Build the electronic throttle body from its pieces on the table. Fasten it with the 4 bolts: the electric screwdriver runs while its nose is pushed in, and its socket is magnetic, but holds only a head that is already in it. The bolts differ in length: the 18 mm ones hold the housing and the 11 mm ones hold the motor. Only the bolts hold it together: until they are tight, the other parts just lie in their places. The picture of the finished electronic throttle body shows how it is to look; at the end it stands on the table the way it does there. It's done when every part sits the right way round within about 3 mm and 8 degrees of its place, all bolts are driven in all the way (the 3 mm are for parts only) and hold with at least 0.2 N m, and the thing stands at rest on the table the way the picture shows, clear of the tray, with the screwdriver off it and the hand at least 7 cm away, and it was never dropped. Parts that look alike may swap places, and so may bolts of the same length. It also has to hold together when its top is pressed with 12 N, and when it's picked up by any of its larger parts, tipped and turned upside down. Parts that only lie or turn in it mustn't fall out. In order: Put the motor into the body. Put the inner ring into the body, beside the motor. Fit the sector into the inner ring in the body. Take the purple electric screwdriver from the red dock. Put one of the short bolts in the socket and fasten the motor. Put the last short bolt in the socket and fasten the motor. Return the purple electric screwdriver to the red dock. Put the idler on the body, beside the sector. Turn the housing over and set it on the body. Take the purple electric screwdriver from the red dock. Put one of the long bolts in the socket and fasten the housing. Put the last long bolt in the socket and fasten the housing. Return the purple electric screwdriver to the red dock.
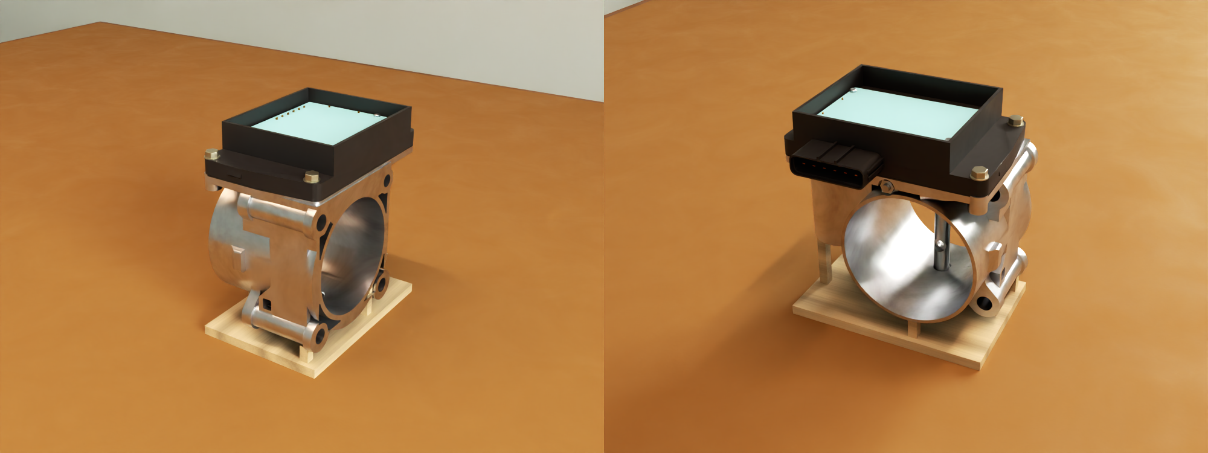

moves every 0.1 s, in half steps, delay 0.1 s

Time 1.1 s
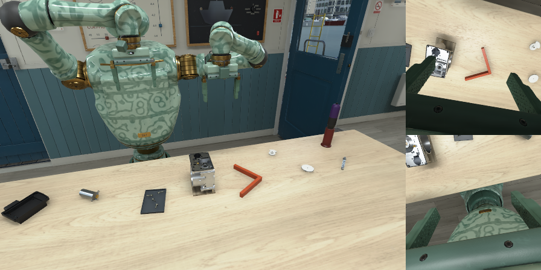C527 R441553439501600499403501477110e369497429 L516569452500600500597500523110e558538505

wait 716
R499494502 L499494502
R499480504e499480509 L499480502
R499462504498500499500e497460515 L499462504498500499500e496452512
R499450504e497446518 L499448504e493434517
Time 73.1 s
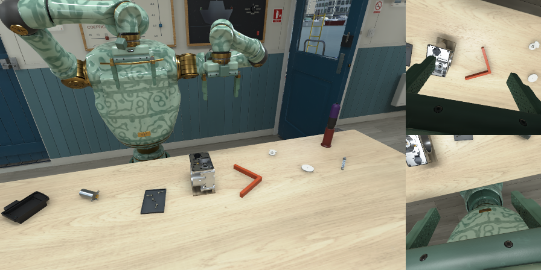C527 R441550439501600499403501477110e369495430 L516566452500600500597500523110e558536505

R498446503e497444518 L498446503e494434513
R498452499e499448516 L498452499e493440510
R501462496e500456510 L501462498e495450507
R499478497 L501476498502500501500
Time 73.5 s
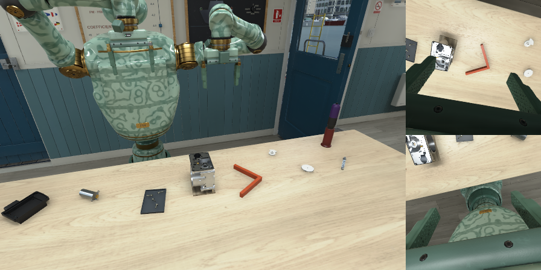C527 R441539440501600498403501477110e369484434 L515555453501600499597499523110e557523508

R500492500502500501500 L500492500
R499500497
hold
hold
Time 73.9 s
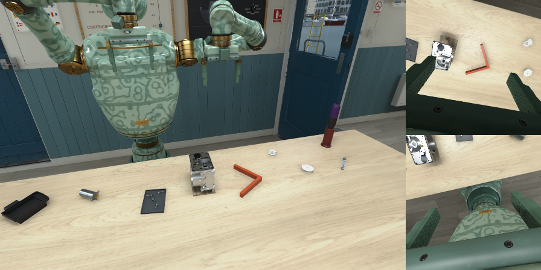C527 R441538439501600499403500477110e369482435 L516554452500600500597500523110e556519508

L499498502
hold
hold
hold
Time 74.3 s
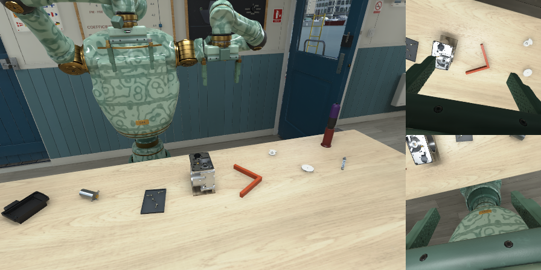C527 R441538439501600499403500477110e369482435 L516554452500600500597500524110e556519508

hold
R497500501500496500500
R491504492501486498500
R480508479502472497500
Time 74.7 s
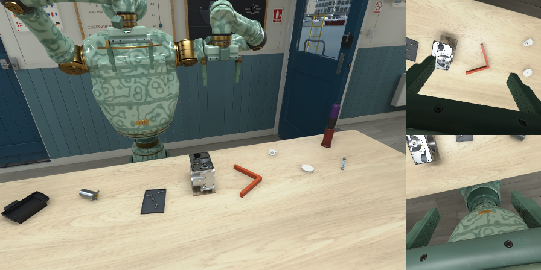C527 R441538439501600499403501474110e369482434 L516554452500600500597500524110e556519508

R470514467502456497500
R462522457503444495500
R452530447502434494500
R442538440500430493500
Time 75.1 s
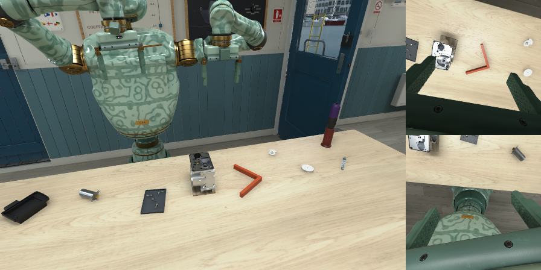C527 R435542431504600503418505443110e362490428 L516554452500600500597500524110e556519508

R432548436499424494500
R425556436496424495500
R417564437495424497500
R413566442493428500500
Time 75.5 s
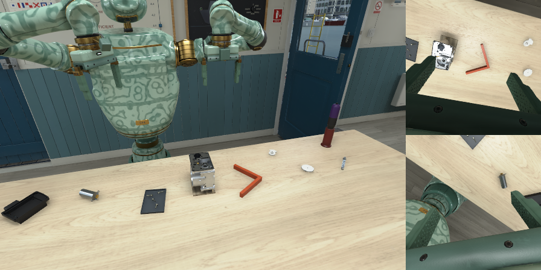C527 R420553418507600504461507408110e348508420 L516554452500600500597500523110e556519508

R415564451492436502500
R416560459492442504500
R424552469494450505500
R437542478495462507500
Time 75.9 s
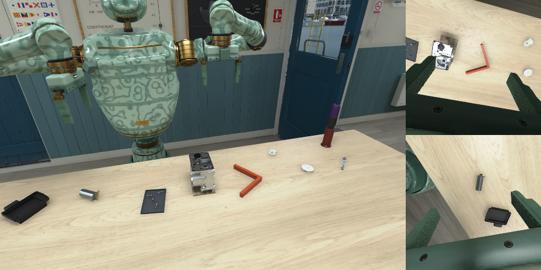C527 R402566407505600502506502400110e332525421 L516554452500600500597500524110e556519508

R454530485498474506500
R474516492499484504500
R490506498
hold
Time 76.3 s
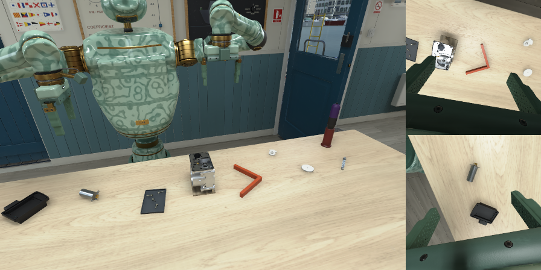C527 R394572404501600502523501403110e326532424 L516554452500600500597500524110e556519508

hold
hold
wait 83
R499506502498502499460
R499528502498508499460
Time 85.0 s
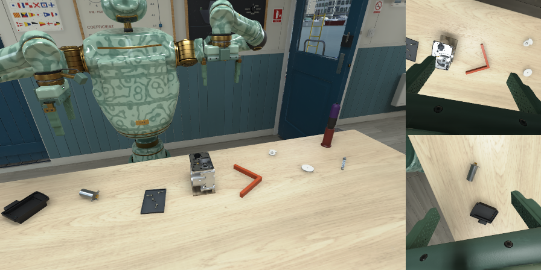C527 R394572404501600501523501403108e326532424 L516554452500600500597500524110e556519508

R499552502500516500460
R497576501500526500472
R497590501500530500500e493558510
R497598505498532499500
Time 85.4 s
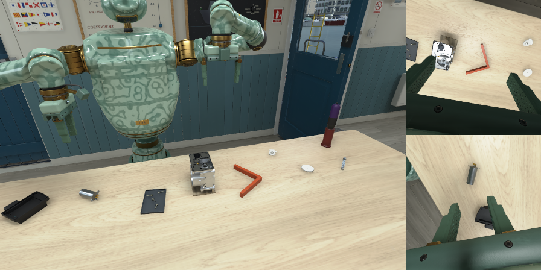C527 R393585404501600501509501400042e324538424 L516554452500600500597500524110e556519508

R496600509498532499500
R495600507498532499500
R496596502498532499500
R498594503498532499500
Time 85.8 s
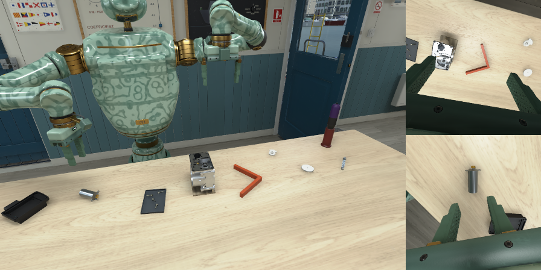C527 R393606405502600500485500401042e323550427 L516554452500600500597500523110e556519508

R498592506498530499500
R497584508498524499500
R498574506498516499500
R499558502
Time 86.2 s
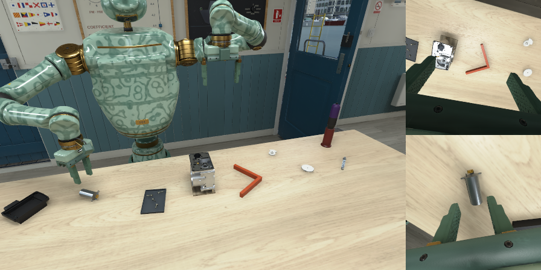C527 R392625406502600499466500406042e323560431 L516554452500600500597500524110e556519508

R498540499
R500520500
hold
R500498500
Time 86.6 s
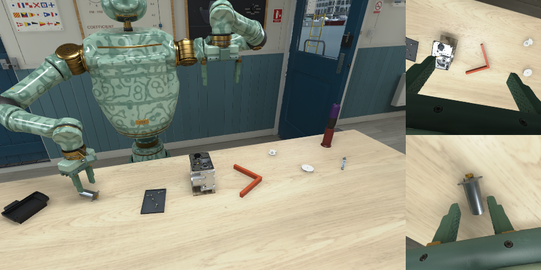C527 R392633406502600499464500407042e324565433 L516554452500600500597500524110e556519508

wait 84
R500502500
R497518501501500498500
R496536499
R494542498
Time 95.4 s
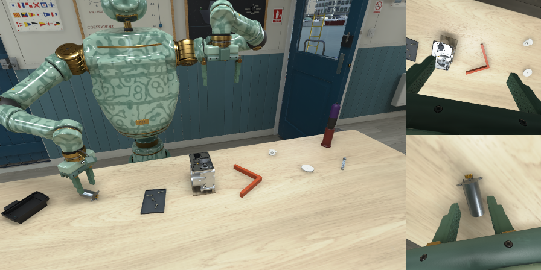C527 R392635406503600500465501407042e324566433 L516554452500600500597500523110e556519508

R494538498
R496528499
R497516501
R499506502
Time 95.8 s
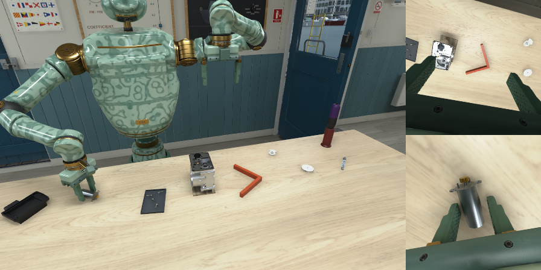C527 R391642406503600500465501406042e325569435 L516554452500600500597500524110e556519508

hold
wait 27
R502500501
R503498502
R503498502
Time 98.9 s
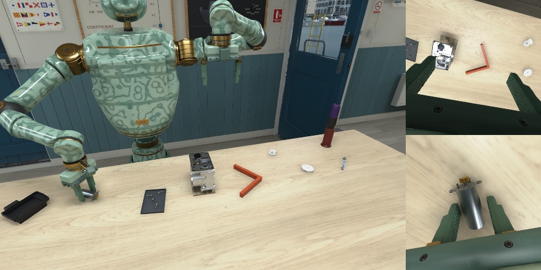C527 R391643406503600499465500406042e325570435 L516554452500600500597500524110e556519508

hold
hold
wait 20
R502498501500500500460
R502498501500500500460
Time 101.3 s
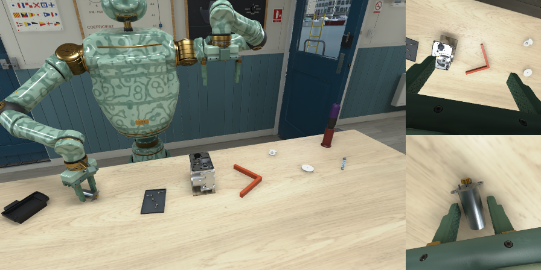C527 R391643406503600499465500406042e325570435 L516554452500600500597500524110e556519508

R500500500500500500463
hold
hold
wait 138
L499498502500500500460
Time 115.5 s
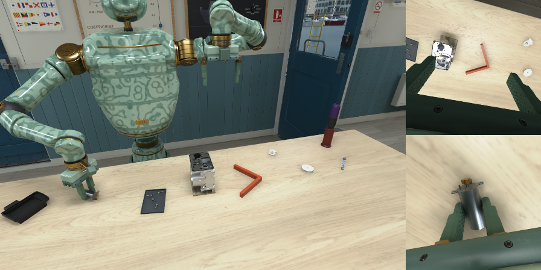C527 R392643406503600499465501407027e325570435 L516554452500600500597500524110e556519508

R499484502 L496502499500506500460
R499460502 L491506499499516502460
R513438506503496495500 L485510497499528504460
R533426516508492489500 L478512497499538504460
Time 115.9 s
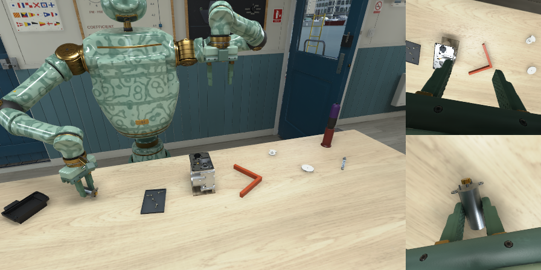C527 R392638406503600500465501406027e324568434 L514555452500600500599500516046e556519507

R556436524512486479500 L475516495498546506500
R574454530515482471500 L475518495498548506500
R584466537516480467500 L473518496498548506500
R586468540514480466500 L472518495497550508500
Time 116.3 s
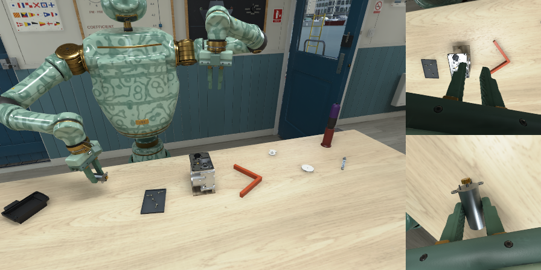C527 R404626412519598510476514404027e326565432 L509558450496600500598504483022e556522504

R587470539514480466500e529528501 L472518495497550508500
R590470536513480463500 L473518496497548508500
R589468533512482462500 L475518495495548507500
R587468536511482464500 L475518495495548507500
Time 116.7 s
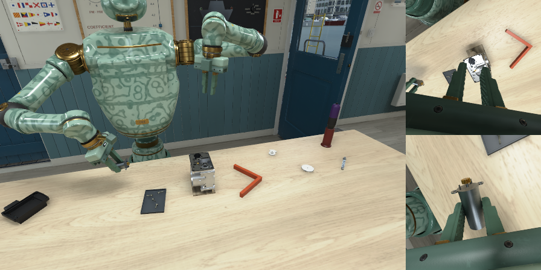C527 R423620420540588524496528404027e332570431 L503562449491600501585509448022e556525501

R585468539509482462500 L476518496495548507500
R586468540507484461500 L475518495493548507500
R585468539507486461500 L475518495493548507500
R583466538507486461500 L472518495493546507500
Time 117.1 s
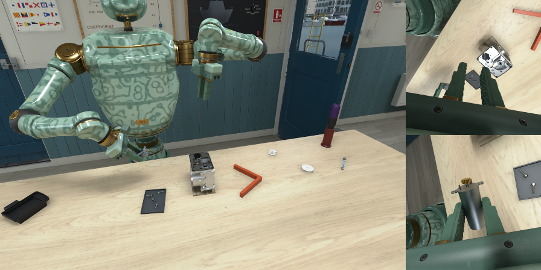C527 R442613429558573536517533407027e340577432 L497566447486599501561509421022e555529497

R583466535506486460500 L470518494493548507500
R581466534506488460500 L473520493493548507500
R578466532504490459500 L476518493492546509500
R580464531504490459500 L475518495490546508500
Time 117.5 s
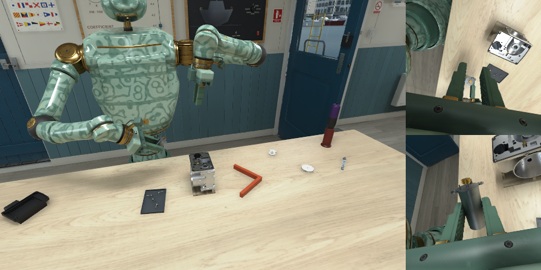C527 R459606436572552546535530411027e350585435 L491571445482598502529507405022e553534493

R584464534504492459500 L475518495490546508500
R584464537504494459500 L475516495491544506500
R572468533502494462500 L479512495491536506500
R557472527502496470500 L485510497492528504500
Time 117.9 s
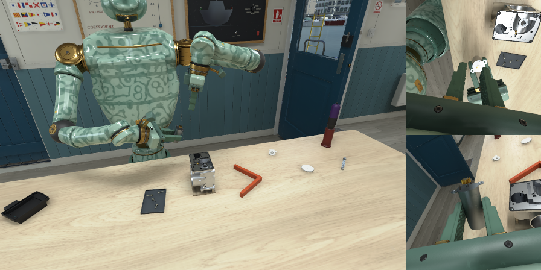C527 R476599443581528552548520415027e363592442 L485574444477597502496501400022e552540489

R535480517501498481500 L491506499496516502500
R513490509500500493500
R501496503
hold
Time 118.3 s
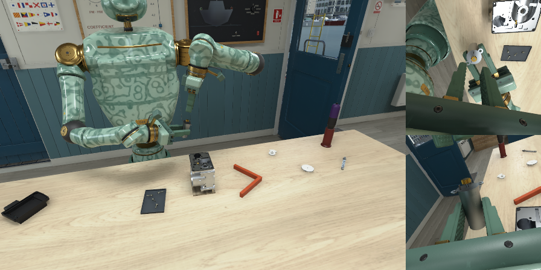C527 R483595446583519553551515415027e371595446 L484575443476597502486498401022e551542488

R500500500501500498500
hold
R499498502
hold
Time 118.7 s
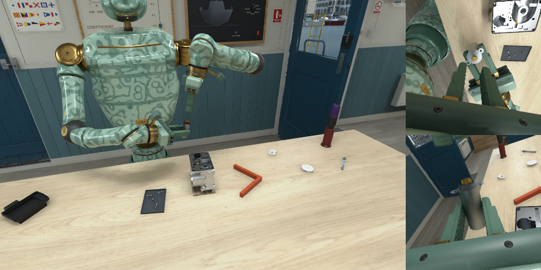C527 R483596446583518553551515415027e371596446 L484575443476597502486498401022e551542488

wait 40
L499502502
L494516501499502504500
L490534500500504507500
L489548502500504507500
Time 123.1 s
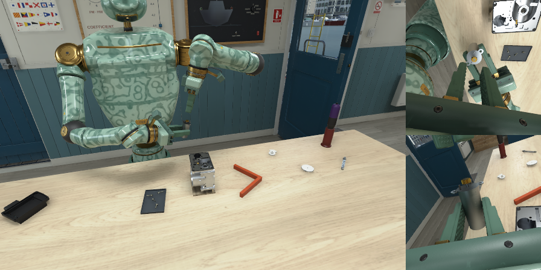C527 R482596446583518553551515415027e371596446 L483577444475597502486498401022e551543489

L491550503499502504500
L491536503
L493522503
hold
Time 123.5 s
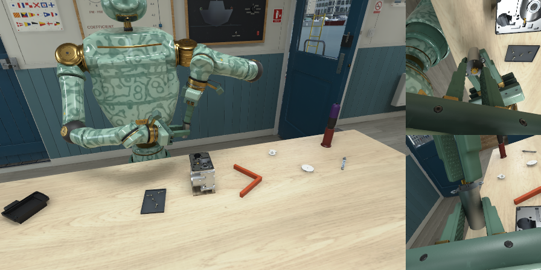C527 R482596446583518553551515415027e371596446 L481586444472596502484498401022e550550490

L500502500
hold
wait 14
L498500499
hold
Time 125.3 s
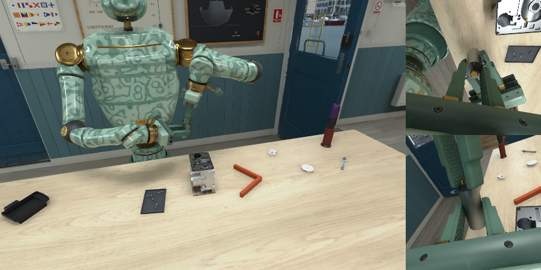C527 R482596446583518553551515415027e371596446 L481588444472596502484498401022e550551490

hold
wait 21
L499498502499500502478
hold
hold
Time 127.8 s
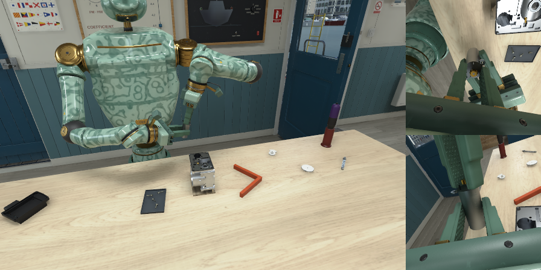C527 R482596446583518553551515416027e371596446 L481588443471596502484497401010e550551490

hold
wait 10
R500498500500500500519
hold
hold
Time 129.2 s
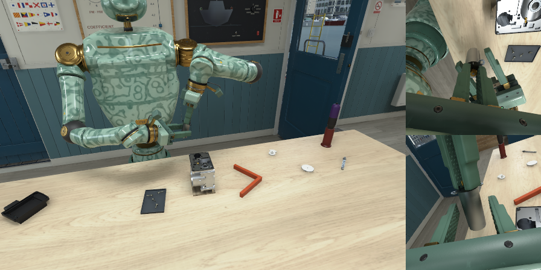C527 R482595446583518553551515415046e371596446 L481588444471596502484497401011e550551490

L500498500
R497500501
R483498493
R469494486
R457488478
R453488472 L500498500501500498500
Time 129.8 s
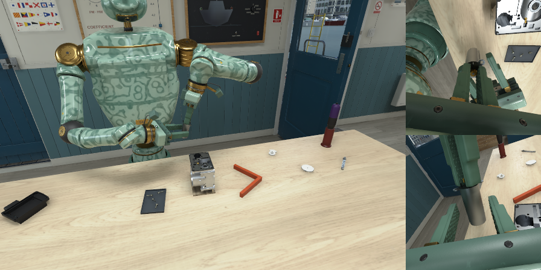C527 R479595445583518553551515415046e368595446 L481588443471596502484497401011e550551490

R458488476 L508500489501492491500
R468490483 L517504475501482484500
R484494491 L526508459503474475500
L533512450502466470500
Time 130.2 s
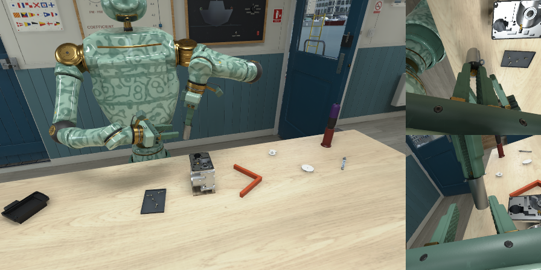C527 R471593439583518553551515415046e361594444 L483589441477597501490499400011e549550488

L535518449500466468500
L532526457499470473500
R499498502 L520532475499482484500
L506532492
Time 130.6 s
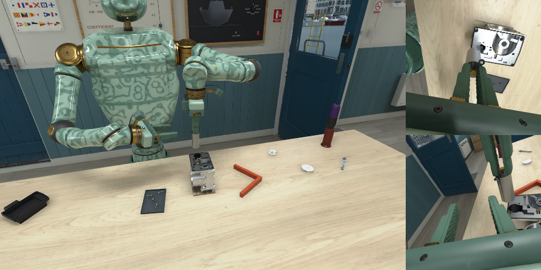C527 R470593439583518553551515415046e361594443 L490593430498600500514500401011e545547480

L499520502498498499500
L499504502
L499498502
hold
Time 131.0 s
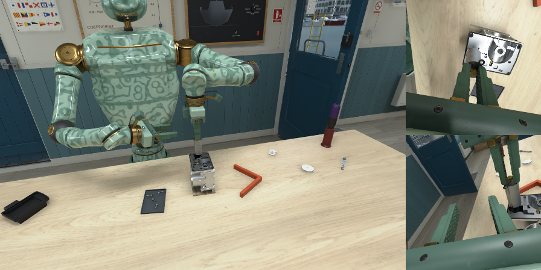C527 R470592439583518553551515416046e361594443 L491598429501600499517499401011e544550479

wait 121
L499498502
L498500503493502500500
L497502505488504499500
L498504506487504501500
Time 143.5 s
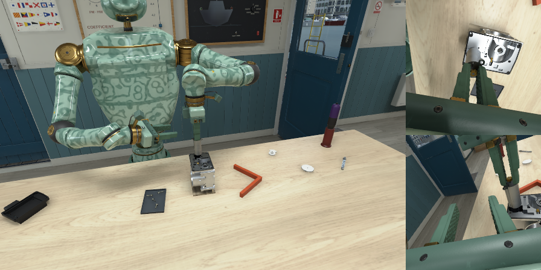C527 R470593439583518553551515416046e361594443 L491599429501600496516496401011e545550480

L498506506487504501500
L498504506488504499500
L497502508488504499500
L497502508488504499500
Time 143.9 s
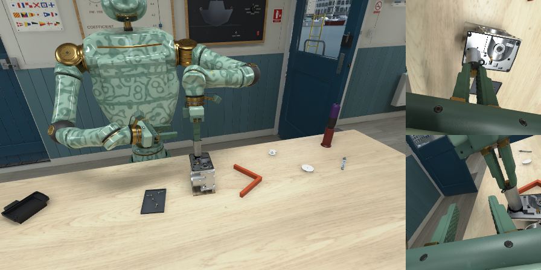C527 R470592439583518553551515416046e361594443 L490600430500599487513487402011e546552484

L498504506493502500500
L499502504
L499500502
L499500502
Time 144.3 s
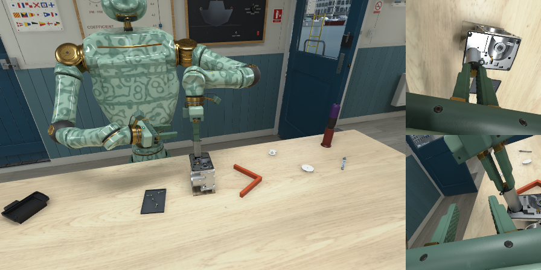C527 R470592439583518553551515416046e361594443 L490601431500598482512482402011e547554486

L496498502
hold
L494496501
hold
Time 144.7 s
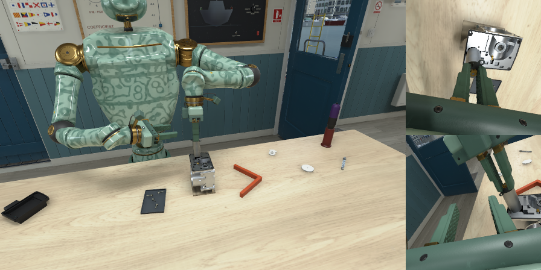C527 R470592439583518553551515416046e361594443 L490601431501598482512483402011e547554486

L497498501
hold
L499500502501500503500
L501500503503500502500
L502500501507502505500
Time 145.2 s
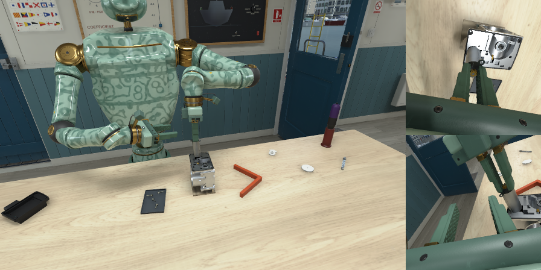C527 R470592439583518553551515416046e361594443 L489601431500598483512483402011e547554486

L501498498509500504500
L501498498509500504500
L501496498509500504500
L502498497509500504500
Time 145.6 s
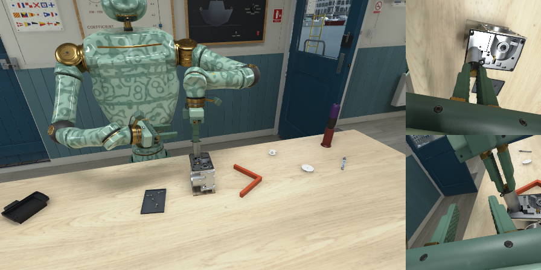C527 R470593439583518553551515415046e361594443 L490601431497599489512489401011e547554485

L501498496509500504500
L501500496507500505500
L501500496507500505500
L502500497507500505500
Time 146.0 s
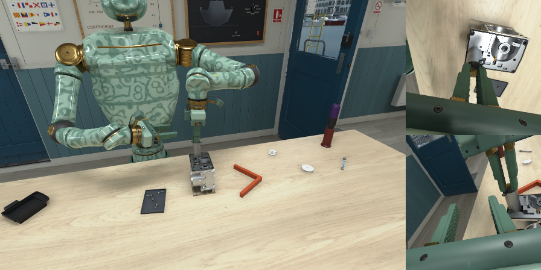C527 R470592439583518553551515415046e361594443 L490602430494600495512496401011e546553484

L502500497505500503500
hold
hold
hold
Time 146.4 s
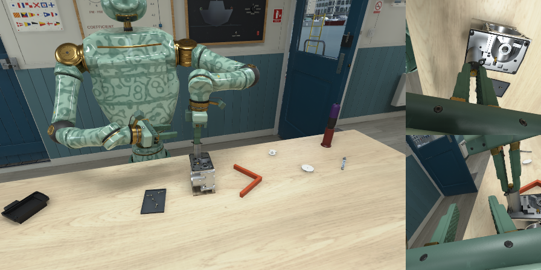C527 R470592439583518553551515415046e361594443 L490602429491600499512500401011e546553483

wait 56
L500504500502500501500
L500508500
L499512502501502503500
L499510502501502503500
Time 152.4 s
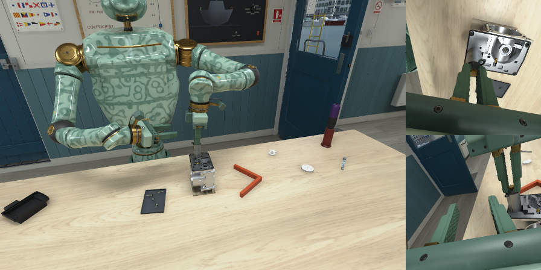C527 R470593439583518553551515416046e361594443 L490604429490600500512501401011e546554483

L499506502
L499506502
L499508502
L500508500
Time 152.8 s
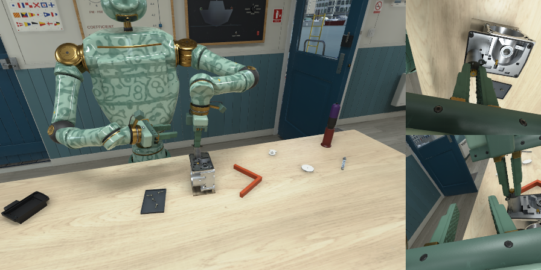C527 R470592439583518553551515416046e361594443 L490606429490599500511501401011e545555484

L500506500
L502506501
L500508500
L499510502
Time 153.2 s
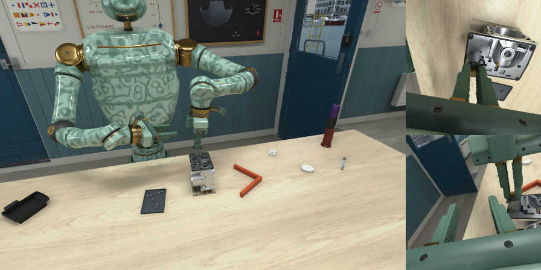C527 R470592439583518553551515415046e361594443 L491608429489599500511501401011e545557484

L499510502
L501508503
L501506503
L500508500
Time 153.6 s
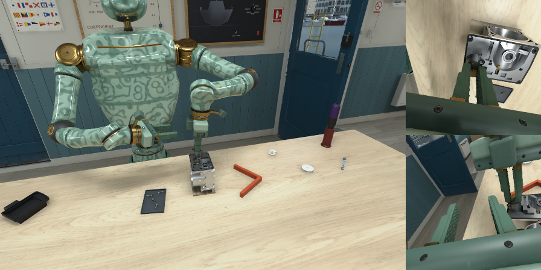C527 R470592439583518553551515415046e361594443 L491610429489599500511501401011e545558484

L500510500
L501508503
L501504503
hold
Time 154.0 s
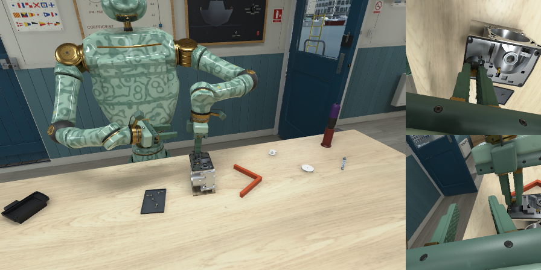C527 R470592439583518553551515415046e361594443 L491612429489599500511501401011e545559485

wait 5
L502502501
L500504500503498499500
L500504500500498500500
L501504503
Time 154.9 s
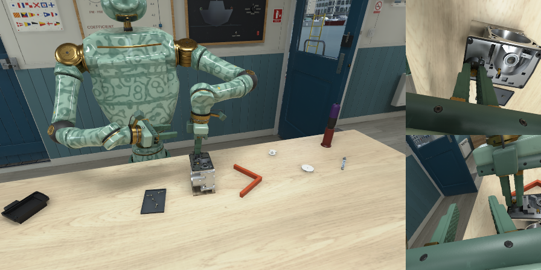C527 R470592439583518553551515416046e361594443 L491613429489599501512502401011e544559485

hold
L499504502
hold
L500500500503500499500
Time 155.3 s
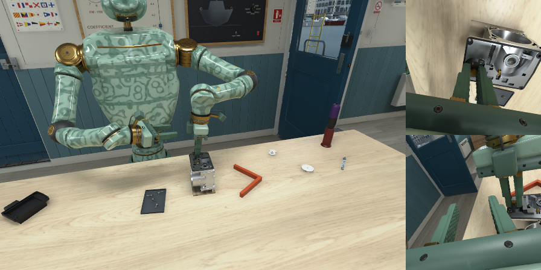C527 R470593439583518553551515416046e361594443 L490614429489599500512501401011e544560485

L498502499
L500504500503500499500
hold
L501504498502500501500
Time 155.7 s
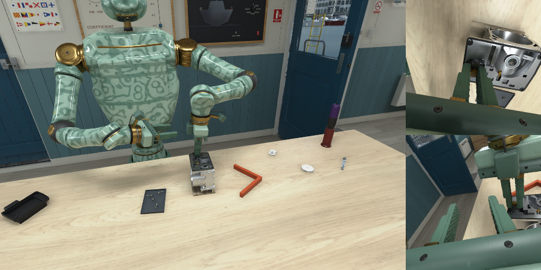C527 R470592439583518553551515416046e361594443 L490614429489599502512503401011e544560484

hold
R500500500 L502504501497500501500
L502504501496500499500
hold
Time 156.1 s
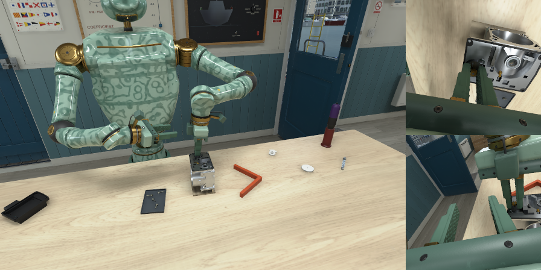C527 R470593439583518553551515415046e361594443 L490615429489599501512502401011e544560485

L500498500
L499502502498500499500
L500504500
L498504499502500501500
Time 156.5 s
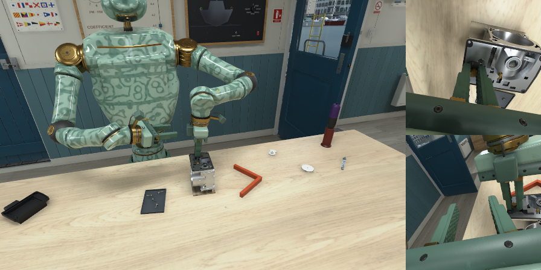C527 R470592439583518553551515415046e361594443 L490616429490599500512501401011e544561485

L498504499504500501500
hold
L501506498
L501506498502500501500
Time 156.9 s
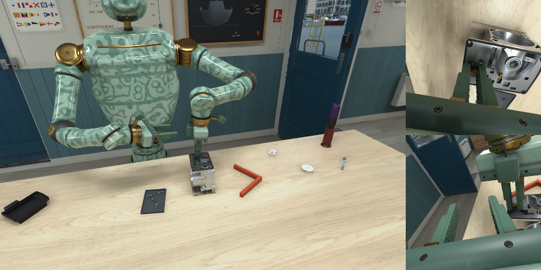C527 R470592439583518553551515416046e361594443 L490616429490599501512503401011e544561484

L501504498
L500504500498498499500
hold
hold
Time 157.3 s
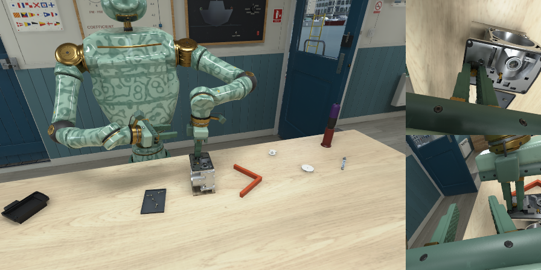C527 R470593439583518553551515415046e361594443 L490616429490599501512502401011e544561485

L500506500
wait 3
Le506476495
hold
L500506500500500500500
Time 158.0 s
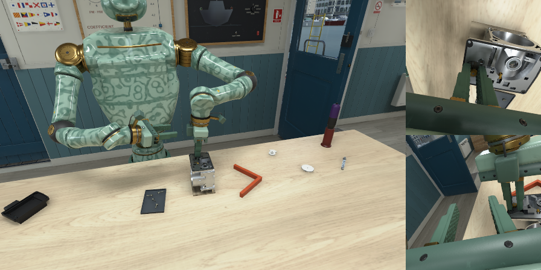C527 R470592439583518553551515415046e361594443 L490616429490599501512502401011e544559484

hold
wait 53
L500504500
L500500500
L502500501500500500514
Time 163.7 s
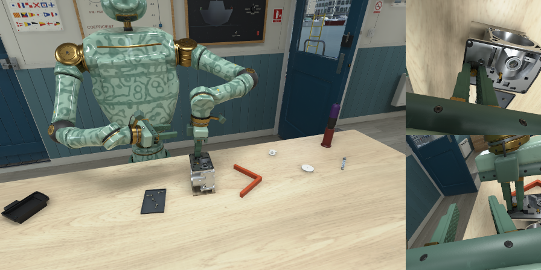C527 R470592439583518553551515415046e361594444 L490616429490599500512502401011e545558484

L502500501500500500511
hold
hold
R500490500 L499494502
R499474497 L499484502
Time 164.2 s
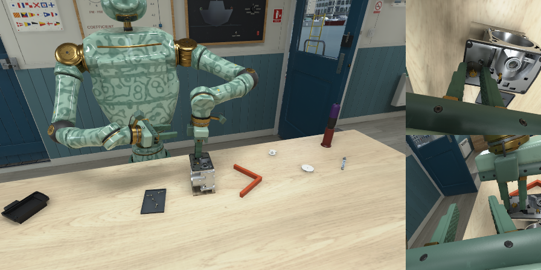C527 R470592439583518553551515415046e361594443 L491616429490599500512502401022e545558484

R498462499 L499470502
R498460503 L501460503
R499470504 L502458501
R501486503 L500462500
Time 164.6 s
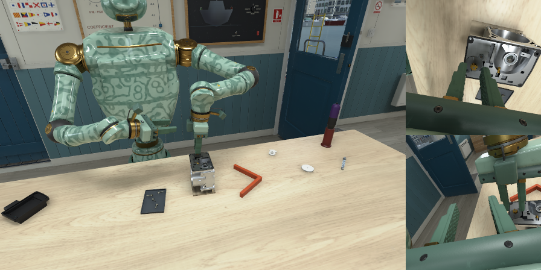C527 R470586439583518553551515415046e360591441 L491610429490599500512502401022e546555484

L498474499
L498486499
L499496502
hold
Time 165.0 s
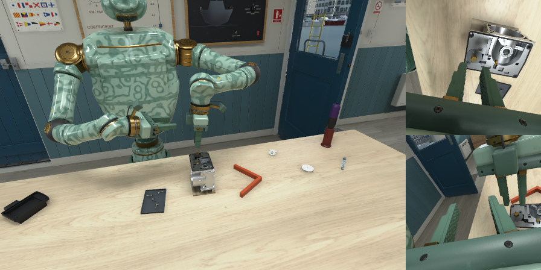C527 R470584439583518553551515415046e361591440 L491605429490599500512502401022e546551483

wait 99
B500502500
B499507500
B498512500
B498518500
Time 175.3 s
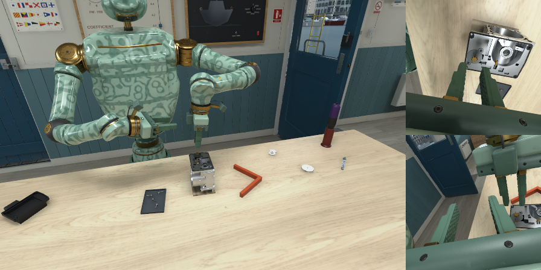C527 R471584439583518553551515416046e362591441 L491605430490599501512502401022e547551483

B498523500
B497528500
B496532500
R501498503 B495537499
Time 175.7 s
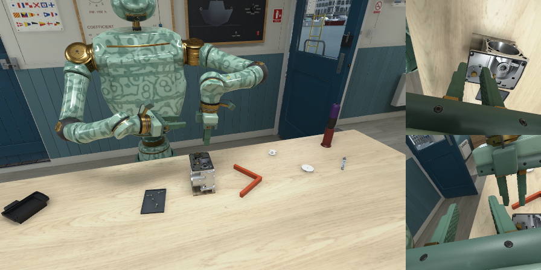C527 R480584442583518553551515416046e370591444 L500605433490599501512502401022e556551487

B495541499
B495545500
B495548500
B494551500
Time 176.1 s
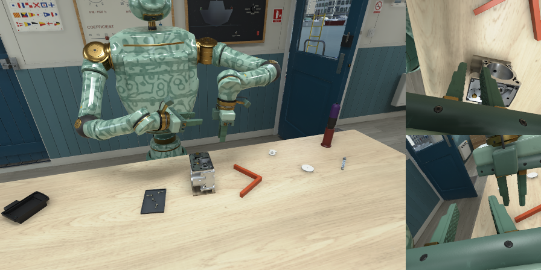C527 R496584449583518553551515415046e387591450 L517605439490599501512502401022e572551492

B493553500
B493555499
B494557499
B494557500
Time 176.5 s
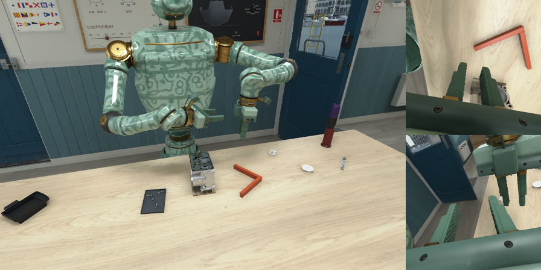C527 R517584456583518553551515415046e408591458 L538605447490599500512502401022e594551500

B493557500
B493558500
B493558499
B494555499
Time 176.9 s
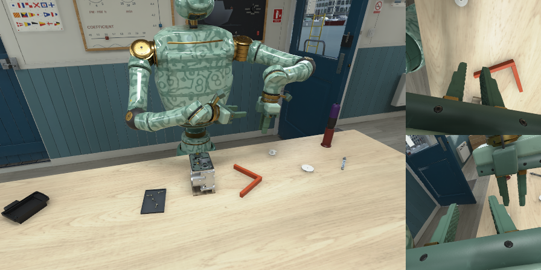C527 R540584465583518553551515415046e431591466 L561605455490599501512502401022e617551509

B494553500
B494551500
B494548500
B494546500
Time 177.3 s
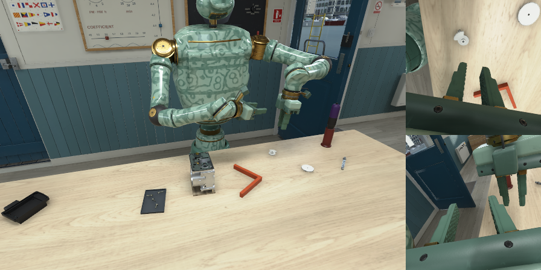C527 R562584472583518553551515415046e452591474 L582605463489599501512502401022e638551516

B495541500
B496537499
B496533499
B497528500
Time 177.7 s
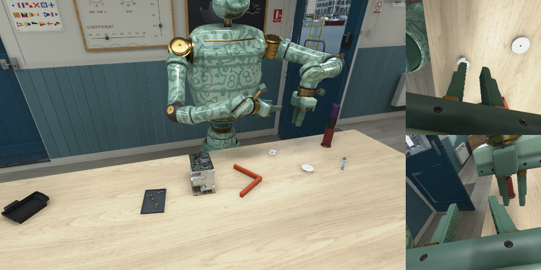C527 R579584479583518553551515415046e469591481 L600605469489599500512502401022e655551522

B497523500
B498518500
B499513500
B499508500
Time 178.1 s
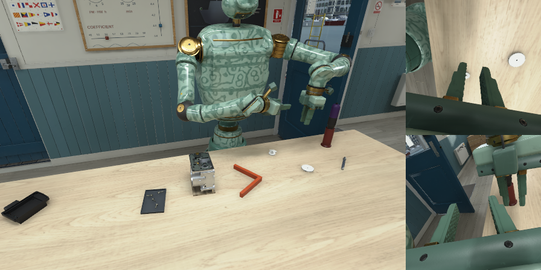C527 R589584482583518553551515415046e479591484 L609605472489599500511502401022e665551526

hold
hold
hold
hold
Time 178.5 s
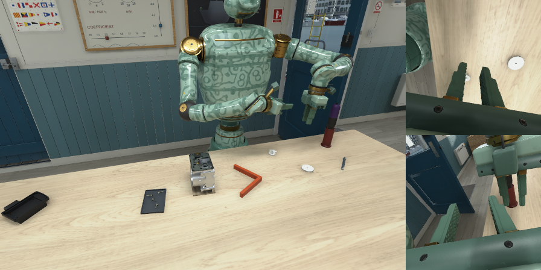C527 R591584483583518553551515415046e481591485 L611605473489599500511502401022e667551526

hold
hold
hold
hold
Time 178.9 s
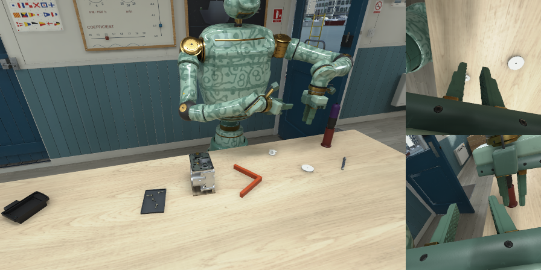C527 R591584483583518553551515415046e481591485 L611605473490599501511502401022e667551526

hold
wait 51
Le501488498
Le505470496
Le506458492
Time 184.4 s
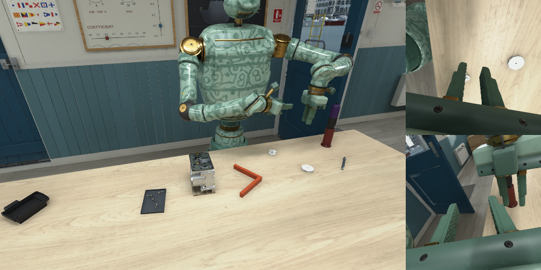C527 R591584483583518553551515415046e481591485 L611605473490599501511502401022e667551526

Le506456492
Le503456492
Le500458493
hold
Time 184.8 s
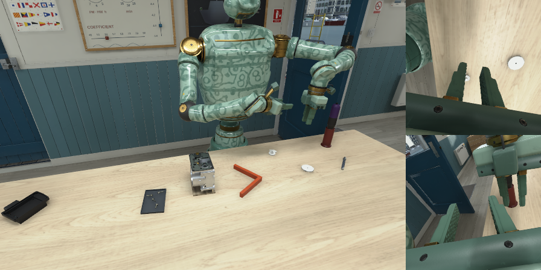C527 R591584483583518553551515415046e481591485 L611605473490599500511502401022e668542525

hold
hold
hold
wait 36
L503500499500498500505
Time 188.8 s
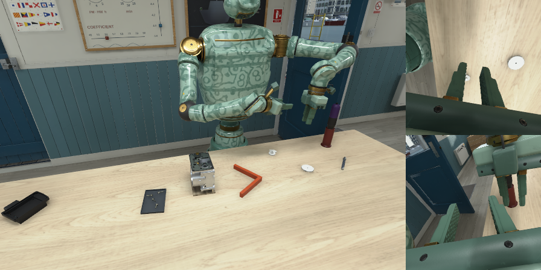C527 R591584483583518553551515415046e481591485 L611605473490599501511502401022e668539524

L518508491501488498500
L539520479502476497500
L563534466503462495497
L578542457503452492500
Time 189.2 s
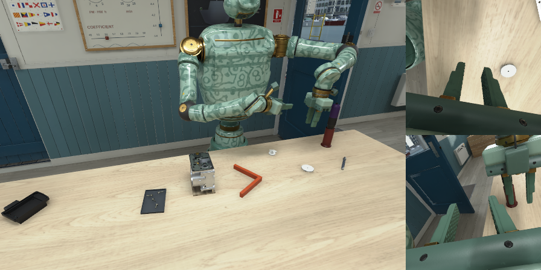C527 R590584483583518553551515415046e481591485 L617608470491600501523503403027e668539525

L588542454502446490500
L590538455502444490500
L589538452501444491500
L585540452501446491500
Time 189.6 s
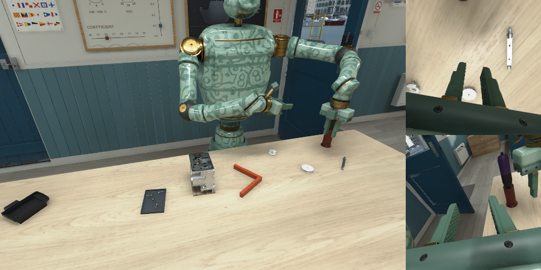C527 R590584483583518553551515415046e481591485 L636617460497600501559503420024e668542524

L573548458498454492500
L558554465498462492500
L535554481499478494500e479522481
L514548490
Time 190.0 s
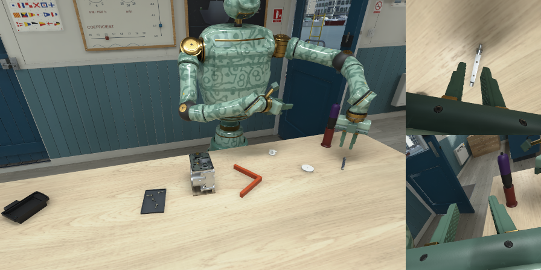C527 R591584483583518553551515415046e481591485 L650627452501600502581500442024e664547520

L502530497
hold
L500500500498500499500
hold
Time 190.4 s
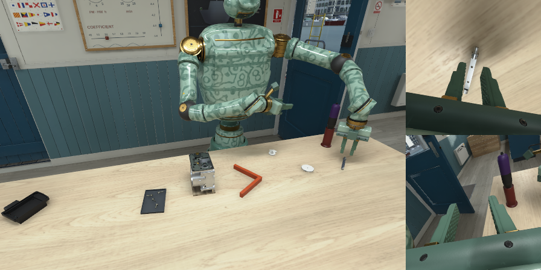C527 R591584483583518553551515415046e481591485 L651633452502600502582499443024e661550518

hold
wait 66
L499502502
L500516500
L502532501500498500500
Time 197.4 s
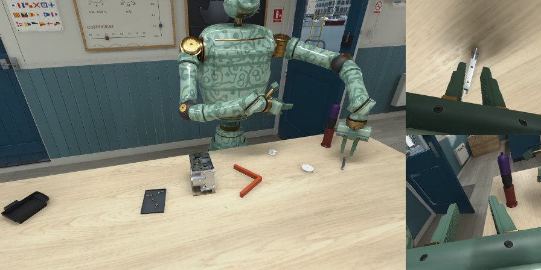C527 R591584483583518553551515415046e481591485 L651633452502600501582499443024e661550518

L500538500
L499534502
L497524501500500500500
L499516502
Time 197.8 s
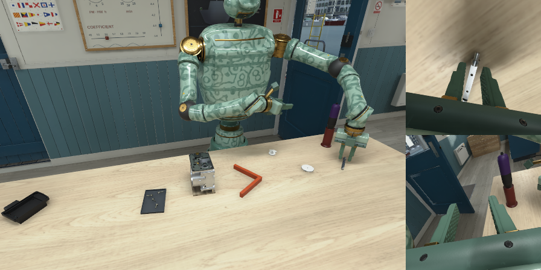C527 R591584483583518553551515415046e481591485 L651641452502600502583499444024e659554517

hold
L499502502
hold
hold
hold
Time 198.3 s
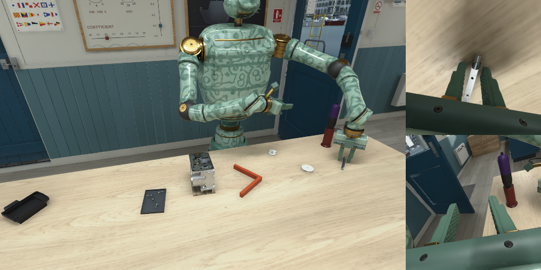C527 R591584483583518553551515415046e481591485 L651643452502600502583499444024e658555516

hold
hold
hold
hold
hold
hold
hold
hold
hold
hold
hold
hold
hold
hold
hold
hold
hold
hold
hold
hold
hold
hold
hold
hold
hold
hold
hold
hold
hold
hold
hold
L500498500500500500476
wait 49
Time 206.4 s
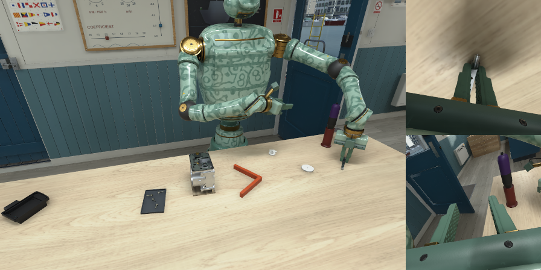C527 R591584483583518553551515415046e481591485 L651643452502600502583499444009e658555516

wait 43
R496500495499502502472 L501484503
R490500483496508502500 L503460502
R480500469493514503500 L491438496499494502500
R472502459492520504500 L468428490498482506500
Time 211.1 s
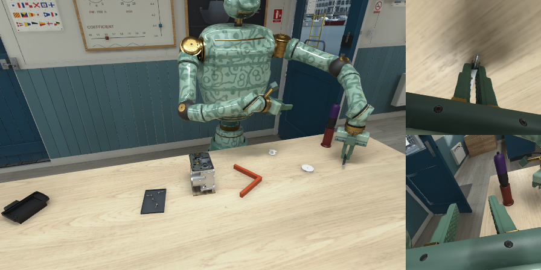C527 R589584480585520549547514413046e480591485 L652637452502600501583499444009e660553517

R469504454489522505500 L446436480496470512500
R468506451489524505500 L431456469494462515500e493478483
R468506448489524505500 L420466464494456520500
R467504450489524505500 L419466466495454521500
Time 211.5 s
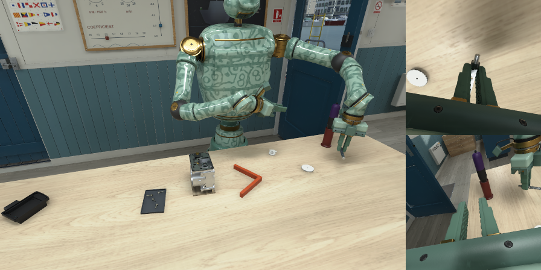C527 R583586470591526533532509406018e472590485 L640626447493600497593505465009e661547516

R467502450490524508500 L416464466497454522500
R465500452490526508500 L412464466497454522500
R464500450489524505500 L410466464500454522500
R465502449489524505500 L413468464501456523500
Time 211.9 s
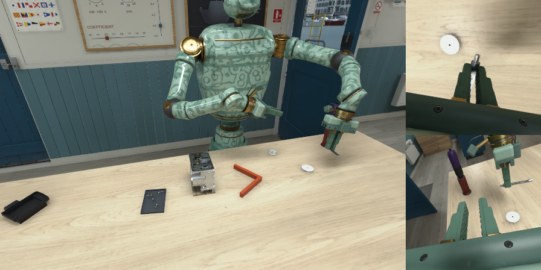C527 R576586459594532514514502401018e464588486 L622619439480597490598520498009e657546512

R464502446488524506500 L416470466503456524500e474490475
R465502449488524506500 L416470466503456527500
R465502449488524506500 L417470465505456525500
R465502449490526508500 L418470460506456526500
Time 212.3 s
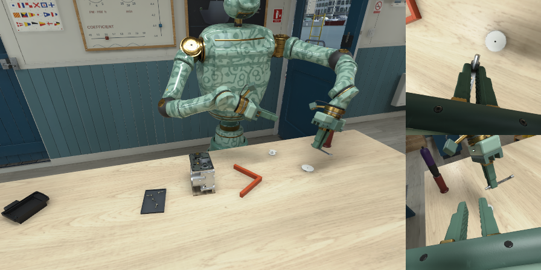C527 R569587447593536495497494400018e458587487 L604613432467593484588537530009e651544506

R464502450491526506500 L420468461508458527500
R461502451489524505500 L420468464509460528500
R459502450488524506500 L419468466509460528500
R459502450490524508500 L416468466511460530500
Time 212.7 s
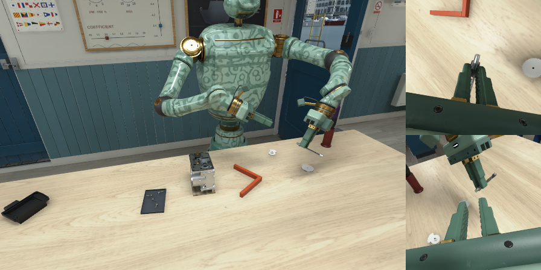C527 R561588436589539475479486403018e454586488 L586606424455586478566549557009e644544500

R463502452490524508500 L418468467511462530500e460494477
R466502454490524508500 L422468468514464529500
R473500462491520506500 L430470471513468526500
R479500471493514503500e505512506 L441476476511474522500
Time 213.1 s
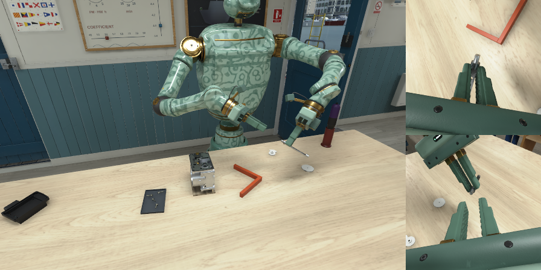C527 R553588425581541458464478409018e452586490 L569600417444578472536553577009e635543495

R488500482496510502500 L461484483507482515500
R495500494
L497496501
L501498503499500502500
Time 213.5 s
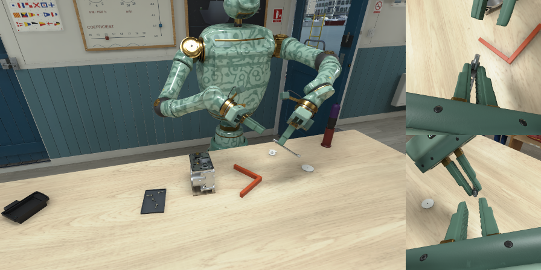C527 R551588422578541452459475412018e453588491 L562597413441574469522552582009e629544492

hold
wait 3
R500498500
hold
hold
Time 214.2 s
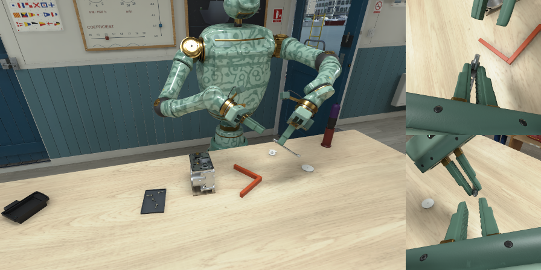C527 R551588422578541452459475412018e453588491 L562597414440574469522552582009e630544493

hold
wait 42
R512506494
R524516483501500498500
R532522478
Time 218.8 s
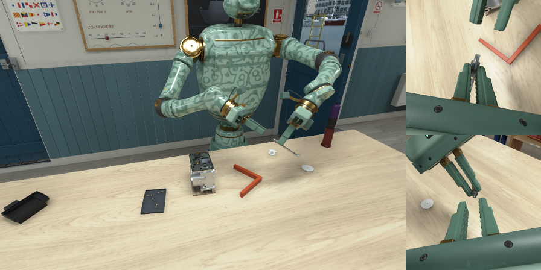C527 R552589421578541452459475412018e454588490 L562597414440574469522552582009e630544493

R533522477
R527516482502500501500
R517510490
R508504496
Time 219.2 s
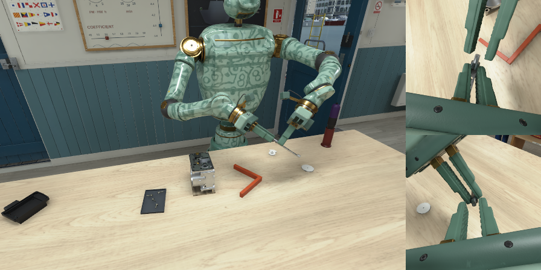C527 R559594416578542453459477412018e461589488 L562597413440574469522552582009e630544493

hold
hold
hold
R500500500
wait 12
R500496500
R500494500
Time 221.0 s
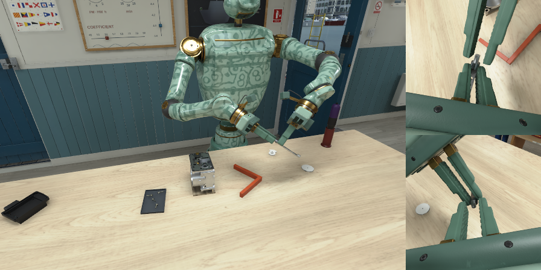C527 R559594416578542453459477412018e462589487 L562597414440574469522552582009e630544493

R502494501
hold
hold
R500500500
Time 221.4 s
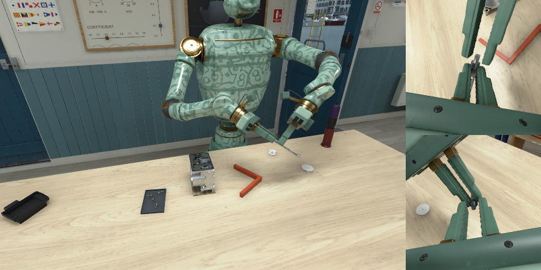C527 R559594415578542453459477412018e462589487 L562597414440574469522552582009e630544493

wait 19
R499498502498500499482
hold
R500498500500500500500
hold
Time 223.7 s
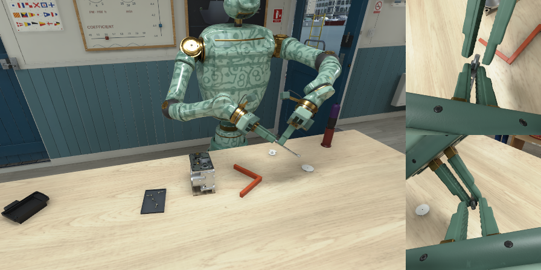C527 R559594415578541453459476412018e462589487 L562597414440574469522552582009e630544493

hold
hold
hold
hold
hold
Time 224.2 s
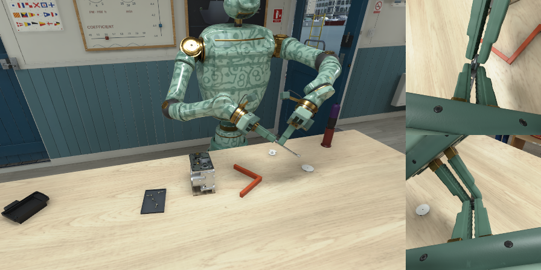C527 R560594415578542453459476412006e462589487 L562597413440574469522552582009e630544493

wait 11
L500498500500500500519
hold
hold
L501500503
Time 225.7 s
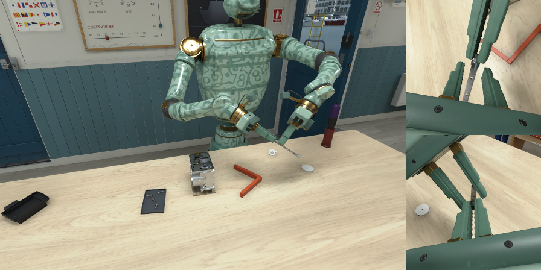C527 R559594415578542453459476412006e462589487 L562597413440574469522552582028e629544493

L505494503
L514480507
L525466513
L532460517
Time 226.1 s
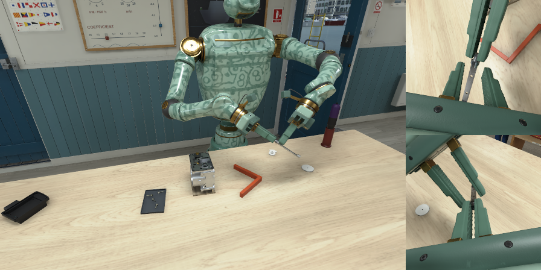C527 R559594415578542453459477412006e462589487 L563596414440574469522552582028e631543493

R489498502501500506500 L533458518
R468496500506498516500 L529464518
R444494500513496531500 L521474512
R420490500516492543500 L508488506
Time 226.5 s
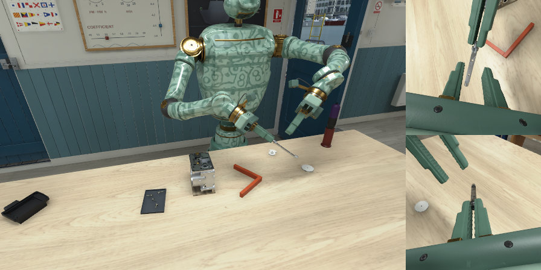C527 R557594415576546454461476411006e460587486 L570588417440574469522553582028e639538496

R402488500520490553500
R395488500521488554500
R393486499524488553500
R394482502524486553500
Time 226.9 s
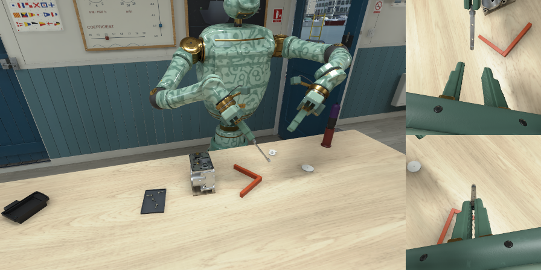C527 R537592415557575466475476406006e451571477 L571586418440574469522552582028e640537497

R392478505526486554500
R393476506527486553500
R394476505528486551500
R403486506527486548500
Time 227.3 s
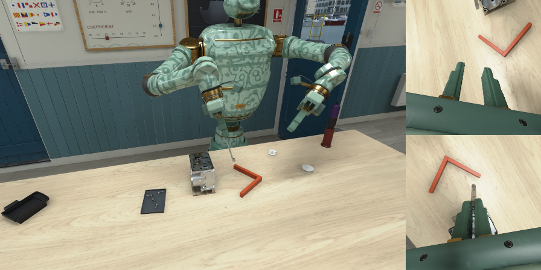C527 R514589416526595485492487401006e448555471 L571586418440574469522552582028e640537497

R422500504523488538500
R457520502512494521500
R486526503 L501498503
R498516503
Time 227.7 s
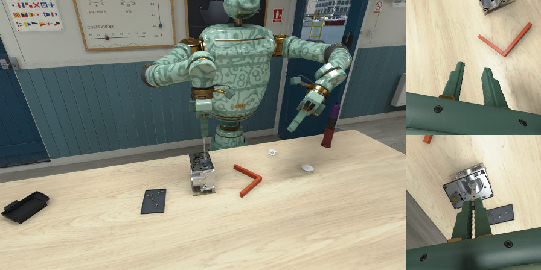C527 R498589416502600501501501400006e450547468 L571586418440574469522552582028e640537497

hold
hold
hold
hold
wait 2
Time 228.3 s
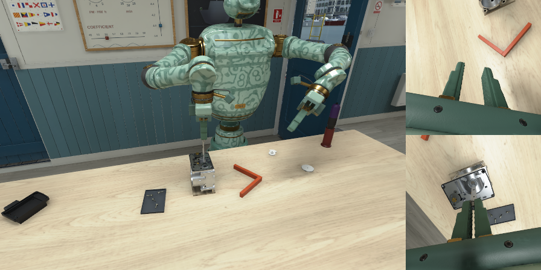C527 R498591417501600501502501400006e450548469 L571586418440574469522552582028e640537497

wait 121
R502504501500502500500
R503510502501504503500
R503514502501506503500
R503514502499508502500
R502510504
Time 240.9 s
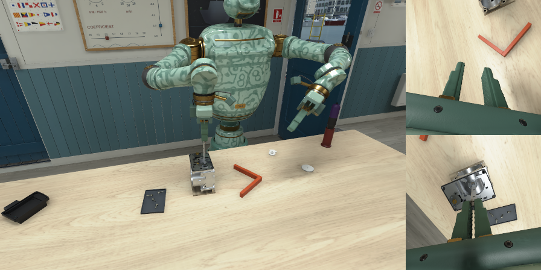C527 R499593417500600502499502400006e450549468 L571586418440574469522552582028e640537497

hold
hold
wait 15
R500500500
hold
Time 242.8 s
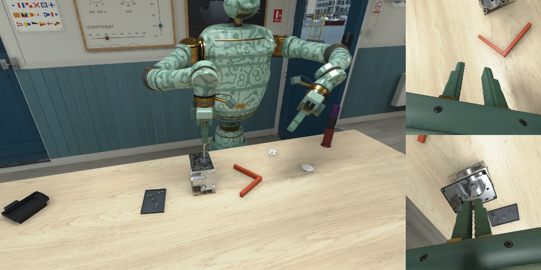C527 R499595417500600501497501400006e450550469 L571586418440574469522552582028e640537497

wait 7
R499500502
hold
hold
R502498501
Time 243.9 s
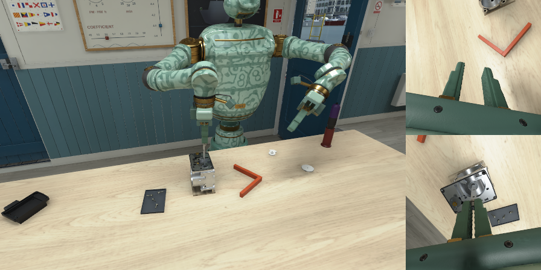C527 R499595417500600501497501400006e450550469 L571586418440574469522552582028e640537497

hold
hold
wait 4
Re494478498
hold
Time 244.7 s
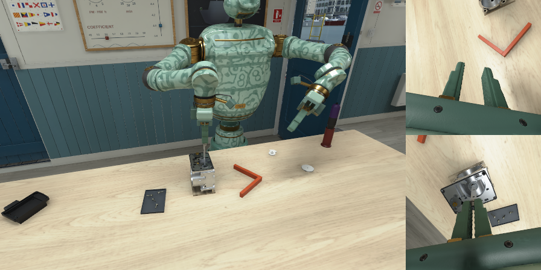C527 R499595417500600501497501400006e450550469 L571586418440574469522552582028e640537497

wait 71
R499500502
hold
hold
hold
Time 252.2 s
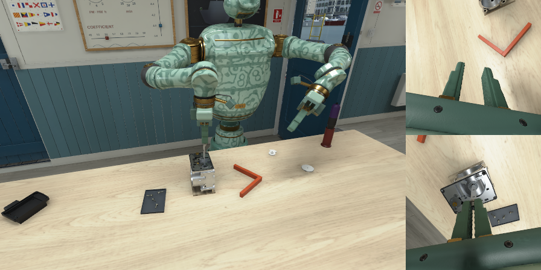C527 R499595417500600501497501400006e449547468 L571586418440574469522552582028e640537497

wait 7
R500500500
hold
hold
R501498503
hold
hold
hold
hold
Re496484499
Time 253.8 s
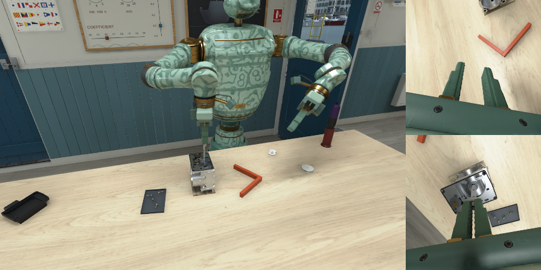C527 R499595417500600501497501400006e449547468 L571586418440574469522552582028e640537497

hold
hold
hold
hold
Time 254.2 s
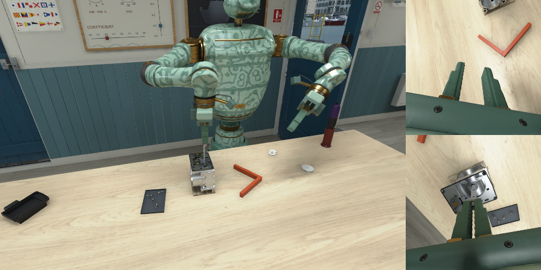C527 R499595417500600501497501400006e449545468 L571586418440574469522552582028e640537497

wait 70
R502500501
hold
R501498503
R498498503
hold
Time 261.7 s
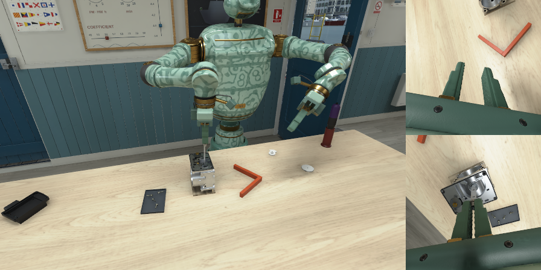C527 R499595417500600501497501400006e449546468 L571586418440574469522552582028e640537497

R498500499
hold
hold
R502498501
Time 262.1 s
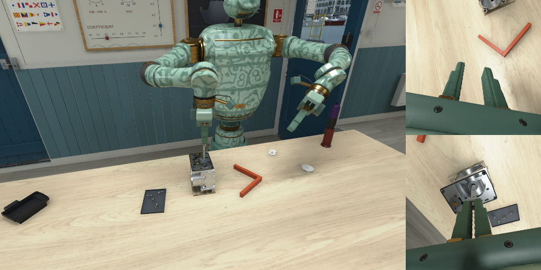C527 R499596417500600501497501400006e449546468 L571586418440574469522552582028e640537497

hold
hold
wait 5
Re494490501
hold
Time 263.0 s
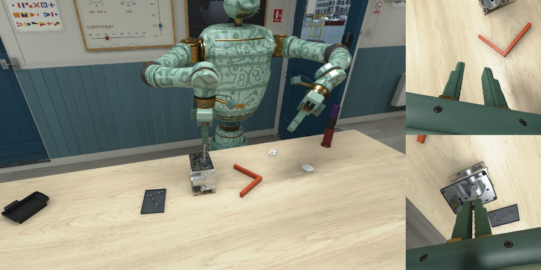C527 R499595417500600501497501400006e449546468 L571586418440574469522552582028e640537497

hold
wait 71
R498500503
hold
R499498502
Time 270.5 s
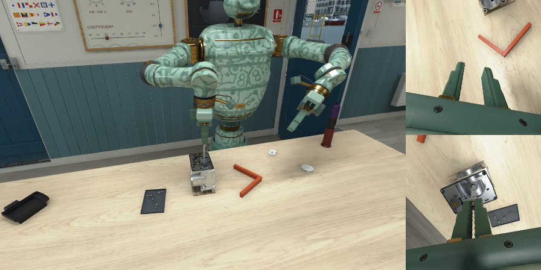C527 R499596417500600501497501400006e449545468 L571586418440574469522552582028e640537497

hold
R502498501
R502500501
R501500503
hold
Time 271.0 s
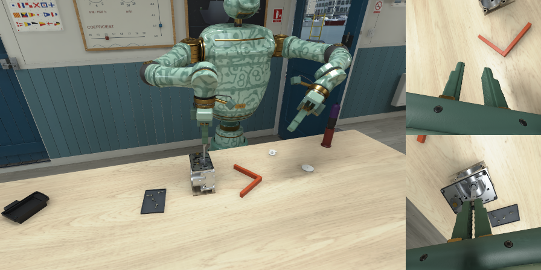C527 R499596417500600501497501400006e449545468 L571586418440574469522552582028e640537497

R499498502
R497498501
R498500499
hold
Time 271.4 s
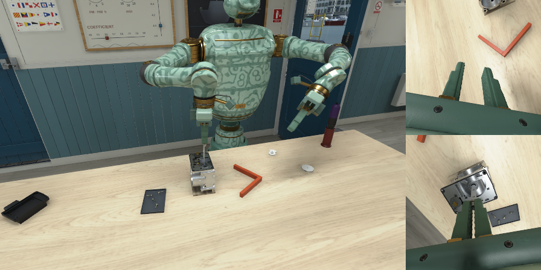C527 R499596417500600501497501400006e449545468 L571586418440574469522552582028e640537497

R502498501
hold
hold
R499500502
hold
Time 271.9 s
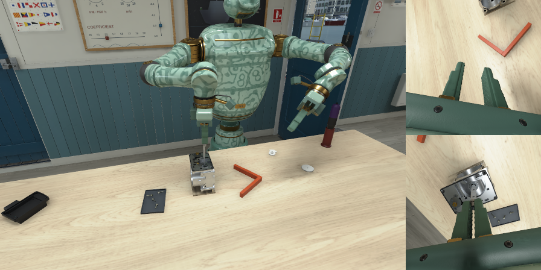C527 R499596417500600501497501400006e449545468 L571586418440574469522552582028e640537497

hold
hold
hold
Re497490501
hold
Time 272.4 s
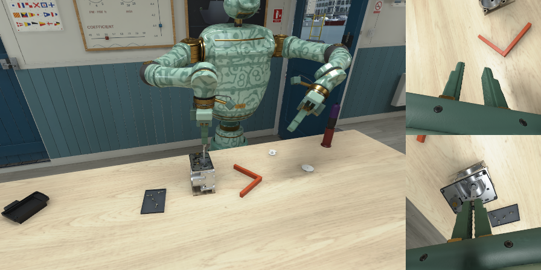C527 R499596417500600501497501400006e449545468 L571586418440574469522552582028e640537497

hold
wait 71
R502500501
hold
hold
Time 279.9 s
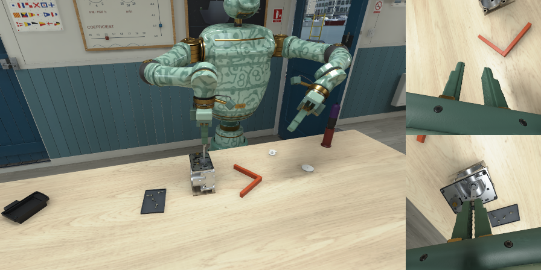C527 R499596417500600501497501400006e448544468 L571586418440574469522552582028e640537497

R501498503
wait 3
R499500502
hold
hold
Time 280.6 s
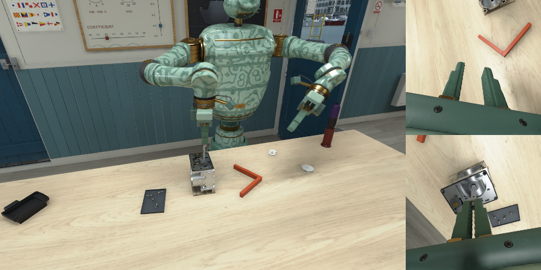C527 R499596417500600501497501400006e448544468 L571586418440574469522552582028e640537497

R500498500
hold
R501500498
R502500501
hold
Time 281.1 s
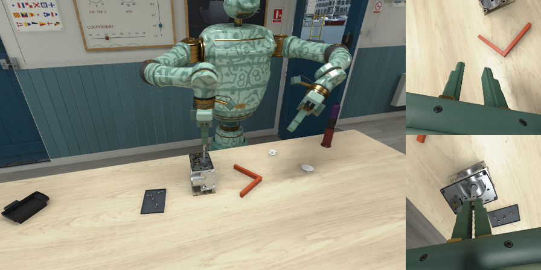C527 R499596417500600501497501400006e449544468 L571586418440574469522552582028e640537497

hold
R499498502
hold
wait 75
R499498502498500499500
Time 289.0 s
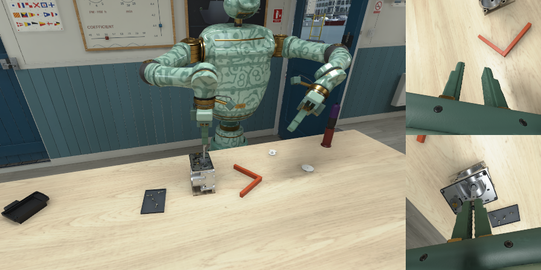C527 R499596417500600501497501400006e449544468 L571586418440574469522552582028e640537497

hold
R500500500
R502500501
hold
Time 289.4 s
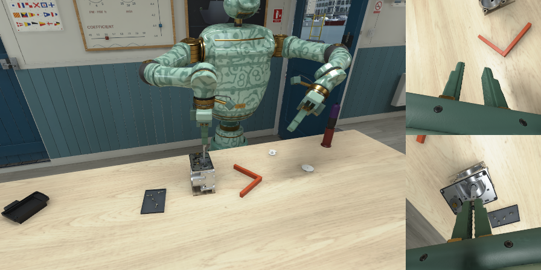C527 R499596417500600501497501400006e448544469 L571586418440574469522552582028e640537497

hold
hold
R499498502
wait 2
R498500499
hold
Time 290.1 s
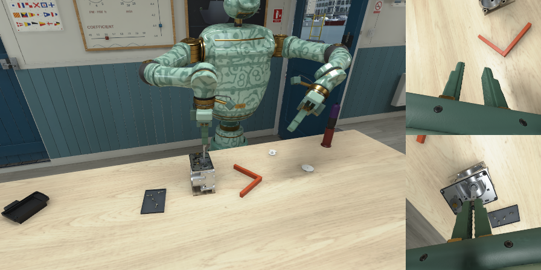C527 R499596417500600500497500400006e448544469 L571586418440574469522552582028e640537497

R502498501
R502498501500500500500
hold
hold
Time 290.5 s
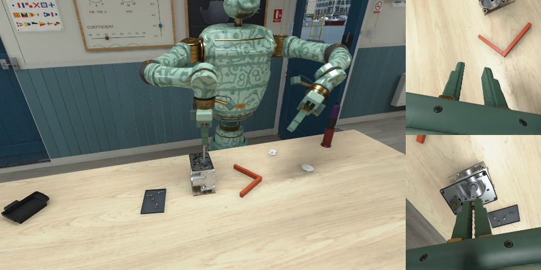C527 R499596417500600501497501400006e448544468 L571586418440574469522552582028e640537497

R501500503
hold
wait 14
R500500500
R499504502
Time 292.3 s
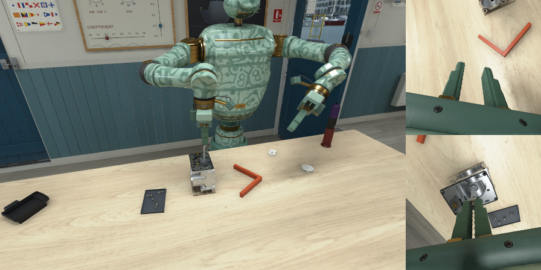C527 R499597417500600501497501400006e448544468 L571586418440574469522552582028e640537497

R499508502
R500510500
R500510500
R500510500
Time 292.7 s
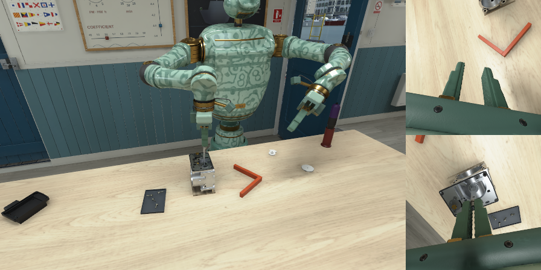C527 R499599417500600501497501400006e448545469 L571586418440574469522552582028e640537497

R500512500
R500512500
R499510502
R501510503
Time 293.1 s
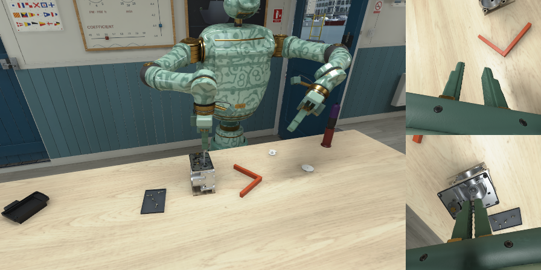C527 R499601417500600501497501400006e449547469 L571586418440574469522552582028e640537497

R501510503
R502510501
R502510501
R501512503
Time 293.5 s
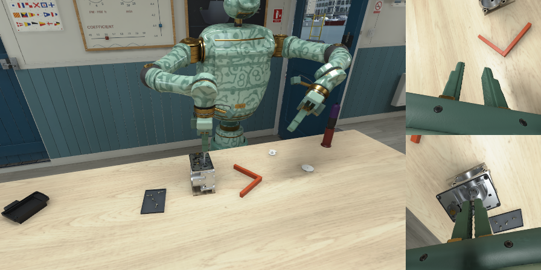C527 R499604417500600501497501400006e449548469 L571586418440574469522552582028e640537497

R499512502
R499510502
R499508502
R497510501
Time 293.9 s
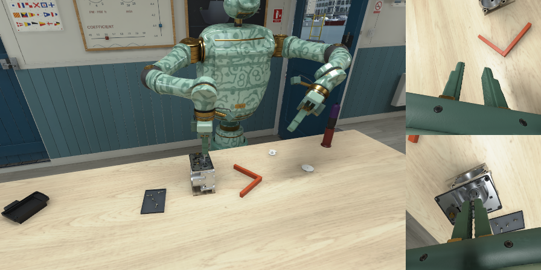C527 R499606417500600501497501400006e449549469 L571586418440574469522552582028e640537497

R497512501
R500512500
R502510501
R502510501
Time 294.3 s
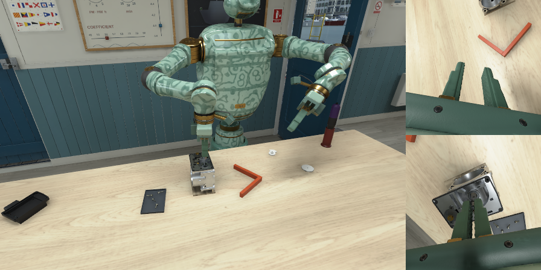C527 R499609417500600501497501400006e449551469 L571586418440574469522552582028e640537497

R502510501
R500510500
R499510502
R501510503
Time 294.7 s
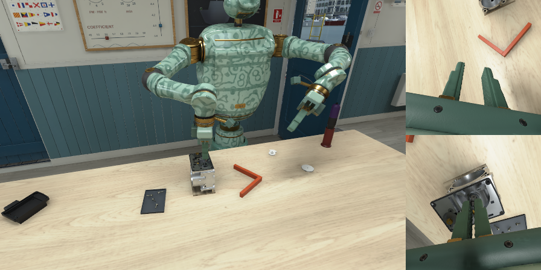C527 R499611417500600501497501400006e449552470 L571586418440574469522552582028e640537497

R502510501
R502508501
R499506502
hold
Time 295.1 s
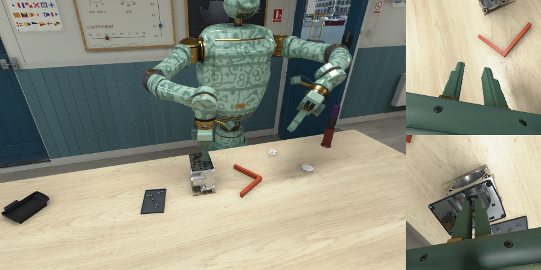C527 R499614417500600501496501400006e450553470 L571586418440574469522552582028e640537497

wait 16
R502502501
R502504501499502502500
R500506500
R499506502
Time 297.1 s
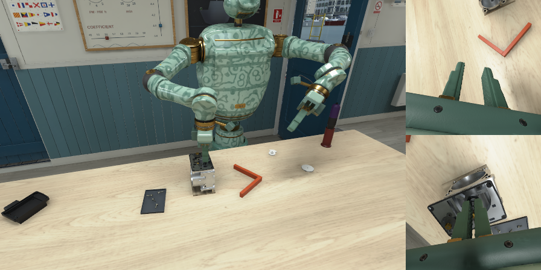C527 R499615417500600501496501400006e450553470 L571586418440574469522552582028e640537497

R499504502
R499504502
R500504500
hold
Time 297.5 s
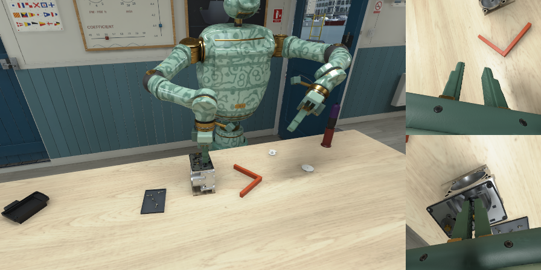C527 R499615417500600500496500400006e450554470 L571586418440574469522552582028e640537497

R500504500
hold
R502504501
hold
hold
R501504503
hold
R499504502
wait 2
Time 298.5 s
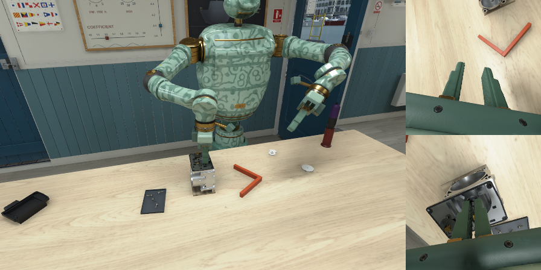C527 R499616417500600500496500400006e450554470 L571586418440574469522552582028e640537497

R500506500
hold
R500504500
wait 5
Re501512503
hold
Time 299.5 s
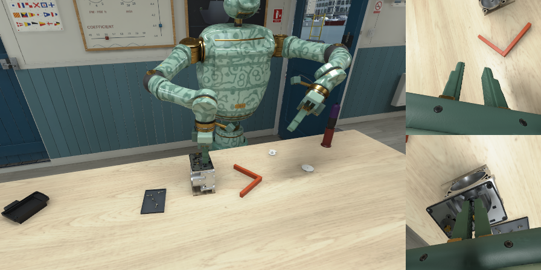C527 R499616417500600501496501400006e450554470 L571586418440574469522552582028e640537497

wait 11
R499504502
R497504501
hold
R497502501
hold
hold
hold
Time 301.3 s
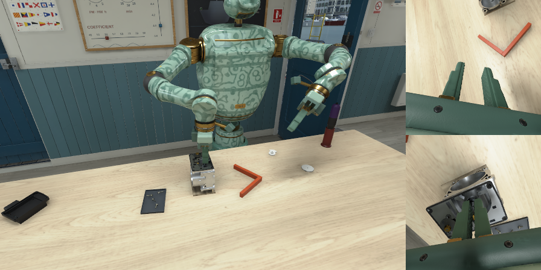C527 R499616417500600500496500400006e450555470 L571586418440574469522552582028e640537497

R496504502
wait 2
R497502501
hold
R498504499
hold
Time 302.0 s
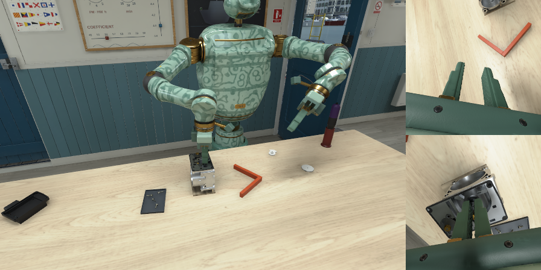C527 R499616417500600500496500400006e450555470 L571586418440574469522552582028e640537497

R499502502
hold
hold
R500504500
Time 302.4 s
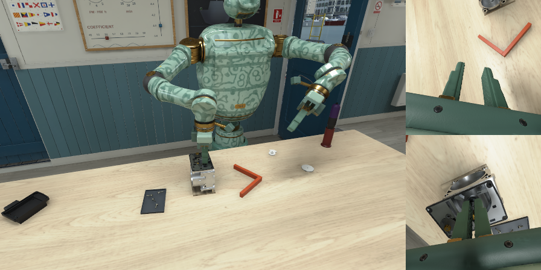C527 R499616417500600500496500400006e450555470 L571586418440574469522552582028e640537497

hold
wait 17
R497504501
hold
hold
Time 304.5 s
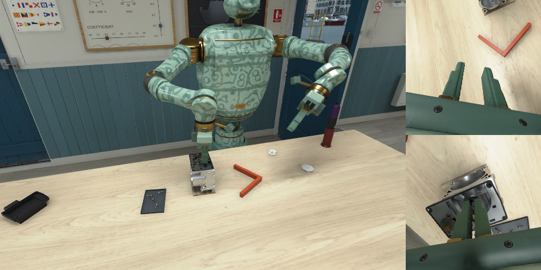C527 R499616417500600501496501400006e450555470 L571586418440574469522552582028e640537497

hold
R500500500
R499502502
R499504502
hold
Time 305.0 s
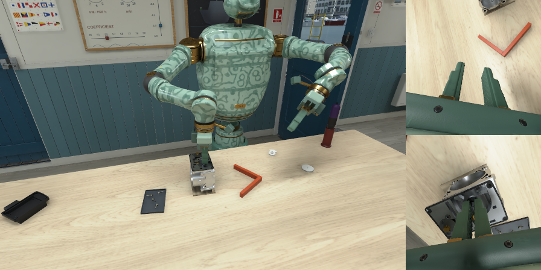C527 R498617417500600500496500400006e450556470 L571586418440574469522552582028e640537497

R498504499
hold
hold
R500504500
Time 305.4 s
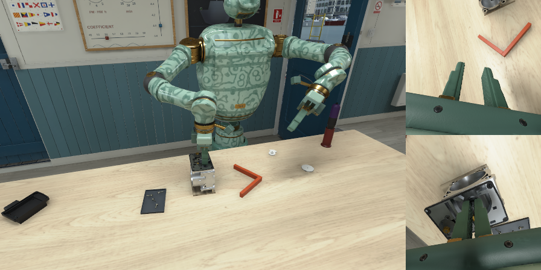C527 R498617417500600501496501400006e450556470 L571586418440574469522552582028e640537497

hold
hold
hold
R500506500
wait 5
Re504516505
hold
hold
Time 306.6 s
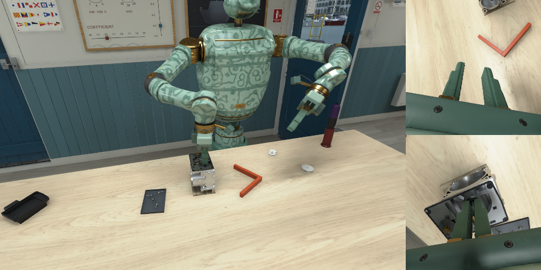C527 R498617417500600501496501400006e450557471 L571586418440574469522552582028e640537497

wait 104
R500502500
R500500500500500500514
R500500500500500500512
hold
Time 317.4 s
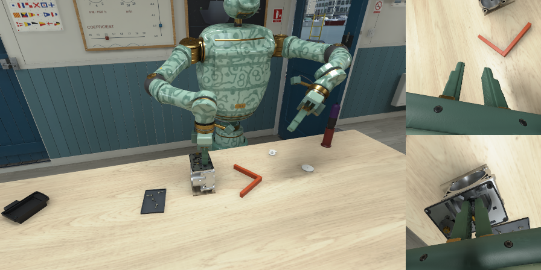C527 R498617417499600501496501400020e451557471 L571586418440574469522552582028e640537497

hold
R501496503
R501488503
R499478502
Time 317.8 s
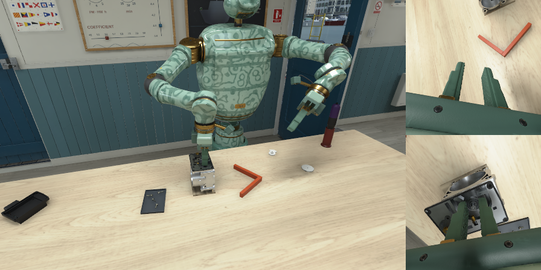C527 R499617417499600501496501400018e451557471 L571586418440574469522552582028e640537497

R500466500
R497458501
R499456502
R499462502
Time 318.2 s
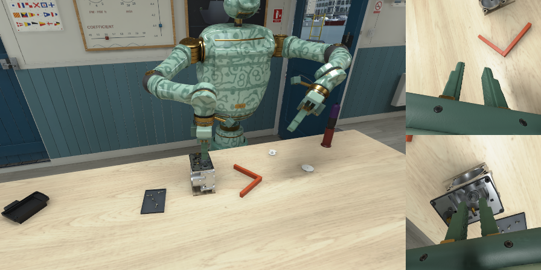C527 R498610417499600500496500400018e449554470 L571586418440574469522552582028e640537497

R500478500
R500492500
hold
hold
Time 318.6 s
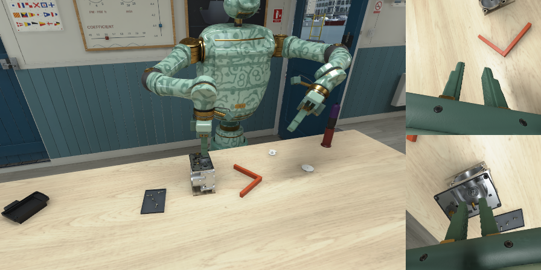C527 R498606417500600501496500400018e449552470 L571586418440574469522552582028e640537497

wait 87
R501498503500500500503
R518504513501506498500 L500484500
R538510526501516498500 L502466501
R562516541501528498500 L501450503
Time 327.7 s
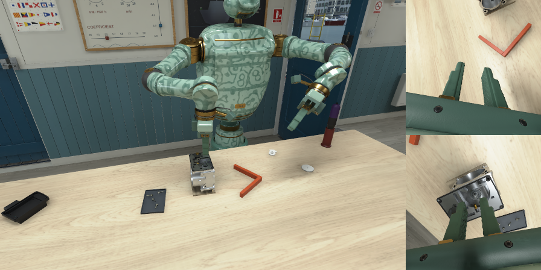C527 R501606419500600501492501400021e449552470 L571584418440574469522552582028e640537497

R578520549504536498500 L502442504e502462501
R588520556505540496500 L500446500
R593518559505540496500 L498456499
R591520561505540496500 L498476499
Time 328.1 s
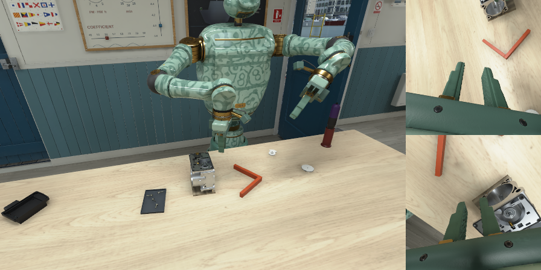C527 R517611429502600503467504406021e455553468 L571573418440574469522552582028e641530498

R587518560507540497500
R587518560507540497500
R594518561507540497500
R593518562506540499500
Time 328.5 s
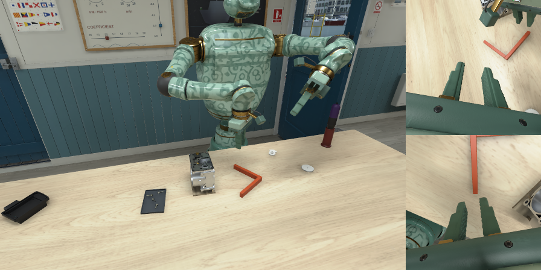C527 R536615442505600506441508420021e465555465 L571571418440574469522552582028e640528497

R590516563506540499500
R586516562507540497500
R585518559508540498500 L499498502
R587518558507540500500
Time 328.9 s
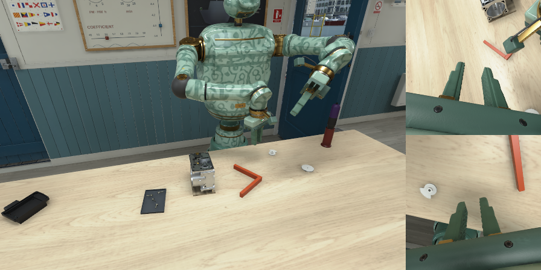C527 R555619455508599509420511441021e479558464 L571571418440574469522552582028e640528497

R589516557507540500500e573518507
R578524552506534499500
R566536546506528499500
R540544530503518499500 L499498502
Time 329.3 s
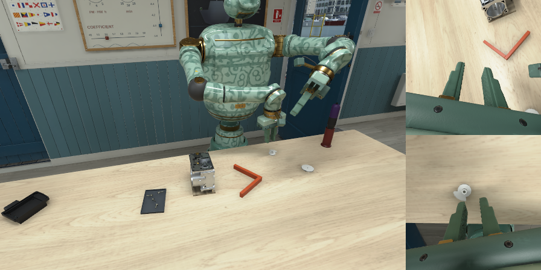C527 R573624466510599511407513465021e494561465 L571571418440574469522552582028e640529497

R514546512
R499532502
hold
hold
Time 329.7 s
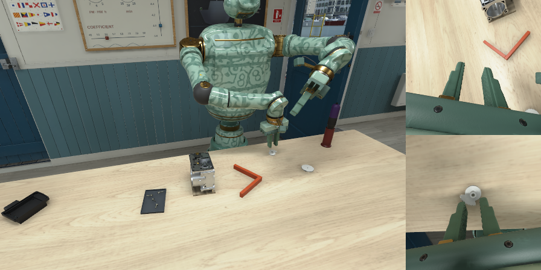C527 R576632469510599512405513471021e499566468 L571571418440574469522552582028e640529497

R500498500
hold
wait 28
R502510501
R505526503
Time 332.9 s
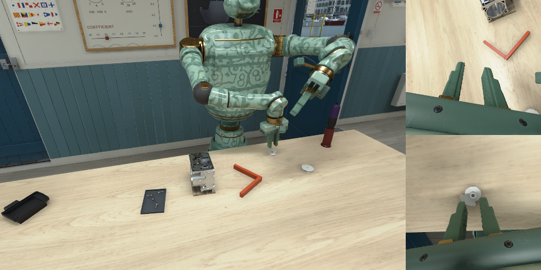C527 R576632469510599512405513471021e499566468 L571571418440574469522552582028e640529497

R507538507501498498500
R507538507
R505530506
R503520502498500499500
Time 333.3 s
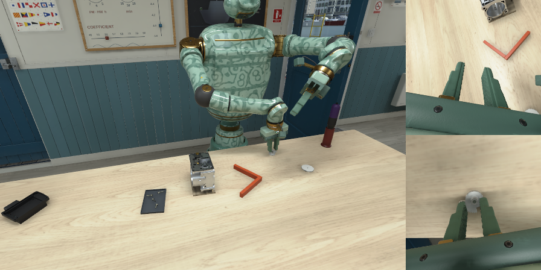C527 R577639470511599513406514470021e501570471 L571571418440574469522552582028e640529497

R501512503
hold
R502502501
hold
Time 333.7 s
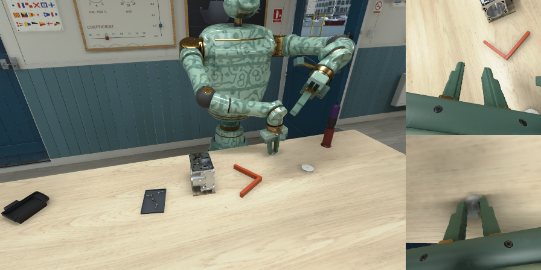C527 R578641470511599512406514470021e501572472 L571571418440574469522552582028e640529497

hold
hold
hold
hold
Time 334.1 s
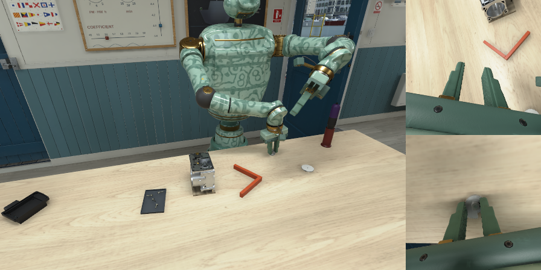C527 R578641470511599512406514470021e502572472 L571571418440574469522552582028e640529497

hold
hold
hold
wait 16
R497502501
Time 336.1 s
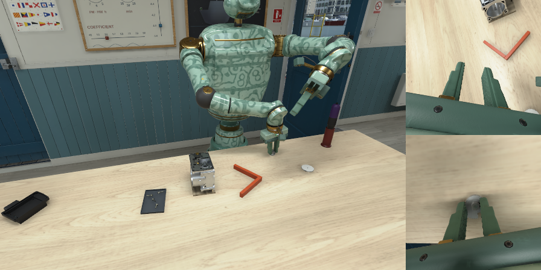C527 R578642470511599512406514470021e502572472 L571571418440574469522552582028e640529497

R496500499
R496500499
hold
hold
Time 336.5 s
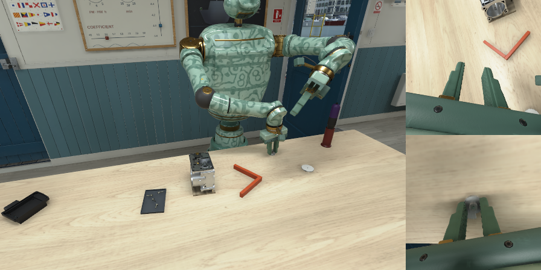C527 R577642470511599512406514470021e501572472 L571571418440574469522552582028e640529497

hold
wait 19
R500498500500500500479
hold
R499502502
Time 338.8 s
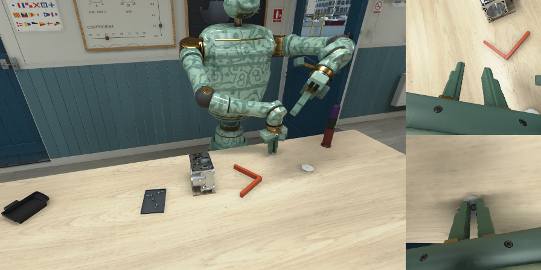C527 R577641470511599512406514470011e501572472 L571571418440574469522552582028e640529497

hold
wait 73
R499500502
R499480502
R496454499
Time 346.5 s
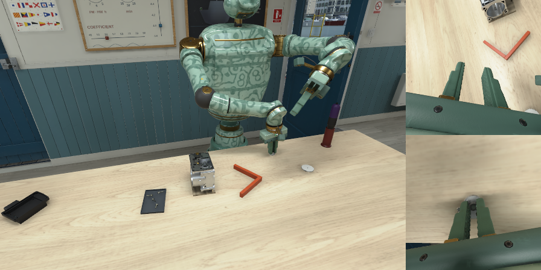C527 R577641470511599512406514470011e501572472 L571571418440574469522552582028e640529497

R481430489497488501500
R464418478496476499500
R442420464494462498500
R424436455494452498500
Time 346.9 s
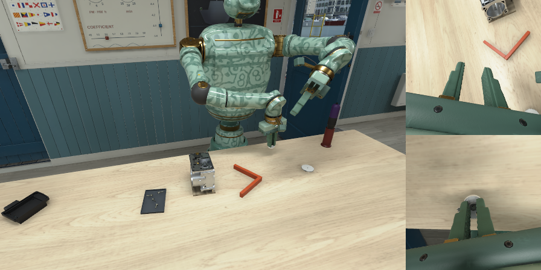C527 R573628468511599510409514462011e496565467 L571571418440574469522552582028e640529497

R417444447494446498500
R417446445493444500500
R417446445493444500500
R418448446493444500500
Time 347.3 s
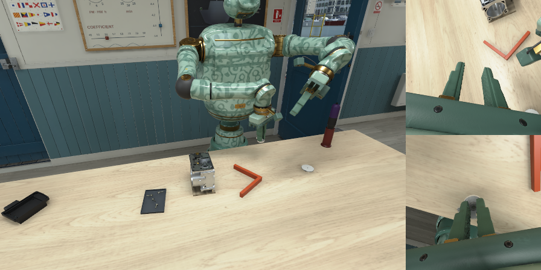C527 R557616457509599509430513430011e481557463 L571571418440574469522552582028e640529497

R420454444493444500500
R418462443492442502500e447488507
R415472441493442503500
R409480442494442501500
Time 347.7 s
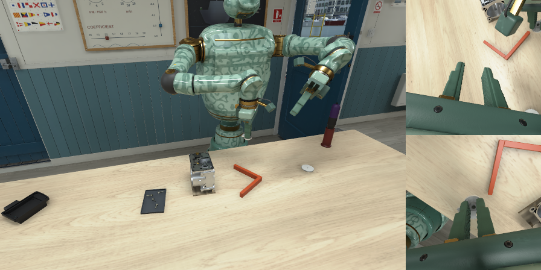C527 R540606445507600506464508407011e468552463 L571571418440574469522552582028e640529497

R408488443494444501500
R406494442493446503500
R407498438493444503500
R411502436493446503500
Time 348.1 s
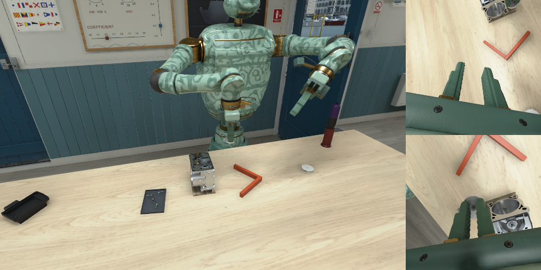C527 R521603432504600505505504400011e456552467 L571571418440574469522552582028e640529497

R413506440493448503500
R414508445495450504500
R439522465496464502500
R471538485497484501500
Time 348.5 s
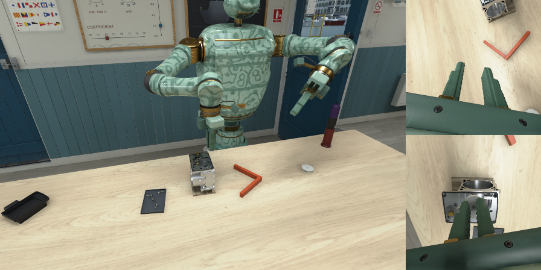C527 R502604419501600502542502409011e450554470 L571571418440574469522552582028e640529497

R495534497
hold
hold
R499498502
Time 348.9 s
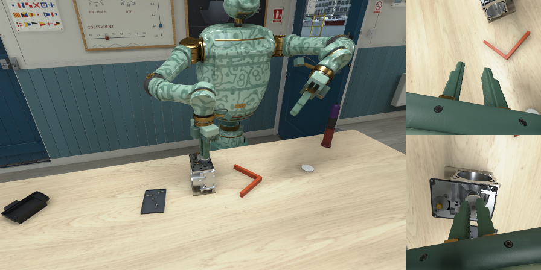C527 R498610417501600501549501413011e450557471 L571571418440574469522552582028e640529497

hold
hold
hold
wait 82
R499502502498502499500
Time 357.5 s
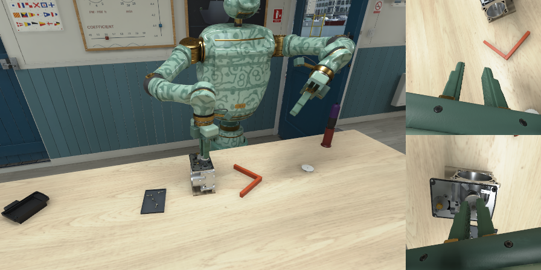C527 R498610417501600501549501413011e450557471 L571571418440574469522552582028e640529497

R499508502493506493500
R501512503489512488500
R499514504490512486500e477522523
R498512503492510490500
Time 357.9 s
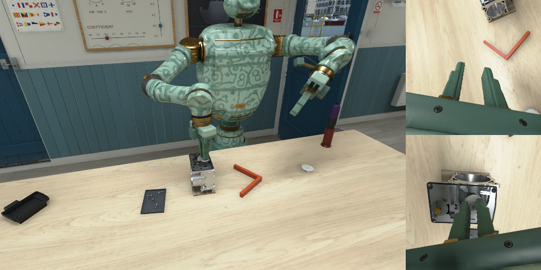C527 R498612417506600496543493410011e447559473 L571571418440574469522552582028e640529497

hold
R500502500498502499500
hold
hold
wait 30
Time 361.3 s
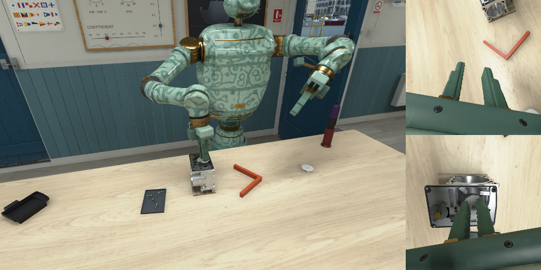C527 R498613417510599493540490409011e445561476 L571571418440574469522552582028e640529497

R499504502
R499502502497500501500
hold
R500502500
hold
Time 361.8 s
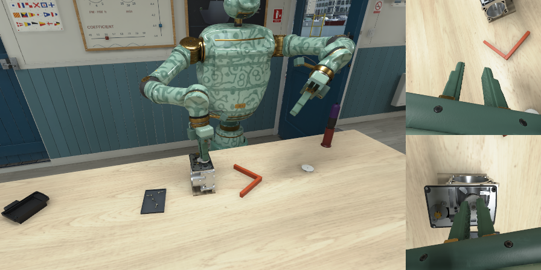C527 R498613417510599491540488409011e444561476 L571571418440574469522552582028e640529497

hold
R503500499
hold
hold
R500500500
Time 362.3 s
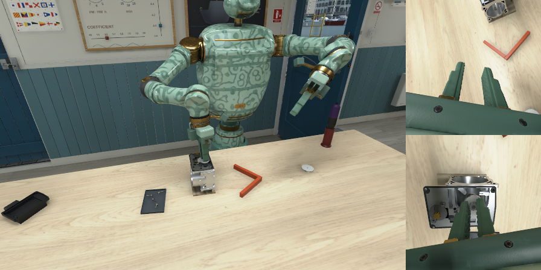C527 R498613417509599492540489409011e445561476 L571571418440574469522552582028e640529497

hold
R500500500502500501500
hold
R500500500503500502500
hold
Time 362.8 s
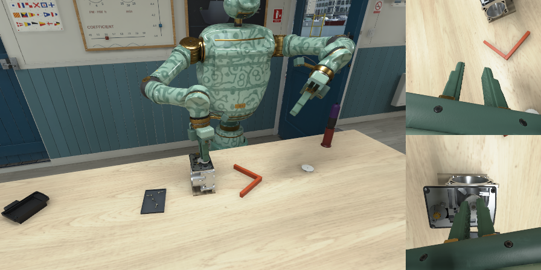C527 R498613417509599493540490409011e445561475 L571571418440574469522552582028e640529497

hold
R501500503499500497500
hold
R499500502498500496500
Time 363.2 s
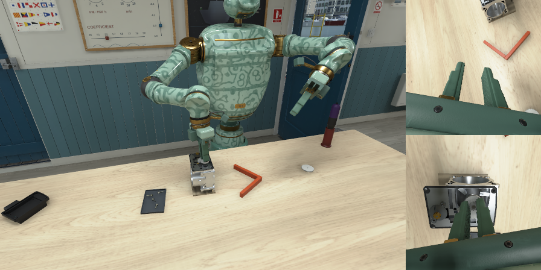C527 R498614417509599494540491409011e446561475 L571571418440574469522552582028e640529497

hold
hold
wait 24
R500500500500496500500
R500502500499494502500
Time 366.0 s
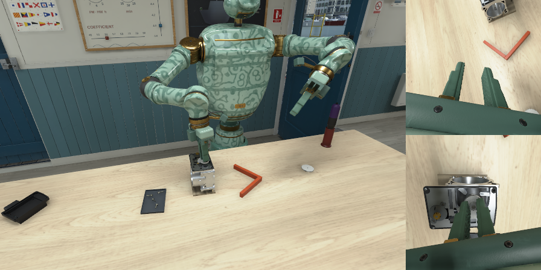C527 R498614417510599493540489409011e445561476 L571571418440574469522552582028e640529497

R500502500499494502500
hold
R502500501
R501500503500502500500
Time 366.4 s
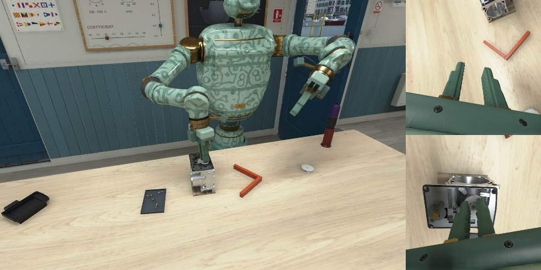C527 R498614417510599493543489410011e445562476 L571571418440574469522552582028e640529497

R501502503500504500500
R499502502500506500500
R500502500501506498500
R500502500501506498500
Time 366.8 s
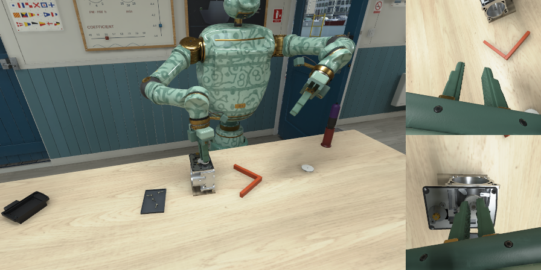C527 R498614417510599492540489409011e445562476 L571571418440574469522552582028e640529497

R503500499500506500500
hold
R503500499
R500502500500498500500
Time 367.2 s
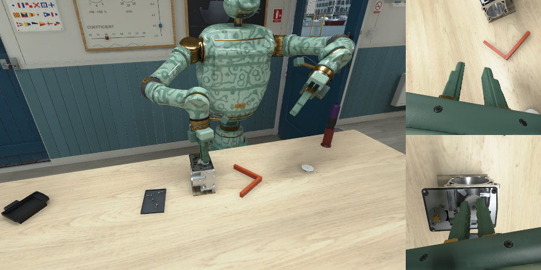C527 R498615417509599493537490408011e445562476 L571571418440574469522552582028e640529497

R500502500502496501500
R500500500502494501500
R500500500501494503500
R500500500501496503500
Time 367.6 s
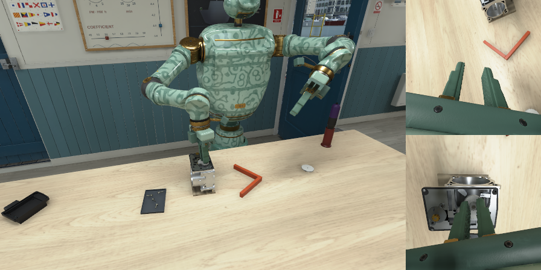C527 R498615417509599494540491409011e446562475 L571571418440574469522552582028e640529497

R500500500501500503500
R502502501501502503500
hold
hold
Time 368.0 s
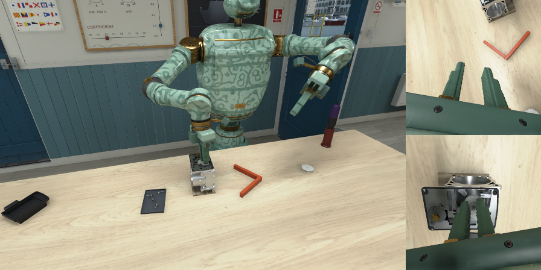C527 R498616417506600495541493409011e447562475 L571571418440574469522552582028e640529497

hold
hold
Re498490496
hold
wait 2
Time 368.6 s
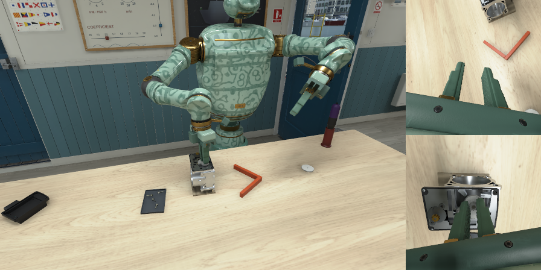C527 R498616417506600495541493409011e447560474 L571571418440574469522552582028e640529497

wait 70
R500498500500500500515
R500498500500500500509
hold
hold
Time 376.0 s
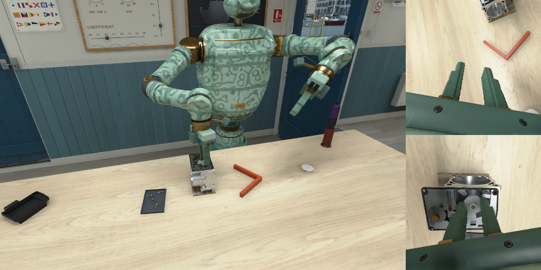C527 R499616417506600495541493409020e447560474 L571571418440574469522552582028e640529497

R497494501
R497484501
R499472502
R501462503
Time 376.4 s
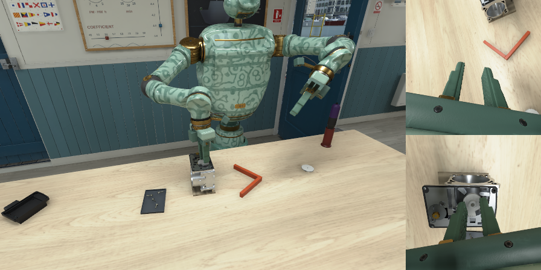C527 R498614417506600495541493409020e446560474 L571571418440574469522552582028e640529497

R501458503
R501462503
R499470502
hold
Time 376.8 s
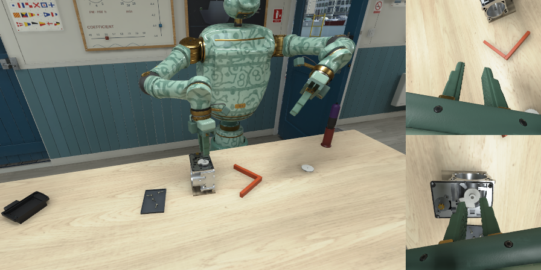C527 R498606417506600495541492409020e445556473 L571571418440574469522552582028e640529497

hold
hold
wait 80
L501498503500502500526
L515500513496508492500
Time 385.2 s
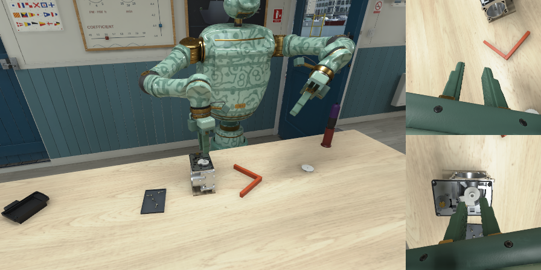C527 R498605417506600495541493409020e445555473 L571571418440574469522552582028e640529497

L538502529491516484500
L560506551486528478500
L575510567482538470500
L584510575482544466500
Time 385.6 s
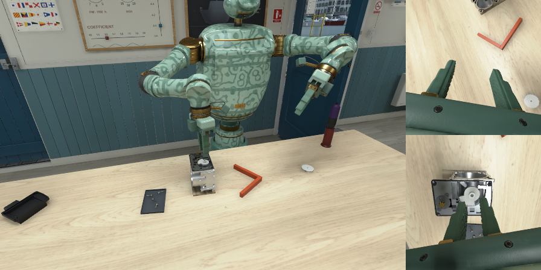C527 R498605417506600495541493409020e445555473 L578572424444578471537554576054e647528501

L587508582483548464500e561484557
L585508581485550465500
L583510580487550466500
L585512578491552467500
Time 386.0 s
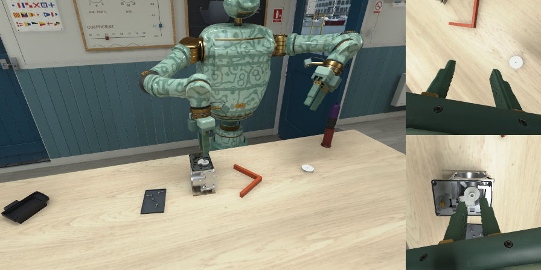C527 R498605417506600495541493409020e445555473 L596574440456587477571549551054e659526513

R500498500 L587510575493552468500
L588510576494554469500
L587512575496554471500
L584512575498554472500
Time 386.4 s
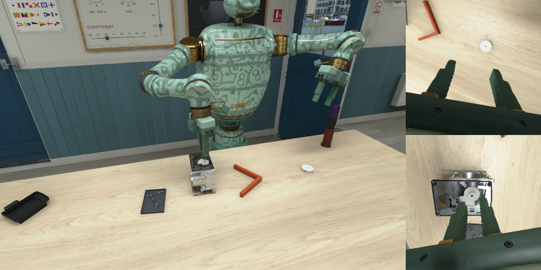C527 R498605417506600495541493409020e445555473 L614576455470594484593532516054e669526526

L581508573499554473500
L578506574502556472500
L578506576504556473500
L580506578505554475500
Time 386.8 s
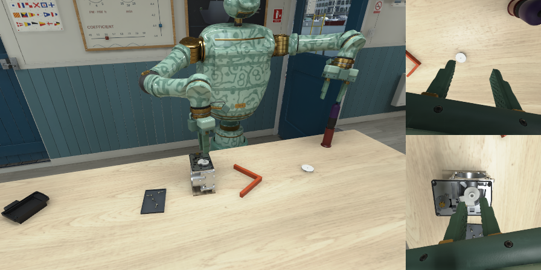C527 R498605417506600495541493409020e445555473 L632578471485598492596513477054e675527539

L584504575506554477500
L566512556507542483500
L540524530507526490500
L518522513
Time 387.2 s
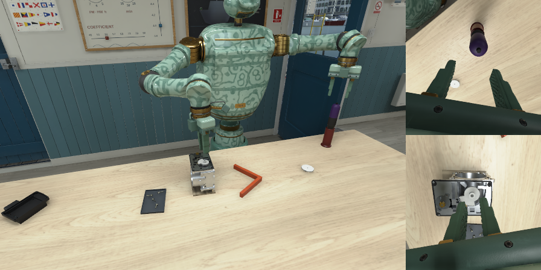C527 R498604417506600495541493409020e445555473 L647580485498600498583500444054e678529553

L507510505
hold
hold
hold
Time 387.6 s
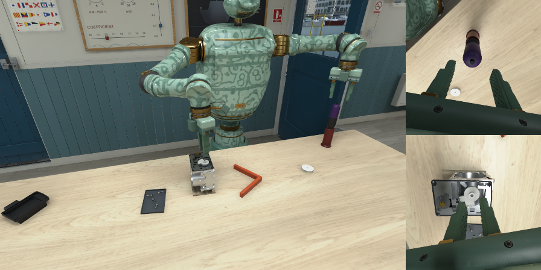C527 R498605417506600495541493409020e445555473 L650583487500600500580500440054e679530554

hold
hold
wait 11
L499500502500502500503
L501516503501502498500
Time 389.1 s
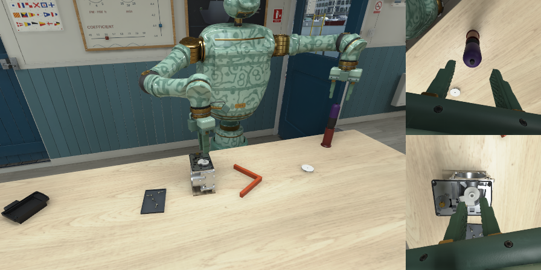C527 R498605417506600495541493409020e445555473 L650583487500600500580500440054e679530554

L501536503501500498496
L501550503
L499556502
L499558502
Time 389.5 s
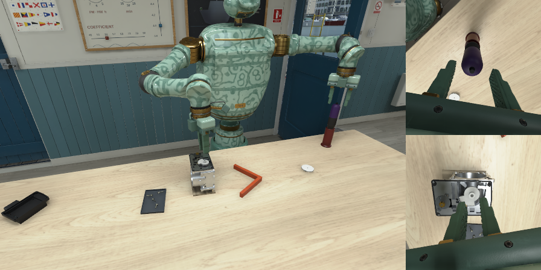C527 R498605417506600495541493409020e445555473 L650591487501600501580500440052e679532554

L501558503
L501554503
L499548502
L496536502
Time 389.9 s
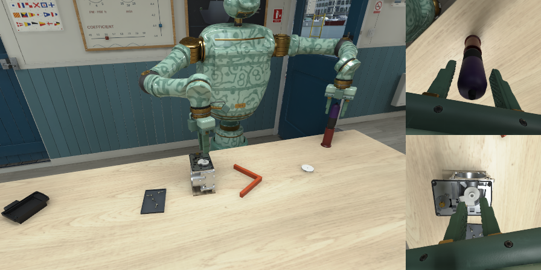C527 R498605417506600495541493409020e445555473 L650603487501600501580500440052e679536553

L498524503
hold
hold
L499500502
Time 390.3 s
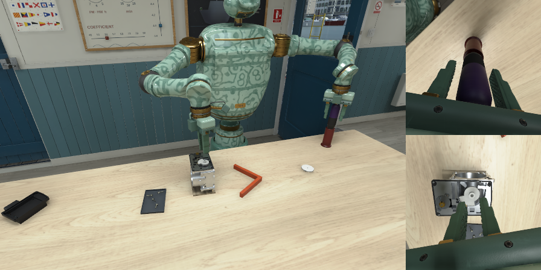C527 R498605417506600495541493409020e445555473 L650608488501600501580500440052e678537553

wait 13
L500498500
L502496501
L502496501
hold
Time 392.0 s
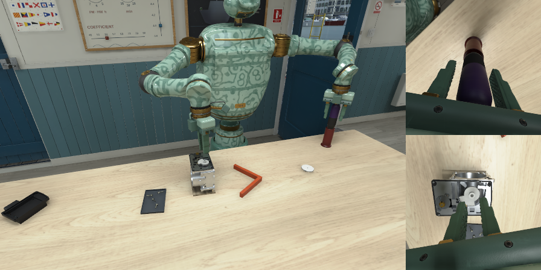C527 R498605417506600495541493409020e445555473 L650608488501600501580500440052e678537553

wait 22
L500498500500500500460
L500498500500500500460
L500498500500500500460
L500500500500500500490
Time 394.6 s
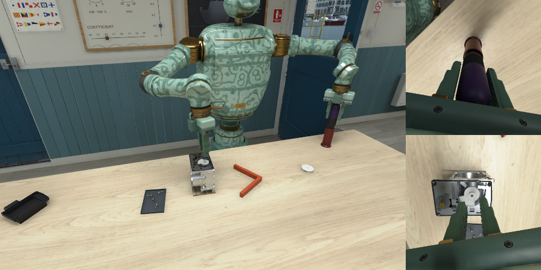C527 R498605417506600495541493409020e445555473 L650608488501600501580500440035e678537553

L500500500500500500490
L500500500500500500490
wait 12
L499490502
L499470502
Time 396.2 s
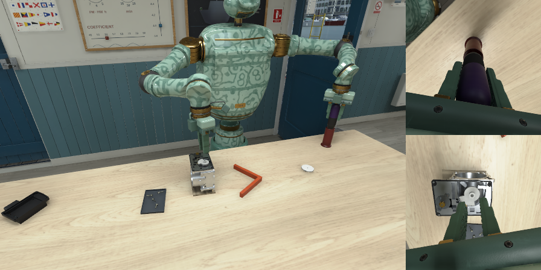C527 R498605417506600495541493409020e445555473 L650608488501600501580500440035e678537553

L497448501
L498430503
L498422503e501472506
L500422500
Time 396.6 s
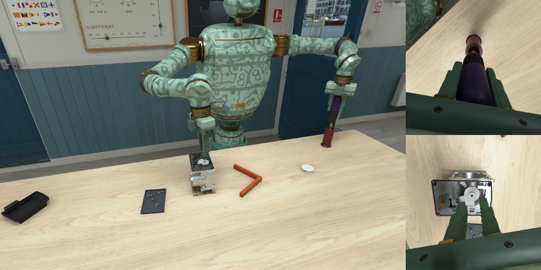C527 R498605417506600495541493409020e445555473 L649596488501600501580500440035e679535554

L501420498
L499412497
L500414500
L502426501
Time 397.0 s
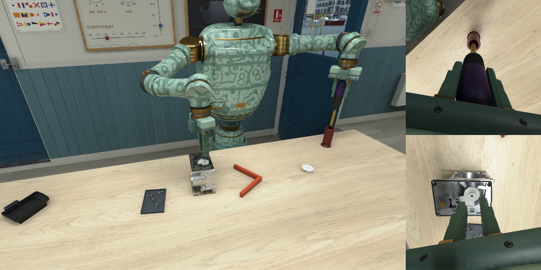C527 R498605417506600495541493409020e445555473 L650579488500600501580500440035e679529554

L503450502
L502476501
hold
hold
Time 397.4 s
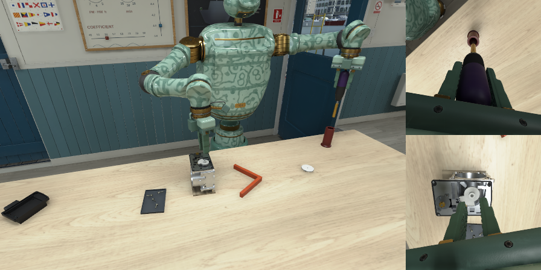C527 R498605417506600495541493409020e445555473 L650571488501600501580500440035e678526554

L499496502
hold
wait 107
B501496500
B503487500
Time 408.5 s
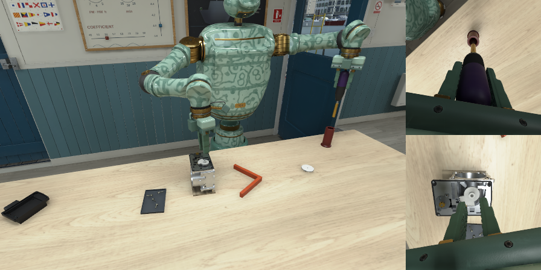C527 R498605417506600495541493409020e445555473 L650571488501600501580500440035e678526554

B505476500
B506465500
B508455500
B510448500
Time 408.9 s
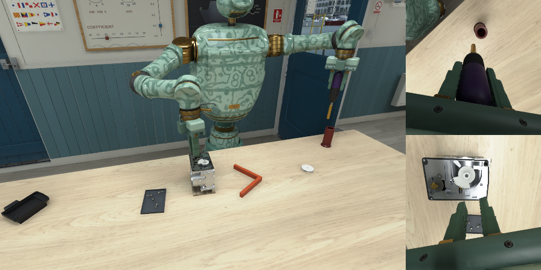C527 R487605412506600495541493409020e436555469 L639571483500600501580500440035e670526550

B511442499
B512437499
B513434500
B513434500
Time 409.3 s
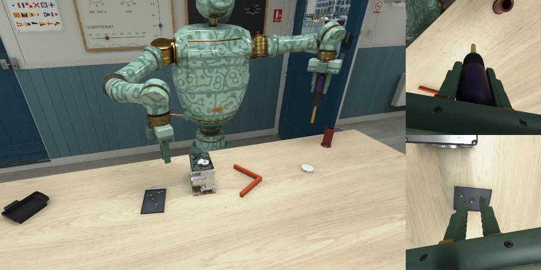C527 R463605402506600495541493409020e414555459 L615571472501600501580500440035e647526540

B513434500
B512439499
B510444499
B509451500
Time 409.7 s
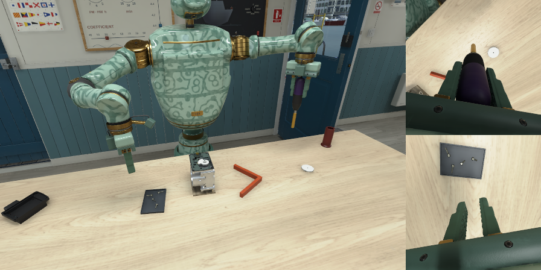C527 R438605391506600495540493409020e388555448 L590571461501600501580500440035e622526528

B508460500
B506469500
B504480500
B502491500
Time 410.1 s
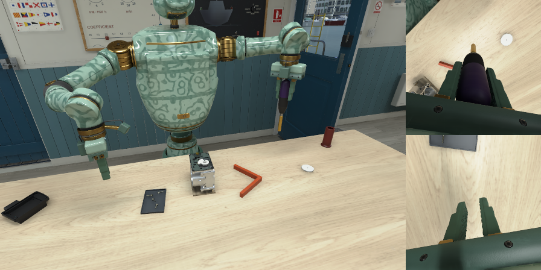C527 R423605384507600495540493409020e372555441 L575571454501600501580500440035e605526521

hold
L503498502
hold
hold
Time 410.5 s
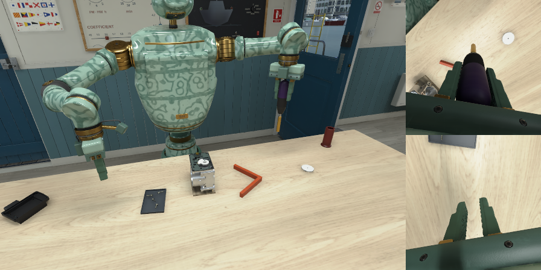C527 R423604384506600495540493409020e370555440 L575571454500600501580500440035e603526520

hold
hold
hold
hold
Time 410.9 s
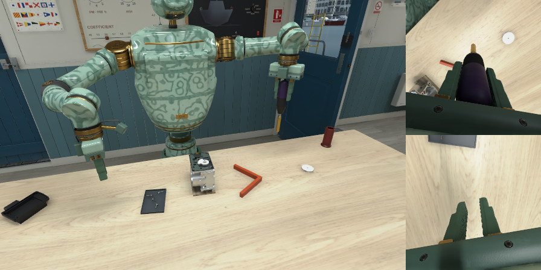C527 R423605384506600495540493409020e370555440 L574571454501600501580500440035e603526520

hold
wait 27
R508504503500506500493
R520514506503520499500
R534524514504534501500
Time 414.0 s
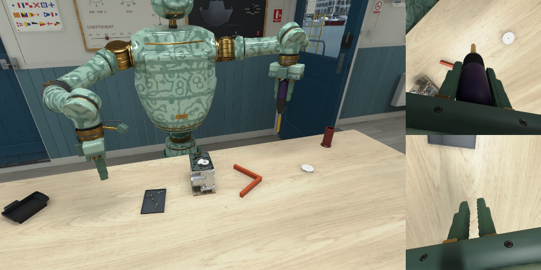C527 R424605384506600495537493407013e370555440 L574571454501600501580500440035e603526520

R548534521504546501500
R556540524504554501500
R558544526504558501500
R556544524504558501500
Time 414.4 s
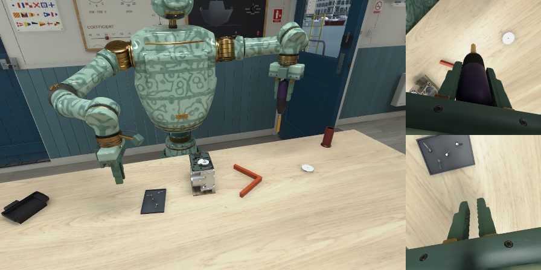C527 R434613388504600497503497400013e376558438 L574571454501600501580500440035e603526520

R558544526504558501500
R558546526504558501500
R557544527504558501500
R551546525503552502500
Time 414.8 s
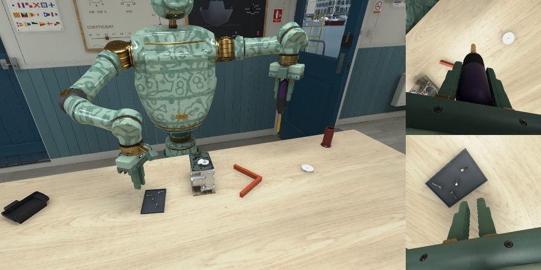C527 R446623393502600499461500408013e385562436 L574571454501600501580500440035e603526520

R541554519502542501500
R525558513500528500500
R509550504500514500500
R500532500
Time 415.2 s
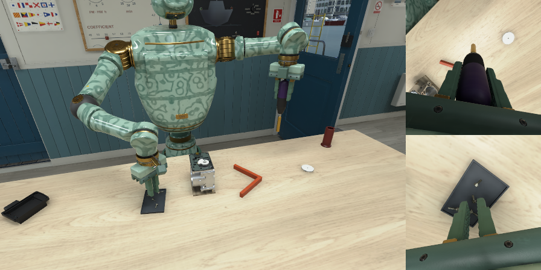C527 R454635397501600500438500422013e393567436 L574571454501600501580500440035e603526520

R499514502
hold
hold
hold
hold
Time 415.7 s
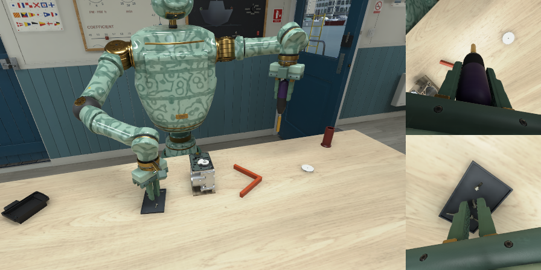C527 R454638397501600500437500422013e394569437 L574571454501600501580500440035e603526520

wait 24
R500502500500500500496
R501514498
R501522498
R500516500
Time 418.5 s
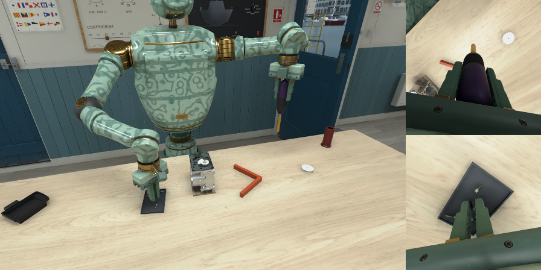C527 R454640396501600500437501422009e395569437 L574571454501600501580500440035e603526520

R500506500498500499500
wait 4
R499498502
hold
hold
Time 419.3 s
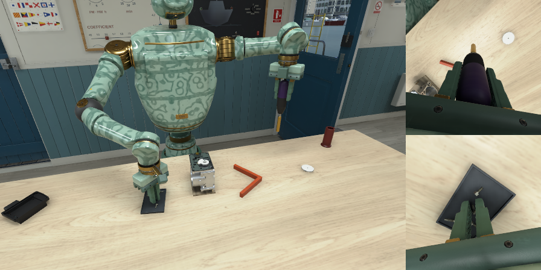C527 R454641396501600499437500422009e395571437 L574571454501600501580500440035e603526520

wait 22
R500500500
R502504501
R503506502
R502504501
R501504503
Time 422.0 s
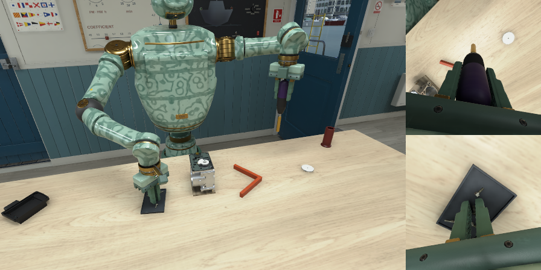C527 R455642396501600500437500422009e396571437 L574571454501600501580500440035e603526520

R501504503
R500504500
R500504500
R500502500
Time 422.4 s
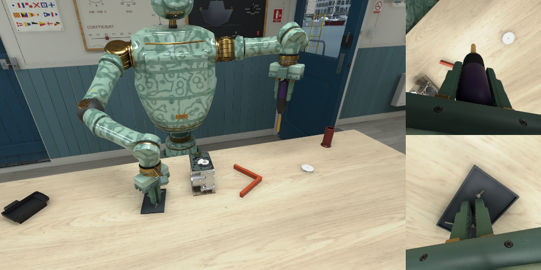C527 R455643396501600499437500422009e396571438 L574571454501600501580500440035e603526520

R500502500
R500502500
R500500500
hold
hold
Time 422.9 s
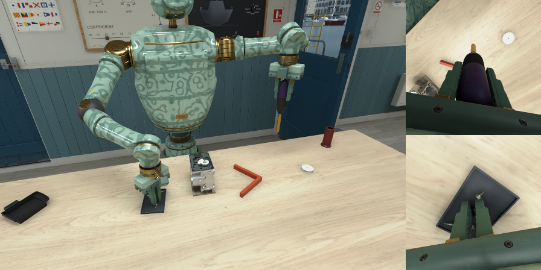C527 R455643396501600500437500422009e397572438 L574571454501600501580500440035e603526520

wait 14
R500500500500500500491
hold
hold
hold
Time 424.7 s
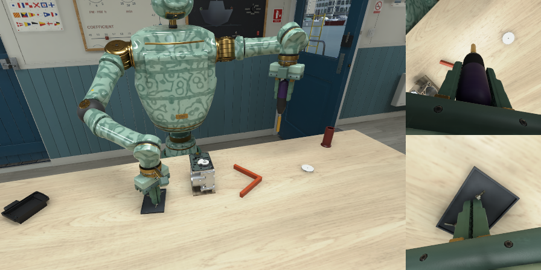C527 R455643396501600500437500422003e397572438 L574571454501600501580500440035e603526520

hold
hold
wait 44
R500484500 L491494496497506501500
R500458500 L478492487493516503500
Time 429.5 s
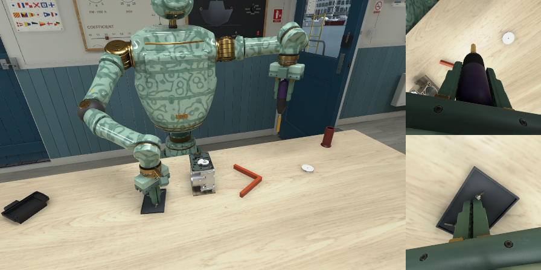C527 R455643396501600500437500422003e397572438 L574571454501600501580500440035e603526520

R508434498502510494500 L460488477491528503500
R524426500505526486500 L444482468485538504500
R540432499509540480500 L436478463482544505500
R551442497513550475500 L434478462481548504500
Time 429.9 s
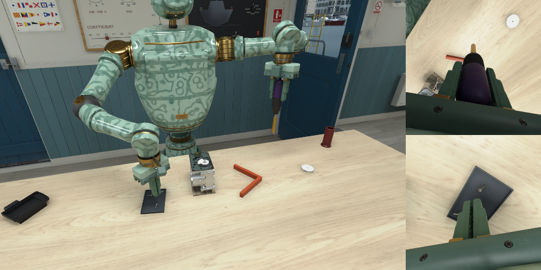C527 R457632396506600500431504428003e394567436 L567569449498600494567497426035e602526516

R556450493515556474500 L431478459478550500500
R556454493517556475500 L428478460478550500500
R555452492520554475500 L428478460478548497500
R553450490523554474500 L431478459476548496500
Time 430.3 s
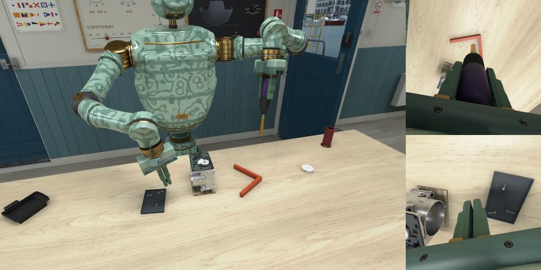C527 R469621395524597505411524461003e397564434 L552565440493598481537485408035e600526507

R555450492525552474500 L432478458476548496500
R556450493527552475500 L433480460477546494500
R557452496530550477500 L434480462476546493500
R557450496533548477500 L433476460474546492500
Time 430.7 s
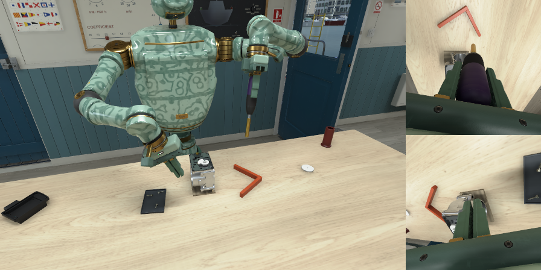C527 R481610393544589509410544503003e400562433 L537561431489594469503469405035e596527497

R555450494535546478500 L434474459474546489500
R553450493538546480500 L435476460473544486500
R553450493541544480500 L434476462471542485500
R551450494541540480500 L437474464473540486500
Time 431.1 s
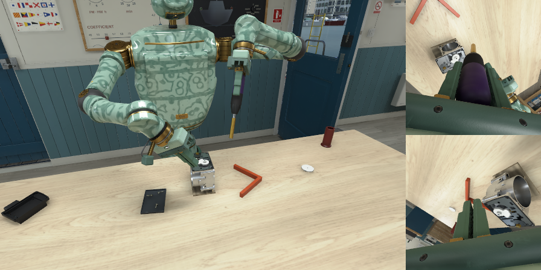C527 R493600391561578513426550546003e404561432 L523556422484588456469453417035e590529486

R543454494537534482500 L446474470476534488500
R535466495529526486500 L460482477482526490500
R523478499520516492500 L476488486487516494500
hold
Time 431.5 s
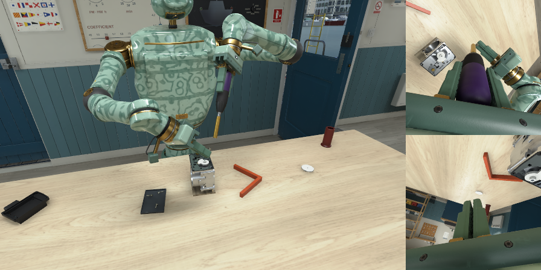C527 R502591390574566516448540575003e409560431 L512552416480582447445446436035e584530478

R502496501501502498500
hold
hold
R499500502
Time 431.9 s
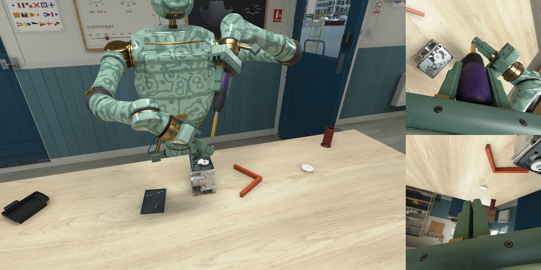C527 R504589390575564516451538578003e410559431 L510552415479581446443445439035e583531478

hold
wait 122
R499498502
R499490509
R497482515
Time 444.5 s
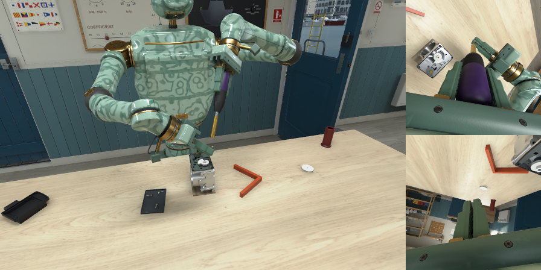C527 R504589390575564516451538578003e410560431 L510552415479581446443445439035e583531478

R496480519
R496482519
R498486513
R500488510
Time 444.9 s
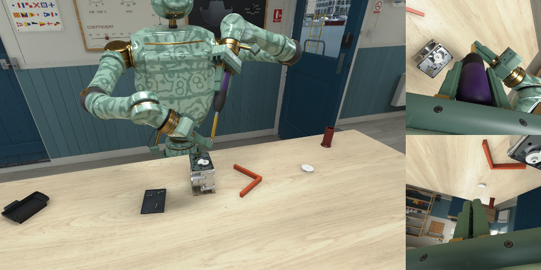C527 R503586394575564516451538578003e406559431 L510552415479581446443445439035e583531478

R501490506
R501492506
R499492504 L499498502503488507500
L499498502506476516500
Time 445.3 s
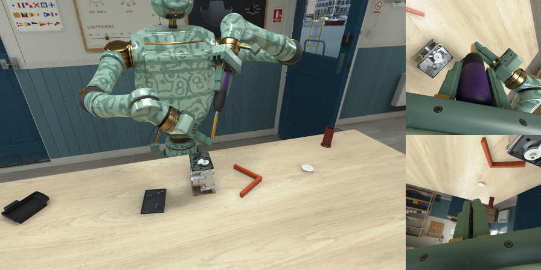C527 R503585394575564516451538578003e406559431 L510551415479581446444445438035e583531478

R501492503 L497498501508468520500
R503494502 L498498499508466520500
L498498499508468520500
R502496504 L500500500508468523500
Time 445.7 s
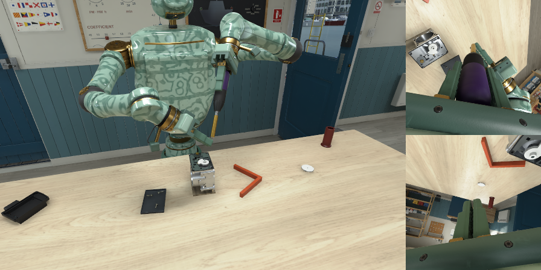C527 R503584394575564516451538578003e406558431 L510551415480582446467442425035e583529478

L500500500508466523500
R501496506 L500500500510466521500
L499500502508468520500
L499500502507468522500
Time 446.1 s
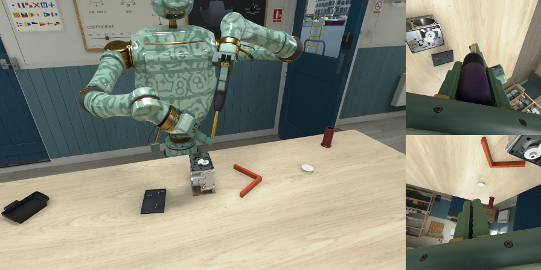C527 R503584395575564516451538578002e406558431 L511551415479582447495445417035e583528478

R501496503 L500500500507468522500
L498498499508468520500
L497498501508466520500
R501496503 L496498502507466522500
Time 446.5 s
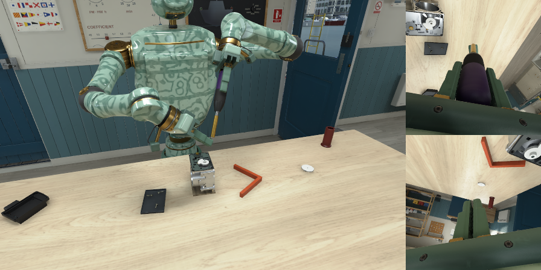C527 R503584395575564516451538578003e405558431 L511551414479582447523451416035e584527479

L499500502507468522500
L499500502510468521500
R502498501 L499500502510468521500
L499500502508470520500
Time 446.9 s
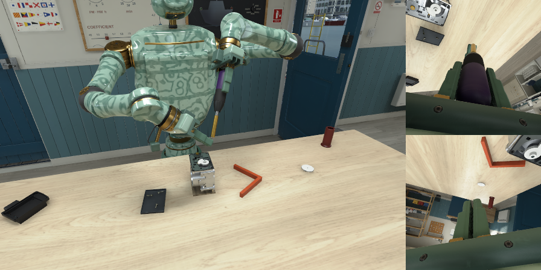C527 R503584395575564516451538578003e406558431 L511551415480582447550462422035e584525479

L499498502505482513500
hold
R499498502
L499498502499500502500
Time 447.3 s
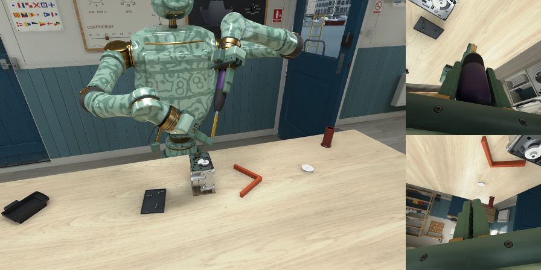C527 R504584394575564516451538578003e406558431 L512551415479582447561469428035e584525479

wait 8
L499498502
hold
R499498502
hold
hold
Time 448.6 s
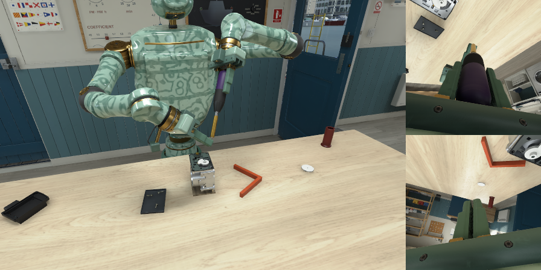C527 R503584394575564516451538578003e406559431 L511551415479582447562469428035e584525479

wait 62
R499500502
R502502501
hold
R502498504
R501494506
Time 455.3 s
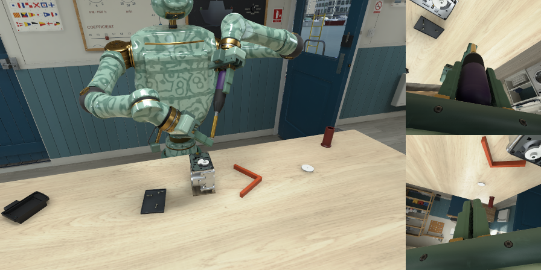C527 R504585394575564516451538578003e406559431 L511551415479582447562469428035e584525479

R501494506
R501494506 L499498502496506495500
R499494504 L499500502495520487500
L500500500491530482500
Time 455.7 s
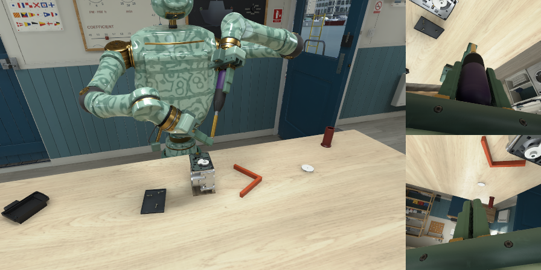C527 R504584395575564516451538578003e406559431 L511551415479582447560468427035e584525479

L500500500490532479500
L499498497490532479500
R501494506 L499498497490532479500
L498500499489532478500
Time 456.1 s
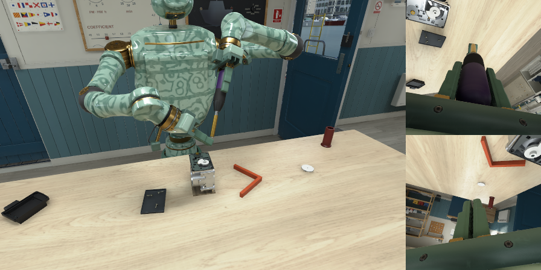C527 R504584395575564516451538578003e405559431 L511551415478582447537457418035e584526479

L500500500489532478500
R501494503 L500500500489532478500
L500500500489532478500
L500500500489530478500
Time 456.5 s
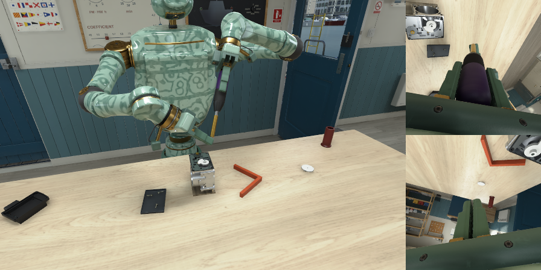C527 R504584395575564516451538578002e405558431 L511551415479582447509448415035e584527479

L500500500490530479500
L500500500490532479500
L499498502490532479500
L499498502490530479500
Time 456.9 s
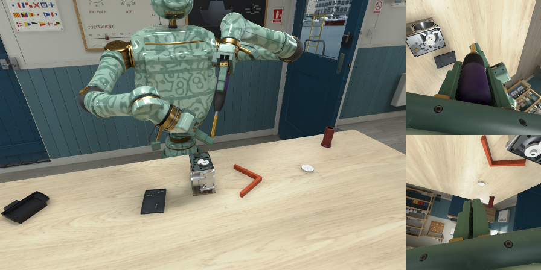C527 R504584395575564516451538578003e406558431 L511551415479582447481443420035e583528478

L497498501489532478500
R498498503 L500498500489532478500
L500498500489532480500
R498498503 L500498500491524484500
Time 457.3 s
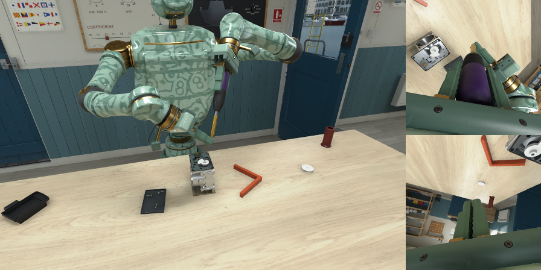C527 R504584395575564516451538578003e405558431 L510551415479582446454443432035e583529478

hold
R499498502 L500498500497502498500
R499500502
hold
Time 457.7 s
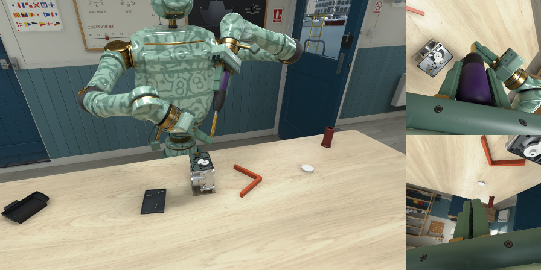C527 R504584395575564516451538578003e405558431 L510551415479581446443445439035e583530478

R501500503
hold
hold
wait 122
R499500502500500500514
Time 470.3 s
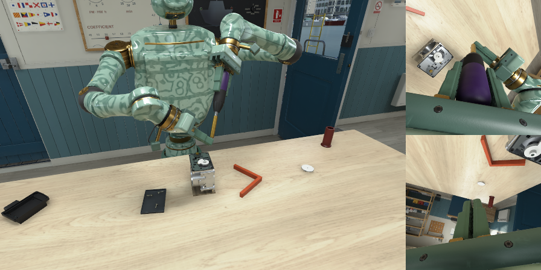C527 R504584395575564516451538578003e405559431 L510551415479582446443445439035e583530478

R499500502500500500513
hold
hold
R497496501
R484482499
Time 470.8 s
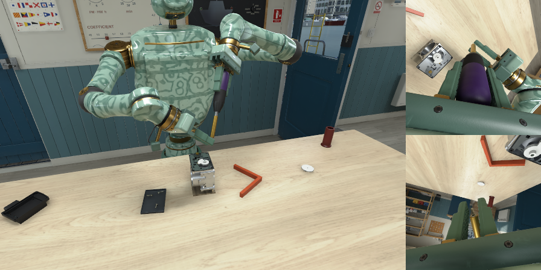C527 R504584395575564516451538578016e405559431 L510551415479581445443444439035e583530478

R469466496 L498500503503500499500
R461460493 L485510511513498495500
R464466492 L474524521526498491500
R478482497 L458540532539496486500
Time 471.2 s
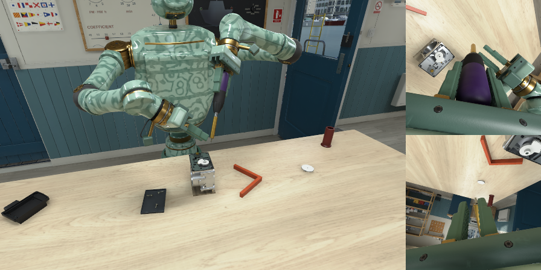C527 R498578394575564516451539578016e401556430 L509553416481584449443448437035e582529476

L450550541550496481500
R499498502 L448550544552496478500
L451546542551496479500
L464540531536496486500
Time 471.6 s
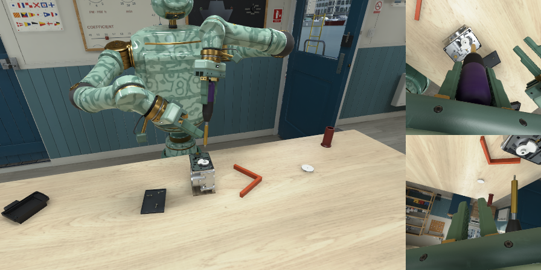C527 R496576393575564516451538578016e399555430 L500563423493598480440480423035e568521466

L480534518518498491500
L493520510
L497506505503500499500
R501498503 L499498502
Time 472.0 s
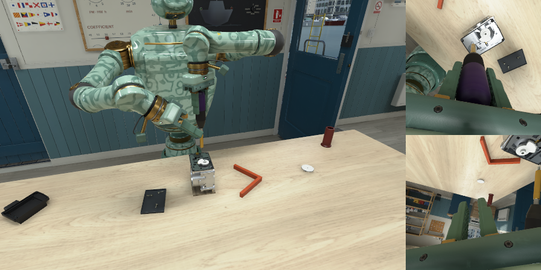C527 R496576393575564516451538578016e399555430 L494571427501600498440500420035e559520462

hold
hold
hold
hold
hold
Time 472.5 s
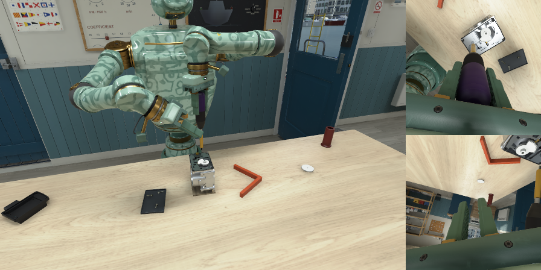C527 R496576393575564516451538578016e399555430 L494572427501600499441500420035e559520461

hold
hold
hold
hold
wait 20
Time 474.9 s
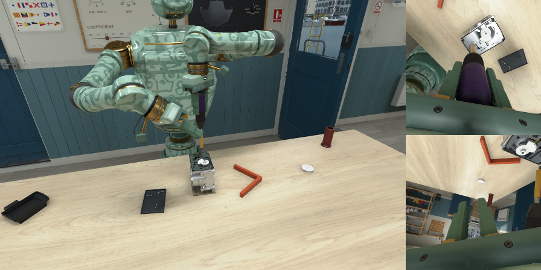C527 R496576393575564516451538578016e399555430 L494572427501600499441500420035e559520461

hold
hold
hold
hold
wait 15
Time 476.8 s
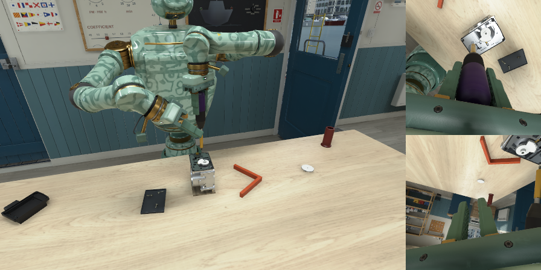C527 R496576393575564516451538578016e399555430 L494572427501600499441500420035e559520461

hold
hold
hold
hold
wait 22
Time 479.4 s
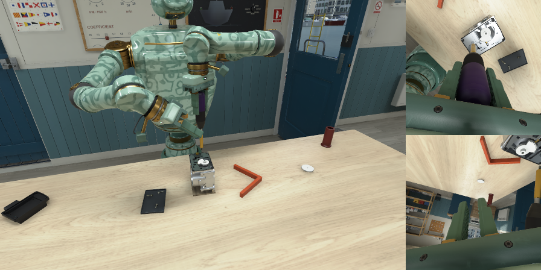C527 R496576393575564516451538578016e399555430 L494572427501600499441500420035e559520461

hold
hold
hold
hold
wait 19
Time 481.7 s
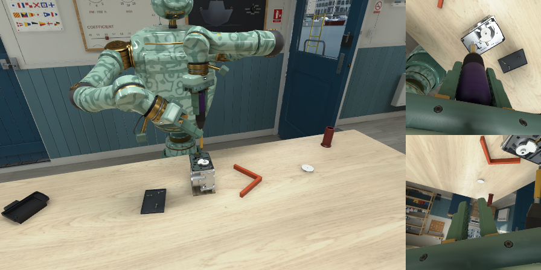C527 R496576393575564516451538578016e399555430 L494572427501600499441500420035e559520461

hold
hold
hold
hold
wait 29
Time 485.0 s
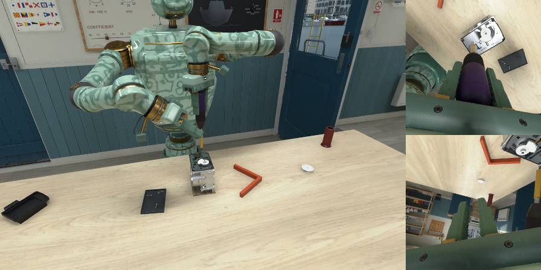C527 R496576393575564516451538578016e399555430 L494572427501600499441500420035e559520461

hold
hold
hold
hold
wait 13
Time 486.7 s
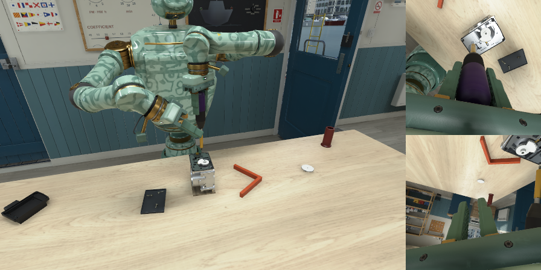C527 R496576393575564516451538578016e399555430 L494572427501600499441500420035e559520461

hold
L499506504
L498520506
L498528506
L499528504
L501516503
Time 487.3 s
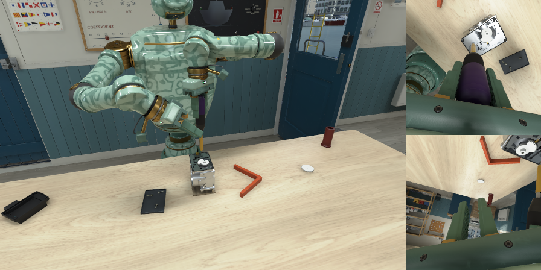C527 R496576393575564516451538578016e399555430 L494576428501600499441500420035e559523461

L501504503
hold
hold
hold
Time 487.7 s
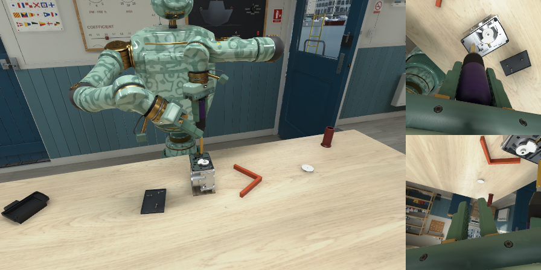C527 R496576393575564516451538578016e399555430 L494578428501600499441500420035e560525461

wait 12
L500498500
L500500500
hold
L499500502
hold
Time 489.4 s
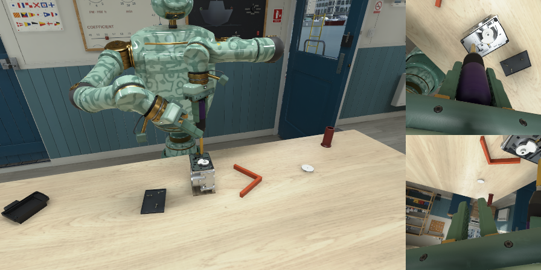C527 R496576393575564516451538578016e399555430 L494579428501600499441500420035e560525461

L499500502
hold
L500500500
hold
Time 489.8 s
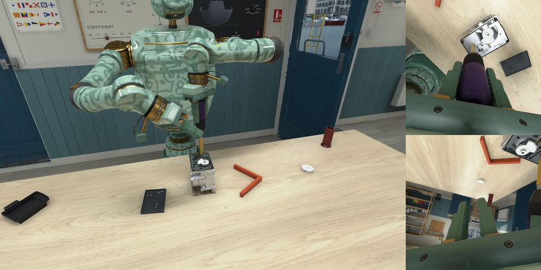C527 R496576393575564516451538578016e399555430 L494579428501600499440500420035e559526461

L502500501
L501500503
hold
L499498502
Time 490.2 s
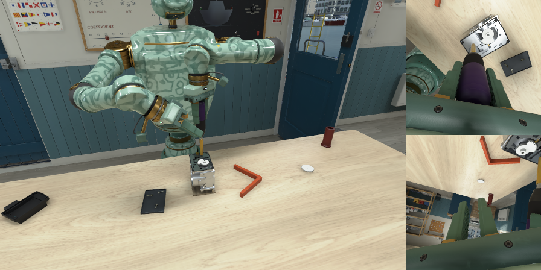C527 R496576393575564516451538578016e399555430 L494580428501600499441500420035e560526461

L499500502
L499500502
hold
L499498502
hold
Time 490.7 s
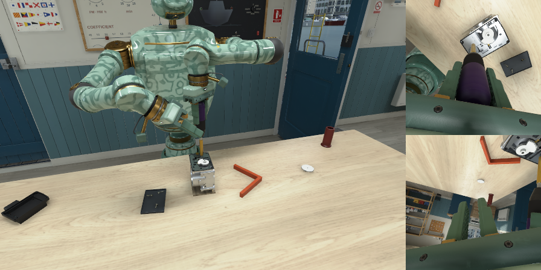C527 R496576393575564516451538578016e399555430 L494580428501600499441500420035e559526461

hold
hold
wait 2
Le501476503
L500498500
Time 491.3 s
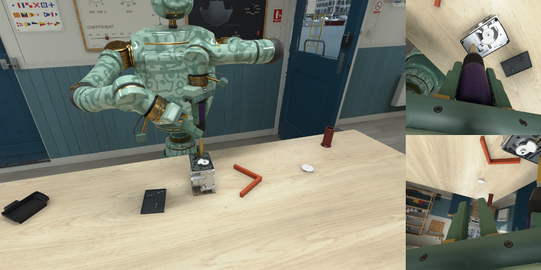C527 R496576393575564516451538578016e399555430 L494581428501600499441500420035e559526461

hold
hold
hold
hold
hold
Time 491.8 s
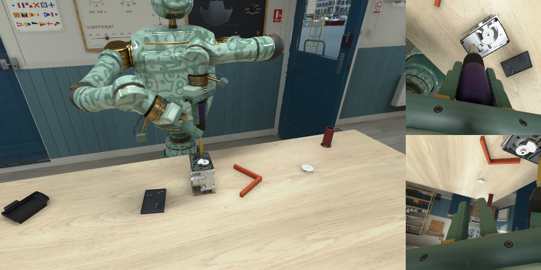C527 R496576393575564516451538578016e399555430 L494581428501600499441500420035e559524461

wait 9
L501502503497500501500
L501506503
L500508500
hold
hold
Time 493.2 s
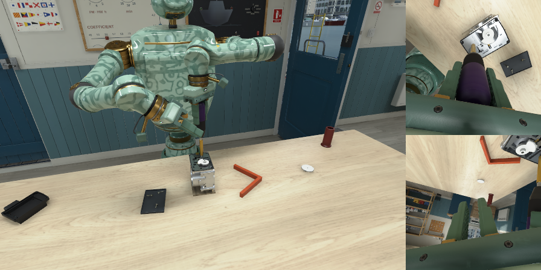C527 R496576394575564516451538578016e399555430 L494581428501600499441499420035e560524461

L500506500
hold
L500506500
L500506500
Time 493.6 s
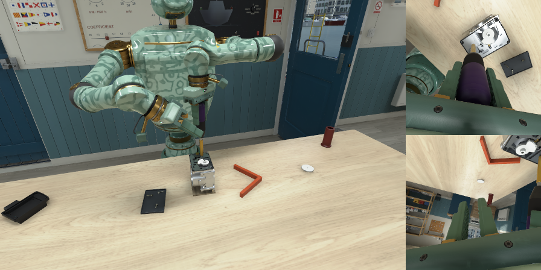C527 R496576394575564516451538578016e399555430 L494581428501600499441500420035e559524461

hold
L500508500
hold
hold
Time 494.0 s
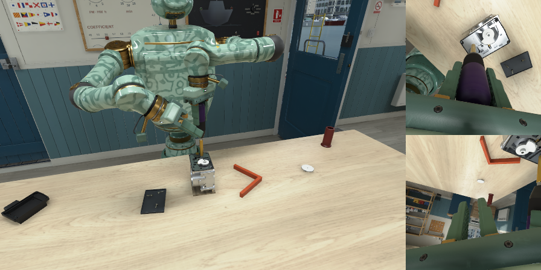C527 R496576394575564516451538578016e399555430 L494582428501600499441500420035e559524461

hold
hold
L500506500
L500508500
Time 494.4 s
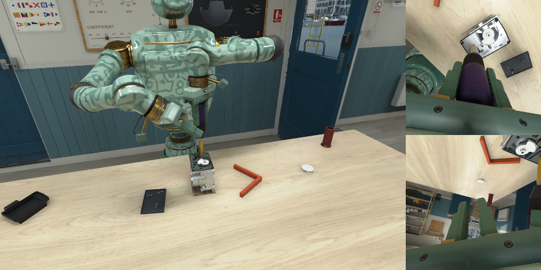C527 R496576394575564516451538578016e399555430 L494582428501600499441500420035e559524461

hold
hold
hold
hold
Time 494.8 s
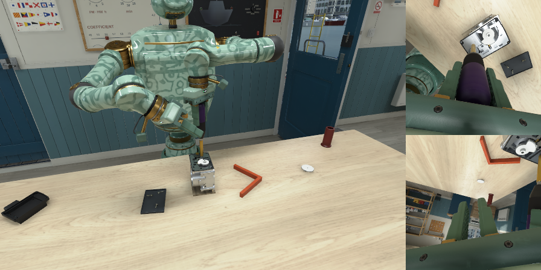C527 R496576394575564516451538578016e399555430 L494582428501600499441500420035e559525461

L500508500
hold
hold
hold
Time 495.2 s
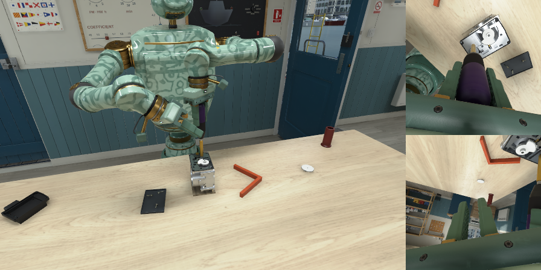C527 R496576394575564516451538578016e399555430 L494582428501600499441500420035e559525461

hold
hold
L500508500
hold
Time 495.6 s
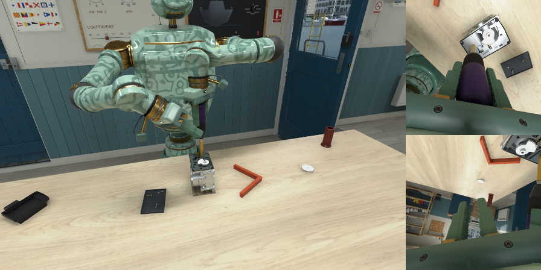C527 R496576394575564516451538578016e399555430 L494582428501600499441500420035e560525461

hold
hold
hold
L500508500
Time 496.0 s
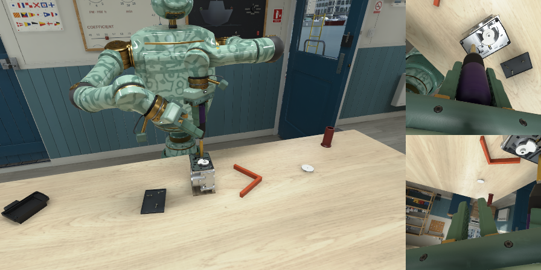C527 R496576394575564516451538578016e399555430 L494582428501600499441500419035e559525461

hold
hold
hold
hold
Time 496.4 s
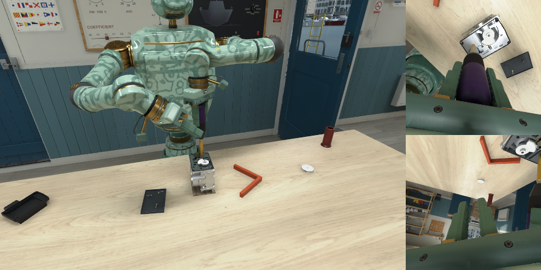C527 R496576394575564516451538578016e399555430 L494583428501600499441500420035e560525461

hold
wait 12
Le497478501
hold
hold
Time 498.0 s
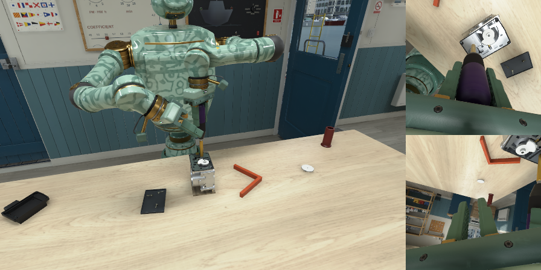C527 R496576394575564516451538578016e399555430 L494583428501600499440500420035e559523461

hold
hold
hold
hold
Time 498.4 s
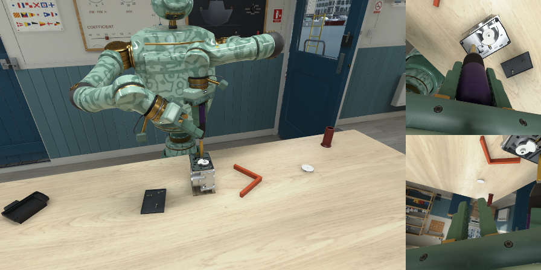C527 R496576394575564516451538578016e399555430 L494583428501600499440500420035e559522461

hold
hold
L500504500
L500498500
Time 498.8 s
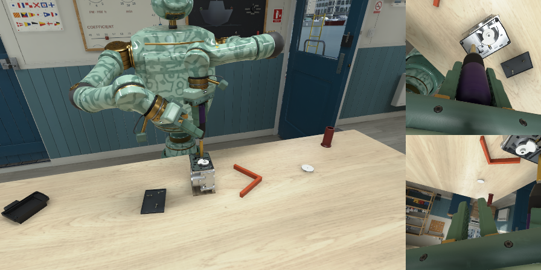C527 R496576394575564516451538578016e399555430 L494583428501600499440500420035e559522461

L500492500
L500490500
L500478500
L502454501
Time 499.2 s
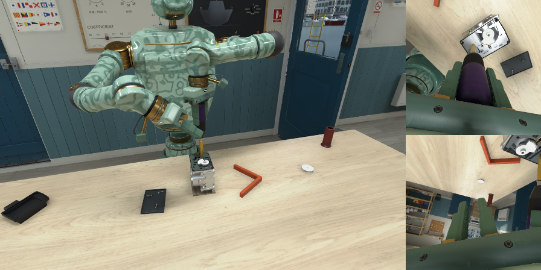C527 R496576393575564516451538578016e399555430 L494582428501600499440500420035e559521461

L503440502
L502440501
L500454500
L500474500
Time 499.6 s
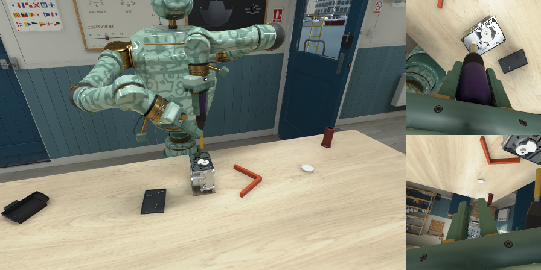C527 R496576393575564516451538578016e399555430 L495571428501600498441499420035e559514463

hold
hold
hold
hold
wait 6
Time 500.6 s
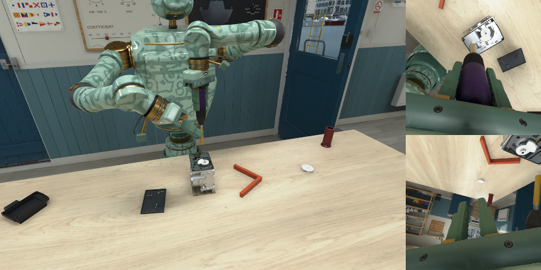C527 R496576393575564516451538578016e399555430 L495568428501600498440499420035e559512463

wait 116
R497502501499498502497 L501496503
R484520499492494509500 L511490515
R468544497485490519500 L525484527502500501500
R449570496478484528500 L529484532
R436588494472478537500 L527488528
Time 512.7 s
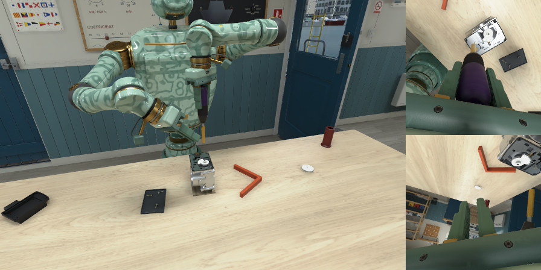C527 R492581393570569515445539574013e398555430 L497567431500600498440499420035e562511465

R430596493470474540500 L516492519
R429594490471472541500
R428596489475470543500
R426598490478468546500
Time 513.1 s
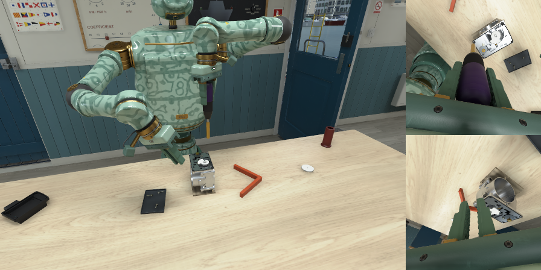C527 R478601391546588509423535554013e396557431 L501566435500600499440499420035e566510468

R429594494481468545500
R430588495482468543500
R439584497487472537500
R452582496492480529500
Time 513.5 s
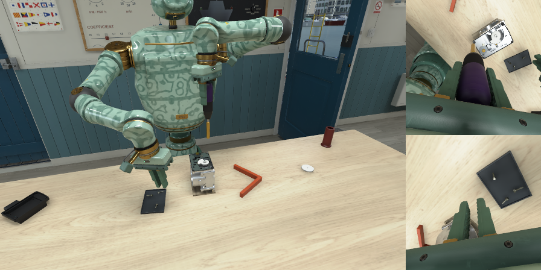C527 R462621389514599502405513529013e397560432 L501566435500600499440499420035e566510468

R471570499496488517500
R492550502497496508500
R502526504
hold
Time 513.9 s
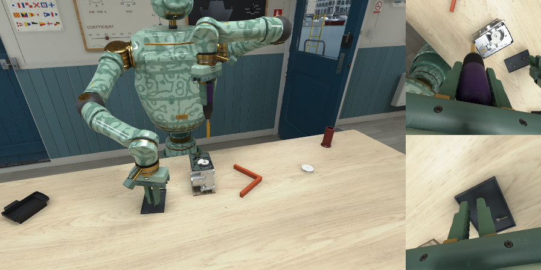C527 R455636388500600499402500519013e401565433 L501566434500600499440500420035e566510468

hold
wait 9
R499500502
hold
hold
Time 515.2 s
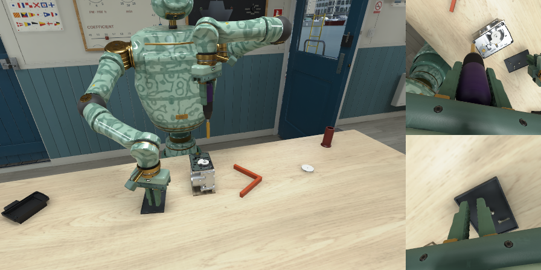C527 R456638388500600499402500519013e401566434 L501566435500600499440499420035e566510468

R500498500
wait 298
R499488502
R499466502500498500500
R497462505500484500500
R496482509500464500500
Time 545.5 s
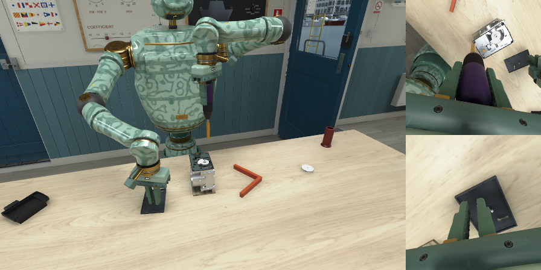C527 R456635388500600499402500519013e400564433 L501566434500600499440499420035e566510468

R495502514500452500500
R494512515500448500500
R494514515500446500500
R495514514500446500500
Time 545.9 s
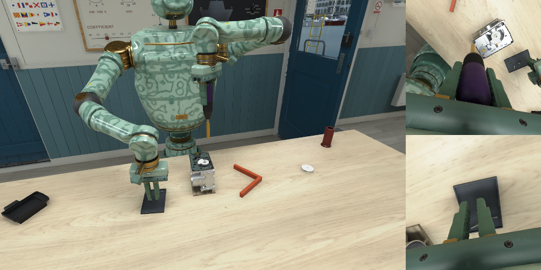C527 R455633390501600499401500487013e397565434 L501566434500600499440499420035e566510468

R495512514500446500500
R495512514500448500500
R496512512500456500500
R498508510500468500500
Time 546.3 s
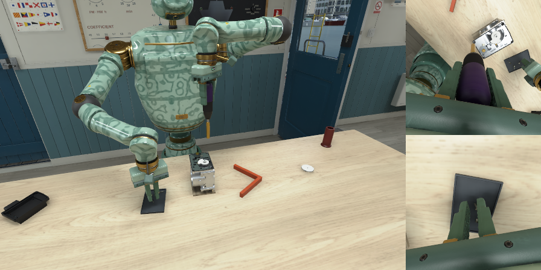C527 R454636393501600499414501450013e395567435 L501566435500600499440499420035e566510468

R497502508500480500500
hold
R499498502500498500500
hold
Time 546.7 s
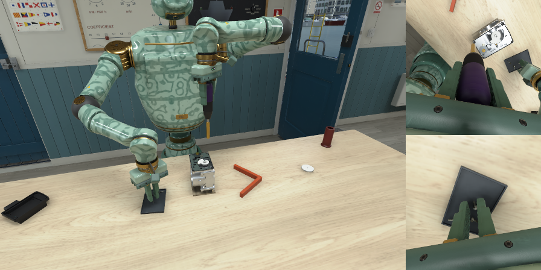C527 R453638395501600499423501436013e394568436 L501566435500600499440499420035e566510468

hold
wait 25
R502506501500498500497
R501520503500496500507
R501524503500496500500
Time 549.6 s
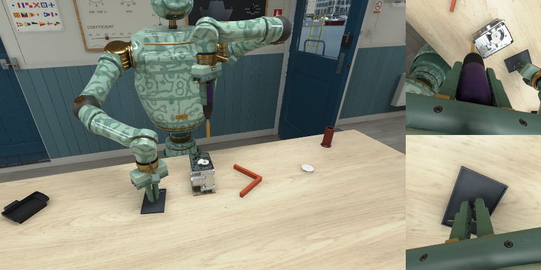C527 R454639395501600500424501435010e395568436 L501566435500600499440499420035e566510468

hold
R499502502500498500500
R499498502
hold
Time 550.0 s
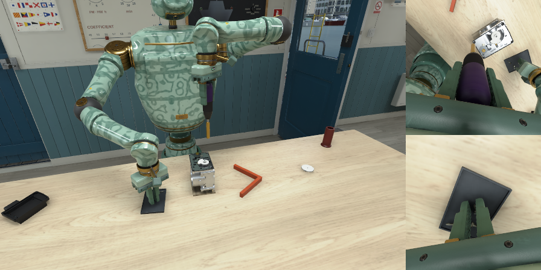C527 R454641395501600500425501434010e396569436 L501566435500600499440499420035e566510468

hold
R500498500
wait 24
R497500501
R494504501
hold
R497504501
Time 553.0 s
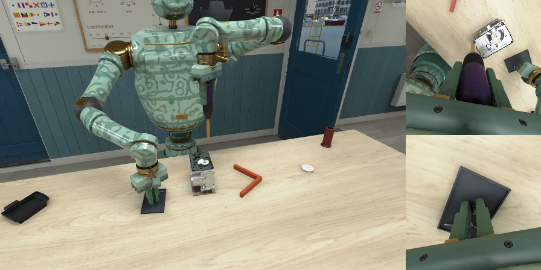C527 R453642395501600500425501434010e395569436 L501566435500600499440499420035e566510468

R499504502
R499504502
R499504502
R499504502
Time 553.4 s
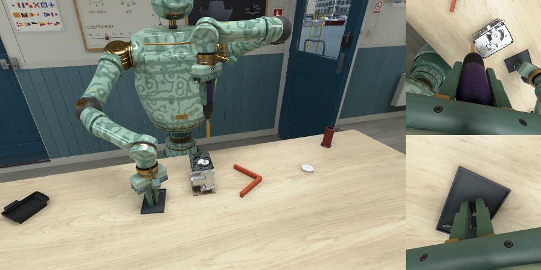C527 R453643395501600500425501434010e395570437 L501566435500600499440499420035e566510468

hold
R501502503
R502504501
R500498500
hold
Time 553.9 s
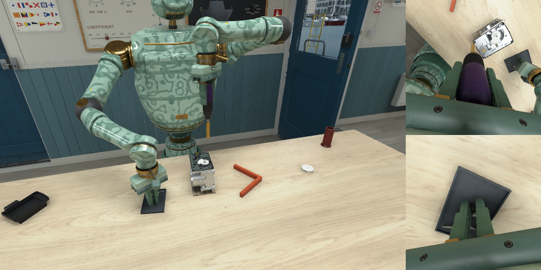C527 R453643395501600500425501434010e395570437 L501566435500600499440499420035e566510468

hold
R501500503
hold
hold
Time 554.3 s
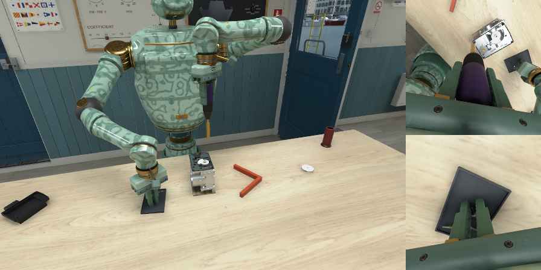C527 R453643395501600500425501434010e395570437 L501566435500600499440499420035e566510468

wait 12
R499498502500500500490
hold
hold
hold
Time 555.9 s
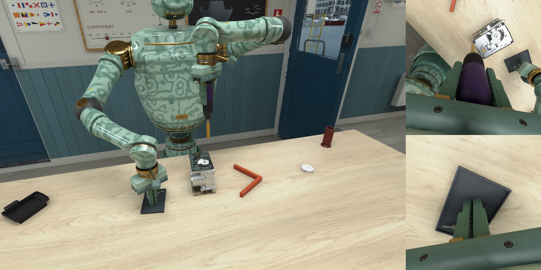C527 R453643395501600500425501434002e395570437 L501566435500600499440499420035e566510468

hold
hold
hold
hold
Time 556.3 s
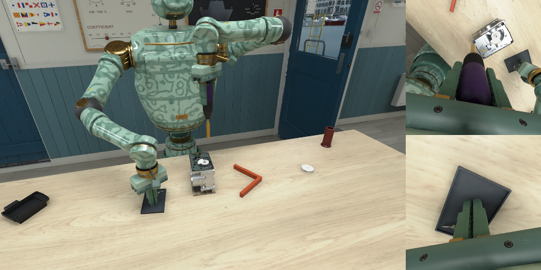C527 R453643395501600500425501434003e395570437 L501566435500600499440499420035e566510468

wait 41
R499488502 L500496500
R499462502 L499494497496502502500
R505440503501508496500 L499492494492506504500
R521428505504522488500 L499488494489508505500
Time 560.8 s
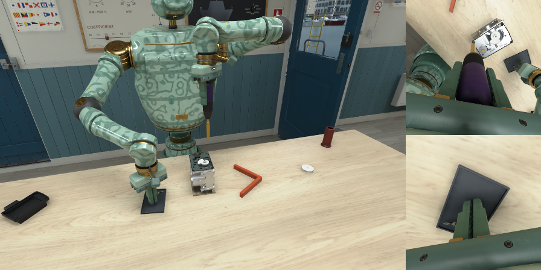C527 R452640395501600500425501434003e394569436 L501565434500600498440498420035e567510468

R533432506508536481500 L500486493488508504500
R541440504513546475500 L501484488485510504500
R547450503517550473500 L500484486482512505500
R548454501518550474500 L500480486481514506500
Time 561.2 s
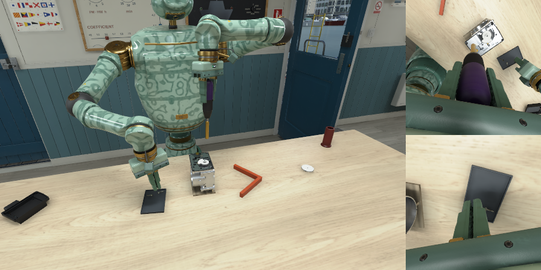C527 R459626396514599503412514454003e391564435 L501563432496599489435489425035e569512469

R551454504519550472500 L499480487481514506500
R551454507521550473500 L500478486479512505500
R549454507525550474500 L500478486479514505500
R547454506530548474500 L500478486479514505500
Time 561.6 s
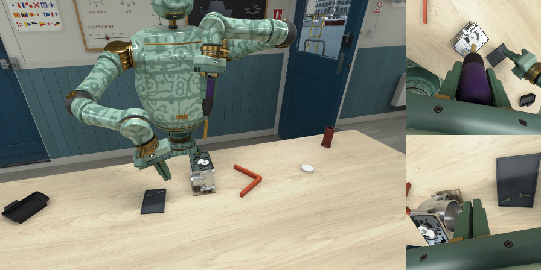C527 R469616397535593508407535492003e391563434 L501559429491596475429476434035e573514471

R545452505532546476500 L500480486479512505500
R545448502533544477500 L500478486479512502500
R544448504536544476500 L499480487479512502500
R545448505538542477500 L499480487481512504500
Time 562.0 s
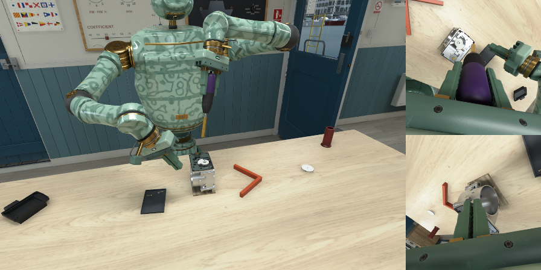C527 R479606397554583513419548533003e391562434 L501555425485591462424465446035e576517473

R545448505539540479500 L501486488483510503500
R543452505541536480500 L501486488487508501500
R538458505538530480500 L500488493488506499500
R529466503530524484500 L498490496490504500500
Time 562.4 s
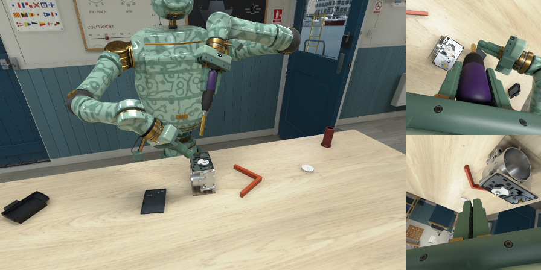C527 R489596398570569517441543568003e393562433 L501552422480586453421458456035e578520475

R520478502520516489500 L498492499
hold
hold
R499498502500500500500
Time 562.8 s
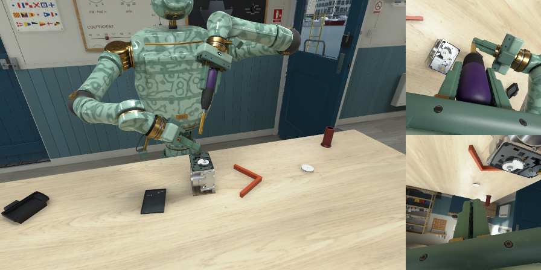C527 R494591399577561518453536581003e394563434 L501551421479584450420456460035e579521475

hold
L501498503
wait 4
L499496502497500501500
hold
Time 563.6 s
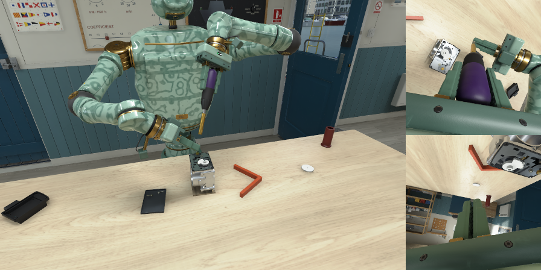C527 R494591399577561518453535581003e394563433 L501551421479584450420456459035e579521475

hold
hold
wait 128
R499490504
R500480510
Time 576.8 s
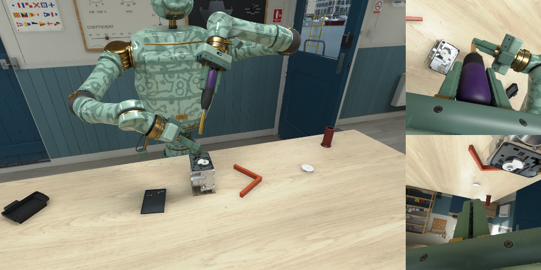C527 R494591399577561518453536581003e394563433 L501551421479583449420456460035e579521475

R503474514
R506474516
R505478513
R503484509
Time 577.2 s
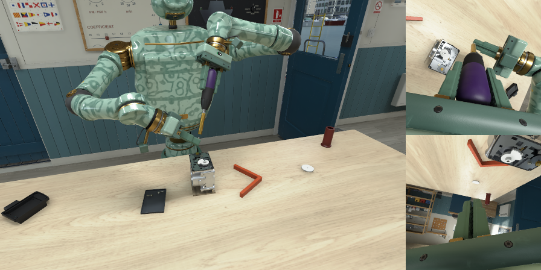C527 R494586401577561518453536581003e393561433 L501551421479583449420456460035e579521475

R501490506
R503492507
R503492507 L502498501502492504500
R503492507 L500500500505478513500
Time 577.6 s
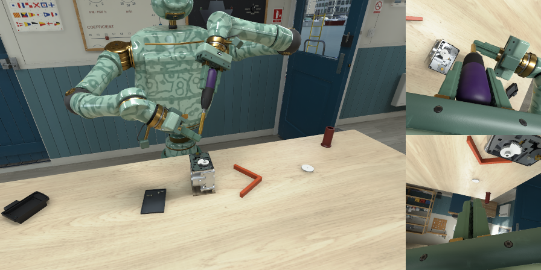C527 R495584402577561518453535581003e392560433 L501551422479583449420456460035e579521475

R502492504 L501502498506470519500
L501502498508466520500
L500502500509466518500
L497502501509466518500
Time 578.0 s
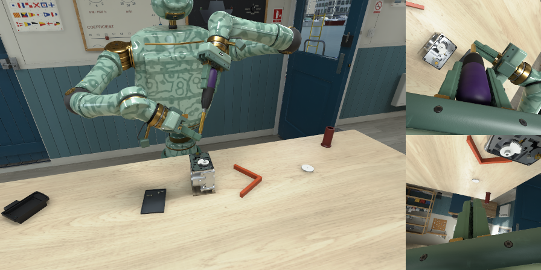C527 R495584402577561518453535581003e392560433 L501551421479583449435449444035e580520476

L497502501509466518500
R501494506 L498502499509466518500
L501502498508466520500
R501494506 L500502500508466520500
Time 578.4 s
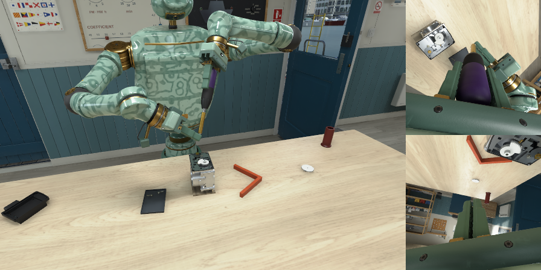C527 R495584402577561518453535581002e392560433 L501551421479584450458446427035e579518476

L500502500507466517500
R501494503 L498500499507464517500
L498500499509464518500
L500502500509466518500
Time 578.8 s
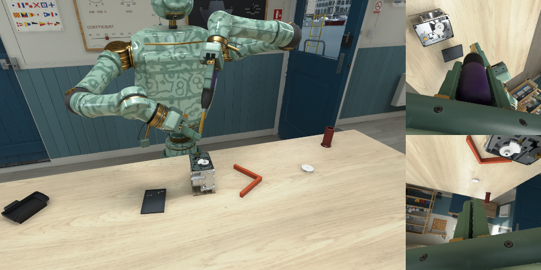C527 R495584403577561518453535581002e392560433 L501550421479584450485446417035e580516477

L500502500509466518500
L500500500509466518500
L500500500509466518500
R499496504 L500502500509466518500
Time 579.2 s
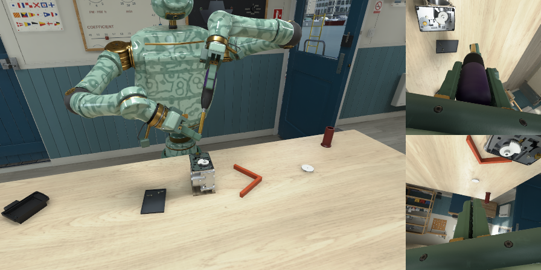C527 R495584402577561518453535581002e392560433 L502550421479584450513452413035e580515477

L500502500505474513500
R501494503 L500502500503486507500
hold
R501496503
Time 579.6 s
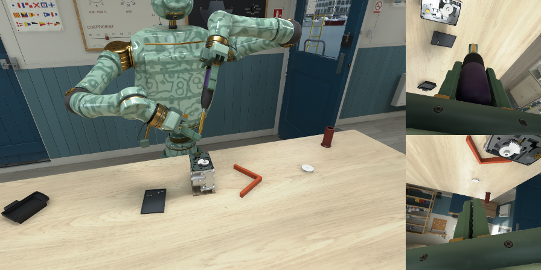C527 R495584403577561518453535581002e392560433 L502550421479584450533458416035e580514478

hold
L498500499
hold
R501496503
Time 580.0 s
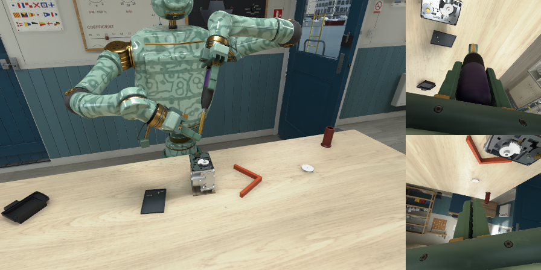C527 R495584403577561518453535581002e392560433 L502551421479584450534458416035e580514477

hold
hold
hold
hold
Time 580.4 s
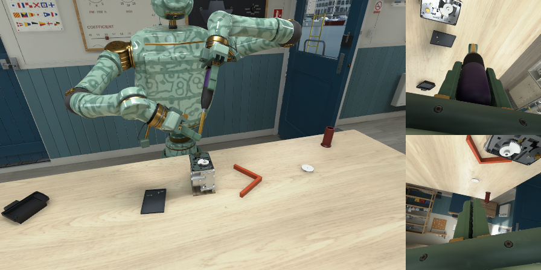C527 R495584403577561518453536581002e392560433 L502551421479584450534458416035e579514477

hold
hold
hold
hold
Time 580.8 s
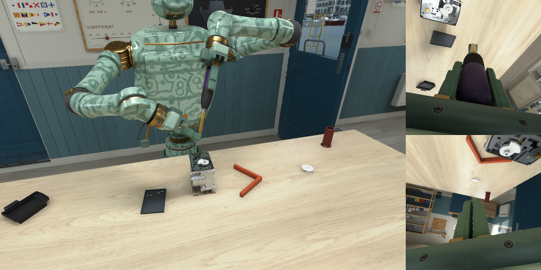C527 R495584403577561518453535581002e392560433 L502551421480584450534458416035e579514477

hold
hold
hold
hold
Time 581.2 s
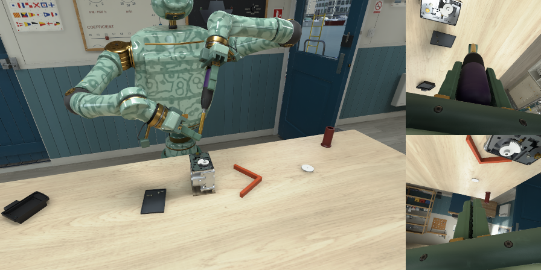C527 R495584403577561518453535581002e392560433 L502551421480584450534458416035e579514477

hold
hold
hold
hold
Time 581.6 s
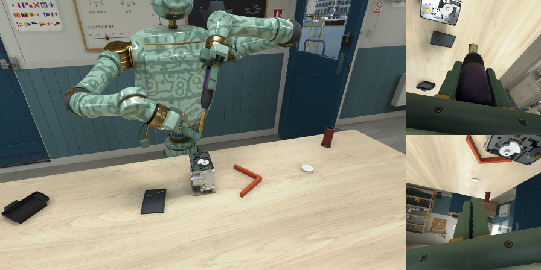C527 R495584403577561518453535581002e392560433 L502551421480584450534458416035e579514477

hold
hold
hold
hold
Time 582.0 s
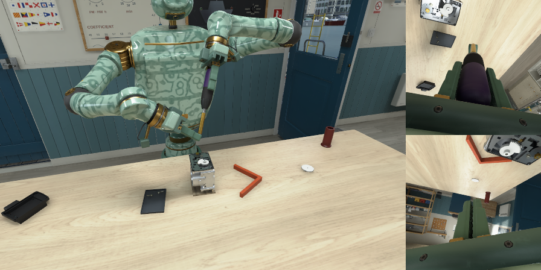C527 R495584403577561518453535581002e392560433 L502551421480584450534458416035e579514477

hold
hold
hold
hold
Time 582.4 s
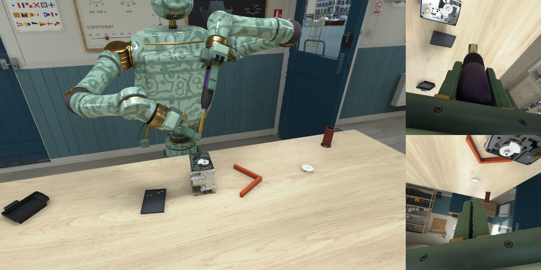C527 R495584403577561518453535581002e392560433 L502551421480584450534458416035e579514477

hold
hold
hold
hold
hold
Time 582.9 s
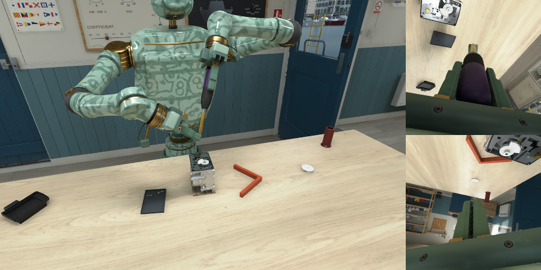C527 R495584403577561518453535581003e392560433 L502551421480584450534458416035e579514477

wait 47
R500498500
R498500499
R499500497
R500498500
R501496503 L501498503
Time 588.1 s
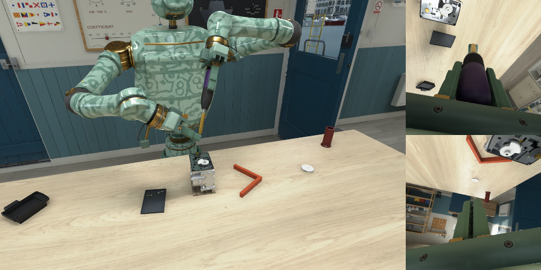C527 R495584402577560518453535581003e392560433 L502551420480584450534458416035e579514477

R502494504
R502494504 L501498503499506494500
R501492503 L499500502496520488500
L499500502493530483500
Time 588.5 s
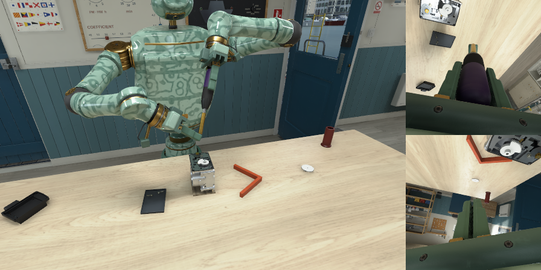C527 R495584402577561518453535581003e393560433 L502551421480584450532457416035e579514477

R501494503 L499502502494532481500
R502496504 L499502502494532481500
R502496504 L497502501492534480500
R501496506 L497502501492534480500
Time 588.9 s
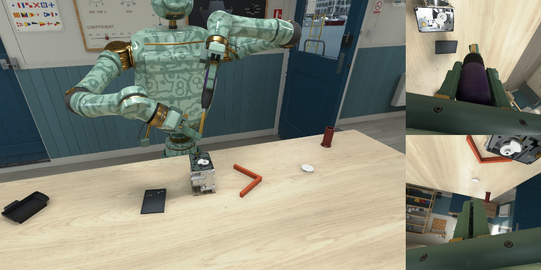C527 R495583403577561518453535581003e392560432 L502550421480584449506450414035e579515477

L498502499494534481500
R499494504 L500502500493534483500
R498494503 L500502500491534482500
L499502502491534482500
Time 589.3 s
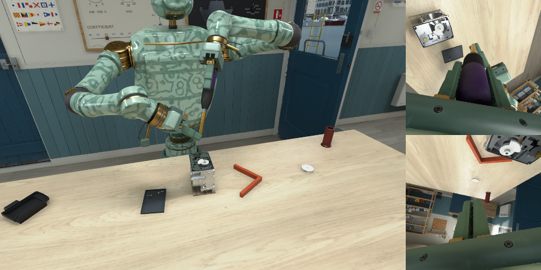C527 R495584403577561518453535581003e392560433 L501551421480584450478446419035e579516476

L497502501492534480500
R501494503 L497502501492532480500
R503494502 L499502502492532480500
L499504502492534480500
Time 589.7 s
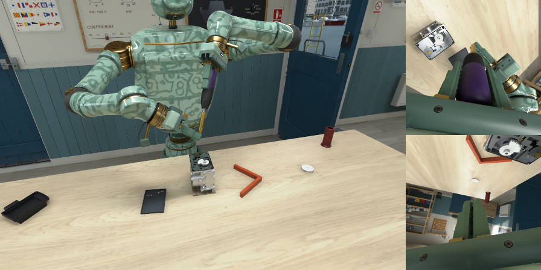C527 R495583403577561518453535581003e392560433 L501551421480584449451446431035e579518476

R502496504 L500504500492534480500
L500504500493534483500
L499504502493534483500
L499502502494528484500
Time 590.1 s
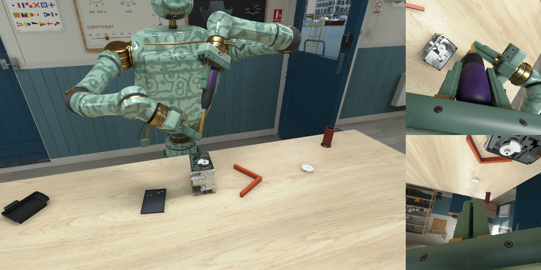C527 R495584403577561518453535581003e392560433 L501551421479583449429451449035e579520476

hold
hold
R499496502
L499504502500500500500
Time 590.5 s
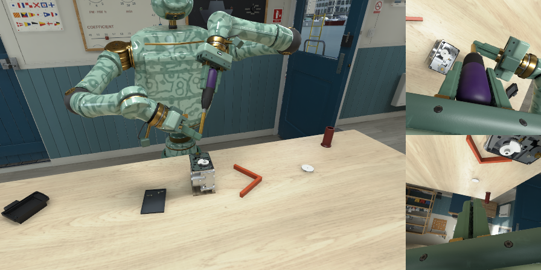C527 R495584403577561518453535581003e392560433 L501551421479583449420455460035e579520475

hold
R501496503
hold
hold
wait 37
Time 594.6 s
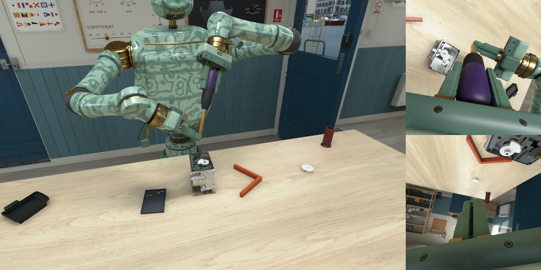C527 R495584403577561518453535581003e392560433 L501551422479583448420455460035e579521475

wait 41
R499498502
R498500499
R497498501
R499494502 L499500502
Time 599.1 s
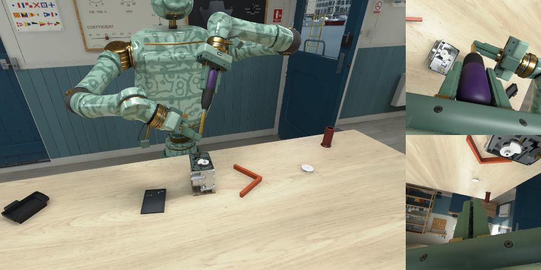C527 R495584402577561518453535581003e392560433 L501551421479583448420455460035e579521475

R501490503
R502490504 L499500502502498501500
R499492504 L499502502505488506500
L497500501510476514500
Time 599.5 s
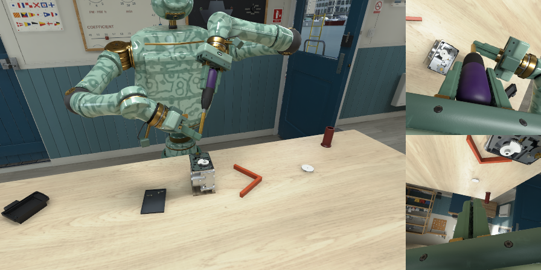C527 R495583402577561518453535581003e392560432 L501551421479583448421454459035e580521476

L497500501511468520500
L497500501511466520500
R502494501 L500500500511466520500
L500502500511466520500
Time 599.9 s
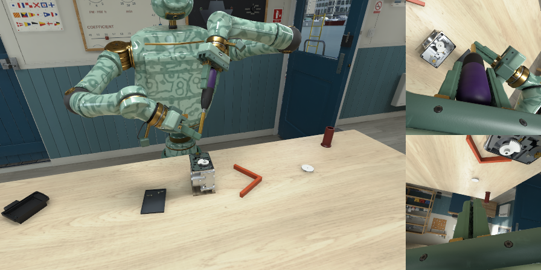C527 R495583403577561518453535581003e392559433 L501551421479583449439448440035e579519476

R502496504 L500502500511466520500
R501496506 L500502500511466520500
L499502502509466518500
R498494503 L499502502508466520500
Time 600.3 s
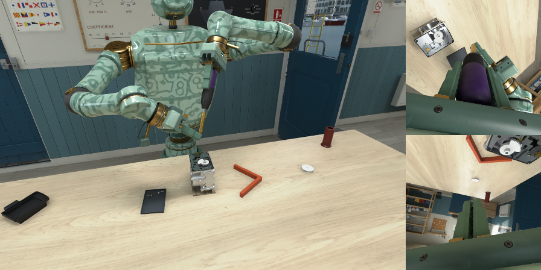C527 R495583403577561518453535581003e392559432 L501551421479584449464445424035e579517476

L500500500509466518500
R499494502 L500500500511466520500
L500502500509466518500
R502494501 L500502500509466518500
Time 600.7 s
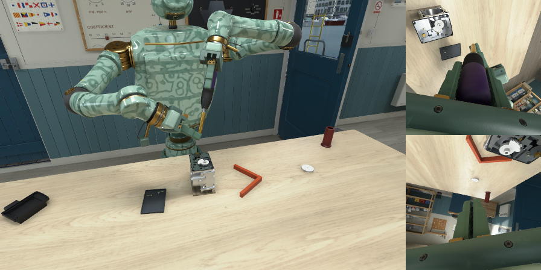C527 R495583403577561518453535581003e392559433 L501550421479584449492447416035e580516477

L500502500510466517500
R503496502 L500502500511466520500
L500502500511466520500
R502496504 L499502502509468518500
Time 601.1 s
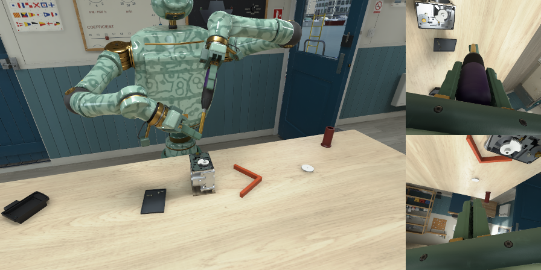C527 R495583403577561518453535581003e392559432 L502551420480584449520453414035e580515477

L497502501506480512500
R499494504
R499494502 L497502501502498501500
R500496500
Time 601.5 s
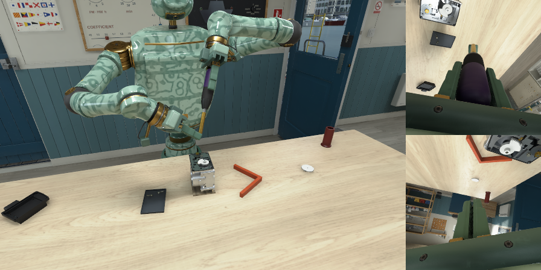C527 R495583403577561518453535581003e392559432 L502551420480584450533457416035e579513477

hold
hold
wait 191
R501496503501500498515
R501496503501500498513
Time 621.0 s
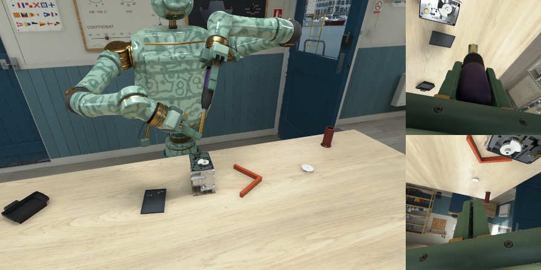C527 R495583402577561518453535581003e393559432 L502551420480584449533457416035e579513477

hold
hold
R494496498
R478484497
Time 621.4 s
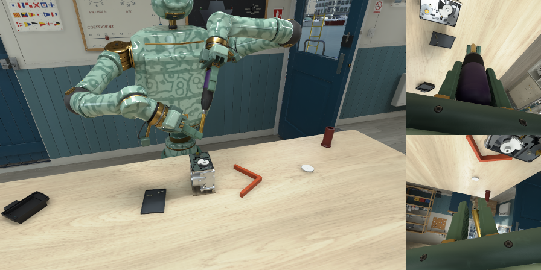C527 R495583403578560519453535581016e393559432 L502551420480584450533458416035e579514477

R463472494 L497500505504500498500
R459468493 L486510513513502492500
R464472492 L474522521524504487500
R479484495 L463538528537504482500
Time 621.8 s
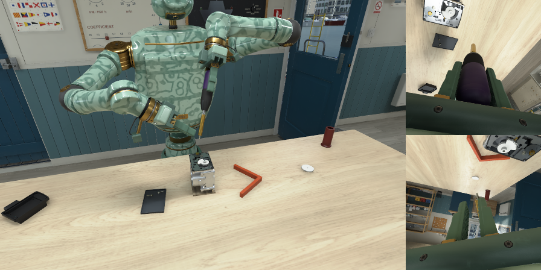C527 R489578401578560518453536581016e388557433 L501553421482587454532461414035e577512476

L456546532545504478500
L450550536548506477500
R499500502 L453546533544506479500
L468542522529504486500
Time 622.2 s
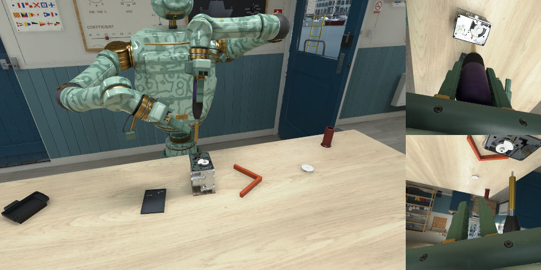C527 R487576401578560518453535581016e386556433 L492563428495599485524486404035e562508466

L485534511513502495500
L495518507506500499500
hold
hold
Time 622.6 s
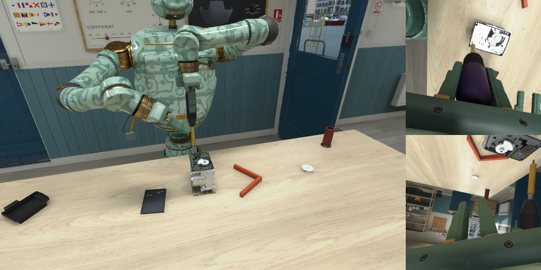C527 R487576401578560518453535581016e386556433 L487571431501600500522499402035e553510461

hold
hold
hold
hold
hold
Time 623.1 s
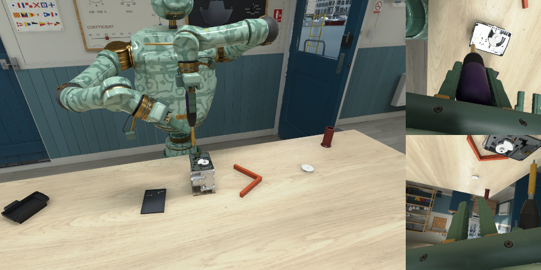C527 R487576401578560518453535581016e386556433 L487571431501600500522500403035e553510461

hold
hold
hold
hold
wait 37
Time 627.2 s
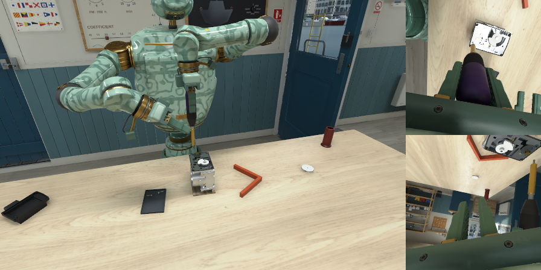C527 R487576401578560518453535581016e386556433 L487571431501600500522499403035e553510461

hold
hold
hold
hold
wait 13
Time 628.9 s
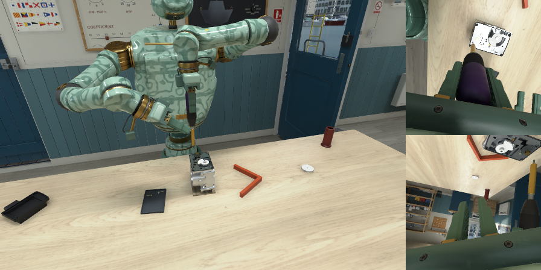C527 R487576401578560518453535581016e386556433 L487571431501600500522499403035e553510461

hold
hold
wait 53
L499502502
L499516502
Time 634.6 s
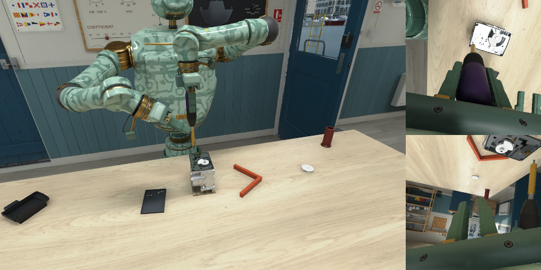C527 R487576401578560518453535581016e386556433 L487571431501600500522499403035e553510461

L499528502
L499532502
L498526503
L498512503
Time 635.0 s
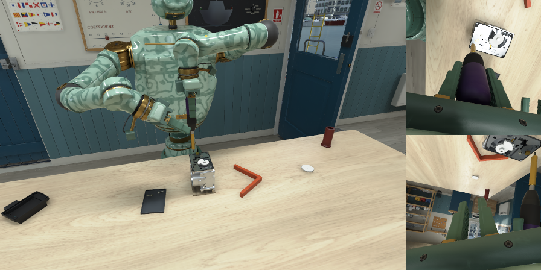C527 R487576401578560518453535581016e386556433 L487576431501600500522499403035e553514460

L499502502
hold
hold
hold
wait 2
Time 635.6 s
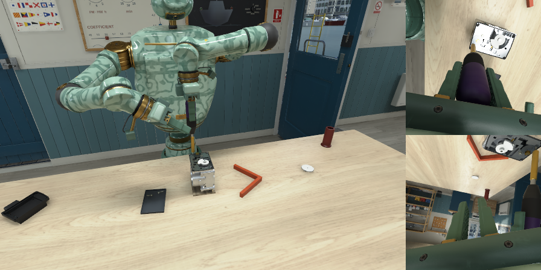C527 R487576401578560518453535581016e386556433 L487578431501600500522499403035e553515460

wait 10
L501498503
L499500504
hold
L499500502
hold
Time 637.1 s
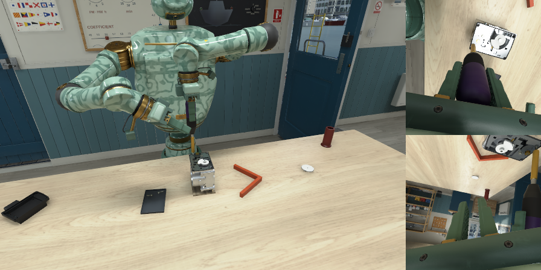C527 R487576401578560518453535581016e386556433 L487579431501600499522499403035e553515460

hold
L499498502
L501500503
hold
L501500503
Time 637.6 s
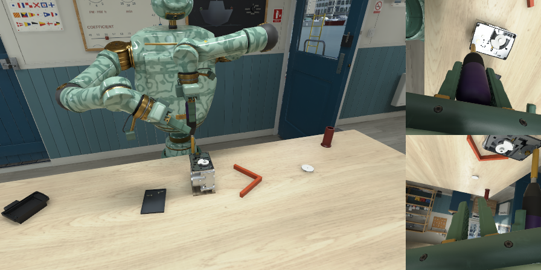C527 R487576401578560518453535581016e386556433 L487579431501600499522499403035e553515460

hold
L499500502
L499500502
L499500502
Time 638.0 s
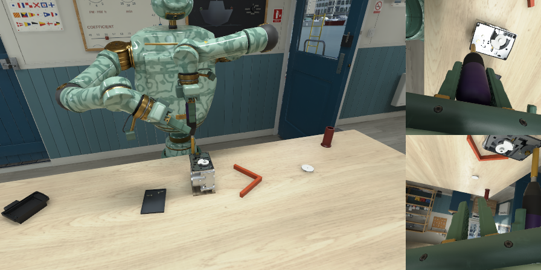C527 R487576401578560518453535581016e386556433 L487580431501600500522499403035e553516460

L499500502
hold
L501500503
hold
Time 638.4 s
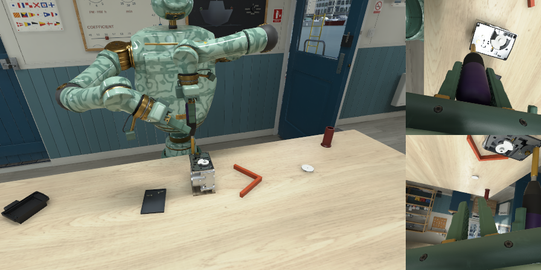C527 R487576401578560518453535581016e386556433 L487580431501600500522499403035e553516460

hold
hold
hold
Le497490501
Re501498498
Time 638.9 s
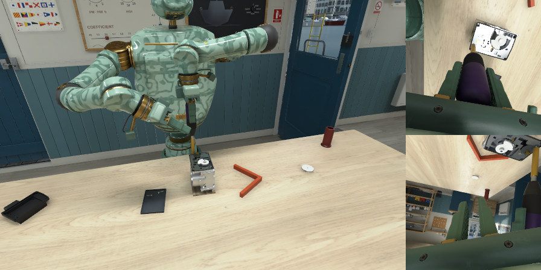C527 R487576401578560518453535581016e386556433 L487580431501600499522499403035e553516460

hold
hold
hold
hold
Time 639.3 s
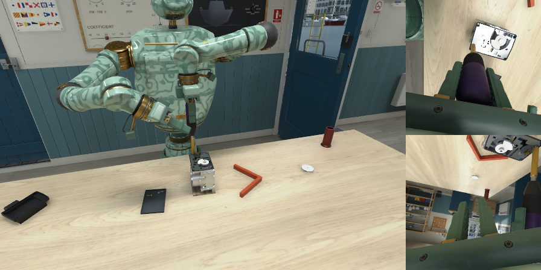C527 R487576401578560519453535581016e386556433 L487580431501600499522499403035e552514460

hold
hold
hold
hold
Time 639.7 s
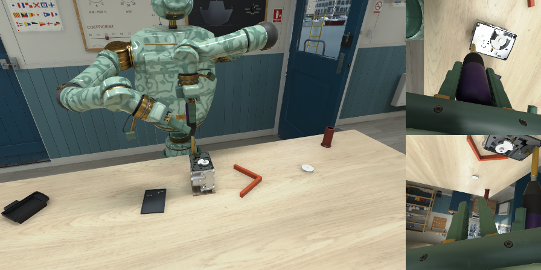C527 R487576401578560518453535581016e386556433 L487580431501600499522499403035e553514460

hold
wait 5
L499504502
L499506502
L500506500
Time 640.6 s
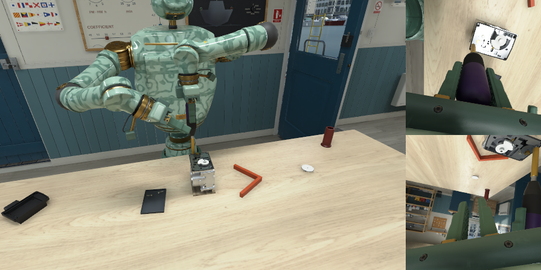C527 R487576401578560518453535581016e386556433 L487580431501600499522499403035e552514460

L502506501
L502506501
L499506502
hold
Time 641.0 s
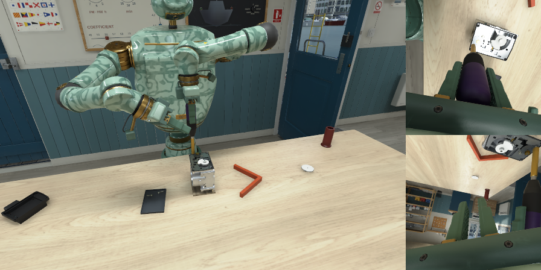C527 R487576401578560518453535581016e386556433 L487581431501600499522499403035e553515460

hold
L502504501
hold
L501506503
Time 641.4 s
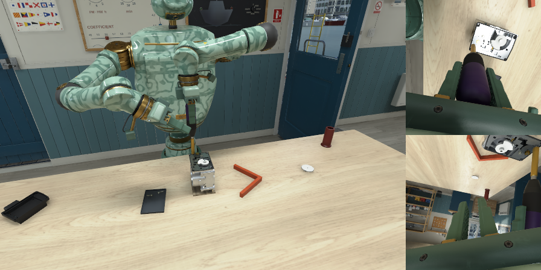C527 R487576401578560518453535581016e386556433 L487581431501600499523499403035e552515460

hold
L501506503
hold
hold
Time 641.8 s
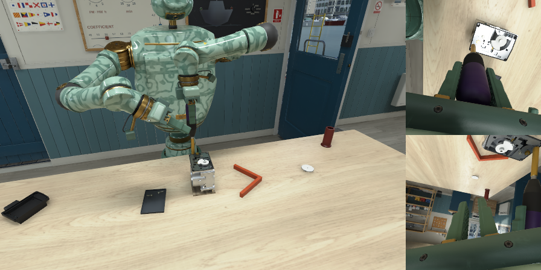C527 R487576401578560518453535581016e386556433 L487581431501600499523499403035e553515460

L500506500
hold
hold
L501506503
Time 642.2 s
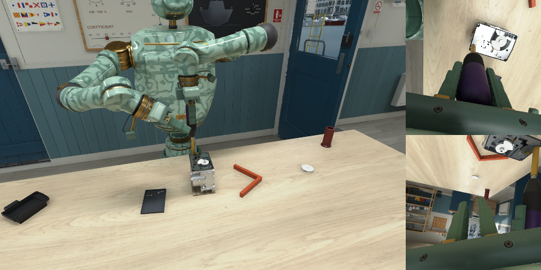C527 R487576401578560518453535581016e386556433 L487582431501600500523499403035e552515460

hold
hold
hold
hold
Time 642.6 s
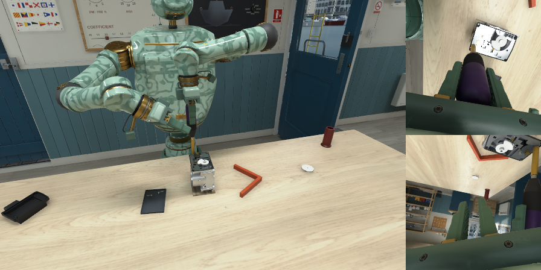C527 R487576401578560518453535581016e386556433 L487582431501600499523499403035e553515460

L499506502
hold
hold
L502506501
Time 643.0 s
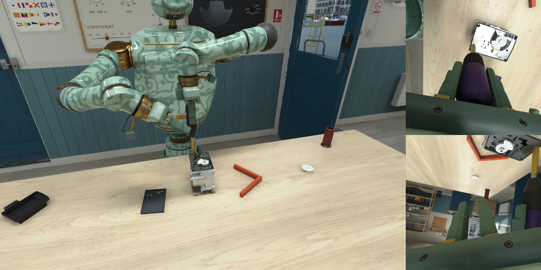C527 R487576401578560518453535581016e386556433 L487582431501600499523499403035e552515460

hold
hold
L499506502
hold
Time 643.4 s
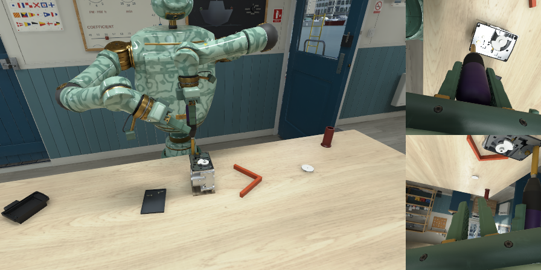C527 R487576401578560518453535581016e386556433 L487582431501600500523499403035e553515460

hold
L502506501
hold
hold
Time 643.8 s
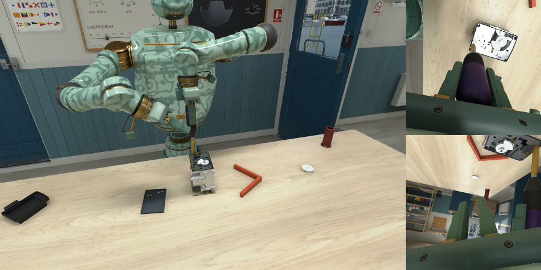C527 R487576401578560518453535581016e386556433 L487582431501600499523499403035e552515460

hold
hold
hold
L499506502
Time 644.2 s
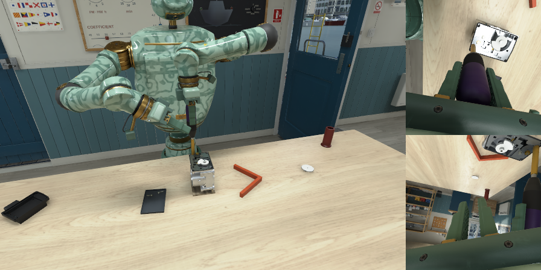C527 R487576401578560518453535581016e386556433 L487582431501600500523499403035e553515460

hold
hold
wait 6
L502508501
L502506501
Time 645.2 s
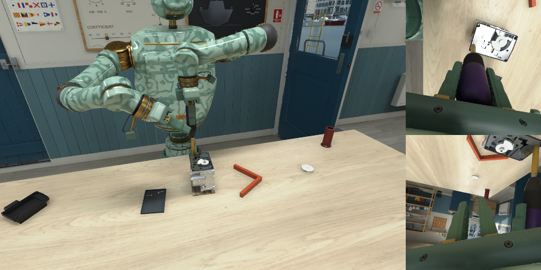C527 R487576401578560518453535581016e386556433 L487582431502600499522499403035e552515460

hold
hold
hold
hold
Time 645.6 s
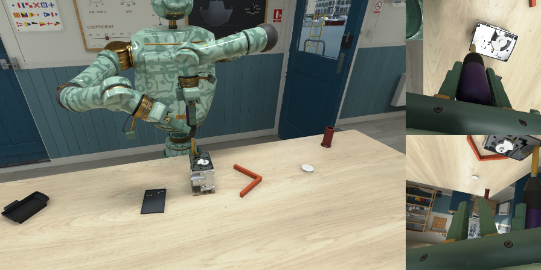C527 R487576401578560518453535581016e386556433 L487582431501600499522499403035e553516460

hold
Le497492501
hold
L499506502
hold
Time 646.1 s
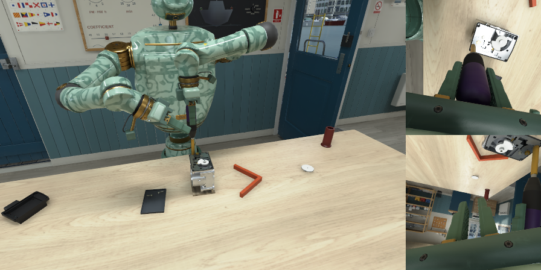C527 R487576401578560518453535581016e386556433 L487582431501600499522499403035e552514460

hold
hold
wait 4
L500504500
L501498503
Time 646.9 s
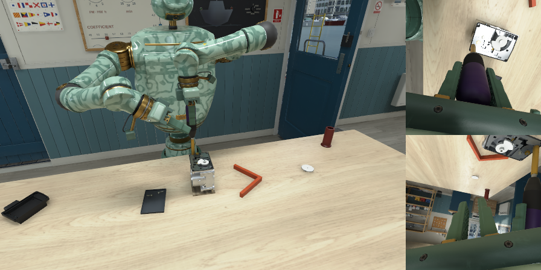C527 R487576401578560518453535581016e386556433 L487582431501600499522499403035e552514460

L501492503
L499490502
L500486500
L499476502
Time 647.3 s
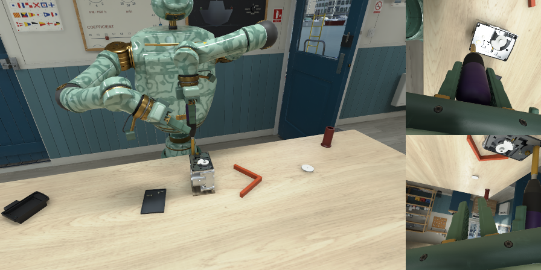C527 R487576401578560518453535581016e386556433 L487581431501600499522499403035e552513460

L500458500
L501440498
L502432497
L502442501
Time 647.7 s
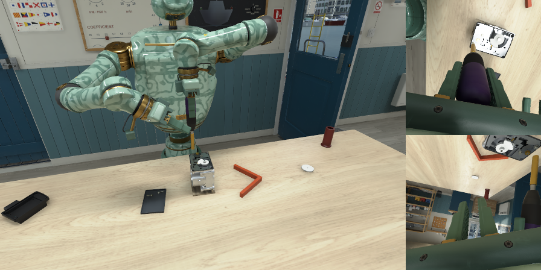C527 R487576401578560518453535581016e386556433 L487573431501600500522500402035e552509461

L499460502
L499480502
hold
hold
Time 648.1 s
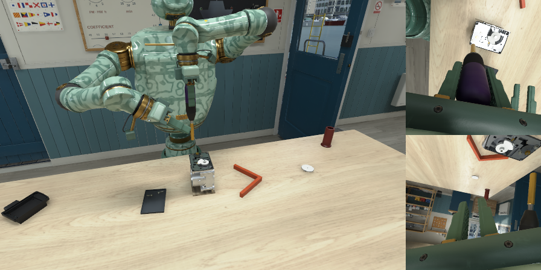C527 R487576401578560518453535581016e386556433 L487565431501600500522499402035e552503463

hold
hold
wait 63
B497504500
B491513500
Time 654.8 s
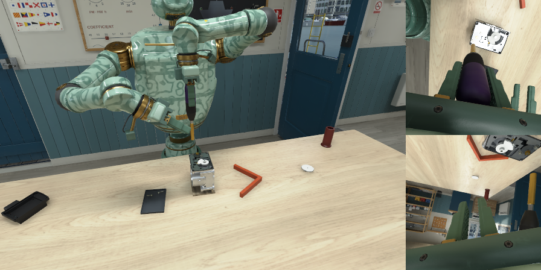C527 R487576401578560518453535581016e386556433 L487565431501600500522500403035e552504463

B485524501
B480532501
B477536501
B477536501
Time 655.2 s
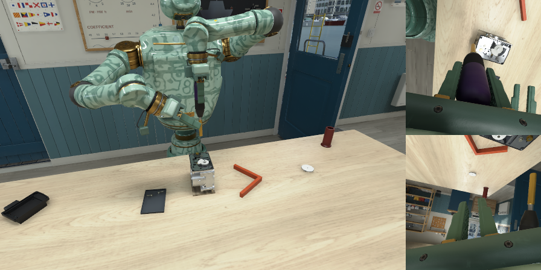C527 R496576410578560519453535581016e394556440 L496565440501600500522499403035e559503471

B479532500
B484524500
B491514500
hold
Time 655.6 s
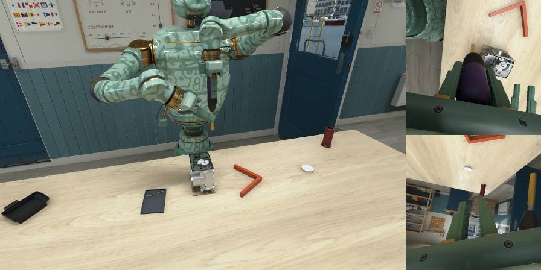C527 R507576421577561519453535581016e405556451 L507565451501600499523499403035e570504483

R495502497500500500500
hold
hold
hold
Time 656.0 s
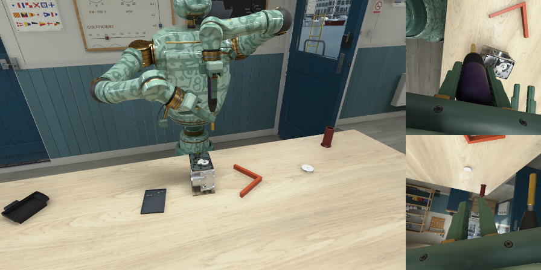C527 R506576421577561518453535581016e406556453 L507565451501600500522500403035e571504484

R500498500
hold
hold
hold
hold
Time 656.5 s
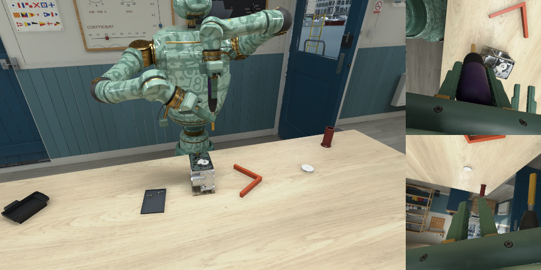C527 R506576421577561519453535581016e406556452 L507565451501600500523499403035e571504484

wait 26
L503496502
L521498508500504500500
L545500512500506500500
L575504518500510500500
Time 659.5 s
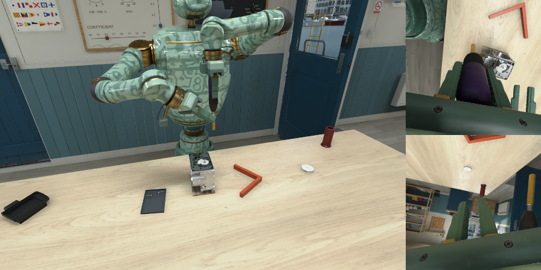C527 R506576421577560519453535581016e406556452 L508565451501600500521499402035e573504484

L598506524500514500500
L607506528500514500500
L606504530501514498500
L605502527501514498500
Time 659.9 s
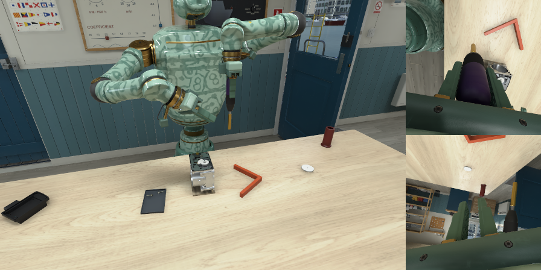C527 R506576421577561519453535581016e406556452 L527567456501600499513499401035e590507492

L607500525501516498500
L607502525501516498500
L603504527501514498500
L601506526500514500500
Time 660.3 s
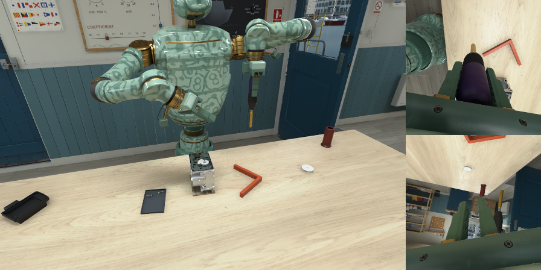C527 R506576421577561518453535581016e406556452 L549568461501600499502499400035e607513507

L604508526500516500500
L607508525501516498500
L607504525501514498500
L608502524499514497500
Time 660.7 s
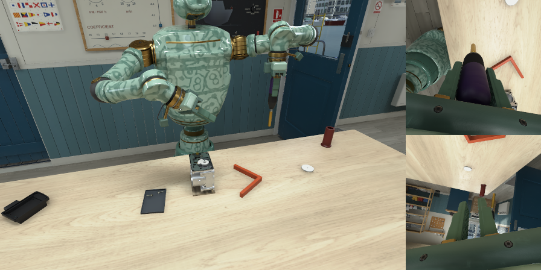C527 R506576421577561518453535581016e406556452 L571570467501600499491500400035e617520524

L608502524498514499500
L607504525500516500500
L604504529501516498500
L604508529501514498500
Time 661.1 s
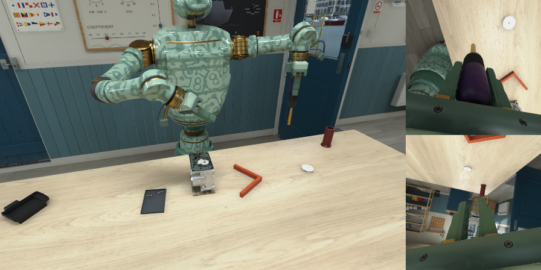C527 R506576421577561518453535581016e406556452 L594571472501600499480499402035e622525539

L606508530500514500500
L606508530500514500500
L604506529499514497500
L604504526499516497500
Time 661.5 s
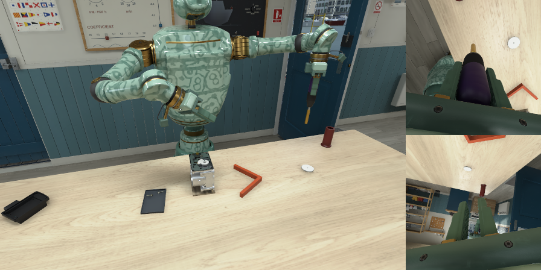C527 R506576421577561518453535581016e406556452 L616574479500600500470500405035e624529551

L607502525498516499500
L603502523498514499500
L597504521499512497500
L572512516501510498500
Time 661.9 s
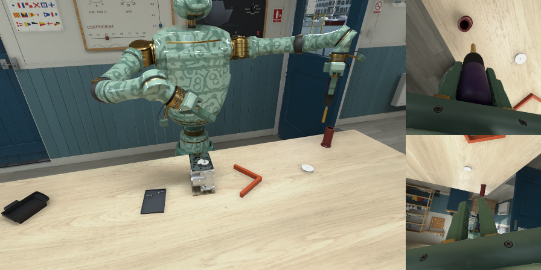C527 R506576421577561518453535581016e406556452 L638575485501600499460500409035e624531555

L544518511
L519514504498504499500
L506502502498502499500
hold
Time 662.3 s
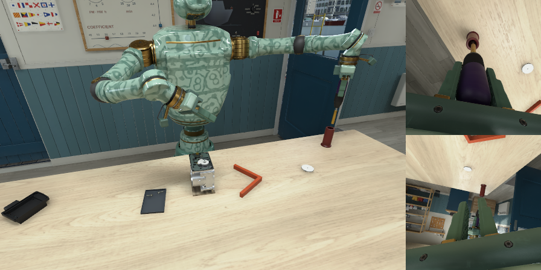C527 R507576421577561518453535581016e406556452 L649579487501600499455500411035e624531555

L497496501
hold
hold
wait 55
L498506503
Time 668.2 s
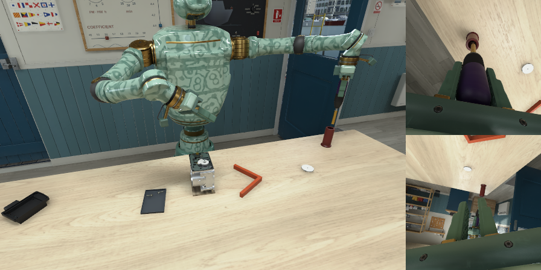C527 R507576421577561519453535581016e406556452 L649579487501600499455500411035e624531555

L495524507
L494540508
L495548507
L498550503
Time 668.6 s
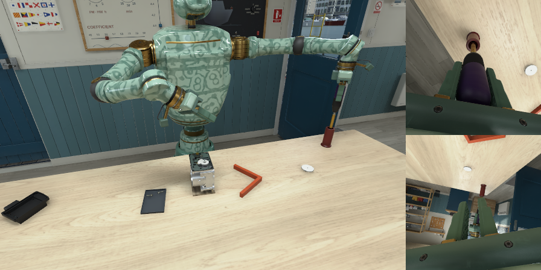C527 R507576421577561519453535581016e406556452 L648586488501600499455500411035e624532557

L497550501
L498550499
L499552502
L501548503
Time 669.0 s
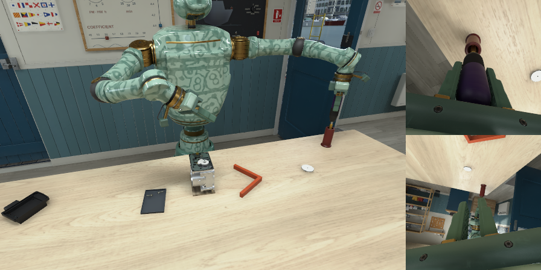C527 R506576421577561518453535581016e406556452 L648597488501600499455500411035e624534556

L499540502
L499526502
L499510502
hold
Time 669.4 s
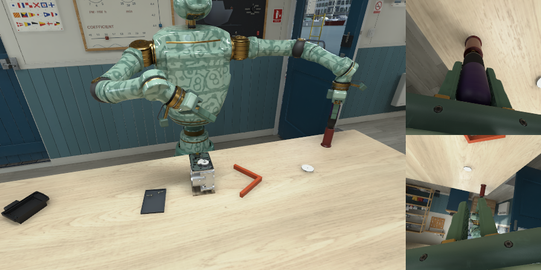C527 R507576421577561518453535581016e406556452 L648605488501600499455500411035e624535555

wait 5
L500498500
L500500500
L499502502
L499502502
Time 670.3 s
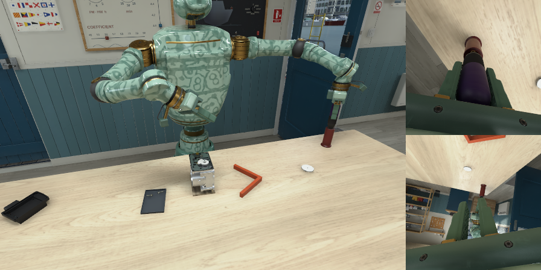C527 R507576421577561519453535581016e406556452 L648606488501600499455500411035e624535555

L499502502
L500502500
L500502500
L499500502
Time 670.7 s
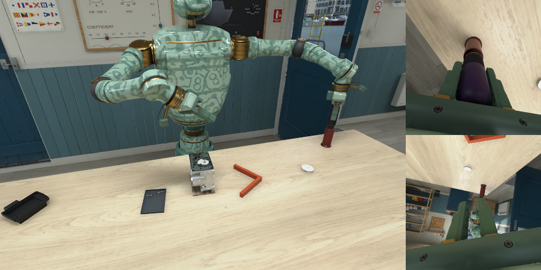C527 R507576421577561519453535581016e406556452 L648607488501600499455500411035e624536555

L499502502
L499504502
hold
L499498502
hold
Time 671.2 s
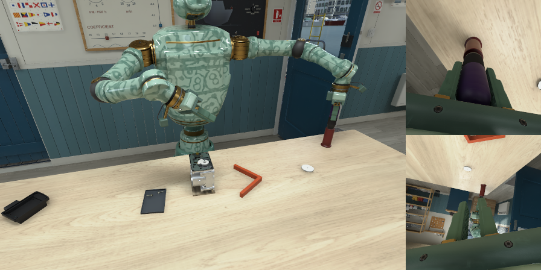C527 R506576421577561518453535581016e406556452 L648607488502600499455500411035e624536555

hold
hold
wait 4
L499500502500500500519
hold
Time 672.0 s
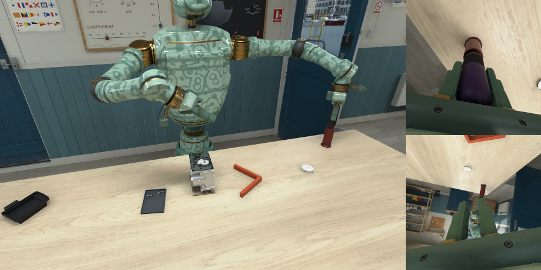C527 R506576421577561519453535581016e406556452 L648607488501600499455500411035e624536555

hold
hold
L500490500
L500472500
L499452502
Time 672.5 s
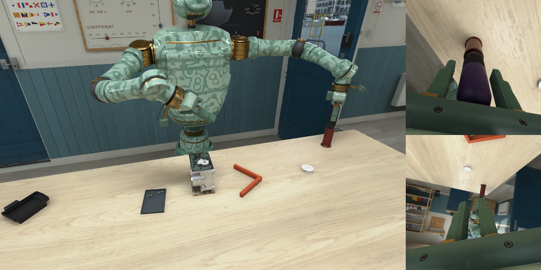C527 R506576421577561519453535581016e406556452 L648607488501600499455500411054e624536555

L499436502
L499428502
L497426501
L497432501
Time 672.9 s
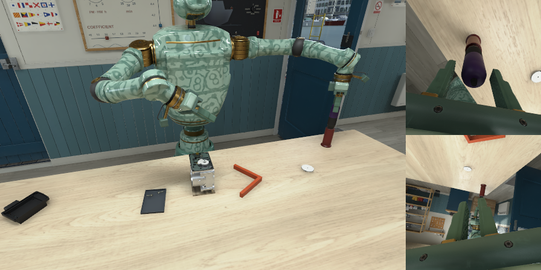C527 R506576421577561519453535581016e406556452 L648594488502600499455500411054e623534557

L497446501
L499462502
hold
L500496500
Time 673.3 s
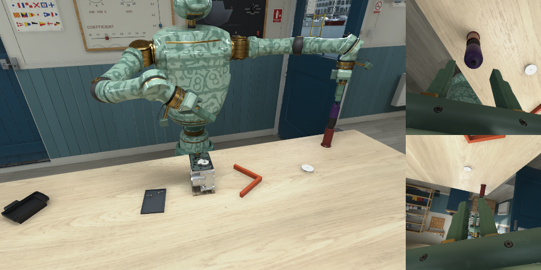C527 R506576421577561519453535581016e406556452 L648583488502600499455500411054e623532557

hold
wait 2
L499498502
hold
hold
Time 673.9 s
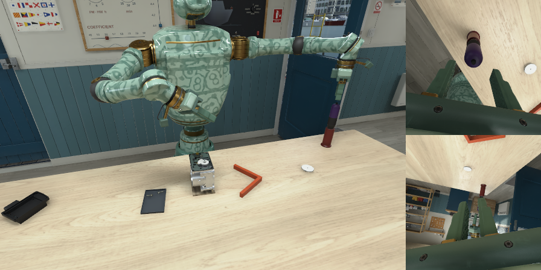C527 R506576421577561518453535581016e406556452 L648582488501600499455500411054e624532557

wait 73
L493496493500498500504
L480490476500492500500
L463486455500484500500
L447488436500478500500
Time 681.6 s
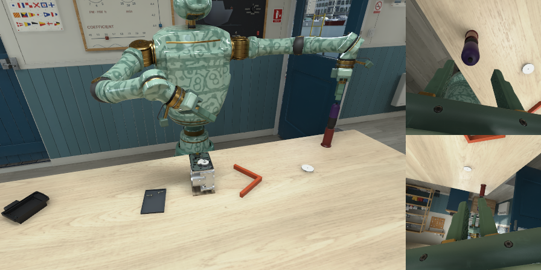C527 R506576421577561518453535581016e406556452 L646581486501600499457500410058e624532555

L439502426500474500500
L441528430500472500500
L445550435500472500500e494504442
L446562438500472500500
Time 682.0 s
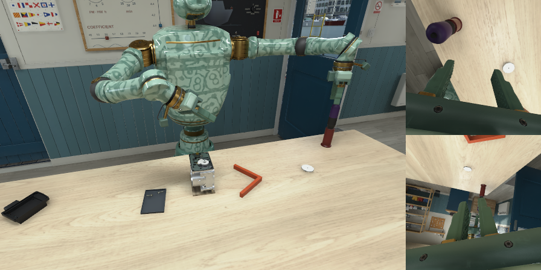C527 R506576421577561518453535581016e406556452 L635583471502600500474500403058e623533544

L444564437499472502500
L446570438499474502500
L446570438498474499500
L443566438498474499500
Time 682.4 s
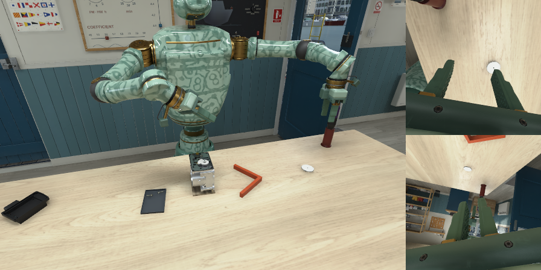C527 R506576421577561518453535581016e406556452 L623597458501600500494500400058e621535530

L440564436497474501500
L441564437499474502500
L449566447500476500500
L460568460498480499500
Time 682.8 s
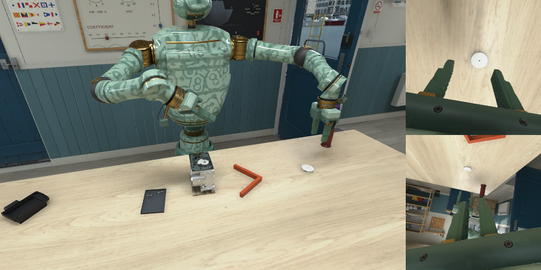C527 R506576421577561518453535581016e406556452 L611611444500600501514500401058e615541515

L475566473498488499500
L489558488498494499500
L498540496
L500518500
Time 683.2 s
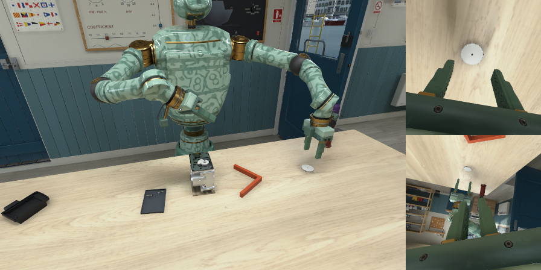C527 R506576421577561518453535581016e406556452 L605625437501600501524501403058e608548507

hold
hold
hold
hold
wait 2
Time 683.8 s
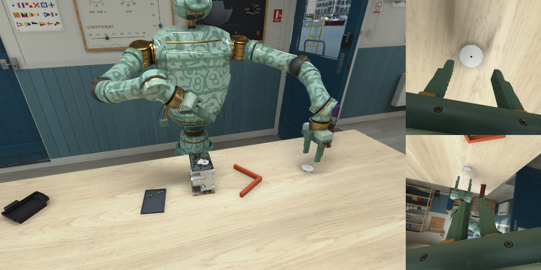C527 R506576421577561519453535581016e406556452 L605627437501600500524500403058e608550507

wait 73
L501510503
L499526504499500502500
L498542506e492514497
L495548507
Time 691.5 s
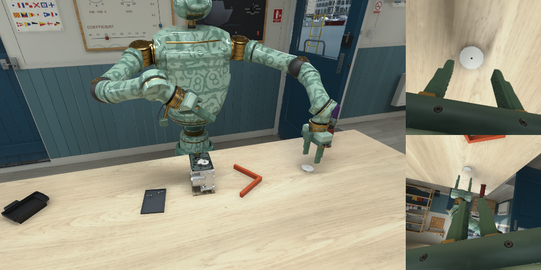C527 R506576421577561518453535581016e406556452 L605630438501600500524500403058e608551507

L497546505
L501540506
L502528501
L500520500
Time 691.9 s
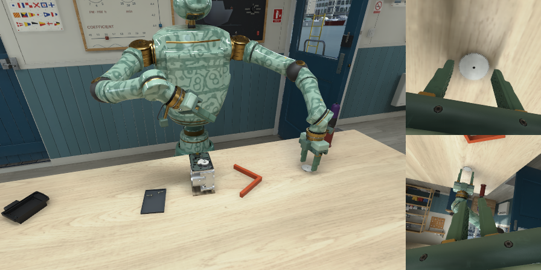C527 R506576421577561519453535581016e406556452 L605639439500600500524500403058e605555506

L499510502
L501504503
hold
hold
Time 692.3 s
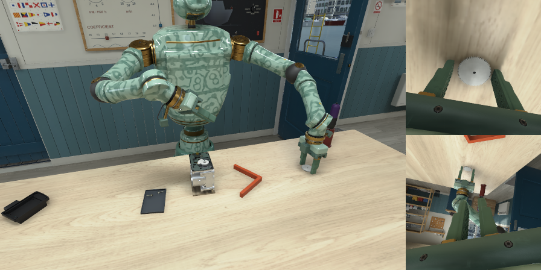C527 R506576421577561519453535581016e406556452 L605642439500600500524500403058e604557506

L500498500
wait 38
L498498499
L497498498
L497498498
hold
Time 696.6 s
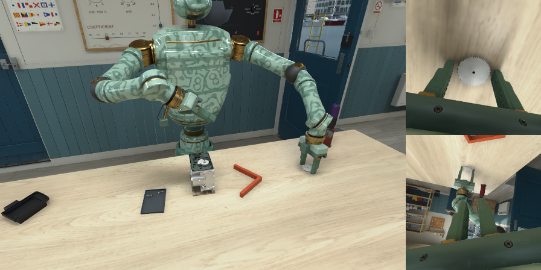C527 R506576421577561519453535581016e406556452 L605642438500600500524500403058e604557505

hold
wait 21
L500500500500500500460
L500500500500500500460
L499498502500500500460
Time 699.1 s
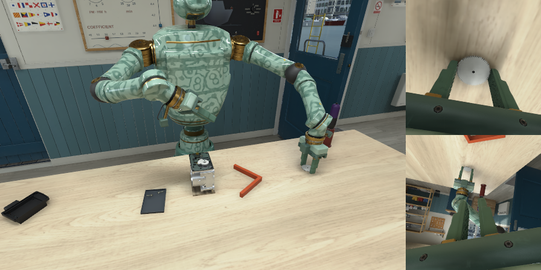C527 R506576421577561518453535581016e406556452 L605642438500600500524500403048e604557505

L499498502500500500490
L500498500500500500490
L500500500500500500490
hold
hold
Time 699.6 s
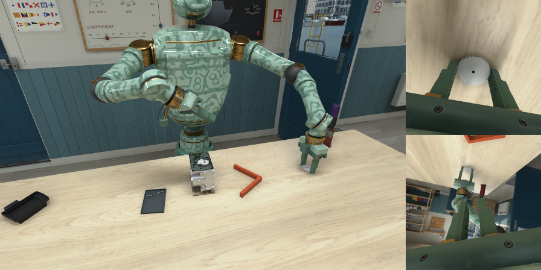C527 R506576421577561519453535581016e406556452 L605642438500600500524500403048e604557505

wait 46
L499492502
L499474502
L500454500
L504434501
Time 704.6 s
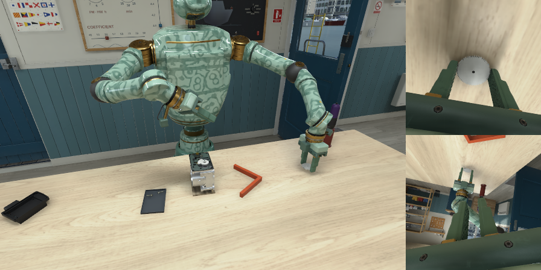C527 R506576421577561519453535581016e406556452 L604639438501600500524500403048e604556506

L504428501
L503440502
L499462502
L499482502
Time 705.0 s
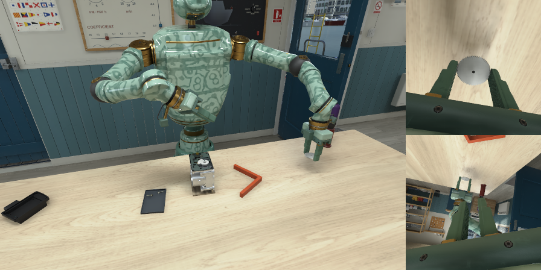C527 R506576421577561519453535581016e406556452 L605626438501600500524499403048e608549508

hold
hold
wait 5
B501496500
B505487500
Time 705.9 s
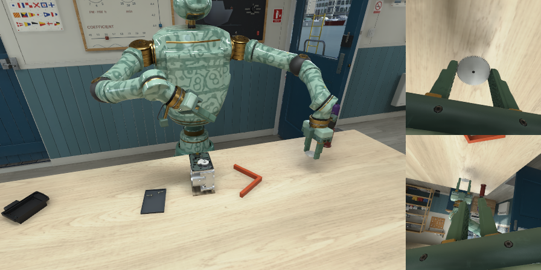C527 R506576421577561519453535581016e406556452 L605625438500600500524500403048e609548508

B510475500
L494498498500500500500 B515464500
B518456500
B520452500
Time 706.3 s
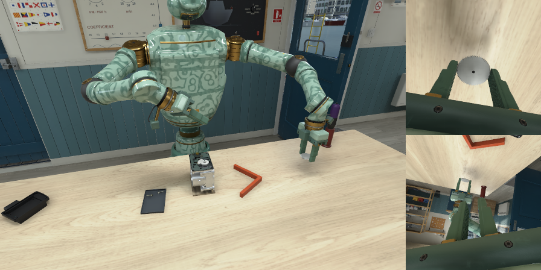C527 R498576415577561518453535581016e397556446 L597625432500600500524500403048e600548503

B520452500
B518455500
B516461499
B512470499
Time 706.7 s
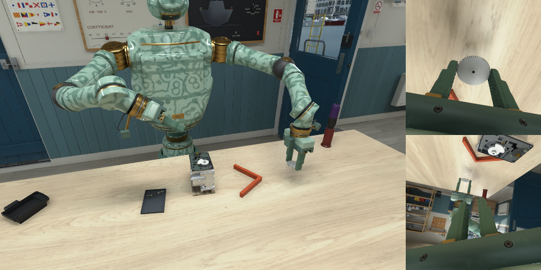C527 R480576402577560519453535581016e380556434 L579625419500600500524500403048e583548490

B507482500
hold
hold
hold
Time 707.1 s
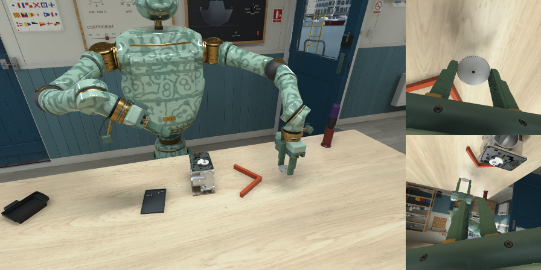C527 R472576397578560519453535581016e372556429 L571625414500600500524500403048e575548485

hold
L498498499
hold
hold
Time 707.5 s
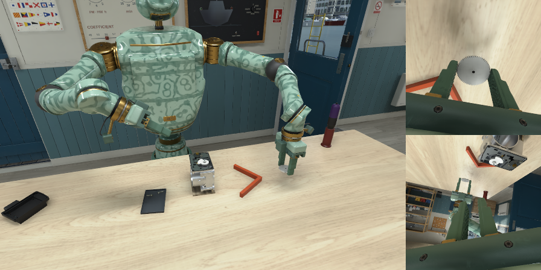C527 R472576397577561518453535581016e372556429 L571625414500600500524500403048e575548485

hold
hold
hold
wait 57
R501500506498498496507 L491492503499502504500
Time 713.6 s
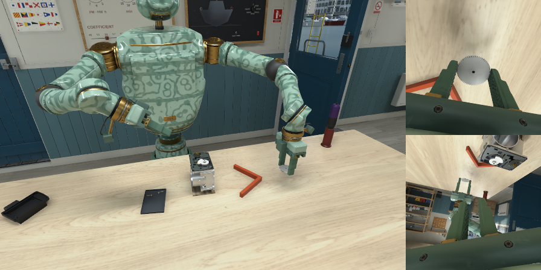C527 R473576397577561518453535581016e372556429 L571625414500600500524500403048e575548485

R504500512494496488500 L469480506496508512500
R505500521489492480500 L449466511495514521500
R508502527483488471500 L433456516492518529500
R510502534480486466500 L423450520492520533500
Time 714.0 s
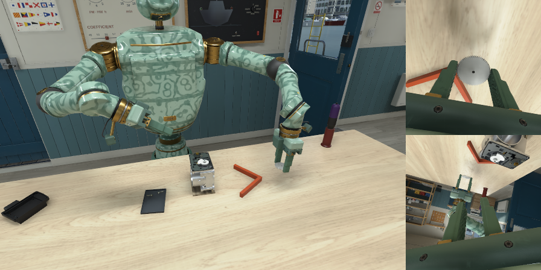C527 R474576399581555518454542578023e371559431 L566621415492600498519499402048e577547487

R511502537477486462500 L420448520490520535500
R511500537476488461500 L419448522490520535500
R513500538476492461500 L421448523489520534500
R513500538474492460500 L421446523486520534500
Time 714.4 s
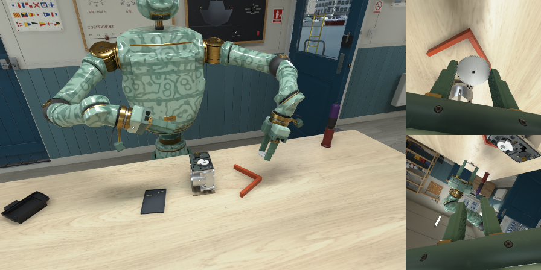C527 R476576406592535519461566564023e368572438 L549610419469595493505494400048e581546494

R512498535474494460500 L422444521484520533500
R512498535474496460500 L420442520484518533500
R511500537474498460500 L418444516483518535500e507500515
R511500537473500462500 L416444515482518533500
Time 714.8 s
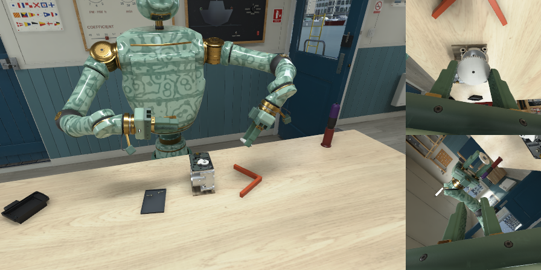C527 R479576414598511519481585549023e369585448 L532599423447584489493483402048e583546499

R509500536473502462500 L417442518480516532500
R509500536473504462500 L417440521480516532500
R509500536474506460500 L419438519479514534500
R509500533475508463500 L423436517477512533500
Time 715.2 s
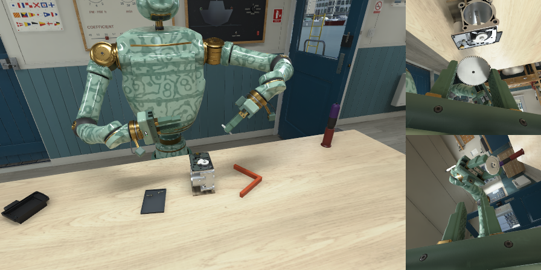C527 R481576421597487518507595531023e376598461 L515586427428568486487467407048e584548501

R506500531476510464500 L425438516477512533500
R503498527478510468500 L431446515479510530500
R504498519484508477500 L443458512483508525500
R502500511490506486500 L460470509487504515500
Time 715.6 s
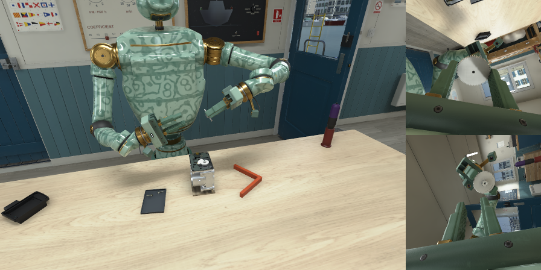C527 R482575428592464516534593513023e385606475 L499574430414547484489450414048e584551502

R501500506 L481486504494502508500
hold
hold
hold
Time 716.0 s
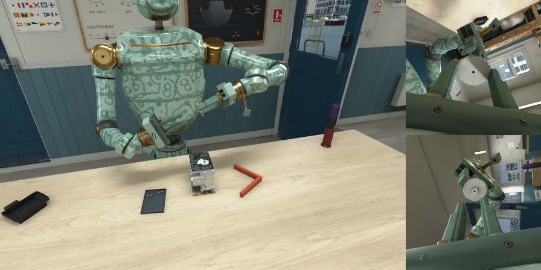C527 R482575429590459515540591508023e388608478 L494570431410540483491444418048e583554502

L501498503
hold
hold
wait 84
R496496502 L498502499498500499500
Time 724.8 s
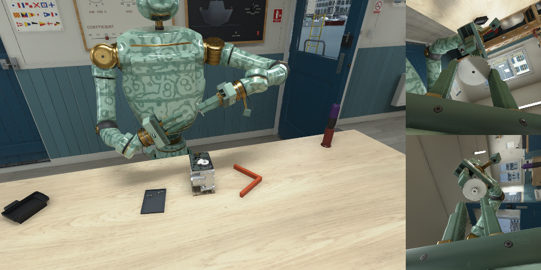C527 R482575429590459515540591508023e388608478 L494570431410540483491444418048e583554502

R481484514 L498510499492504487500e498488492
R463468528 L498520496485508475500
R447450541 L496530495478514465500
R438440547 L496538492476520457500
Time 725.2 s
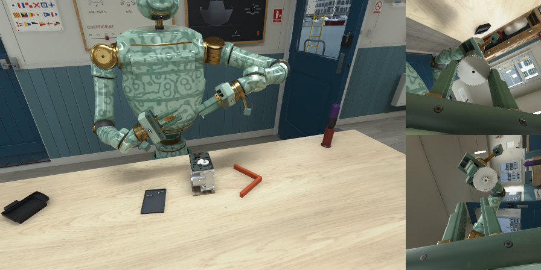C527 R477571433590460515540591508023e384607480 L493573431414549484480440422048e583552500

R444446542 L497540491475524451500
R459462530 L498538492475526451500
R479478517 L500538493477528452500
R493492507 L502536494480530452500
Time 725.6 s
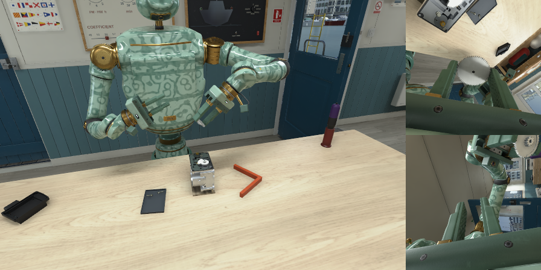C527 R466561440590460515539592508023e372606485 L493582429433573487447440440048e579549491

L501536491483534451500
L500536490486536454500
L500536490489536453500e459476443
L502536490491536453500
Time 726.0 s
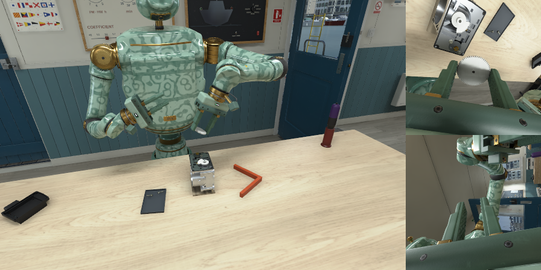C527 R466561441590459515540591508023e371606485 L493590427458590491417458464048e573546480

L504534488495538455500
L501532488498540457500
L500534490500540458500
L500538490502534462500
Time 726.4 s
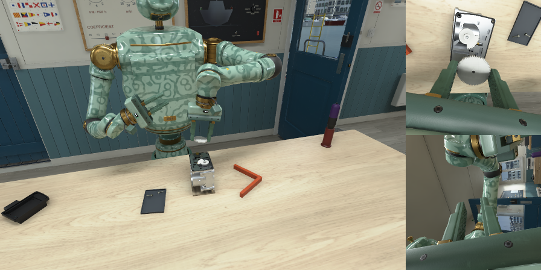C527 R466561441590459515540591508023e371606485 L493598425488599496401488491048e562542468

L499544494503522475500
L498544499
L499528502
hold
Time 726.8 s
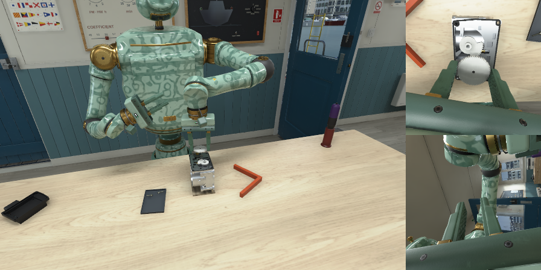C527 R466561441590459515540591508023e371606485 L493607424503600499400503505048e554543462

hold
hold
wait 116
L500500500
L499508502506494502500
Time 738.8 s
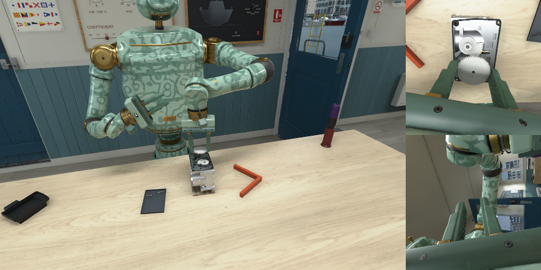C527 R466561441590459515540591508023e371606485 L493607424502600498400502504048e554544463

L498520503514486505500
L497528505520482506500
L495530504521482505500
L496522502515486503500
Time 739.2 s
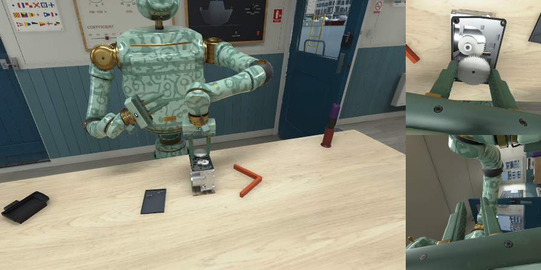C527 R466561441590459515540591508023e371606485 L493611424499600507400499496048e552546462

L499514502
L501508503
hold
hold
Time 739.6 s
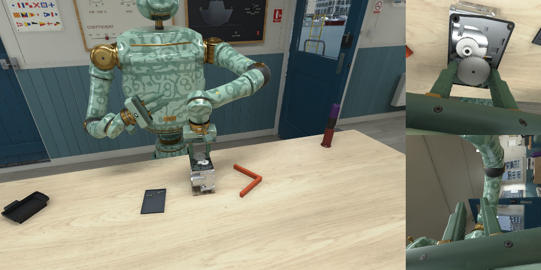C527 R466561441590459515540591508023e371606485 L492615425497599514401498490048e550549461

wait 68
L500498500
L503498499500498500500
L503496499500494500500
L502498501501488498500
L502498501501486498500
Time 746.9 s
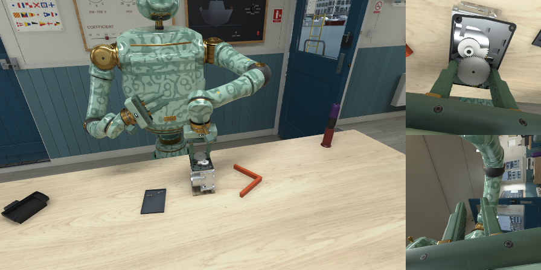C527 R466561441590459515540591508023e371606485 L493614424497599514401499487048e551548462

L501500498501490498500
L501500498500500500500
L500500500499512502500
L500498500498518503500
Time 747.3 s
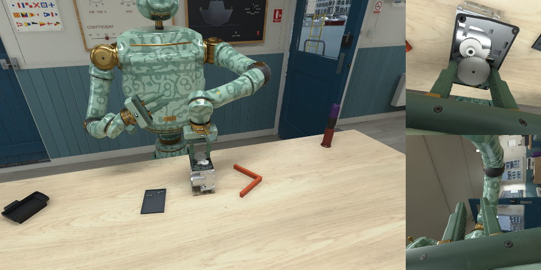C527 R466561441590459515540591508023e371606485 L493615424497599514401499483048e551548461

L500498500498520503500
L500500500499520502500
L501500498499518502500
L503500499499512502500
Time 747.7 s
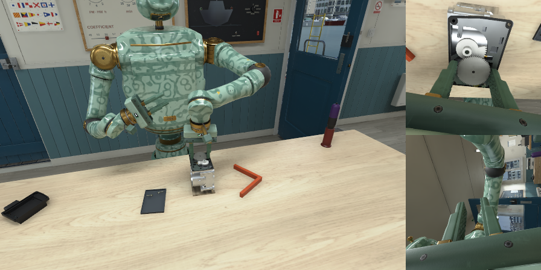C527 R466561441590459515540591508023e371606485 L493615424497599514400497498048e551549462

L503500499497506501500
L503500499497504501500
L501500498499504502500
L501498498500504500500
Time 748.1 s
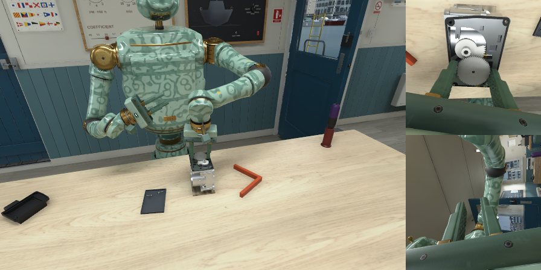C527 R466561441590459515540591508023e371606485 L493614425496599513400496503048e551549462

L500498500500504500500
hold
hold
hold
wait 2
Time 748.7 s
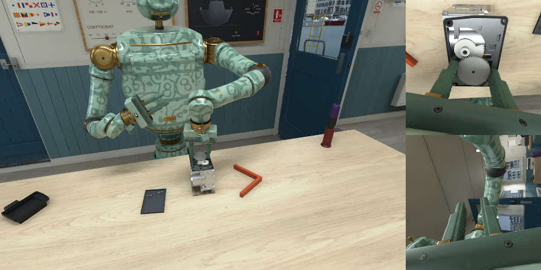C527 R466561441590459515540591508023e371606485 L493614425496599513400496505048e551550462

hold
hold
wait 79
L500500500
L497500501
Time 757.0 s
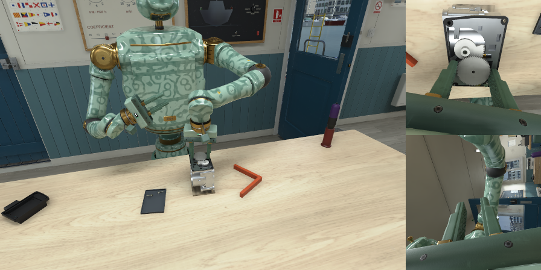C527 R466561441590459515540591508023e371606485 L493614425496599513400496505048e551550462

L497502501
L497502501500504500500
L499500502499514502500
L500500500498518503500
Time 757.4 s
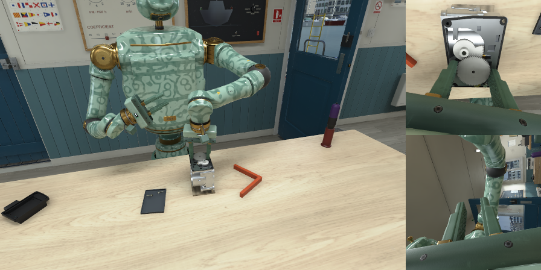C527 R466561441590459515540591508023e371606485 L493615424497599513400496506048e551550462

hold
L503498499500500500500
L502498501501490498500
L500500500499484497500
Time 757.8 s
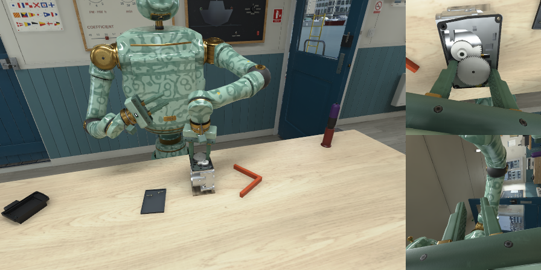C527 R466561441590459515540591508023e371606485 L493615425496599513401495514048e551551462

L500500500499482497500
L502500501501490498500
L502500501500506500500
L501500498499520502500
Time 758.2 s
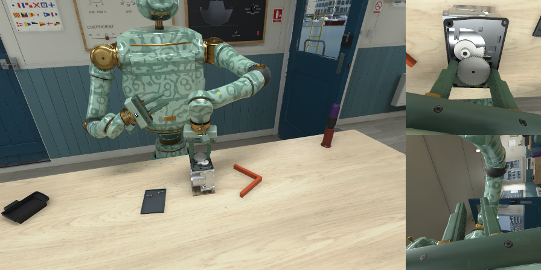C527 R466561441590459515540591508023e371606485 L493615424496599513400496503048e551550462

L502500501498524503500
L502498501499522504500
L502498501499522504500
hold
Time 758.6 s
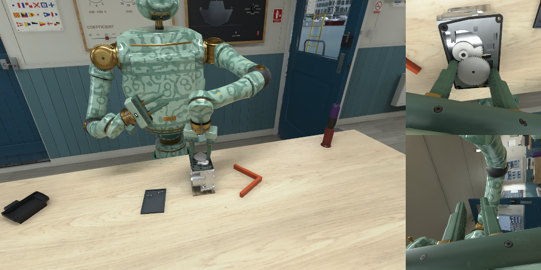C527 R466561441590459515540591508023e371606485 L493615424496599513402494519048e551551463

L500500500499494497500
L498500499501478496500
L497500501502472497500
L499498502502476497500
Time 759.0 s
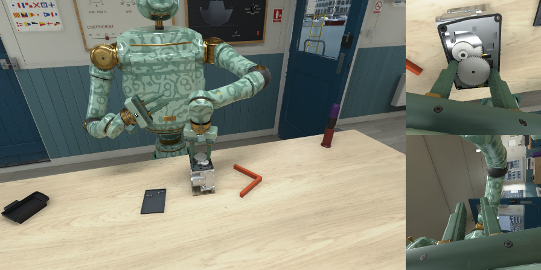C527 R466561441590459515540591508023e371606485 L493615424497599513402495517048e551551462

hold
L500498500500496500500
hold
hold
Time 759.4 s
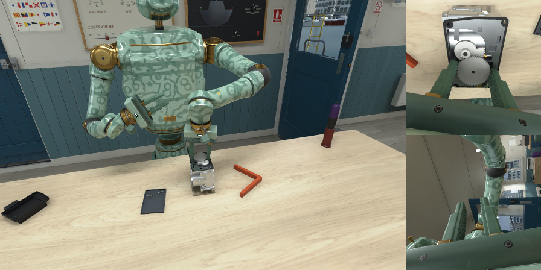C527 R466561441590459515540591508023e371606485 L493615424497599513400496506048e551550462

hold
hold
hold
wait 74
L499500502498500499500
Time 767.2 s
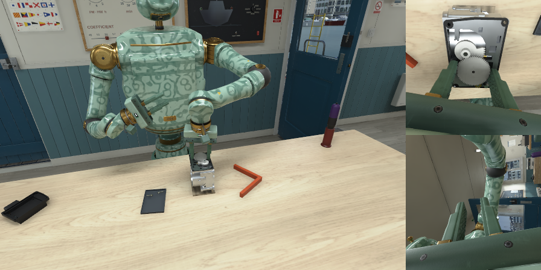C527 R466561441590459515540591508023e371606485 L493615424496599513400496506048e551550462

L499502502497500498500
L499502502496500499500
L500504500496500499500
L499504502495498497500
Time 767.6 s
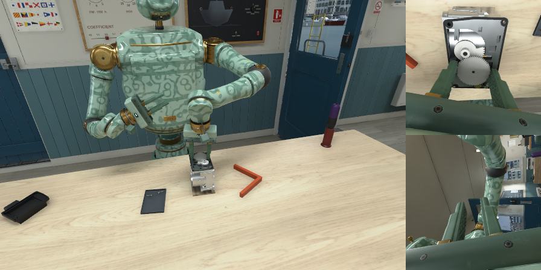C527 R466561441590459515540591508023e371606485 L493615424497599511400496506048e551550462

L499502502495498497500
L499502502497498498500
L500500500497496498500
L500502500497498498500
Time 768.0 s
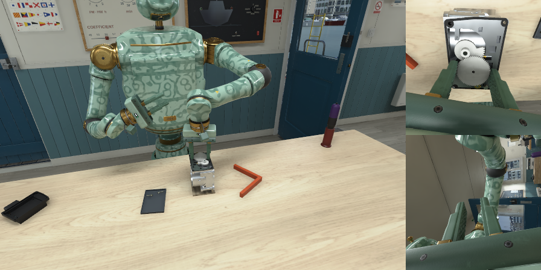C527 R466561441590459515540591508023e371606485 L493615424499600508400499504048e552550462

L499502502497502501500
L499500502499504502500
L499500502500506500500
L501500503500506500500
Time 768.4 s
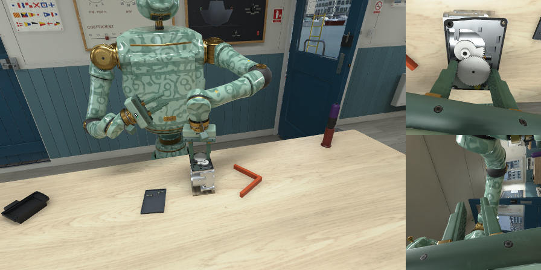C527 R466561441590459515540591508023e371606485 L493615424499600506400499505048e552550463

L501502503500506500500
hold
L502502501500500500500
L502502501500496500500
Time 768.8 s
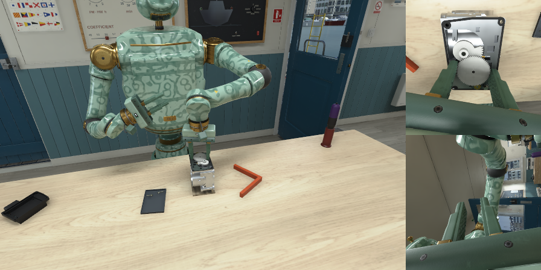C527 R466561441590459515540591508023e371606485 L493615424499600506400499508048e552550463

hold
L502502501499498497500
hold
hold
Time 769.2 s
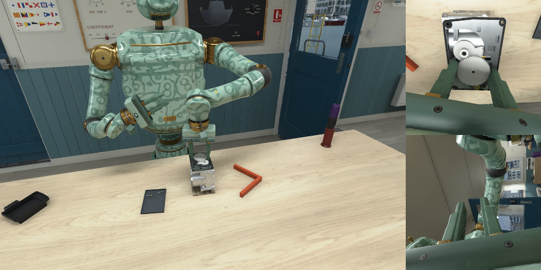C527 R466561441590459515540591508023e371606485 L493615424500600505400500506048e552550463

hold
Le501508503
hold
hold
hold
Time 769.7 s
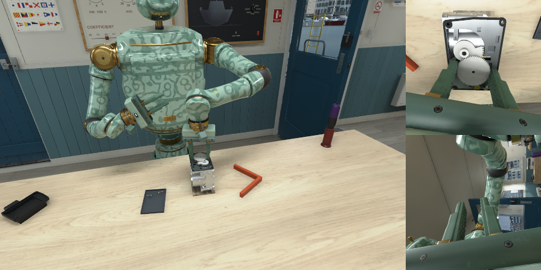C527 R466561441590459515540591508023e371606485 L493615424500600505400500506048e552551463

hold
hold
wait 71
L501500503497500501500
L501502503493500503500
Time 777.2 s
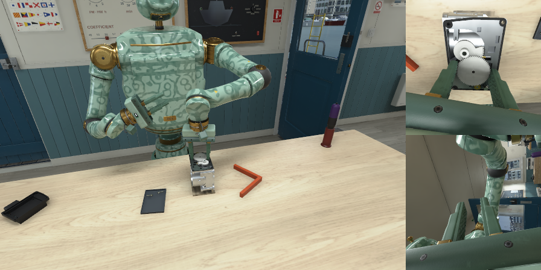C527 R466561441590459515540591508023e371606485 L493615424500600505400500506048e552551463

L501502503492500502500
L501502503494500498500
L501500503495500497500
L501500503495500497500
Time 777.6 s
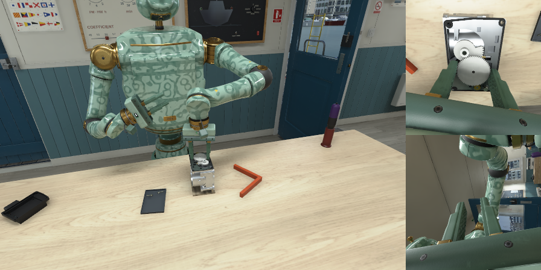C527 R466561441590459515540591508023e371606485 L493615424500600500400500506048e553552464

L502502501492500497500
L501502503492500497500
hold
L501502503498500499500
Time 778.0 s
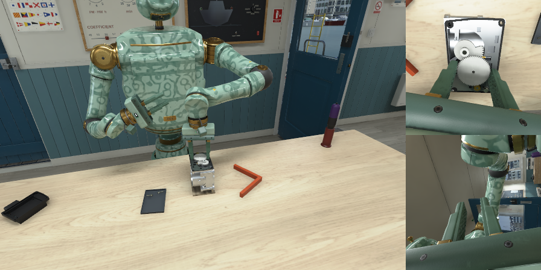C527 R466561441590459515540591508023e371606485 L493615424502600494400502506048e554552464

hold
hold
hold
hold
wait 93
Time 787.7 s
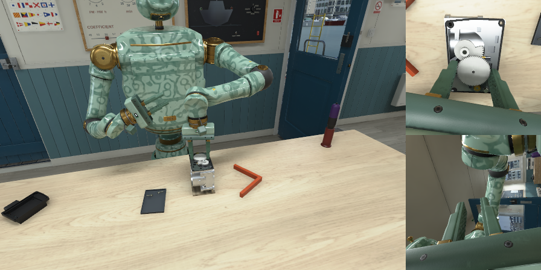C527 R466561441590459515540591508023e371606485 L493615424502600493400503506048e554551464

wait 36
L502500501
L502500501501500498514
L502500501501500498507
hold
hold
L499494502
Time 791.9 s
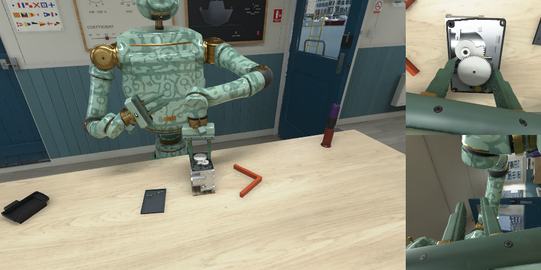C527 R466561441590459515540591508023e371606485 L493616424503600494400503506055e554551464

L499484502
L500472500
L500462500
L501458498
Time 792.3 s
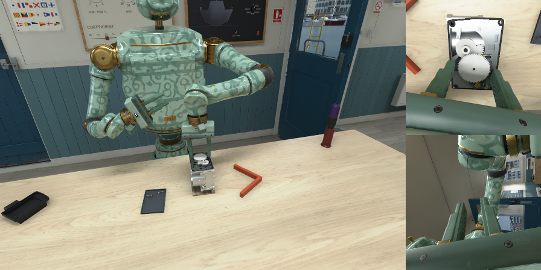C527 R466561441590459515540591508023e371606485 L493613424503600494400503506055e554549464

L501460498
L500470500
L500484500
hold
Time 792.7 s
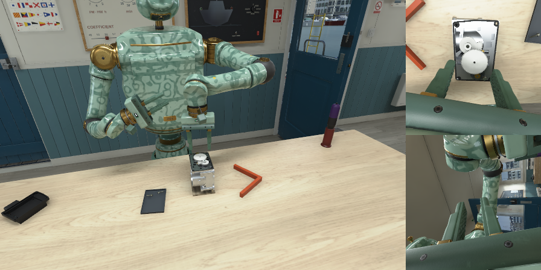C527 R466561441590459515540591508023e371606485 L493605424503600494400503506055e555544463

hold
hold
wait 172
R491504496501498506540
R474514489501498516540
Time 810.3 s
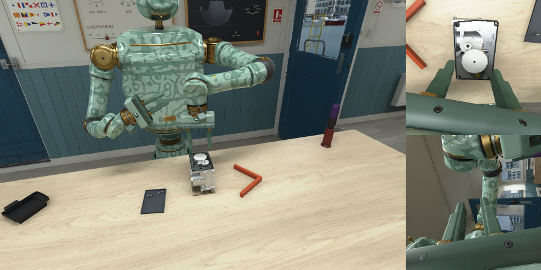C527 R466561441590459515540591508023e371606485 L493604424503600494400503506055e555544463

R449524482502498528540
R428532474504496539525e405446473
R414536470505496545500
R407544465506498548500
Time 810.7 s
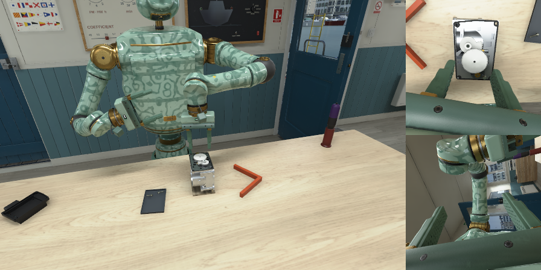C527 R456566437596477516521597510088e357599480 L493604424503600494400503506055e555544463

R403548464506500551500
R403548464506500551500
R403548464506500551500
R403546464506502551500
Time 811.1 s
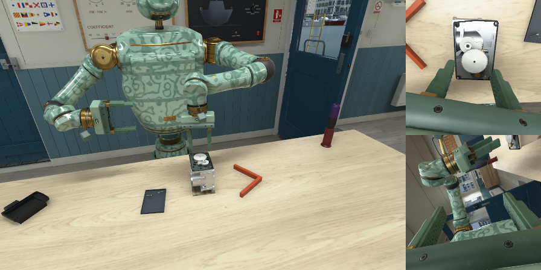C527 R436576429598512516486598515088e337580476 L493604424503600494400503506055e555544463

R403544464505504549500
R401544463505506549500
R401544463505506549500
R399542464503508551500
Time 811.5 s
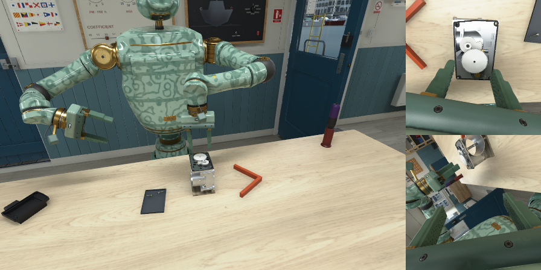C527 R416586421588545515453586519088e327562473 L493604424503600494400503506055e555544463

R397542465503508551500
R397546465503510551500
R400548462501510552500
R398546461499510550500
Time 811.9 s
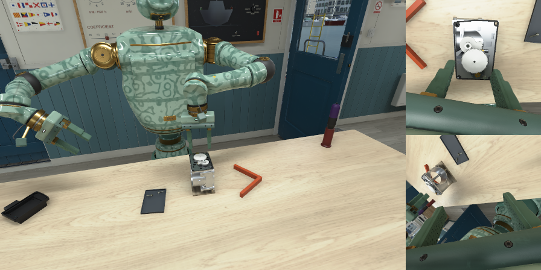C527 R394596413567574511426563525088e324552471 L493604424503600494400503506055e555544463

R394542460499512550500
R397542463497514549500
R397542463496514551500e509514487
R399540464495512550500
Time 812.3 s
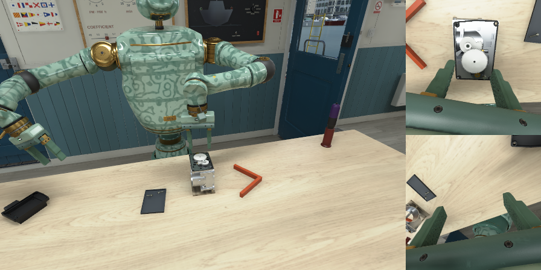C527 R371605404537593506411533532088e325550469 L493604424503600494400503506055e555544463

R404542463495512545500
R418552467495510538500
R443558477495508528500
R474556489
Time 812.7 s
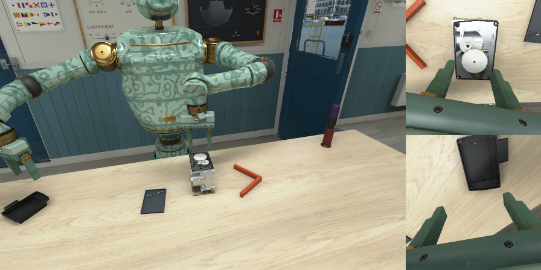C527 R351614396507600501408506540088e328555465 L493604424503600494400503506055e555544463

R494542498498500506500
R502522501
hold
hold
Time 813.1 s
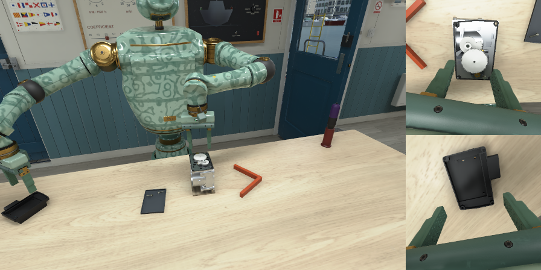C527 R347623395500600500409500541088e329559465 L493604424503600494400503506055e555544463

hold
R502500501
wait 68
R502502501
R501520503501500498500
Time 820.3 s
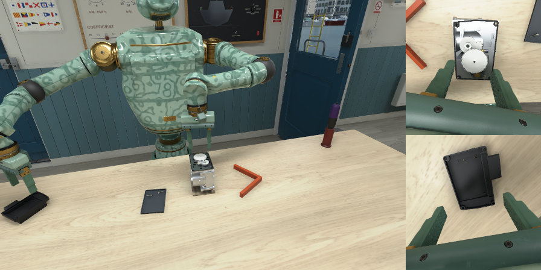C527 R347623395500600499409500541088e329559465 L493604424503600494400503506055e555544463

R501540503
R502552504501500498500
R503554502501500498500
R502552501501500498500
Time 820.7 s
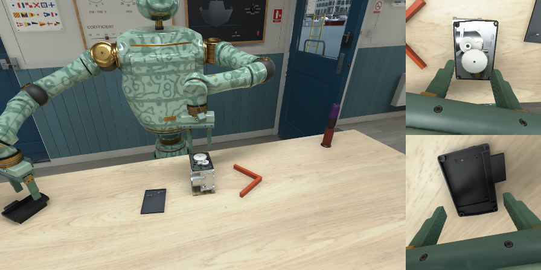C527 R348632395501600501409501541088e331562465 L493604424503600494400503506055e555544463

R499548502
R499532502
R501518503
hold
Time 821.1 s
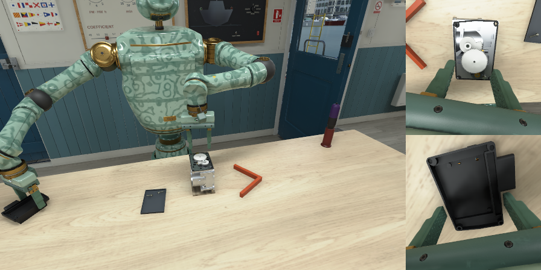C527 R348640395502600501409501541088e334567464 L493604424503600494400503506055e555544463

hold
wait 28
R500500500
R498502499
R498502499
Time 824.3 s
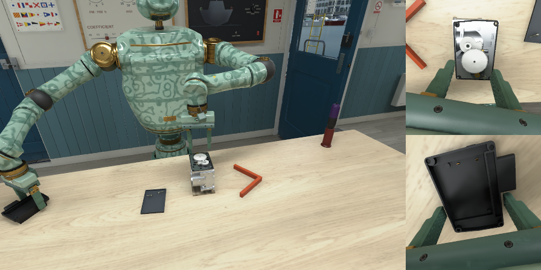C527 R347641395502600501409501541088e334568464 L493604424503600494400503506055e555544463

R498502499
hold
hold
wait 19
R502498501500500500460
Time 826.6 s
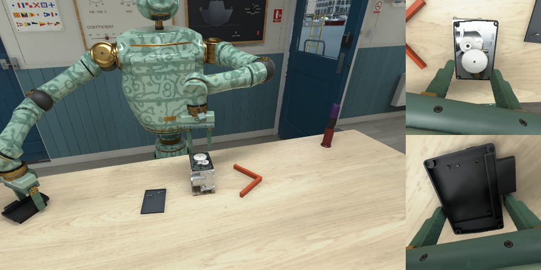C527 R347642395502600501409501541088e334568464 L493604424503600494400503506055e555544463

R502498501500500500460
R500498500500500500490
R500500500500500500490
R500500500500500500490
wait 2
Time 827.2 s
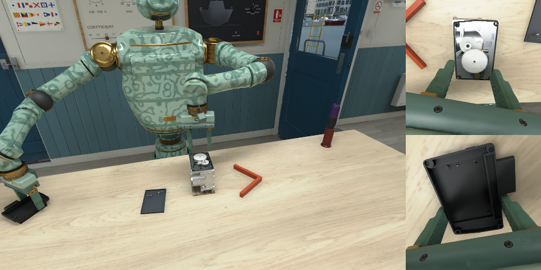C527 R347642395502600501409501541078e335568464 L493604424503600494400503506055e555544463

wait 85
R502498501 L499498502499500502540
R501480503 L497496501499494504540
R502456504 L494494501500486510539
R514438507499490494500 L492488502500480514500
R533432508500476486500 L490484500500474517500
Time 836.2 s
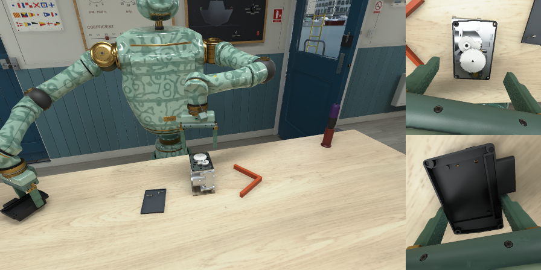C527 R347637395502600501409501541078e333566464 L492604424500600494400500501099e556544464

R548438509499462477500 L487482501501470520500
R559454509498452472500 L484482501503466524500
R567466512496448468500e501506506 L482482502505466525500
R571468513491448467500 L481480499505464525500
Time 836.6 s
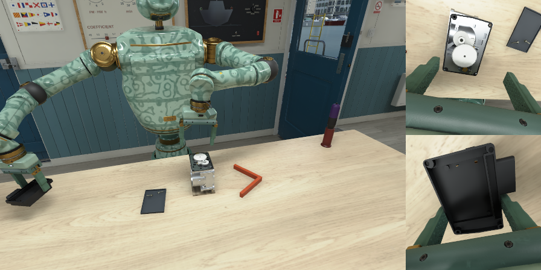C527 R357625397515599502403515517078e330561466 L490600424487599493403485480099e559544466

R571468513488448468500 L483480500507464525500
R569466514487450466500 L484480501507466525500
R567466515484452467500 L487480501509468526500
R567468515481454467500 L487478501512468525500
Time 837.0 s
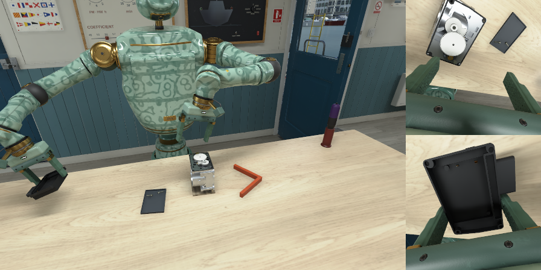C527 R372618400537593505410538478078e330563467 L486596423471595492416470454099e562545469

R567470515477454467500 L486478500512468525500
R569470514475456466500 L483480500513468526500
R569470514472458466500e515536506 L484480501516468526500
R568468511471458465500 L486478500517470524500
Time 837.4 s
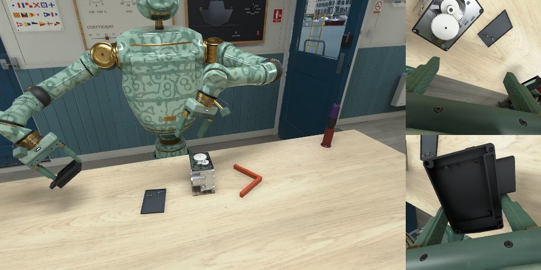C527 R387612403557582507434550444078e331566468 L483591423455589491436461434099e565547473

R566468510470460467500 L486478500517470524500
R566468507467464467500 L484480499519470525500
R566466510462466467500 L483478500521472526500
R565464516461468465500 L484476501521474526500
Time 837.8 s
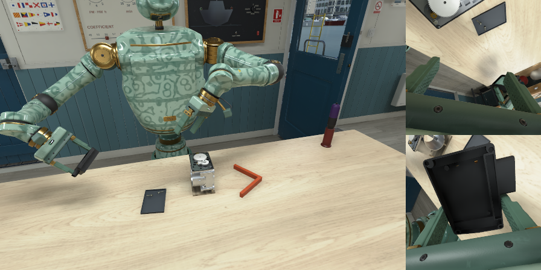C527 R401605406573568509467546418078e336575469 L480587422442581490461462416099e567549475

R565462516461470465500e539550510 L484478501523474526500
R566462514459472464500 L484478501523474526500
R565464511458474466500 L486478500523476526500
R565464508455476466500 L484478501526478525500
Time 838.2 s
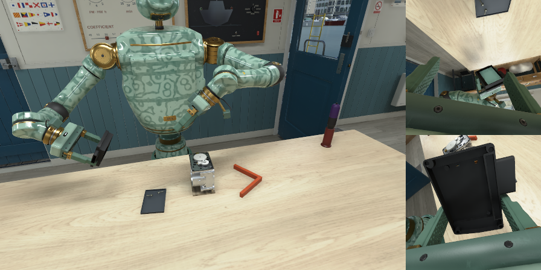C527 R415597409586550510497524403078e344585470 L476582422429570490485471405099e569551477

R564462510454480465500 L484478501526480525500
R564462510454482465500 L487478501528480527500
R564462513454486465500e572548509 L487476501528480527500
R561460513452488464500 L489472502529482525500
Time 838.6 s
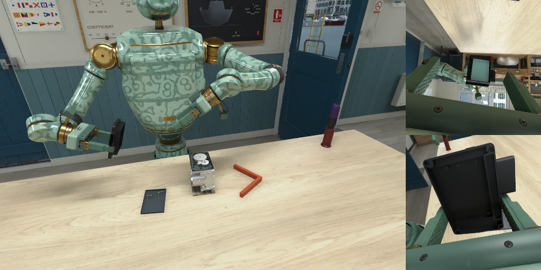C527 R429589411595530511515489402077e356594471 L473578422418557490504489401099e570554479

R560464512451492466500 L489474502531484526500
R560466512451494466500 L487474501531484526500
R561466511451496466500e593534516 L486476500531486526500
R560466512451500466500 L486474500532488524500
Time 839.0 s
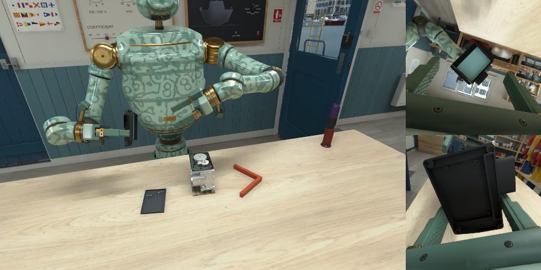C527 R442581414599508511514451414077e372603474 L471572422410543490517514402099e570556481

R558466511452502467500 L488476499530490523500
R552466509454504468500 L490480500527492521500
R543470508461506473500 L492484502522494518500e499508502
R536476508469506478500 L494488501517496514500
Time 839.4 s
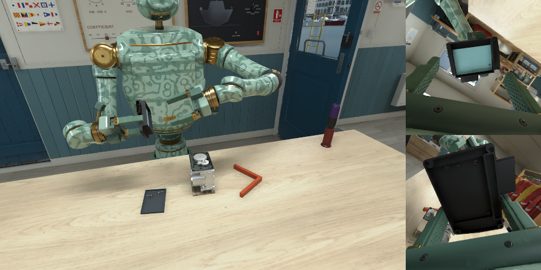C527 R454574416599487511497422437077e392607477 L469568421405529491520538410099e569559481

R523484506482504487500 L496490502510498510500
R509492501493502495500
R500498500
hold
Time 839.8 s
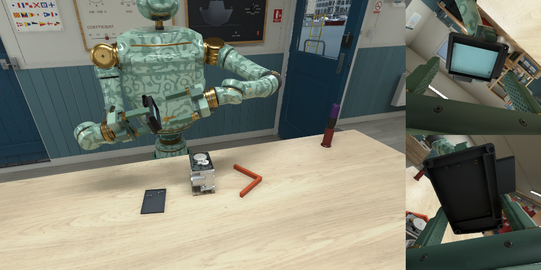C527 R459570417597479510487415450078e400608479 L468566422403522491519547414099e569560482

L500500500
hold
hold
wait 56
L486502500501498498500
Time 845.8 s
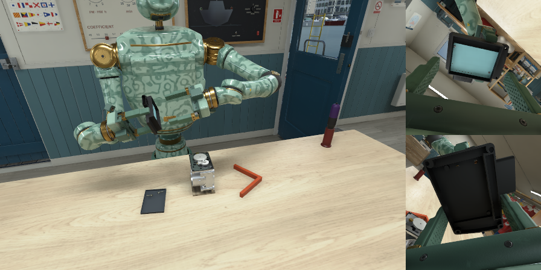C527 R459570417597479510487415449078e400608479 L468566421403522491519547414099e569561482

L465506498501496498500
L452510496
L455512495501498498500
L463508497
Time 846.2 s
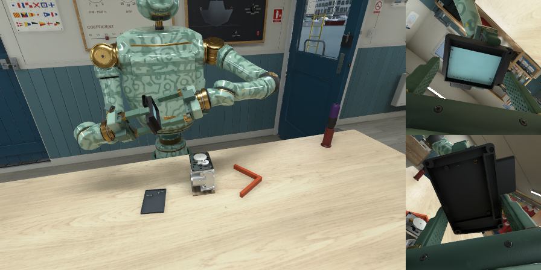C527 R459570417597479510487415449078e400608479 L460568421403523490520547414099e566561479

L477504498500498500500
L487502501
hold
hold
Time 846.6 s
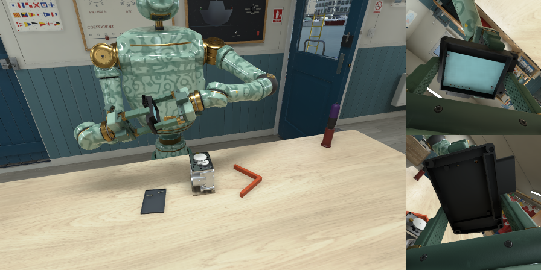C527 R459570417597479510487415449078e400608479 L456569420403523489521548415099e563562476

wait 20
L500500500500500500460
L500500500500500500460
L499500502500500500460
L499498502500500500490
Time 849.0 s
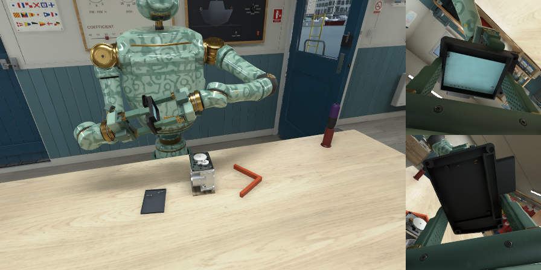C527 R459571417597479510487415449078e400608479 L456569420403523489521548415087e563562476

R501498503498500499500 L499498502500500500490
L500498500500500500490
L500500500
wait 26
R499498502500500500515
hold
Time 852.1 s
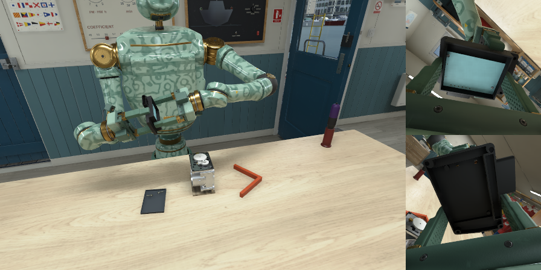C527 R459571417597479510487415450078e400608479 L456569420403524489521547414087e563562476

hold
hold
R497500501
R482504497
R463508497
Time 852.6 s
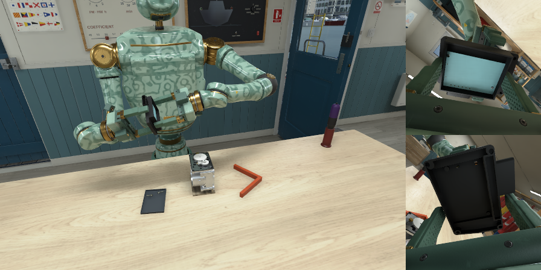C527 R459570417597479510487415450093e400608479 L456569420403523489521548415087e563562476

R451512497e470500501 L499498502
R448512498 L503502499499500497500
R454512500 L515514489496502485500
R466510500 L530528477493504468500e507450483
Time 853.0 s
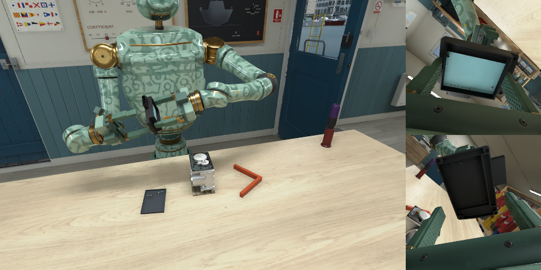C527 R448573416597479510486415450093e394608479 L456570420404525489522547415087e563561476

R483504500 L546544469490506452500
L558554465488508443500
L565556462487512438500
L566554461490512437500
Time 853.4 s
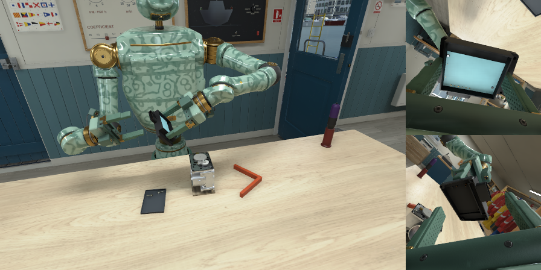C527 R445574416597479510487415450093e390608480 L467579413418556491531531410087e564550472

L566550458491514435500
L563548458493516437500
L565548460493518437500
L565550462496518436500e441458462
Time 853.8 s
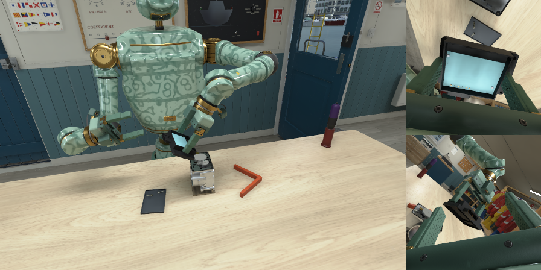C527 R445574416597479510487415450093e390608480 L481590404450586494530511405087e557539464

L568548462499520438500
L565544462501520442500
L551536469501516452500
L534526480501510467500
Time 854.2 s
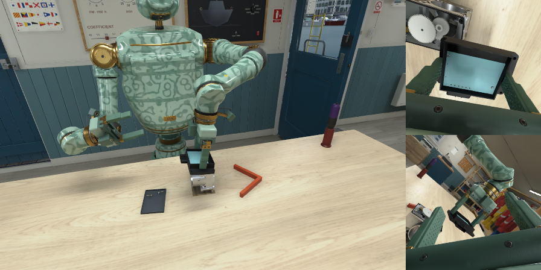C527 R445574416597479510487415450093e390608480 L495601396490599499519501402087e544533457

L516514491500506483500
hold
hold
L500498500
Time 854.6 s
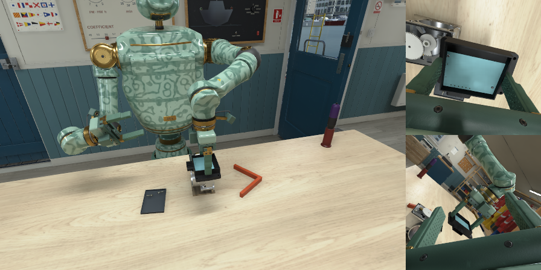C527 R445574416597479510487415450093e390608480 L498603394501600499515499401087e538533454

hold
hold
hold
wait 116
L498498513
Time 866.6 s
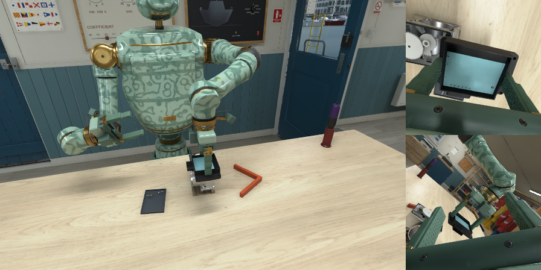C527 R445574416597479510487415450093e390608480 L498603394501600499515499401087e538533454

L495500535
L491502562
L487504589
L485508599e546478522
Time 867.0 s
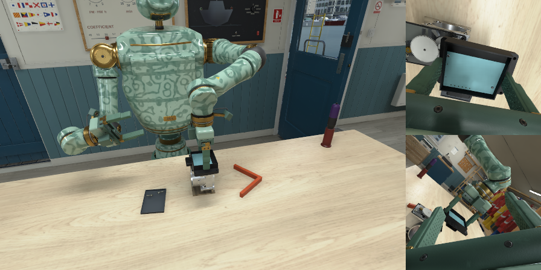C527 R445574416597479510487415450093e390608480 L497604403501600498515498401087e543532456

L485510595
L489516572502500501500
L493526539
L496530517
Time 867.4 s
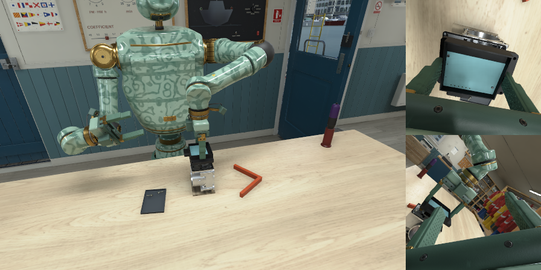C527 R445574416597479510487415450093e390608479 L494607420500600498515498401087e551529460

hold
L499504502
hold
hold
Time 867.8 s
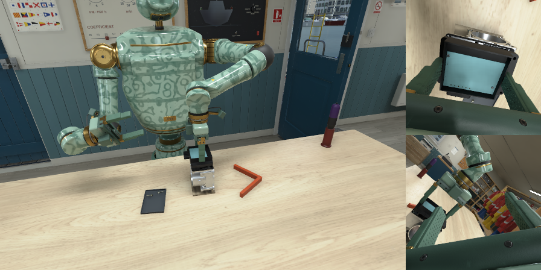C527 R445574416597479510487415450093e390608479 L493610421500600499515499401087e551531460

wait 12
L500500500
L501504498
L503508499
L503512499
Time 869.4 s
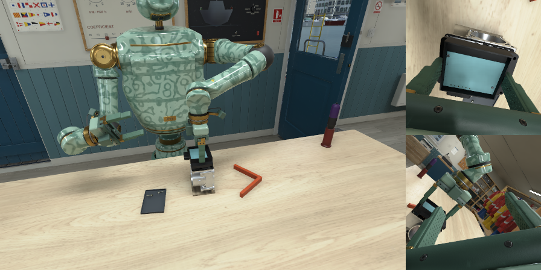C527 R445574416597479510487415450093e390608479 L494611421500600499515499401087e551532460

L502514501
L500512500
L500510500
L500508500
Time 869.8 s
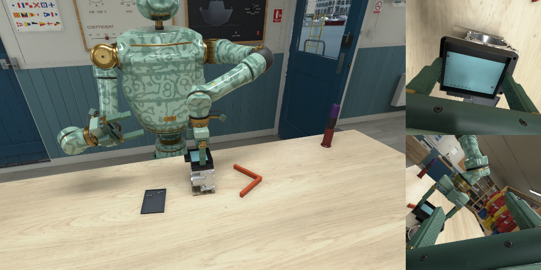C527 R445574416597479510487415450093e390608479 L494613421500600500515499401087e551533460

hold
hold
L501508503
L499506502
hold
hold
L497506501
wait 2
L498506499
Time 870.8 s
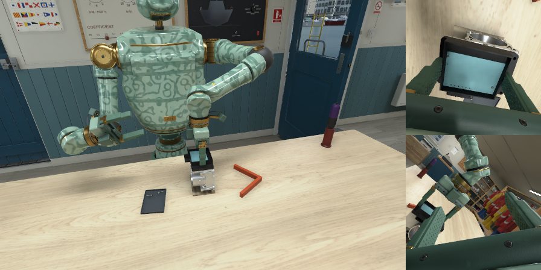C527 R445574416597479510487415450093e390608479 L494613421500600500515500401087e551534460

L500508500
L500506500
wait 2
L501506503
L499506502
hold
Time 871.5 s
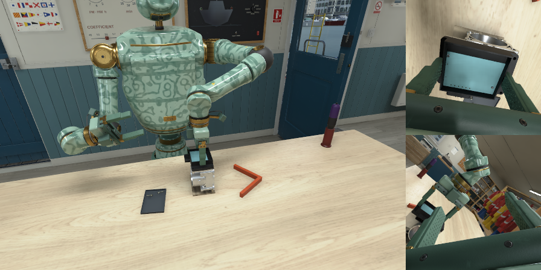C527 R445574416597479510487415450093e390608479 L494613421500600499515499401087e551534460

hold
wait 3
Le507538507
hold
hold
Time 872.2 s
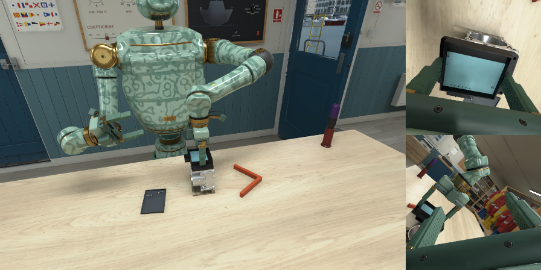C527 R445574416597479510487415450093e390608479 L494613421500600500515500401087e552536460

hold
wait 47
L500502500
L500500500498500499514
L500500500498500499511
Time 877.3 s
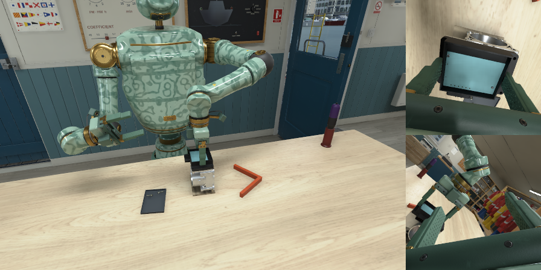C527 R445574416597479510487415450093e390608480 L494613421500600500515499401087e552538461

hold
hold
L500492500
L500482500
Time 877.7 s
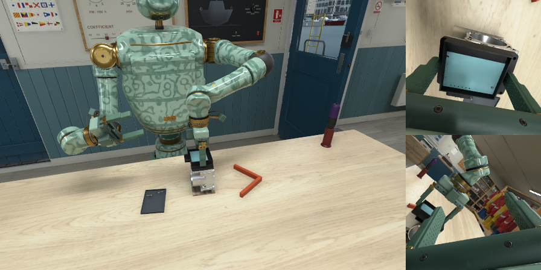C527 R445574416597479510487415450093e390608480 L494613421501600499515499401098e552538461

L501472503
L502462504
L502458504
L499460502
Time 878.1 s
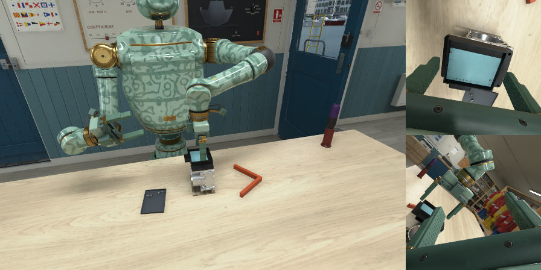C527 R445574416597479510487415450093e390608480 L494606421501600499515499401098e553534461

L497472501
hold
L500496500
hold
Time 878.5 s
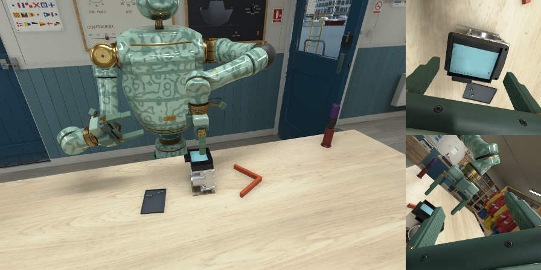C527 R445574416597479510487415450093e390608480 L494602421501600499515499401098e553530461

hold
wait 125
B498506500
B495515500
B492525500
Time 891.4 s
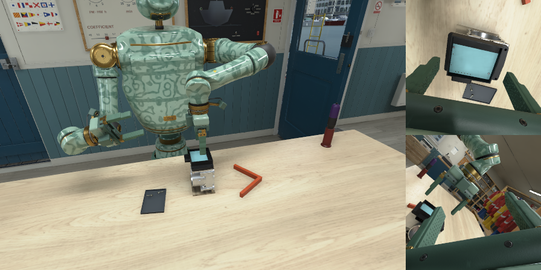C527 R445574416597479510486415450093e391608480 L494602421501600499515499401098e554530462

B489533501
B486540501
B484544501
B484547500
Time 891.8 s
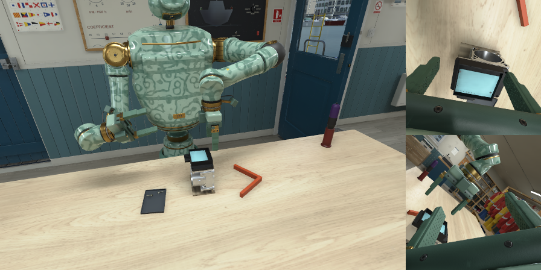C527 R458574423597479510487415450093e403608487 L507602429501600499515499401098e566530469

B484547501
B484546501
B486541501
B489535500
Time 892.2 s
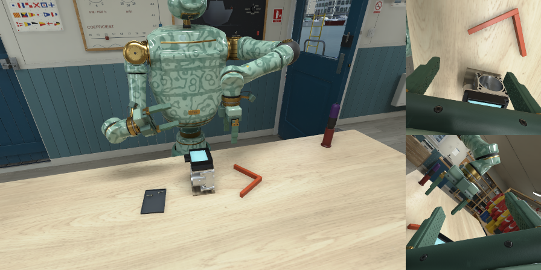C527 R476574435597479510487415450093e421608498 L525602440501600499516499401098e584530481

B491526500
B494517500
hold
hold
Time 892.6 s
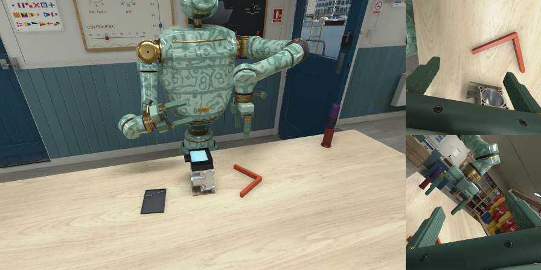C527 R487574441597479510487415450093e431608505 L535602447501600499516499401098e594530487

hold
hold
hold
hold
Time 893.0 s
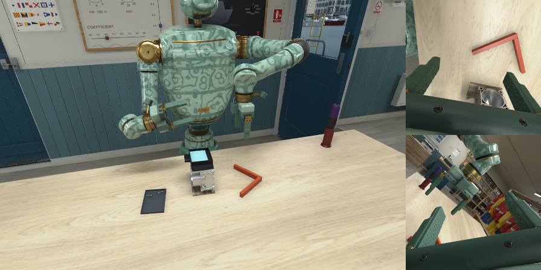C527 R487574441597479510487415450093e431608505 L535602447501600499516499401098e594530487

hold
hold
hold
hold
hold
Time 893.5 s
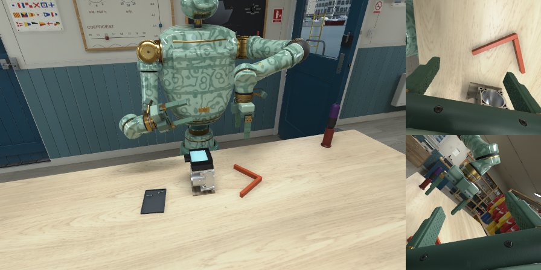C527 R487574441597479510487415450093e431608505 L535602447501600499516499401098e594530487

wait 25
L502498501500500500460
L521496508500504500460
L545492516500508500476
L571486525500510500500
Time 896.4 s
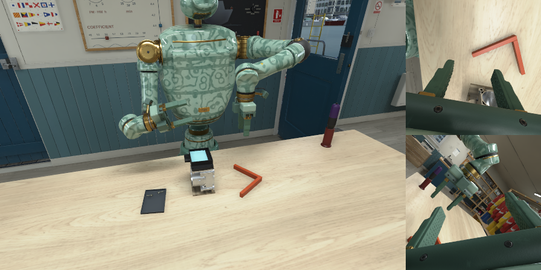C527 R486574441597479510487415450093e431608505 L538601448501600499514499401058e596530488

L589480530500512500500
L600478535500516500500
L603478537501516498500
L600480538501516498500
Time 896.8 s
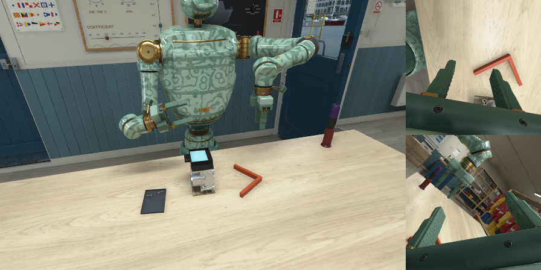C527 R487574441597479511487415450093e431608505 L557597454500600498504498400054e610529500

L596480537501516498500
L599480537503516499500
L603480535503516499500
L599482537500516500500
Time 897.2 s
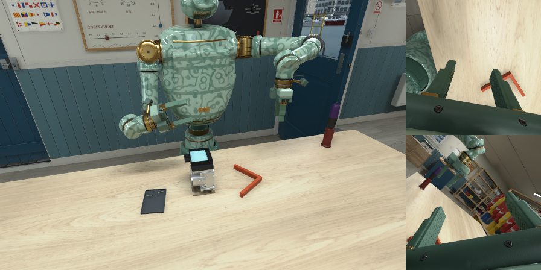C527 R487574441597479511487415450093e431608505 L578593462501600499492499400054e622529518

L595482542500516500500
L597480543501516498500
L601478541501516498500
L600478538501514498500
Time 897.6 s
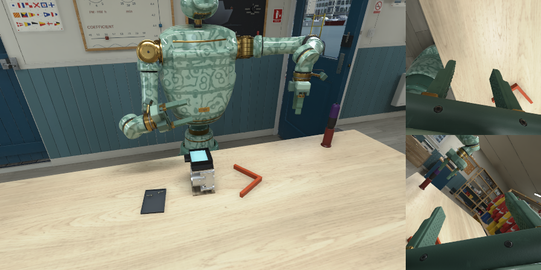C527 R487574441597479511487415450093e431608505 L598589471500600499480499402054e629530536

L600480535501514498500
L599482532501516498500
L599482532501516498500
L599482532501516498500
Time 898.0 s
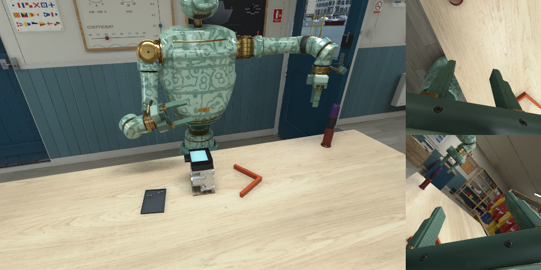C527 R487574441597479510487415450093e431608505 L620585478501600499469499405054e631531550

L601482534500514500500
L598480534500514500500
L593482535501514498500
L567498527501510498500
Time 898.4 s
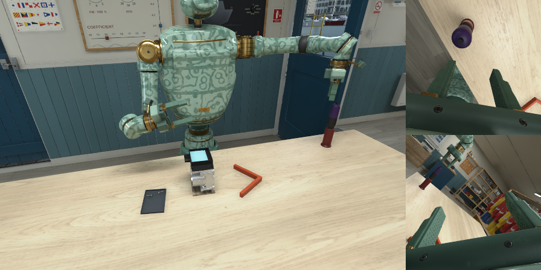C527 R487574441597479510487415450093e431608505 L641581486500600499459499409054e631531558

L536516515499506497500
L515518506
hold
L500500500500500500500
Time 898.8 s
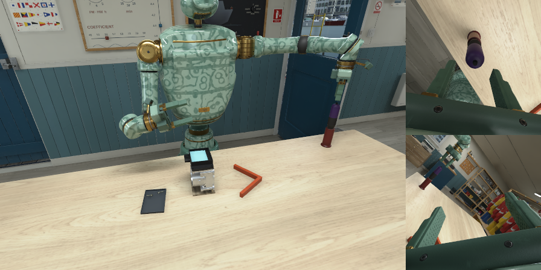C527 R487574441597479510487415450093e431608505 L648583489501600499455500411054e631532560

hold
hold
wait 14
L500510500500500500503
L498530499
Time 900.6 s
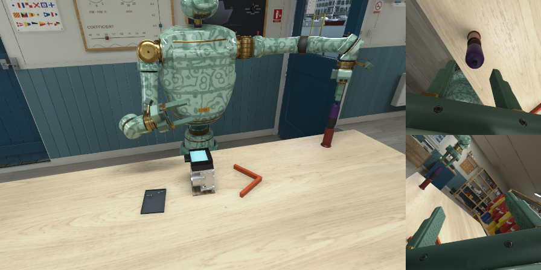C527 R487574441597479510487415450093e431608505 L648583489501600499455500411054e631532560

L498546499501500498495
L499552502
L501556503
L503558502
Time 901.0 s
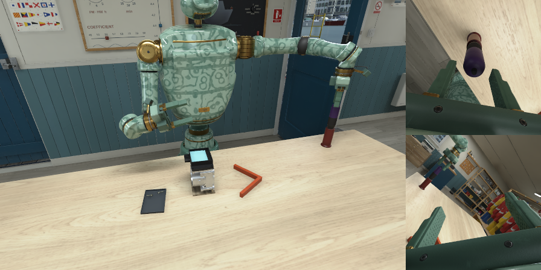C527 R487574441597479510487415450093e431608505 L648592489501600500455501411052e631533559

L504556501
L503552499
L501544498
L501528498
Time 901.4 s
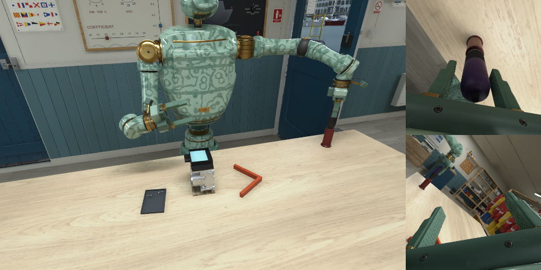C527 R487574441597479510487415450093e431608505 L649604489501600500455501411052e631535558

L500514500
hold
hold
hold
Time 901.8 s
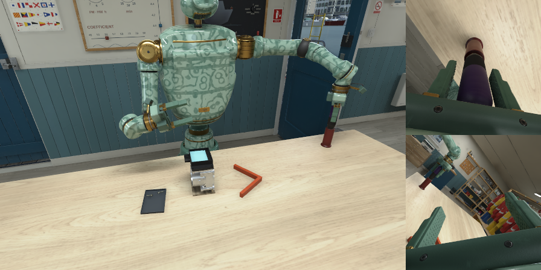C527 R487574441597479510487415450093e431608505 L649608488501600500455501411052e631535557

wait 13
L497498501
L496496499
L496494499
hold
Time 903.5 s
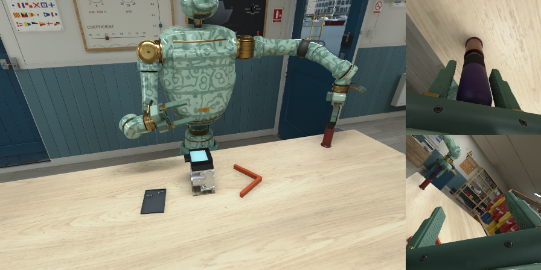C527 R487574441597479510487415450093e431608505 L648608488502600500455501411052e631535557

hold
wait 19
L500500500500500500460
L500500500500500500460
L500500500500500500460
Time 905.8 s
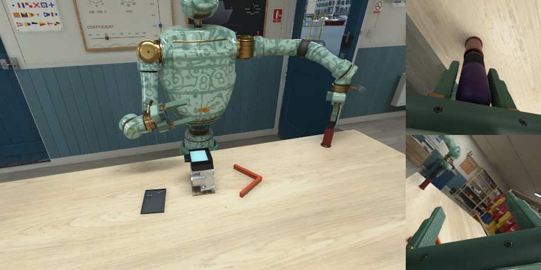C527 R487574441597479510487415450093e431608505 L648608488501600500455500411035e631535557

L499498502500500500490
L499498502500500500490
L499498502500500500490
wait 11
L499490502
L500470500
L498448499
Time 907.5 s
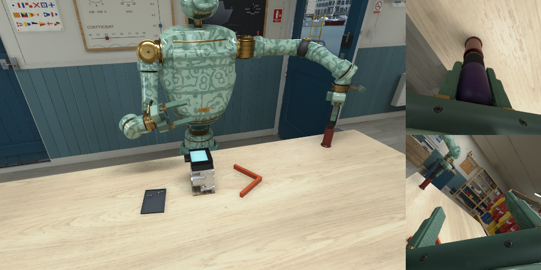C527 R487574441597479510487415450093e431608505 L648607488501600500455500411035e631535557

L498434499
L498430499
L498426499
L498424499
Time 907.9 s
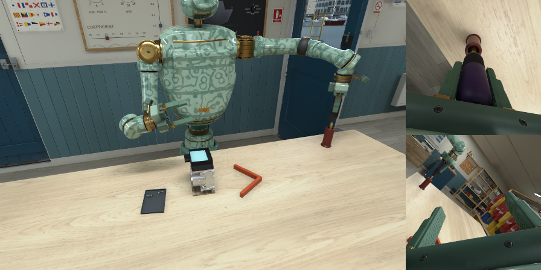C527 R487574441597479511487415450093e431608505 L648595488501600500455500411035e631533559

L498422499
L498424499
L500436500
L500452500
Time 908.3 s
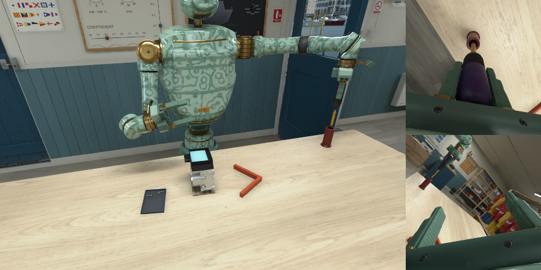C527 R487574441597479511487415450093e431608505 L648580488501600500455501411035e631532558

hold
hold
hold
L499496502
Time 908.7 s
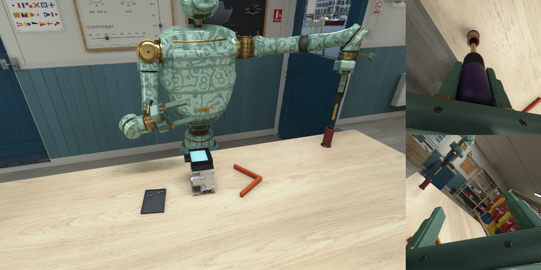C527 R487574441597479510487415450093e431608505 L648574488501600500455500411035e631531558

hold
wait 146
R498502499501500503460
R493516493504500515460
R487530484507498532460
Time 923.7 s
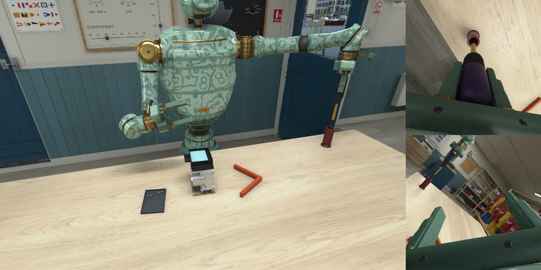C527 R487574441597480510487415449085e431608505 L648574488501600500455500411035e631531558

R483548476510498546460
R478558468511500554469
R475564466513502558500
R472562463514506561500e451468454
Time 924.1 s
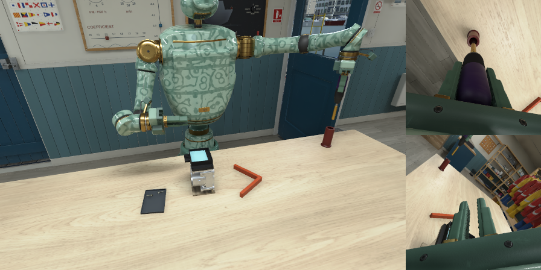C527 R484584436599509511513418444014e421604498 L648574488501600500455500411035e631531558

R471562465513508562500
R471560465511508561500
R470560467511510561500
R467560467509512560500e484466460
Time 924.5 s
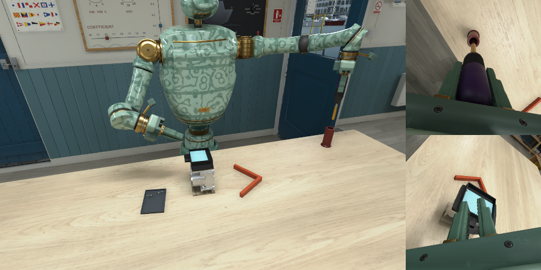C527 R478598428586550510544437436014e411597488 L648574488501600500455500411035e631531558

R462560467508514559500
R461558465505514559500
R461558465505516559500
R462556467504518561500e519478462
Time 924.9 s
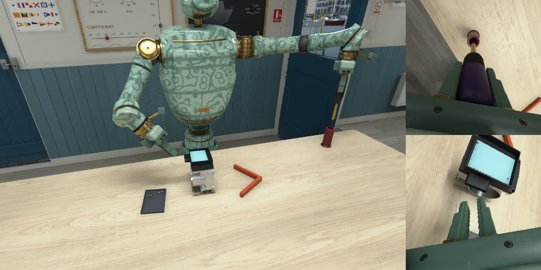C527 R470612421558581507559464428014e409590479 L648574488501600500455500411035e631531558

R464554468501518559500
R467554470499518558500
R471558472497516549500
R476562478497512539500
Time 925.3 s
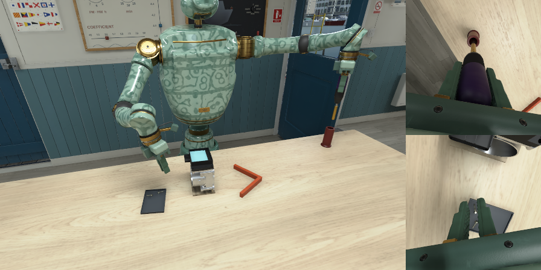C527 R462624413519598503558492419014e414585472 L648574488501600500455500411035e631531558

R488560489498506523500
R498548496
R500528500
R501508503498500499500
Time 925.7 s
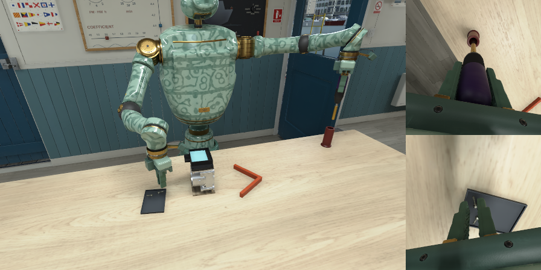C527 R459636410500600502554502416014e420586470 L648574488501600500455500411035e631531558

hold
hold
hold
hold
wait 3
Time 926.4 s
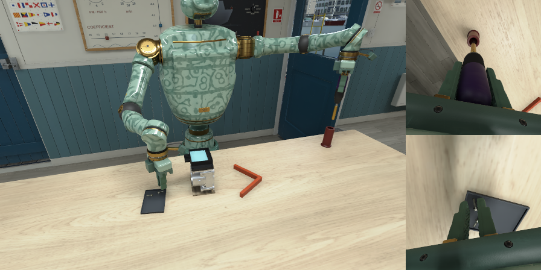C527 R459637410500600501554501416014e420586471 L648574488501600500455500411035e631531558

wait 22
R500502500500500500496
R497510498
R494516498498502499500
R496516499
R496514499500502500500
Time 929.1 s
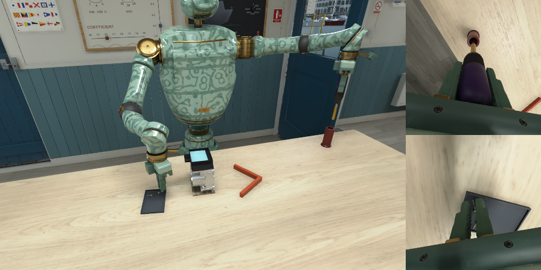C527 R458639410500600501554501416009e420587471 L648574488501600500455500411035e631531558

hold
hold
hold
hold
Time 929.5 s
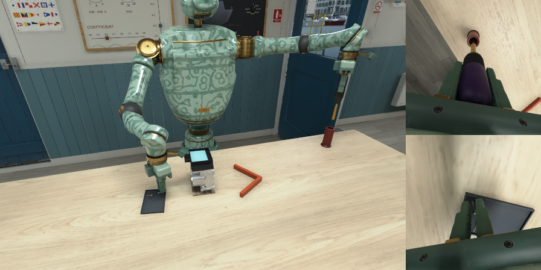C527 R458641410500600501553501415009e420587471 L648574488501600500455500411035e631531558

hold
hold
hold
hold
hold
R500500500
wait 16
R499500502
R499502502
R497504501
R497502498
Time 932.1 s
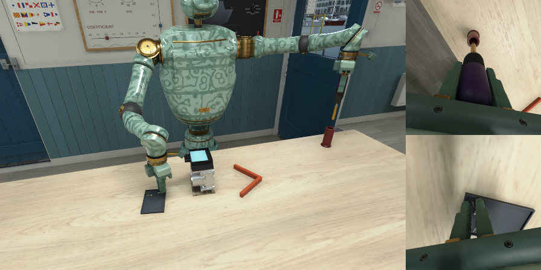C527 R458642410500600501553501415009e420587471 L648574488501600500455500411035e631531558

R495500494
R493498493
R493500493
hold
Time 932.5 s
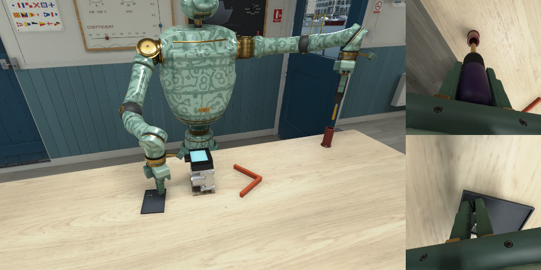C527 R457642408500600501553501415009e420586471 L648574488501600500455500411035e631531558

R498502499
R500502500
R500502500
R500502500
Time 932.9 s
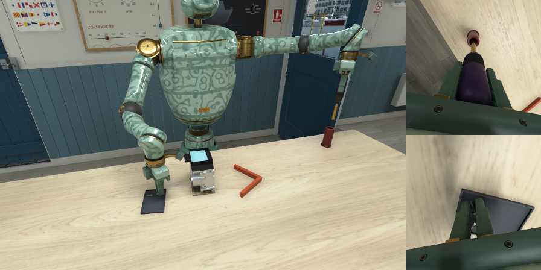C527 R457643408500600501553501415009e421586471 L648574488501600500455500411035e631531558

R500504500
R501504503
R501504503
R499504502
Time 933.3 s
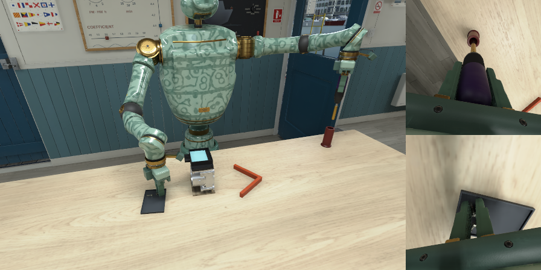C527 R457643408500600501553501415009e421586471 L648574488501600500455500411035e631531558

R499500502
hold
hold
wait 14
R500498500500500500491
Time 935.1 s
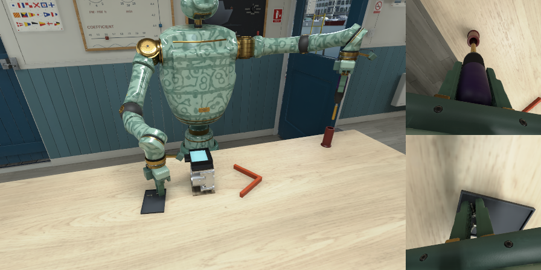C527 R457643408500600501553501415009e421586471 L648574488501600500455500411035e631531558

hold
hold
R499500502
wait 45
R500494500 L494496501500498500500
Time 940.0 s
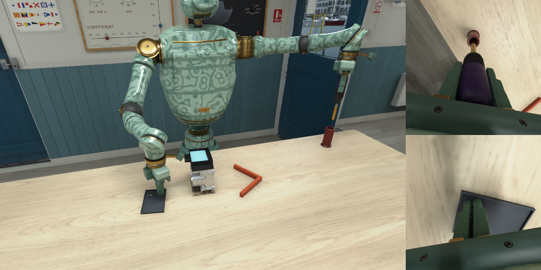C527 R457643408500600501553501415003e421586471 L648574488501600500455500411035e631531558

R500474500 L473500496502490504500
R501450503501498498500 L451502490502478508500
R509442518502482494500 L432502482505468511500
R519448533505464489500 L423498478505464513500
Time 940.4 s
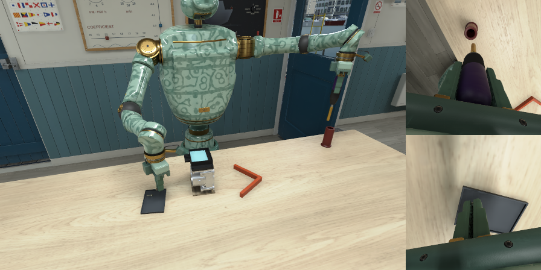C527 R457636408501600501555500416003e420585470 L641575486497600501465500406035e631531557

R525462542507450486500 L419496480507462515500
R530476545509444484500 L415498482509460516500
R530484548507442483500 L411502484510460514500
R529486549505440479500 L405504483510460514500
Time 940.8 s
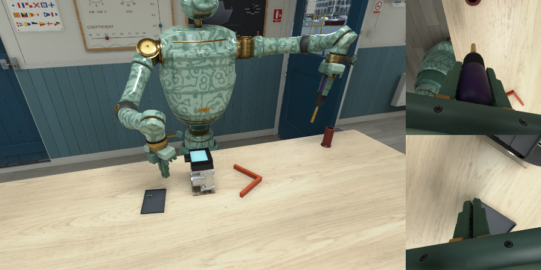C527 R463629417510599507581496441003e416585471 L624575481486599504493503400035e631531552

R529486549503442478500e493514517 L404504484513460514500
R529484549502442477500 L407502484513462514500
R530484548499442477500 L409500483513462514500
R530482548497444476500 L411500484515462513500
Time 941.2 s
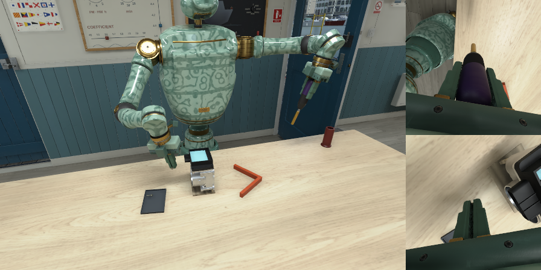C527 R469626427521597515596482480003e414588474 L604577477476597507522512403035e631531546

R530484548497446476500 L411500484515462513500e493492464
R531484551495446475500e504518519 L412500483516462511500
R532484549492446473500 L413498481516462511500
R533486550492446473500 L412498480518462513500e489496456
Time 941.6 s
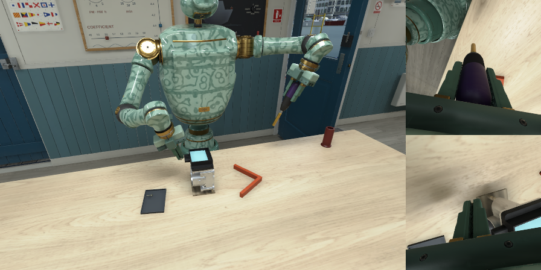C527 R475623438530593522592465520003e413590478 L586577474465593510546526415035e629530539

R532482549491446472500 L410496479521464512500
R531482551490448469500 L410496482521464512500
R529484549488450468500 L413496478521464512500
R532484549486450468500e519526528 L415496475522464510500
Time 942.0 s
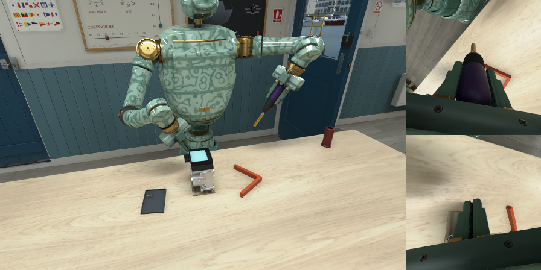C527 R482619448540587529567451555003e415595483 L567578469455588512563542435035e627529528

R529484547484452467500 L413496474525464510500
R527484545484454467500 L414496477525466510500e473496447
R527484548482454466500 L412496480525468510500
R528482551481454465500 L410496482525466510500
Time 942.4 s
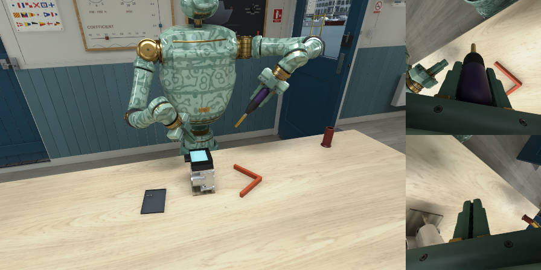C527 R488616458549580534530447579003e418600489 L549578464445582515573556461035e622529517

R529482549480456466500 L409498481526468511500
R527482545480460466500e530524533 L410500482528470509500
R522484535483470471500 L425500485523474509500e468498458
R516486526488478479500 L445498488517480507500
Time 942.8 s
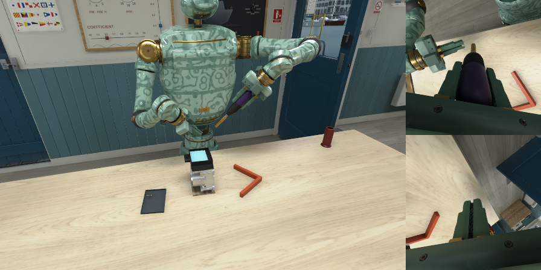C527 R494612468557572539491457590003e424604497 L530578460436575518575566490035e615530506

R510492514492488490500 L472496495508490503500
R504496505498496496500 L491498499502496501500
hold
hold
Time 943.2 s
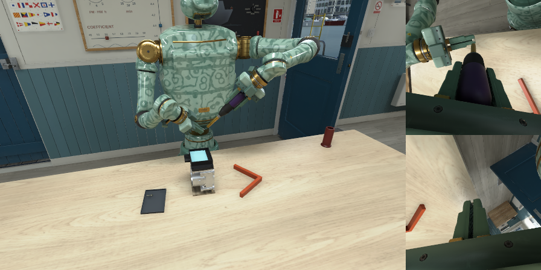C527 R496611470559570541482462591003e426606500 L525578459434573517574567499035e611530502

R499500502
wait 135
R500498500
R506492495
R514484487
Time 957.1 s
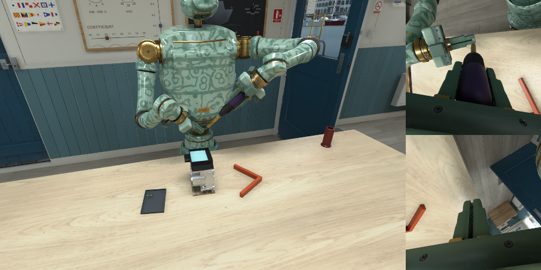C527 R496611470559570541482462591003e426606499 L525578459434573517574568499035e612530502

R516480484
R515482486
R511486491
R508490496
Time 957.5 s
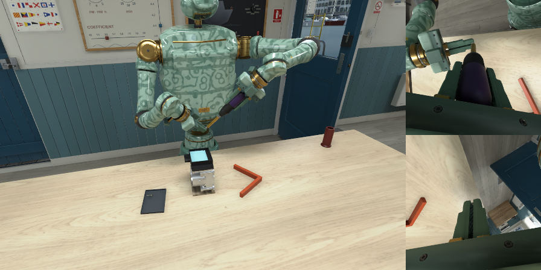C527 R499607467559570541482462591003e428604494 L525578459434573517574568499035e612530502

R506492499
R504494498 L499498502499502502500
R503494499 L498500503491512503500
R504496501 L497502505481522506500
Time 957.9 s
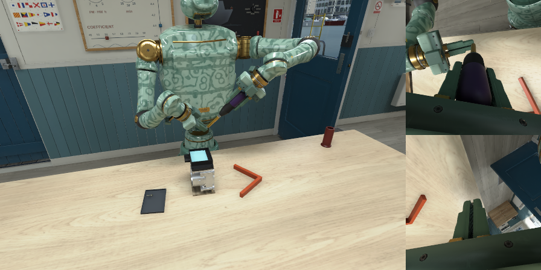C527 R500606466559570541482462591003e429603493 L525578459434573517574568497035e612530502

R503494502 L497502505475528507500
R503494502 L497500505473530508500
L497502505473530508500
R502496501 L497502505475530507500
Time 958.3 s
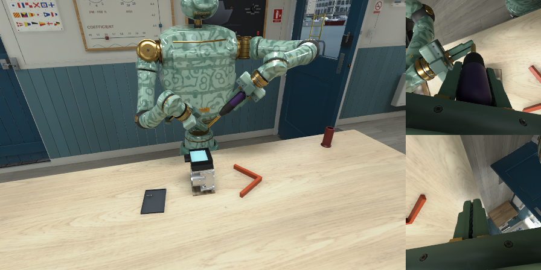C527 R500606466559570541482462591002e429603492 L525578459433573516567568471035e612532502

L497502505475530507500
L497500505474530506500
L497500505473530508500
R503494499 L497502505474530506500
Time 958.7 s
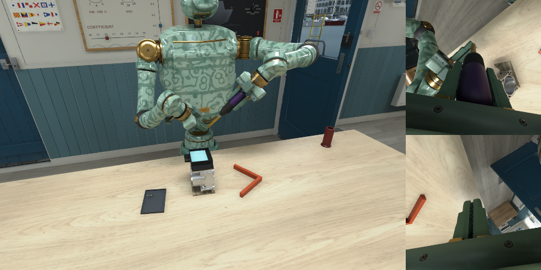C527 R500606466559570541482462591003e429603493 L525578459434573516555563445035e612536503

L497502505474530506500
L495500504475530507500
R502496501 L495500504475530507500
L495502504473532508500
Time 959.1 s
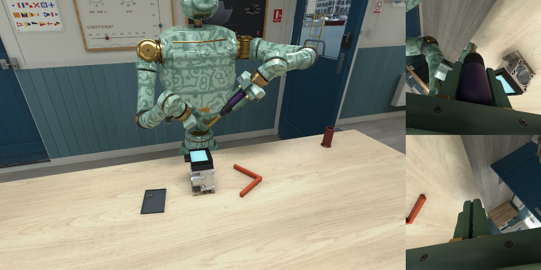C527 R500606466559570541482462591002e429603492 L525577459434573516539552424035e612539503

L497502505473532508500
L497500505474530509500
R500496500 L497500505475528507500
R501498498 L495500504475528507500
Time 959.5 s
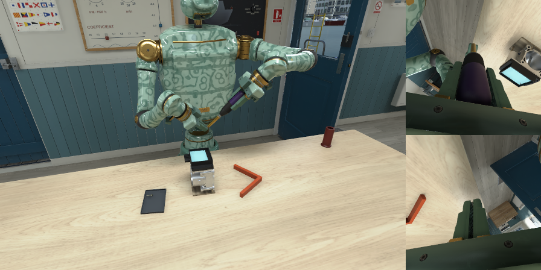C527 R500606466559570541482462591003e429603492 L525577459434573516519537409035e612542503

L496500502485518504500
R502496501
R501498503 L498500503499502502500
hold
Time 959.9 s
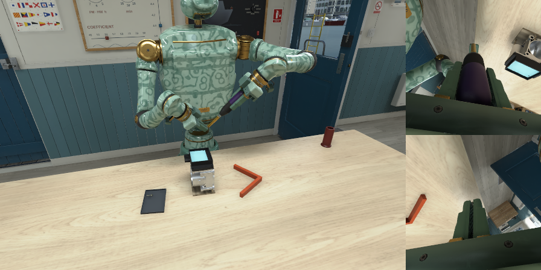C527 R500606466559570541482462591003e429603492 L524577459434573516508529405035e611543503

R501498503
hold
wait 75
R499500504
hold
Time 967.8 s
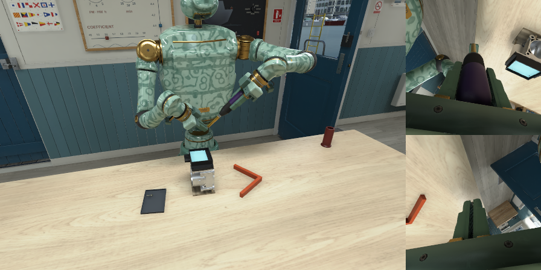C527 R500606466559570541482462591003e429603493 L524577459434573516508528404035e611544503

R501498503
R503496502 L499498502
R503494502
R504492501 L499500502502498501500
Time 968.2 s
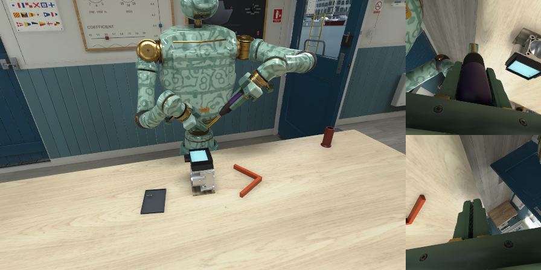C527 R500606467559570541482462591003e429604493 L524577459434573516508528404035e611544503

R504492501 L496500502511488498500e501490498
L496502502521478495500
R503494499 L496500502526472494500
L498500503526470494500
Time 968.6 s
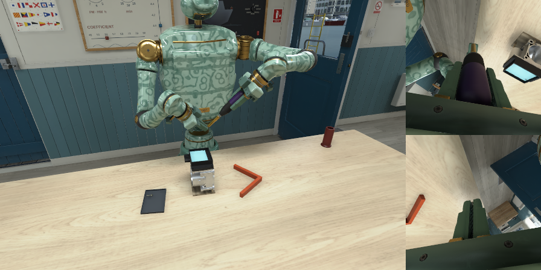C527 R501606467558570541482462591003e429603492 L524577459434573517516535408035e612542503

R503494502 L497500505526472494500
L498500503528472495500
L496500502529472493500
L498500503527472492500
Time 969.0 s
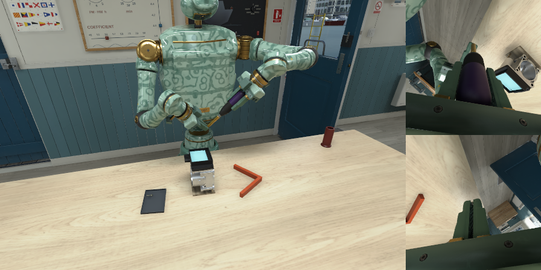C527 R501606467559570541482462591002e429603492 L525577459434573516536550422035e612539503

L498498503526472494500
L498498503526472494500
L499498502528472495500
L498500503528472495500
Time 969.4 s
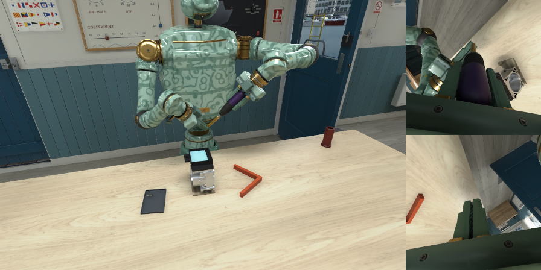C527 R501606467559570541482462591003e429603492 L525578459434573517554561442035e612536503

L498500503528470495500
L498500503527470492500
L498500503526472494500
L498500503526472494500e497480498
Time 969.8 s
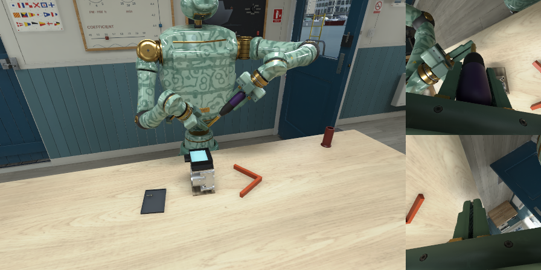C527 R501606467559570541482462591003e429603492 L525578459434573517566568468035e612534503

L498500503528472495500
R500494500 L496500502526474494500
R501496498 L496502502517484497500
L496500502506494499500
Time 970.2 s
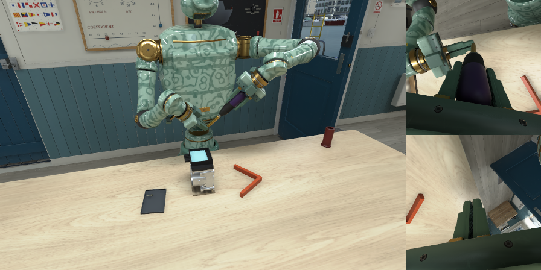C527 R501606467559570541482462591003e429603493 L525578460433573517573568495035e612530503

L498500503
R500496500
hold
R500498500
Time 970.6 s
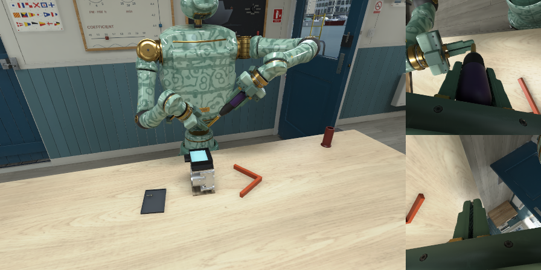C527 R501606467559570541482462591003e429603492 L525578459433573516574568499035e612530503

hold
hold
L498500503
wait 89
R502498501500500500514
R502498501500500500513
hold
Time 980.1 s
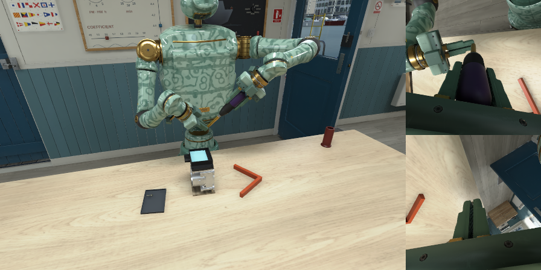C527 R501606467559570541482462591007e429603492 L525578460433573516574568499035e612530503

hold
R492492497
R481476489
R470464479
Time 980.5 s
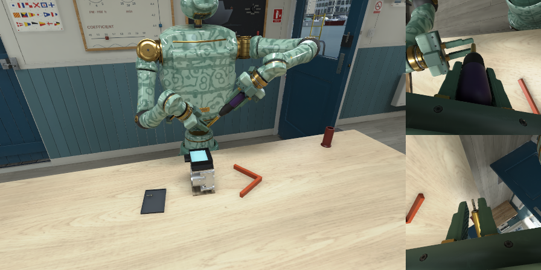C527 R501605466559570541482462591016e429603492 L525579460433573517573568499035e612530502

R469462478e471478468
R475470483
R489486492
hold
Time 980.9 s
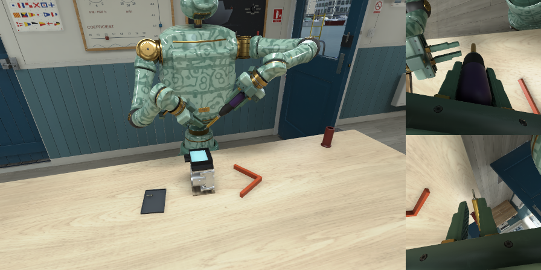C527 R495598462559570541482462591016e423598485 L525578460433573517574568499035e612530502

hold
hold
hold
hold
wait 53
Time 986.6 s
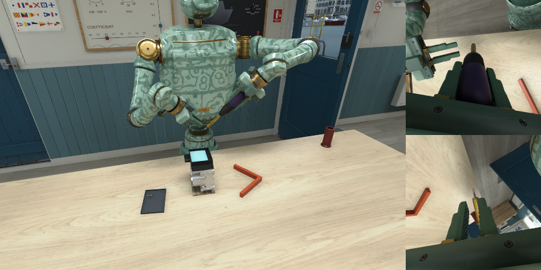C527 R495598462559570541482462591016e422598485 L525578460433573517574568499035e612530502

hold
hold
hold
hold
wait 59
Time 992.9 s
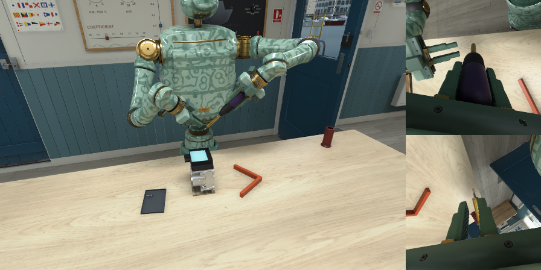C527 R495598462559570541482462591016e422598485 L525578460433573517574568499035e612530502

hold
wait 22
R498496499502504501497
R495492494509512508500
R489486488517522517500
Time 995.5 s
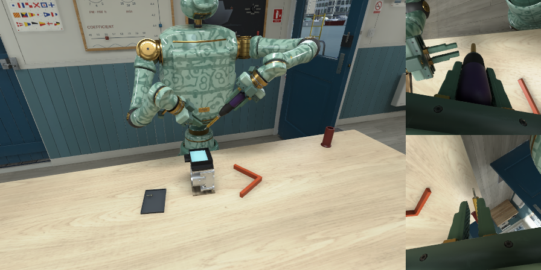C527 R494597461559570541484461591013e422598485 L525578460433573517574568499035e612530502

R485480483526534523500
R483476479529540528500
R480474479530542531500
R480474479530544531500
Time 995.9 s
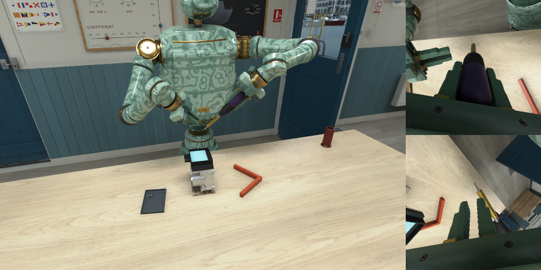C527 R491593457556573540515444582013e416592478 L525578460433573517574568499035e612530502

R479472478528548529500e468458468
R479472478529546528500
R479472478529546528500
R477470477528548529500
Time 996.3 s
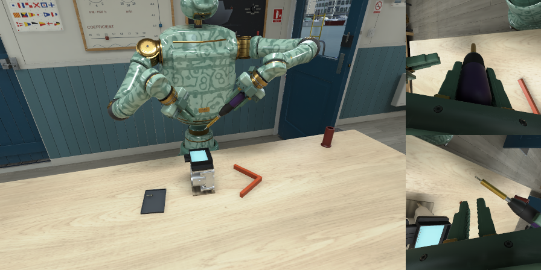C527 R487587453552577538553436557013e409582471 L525578460433573517574568499035e612530502

R478470480527548528500
R478470480527548528500
R480472479525548527500
R482472477525550527500
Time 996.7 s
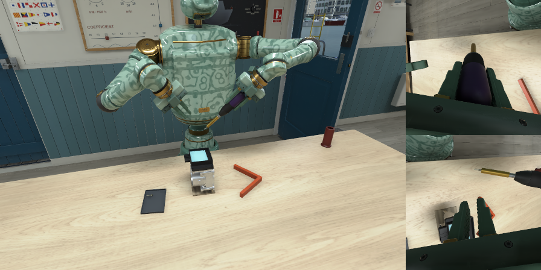C527 R482581448548580535580443520013e402571465 L525578460433573517574568499035e612530502

R482472480525550527500e485456487
R480472479523550526500
R479472478523552526500
R479472478523552523500
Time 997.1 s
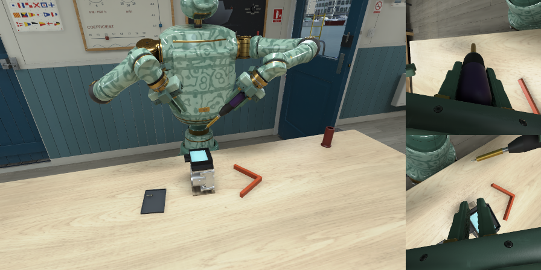C527 R479576443545583532589460479013e399560462 L525578460433573517574568499035e612530502

R480472476522552525500
R479472478522552525500
R478478480520552524500
R478484480518554523500
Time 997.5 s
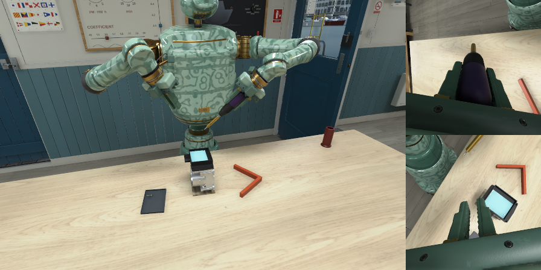C527 R474570438541586529579482441013e396549460 L525578460433573517574568499035e612530502

R479494481520556524500
R481504482520554521500
R483514483520554521500
R483520483518554523500
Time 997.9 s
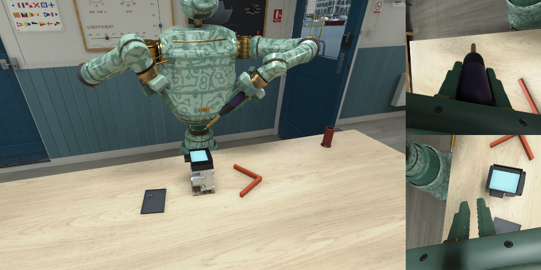C527 R470570433538589526550504413013e394543460 L525578460433573517574568499035e612530502

R484526484517554521500
R487532484517556521500
R487534484515556520500
R485534483514556519500
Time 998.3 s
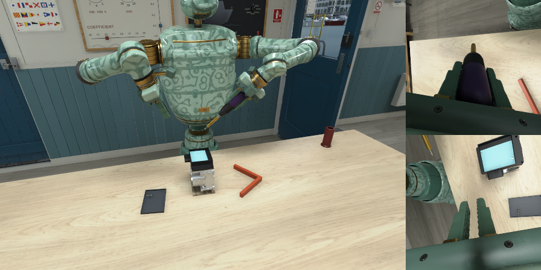C527 R467576429533591523509521403013e393540460 L525578460433573517574568499035e612530502

R484536484514558519500
R484536484514558519500
R486534485514556519500
R486534485512558518500
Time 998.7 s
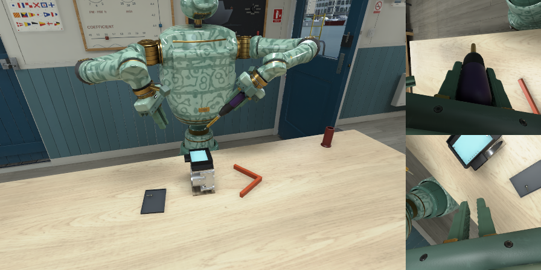C527 R464584425529594519465529411013e393540460 L525578460433573517574568499035e612530502

R486534485509558518500
R486532488510558517500
R486532488510558517500
R485534487509560516500
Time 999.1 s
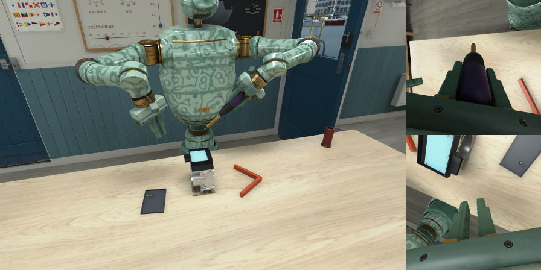C527 R461592422524596516428529437013e393540460 L525578460433573517574568499035e612530502

R486534485507560515500
R484534484507560515500
R485534483507560515500
R486534481507560515500
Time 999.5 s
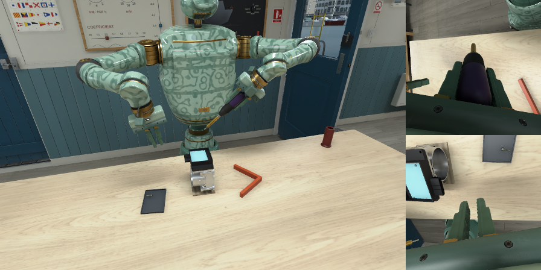C527 R458599418519597512405522476013e393540460 L525578460433573517574568499035e612530502

R486534481505560513500
R485534483504560512500
R484536484504560512500
R484536484504560512500
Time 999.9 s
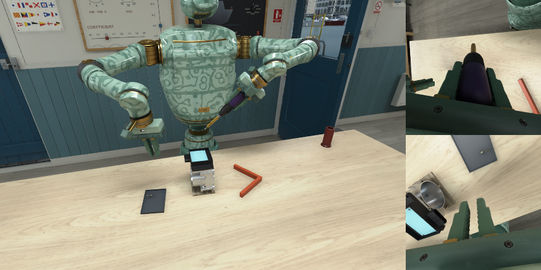C527 R455607414514599509403512521013e395541459 L525578460433573517574568499035e612530502

R486534485502560511500
R483536486499562512500
R483536486499562512500
R484534484500562510500
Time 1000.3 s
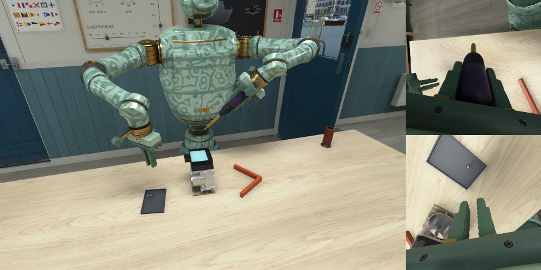C527 R451615410508600505421503562013e397542458 L525578460433573517574568499035e612530502

R487534484499560509500
R487536484499560509500
R487534484497562508500
R487536484497560508500
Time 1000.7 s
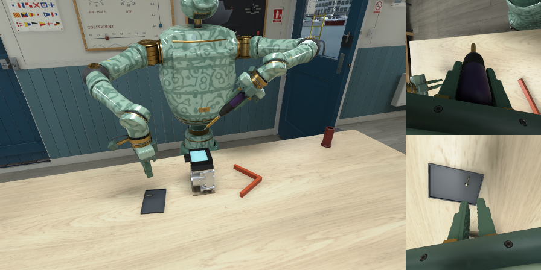C527 R448623407503600503456499590013e400544457 L525578460433573517574568499035e612530502

R487544486495552507500
R491552489497540505500
R498550496498522503500
R502542501
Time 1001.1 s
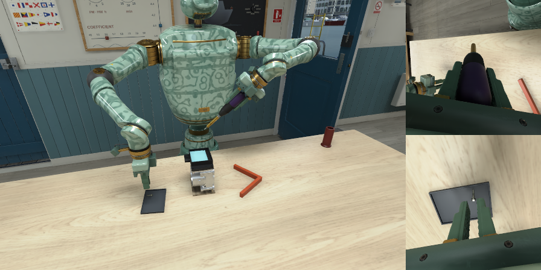C527 R446633404499600500490500599013e403548456 L525578460433573517574568499035e612530502

R503522502
hold
hold
hold
hold
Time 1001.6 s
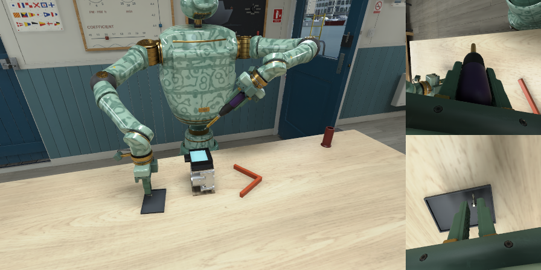C527 R446637404499600500491500600013e406551456 L525578460433573517574568499035e612530502

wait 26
R499502502498502499497
R496512502498506499500
R493518503500510500500
R493520503500510500500
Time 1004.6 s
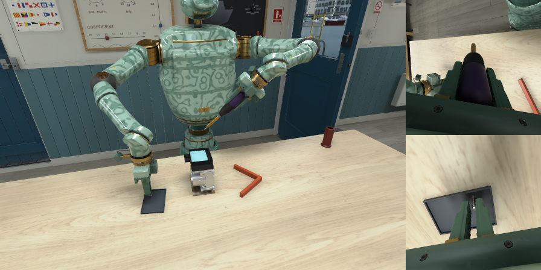C527 R446639404499600499494501600010e405552456 L525578460433573517574568499035e612530502

R497514501500506500500
R499506502
hold
hold
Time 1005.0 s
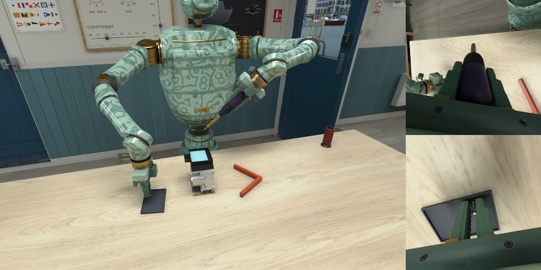C527 R445642404499600500497500600010e406554456 L525578460433573517574568499035e612530502

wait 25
R498500499
hold
R500502500
R503502502
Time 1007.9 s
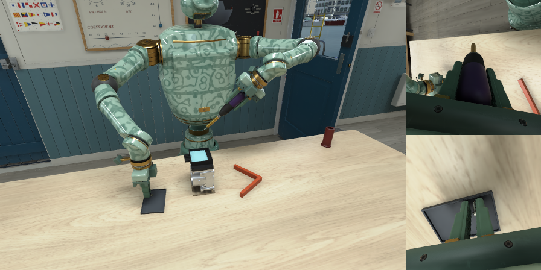C527 R445642404499600500497500600010e406554456 L525578460433573517574568499035e612530502

R503502502
hold
R500502500
hold
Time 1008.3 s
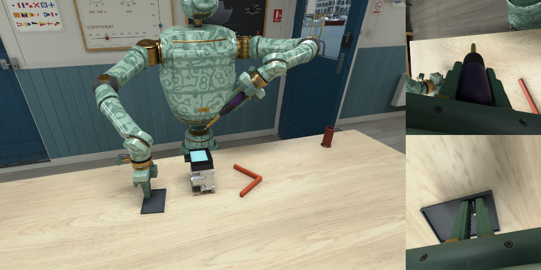C527 R445642404499600500497500600010e406554456 L525578460433573517574568499035e612530502

R500502500
R499502502
R499504502
hold
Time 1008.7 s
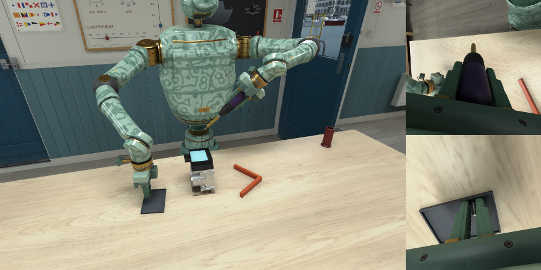C527 R445643404499600500497500600010e407555456 L525578460433573517574568499035e612530502

R499498502
hold
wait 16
R500500500500500500491
hold
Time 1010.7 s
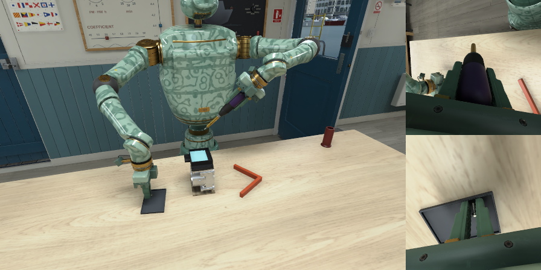C527 R445643404499600500497500600010e407555456 L525578460433573517574568499035e612530502

hold
hold
hold
R499498502500502500500
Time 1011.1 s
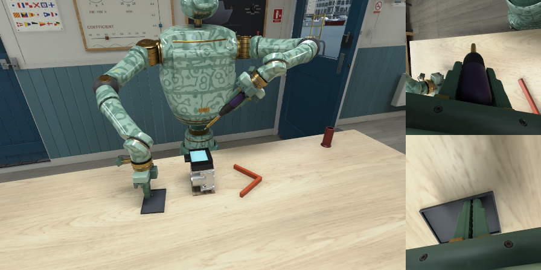C527 R445643404499600500497500600002e407555456 L525578460433573517574568499035e612530502

hold
hold
hold
hold
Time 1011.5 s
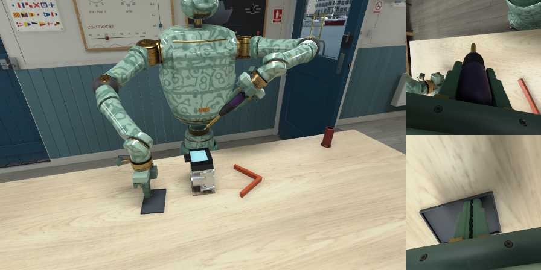C527 R445643404499600500498500600002e407555456 L525578460433573517574568499035e612530502

hold
hold
hold
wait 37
R501484503
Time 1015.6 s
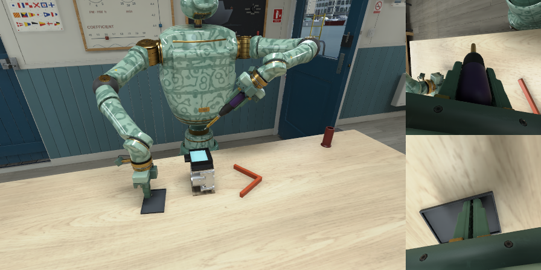C527 R445643404499600500498500600003e407555456 L525578460433573517574568499035e612530502

R502466501
R502444501
R502428501
R500432500500500500500
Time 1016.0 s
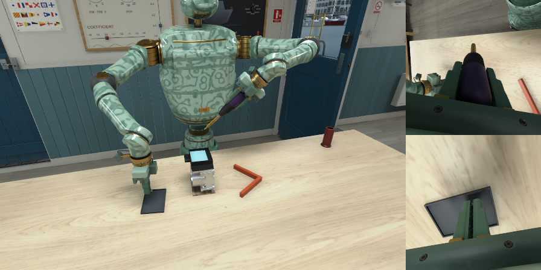C527 R445637404499600499498501600003e404551456 L525578460433573517573568499035e612530502

R500450500
R500472500
hold
hold
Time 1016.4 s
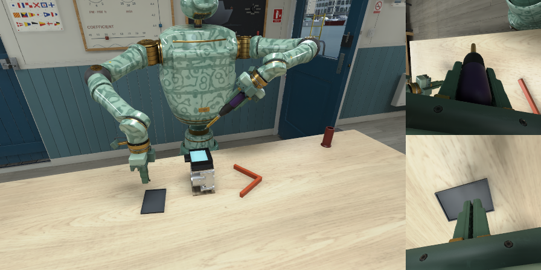C527 R446626404499600499498501600003e402546456 L525578460433573517574568499035e612530502

hold
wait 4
B501498500
B504492500
B509482500
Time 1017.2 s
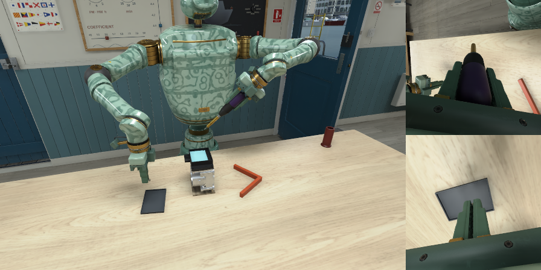C527 R445626404499600499498501600003e401546456 L525578460433573517573568499035e612530502

B514472500
R496502499 B518465500
R497500501 B520461499
B520460499
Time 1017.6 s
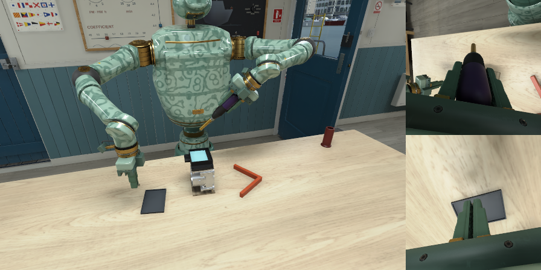C527 R436626396499600499498501600003e392546448 L515578452433573517573568499035e602530494

B518463500
B516469500
B511478500
B506487500
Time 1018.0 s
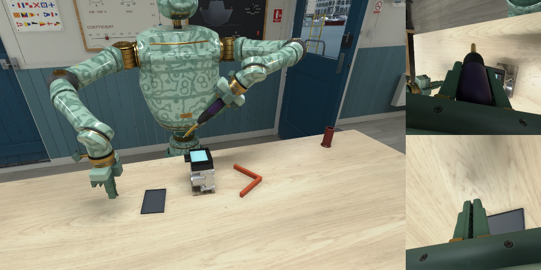C527 R422626385499600500498500600003e379546438 L502579440434573517574568499035e589530483

hold
hold
hold
hold
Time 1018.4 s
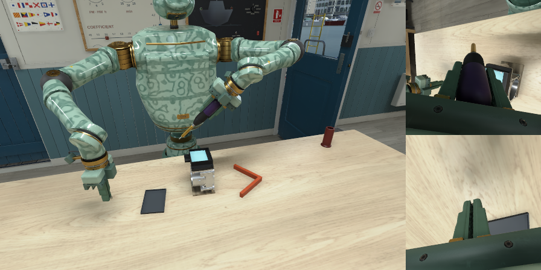C527 R420626383499600499498501600003e376546435 L499578439433573517574568499035e586530481

hold
hold
hold
hold
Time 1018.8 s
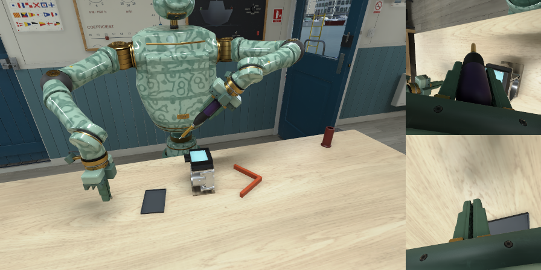C527 R420626383499600499498501600003e376546435 L499578438433573517574568499035e586530481

hold
hold
hold
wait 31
L500496500498500499500
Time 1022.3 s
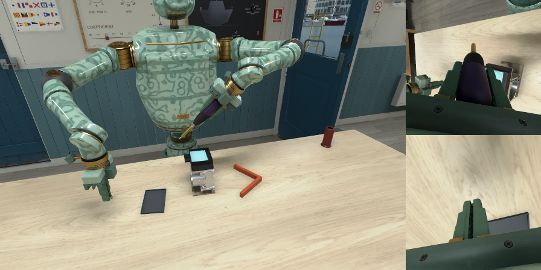C527 R420626383499600499498501600003e376546435 L499578438433573517574568499035e586530481

L495484489493506493500
L490468476487512484500
L486452461479518474500
L484440450474524467500
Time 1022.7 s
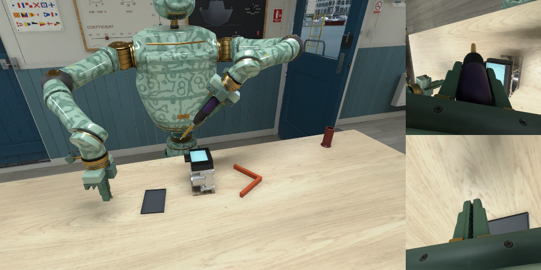C527 R420626383499600499498501600003e376546435 L498574435441579516579561490035e584526478

L480434445472528463500
L478440444473530462500
L475460438476532461500
L472484432479532461500
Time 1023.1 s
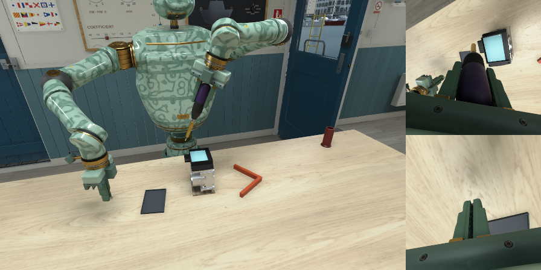C527 R420626383499600499498501600003e376546435 L494562423468594509587533463035e568512469

L470506428481530460500
L470522431485530463500
L478528451489522473500
L491526474493512485500
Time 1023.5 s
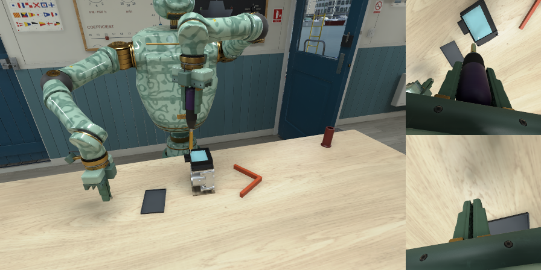C527 R420626383499600499498501600003e376546435 L488564408496600502581504442035e544508460

L502516490
hold
hold
hold
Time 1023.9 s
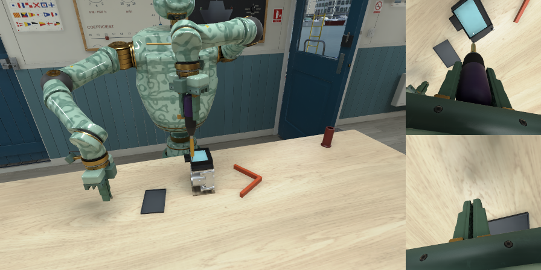C527 R420626383499600499498501600003e376546435 L488567405500600500580500440035e538510458

hold
hold
hold
hold
L499496502
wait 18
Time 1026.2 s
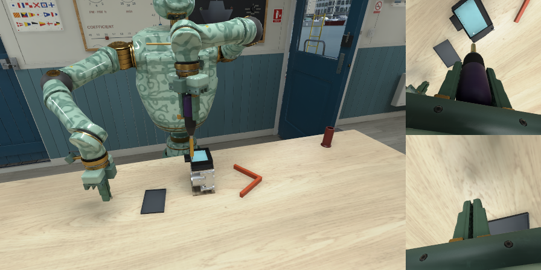C527 R420626383499600499498501600003e376546435 L488567405500600500580500440035e538510458

hold
hold
hold
hold
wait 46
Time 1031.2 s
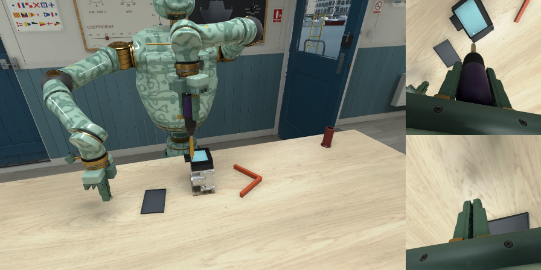C527 R420626383499600499498501600003e376546435 L488567405500600500580500440035e538510458

hold
hold
hold
hold
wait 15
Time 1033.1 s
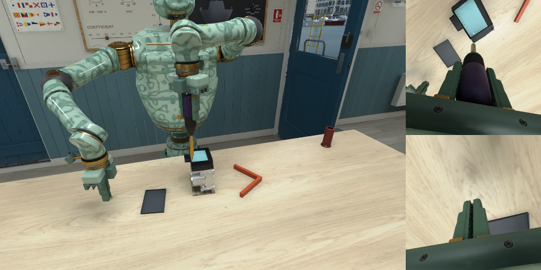C527 R420626383499600499498501600003e376546435 L488567405500600500580500440035e538510458

hold
hold
hold
hold
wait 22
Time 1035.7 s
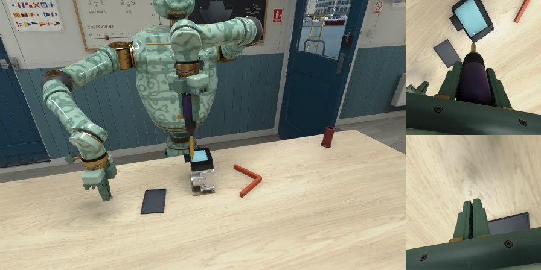C527 R420626383499600499498501600003e376546435 L488567405500600500580500440035e538510458

hold
hold
hold
hold
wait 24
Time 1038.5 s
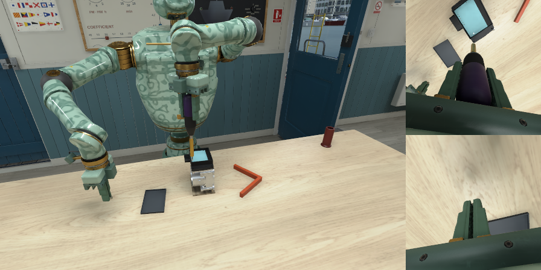C527 R420626383499600499498501600003e376546435 L488567405500600500580500440035e538510458

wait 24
L501504503
L499518502
L500528500
L500530500
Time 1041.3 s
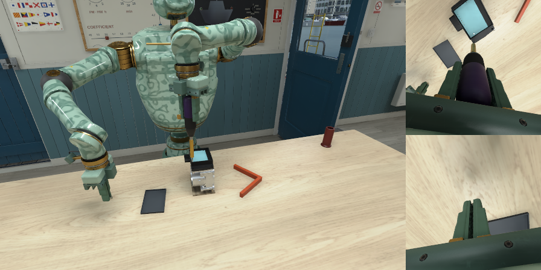C527 R420626383499600499498501600003e376546435 L488569405500600500580500440035e539511458

L502524501
hold
hold
hold
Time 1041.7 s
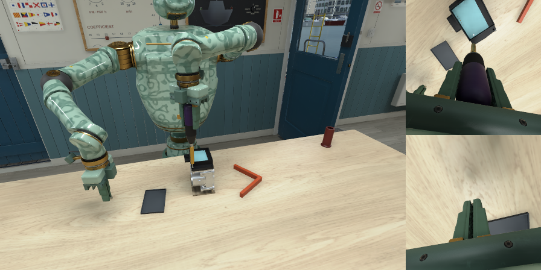C527 R420626383499600499498501600003e376546435 L488575405500600500580500440035e539514457

hold
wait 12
L500498500
L500500500
hold
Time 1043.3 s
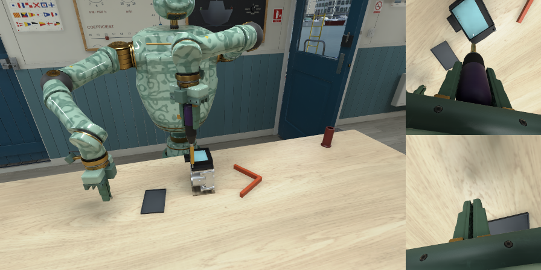C527 R420626383499600499498501600003e376546435 L488575405500600500580500440035e539514457

L499500502
hold
L499500502
L500500500
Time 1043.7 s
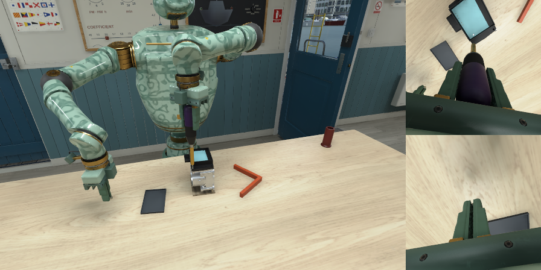C527 R420626383499600499498501600003e376546435 L488575405500600500580500440035e539515457

hold
L500498500
L501498503
L501500503
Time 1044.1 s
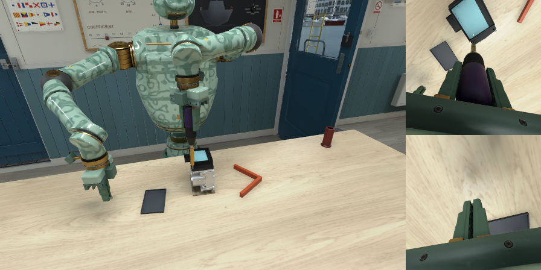C527 R420626383499600499498501600003e376546435 L488576405500600500580500440035e539515457

L501500503
L499500502
hold
L499500502
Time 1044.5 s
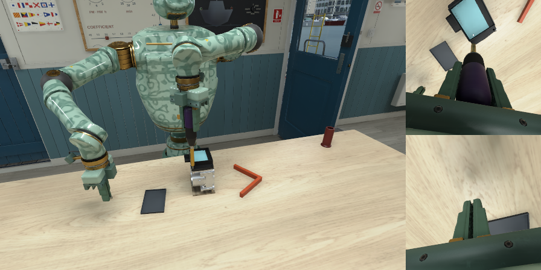C527 R420626383499600499498501600003e376546435 L488577405500600500580500440035e539516457

L499500502
L499500502
L500500500
hold
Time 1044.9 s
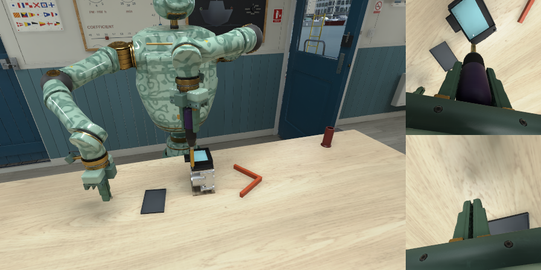C527 R420626383499600499498501600003e376546435 L488577405500600500580500440035e539516457

hold
L501496503
hold
hold
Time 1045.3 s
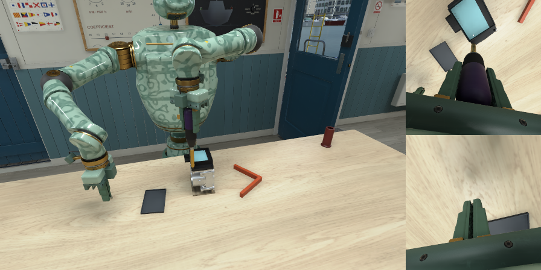C527 R420626383499600499498501600003e376546435 L488578405500600500580500440035e539516457

Le503530495
hold
hold
hold
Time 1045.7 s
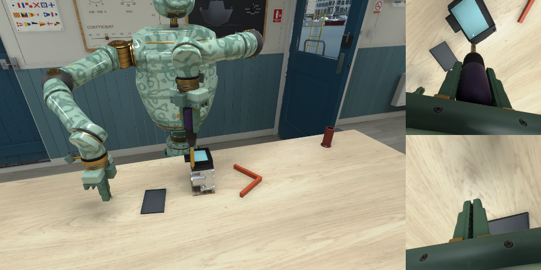C527 R420626383499600499498501600003e376545436 L488577405500600500580500440035e540520456

hold
L499496502
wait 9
L500502500
L500508500
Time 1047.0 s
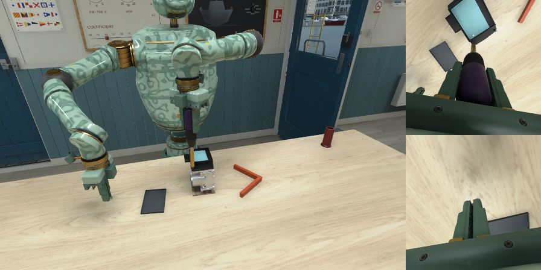C527 R420626383499600499498501600003e376545435 L488578405500600500580500440035e540520456

L501512503
L501516503
L500512500
hold
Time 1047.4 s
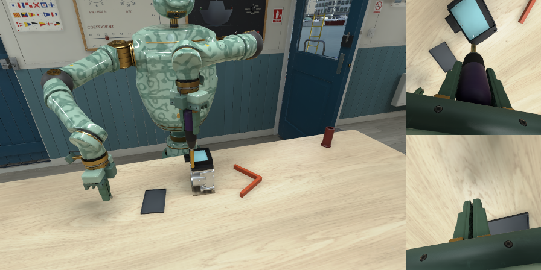C527 R420626383499600499498501600003e377545435 L488579405500600500580500440035e540521456

L500508500
hold
hold
hold
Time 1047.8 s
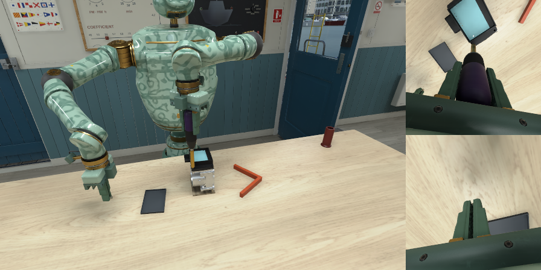C527 R420626383499600499498501600003e377545435 L488579405501600500580500440035e539521456

hold
hold
L500508500
hold
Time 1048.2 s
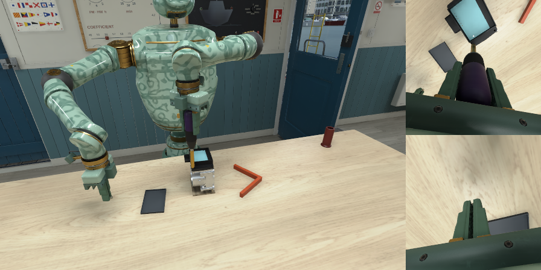C527 R420626383499600499498501600003e377545435 L488579405500600500580500440035e539521456

hold
L500508500
hold
hold
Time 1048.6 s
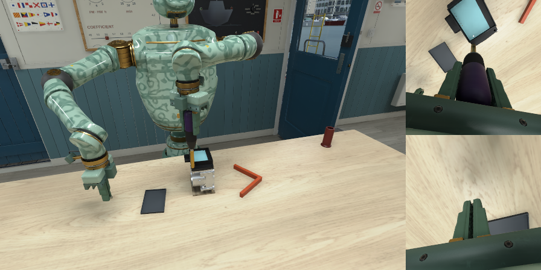C527 R420626383499600499498501600003e376545435 L488579405500600500580500440035e539521456

L500510500
hold
hold
hold
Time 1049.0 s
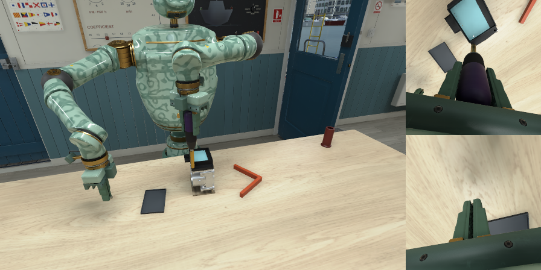C527 R420626383499600499498501600003e376545435 L488580405501600500580500440035e539522456

hold
hold
hold
L502508501
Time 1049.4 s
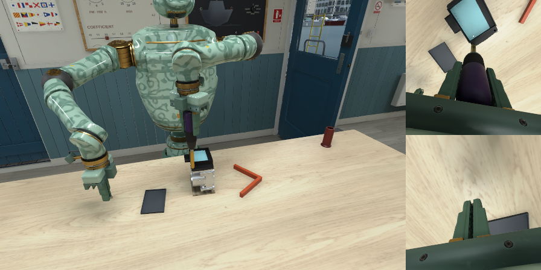C527 R420626383499600499498501600003e376545435 L488580405501600500580500440035e539522456

hold
L500510500
hold
hold
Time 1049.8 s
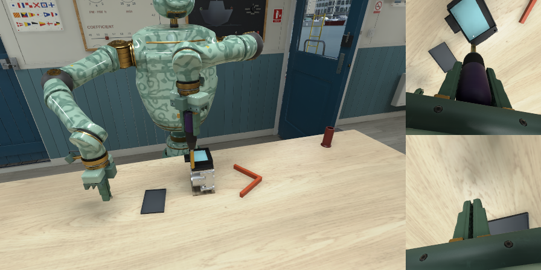C527 R420626383499600499498501600003e376545435 L488580405500600500580500440035e540522456

hold
hold
hold
hold
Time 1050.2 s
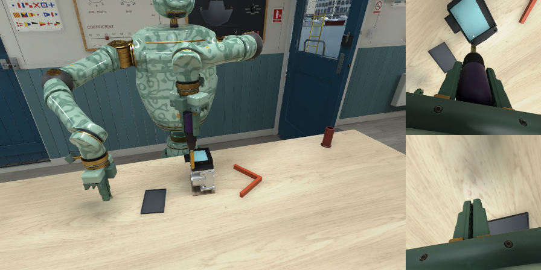C527 R420626383499600499498501600003e376545435 L488580405501600500580500440035e539522456

hold
hold
L502510501
hold
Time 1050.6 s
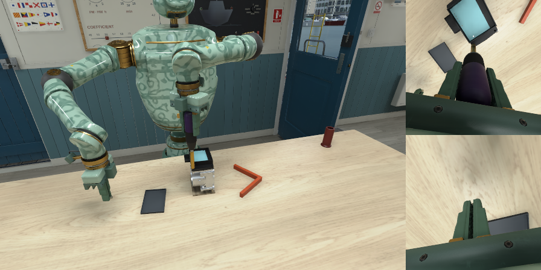C527 R420626383499600499498501600003e376545435 L488580405501600500580500440035e539522456

L500508500
hold
hold
hold
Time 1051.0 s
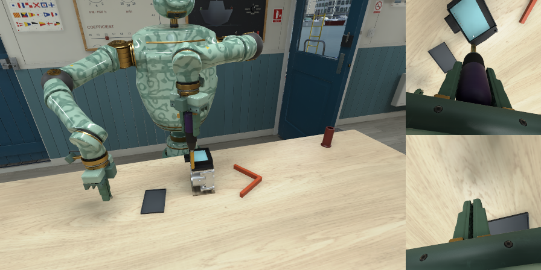C527 R420626383499600499498501600003e376545435 L488580405500600500580500440035e539522456

L502510501
hold
L500508500
hold
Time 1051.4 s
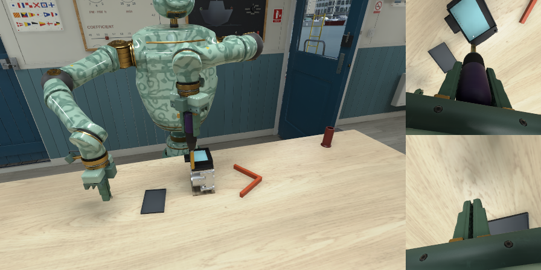C527 R420626383499600499498501600003e376545435 L488581405500600500580500440035e540522456

hold
hold
L502510501
hold
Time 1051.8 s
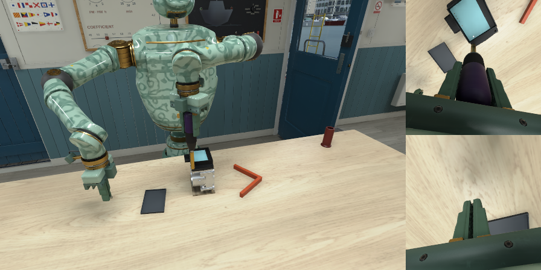C527 R420626383499600499498501600003e376545435 L488581405501600500580500440035e539522456

hold
L500508500
hold
hold
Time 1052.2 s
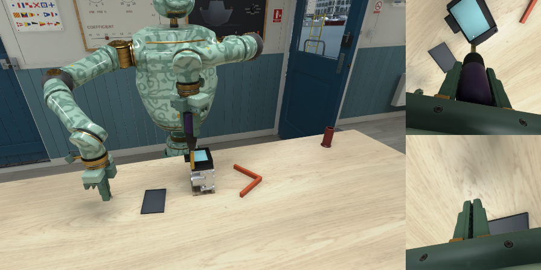C527 R420626383499600499498501600003e376545435 L488581405500600500580500440035e540522456

Le504540498
hold
hold
hold
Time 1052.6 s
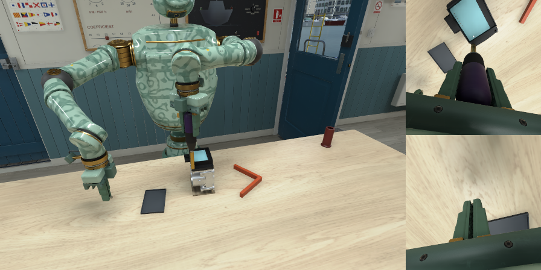C527 R420626383499600499498501600003e377545436 L488581405501600500580500440035e540526456

hold
hold
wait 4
L500502500
L500496500
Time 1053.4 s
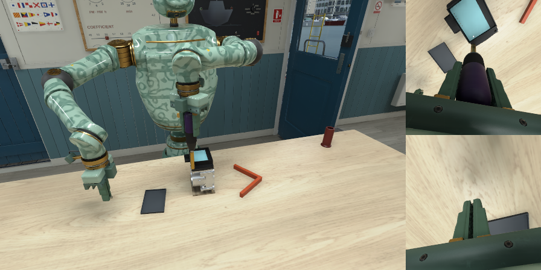C527 R420626383499600499498501600003e377545436 L488581405500600500580500440035e540527456

L499490502
L499486502
L500466500
L502444501
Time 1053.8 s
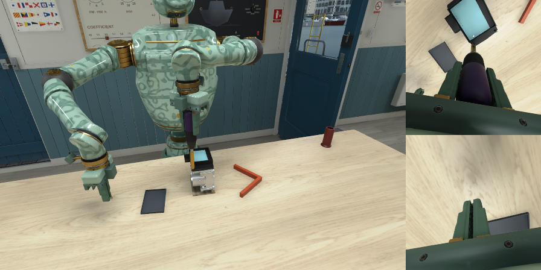C527 R420626383499600499498501600003e377545436 L488579405500600501580500440035e540526456

L502438501
L501444498
L501462498
hold
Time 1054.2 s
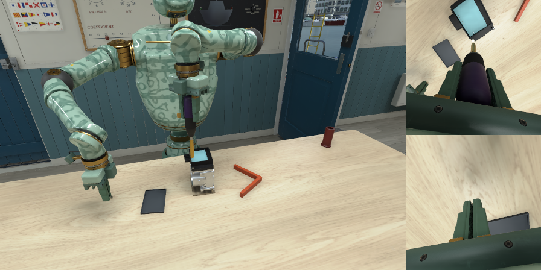C527 R420626383499600499498501600003e377545436 L488567404500600500580500440035e539519456

hold
hold
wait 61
R507492505498500496500 L498494503499502502500
R520476509493498485500 L494490505494506508500
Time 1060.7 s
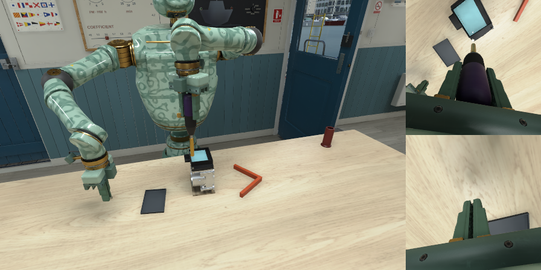C527 R420626383499600499498501600003e377545436 L488567404500600500580500440035e539518457

R537460516488494472500 L487486508489510516500
R551446521483492464500 L483480510483516525500
R558436526481492457500 L480474511479522530500
R559430524479494454500 L479470512476524534500
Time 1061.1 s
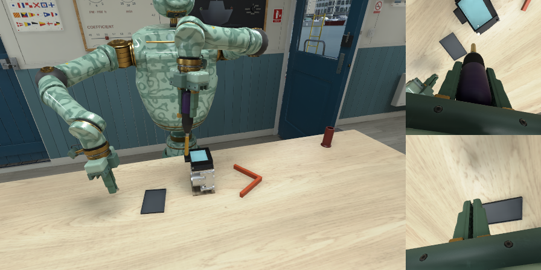C527 R427619386516598492496509599003e369543439 L486564405490599492575503434035e546520458

R556430524479492454500 L478470511473522532500
R558428526478492455500 L476468513471522531500
R558428526478494455500 L478470514471522528500
R558426521475494456500 L481470514471520528500
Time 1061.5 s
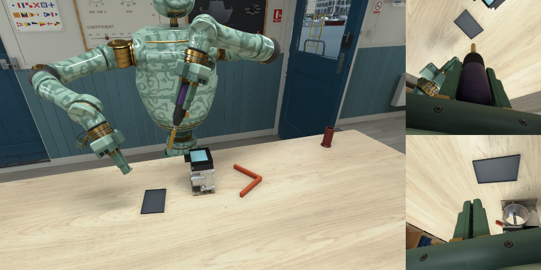C527 R440604390547586479496526596003e358543447 L480558407464591478561505421035e557528461

R553432518477494460500 L482472512473516525500
R544444514482494466500 L487478508479512520500
R529460511487496476500 L491488506488508511500
R514480505 L495494504494504505500
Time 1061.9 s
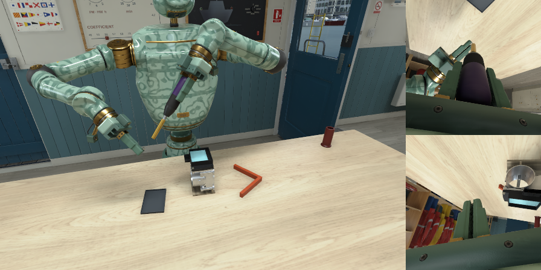C527 R451590394570565469502541591003e353544452 L477553409446577467551498414035e564536464

R505494503498500496500
hold
hold
R499500502
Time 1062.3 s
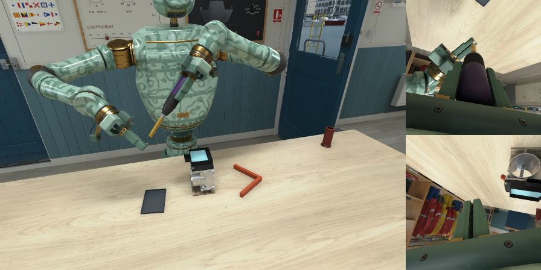C527 R453587395573560468504544590003e353544453 L476553410444575466549497413035e565538465

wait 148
R502494504
R505486506
R509478508
R510476510
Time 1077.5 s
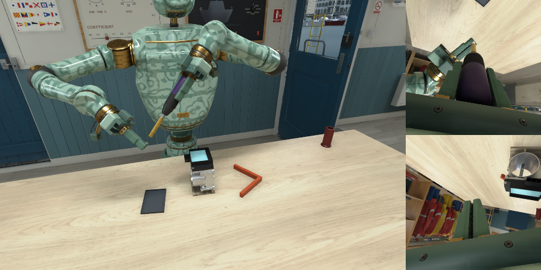C527 R454586395573560468504544590003e353544453 L476553410444575466549497413035e565538465

R510482507
R507488505
R505492506
R504494505
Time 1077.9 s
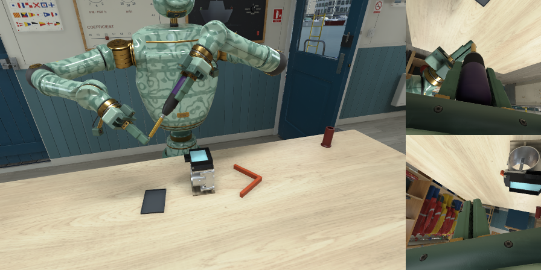C527 R455583396573560468504544590003e353543453 L476553410444575466549497413035e565538465

R504494505 L499498502492508497500
L502498501484520491500
R501498503 L502496501479526488500
R501498503 L502498501476528486500
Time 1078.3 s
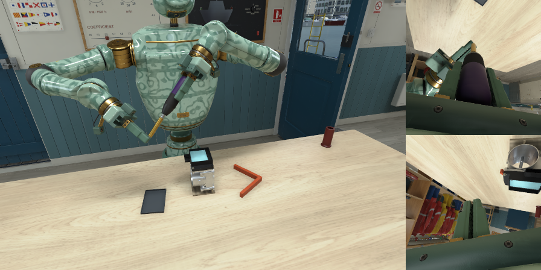C527 R456582397573560468504544590003e353543452 L476552410444575466543491410035e565538465

L502498501476528486500
R499498504 L502498501476528486500
R498498503 L500498500476528486500
L500498500476528486500
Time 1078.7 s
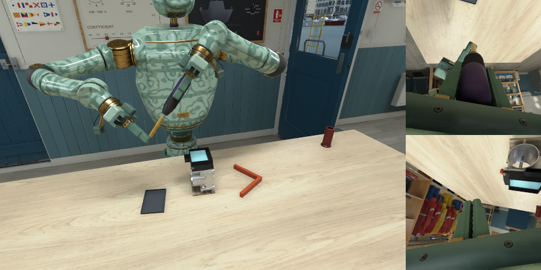C527 R456582397573560468504544590002e353543452 L476552410444575466521473406035e564540465

R499498502 L501498498476526486500
L503498499476528486500
L503498499475528487500
R501498503 L500498500475526487500
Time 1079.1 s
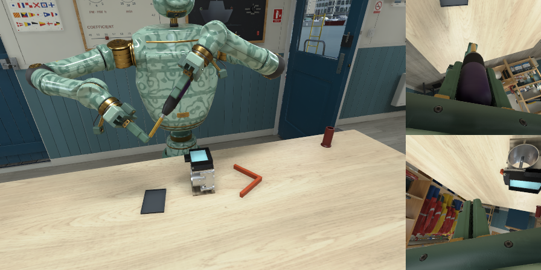C527 R456582397573560468504544590002e353543453 L476552410444575466497457410035e564541464

L500498500476526486500
L500498500476528486500
L502498501475528487500
L502498501475528487500
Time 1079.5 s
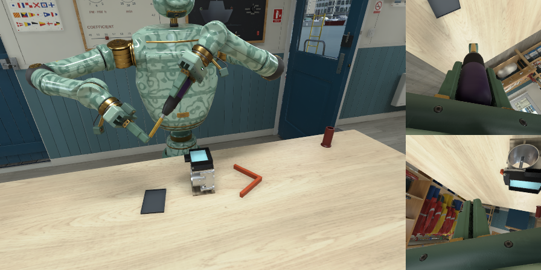C527 R456582397573560468504544590003e353543453 L475552410443575466474444421035e563542464

L500496500476528486500
L499496502478526487500
L499496502482518490500
hold
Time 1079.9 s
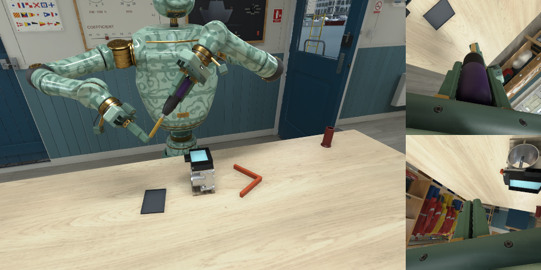C527 R456582397573560468504544590003e353543453 L475552411444575465453436439035e563543464

hold
R499500502
hold
hold
R499498502
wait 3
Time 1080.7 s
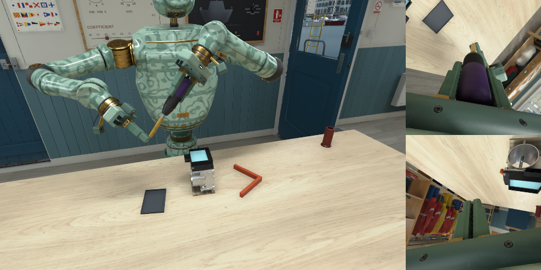C527 R456582397573560468504544590003e353543453 L475552411444575465449435443035e562544464

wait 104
R499500502500500500514
R499500502500500500513
hold
L501498503
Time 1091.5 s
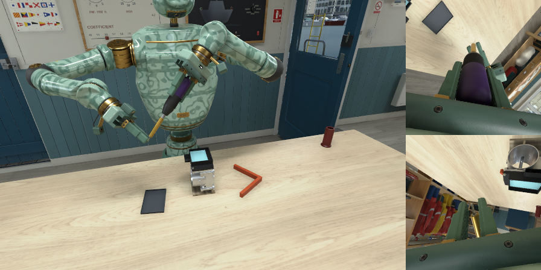C527 R456582397573560468504544590016e353543453 L475552410444575464450435443035e562544464

hold
R490490508
R473476515
R463468518 L510502502503502495500
R463470518 L526508501509502484500
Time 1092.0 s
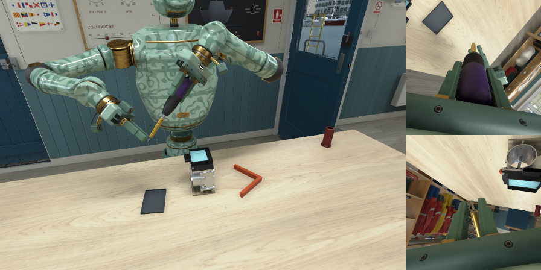C527 R453580398573560468504544590016e350541455 L475552410444575464450435443035e563544464

R476480513 L544516499516500470500
R491490506 L560522498523500460500
L567526498525500457500
L570526497526500455500
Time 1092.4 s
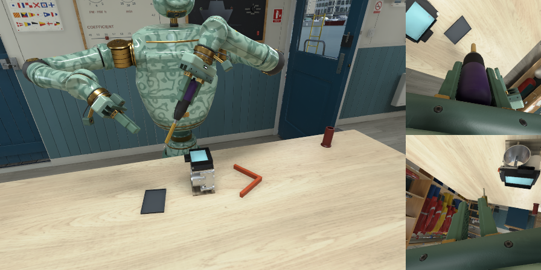C527 R448576401573560468504544590016e347539459 L484557410460588474438453437035e562535463

L570526497526500452500
L567524495524500456500
L553526498518500467500
L532528500512500479500
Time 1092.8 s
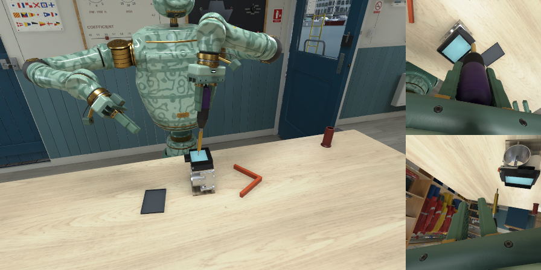C527 R448576401573560468504544590016e347539459 L498563410491599493428489431035e557525461

L516520501
L504506501
hold
hold
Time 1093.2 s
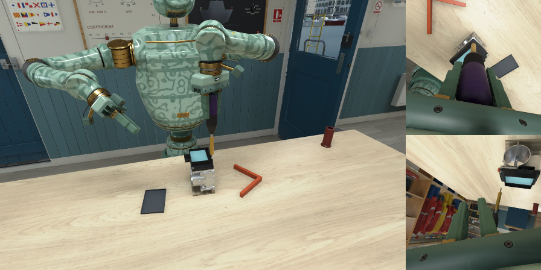C527 R448576401573560468504544590016e347539459 L503568409500600499428499431035e555524460

hold
hold
hold
hold
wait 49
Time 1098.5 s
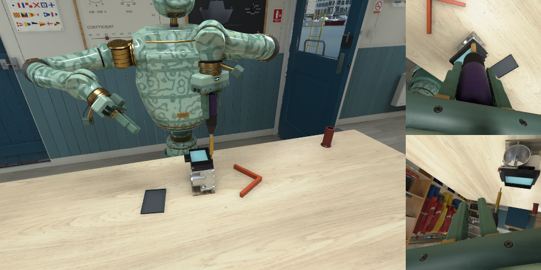C527 R448576401573560468504544590016e347539459 L503568409500600499428499431035e555524460

hold
hold
hold
hold
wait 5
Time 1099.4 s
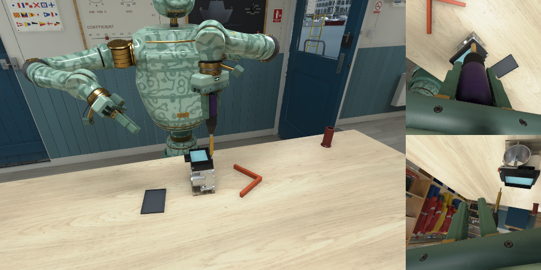C527 R448576401573560468504544590016e347539459 L503568409500600499428499431035e555524460

hold
hold
hold
hold
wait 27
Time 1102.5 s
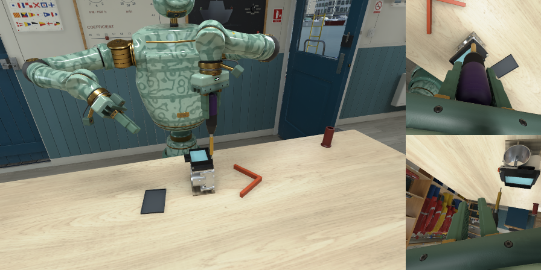C527 R448576401573560468504544590016e347539459 L503568409500600499428499431035e555524460

hold
hold
hold
hold
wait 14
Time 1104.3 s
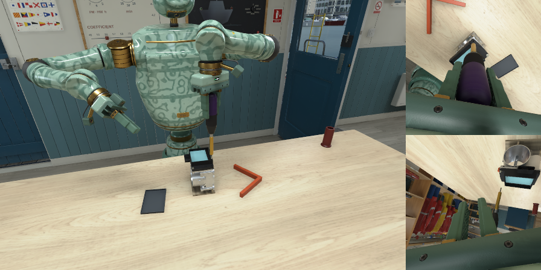C527 R448576401573560468504544590016e347539459 L503568409500600499428499431035e555524460

hold
hold
hold
hold
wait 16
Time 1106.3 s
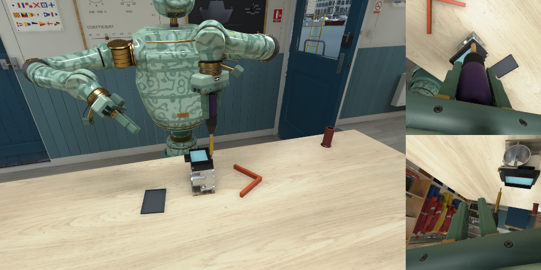C527 R448576401573560468504544590016e347539459 L503568409500600499428499431035e555524460

hold
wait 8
L499500502
L499510502
L499522502
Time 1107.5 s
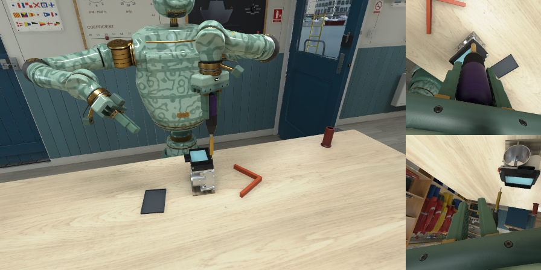C527 R448576401573560468504544590016e347539459 L503568409500600499428499431035e555525460

L499526502501500498500
L499522502
L499512502
hold
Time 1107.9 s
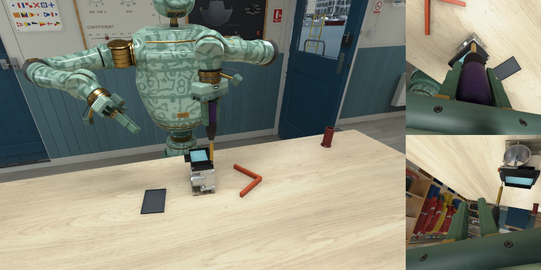C527 R448576401573560468504544590016e347539459 L502574409501600499428500431035e555528460

hold
hold
hold
hold
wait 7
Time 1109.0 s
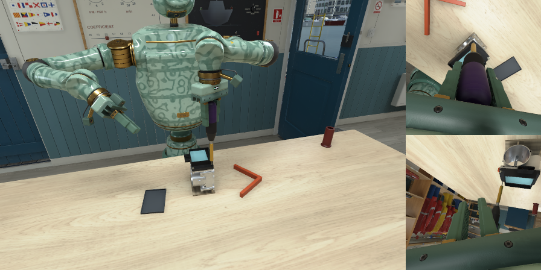C527 R448576401573560468504544590016e347539459 L502574409501600499428500431035e555528460

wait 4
L501498503
L499500502
L500500500
L500500500
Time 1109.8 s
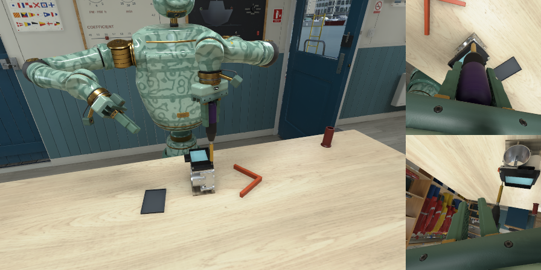C527 R448576401573560468504544590016e347539459 L502575409501600499428500431035e555529460

L499500502
L499500502
L499500502
L502500501
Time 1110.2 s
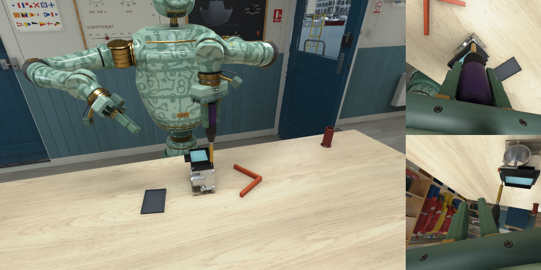C527 R448576401573560468504544590016e347539459 L502575409501600499428500431035e555529460

L502500501
L501500503
hold
L501500503
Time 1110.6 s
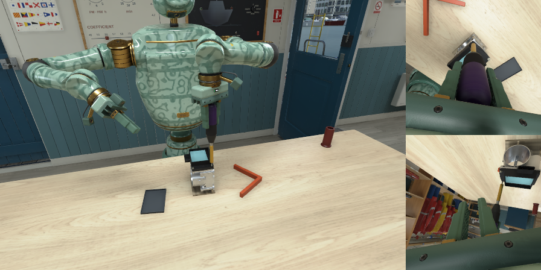C527 R448576401573560468504544590016e347539459 L503576409501600499428500431035e555530460

L499500502
L499500502
hold
L499500502
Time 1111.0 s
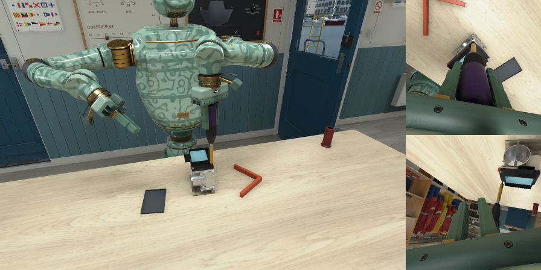C527 R448576401573560468504544590016e347539459 L502577409501600499428500431035e555530460

hold
L502500501
hold
hold
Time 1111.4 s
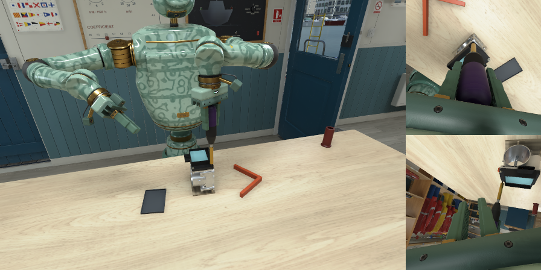C527 R448576401573560468504544590016e347539459 L503577409501600499428500431035e555530460

L499496502
hold
Le503492499
Re498496499
hold
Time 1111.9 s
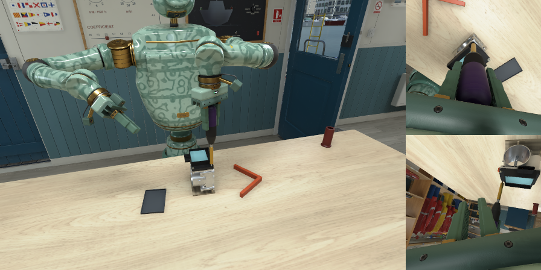C527 R448576401573560468504544590016e347539459 L502577409501600499428500431035e555530460

hold
hold
hold
hold
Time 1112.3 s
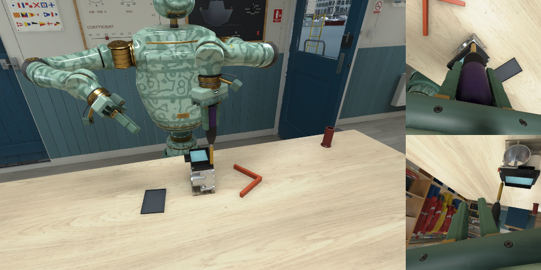C527 R448576401573560468504544590016e346538459 L502577409501600499428500431035e555530460

hold
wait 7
L501500503
L501506503
L499512502
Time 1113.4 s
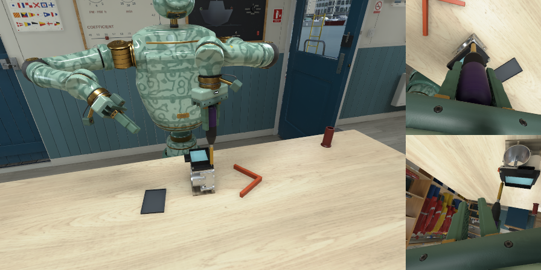C527 R448576401573560468504544590016e347538459 L502578409501600499428500431035e555530460

L500514500
L500516500
hold
L502508501
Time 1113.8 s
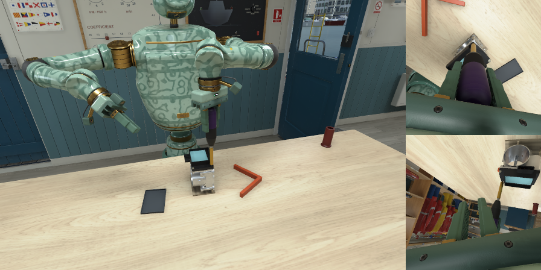C527 R448576401573560468504544590016e347538459 L502579409501600499428500431035e555531459

hold
hold
hold
hold
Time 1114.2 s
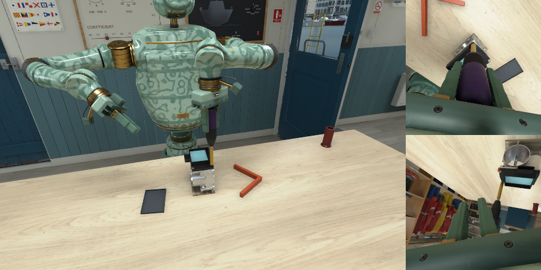C527 R448576401573560468504544590016e347538459 L502579409501600499428500431035e555531460

hold
L500508500
hold
hold
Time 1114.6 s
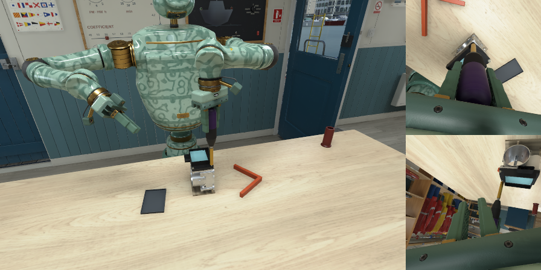C527 R448576401573560468504544590016e347538459 L502579409501600499428500431035e555531460

L501508503
hold
hold
hold
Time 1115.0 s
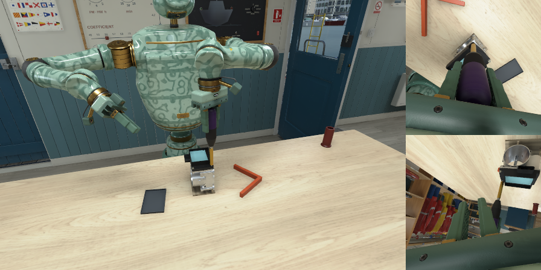C527 R448576401573560468504544590016e347538459 L502579409501600499428500431035e555531460

L500508500
hold
hold
hold
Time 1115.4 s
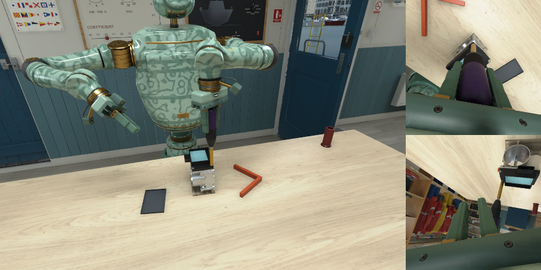C527 R448576401573560468504544590016e347538459 L502580409501600499428500431035e555531459

L502508501
hold
hold
hold
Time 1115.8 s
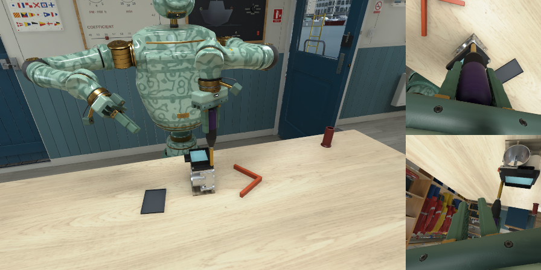C527 R448576401573560468504544590016e347538459 L502580409501600499428500431035e555531460

L500508500
hold
hold
L501508503
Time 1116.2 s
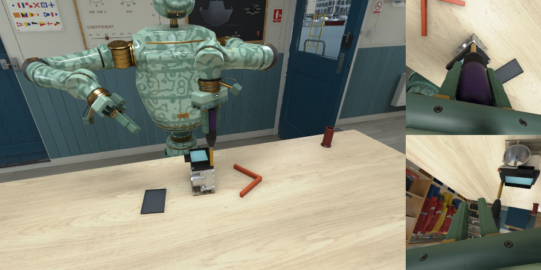C527 R448576401573560468504544590016e347538459 L502580409501600499428500431035e555531459

hold
L502508501
hold
hold
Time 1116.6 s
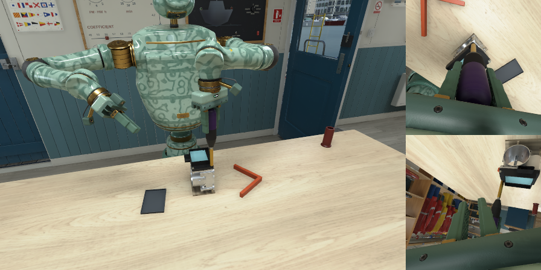C527 R448576401573560468504544590016e347538459 L502580409501600499428500431035e555532460

hold
L500508500
hold
hold
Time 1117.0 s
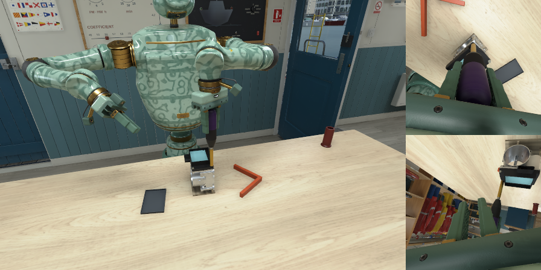C527 R448576401573560468504544590016e347538459 L502580409501600499428500431035e555532460

L501508503
hold
L502508501
hold
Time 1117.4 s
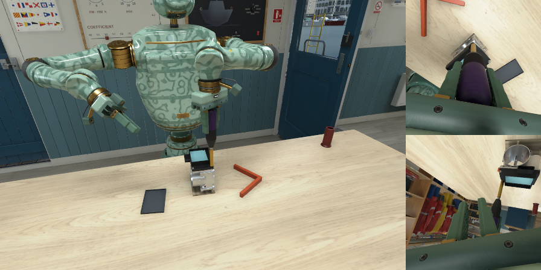C527 R448576401573560468504544590016e347538459 L502580409501600499428500431035e555532460

L500508500
hold
hold
L502508501
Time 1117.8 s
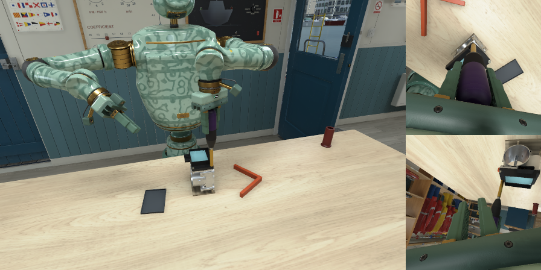C527 R448576401573560468504544590016e347538459 L502581409501600499428500430035e555532459

hold
hold
hold
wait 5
Le502496501
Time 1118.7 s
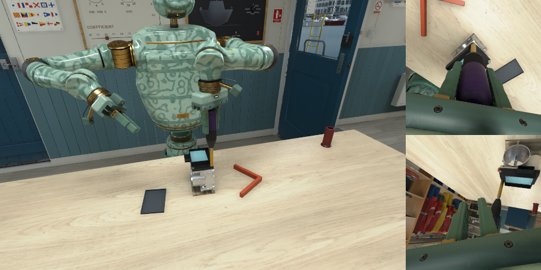C527 R448576401573560468504544590016e347538459 L502581409501600499428500431035e555532460

hold
hold
hold
hold
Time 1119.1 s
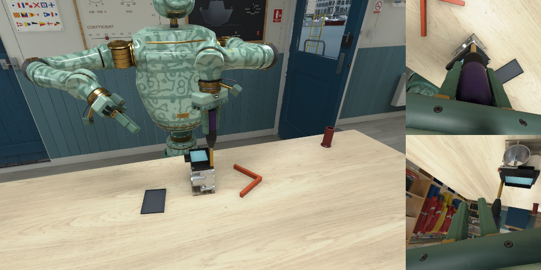C527 R448576401573560468504544590016e347538459 L502581409501600499428500431035e555531460

hold
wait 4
L499504502
L499500502
L502494501
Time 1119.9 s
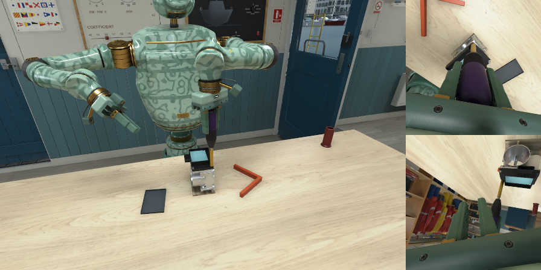C527 R448576401573560468504544590016e347538459 L502580409501600499428500431035e555531460

L502492501
L502486501
L499474502
L499450502
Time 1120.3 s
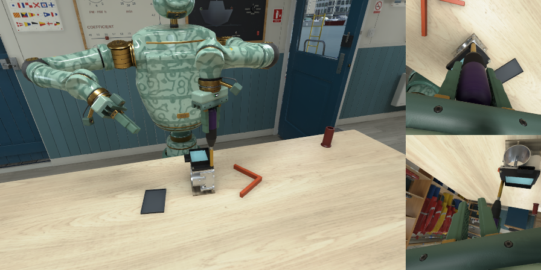C527 R448576401573560468504544590016e347538459 L503579409501600499427500431035e555530460

L497432501
L497434501
L498448503
L501468503
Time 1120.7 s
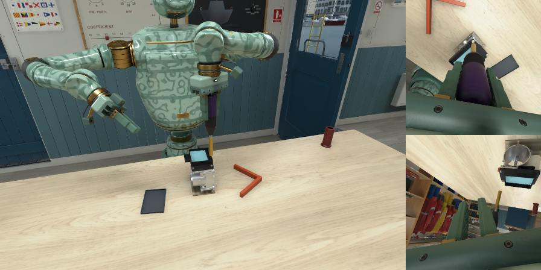C527 R448576401573560468504544590016e346538459 L502567409501600499427500431035e554522460

hold
hold
hold
L499496502
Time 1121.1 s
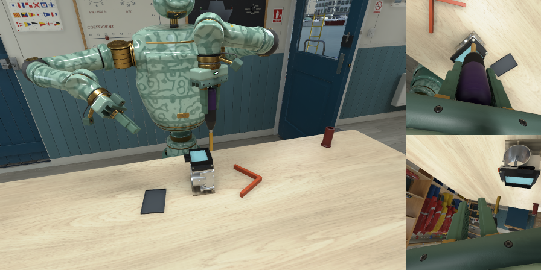C527 R448576401573560468504544590016e347538459 L502564409501600499428500431035e554519460

hold
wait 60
B498503500
B493511500
B485521500
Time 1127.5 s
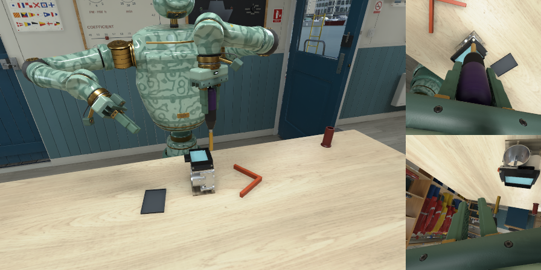C527 R448576401573560468504543590016e347538459 L502564410501600499428500431035e554519460

B479529500
B476534499
B476535499
B479530500
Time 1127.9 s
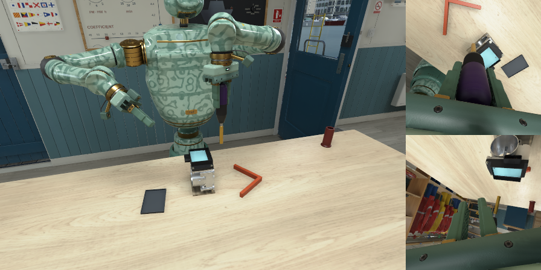C527 R459576413573560468504544590016e356538470 L513563422501600499427500431035e563519471

R498500499 B484521500
B492510500
hold
hold
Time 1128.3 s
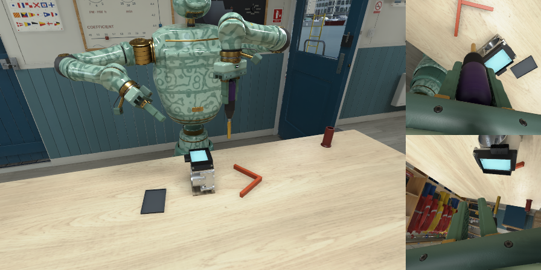C527 R465575420573560468504544590016e363538478 L519563429501600499427500431035e570519479

hold
hold
hold
hold
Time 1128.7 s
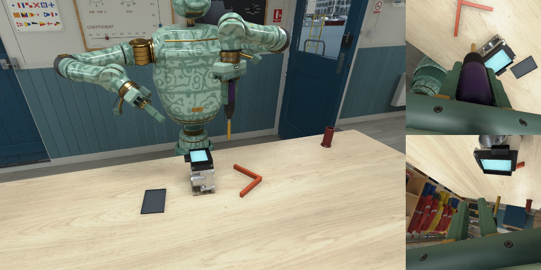C527 R465576420573560468504544590016e363538478 L519563429501600499427500431035e570519479

hold
hold
hold
hold
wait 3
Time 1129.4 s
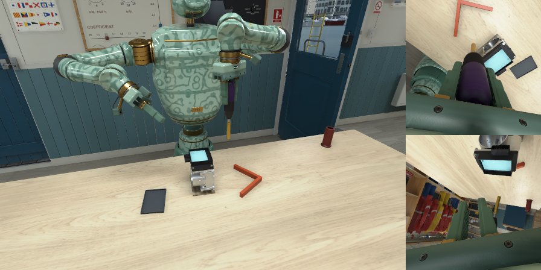C527 R464576420573560468504544590016e363538478 L519564428501600499427500431035e570519479

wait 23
L507498505500498500500
L527500514500494500500
L552504527500488500500
L579506538500482500500
L596508545500478500500
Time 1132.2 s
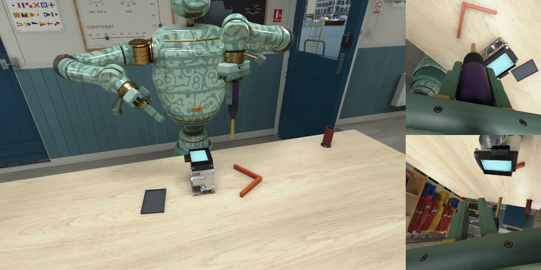C527 R464576420573560468504544590016e363538478 L524564431501600499431500428035e576520481

L599506550500476500500
L602504554503476499500
L603504552503476499500
L605504549501476498500
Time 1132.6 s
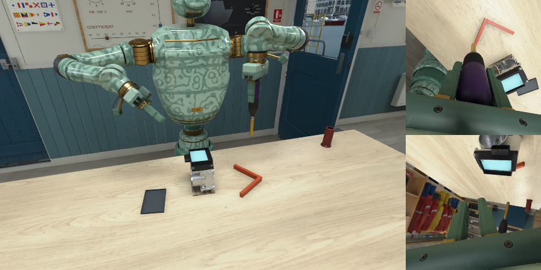C527 R464576420573560468504544590016e363538478 L545566441501600499444499417035e595520493

L605506549500476500500
L605508549502476501500
L605510549503476499500
L606510547501476498500
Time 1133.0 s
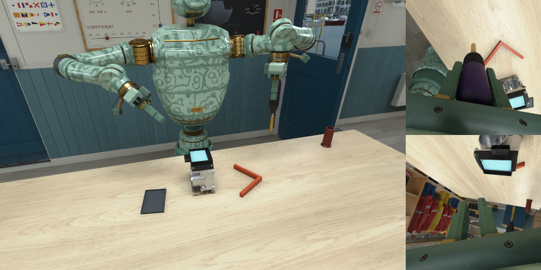C527 R465576420573560468504544590016e363538478 L567568451500600499459499409035e610522510

L605508546501476498500
L605504549500476500500
L605500549500476500500
L605500549501476498500
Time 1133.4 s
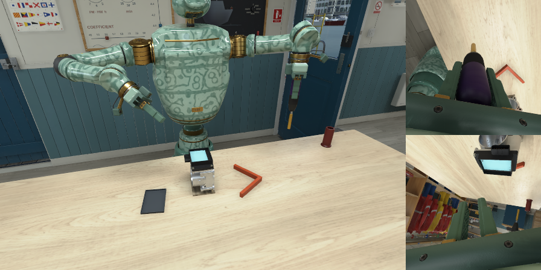C527 R464576420573560468504544590016e363538478 L589570461501600499476500403035e618525527

L604506550501476498500
L599512550500476500500
L599512550500476500500
L601508548501476498500
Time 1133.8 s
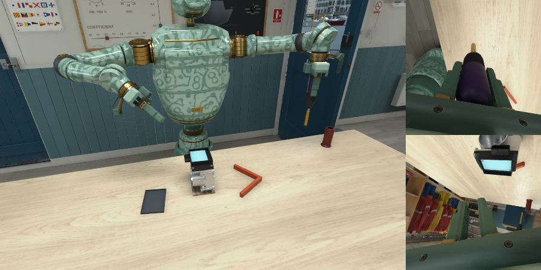C527 R465576420573560468504544590016e363538478 L611572471500600500493500400035e622528543

L602504546501476498500
L600506545499476497500
L597508543498476499500
L589510540500478500500
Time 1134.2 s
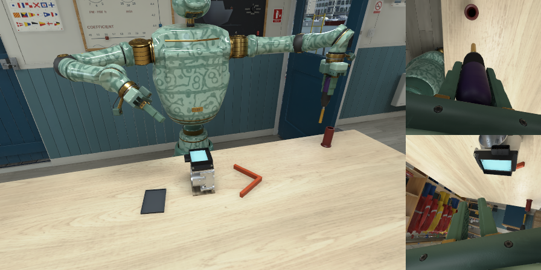C527 R465576420573560468504544590016e363538478 L633575481501600500511500401035e622529553

L565516528501484498500
L537520516499492497500
L515512506
L503502502
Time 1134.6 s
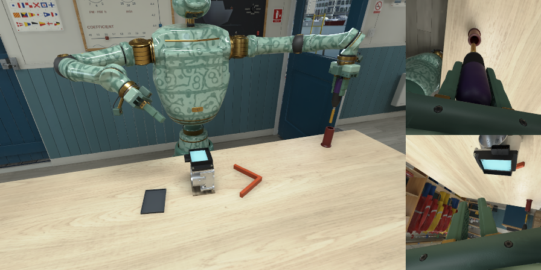C527 R465576420573560468504544590016e363538478 L647578488501600500523500403035e622530556

L497496501500500500500
L497496501
hold
hold
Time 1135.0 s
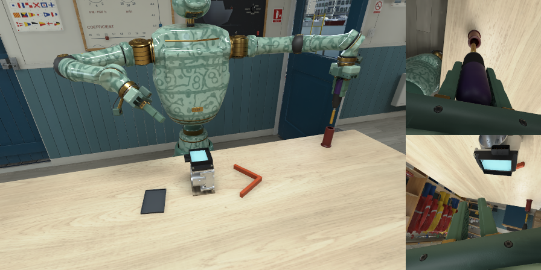C527 R465576420573560468504544590016e363538478 L648579488501600500523500403035e622530556

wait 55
L500502500
L503518499
L504536498
L502546497
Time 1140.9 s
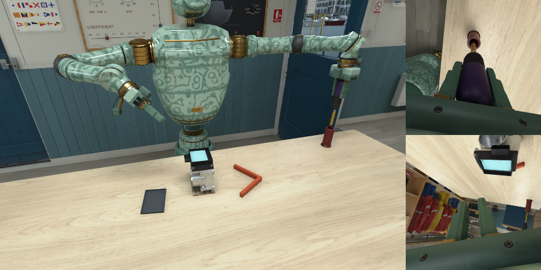C527 R465576420573560468504544590016e363538478 L648582488501600500523500403035e622531556

L499550497
L497552501
L499552502
L499552502
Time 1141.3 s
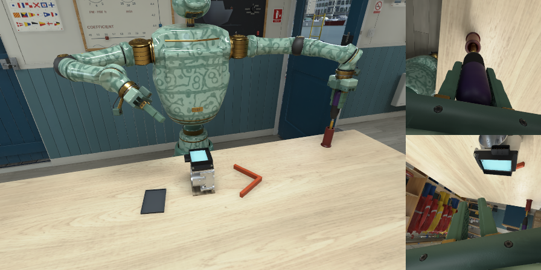C527 R465576420573560468504544590016e363538478 L648594487501600500523500403035e622532555

L497548501
L497544501
L502534501
L501516503
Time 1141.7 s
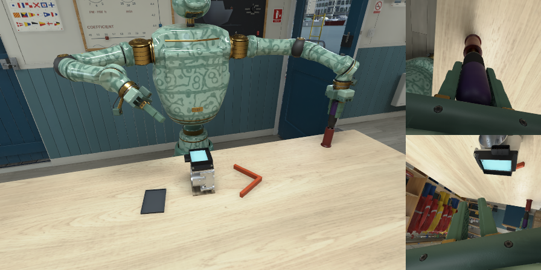C527 R465576420573560468504544590016e363538478 L648604487501600500523500403035e622534554

L499502502
hold
hold
L500496500499500502500
hold
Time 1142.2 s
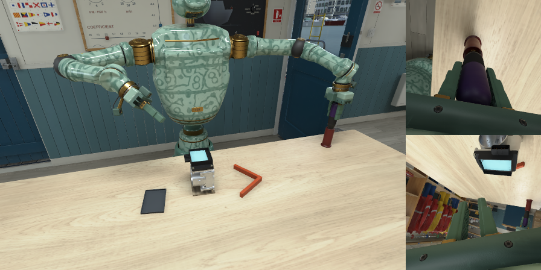C527 R465576420573560468504544590016e363538478 L649606487501600500523500403035e622535554

hold
L497498501
L499500502
L499502502
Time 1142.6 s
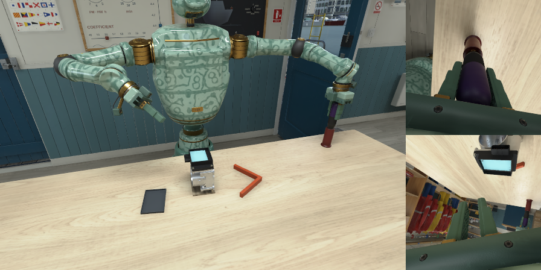C527 R465576420573560468504544590016e363538478 L649606487501600500523500403035e622535554

L500502500
L498502499
hold
L498502499
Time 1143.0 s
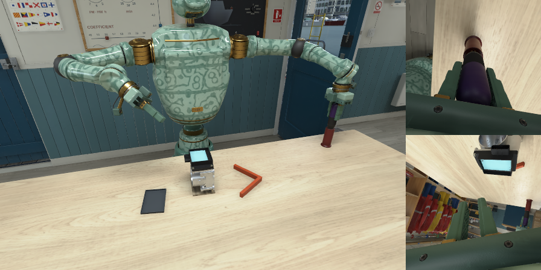C527 R465576420573560468504544590016e363538478 L649607487501600500523500403035e622535554

L498502499
L498504499
L498504499
L498498499500500500500
hold
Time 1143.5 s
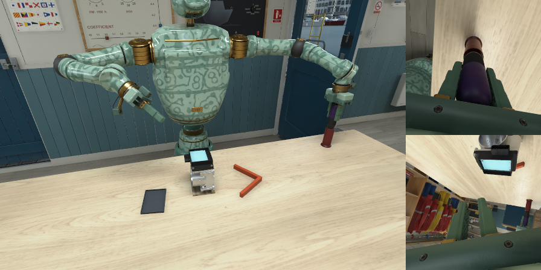C527 R464576420573560468504544590016e363538478 L649607488501600500523500403035e622535553

hold
hold
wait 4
L498500499499500502519
L498498499
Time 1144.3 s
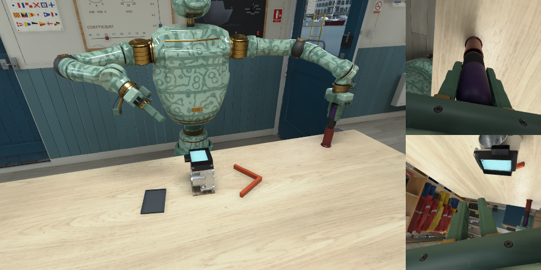C527 R465576420573560468504544590016e363538478 L649607487501600501523501403035e622535553

hold
hold
L501498503
L502484501
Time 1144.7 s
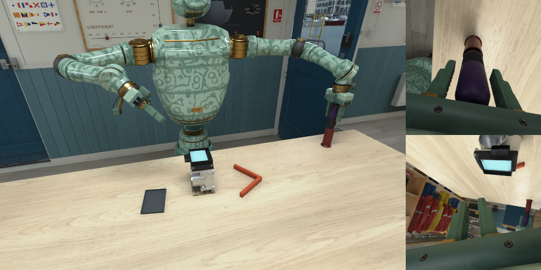C527 R464576420573560468504544590016e363538478 L648607487501600500523500403054e622535553

L500464500
L500444500
L500432500
L500430500
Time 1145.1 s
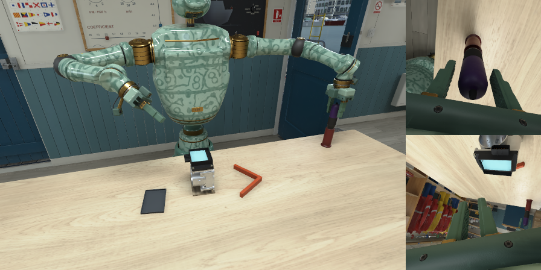C527 R464576420573560468504544590016e363538478 L649600487501600500523500403054e622534554

L498430499
L497440501500500500500
L497454501
L500472500
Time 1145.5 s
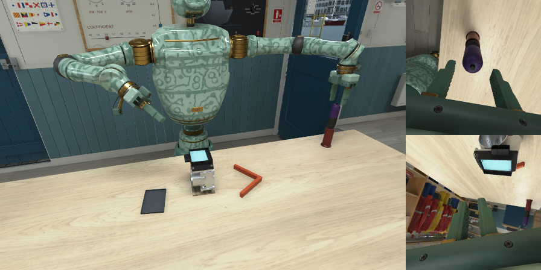C527 R464576420573560468504544590016e363538478 L648586487501600500523500403054e622532555

hold
hold
hold
hold
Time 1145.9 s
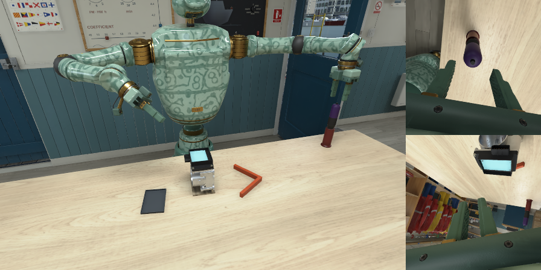C527 R465576420573560468504544590016e363538478 L648583487501600500523500403054e622531555

hold
hold
hold
hold
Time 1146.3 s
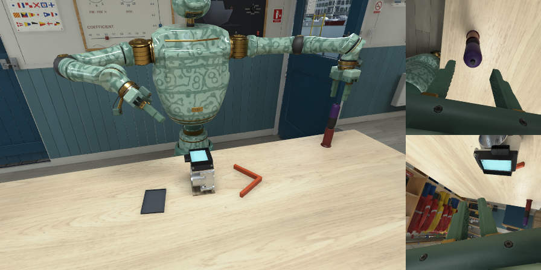C527 R464576420573560468504544590016e363538478 L648583487501600500523500403054e622531555

hold
hold
hold
hold
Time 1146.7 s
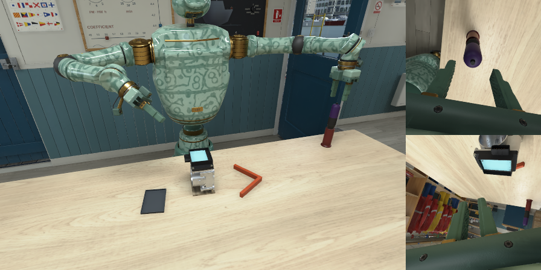C527 R464576420573560468504544590016e363538478 L648583487501600500523500403054e622531555

done
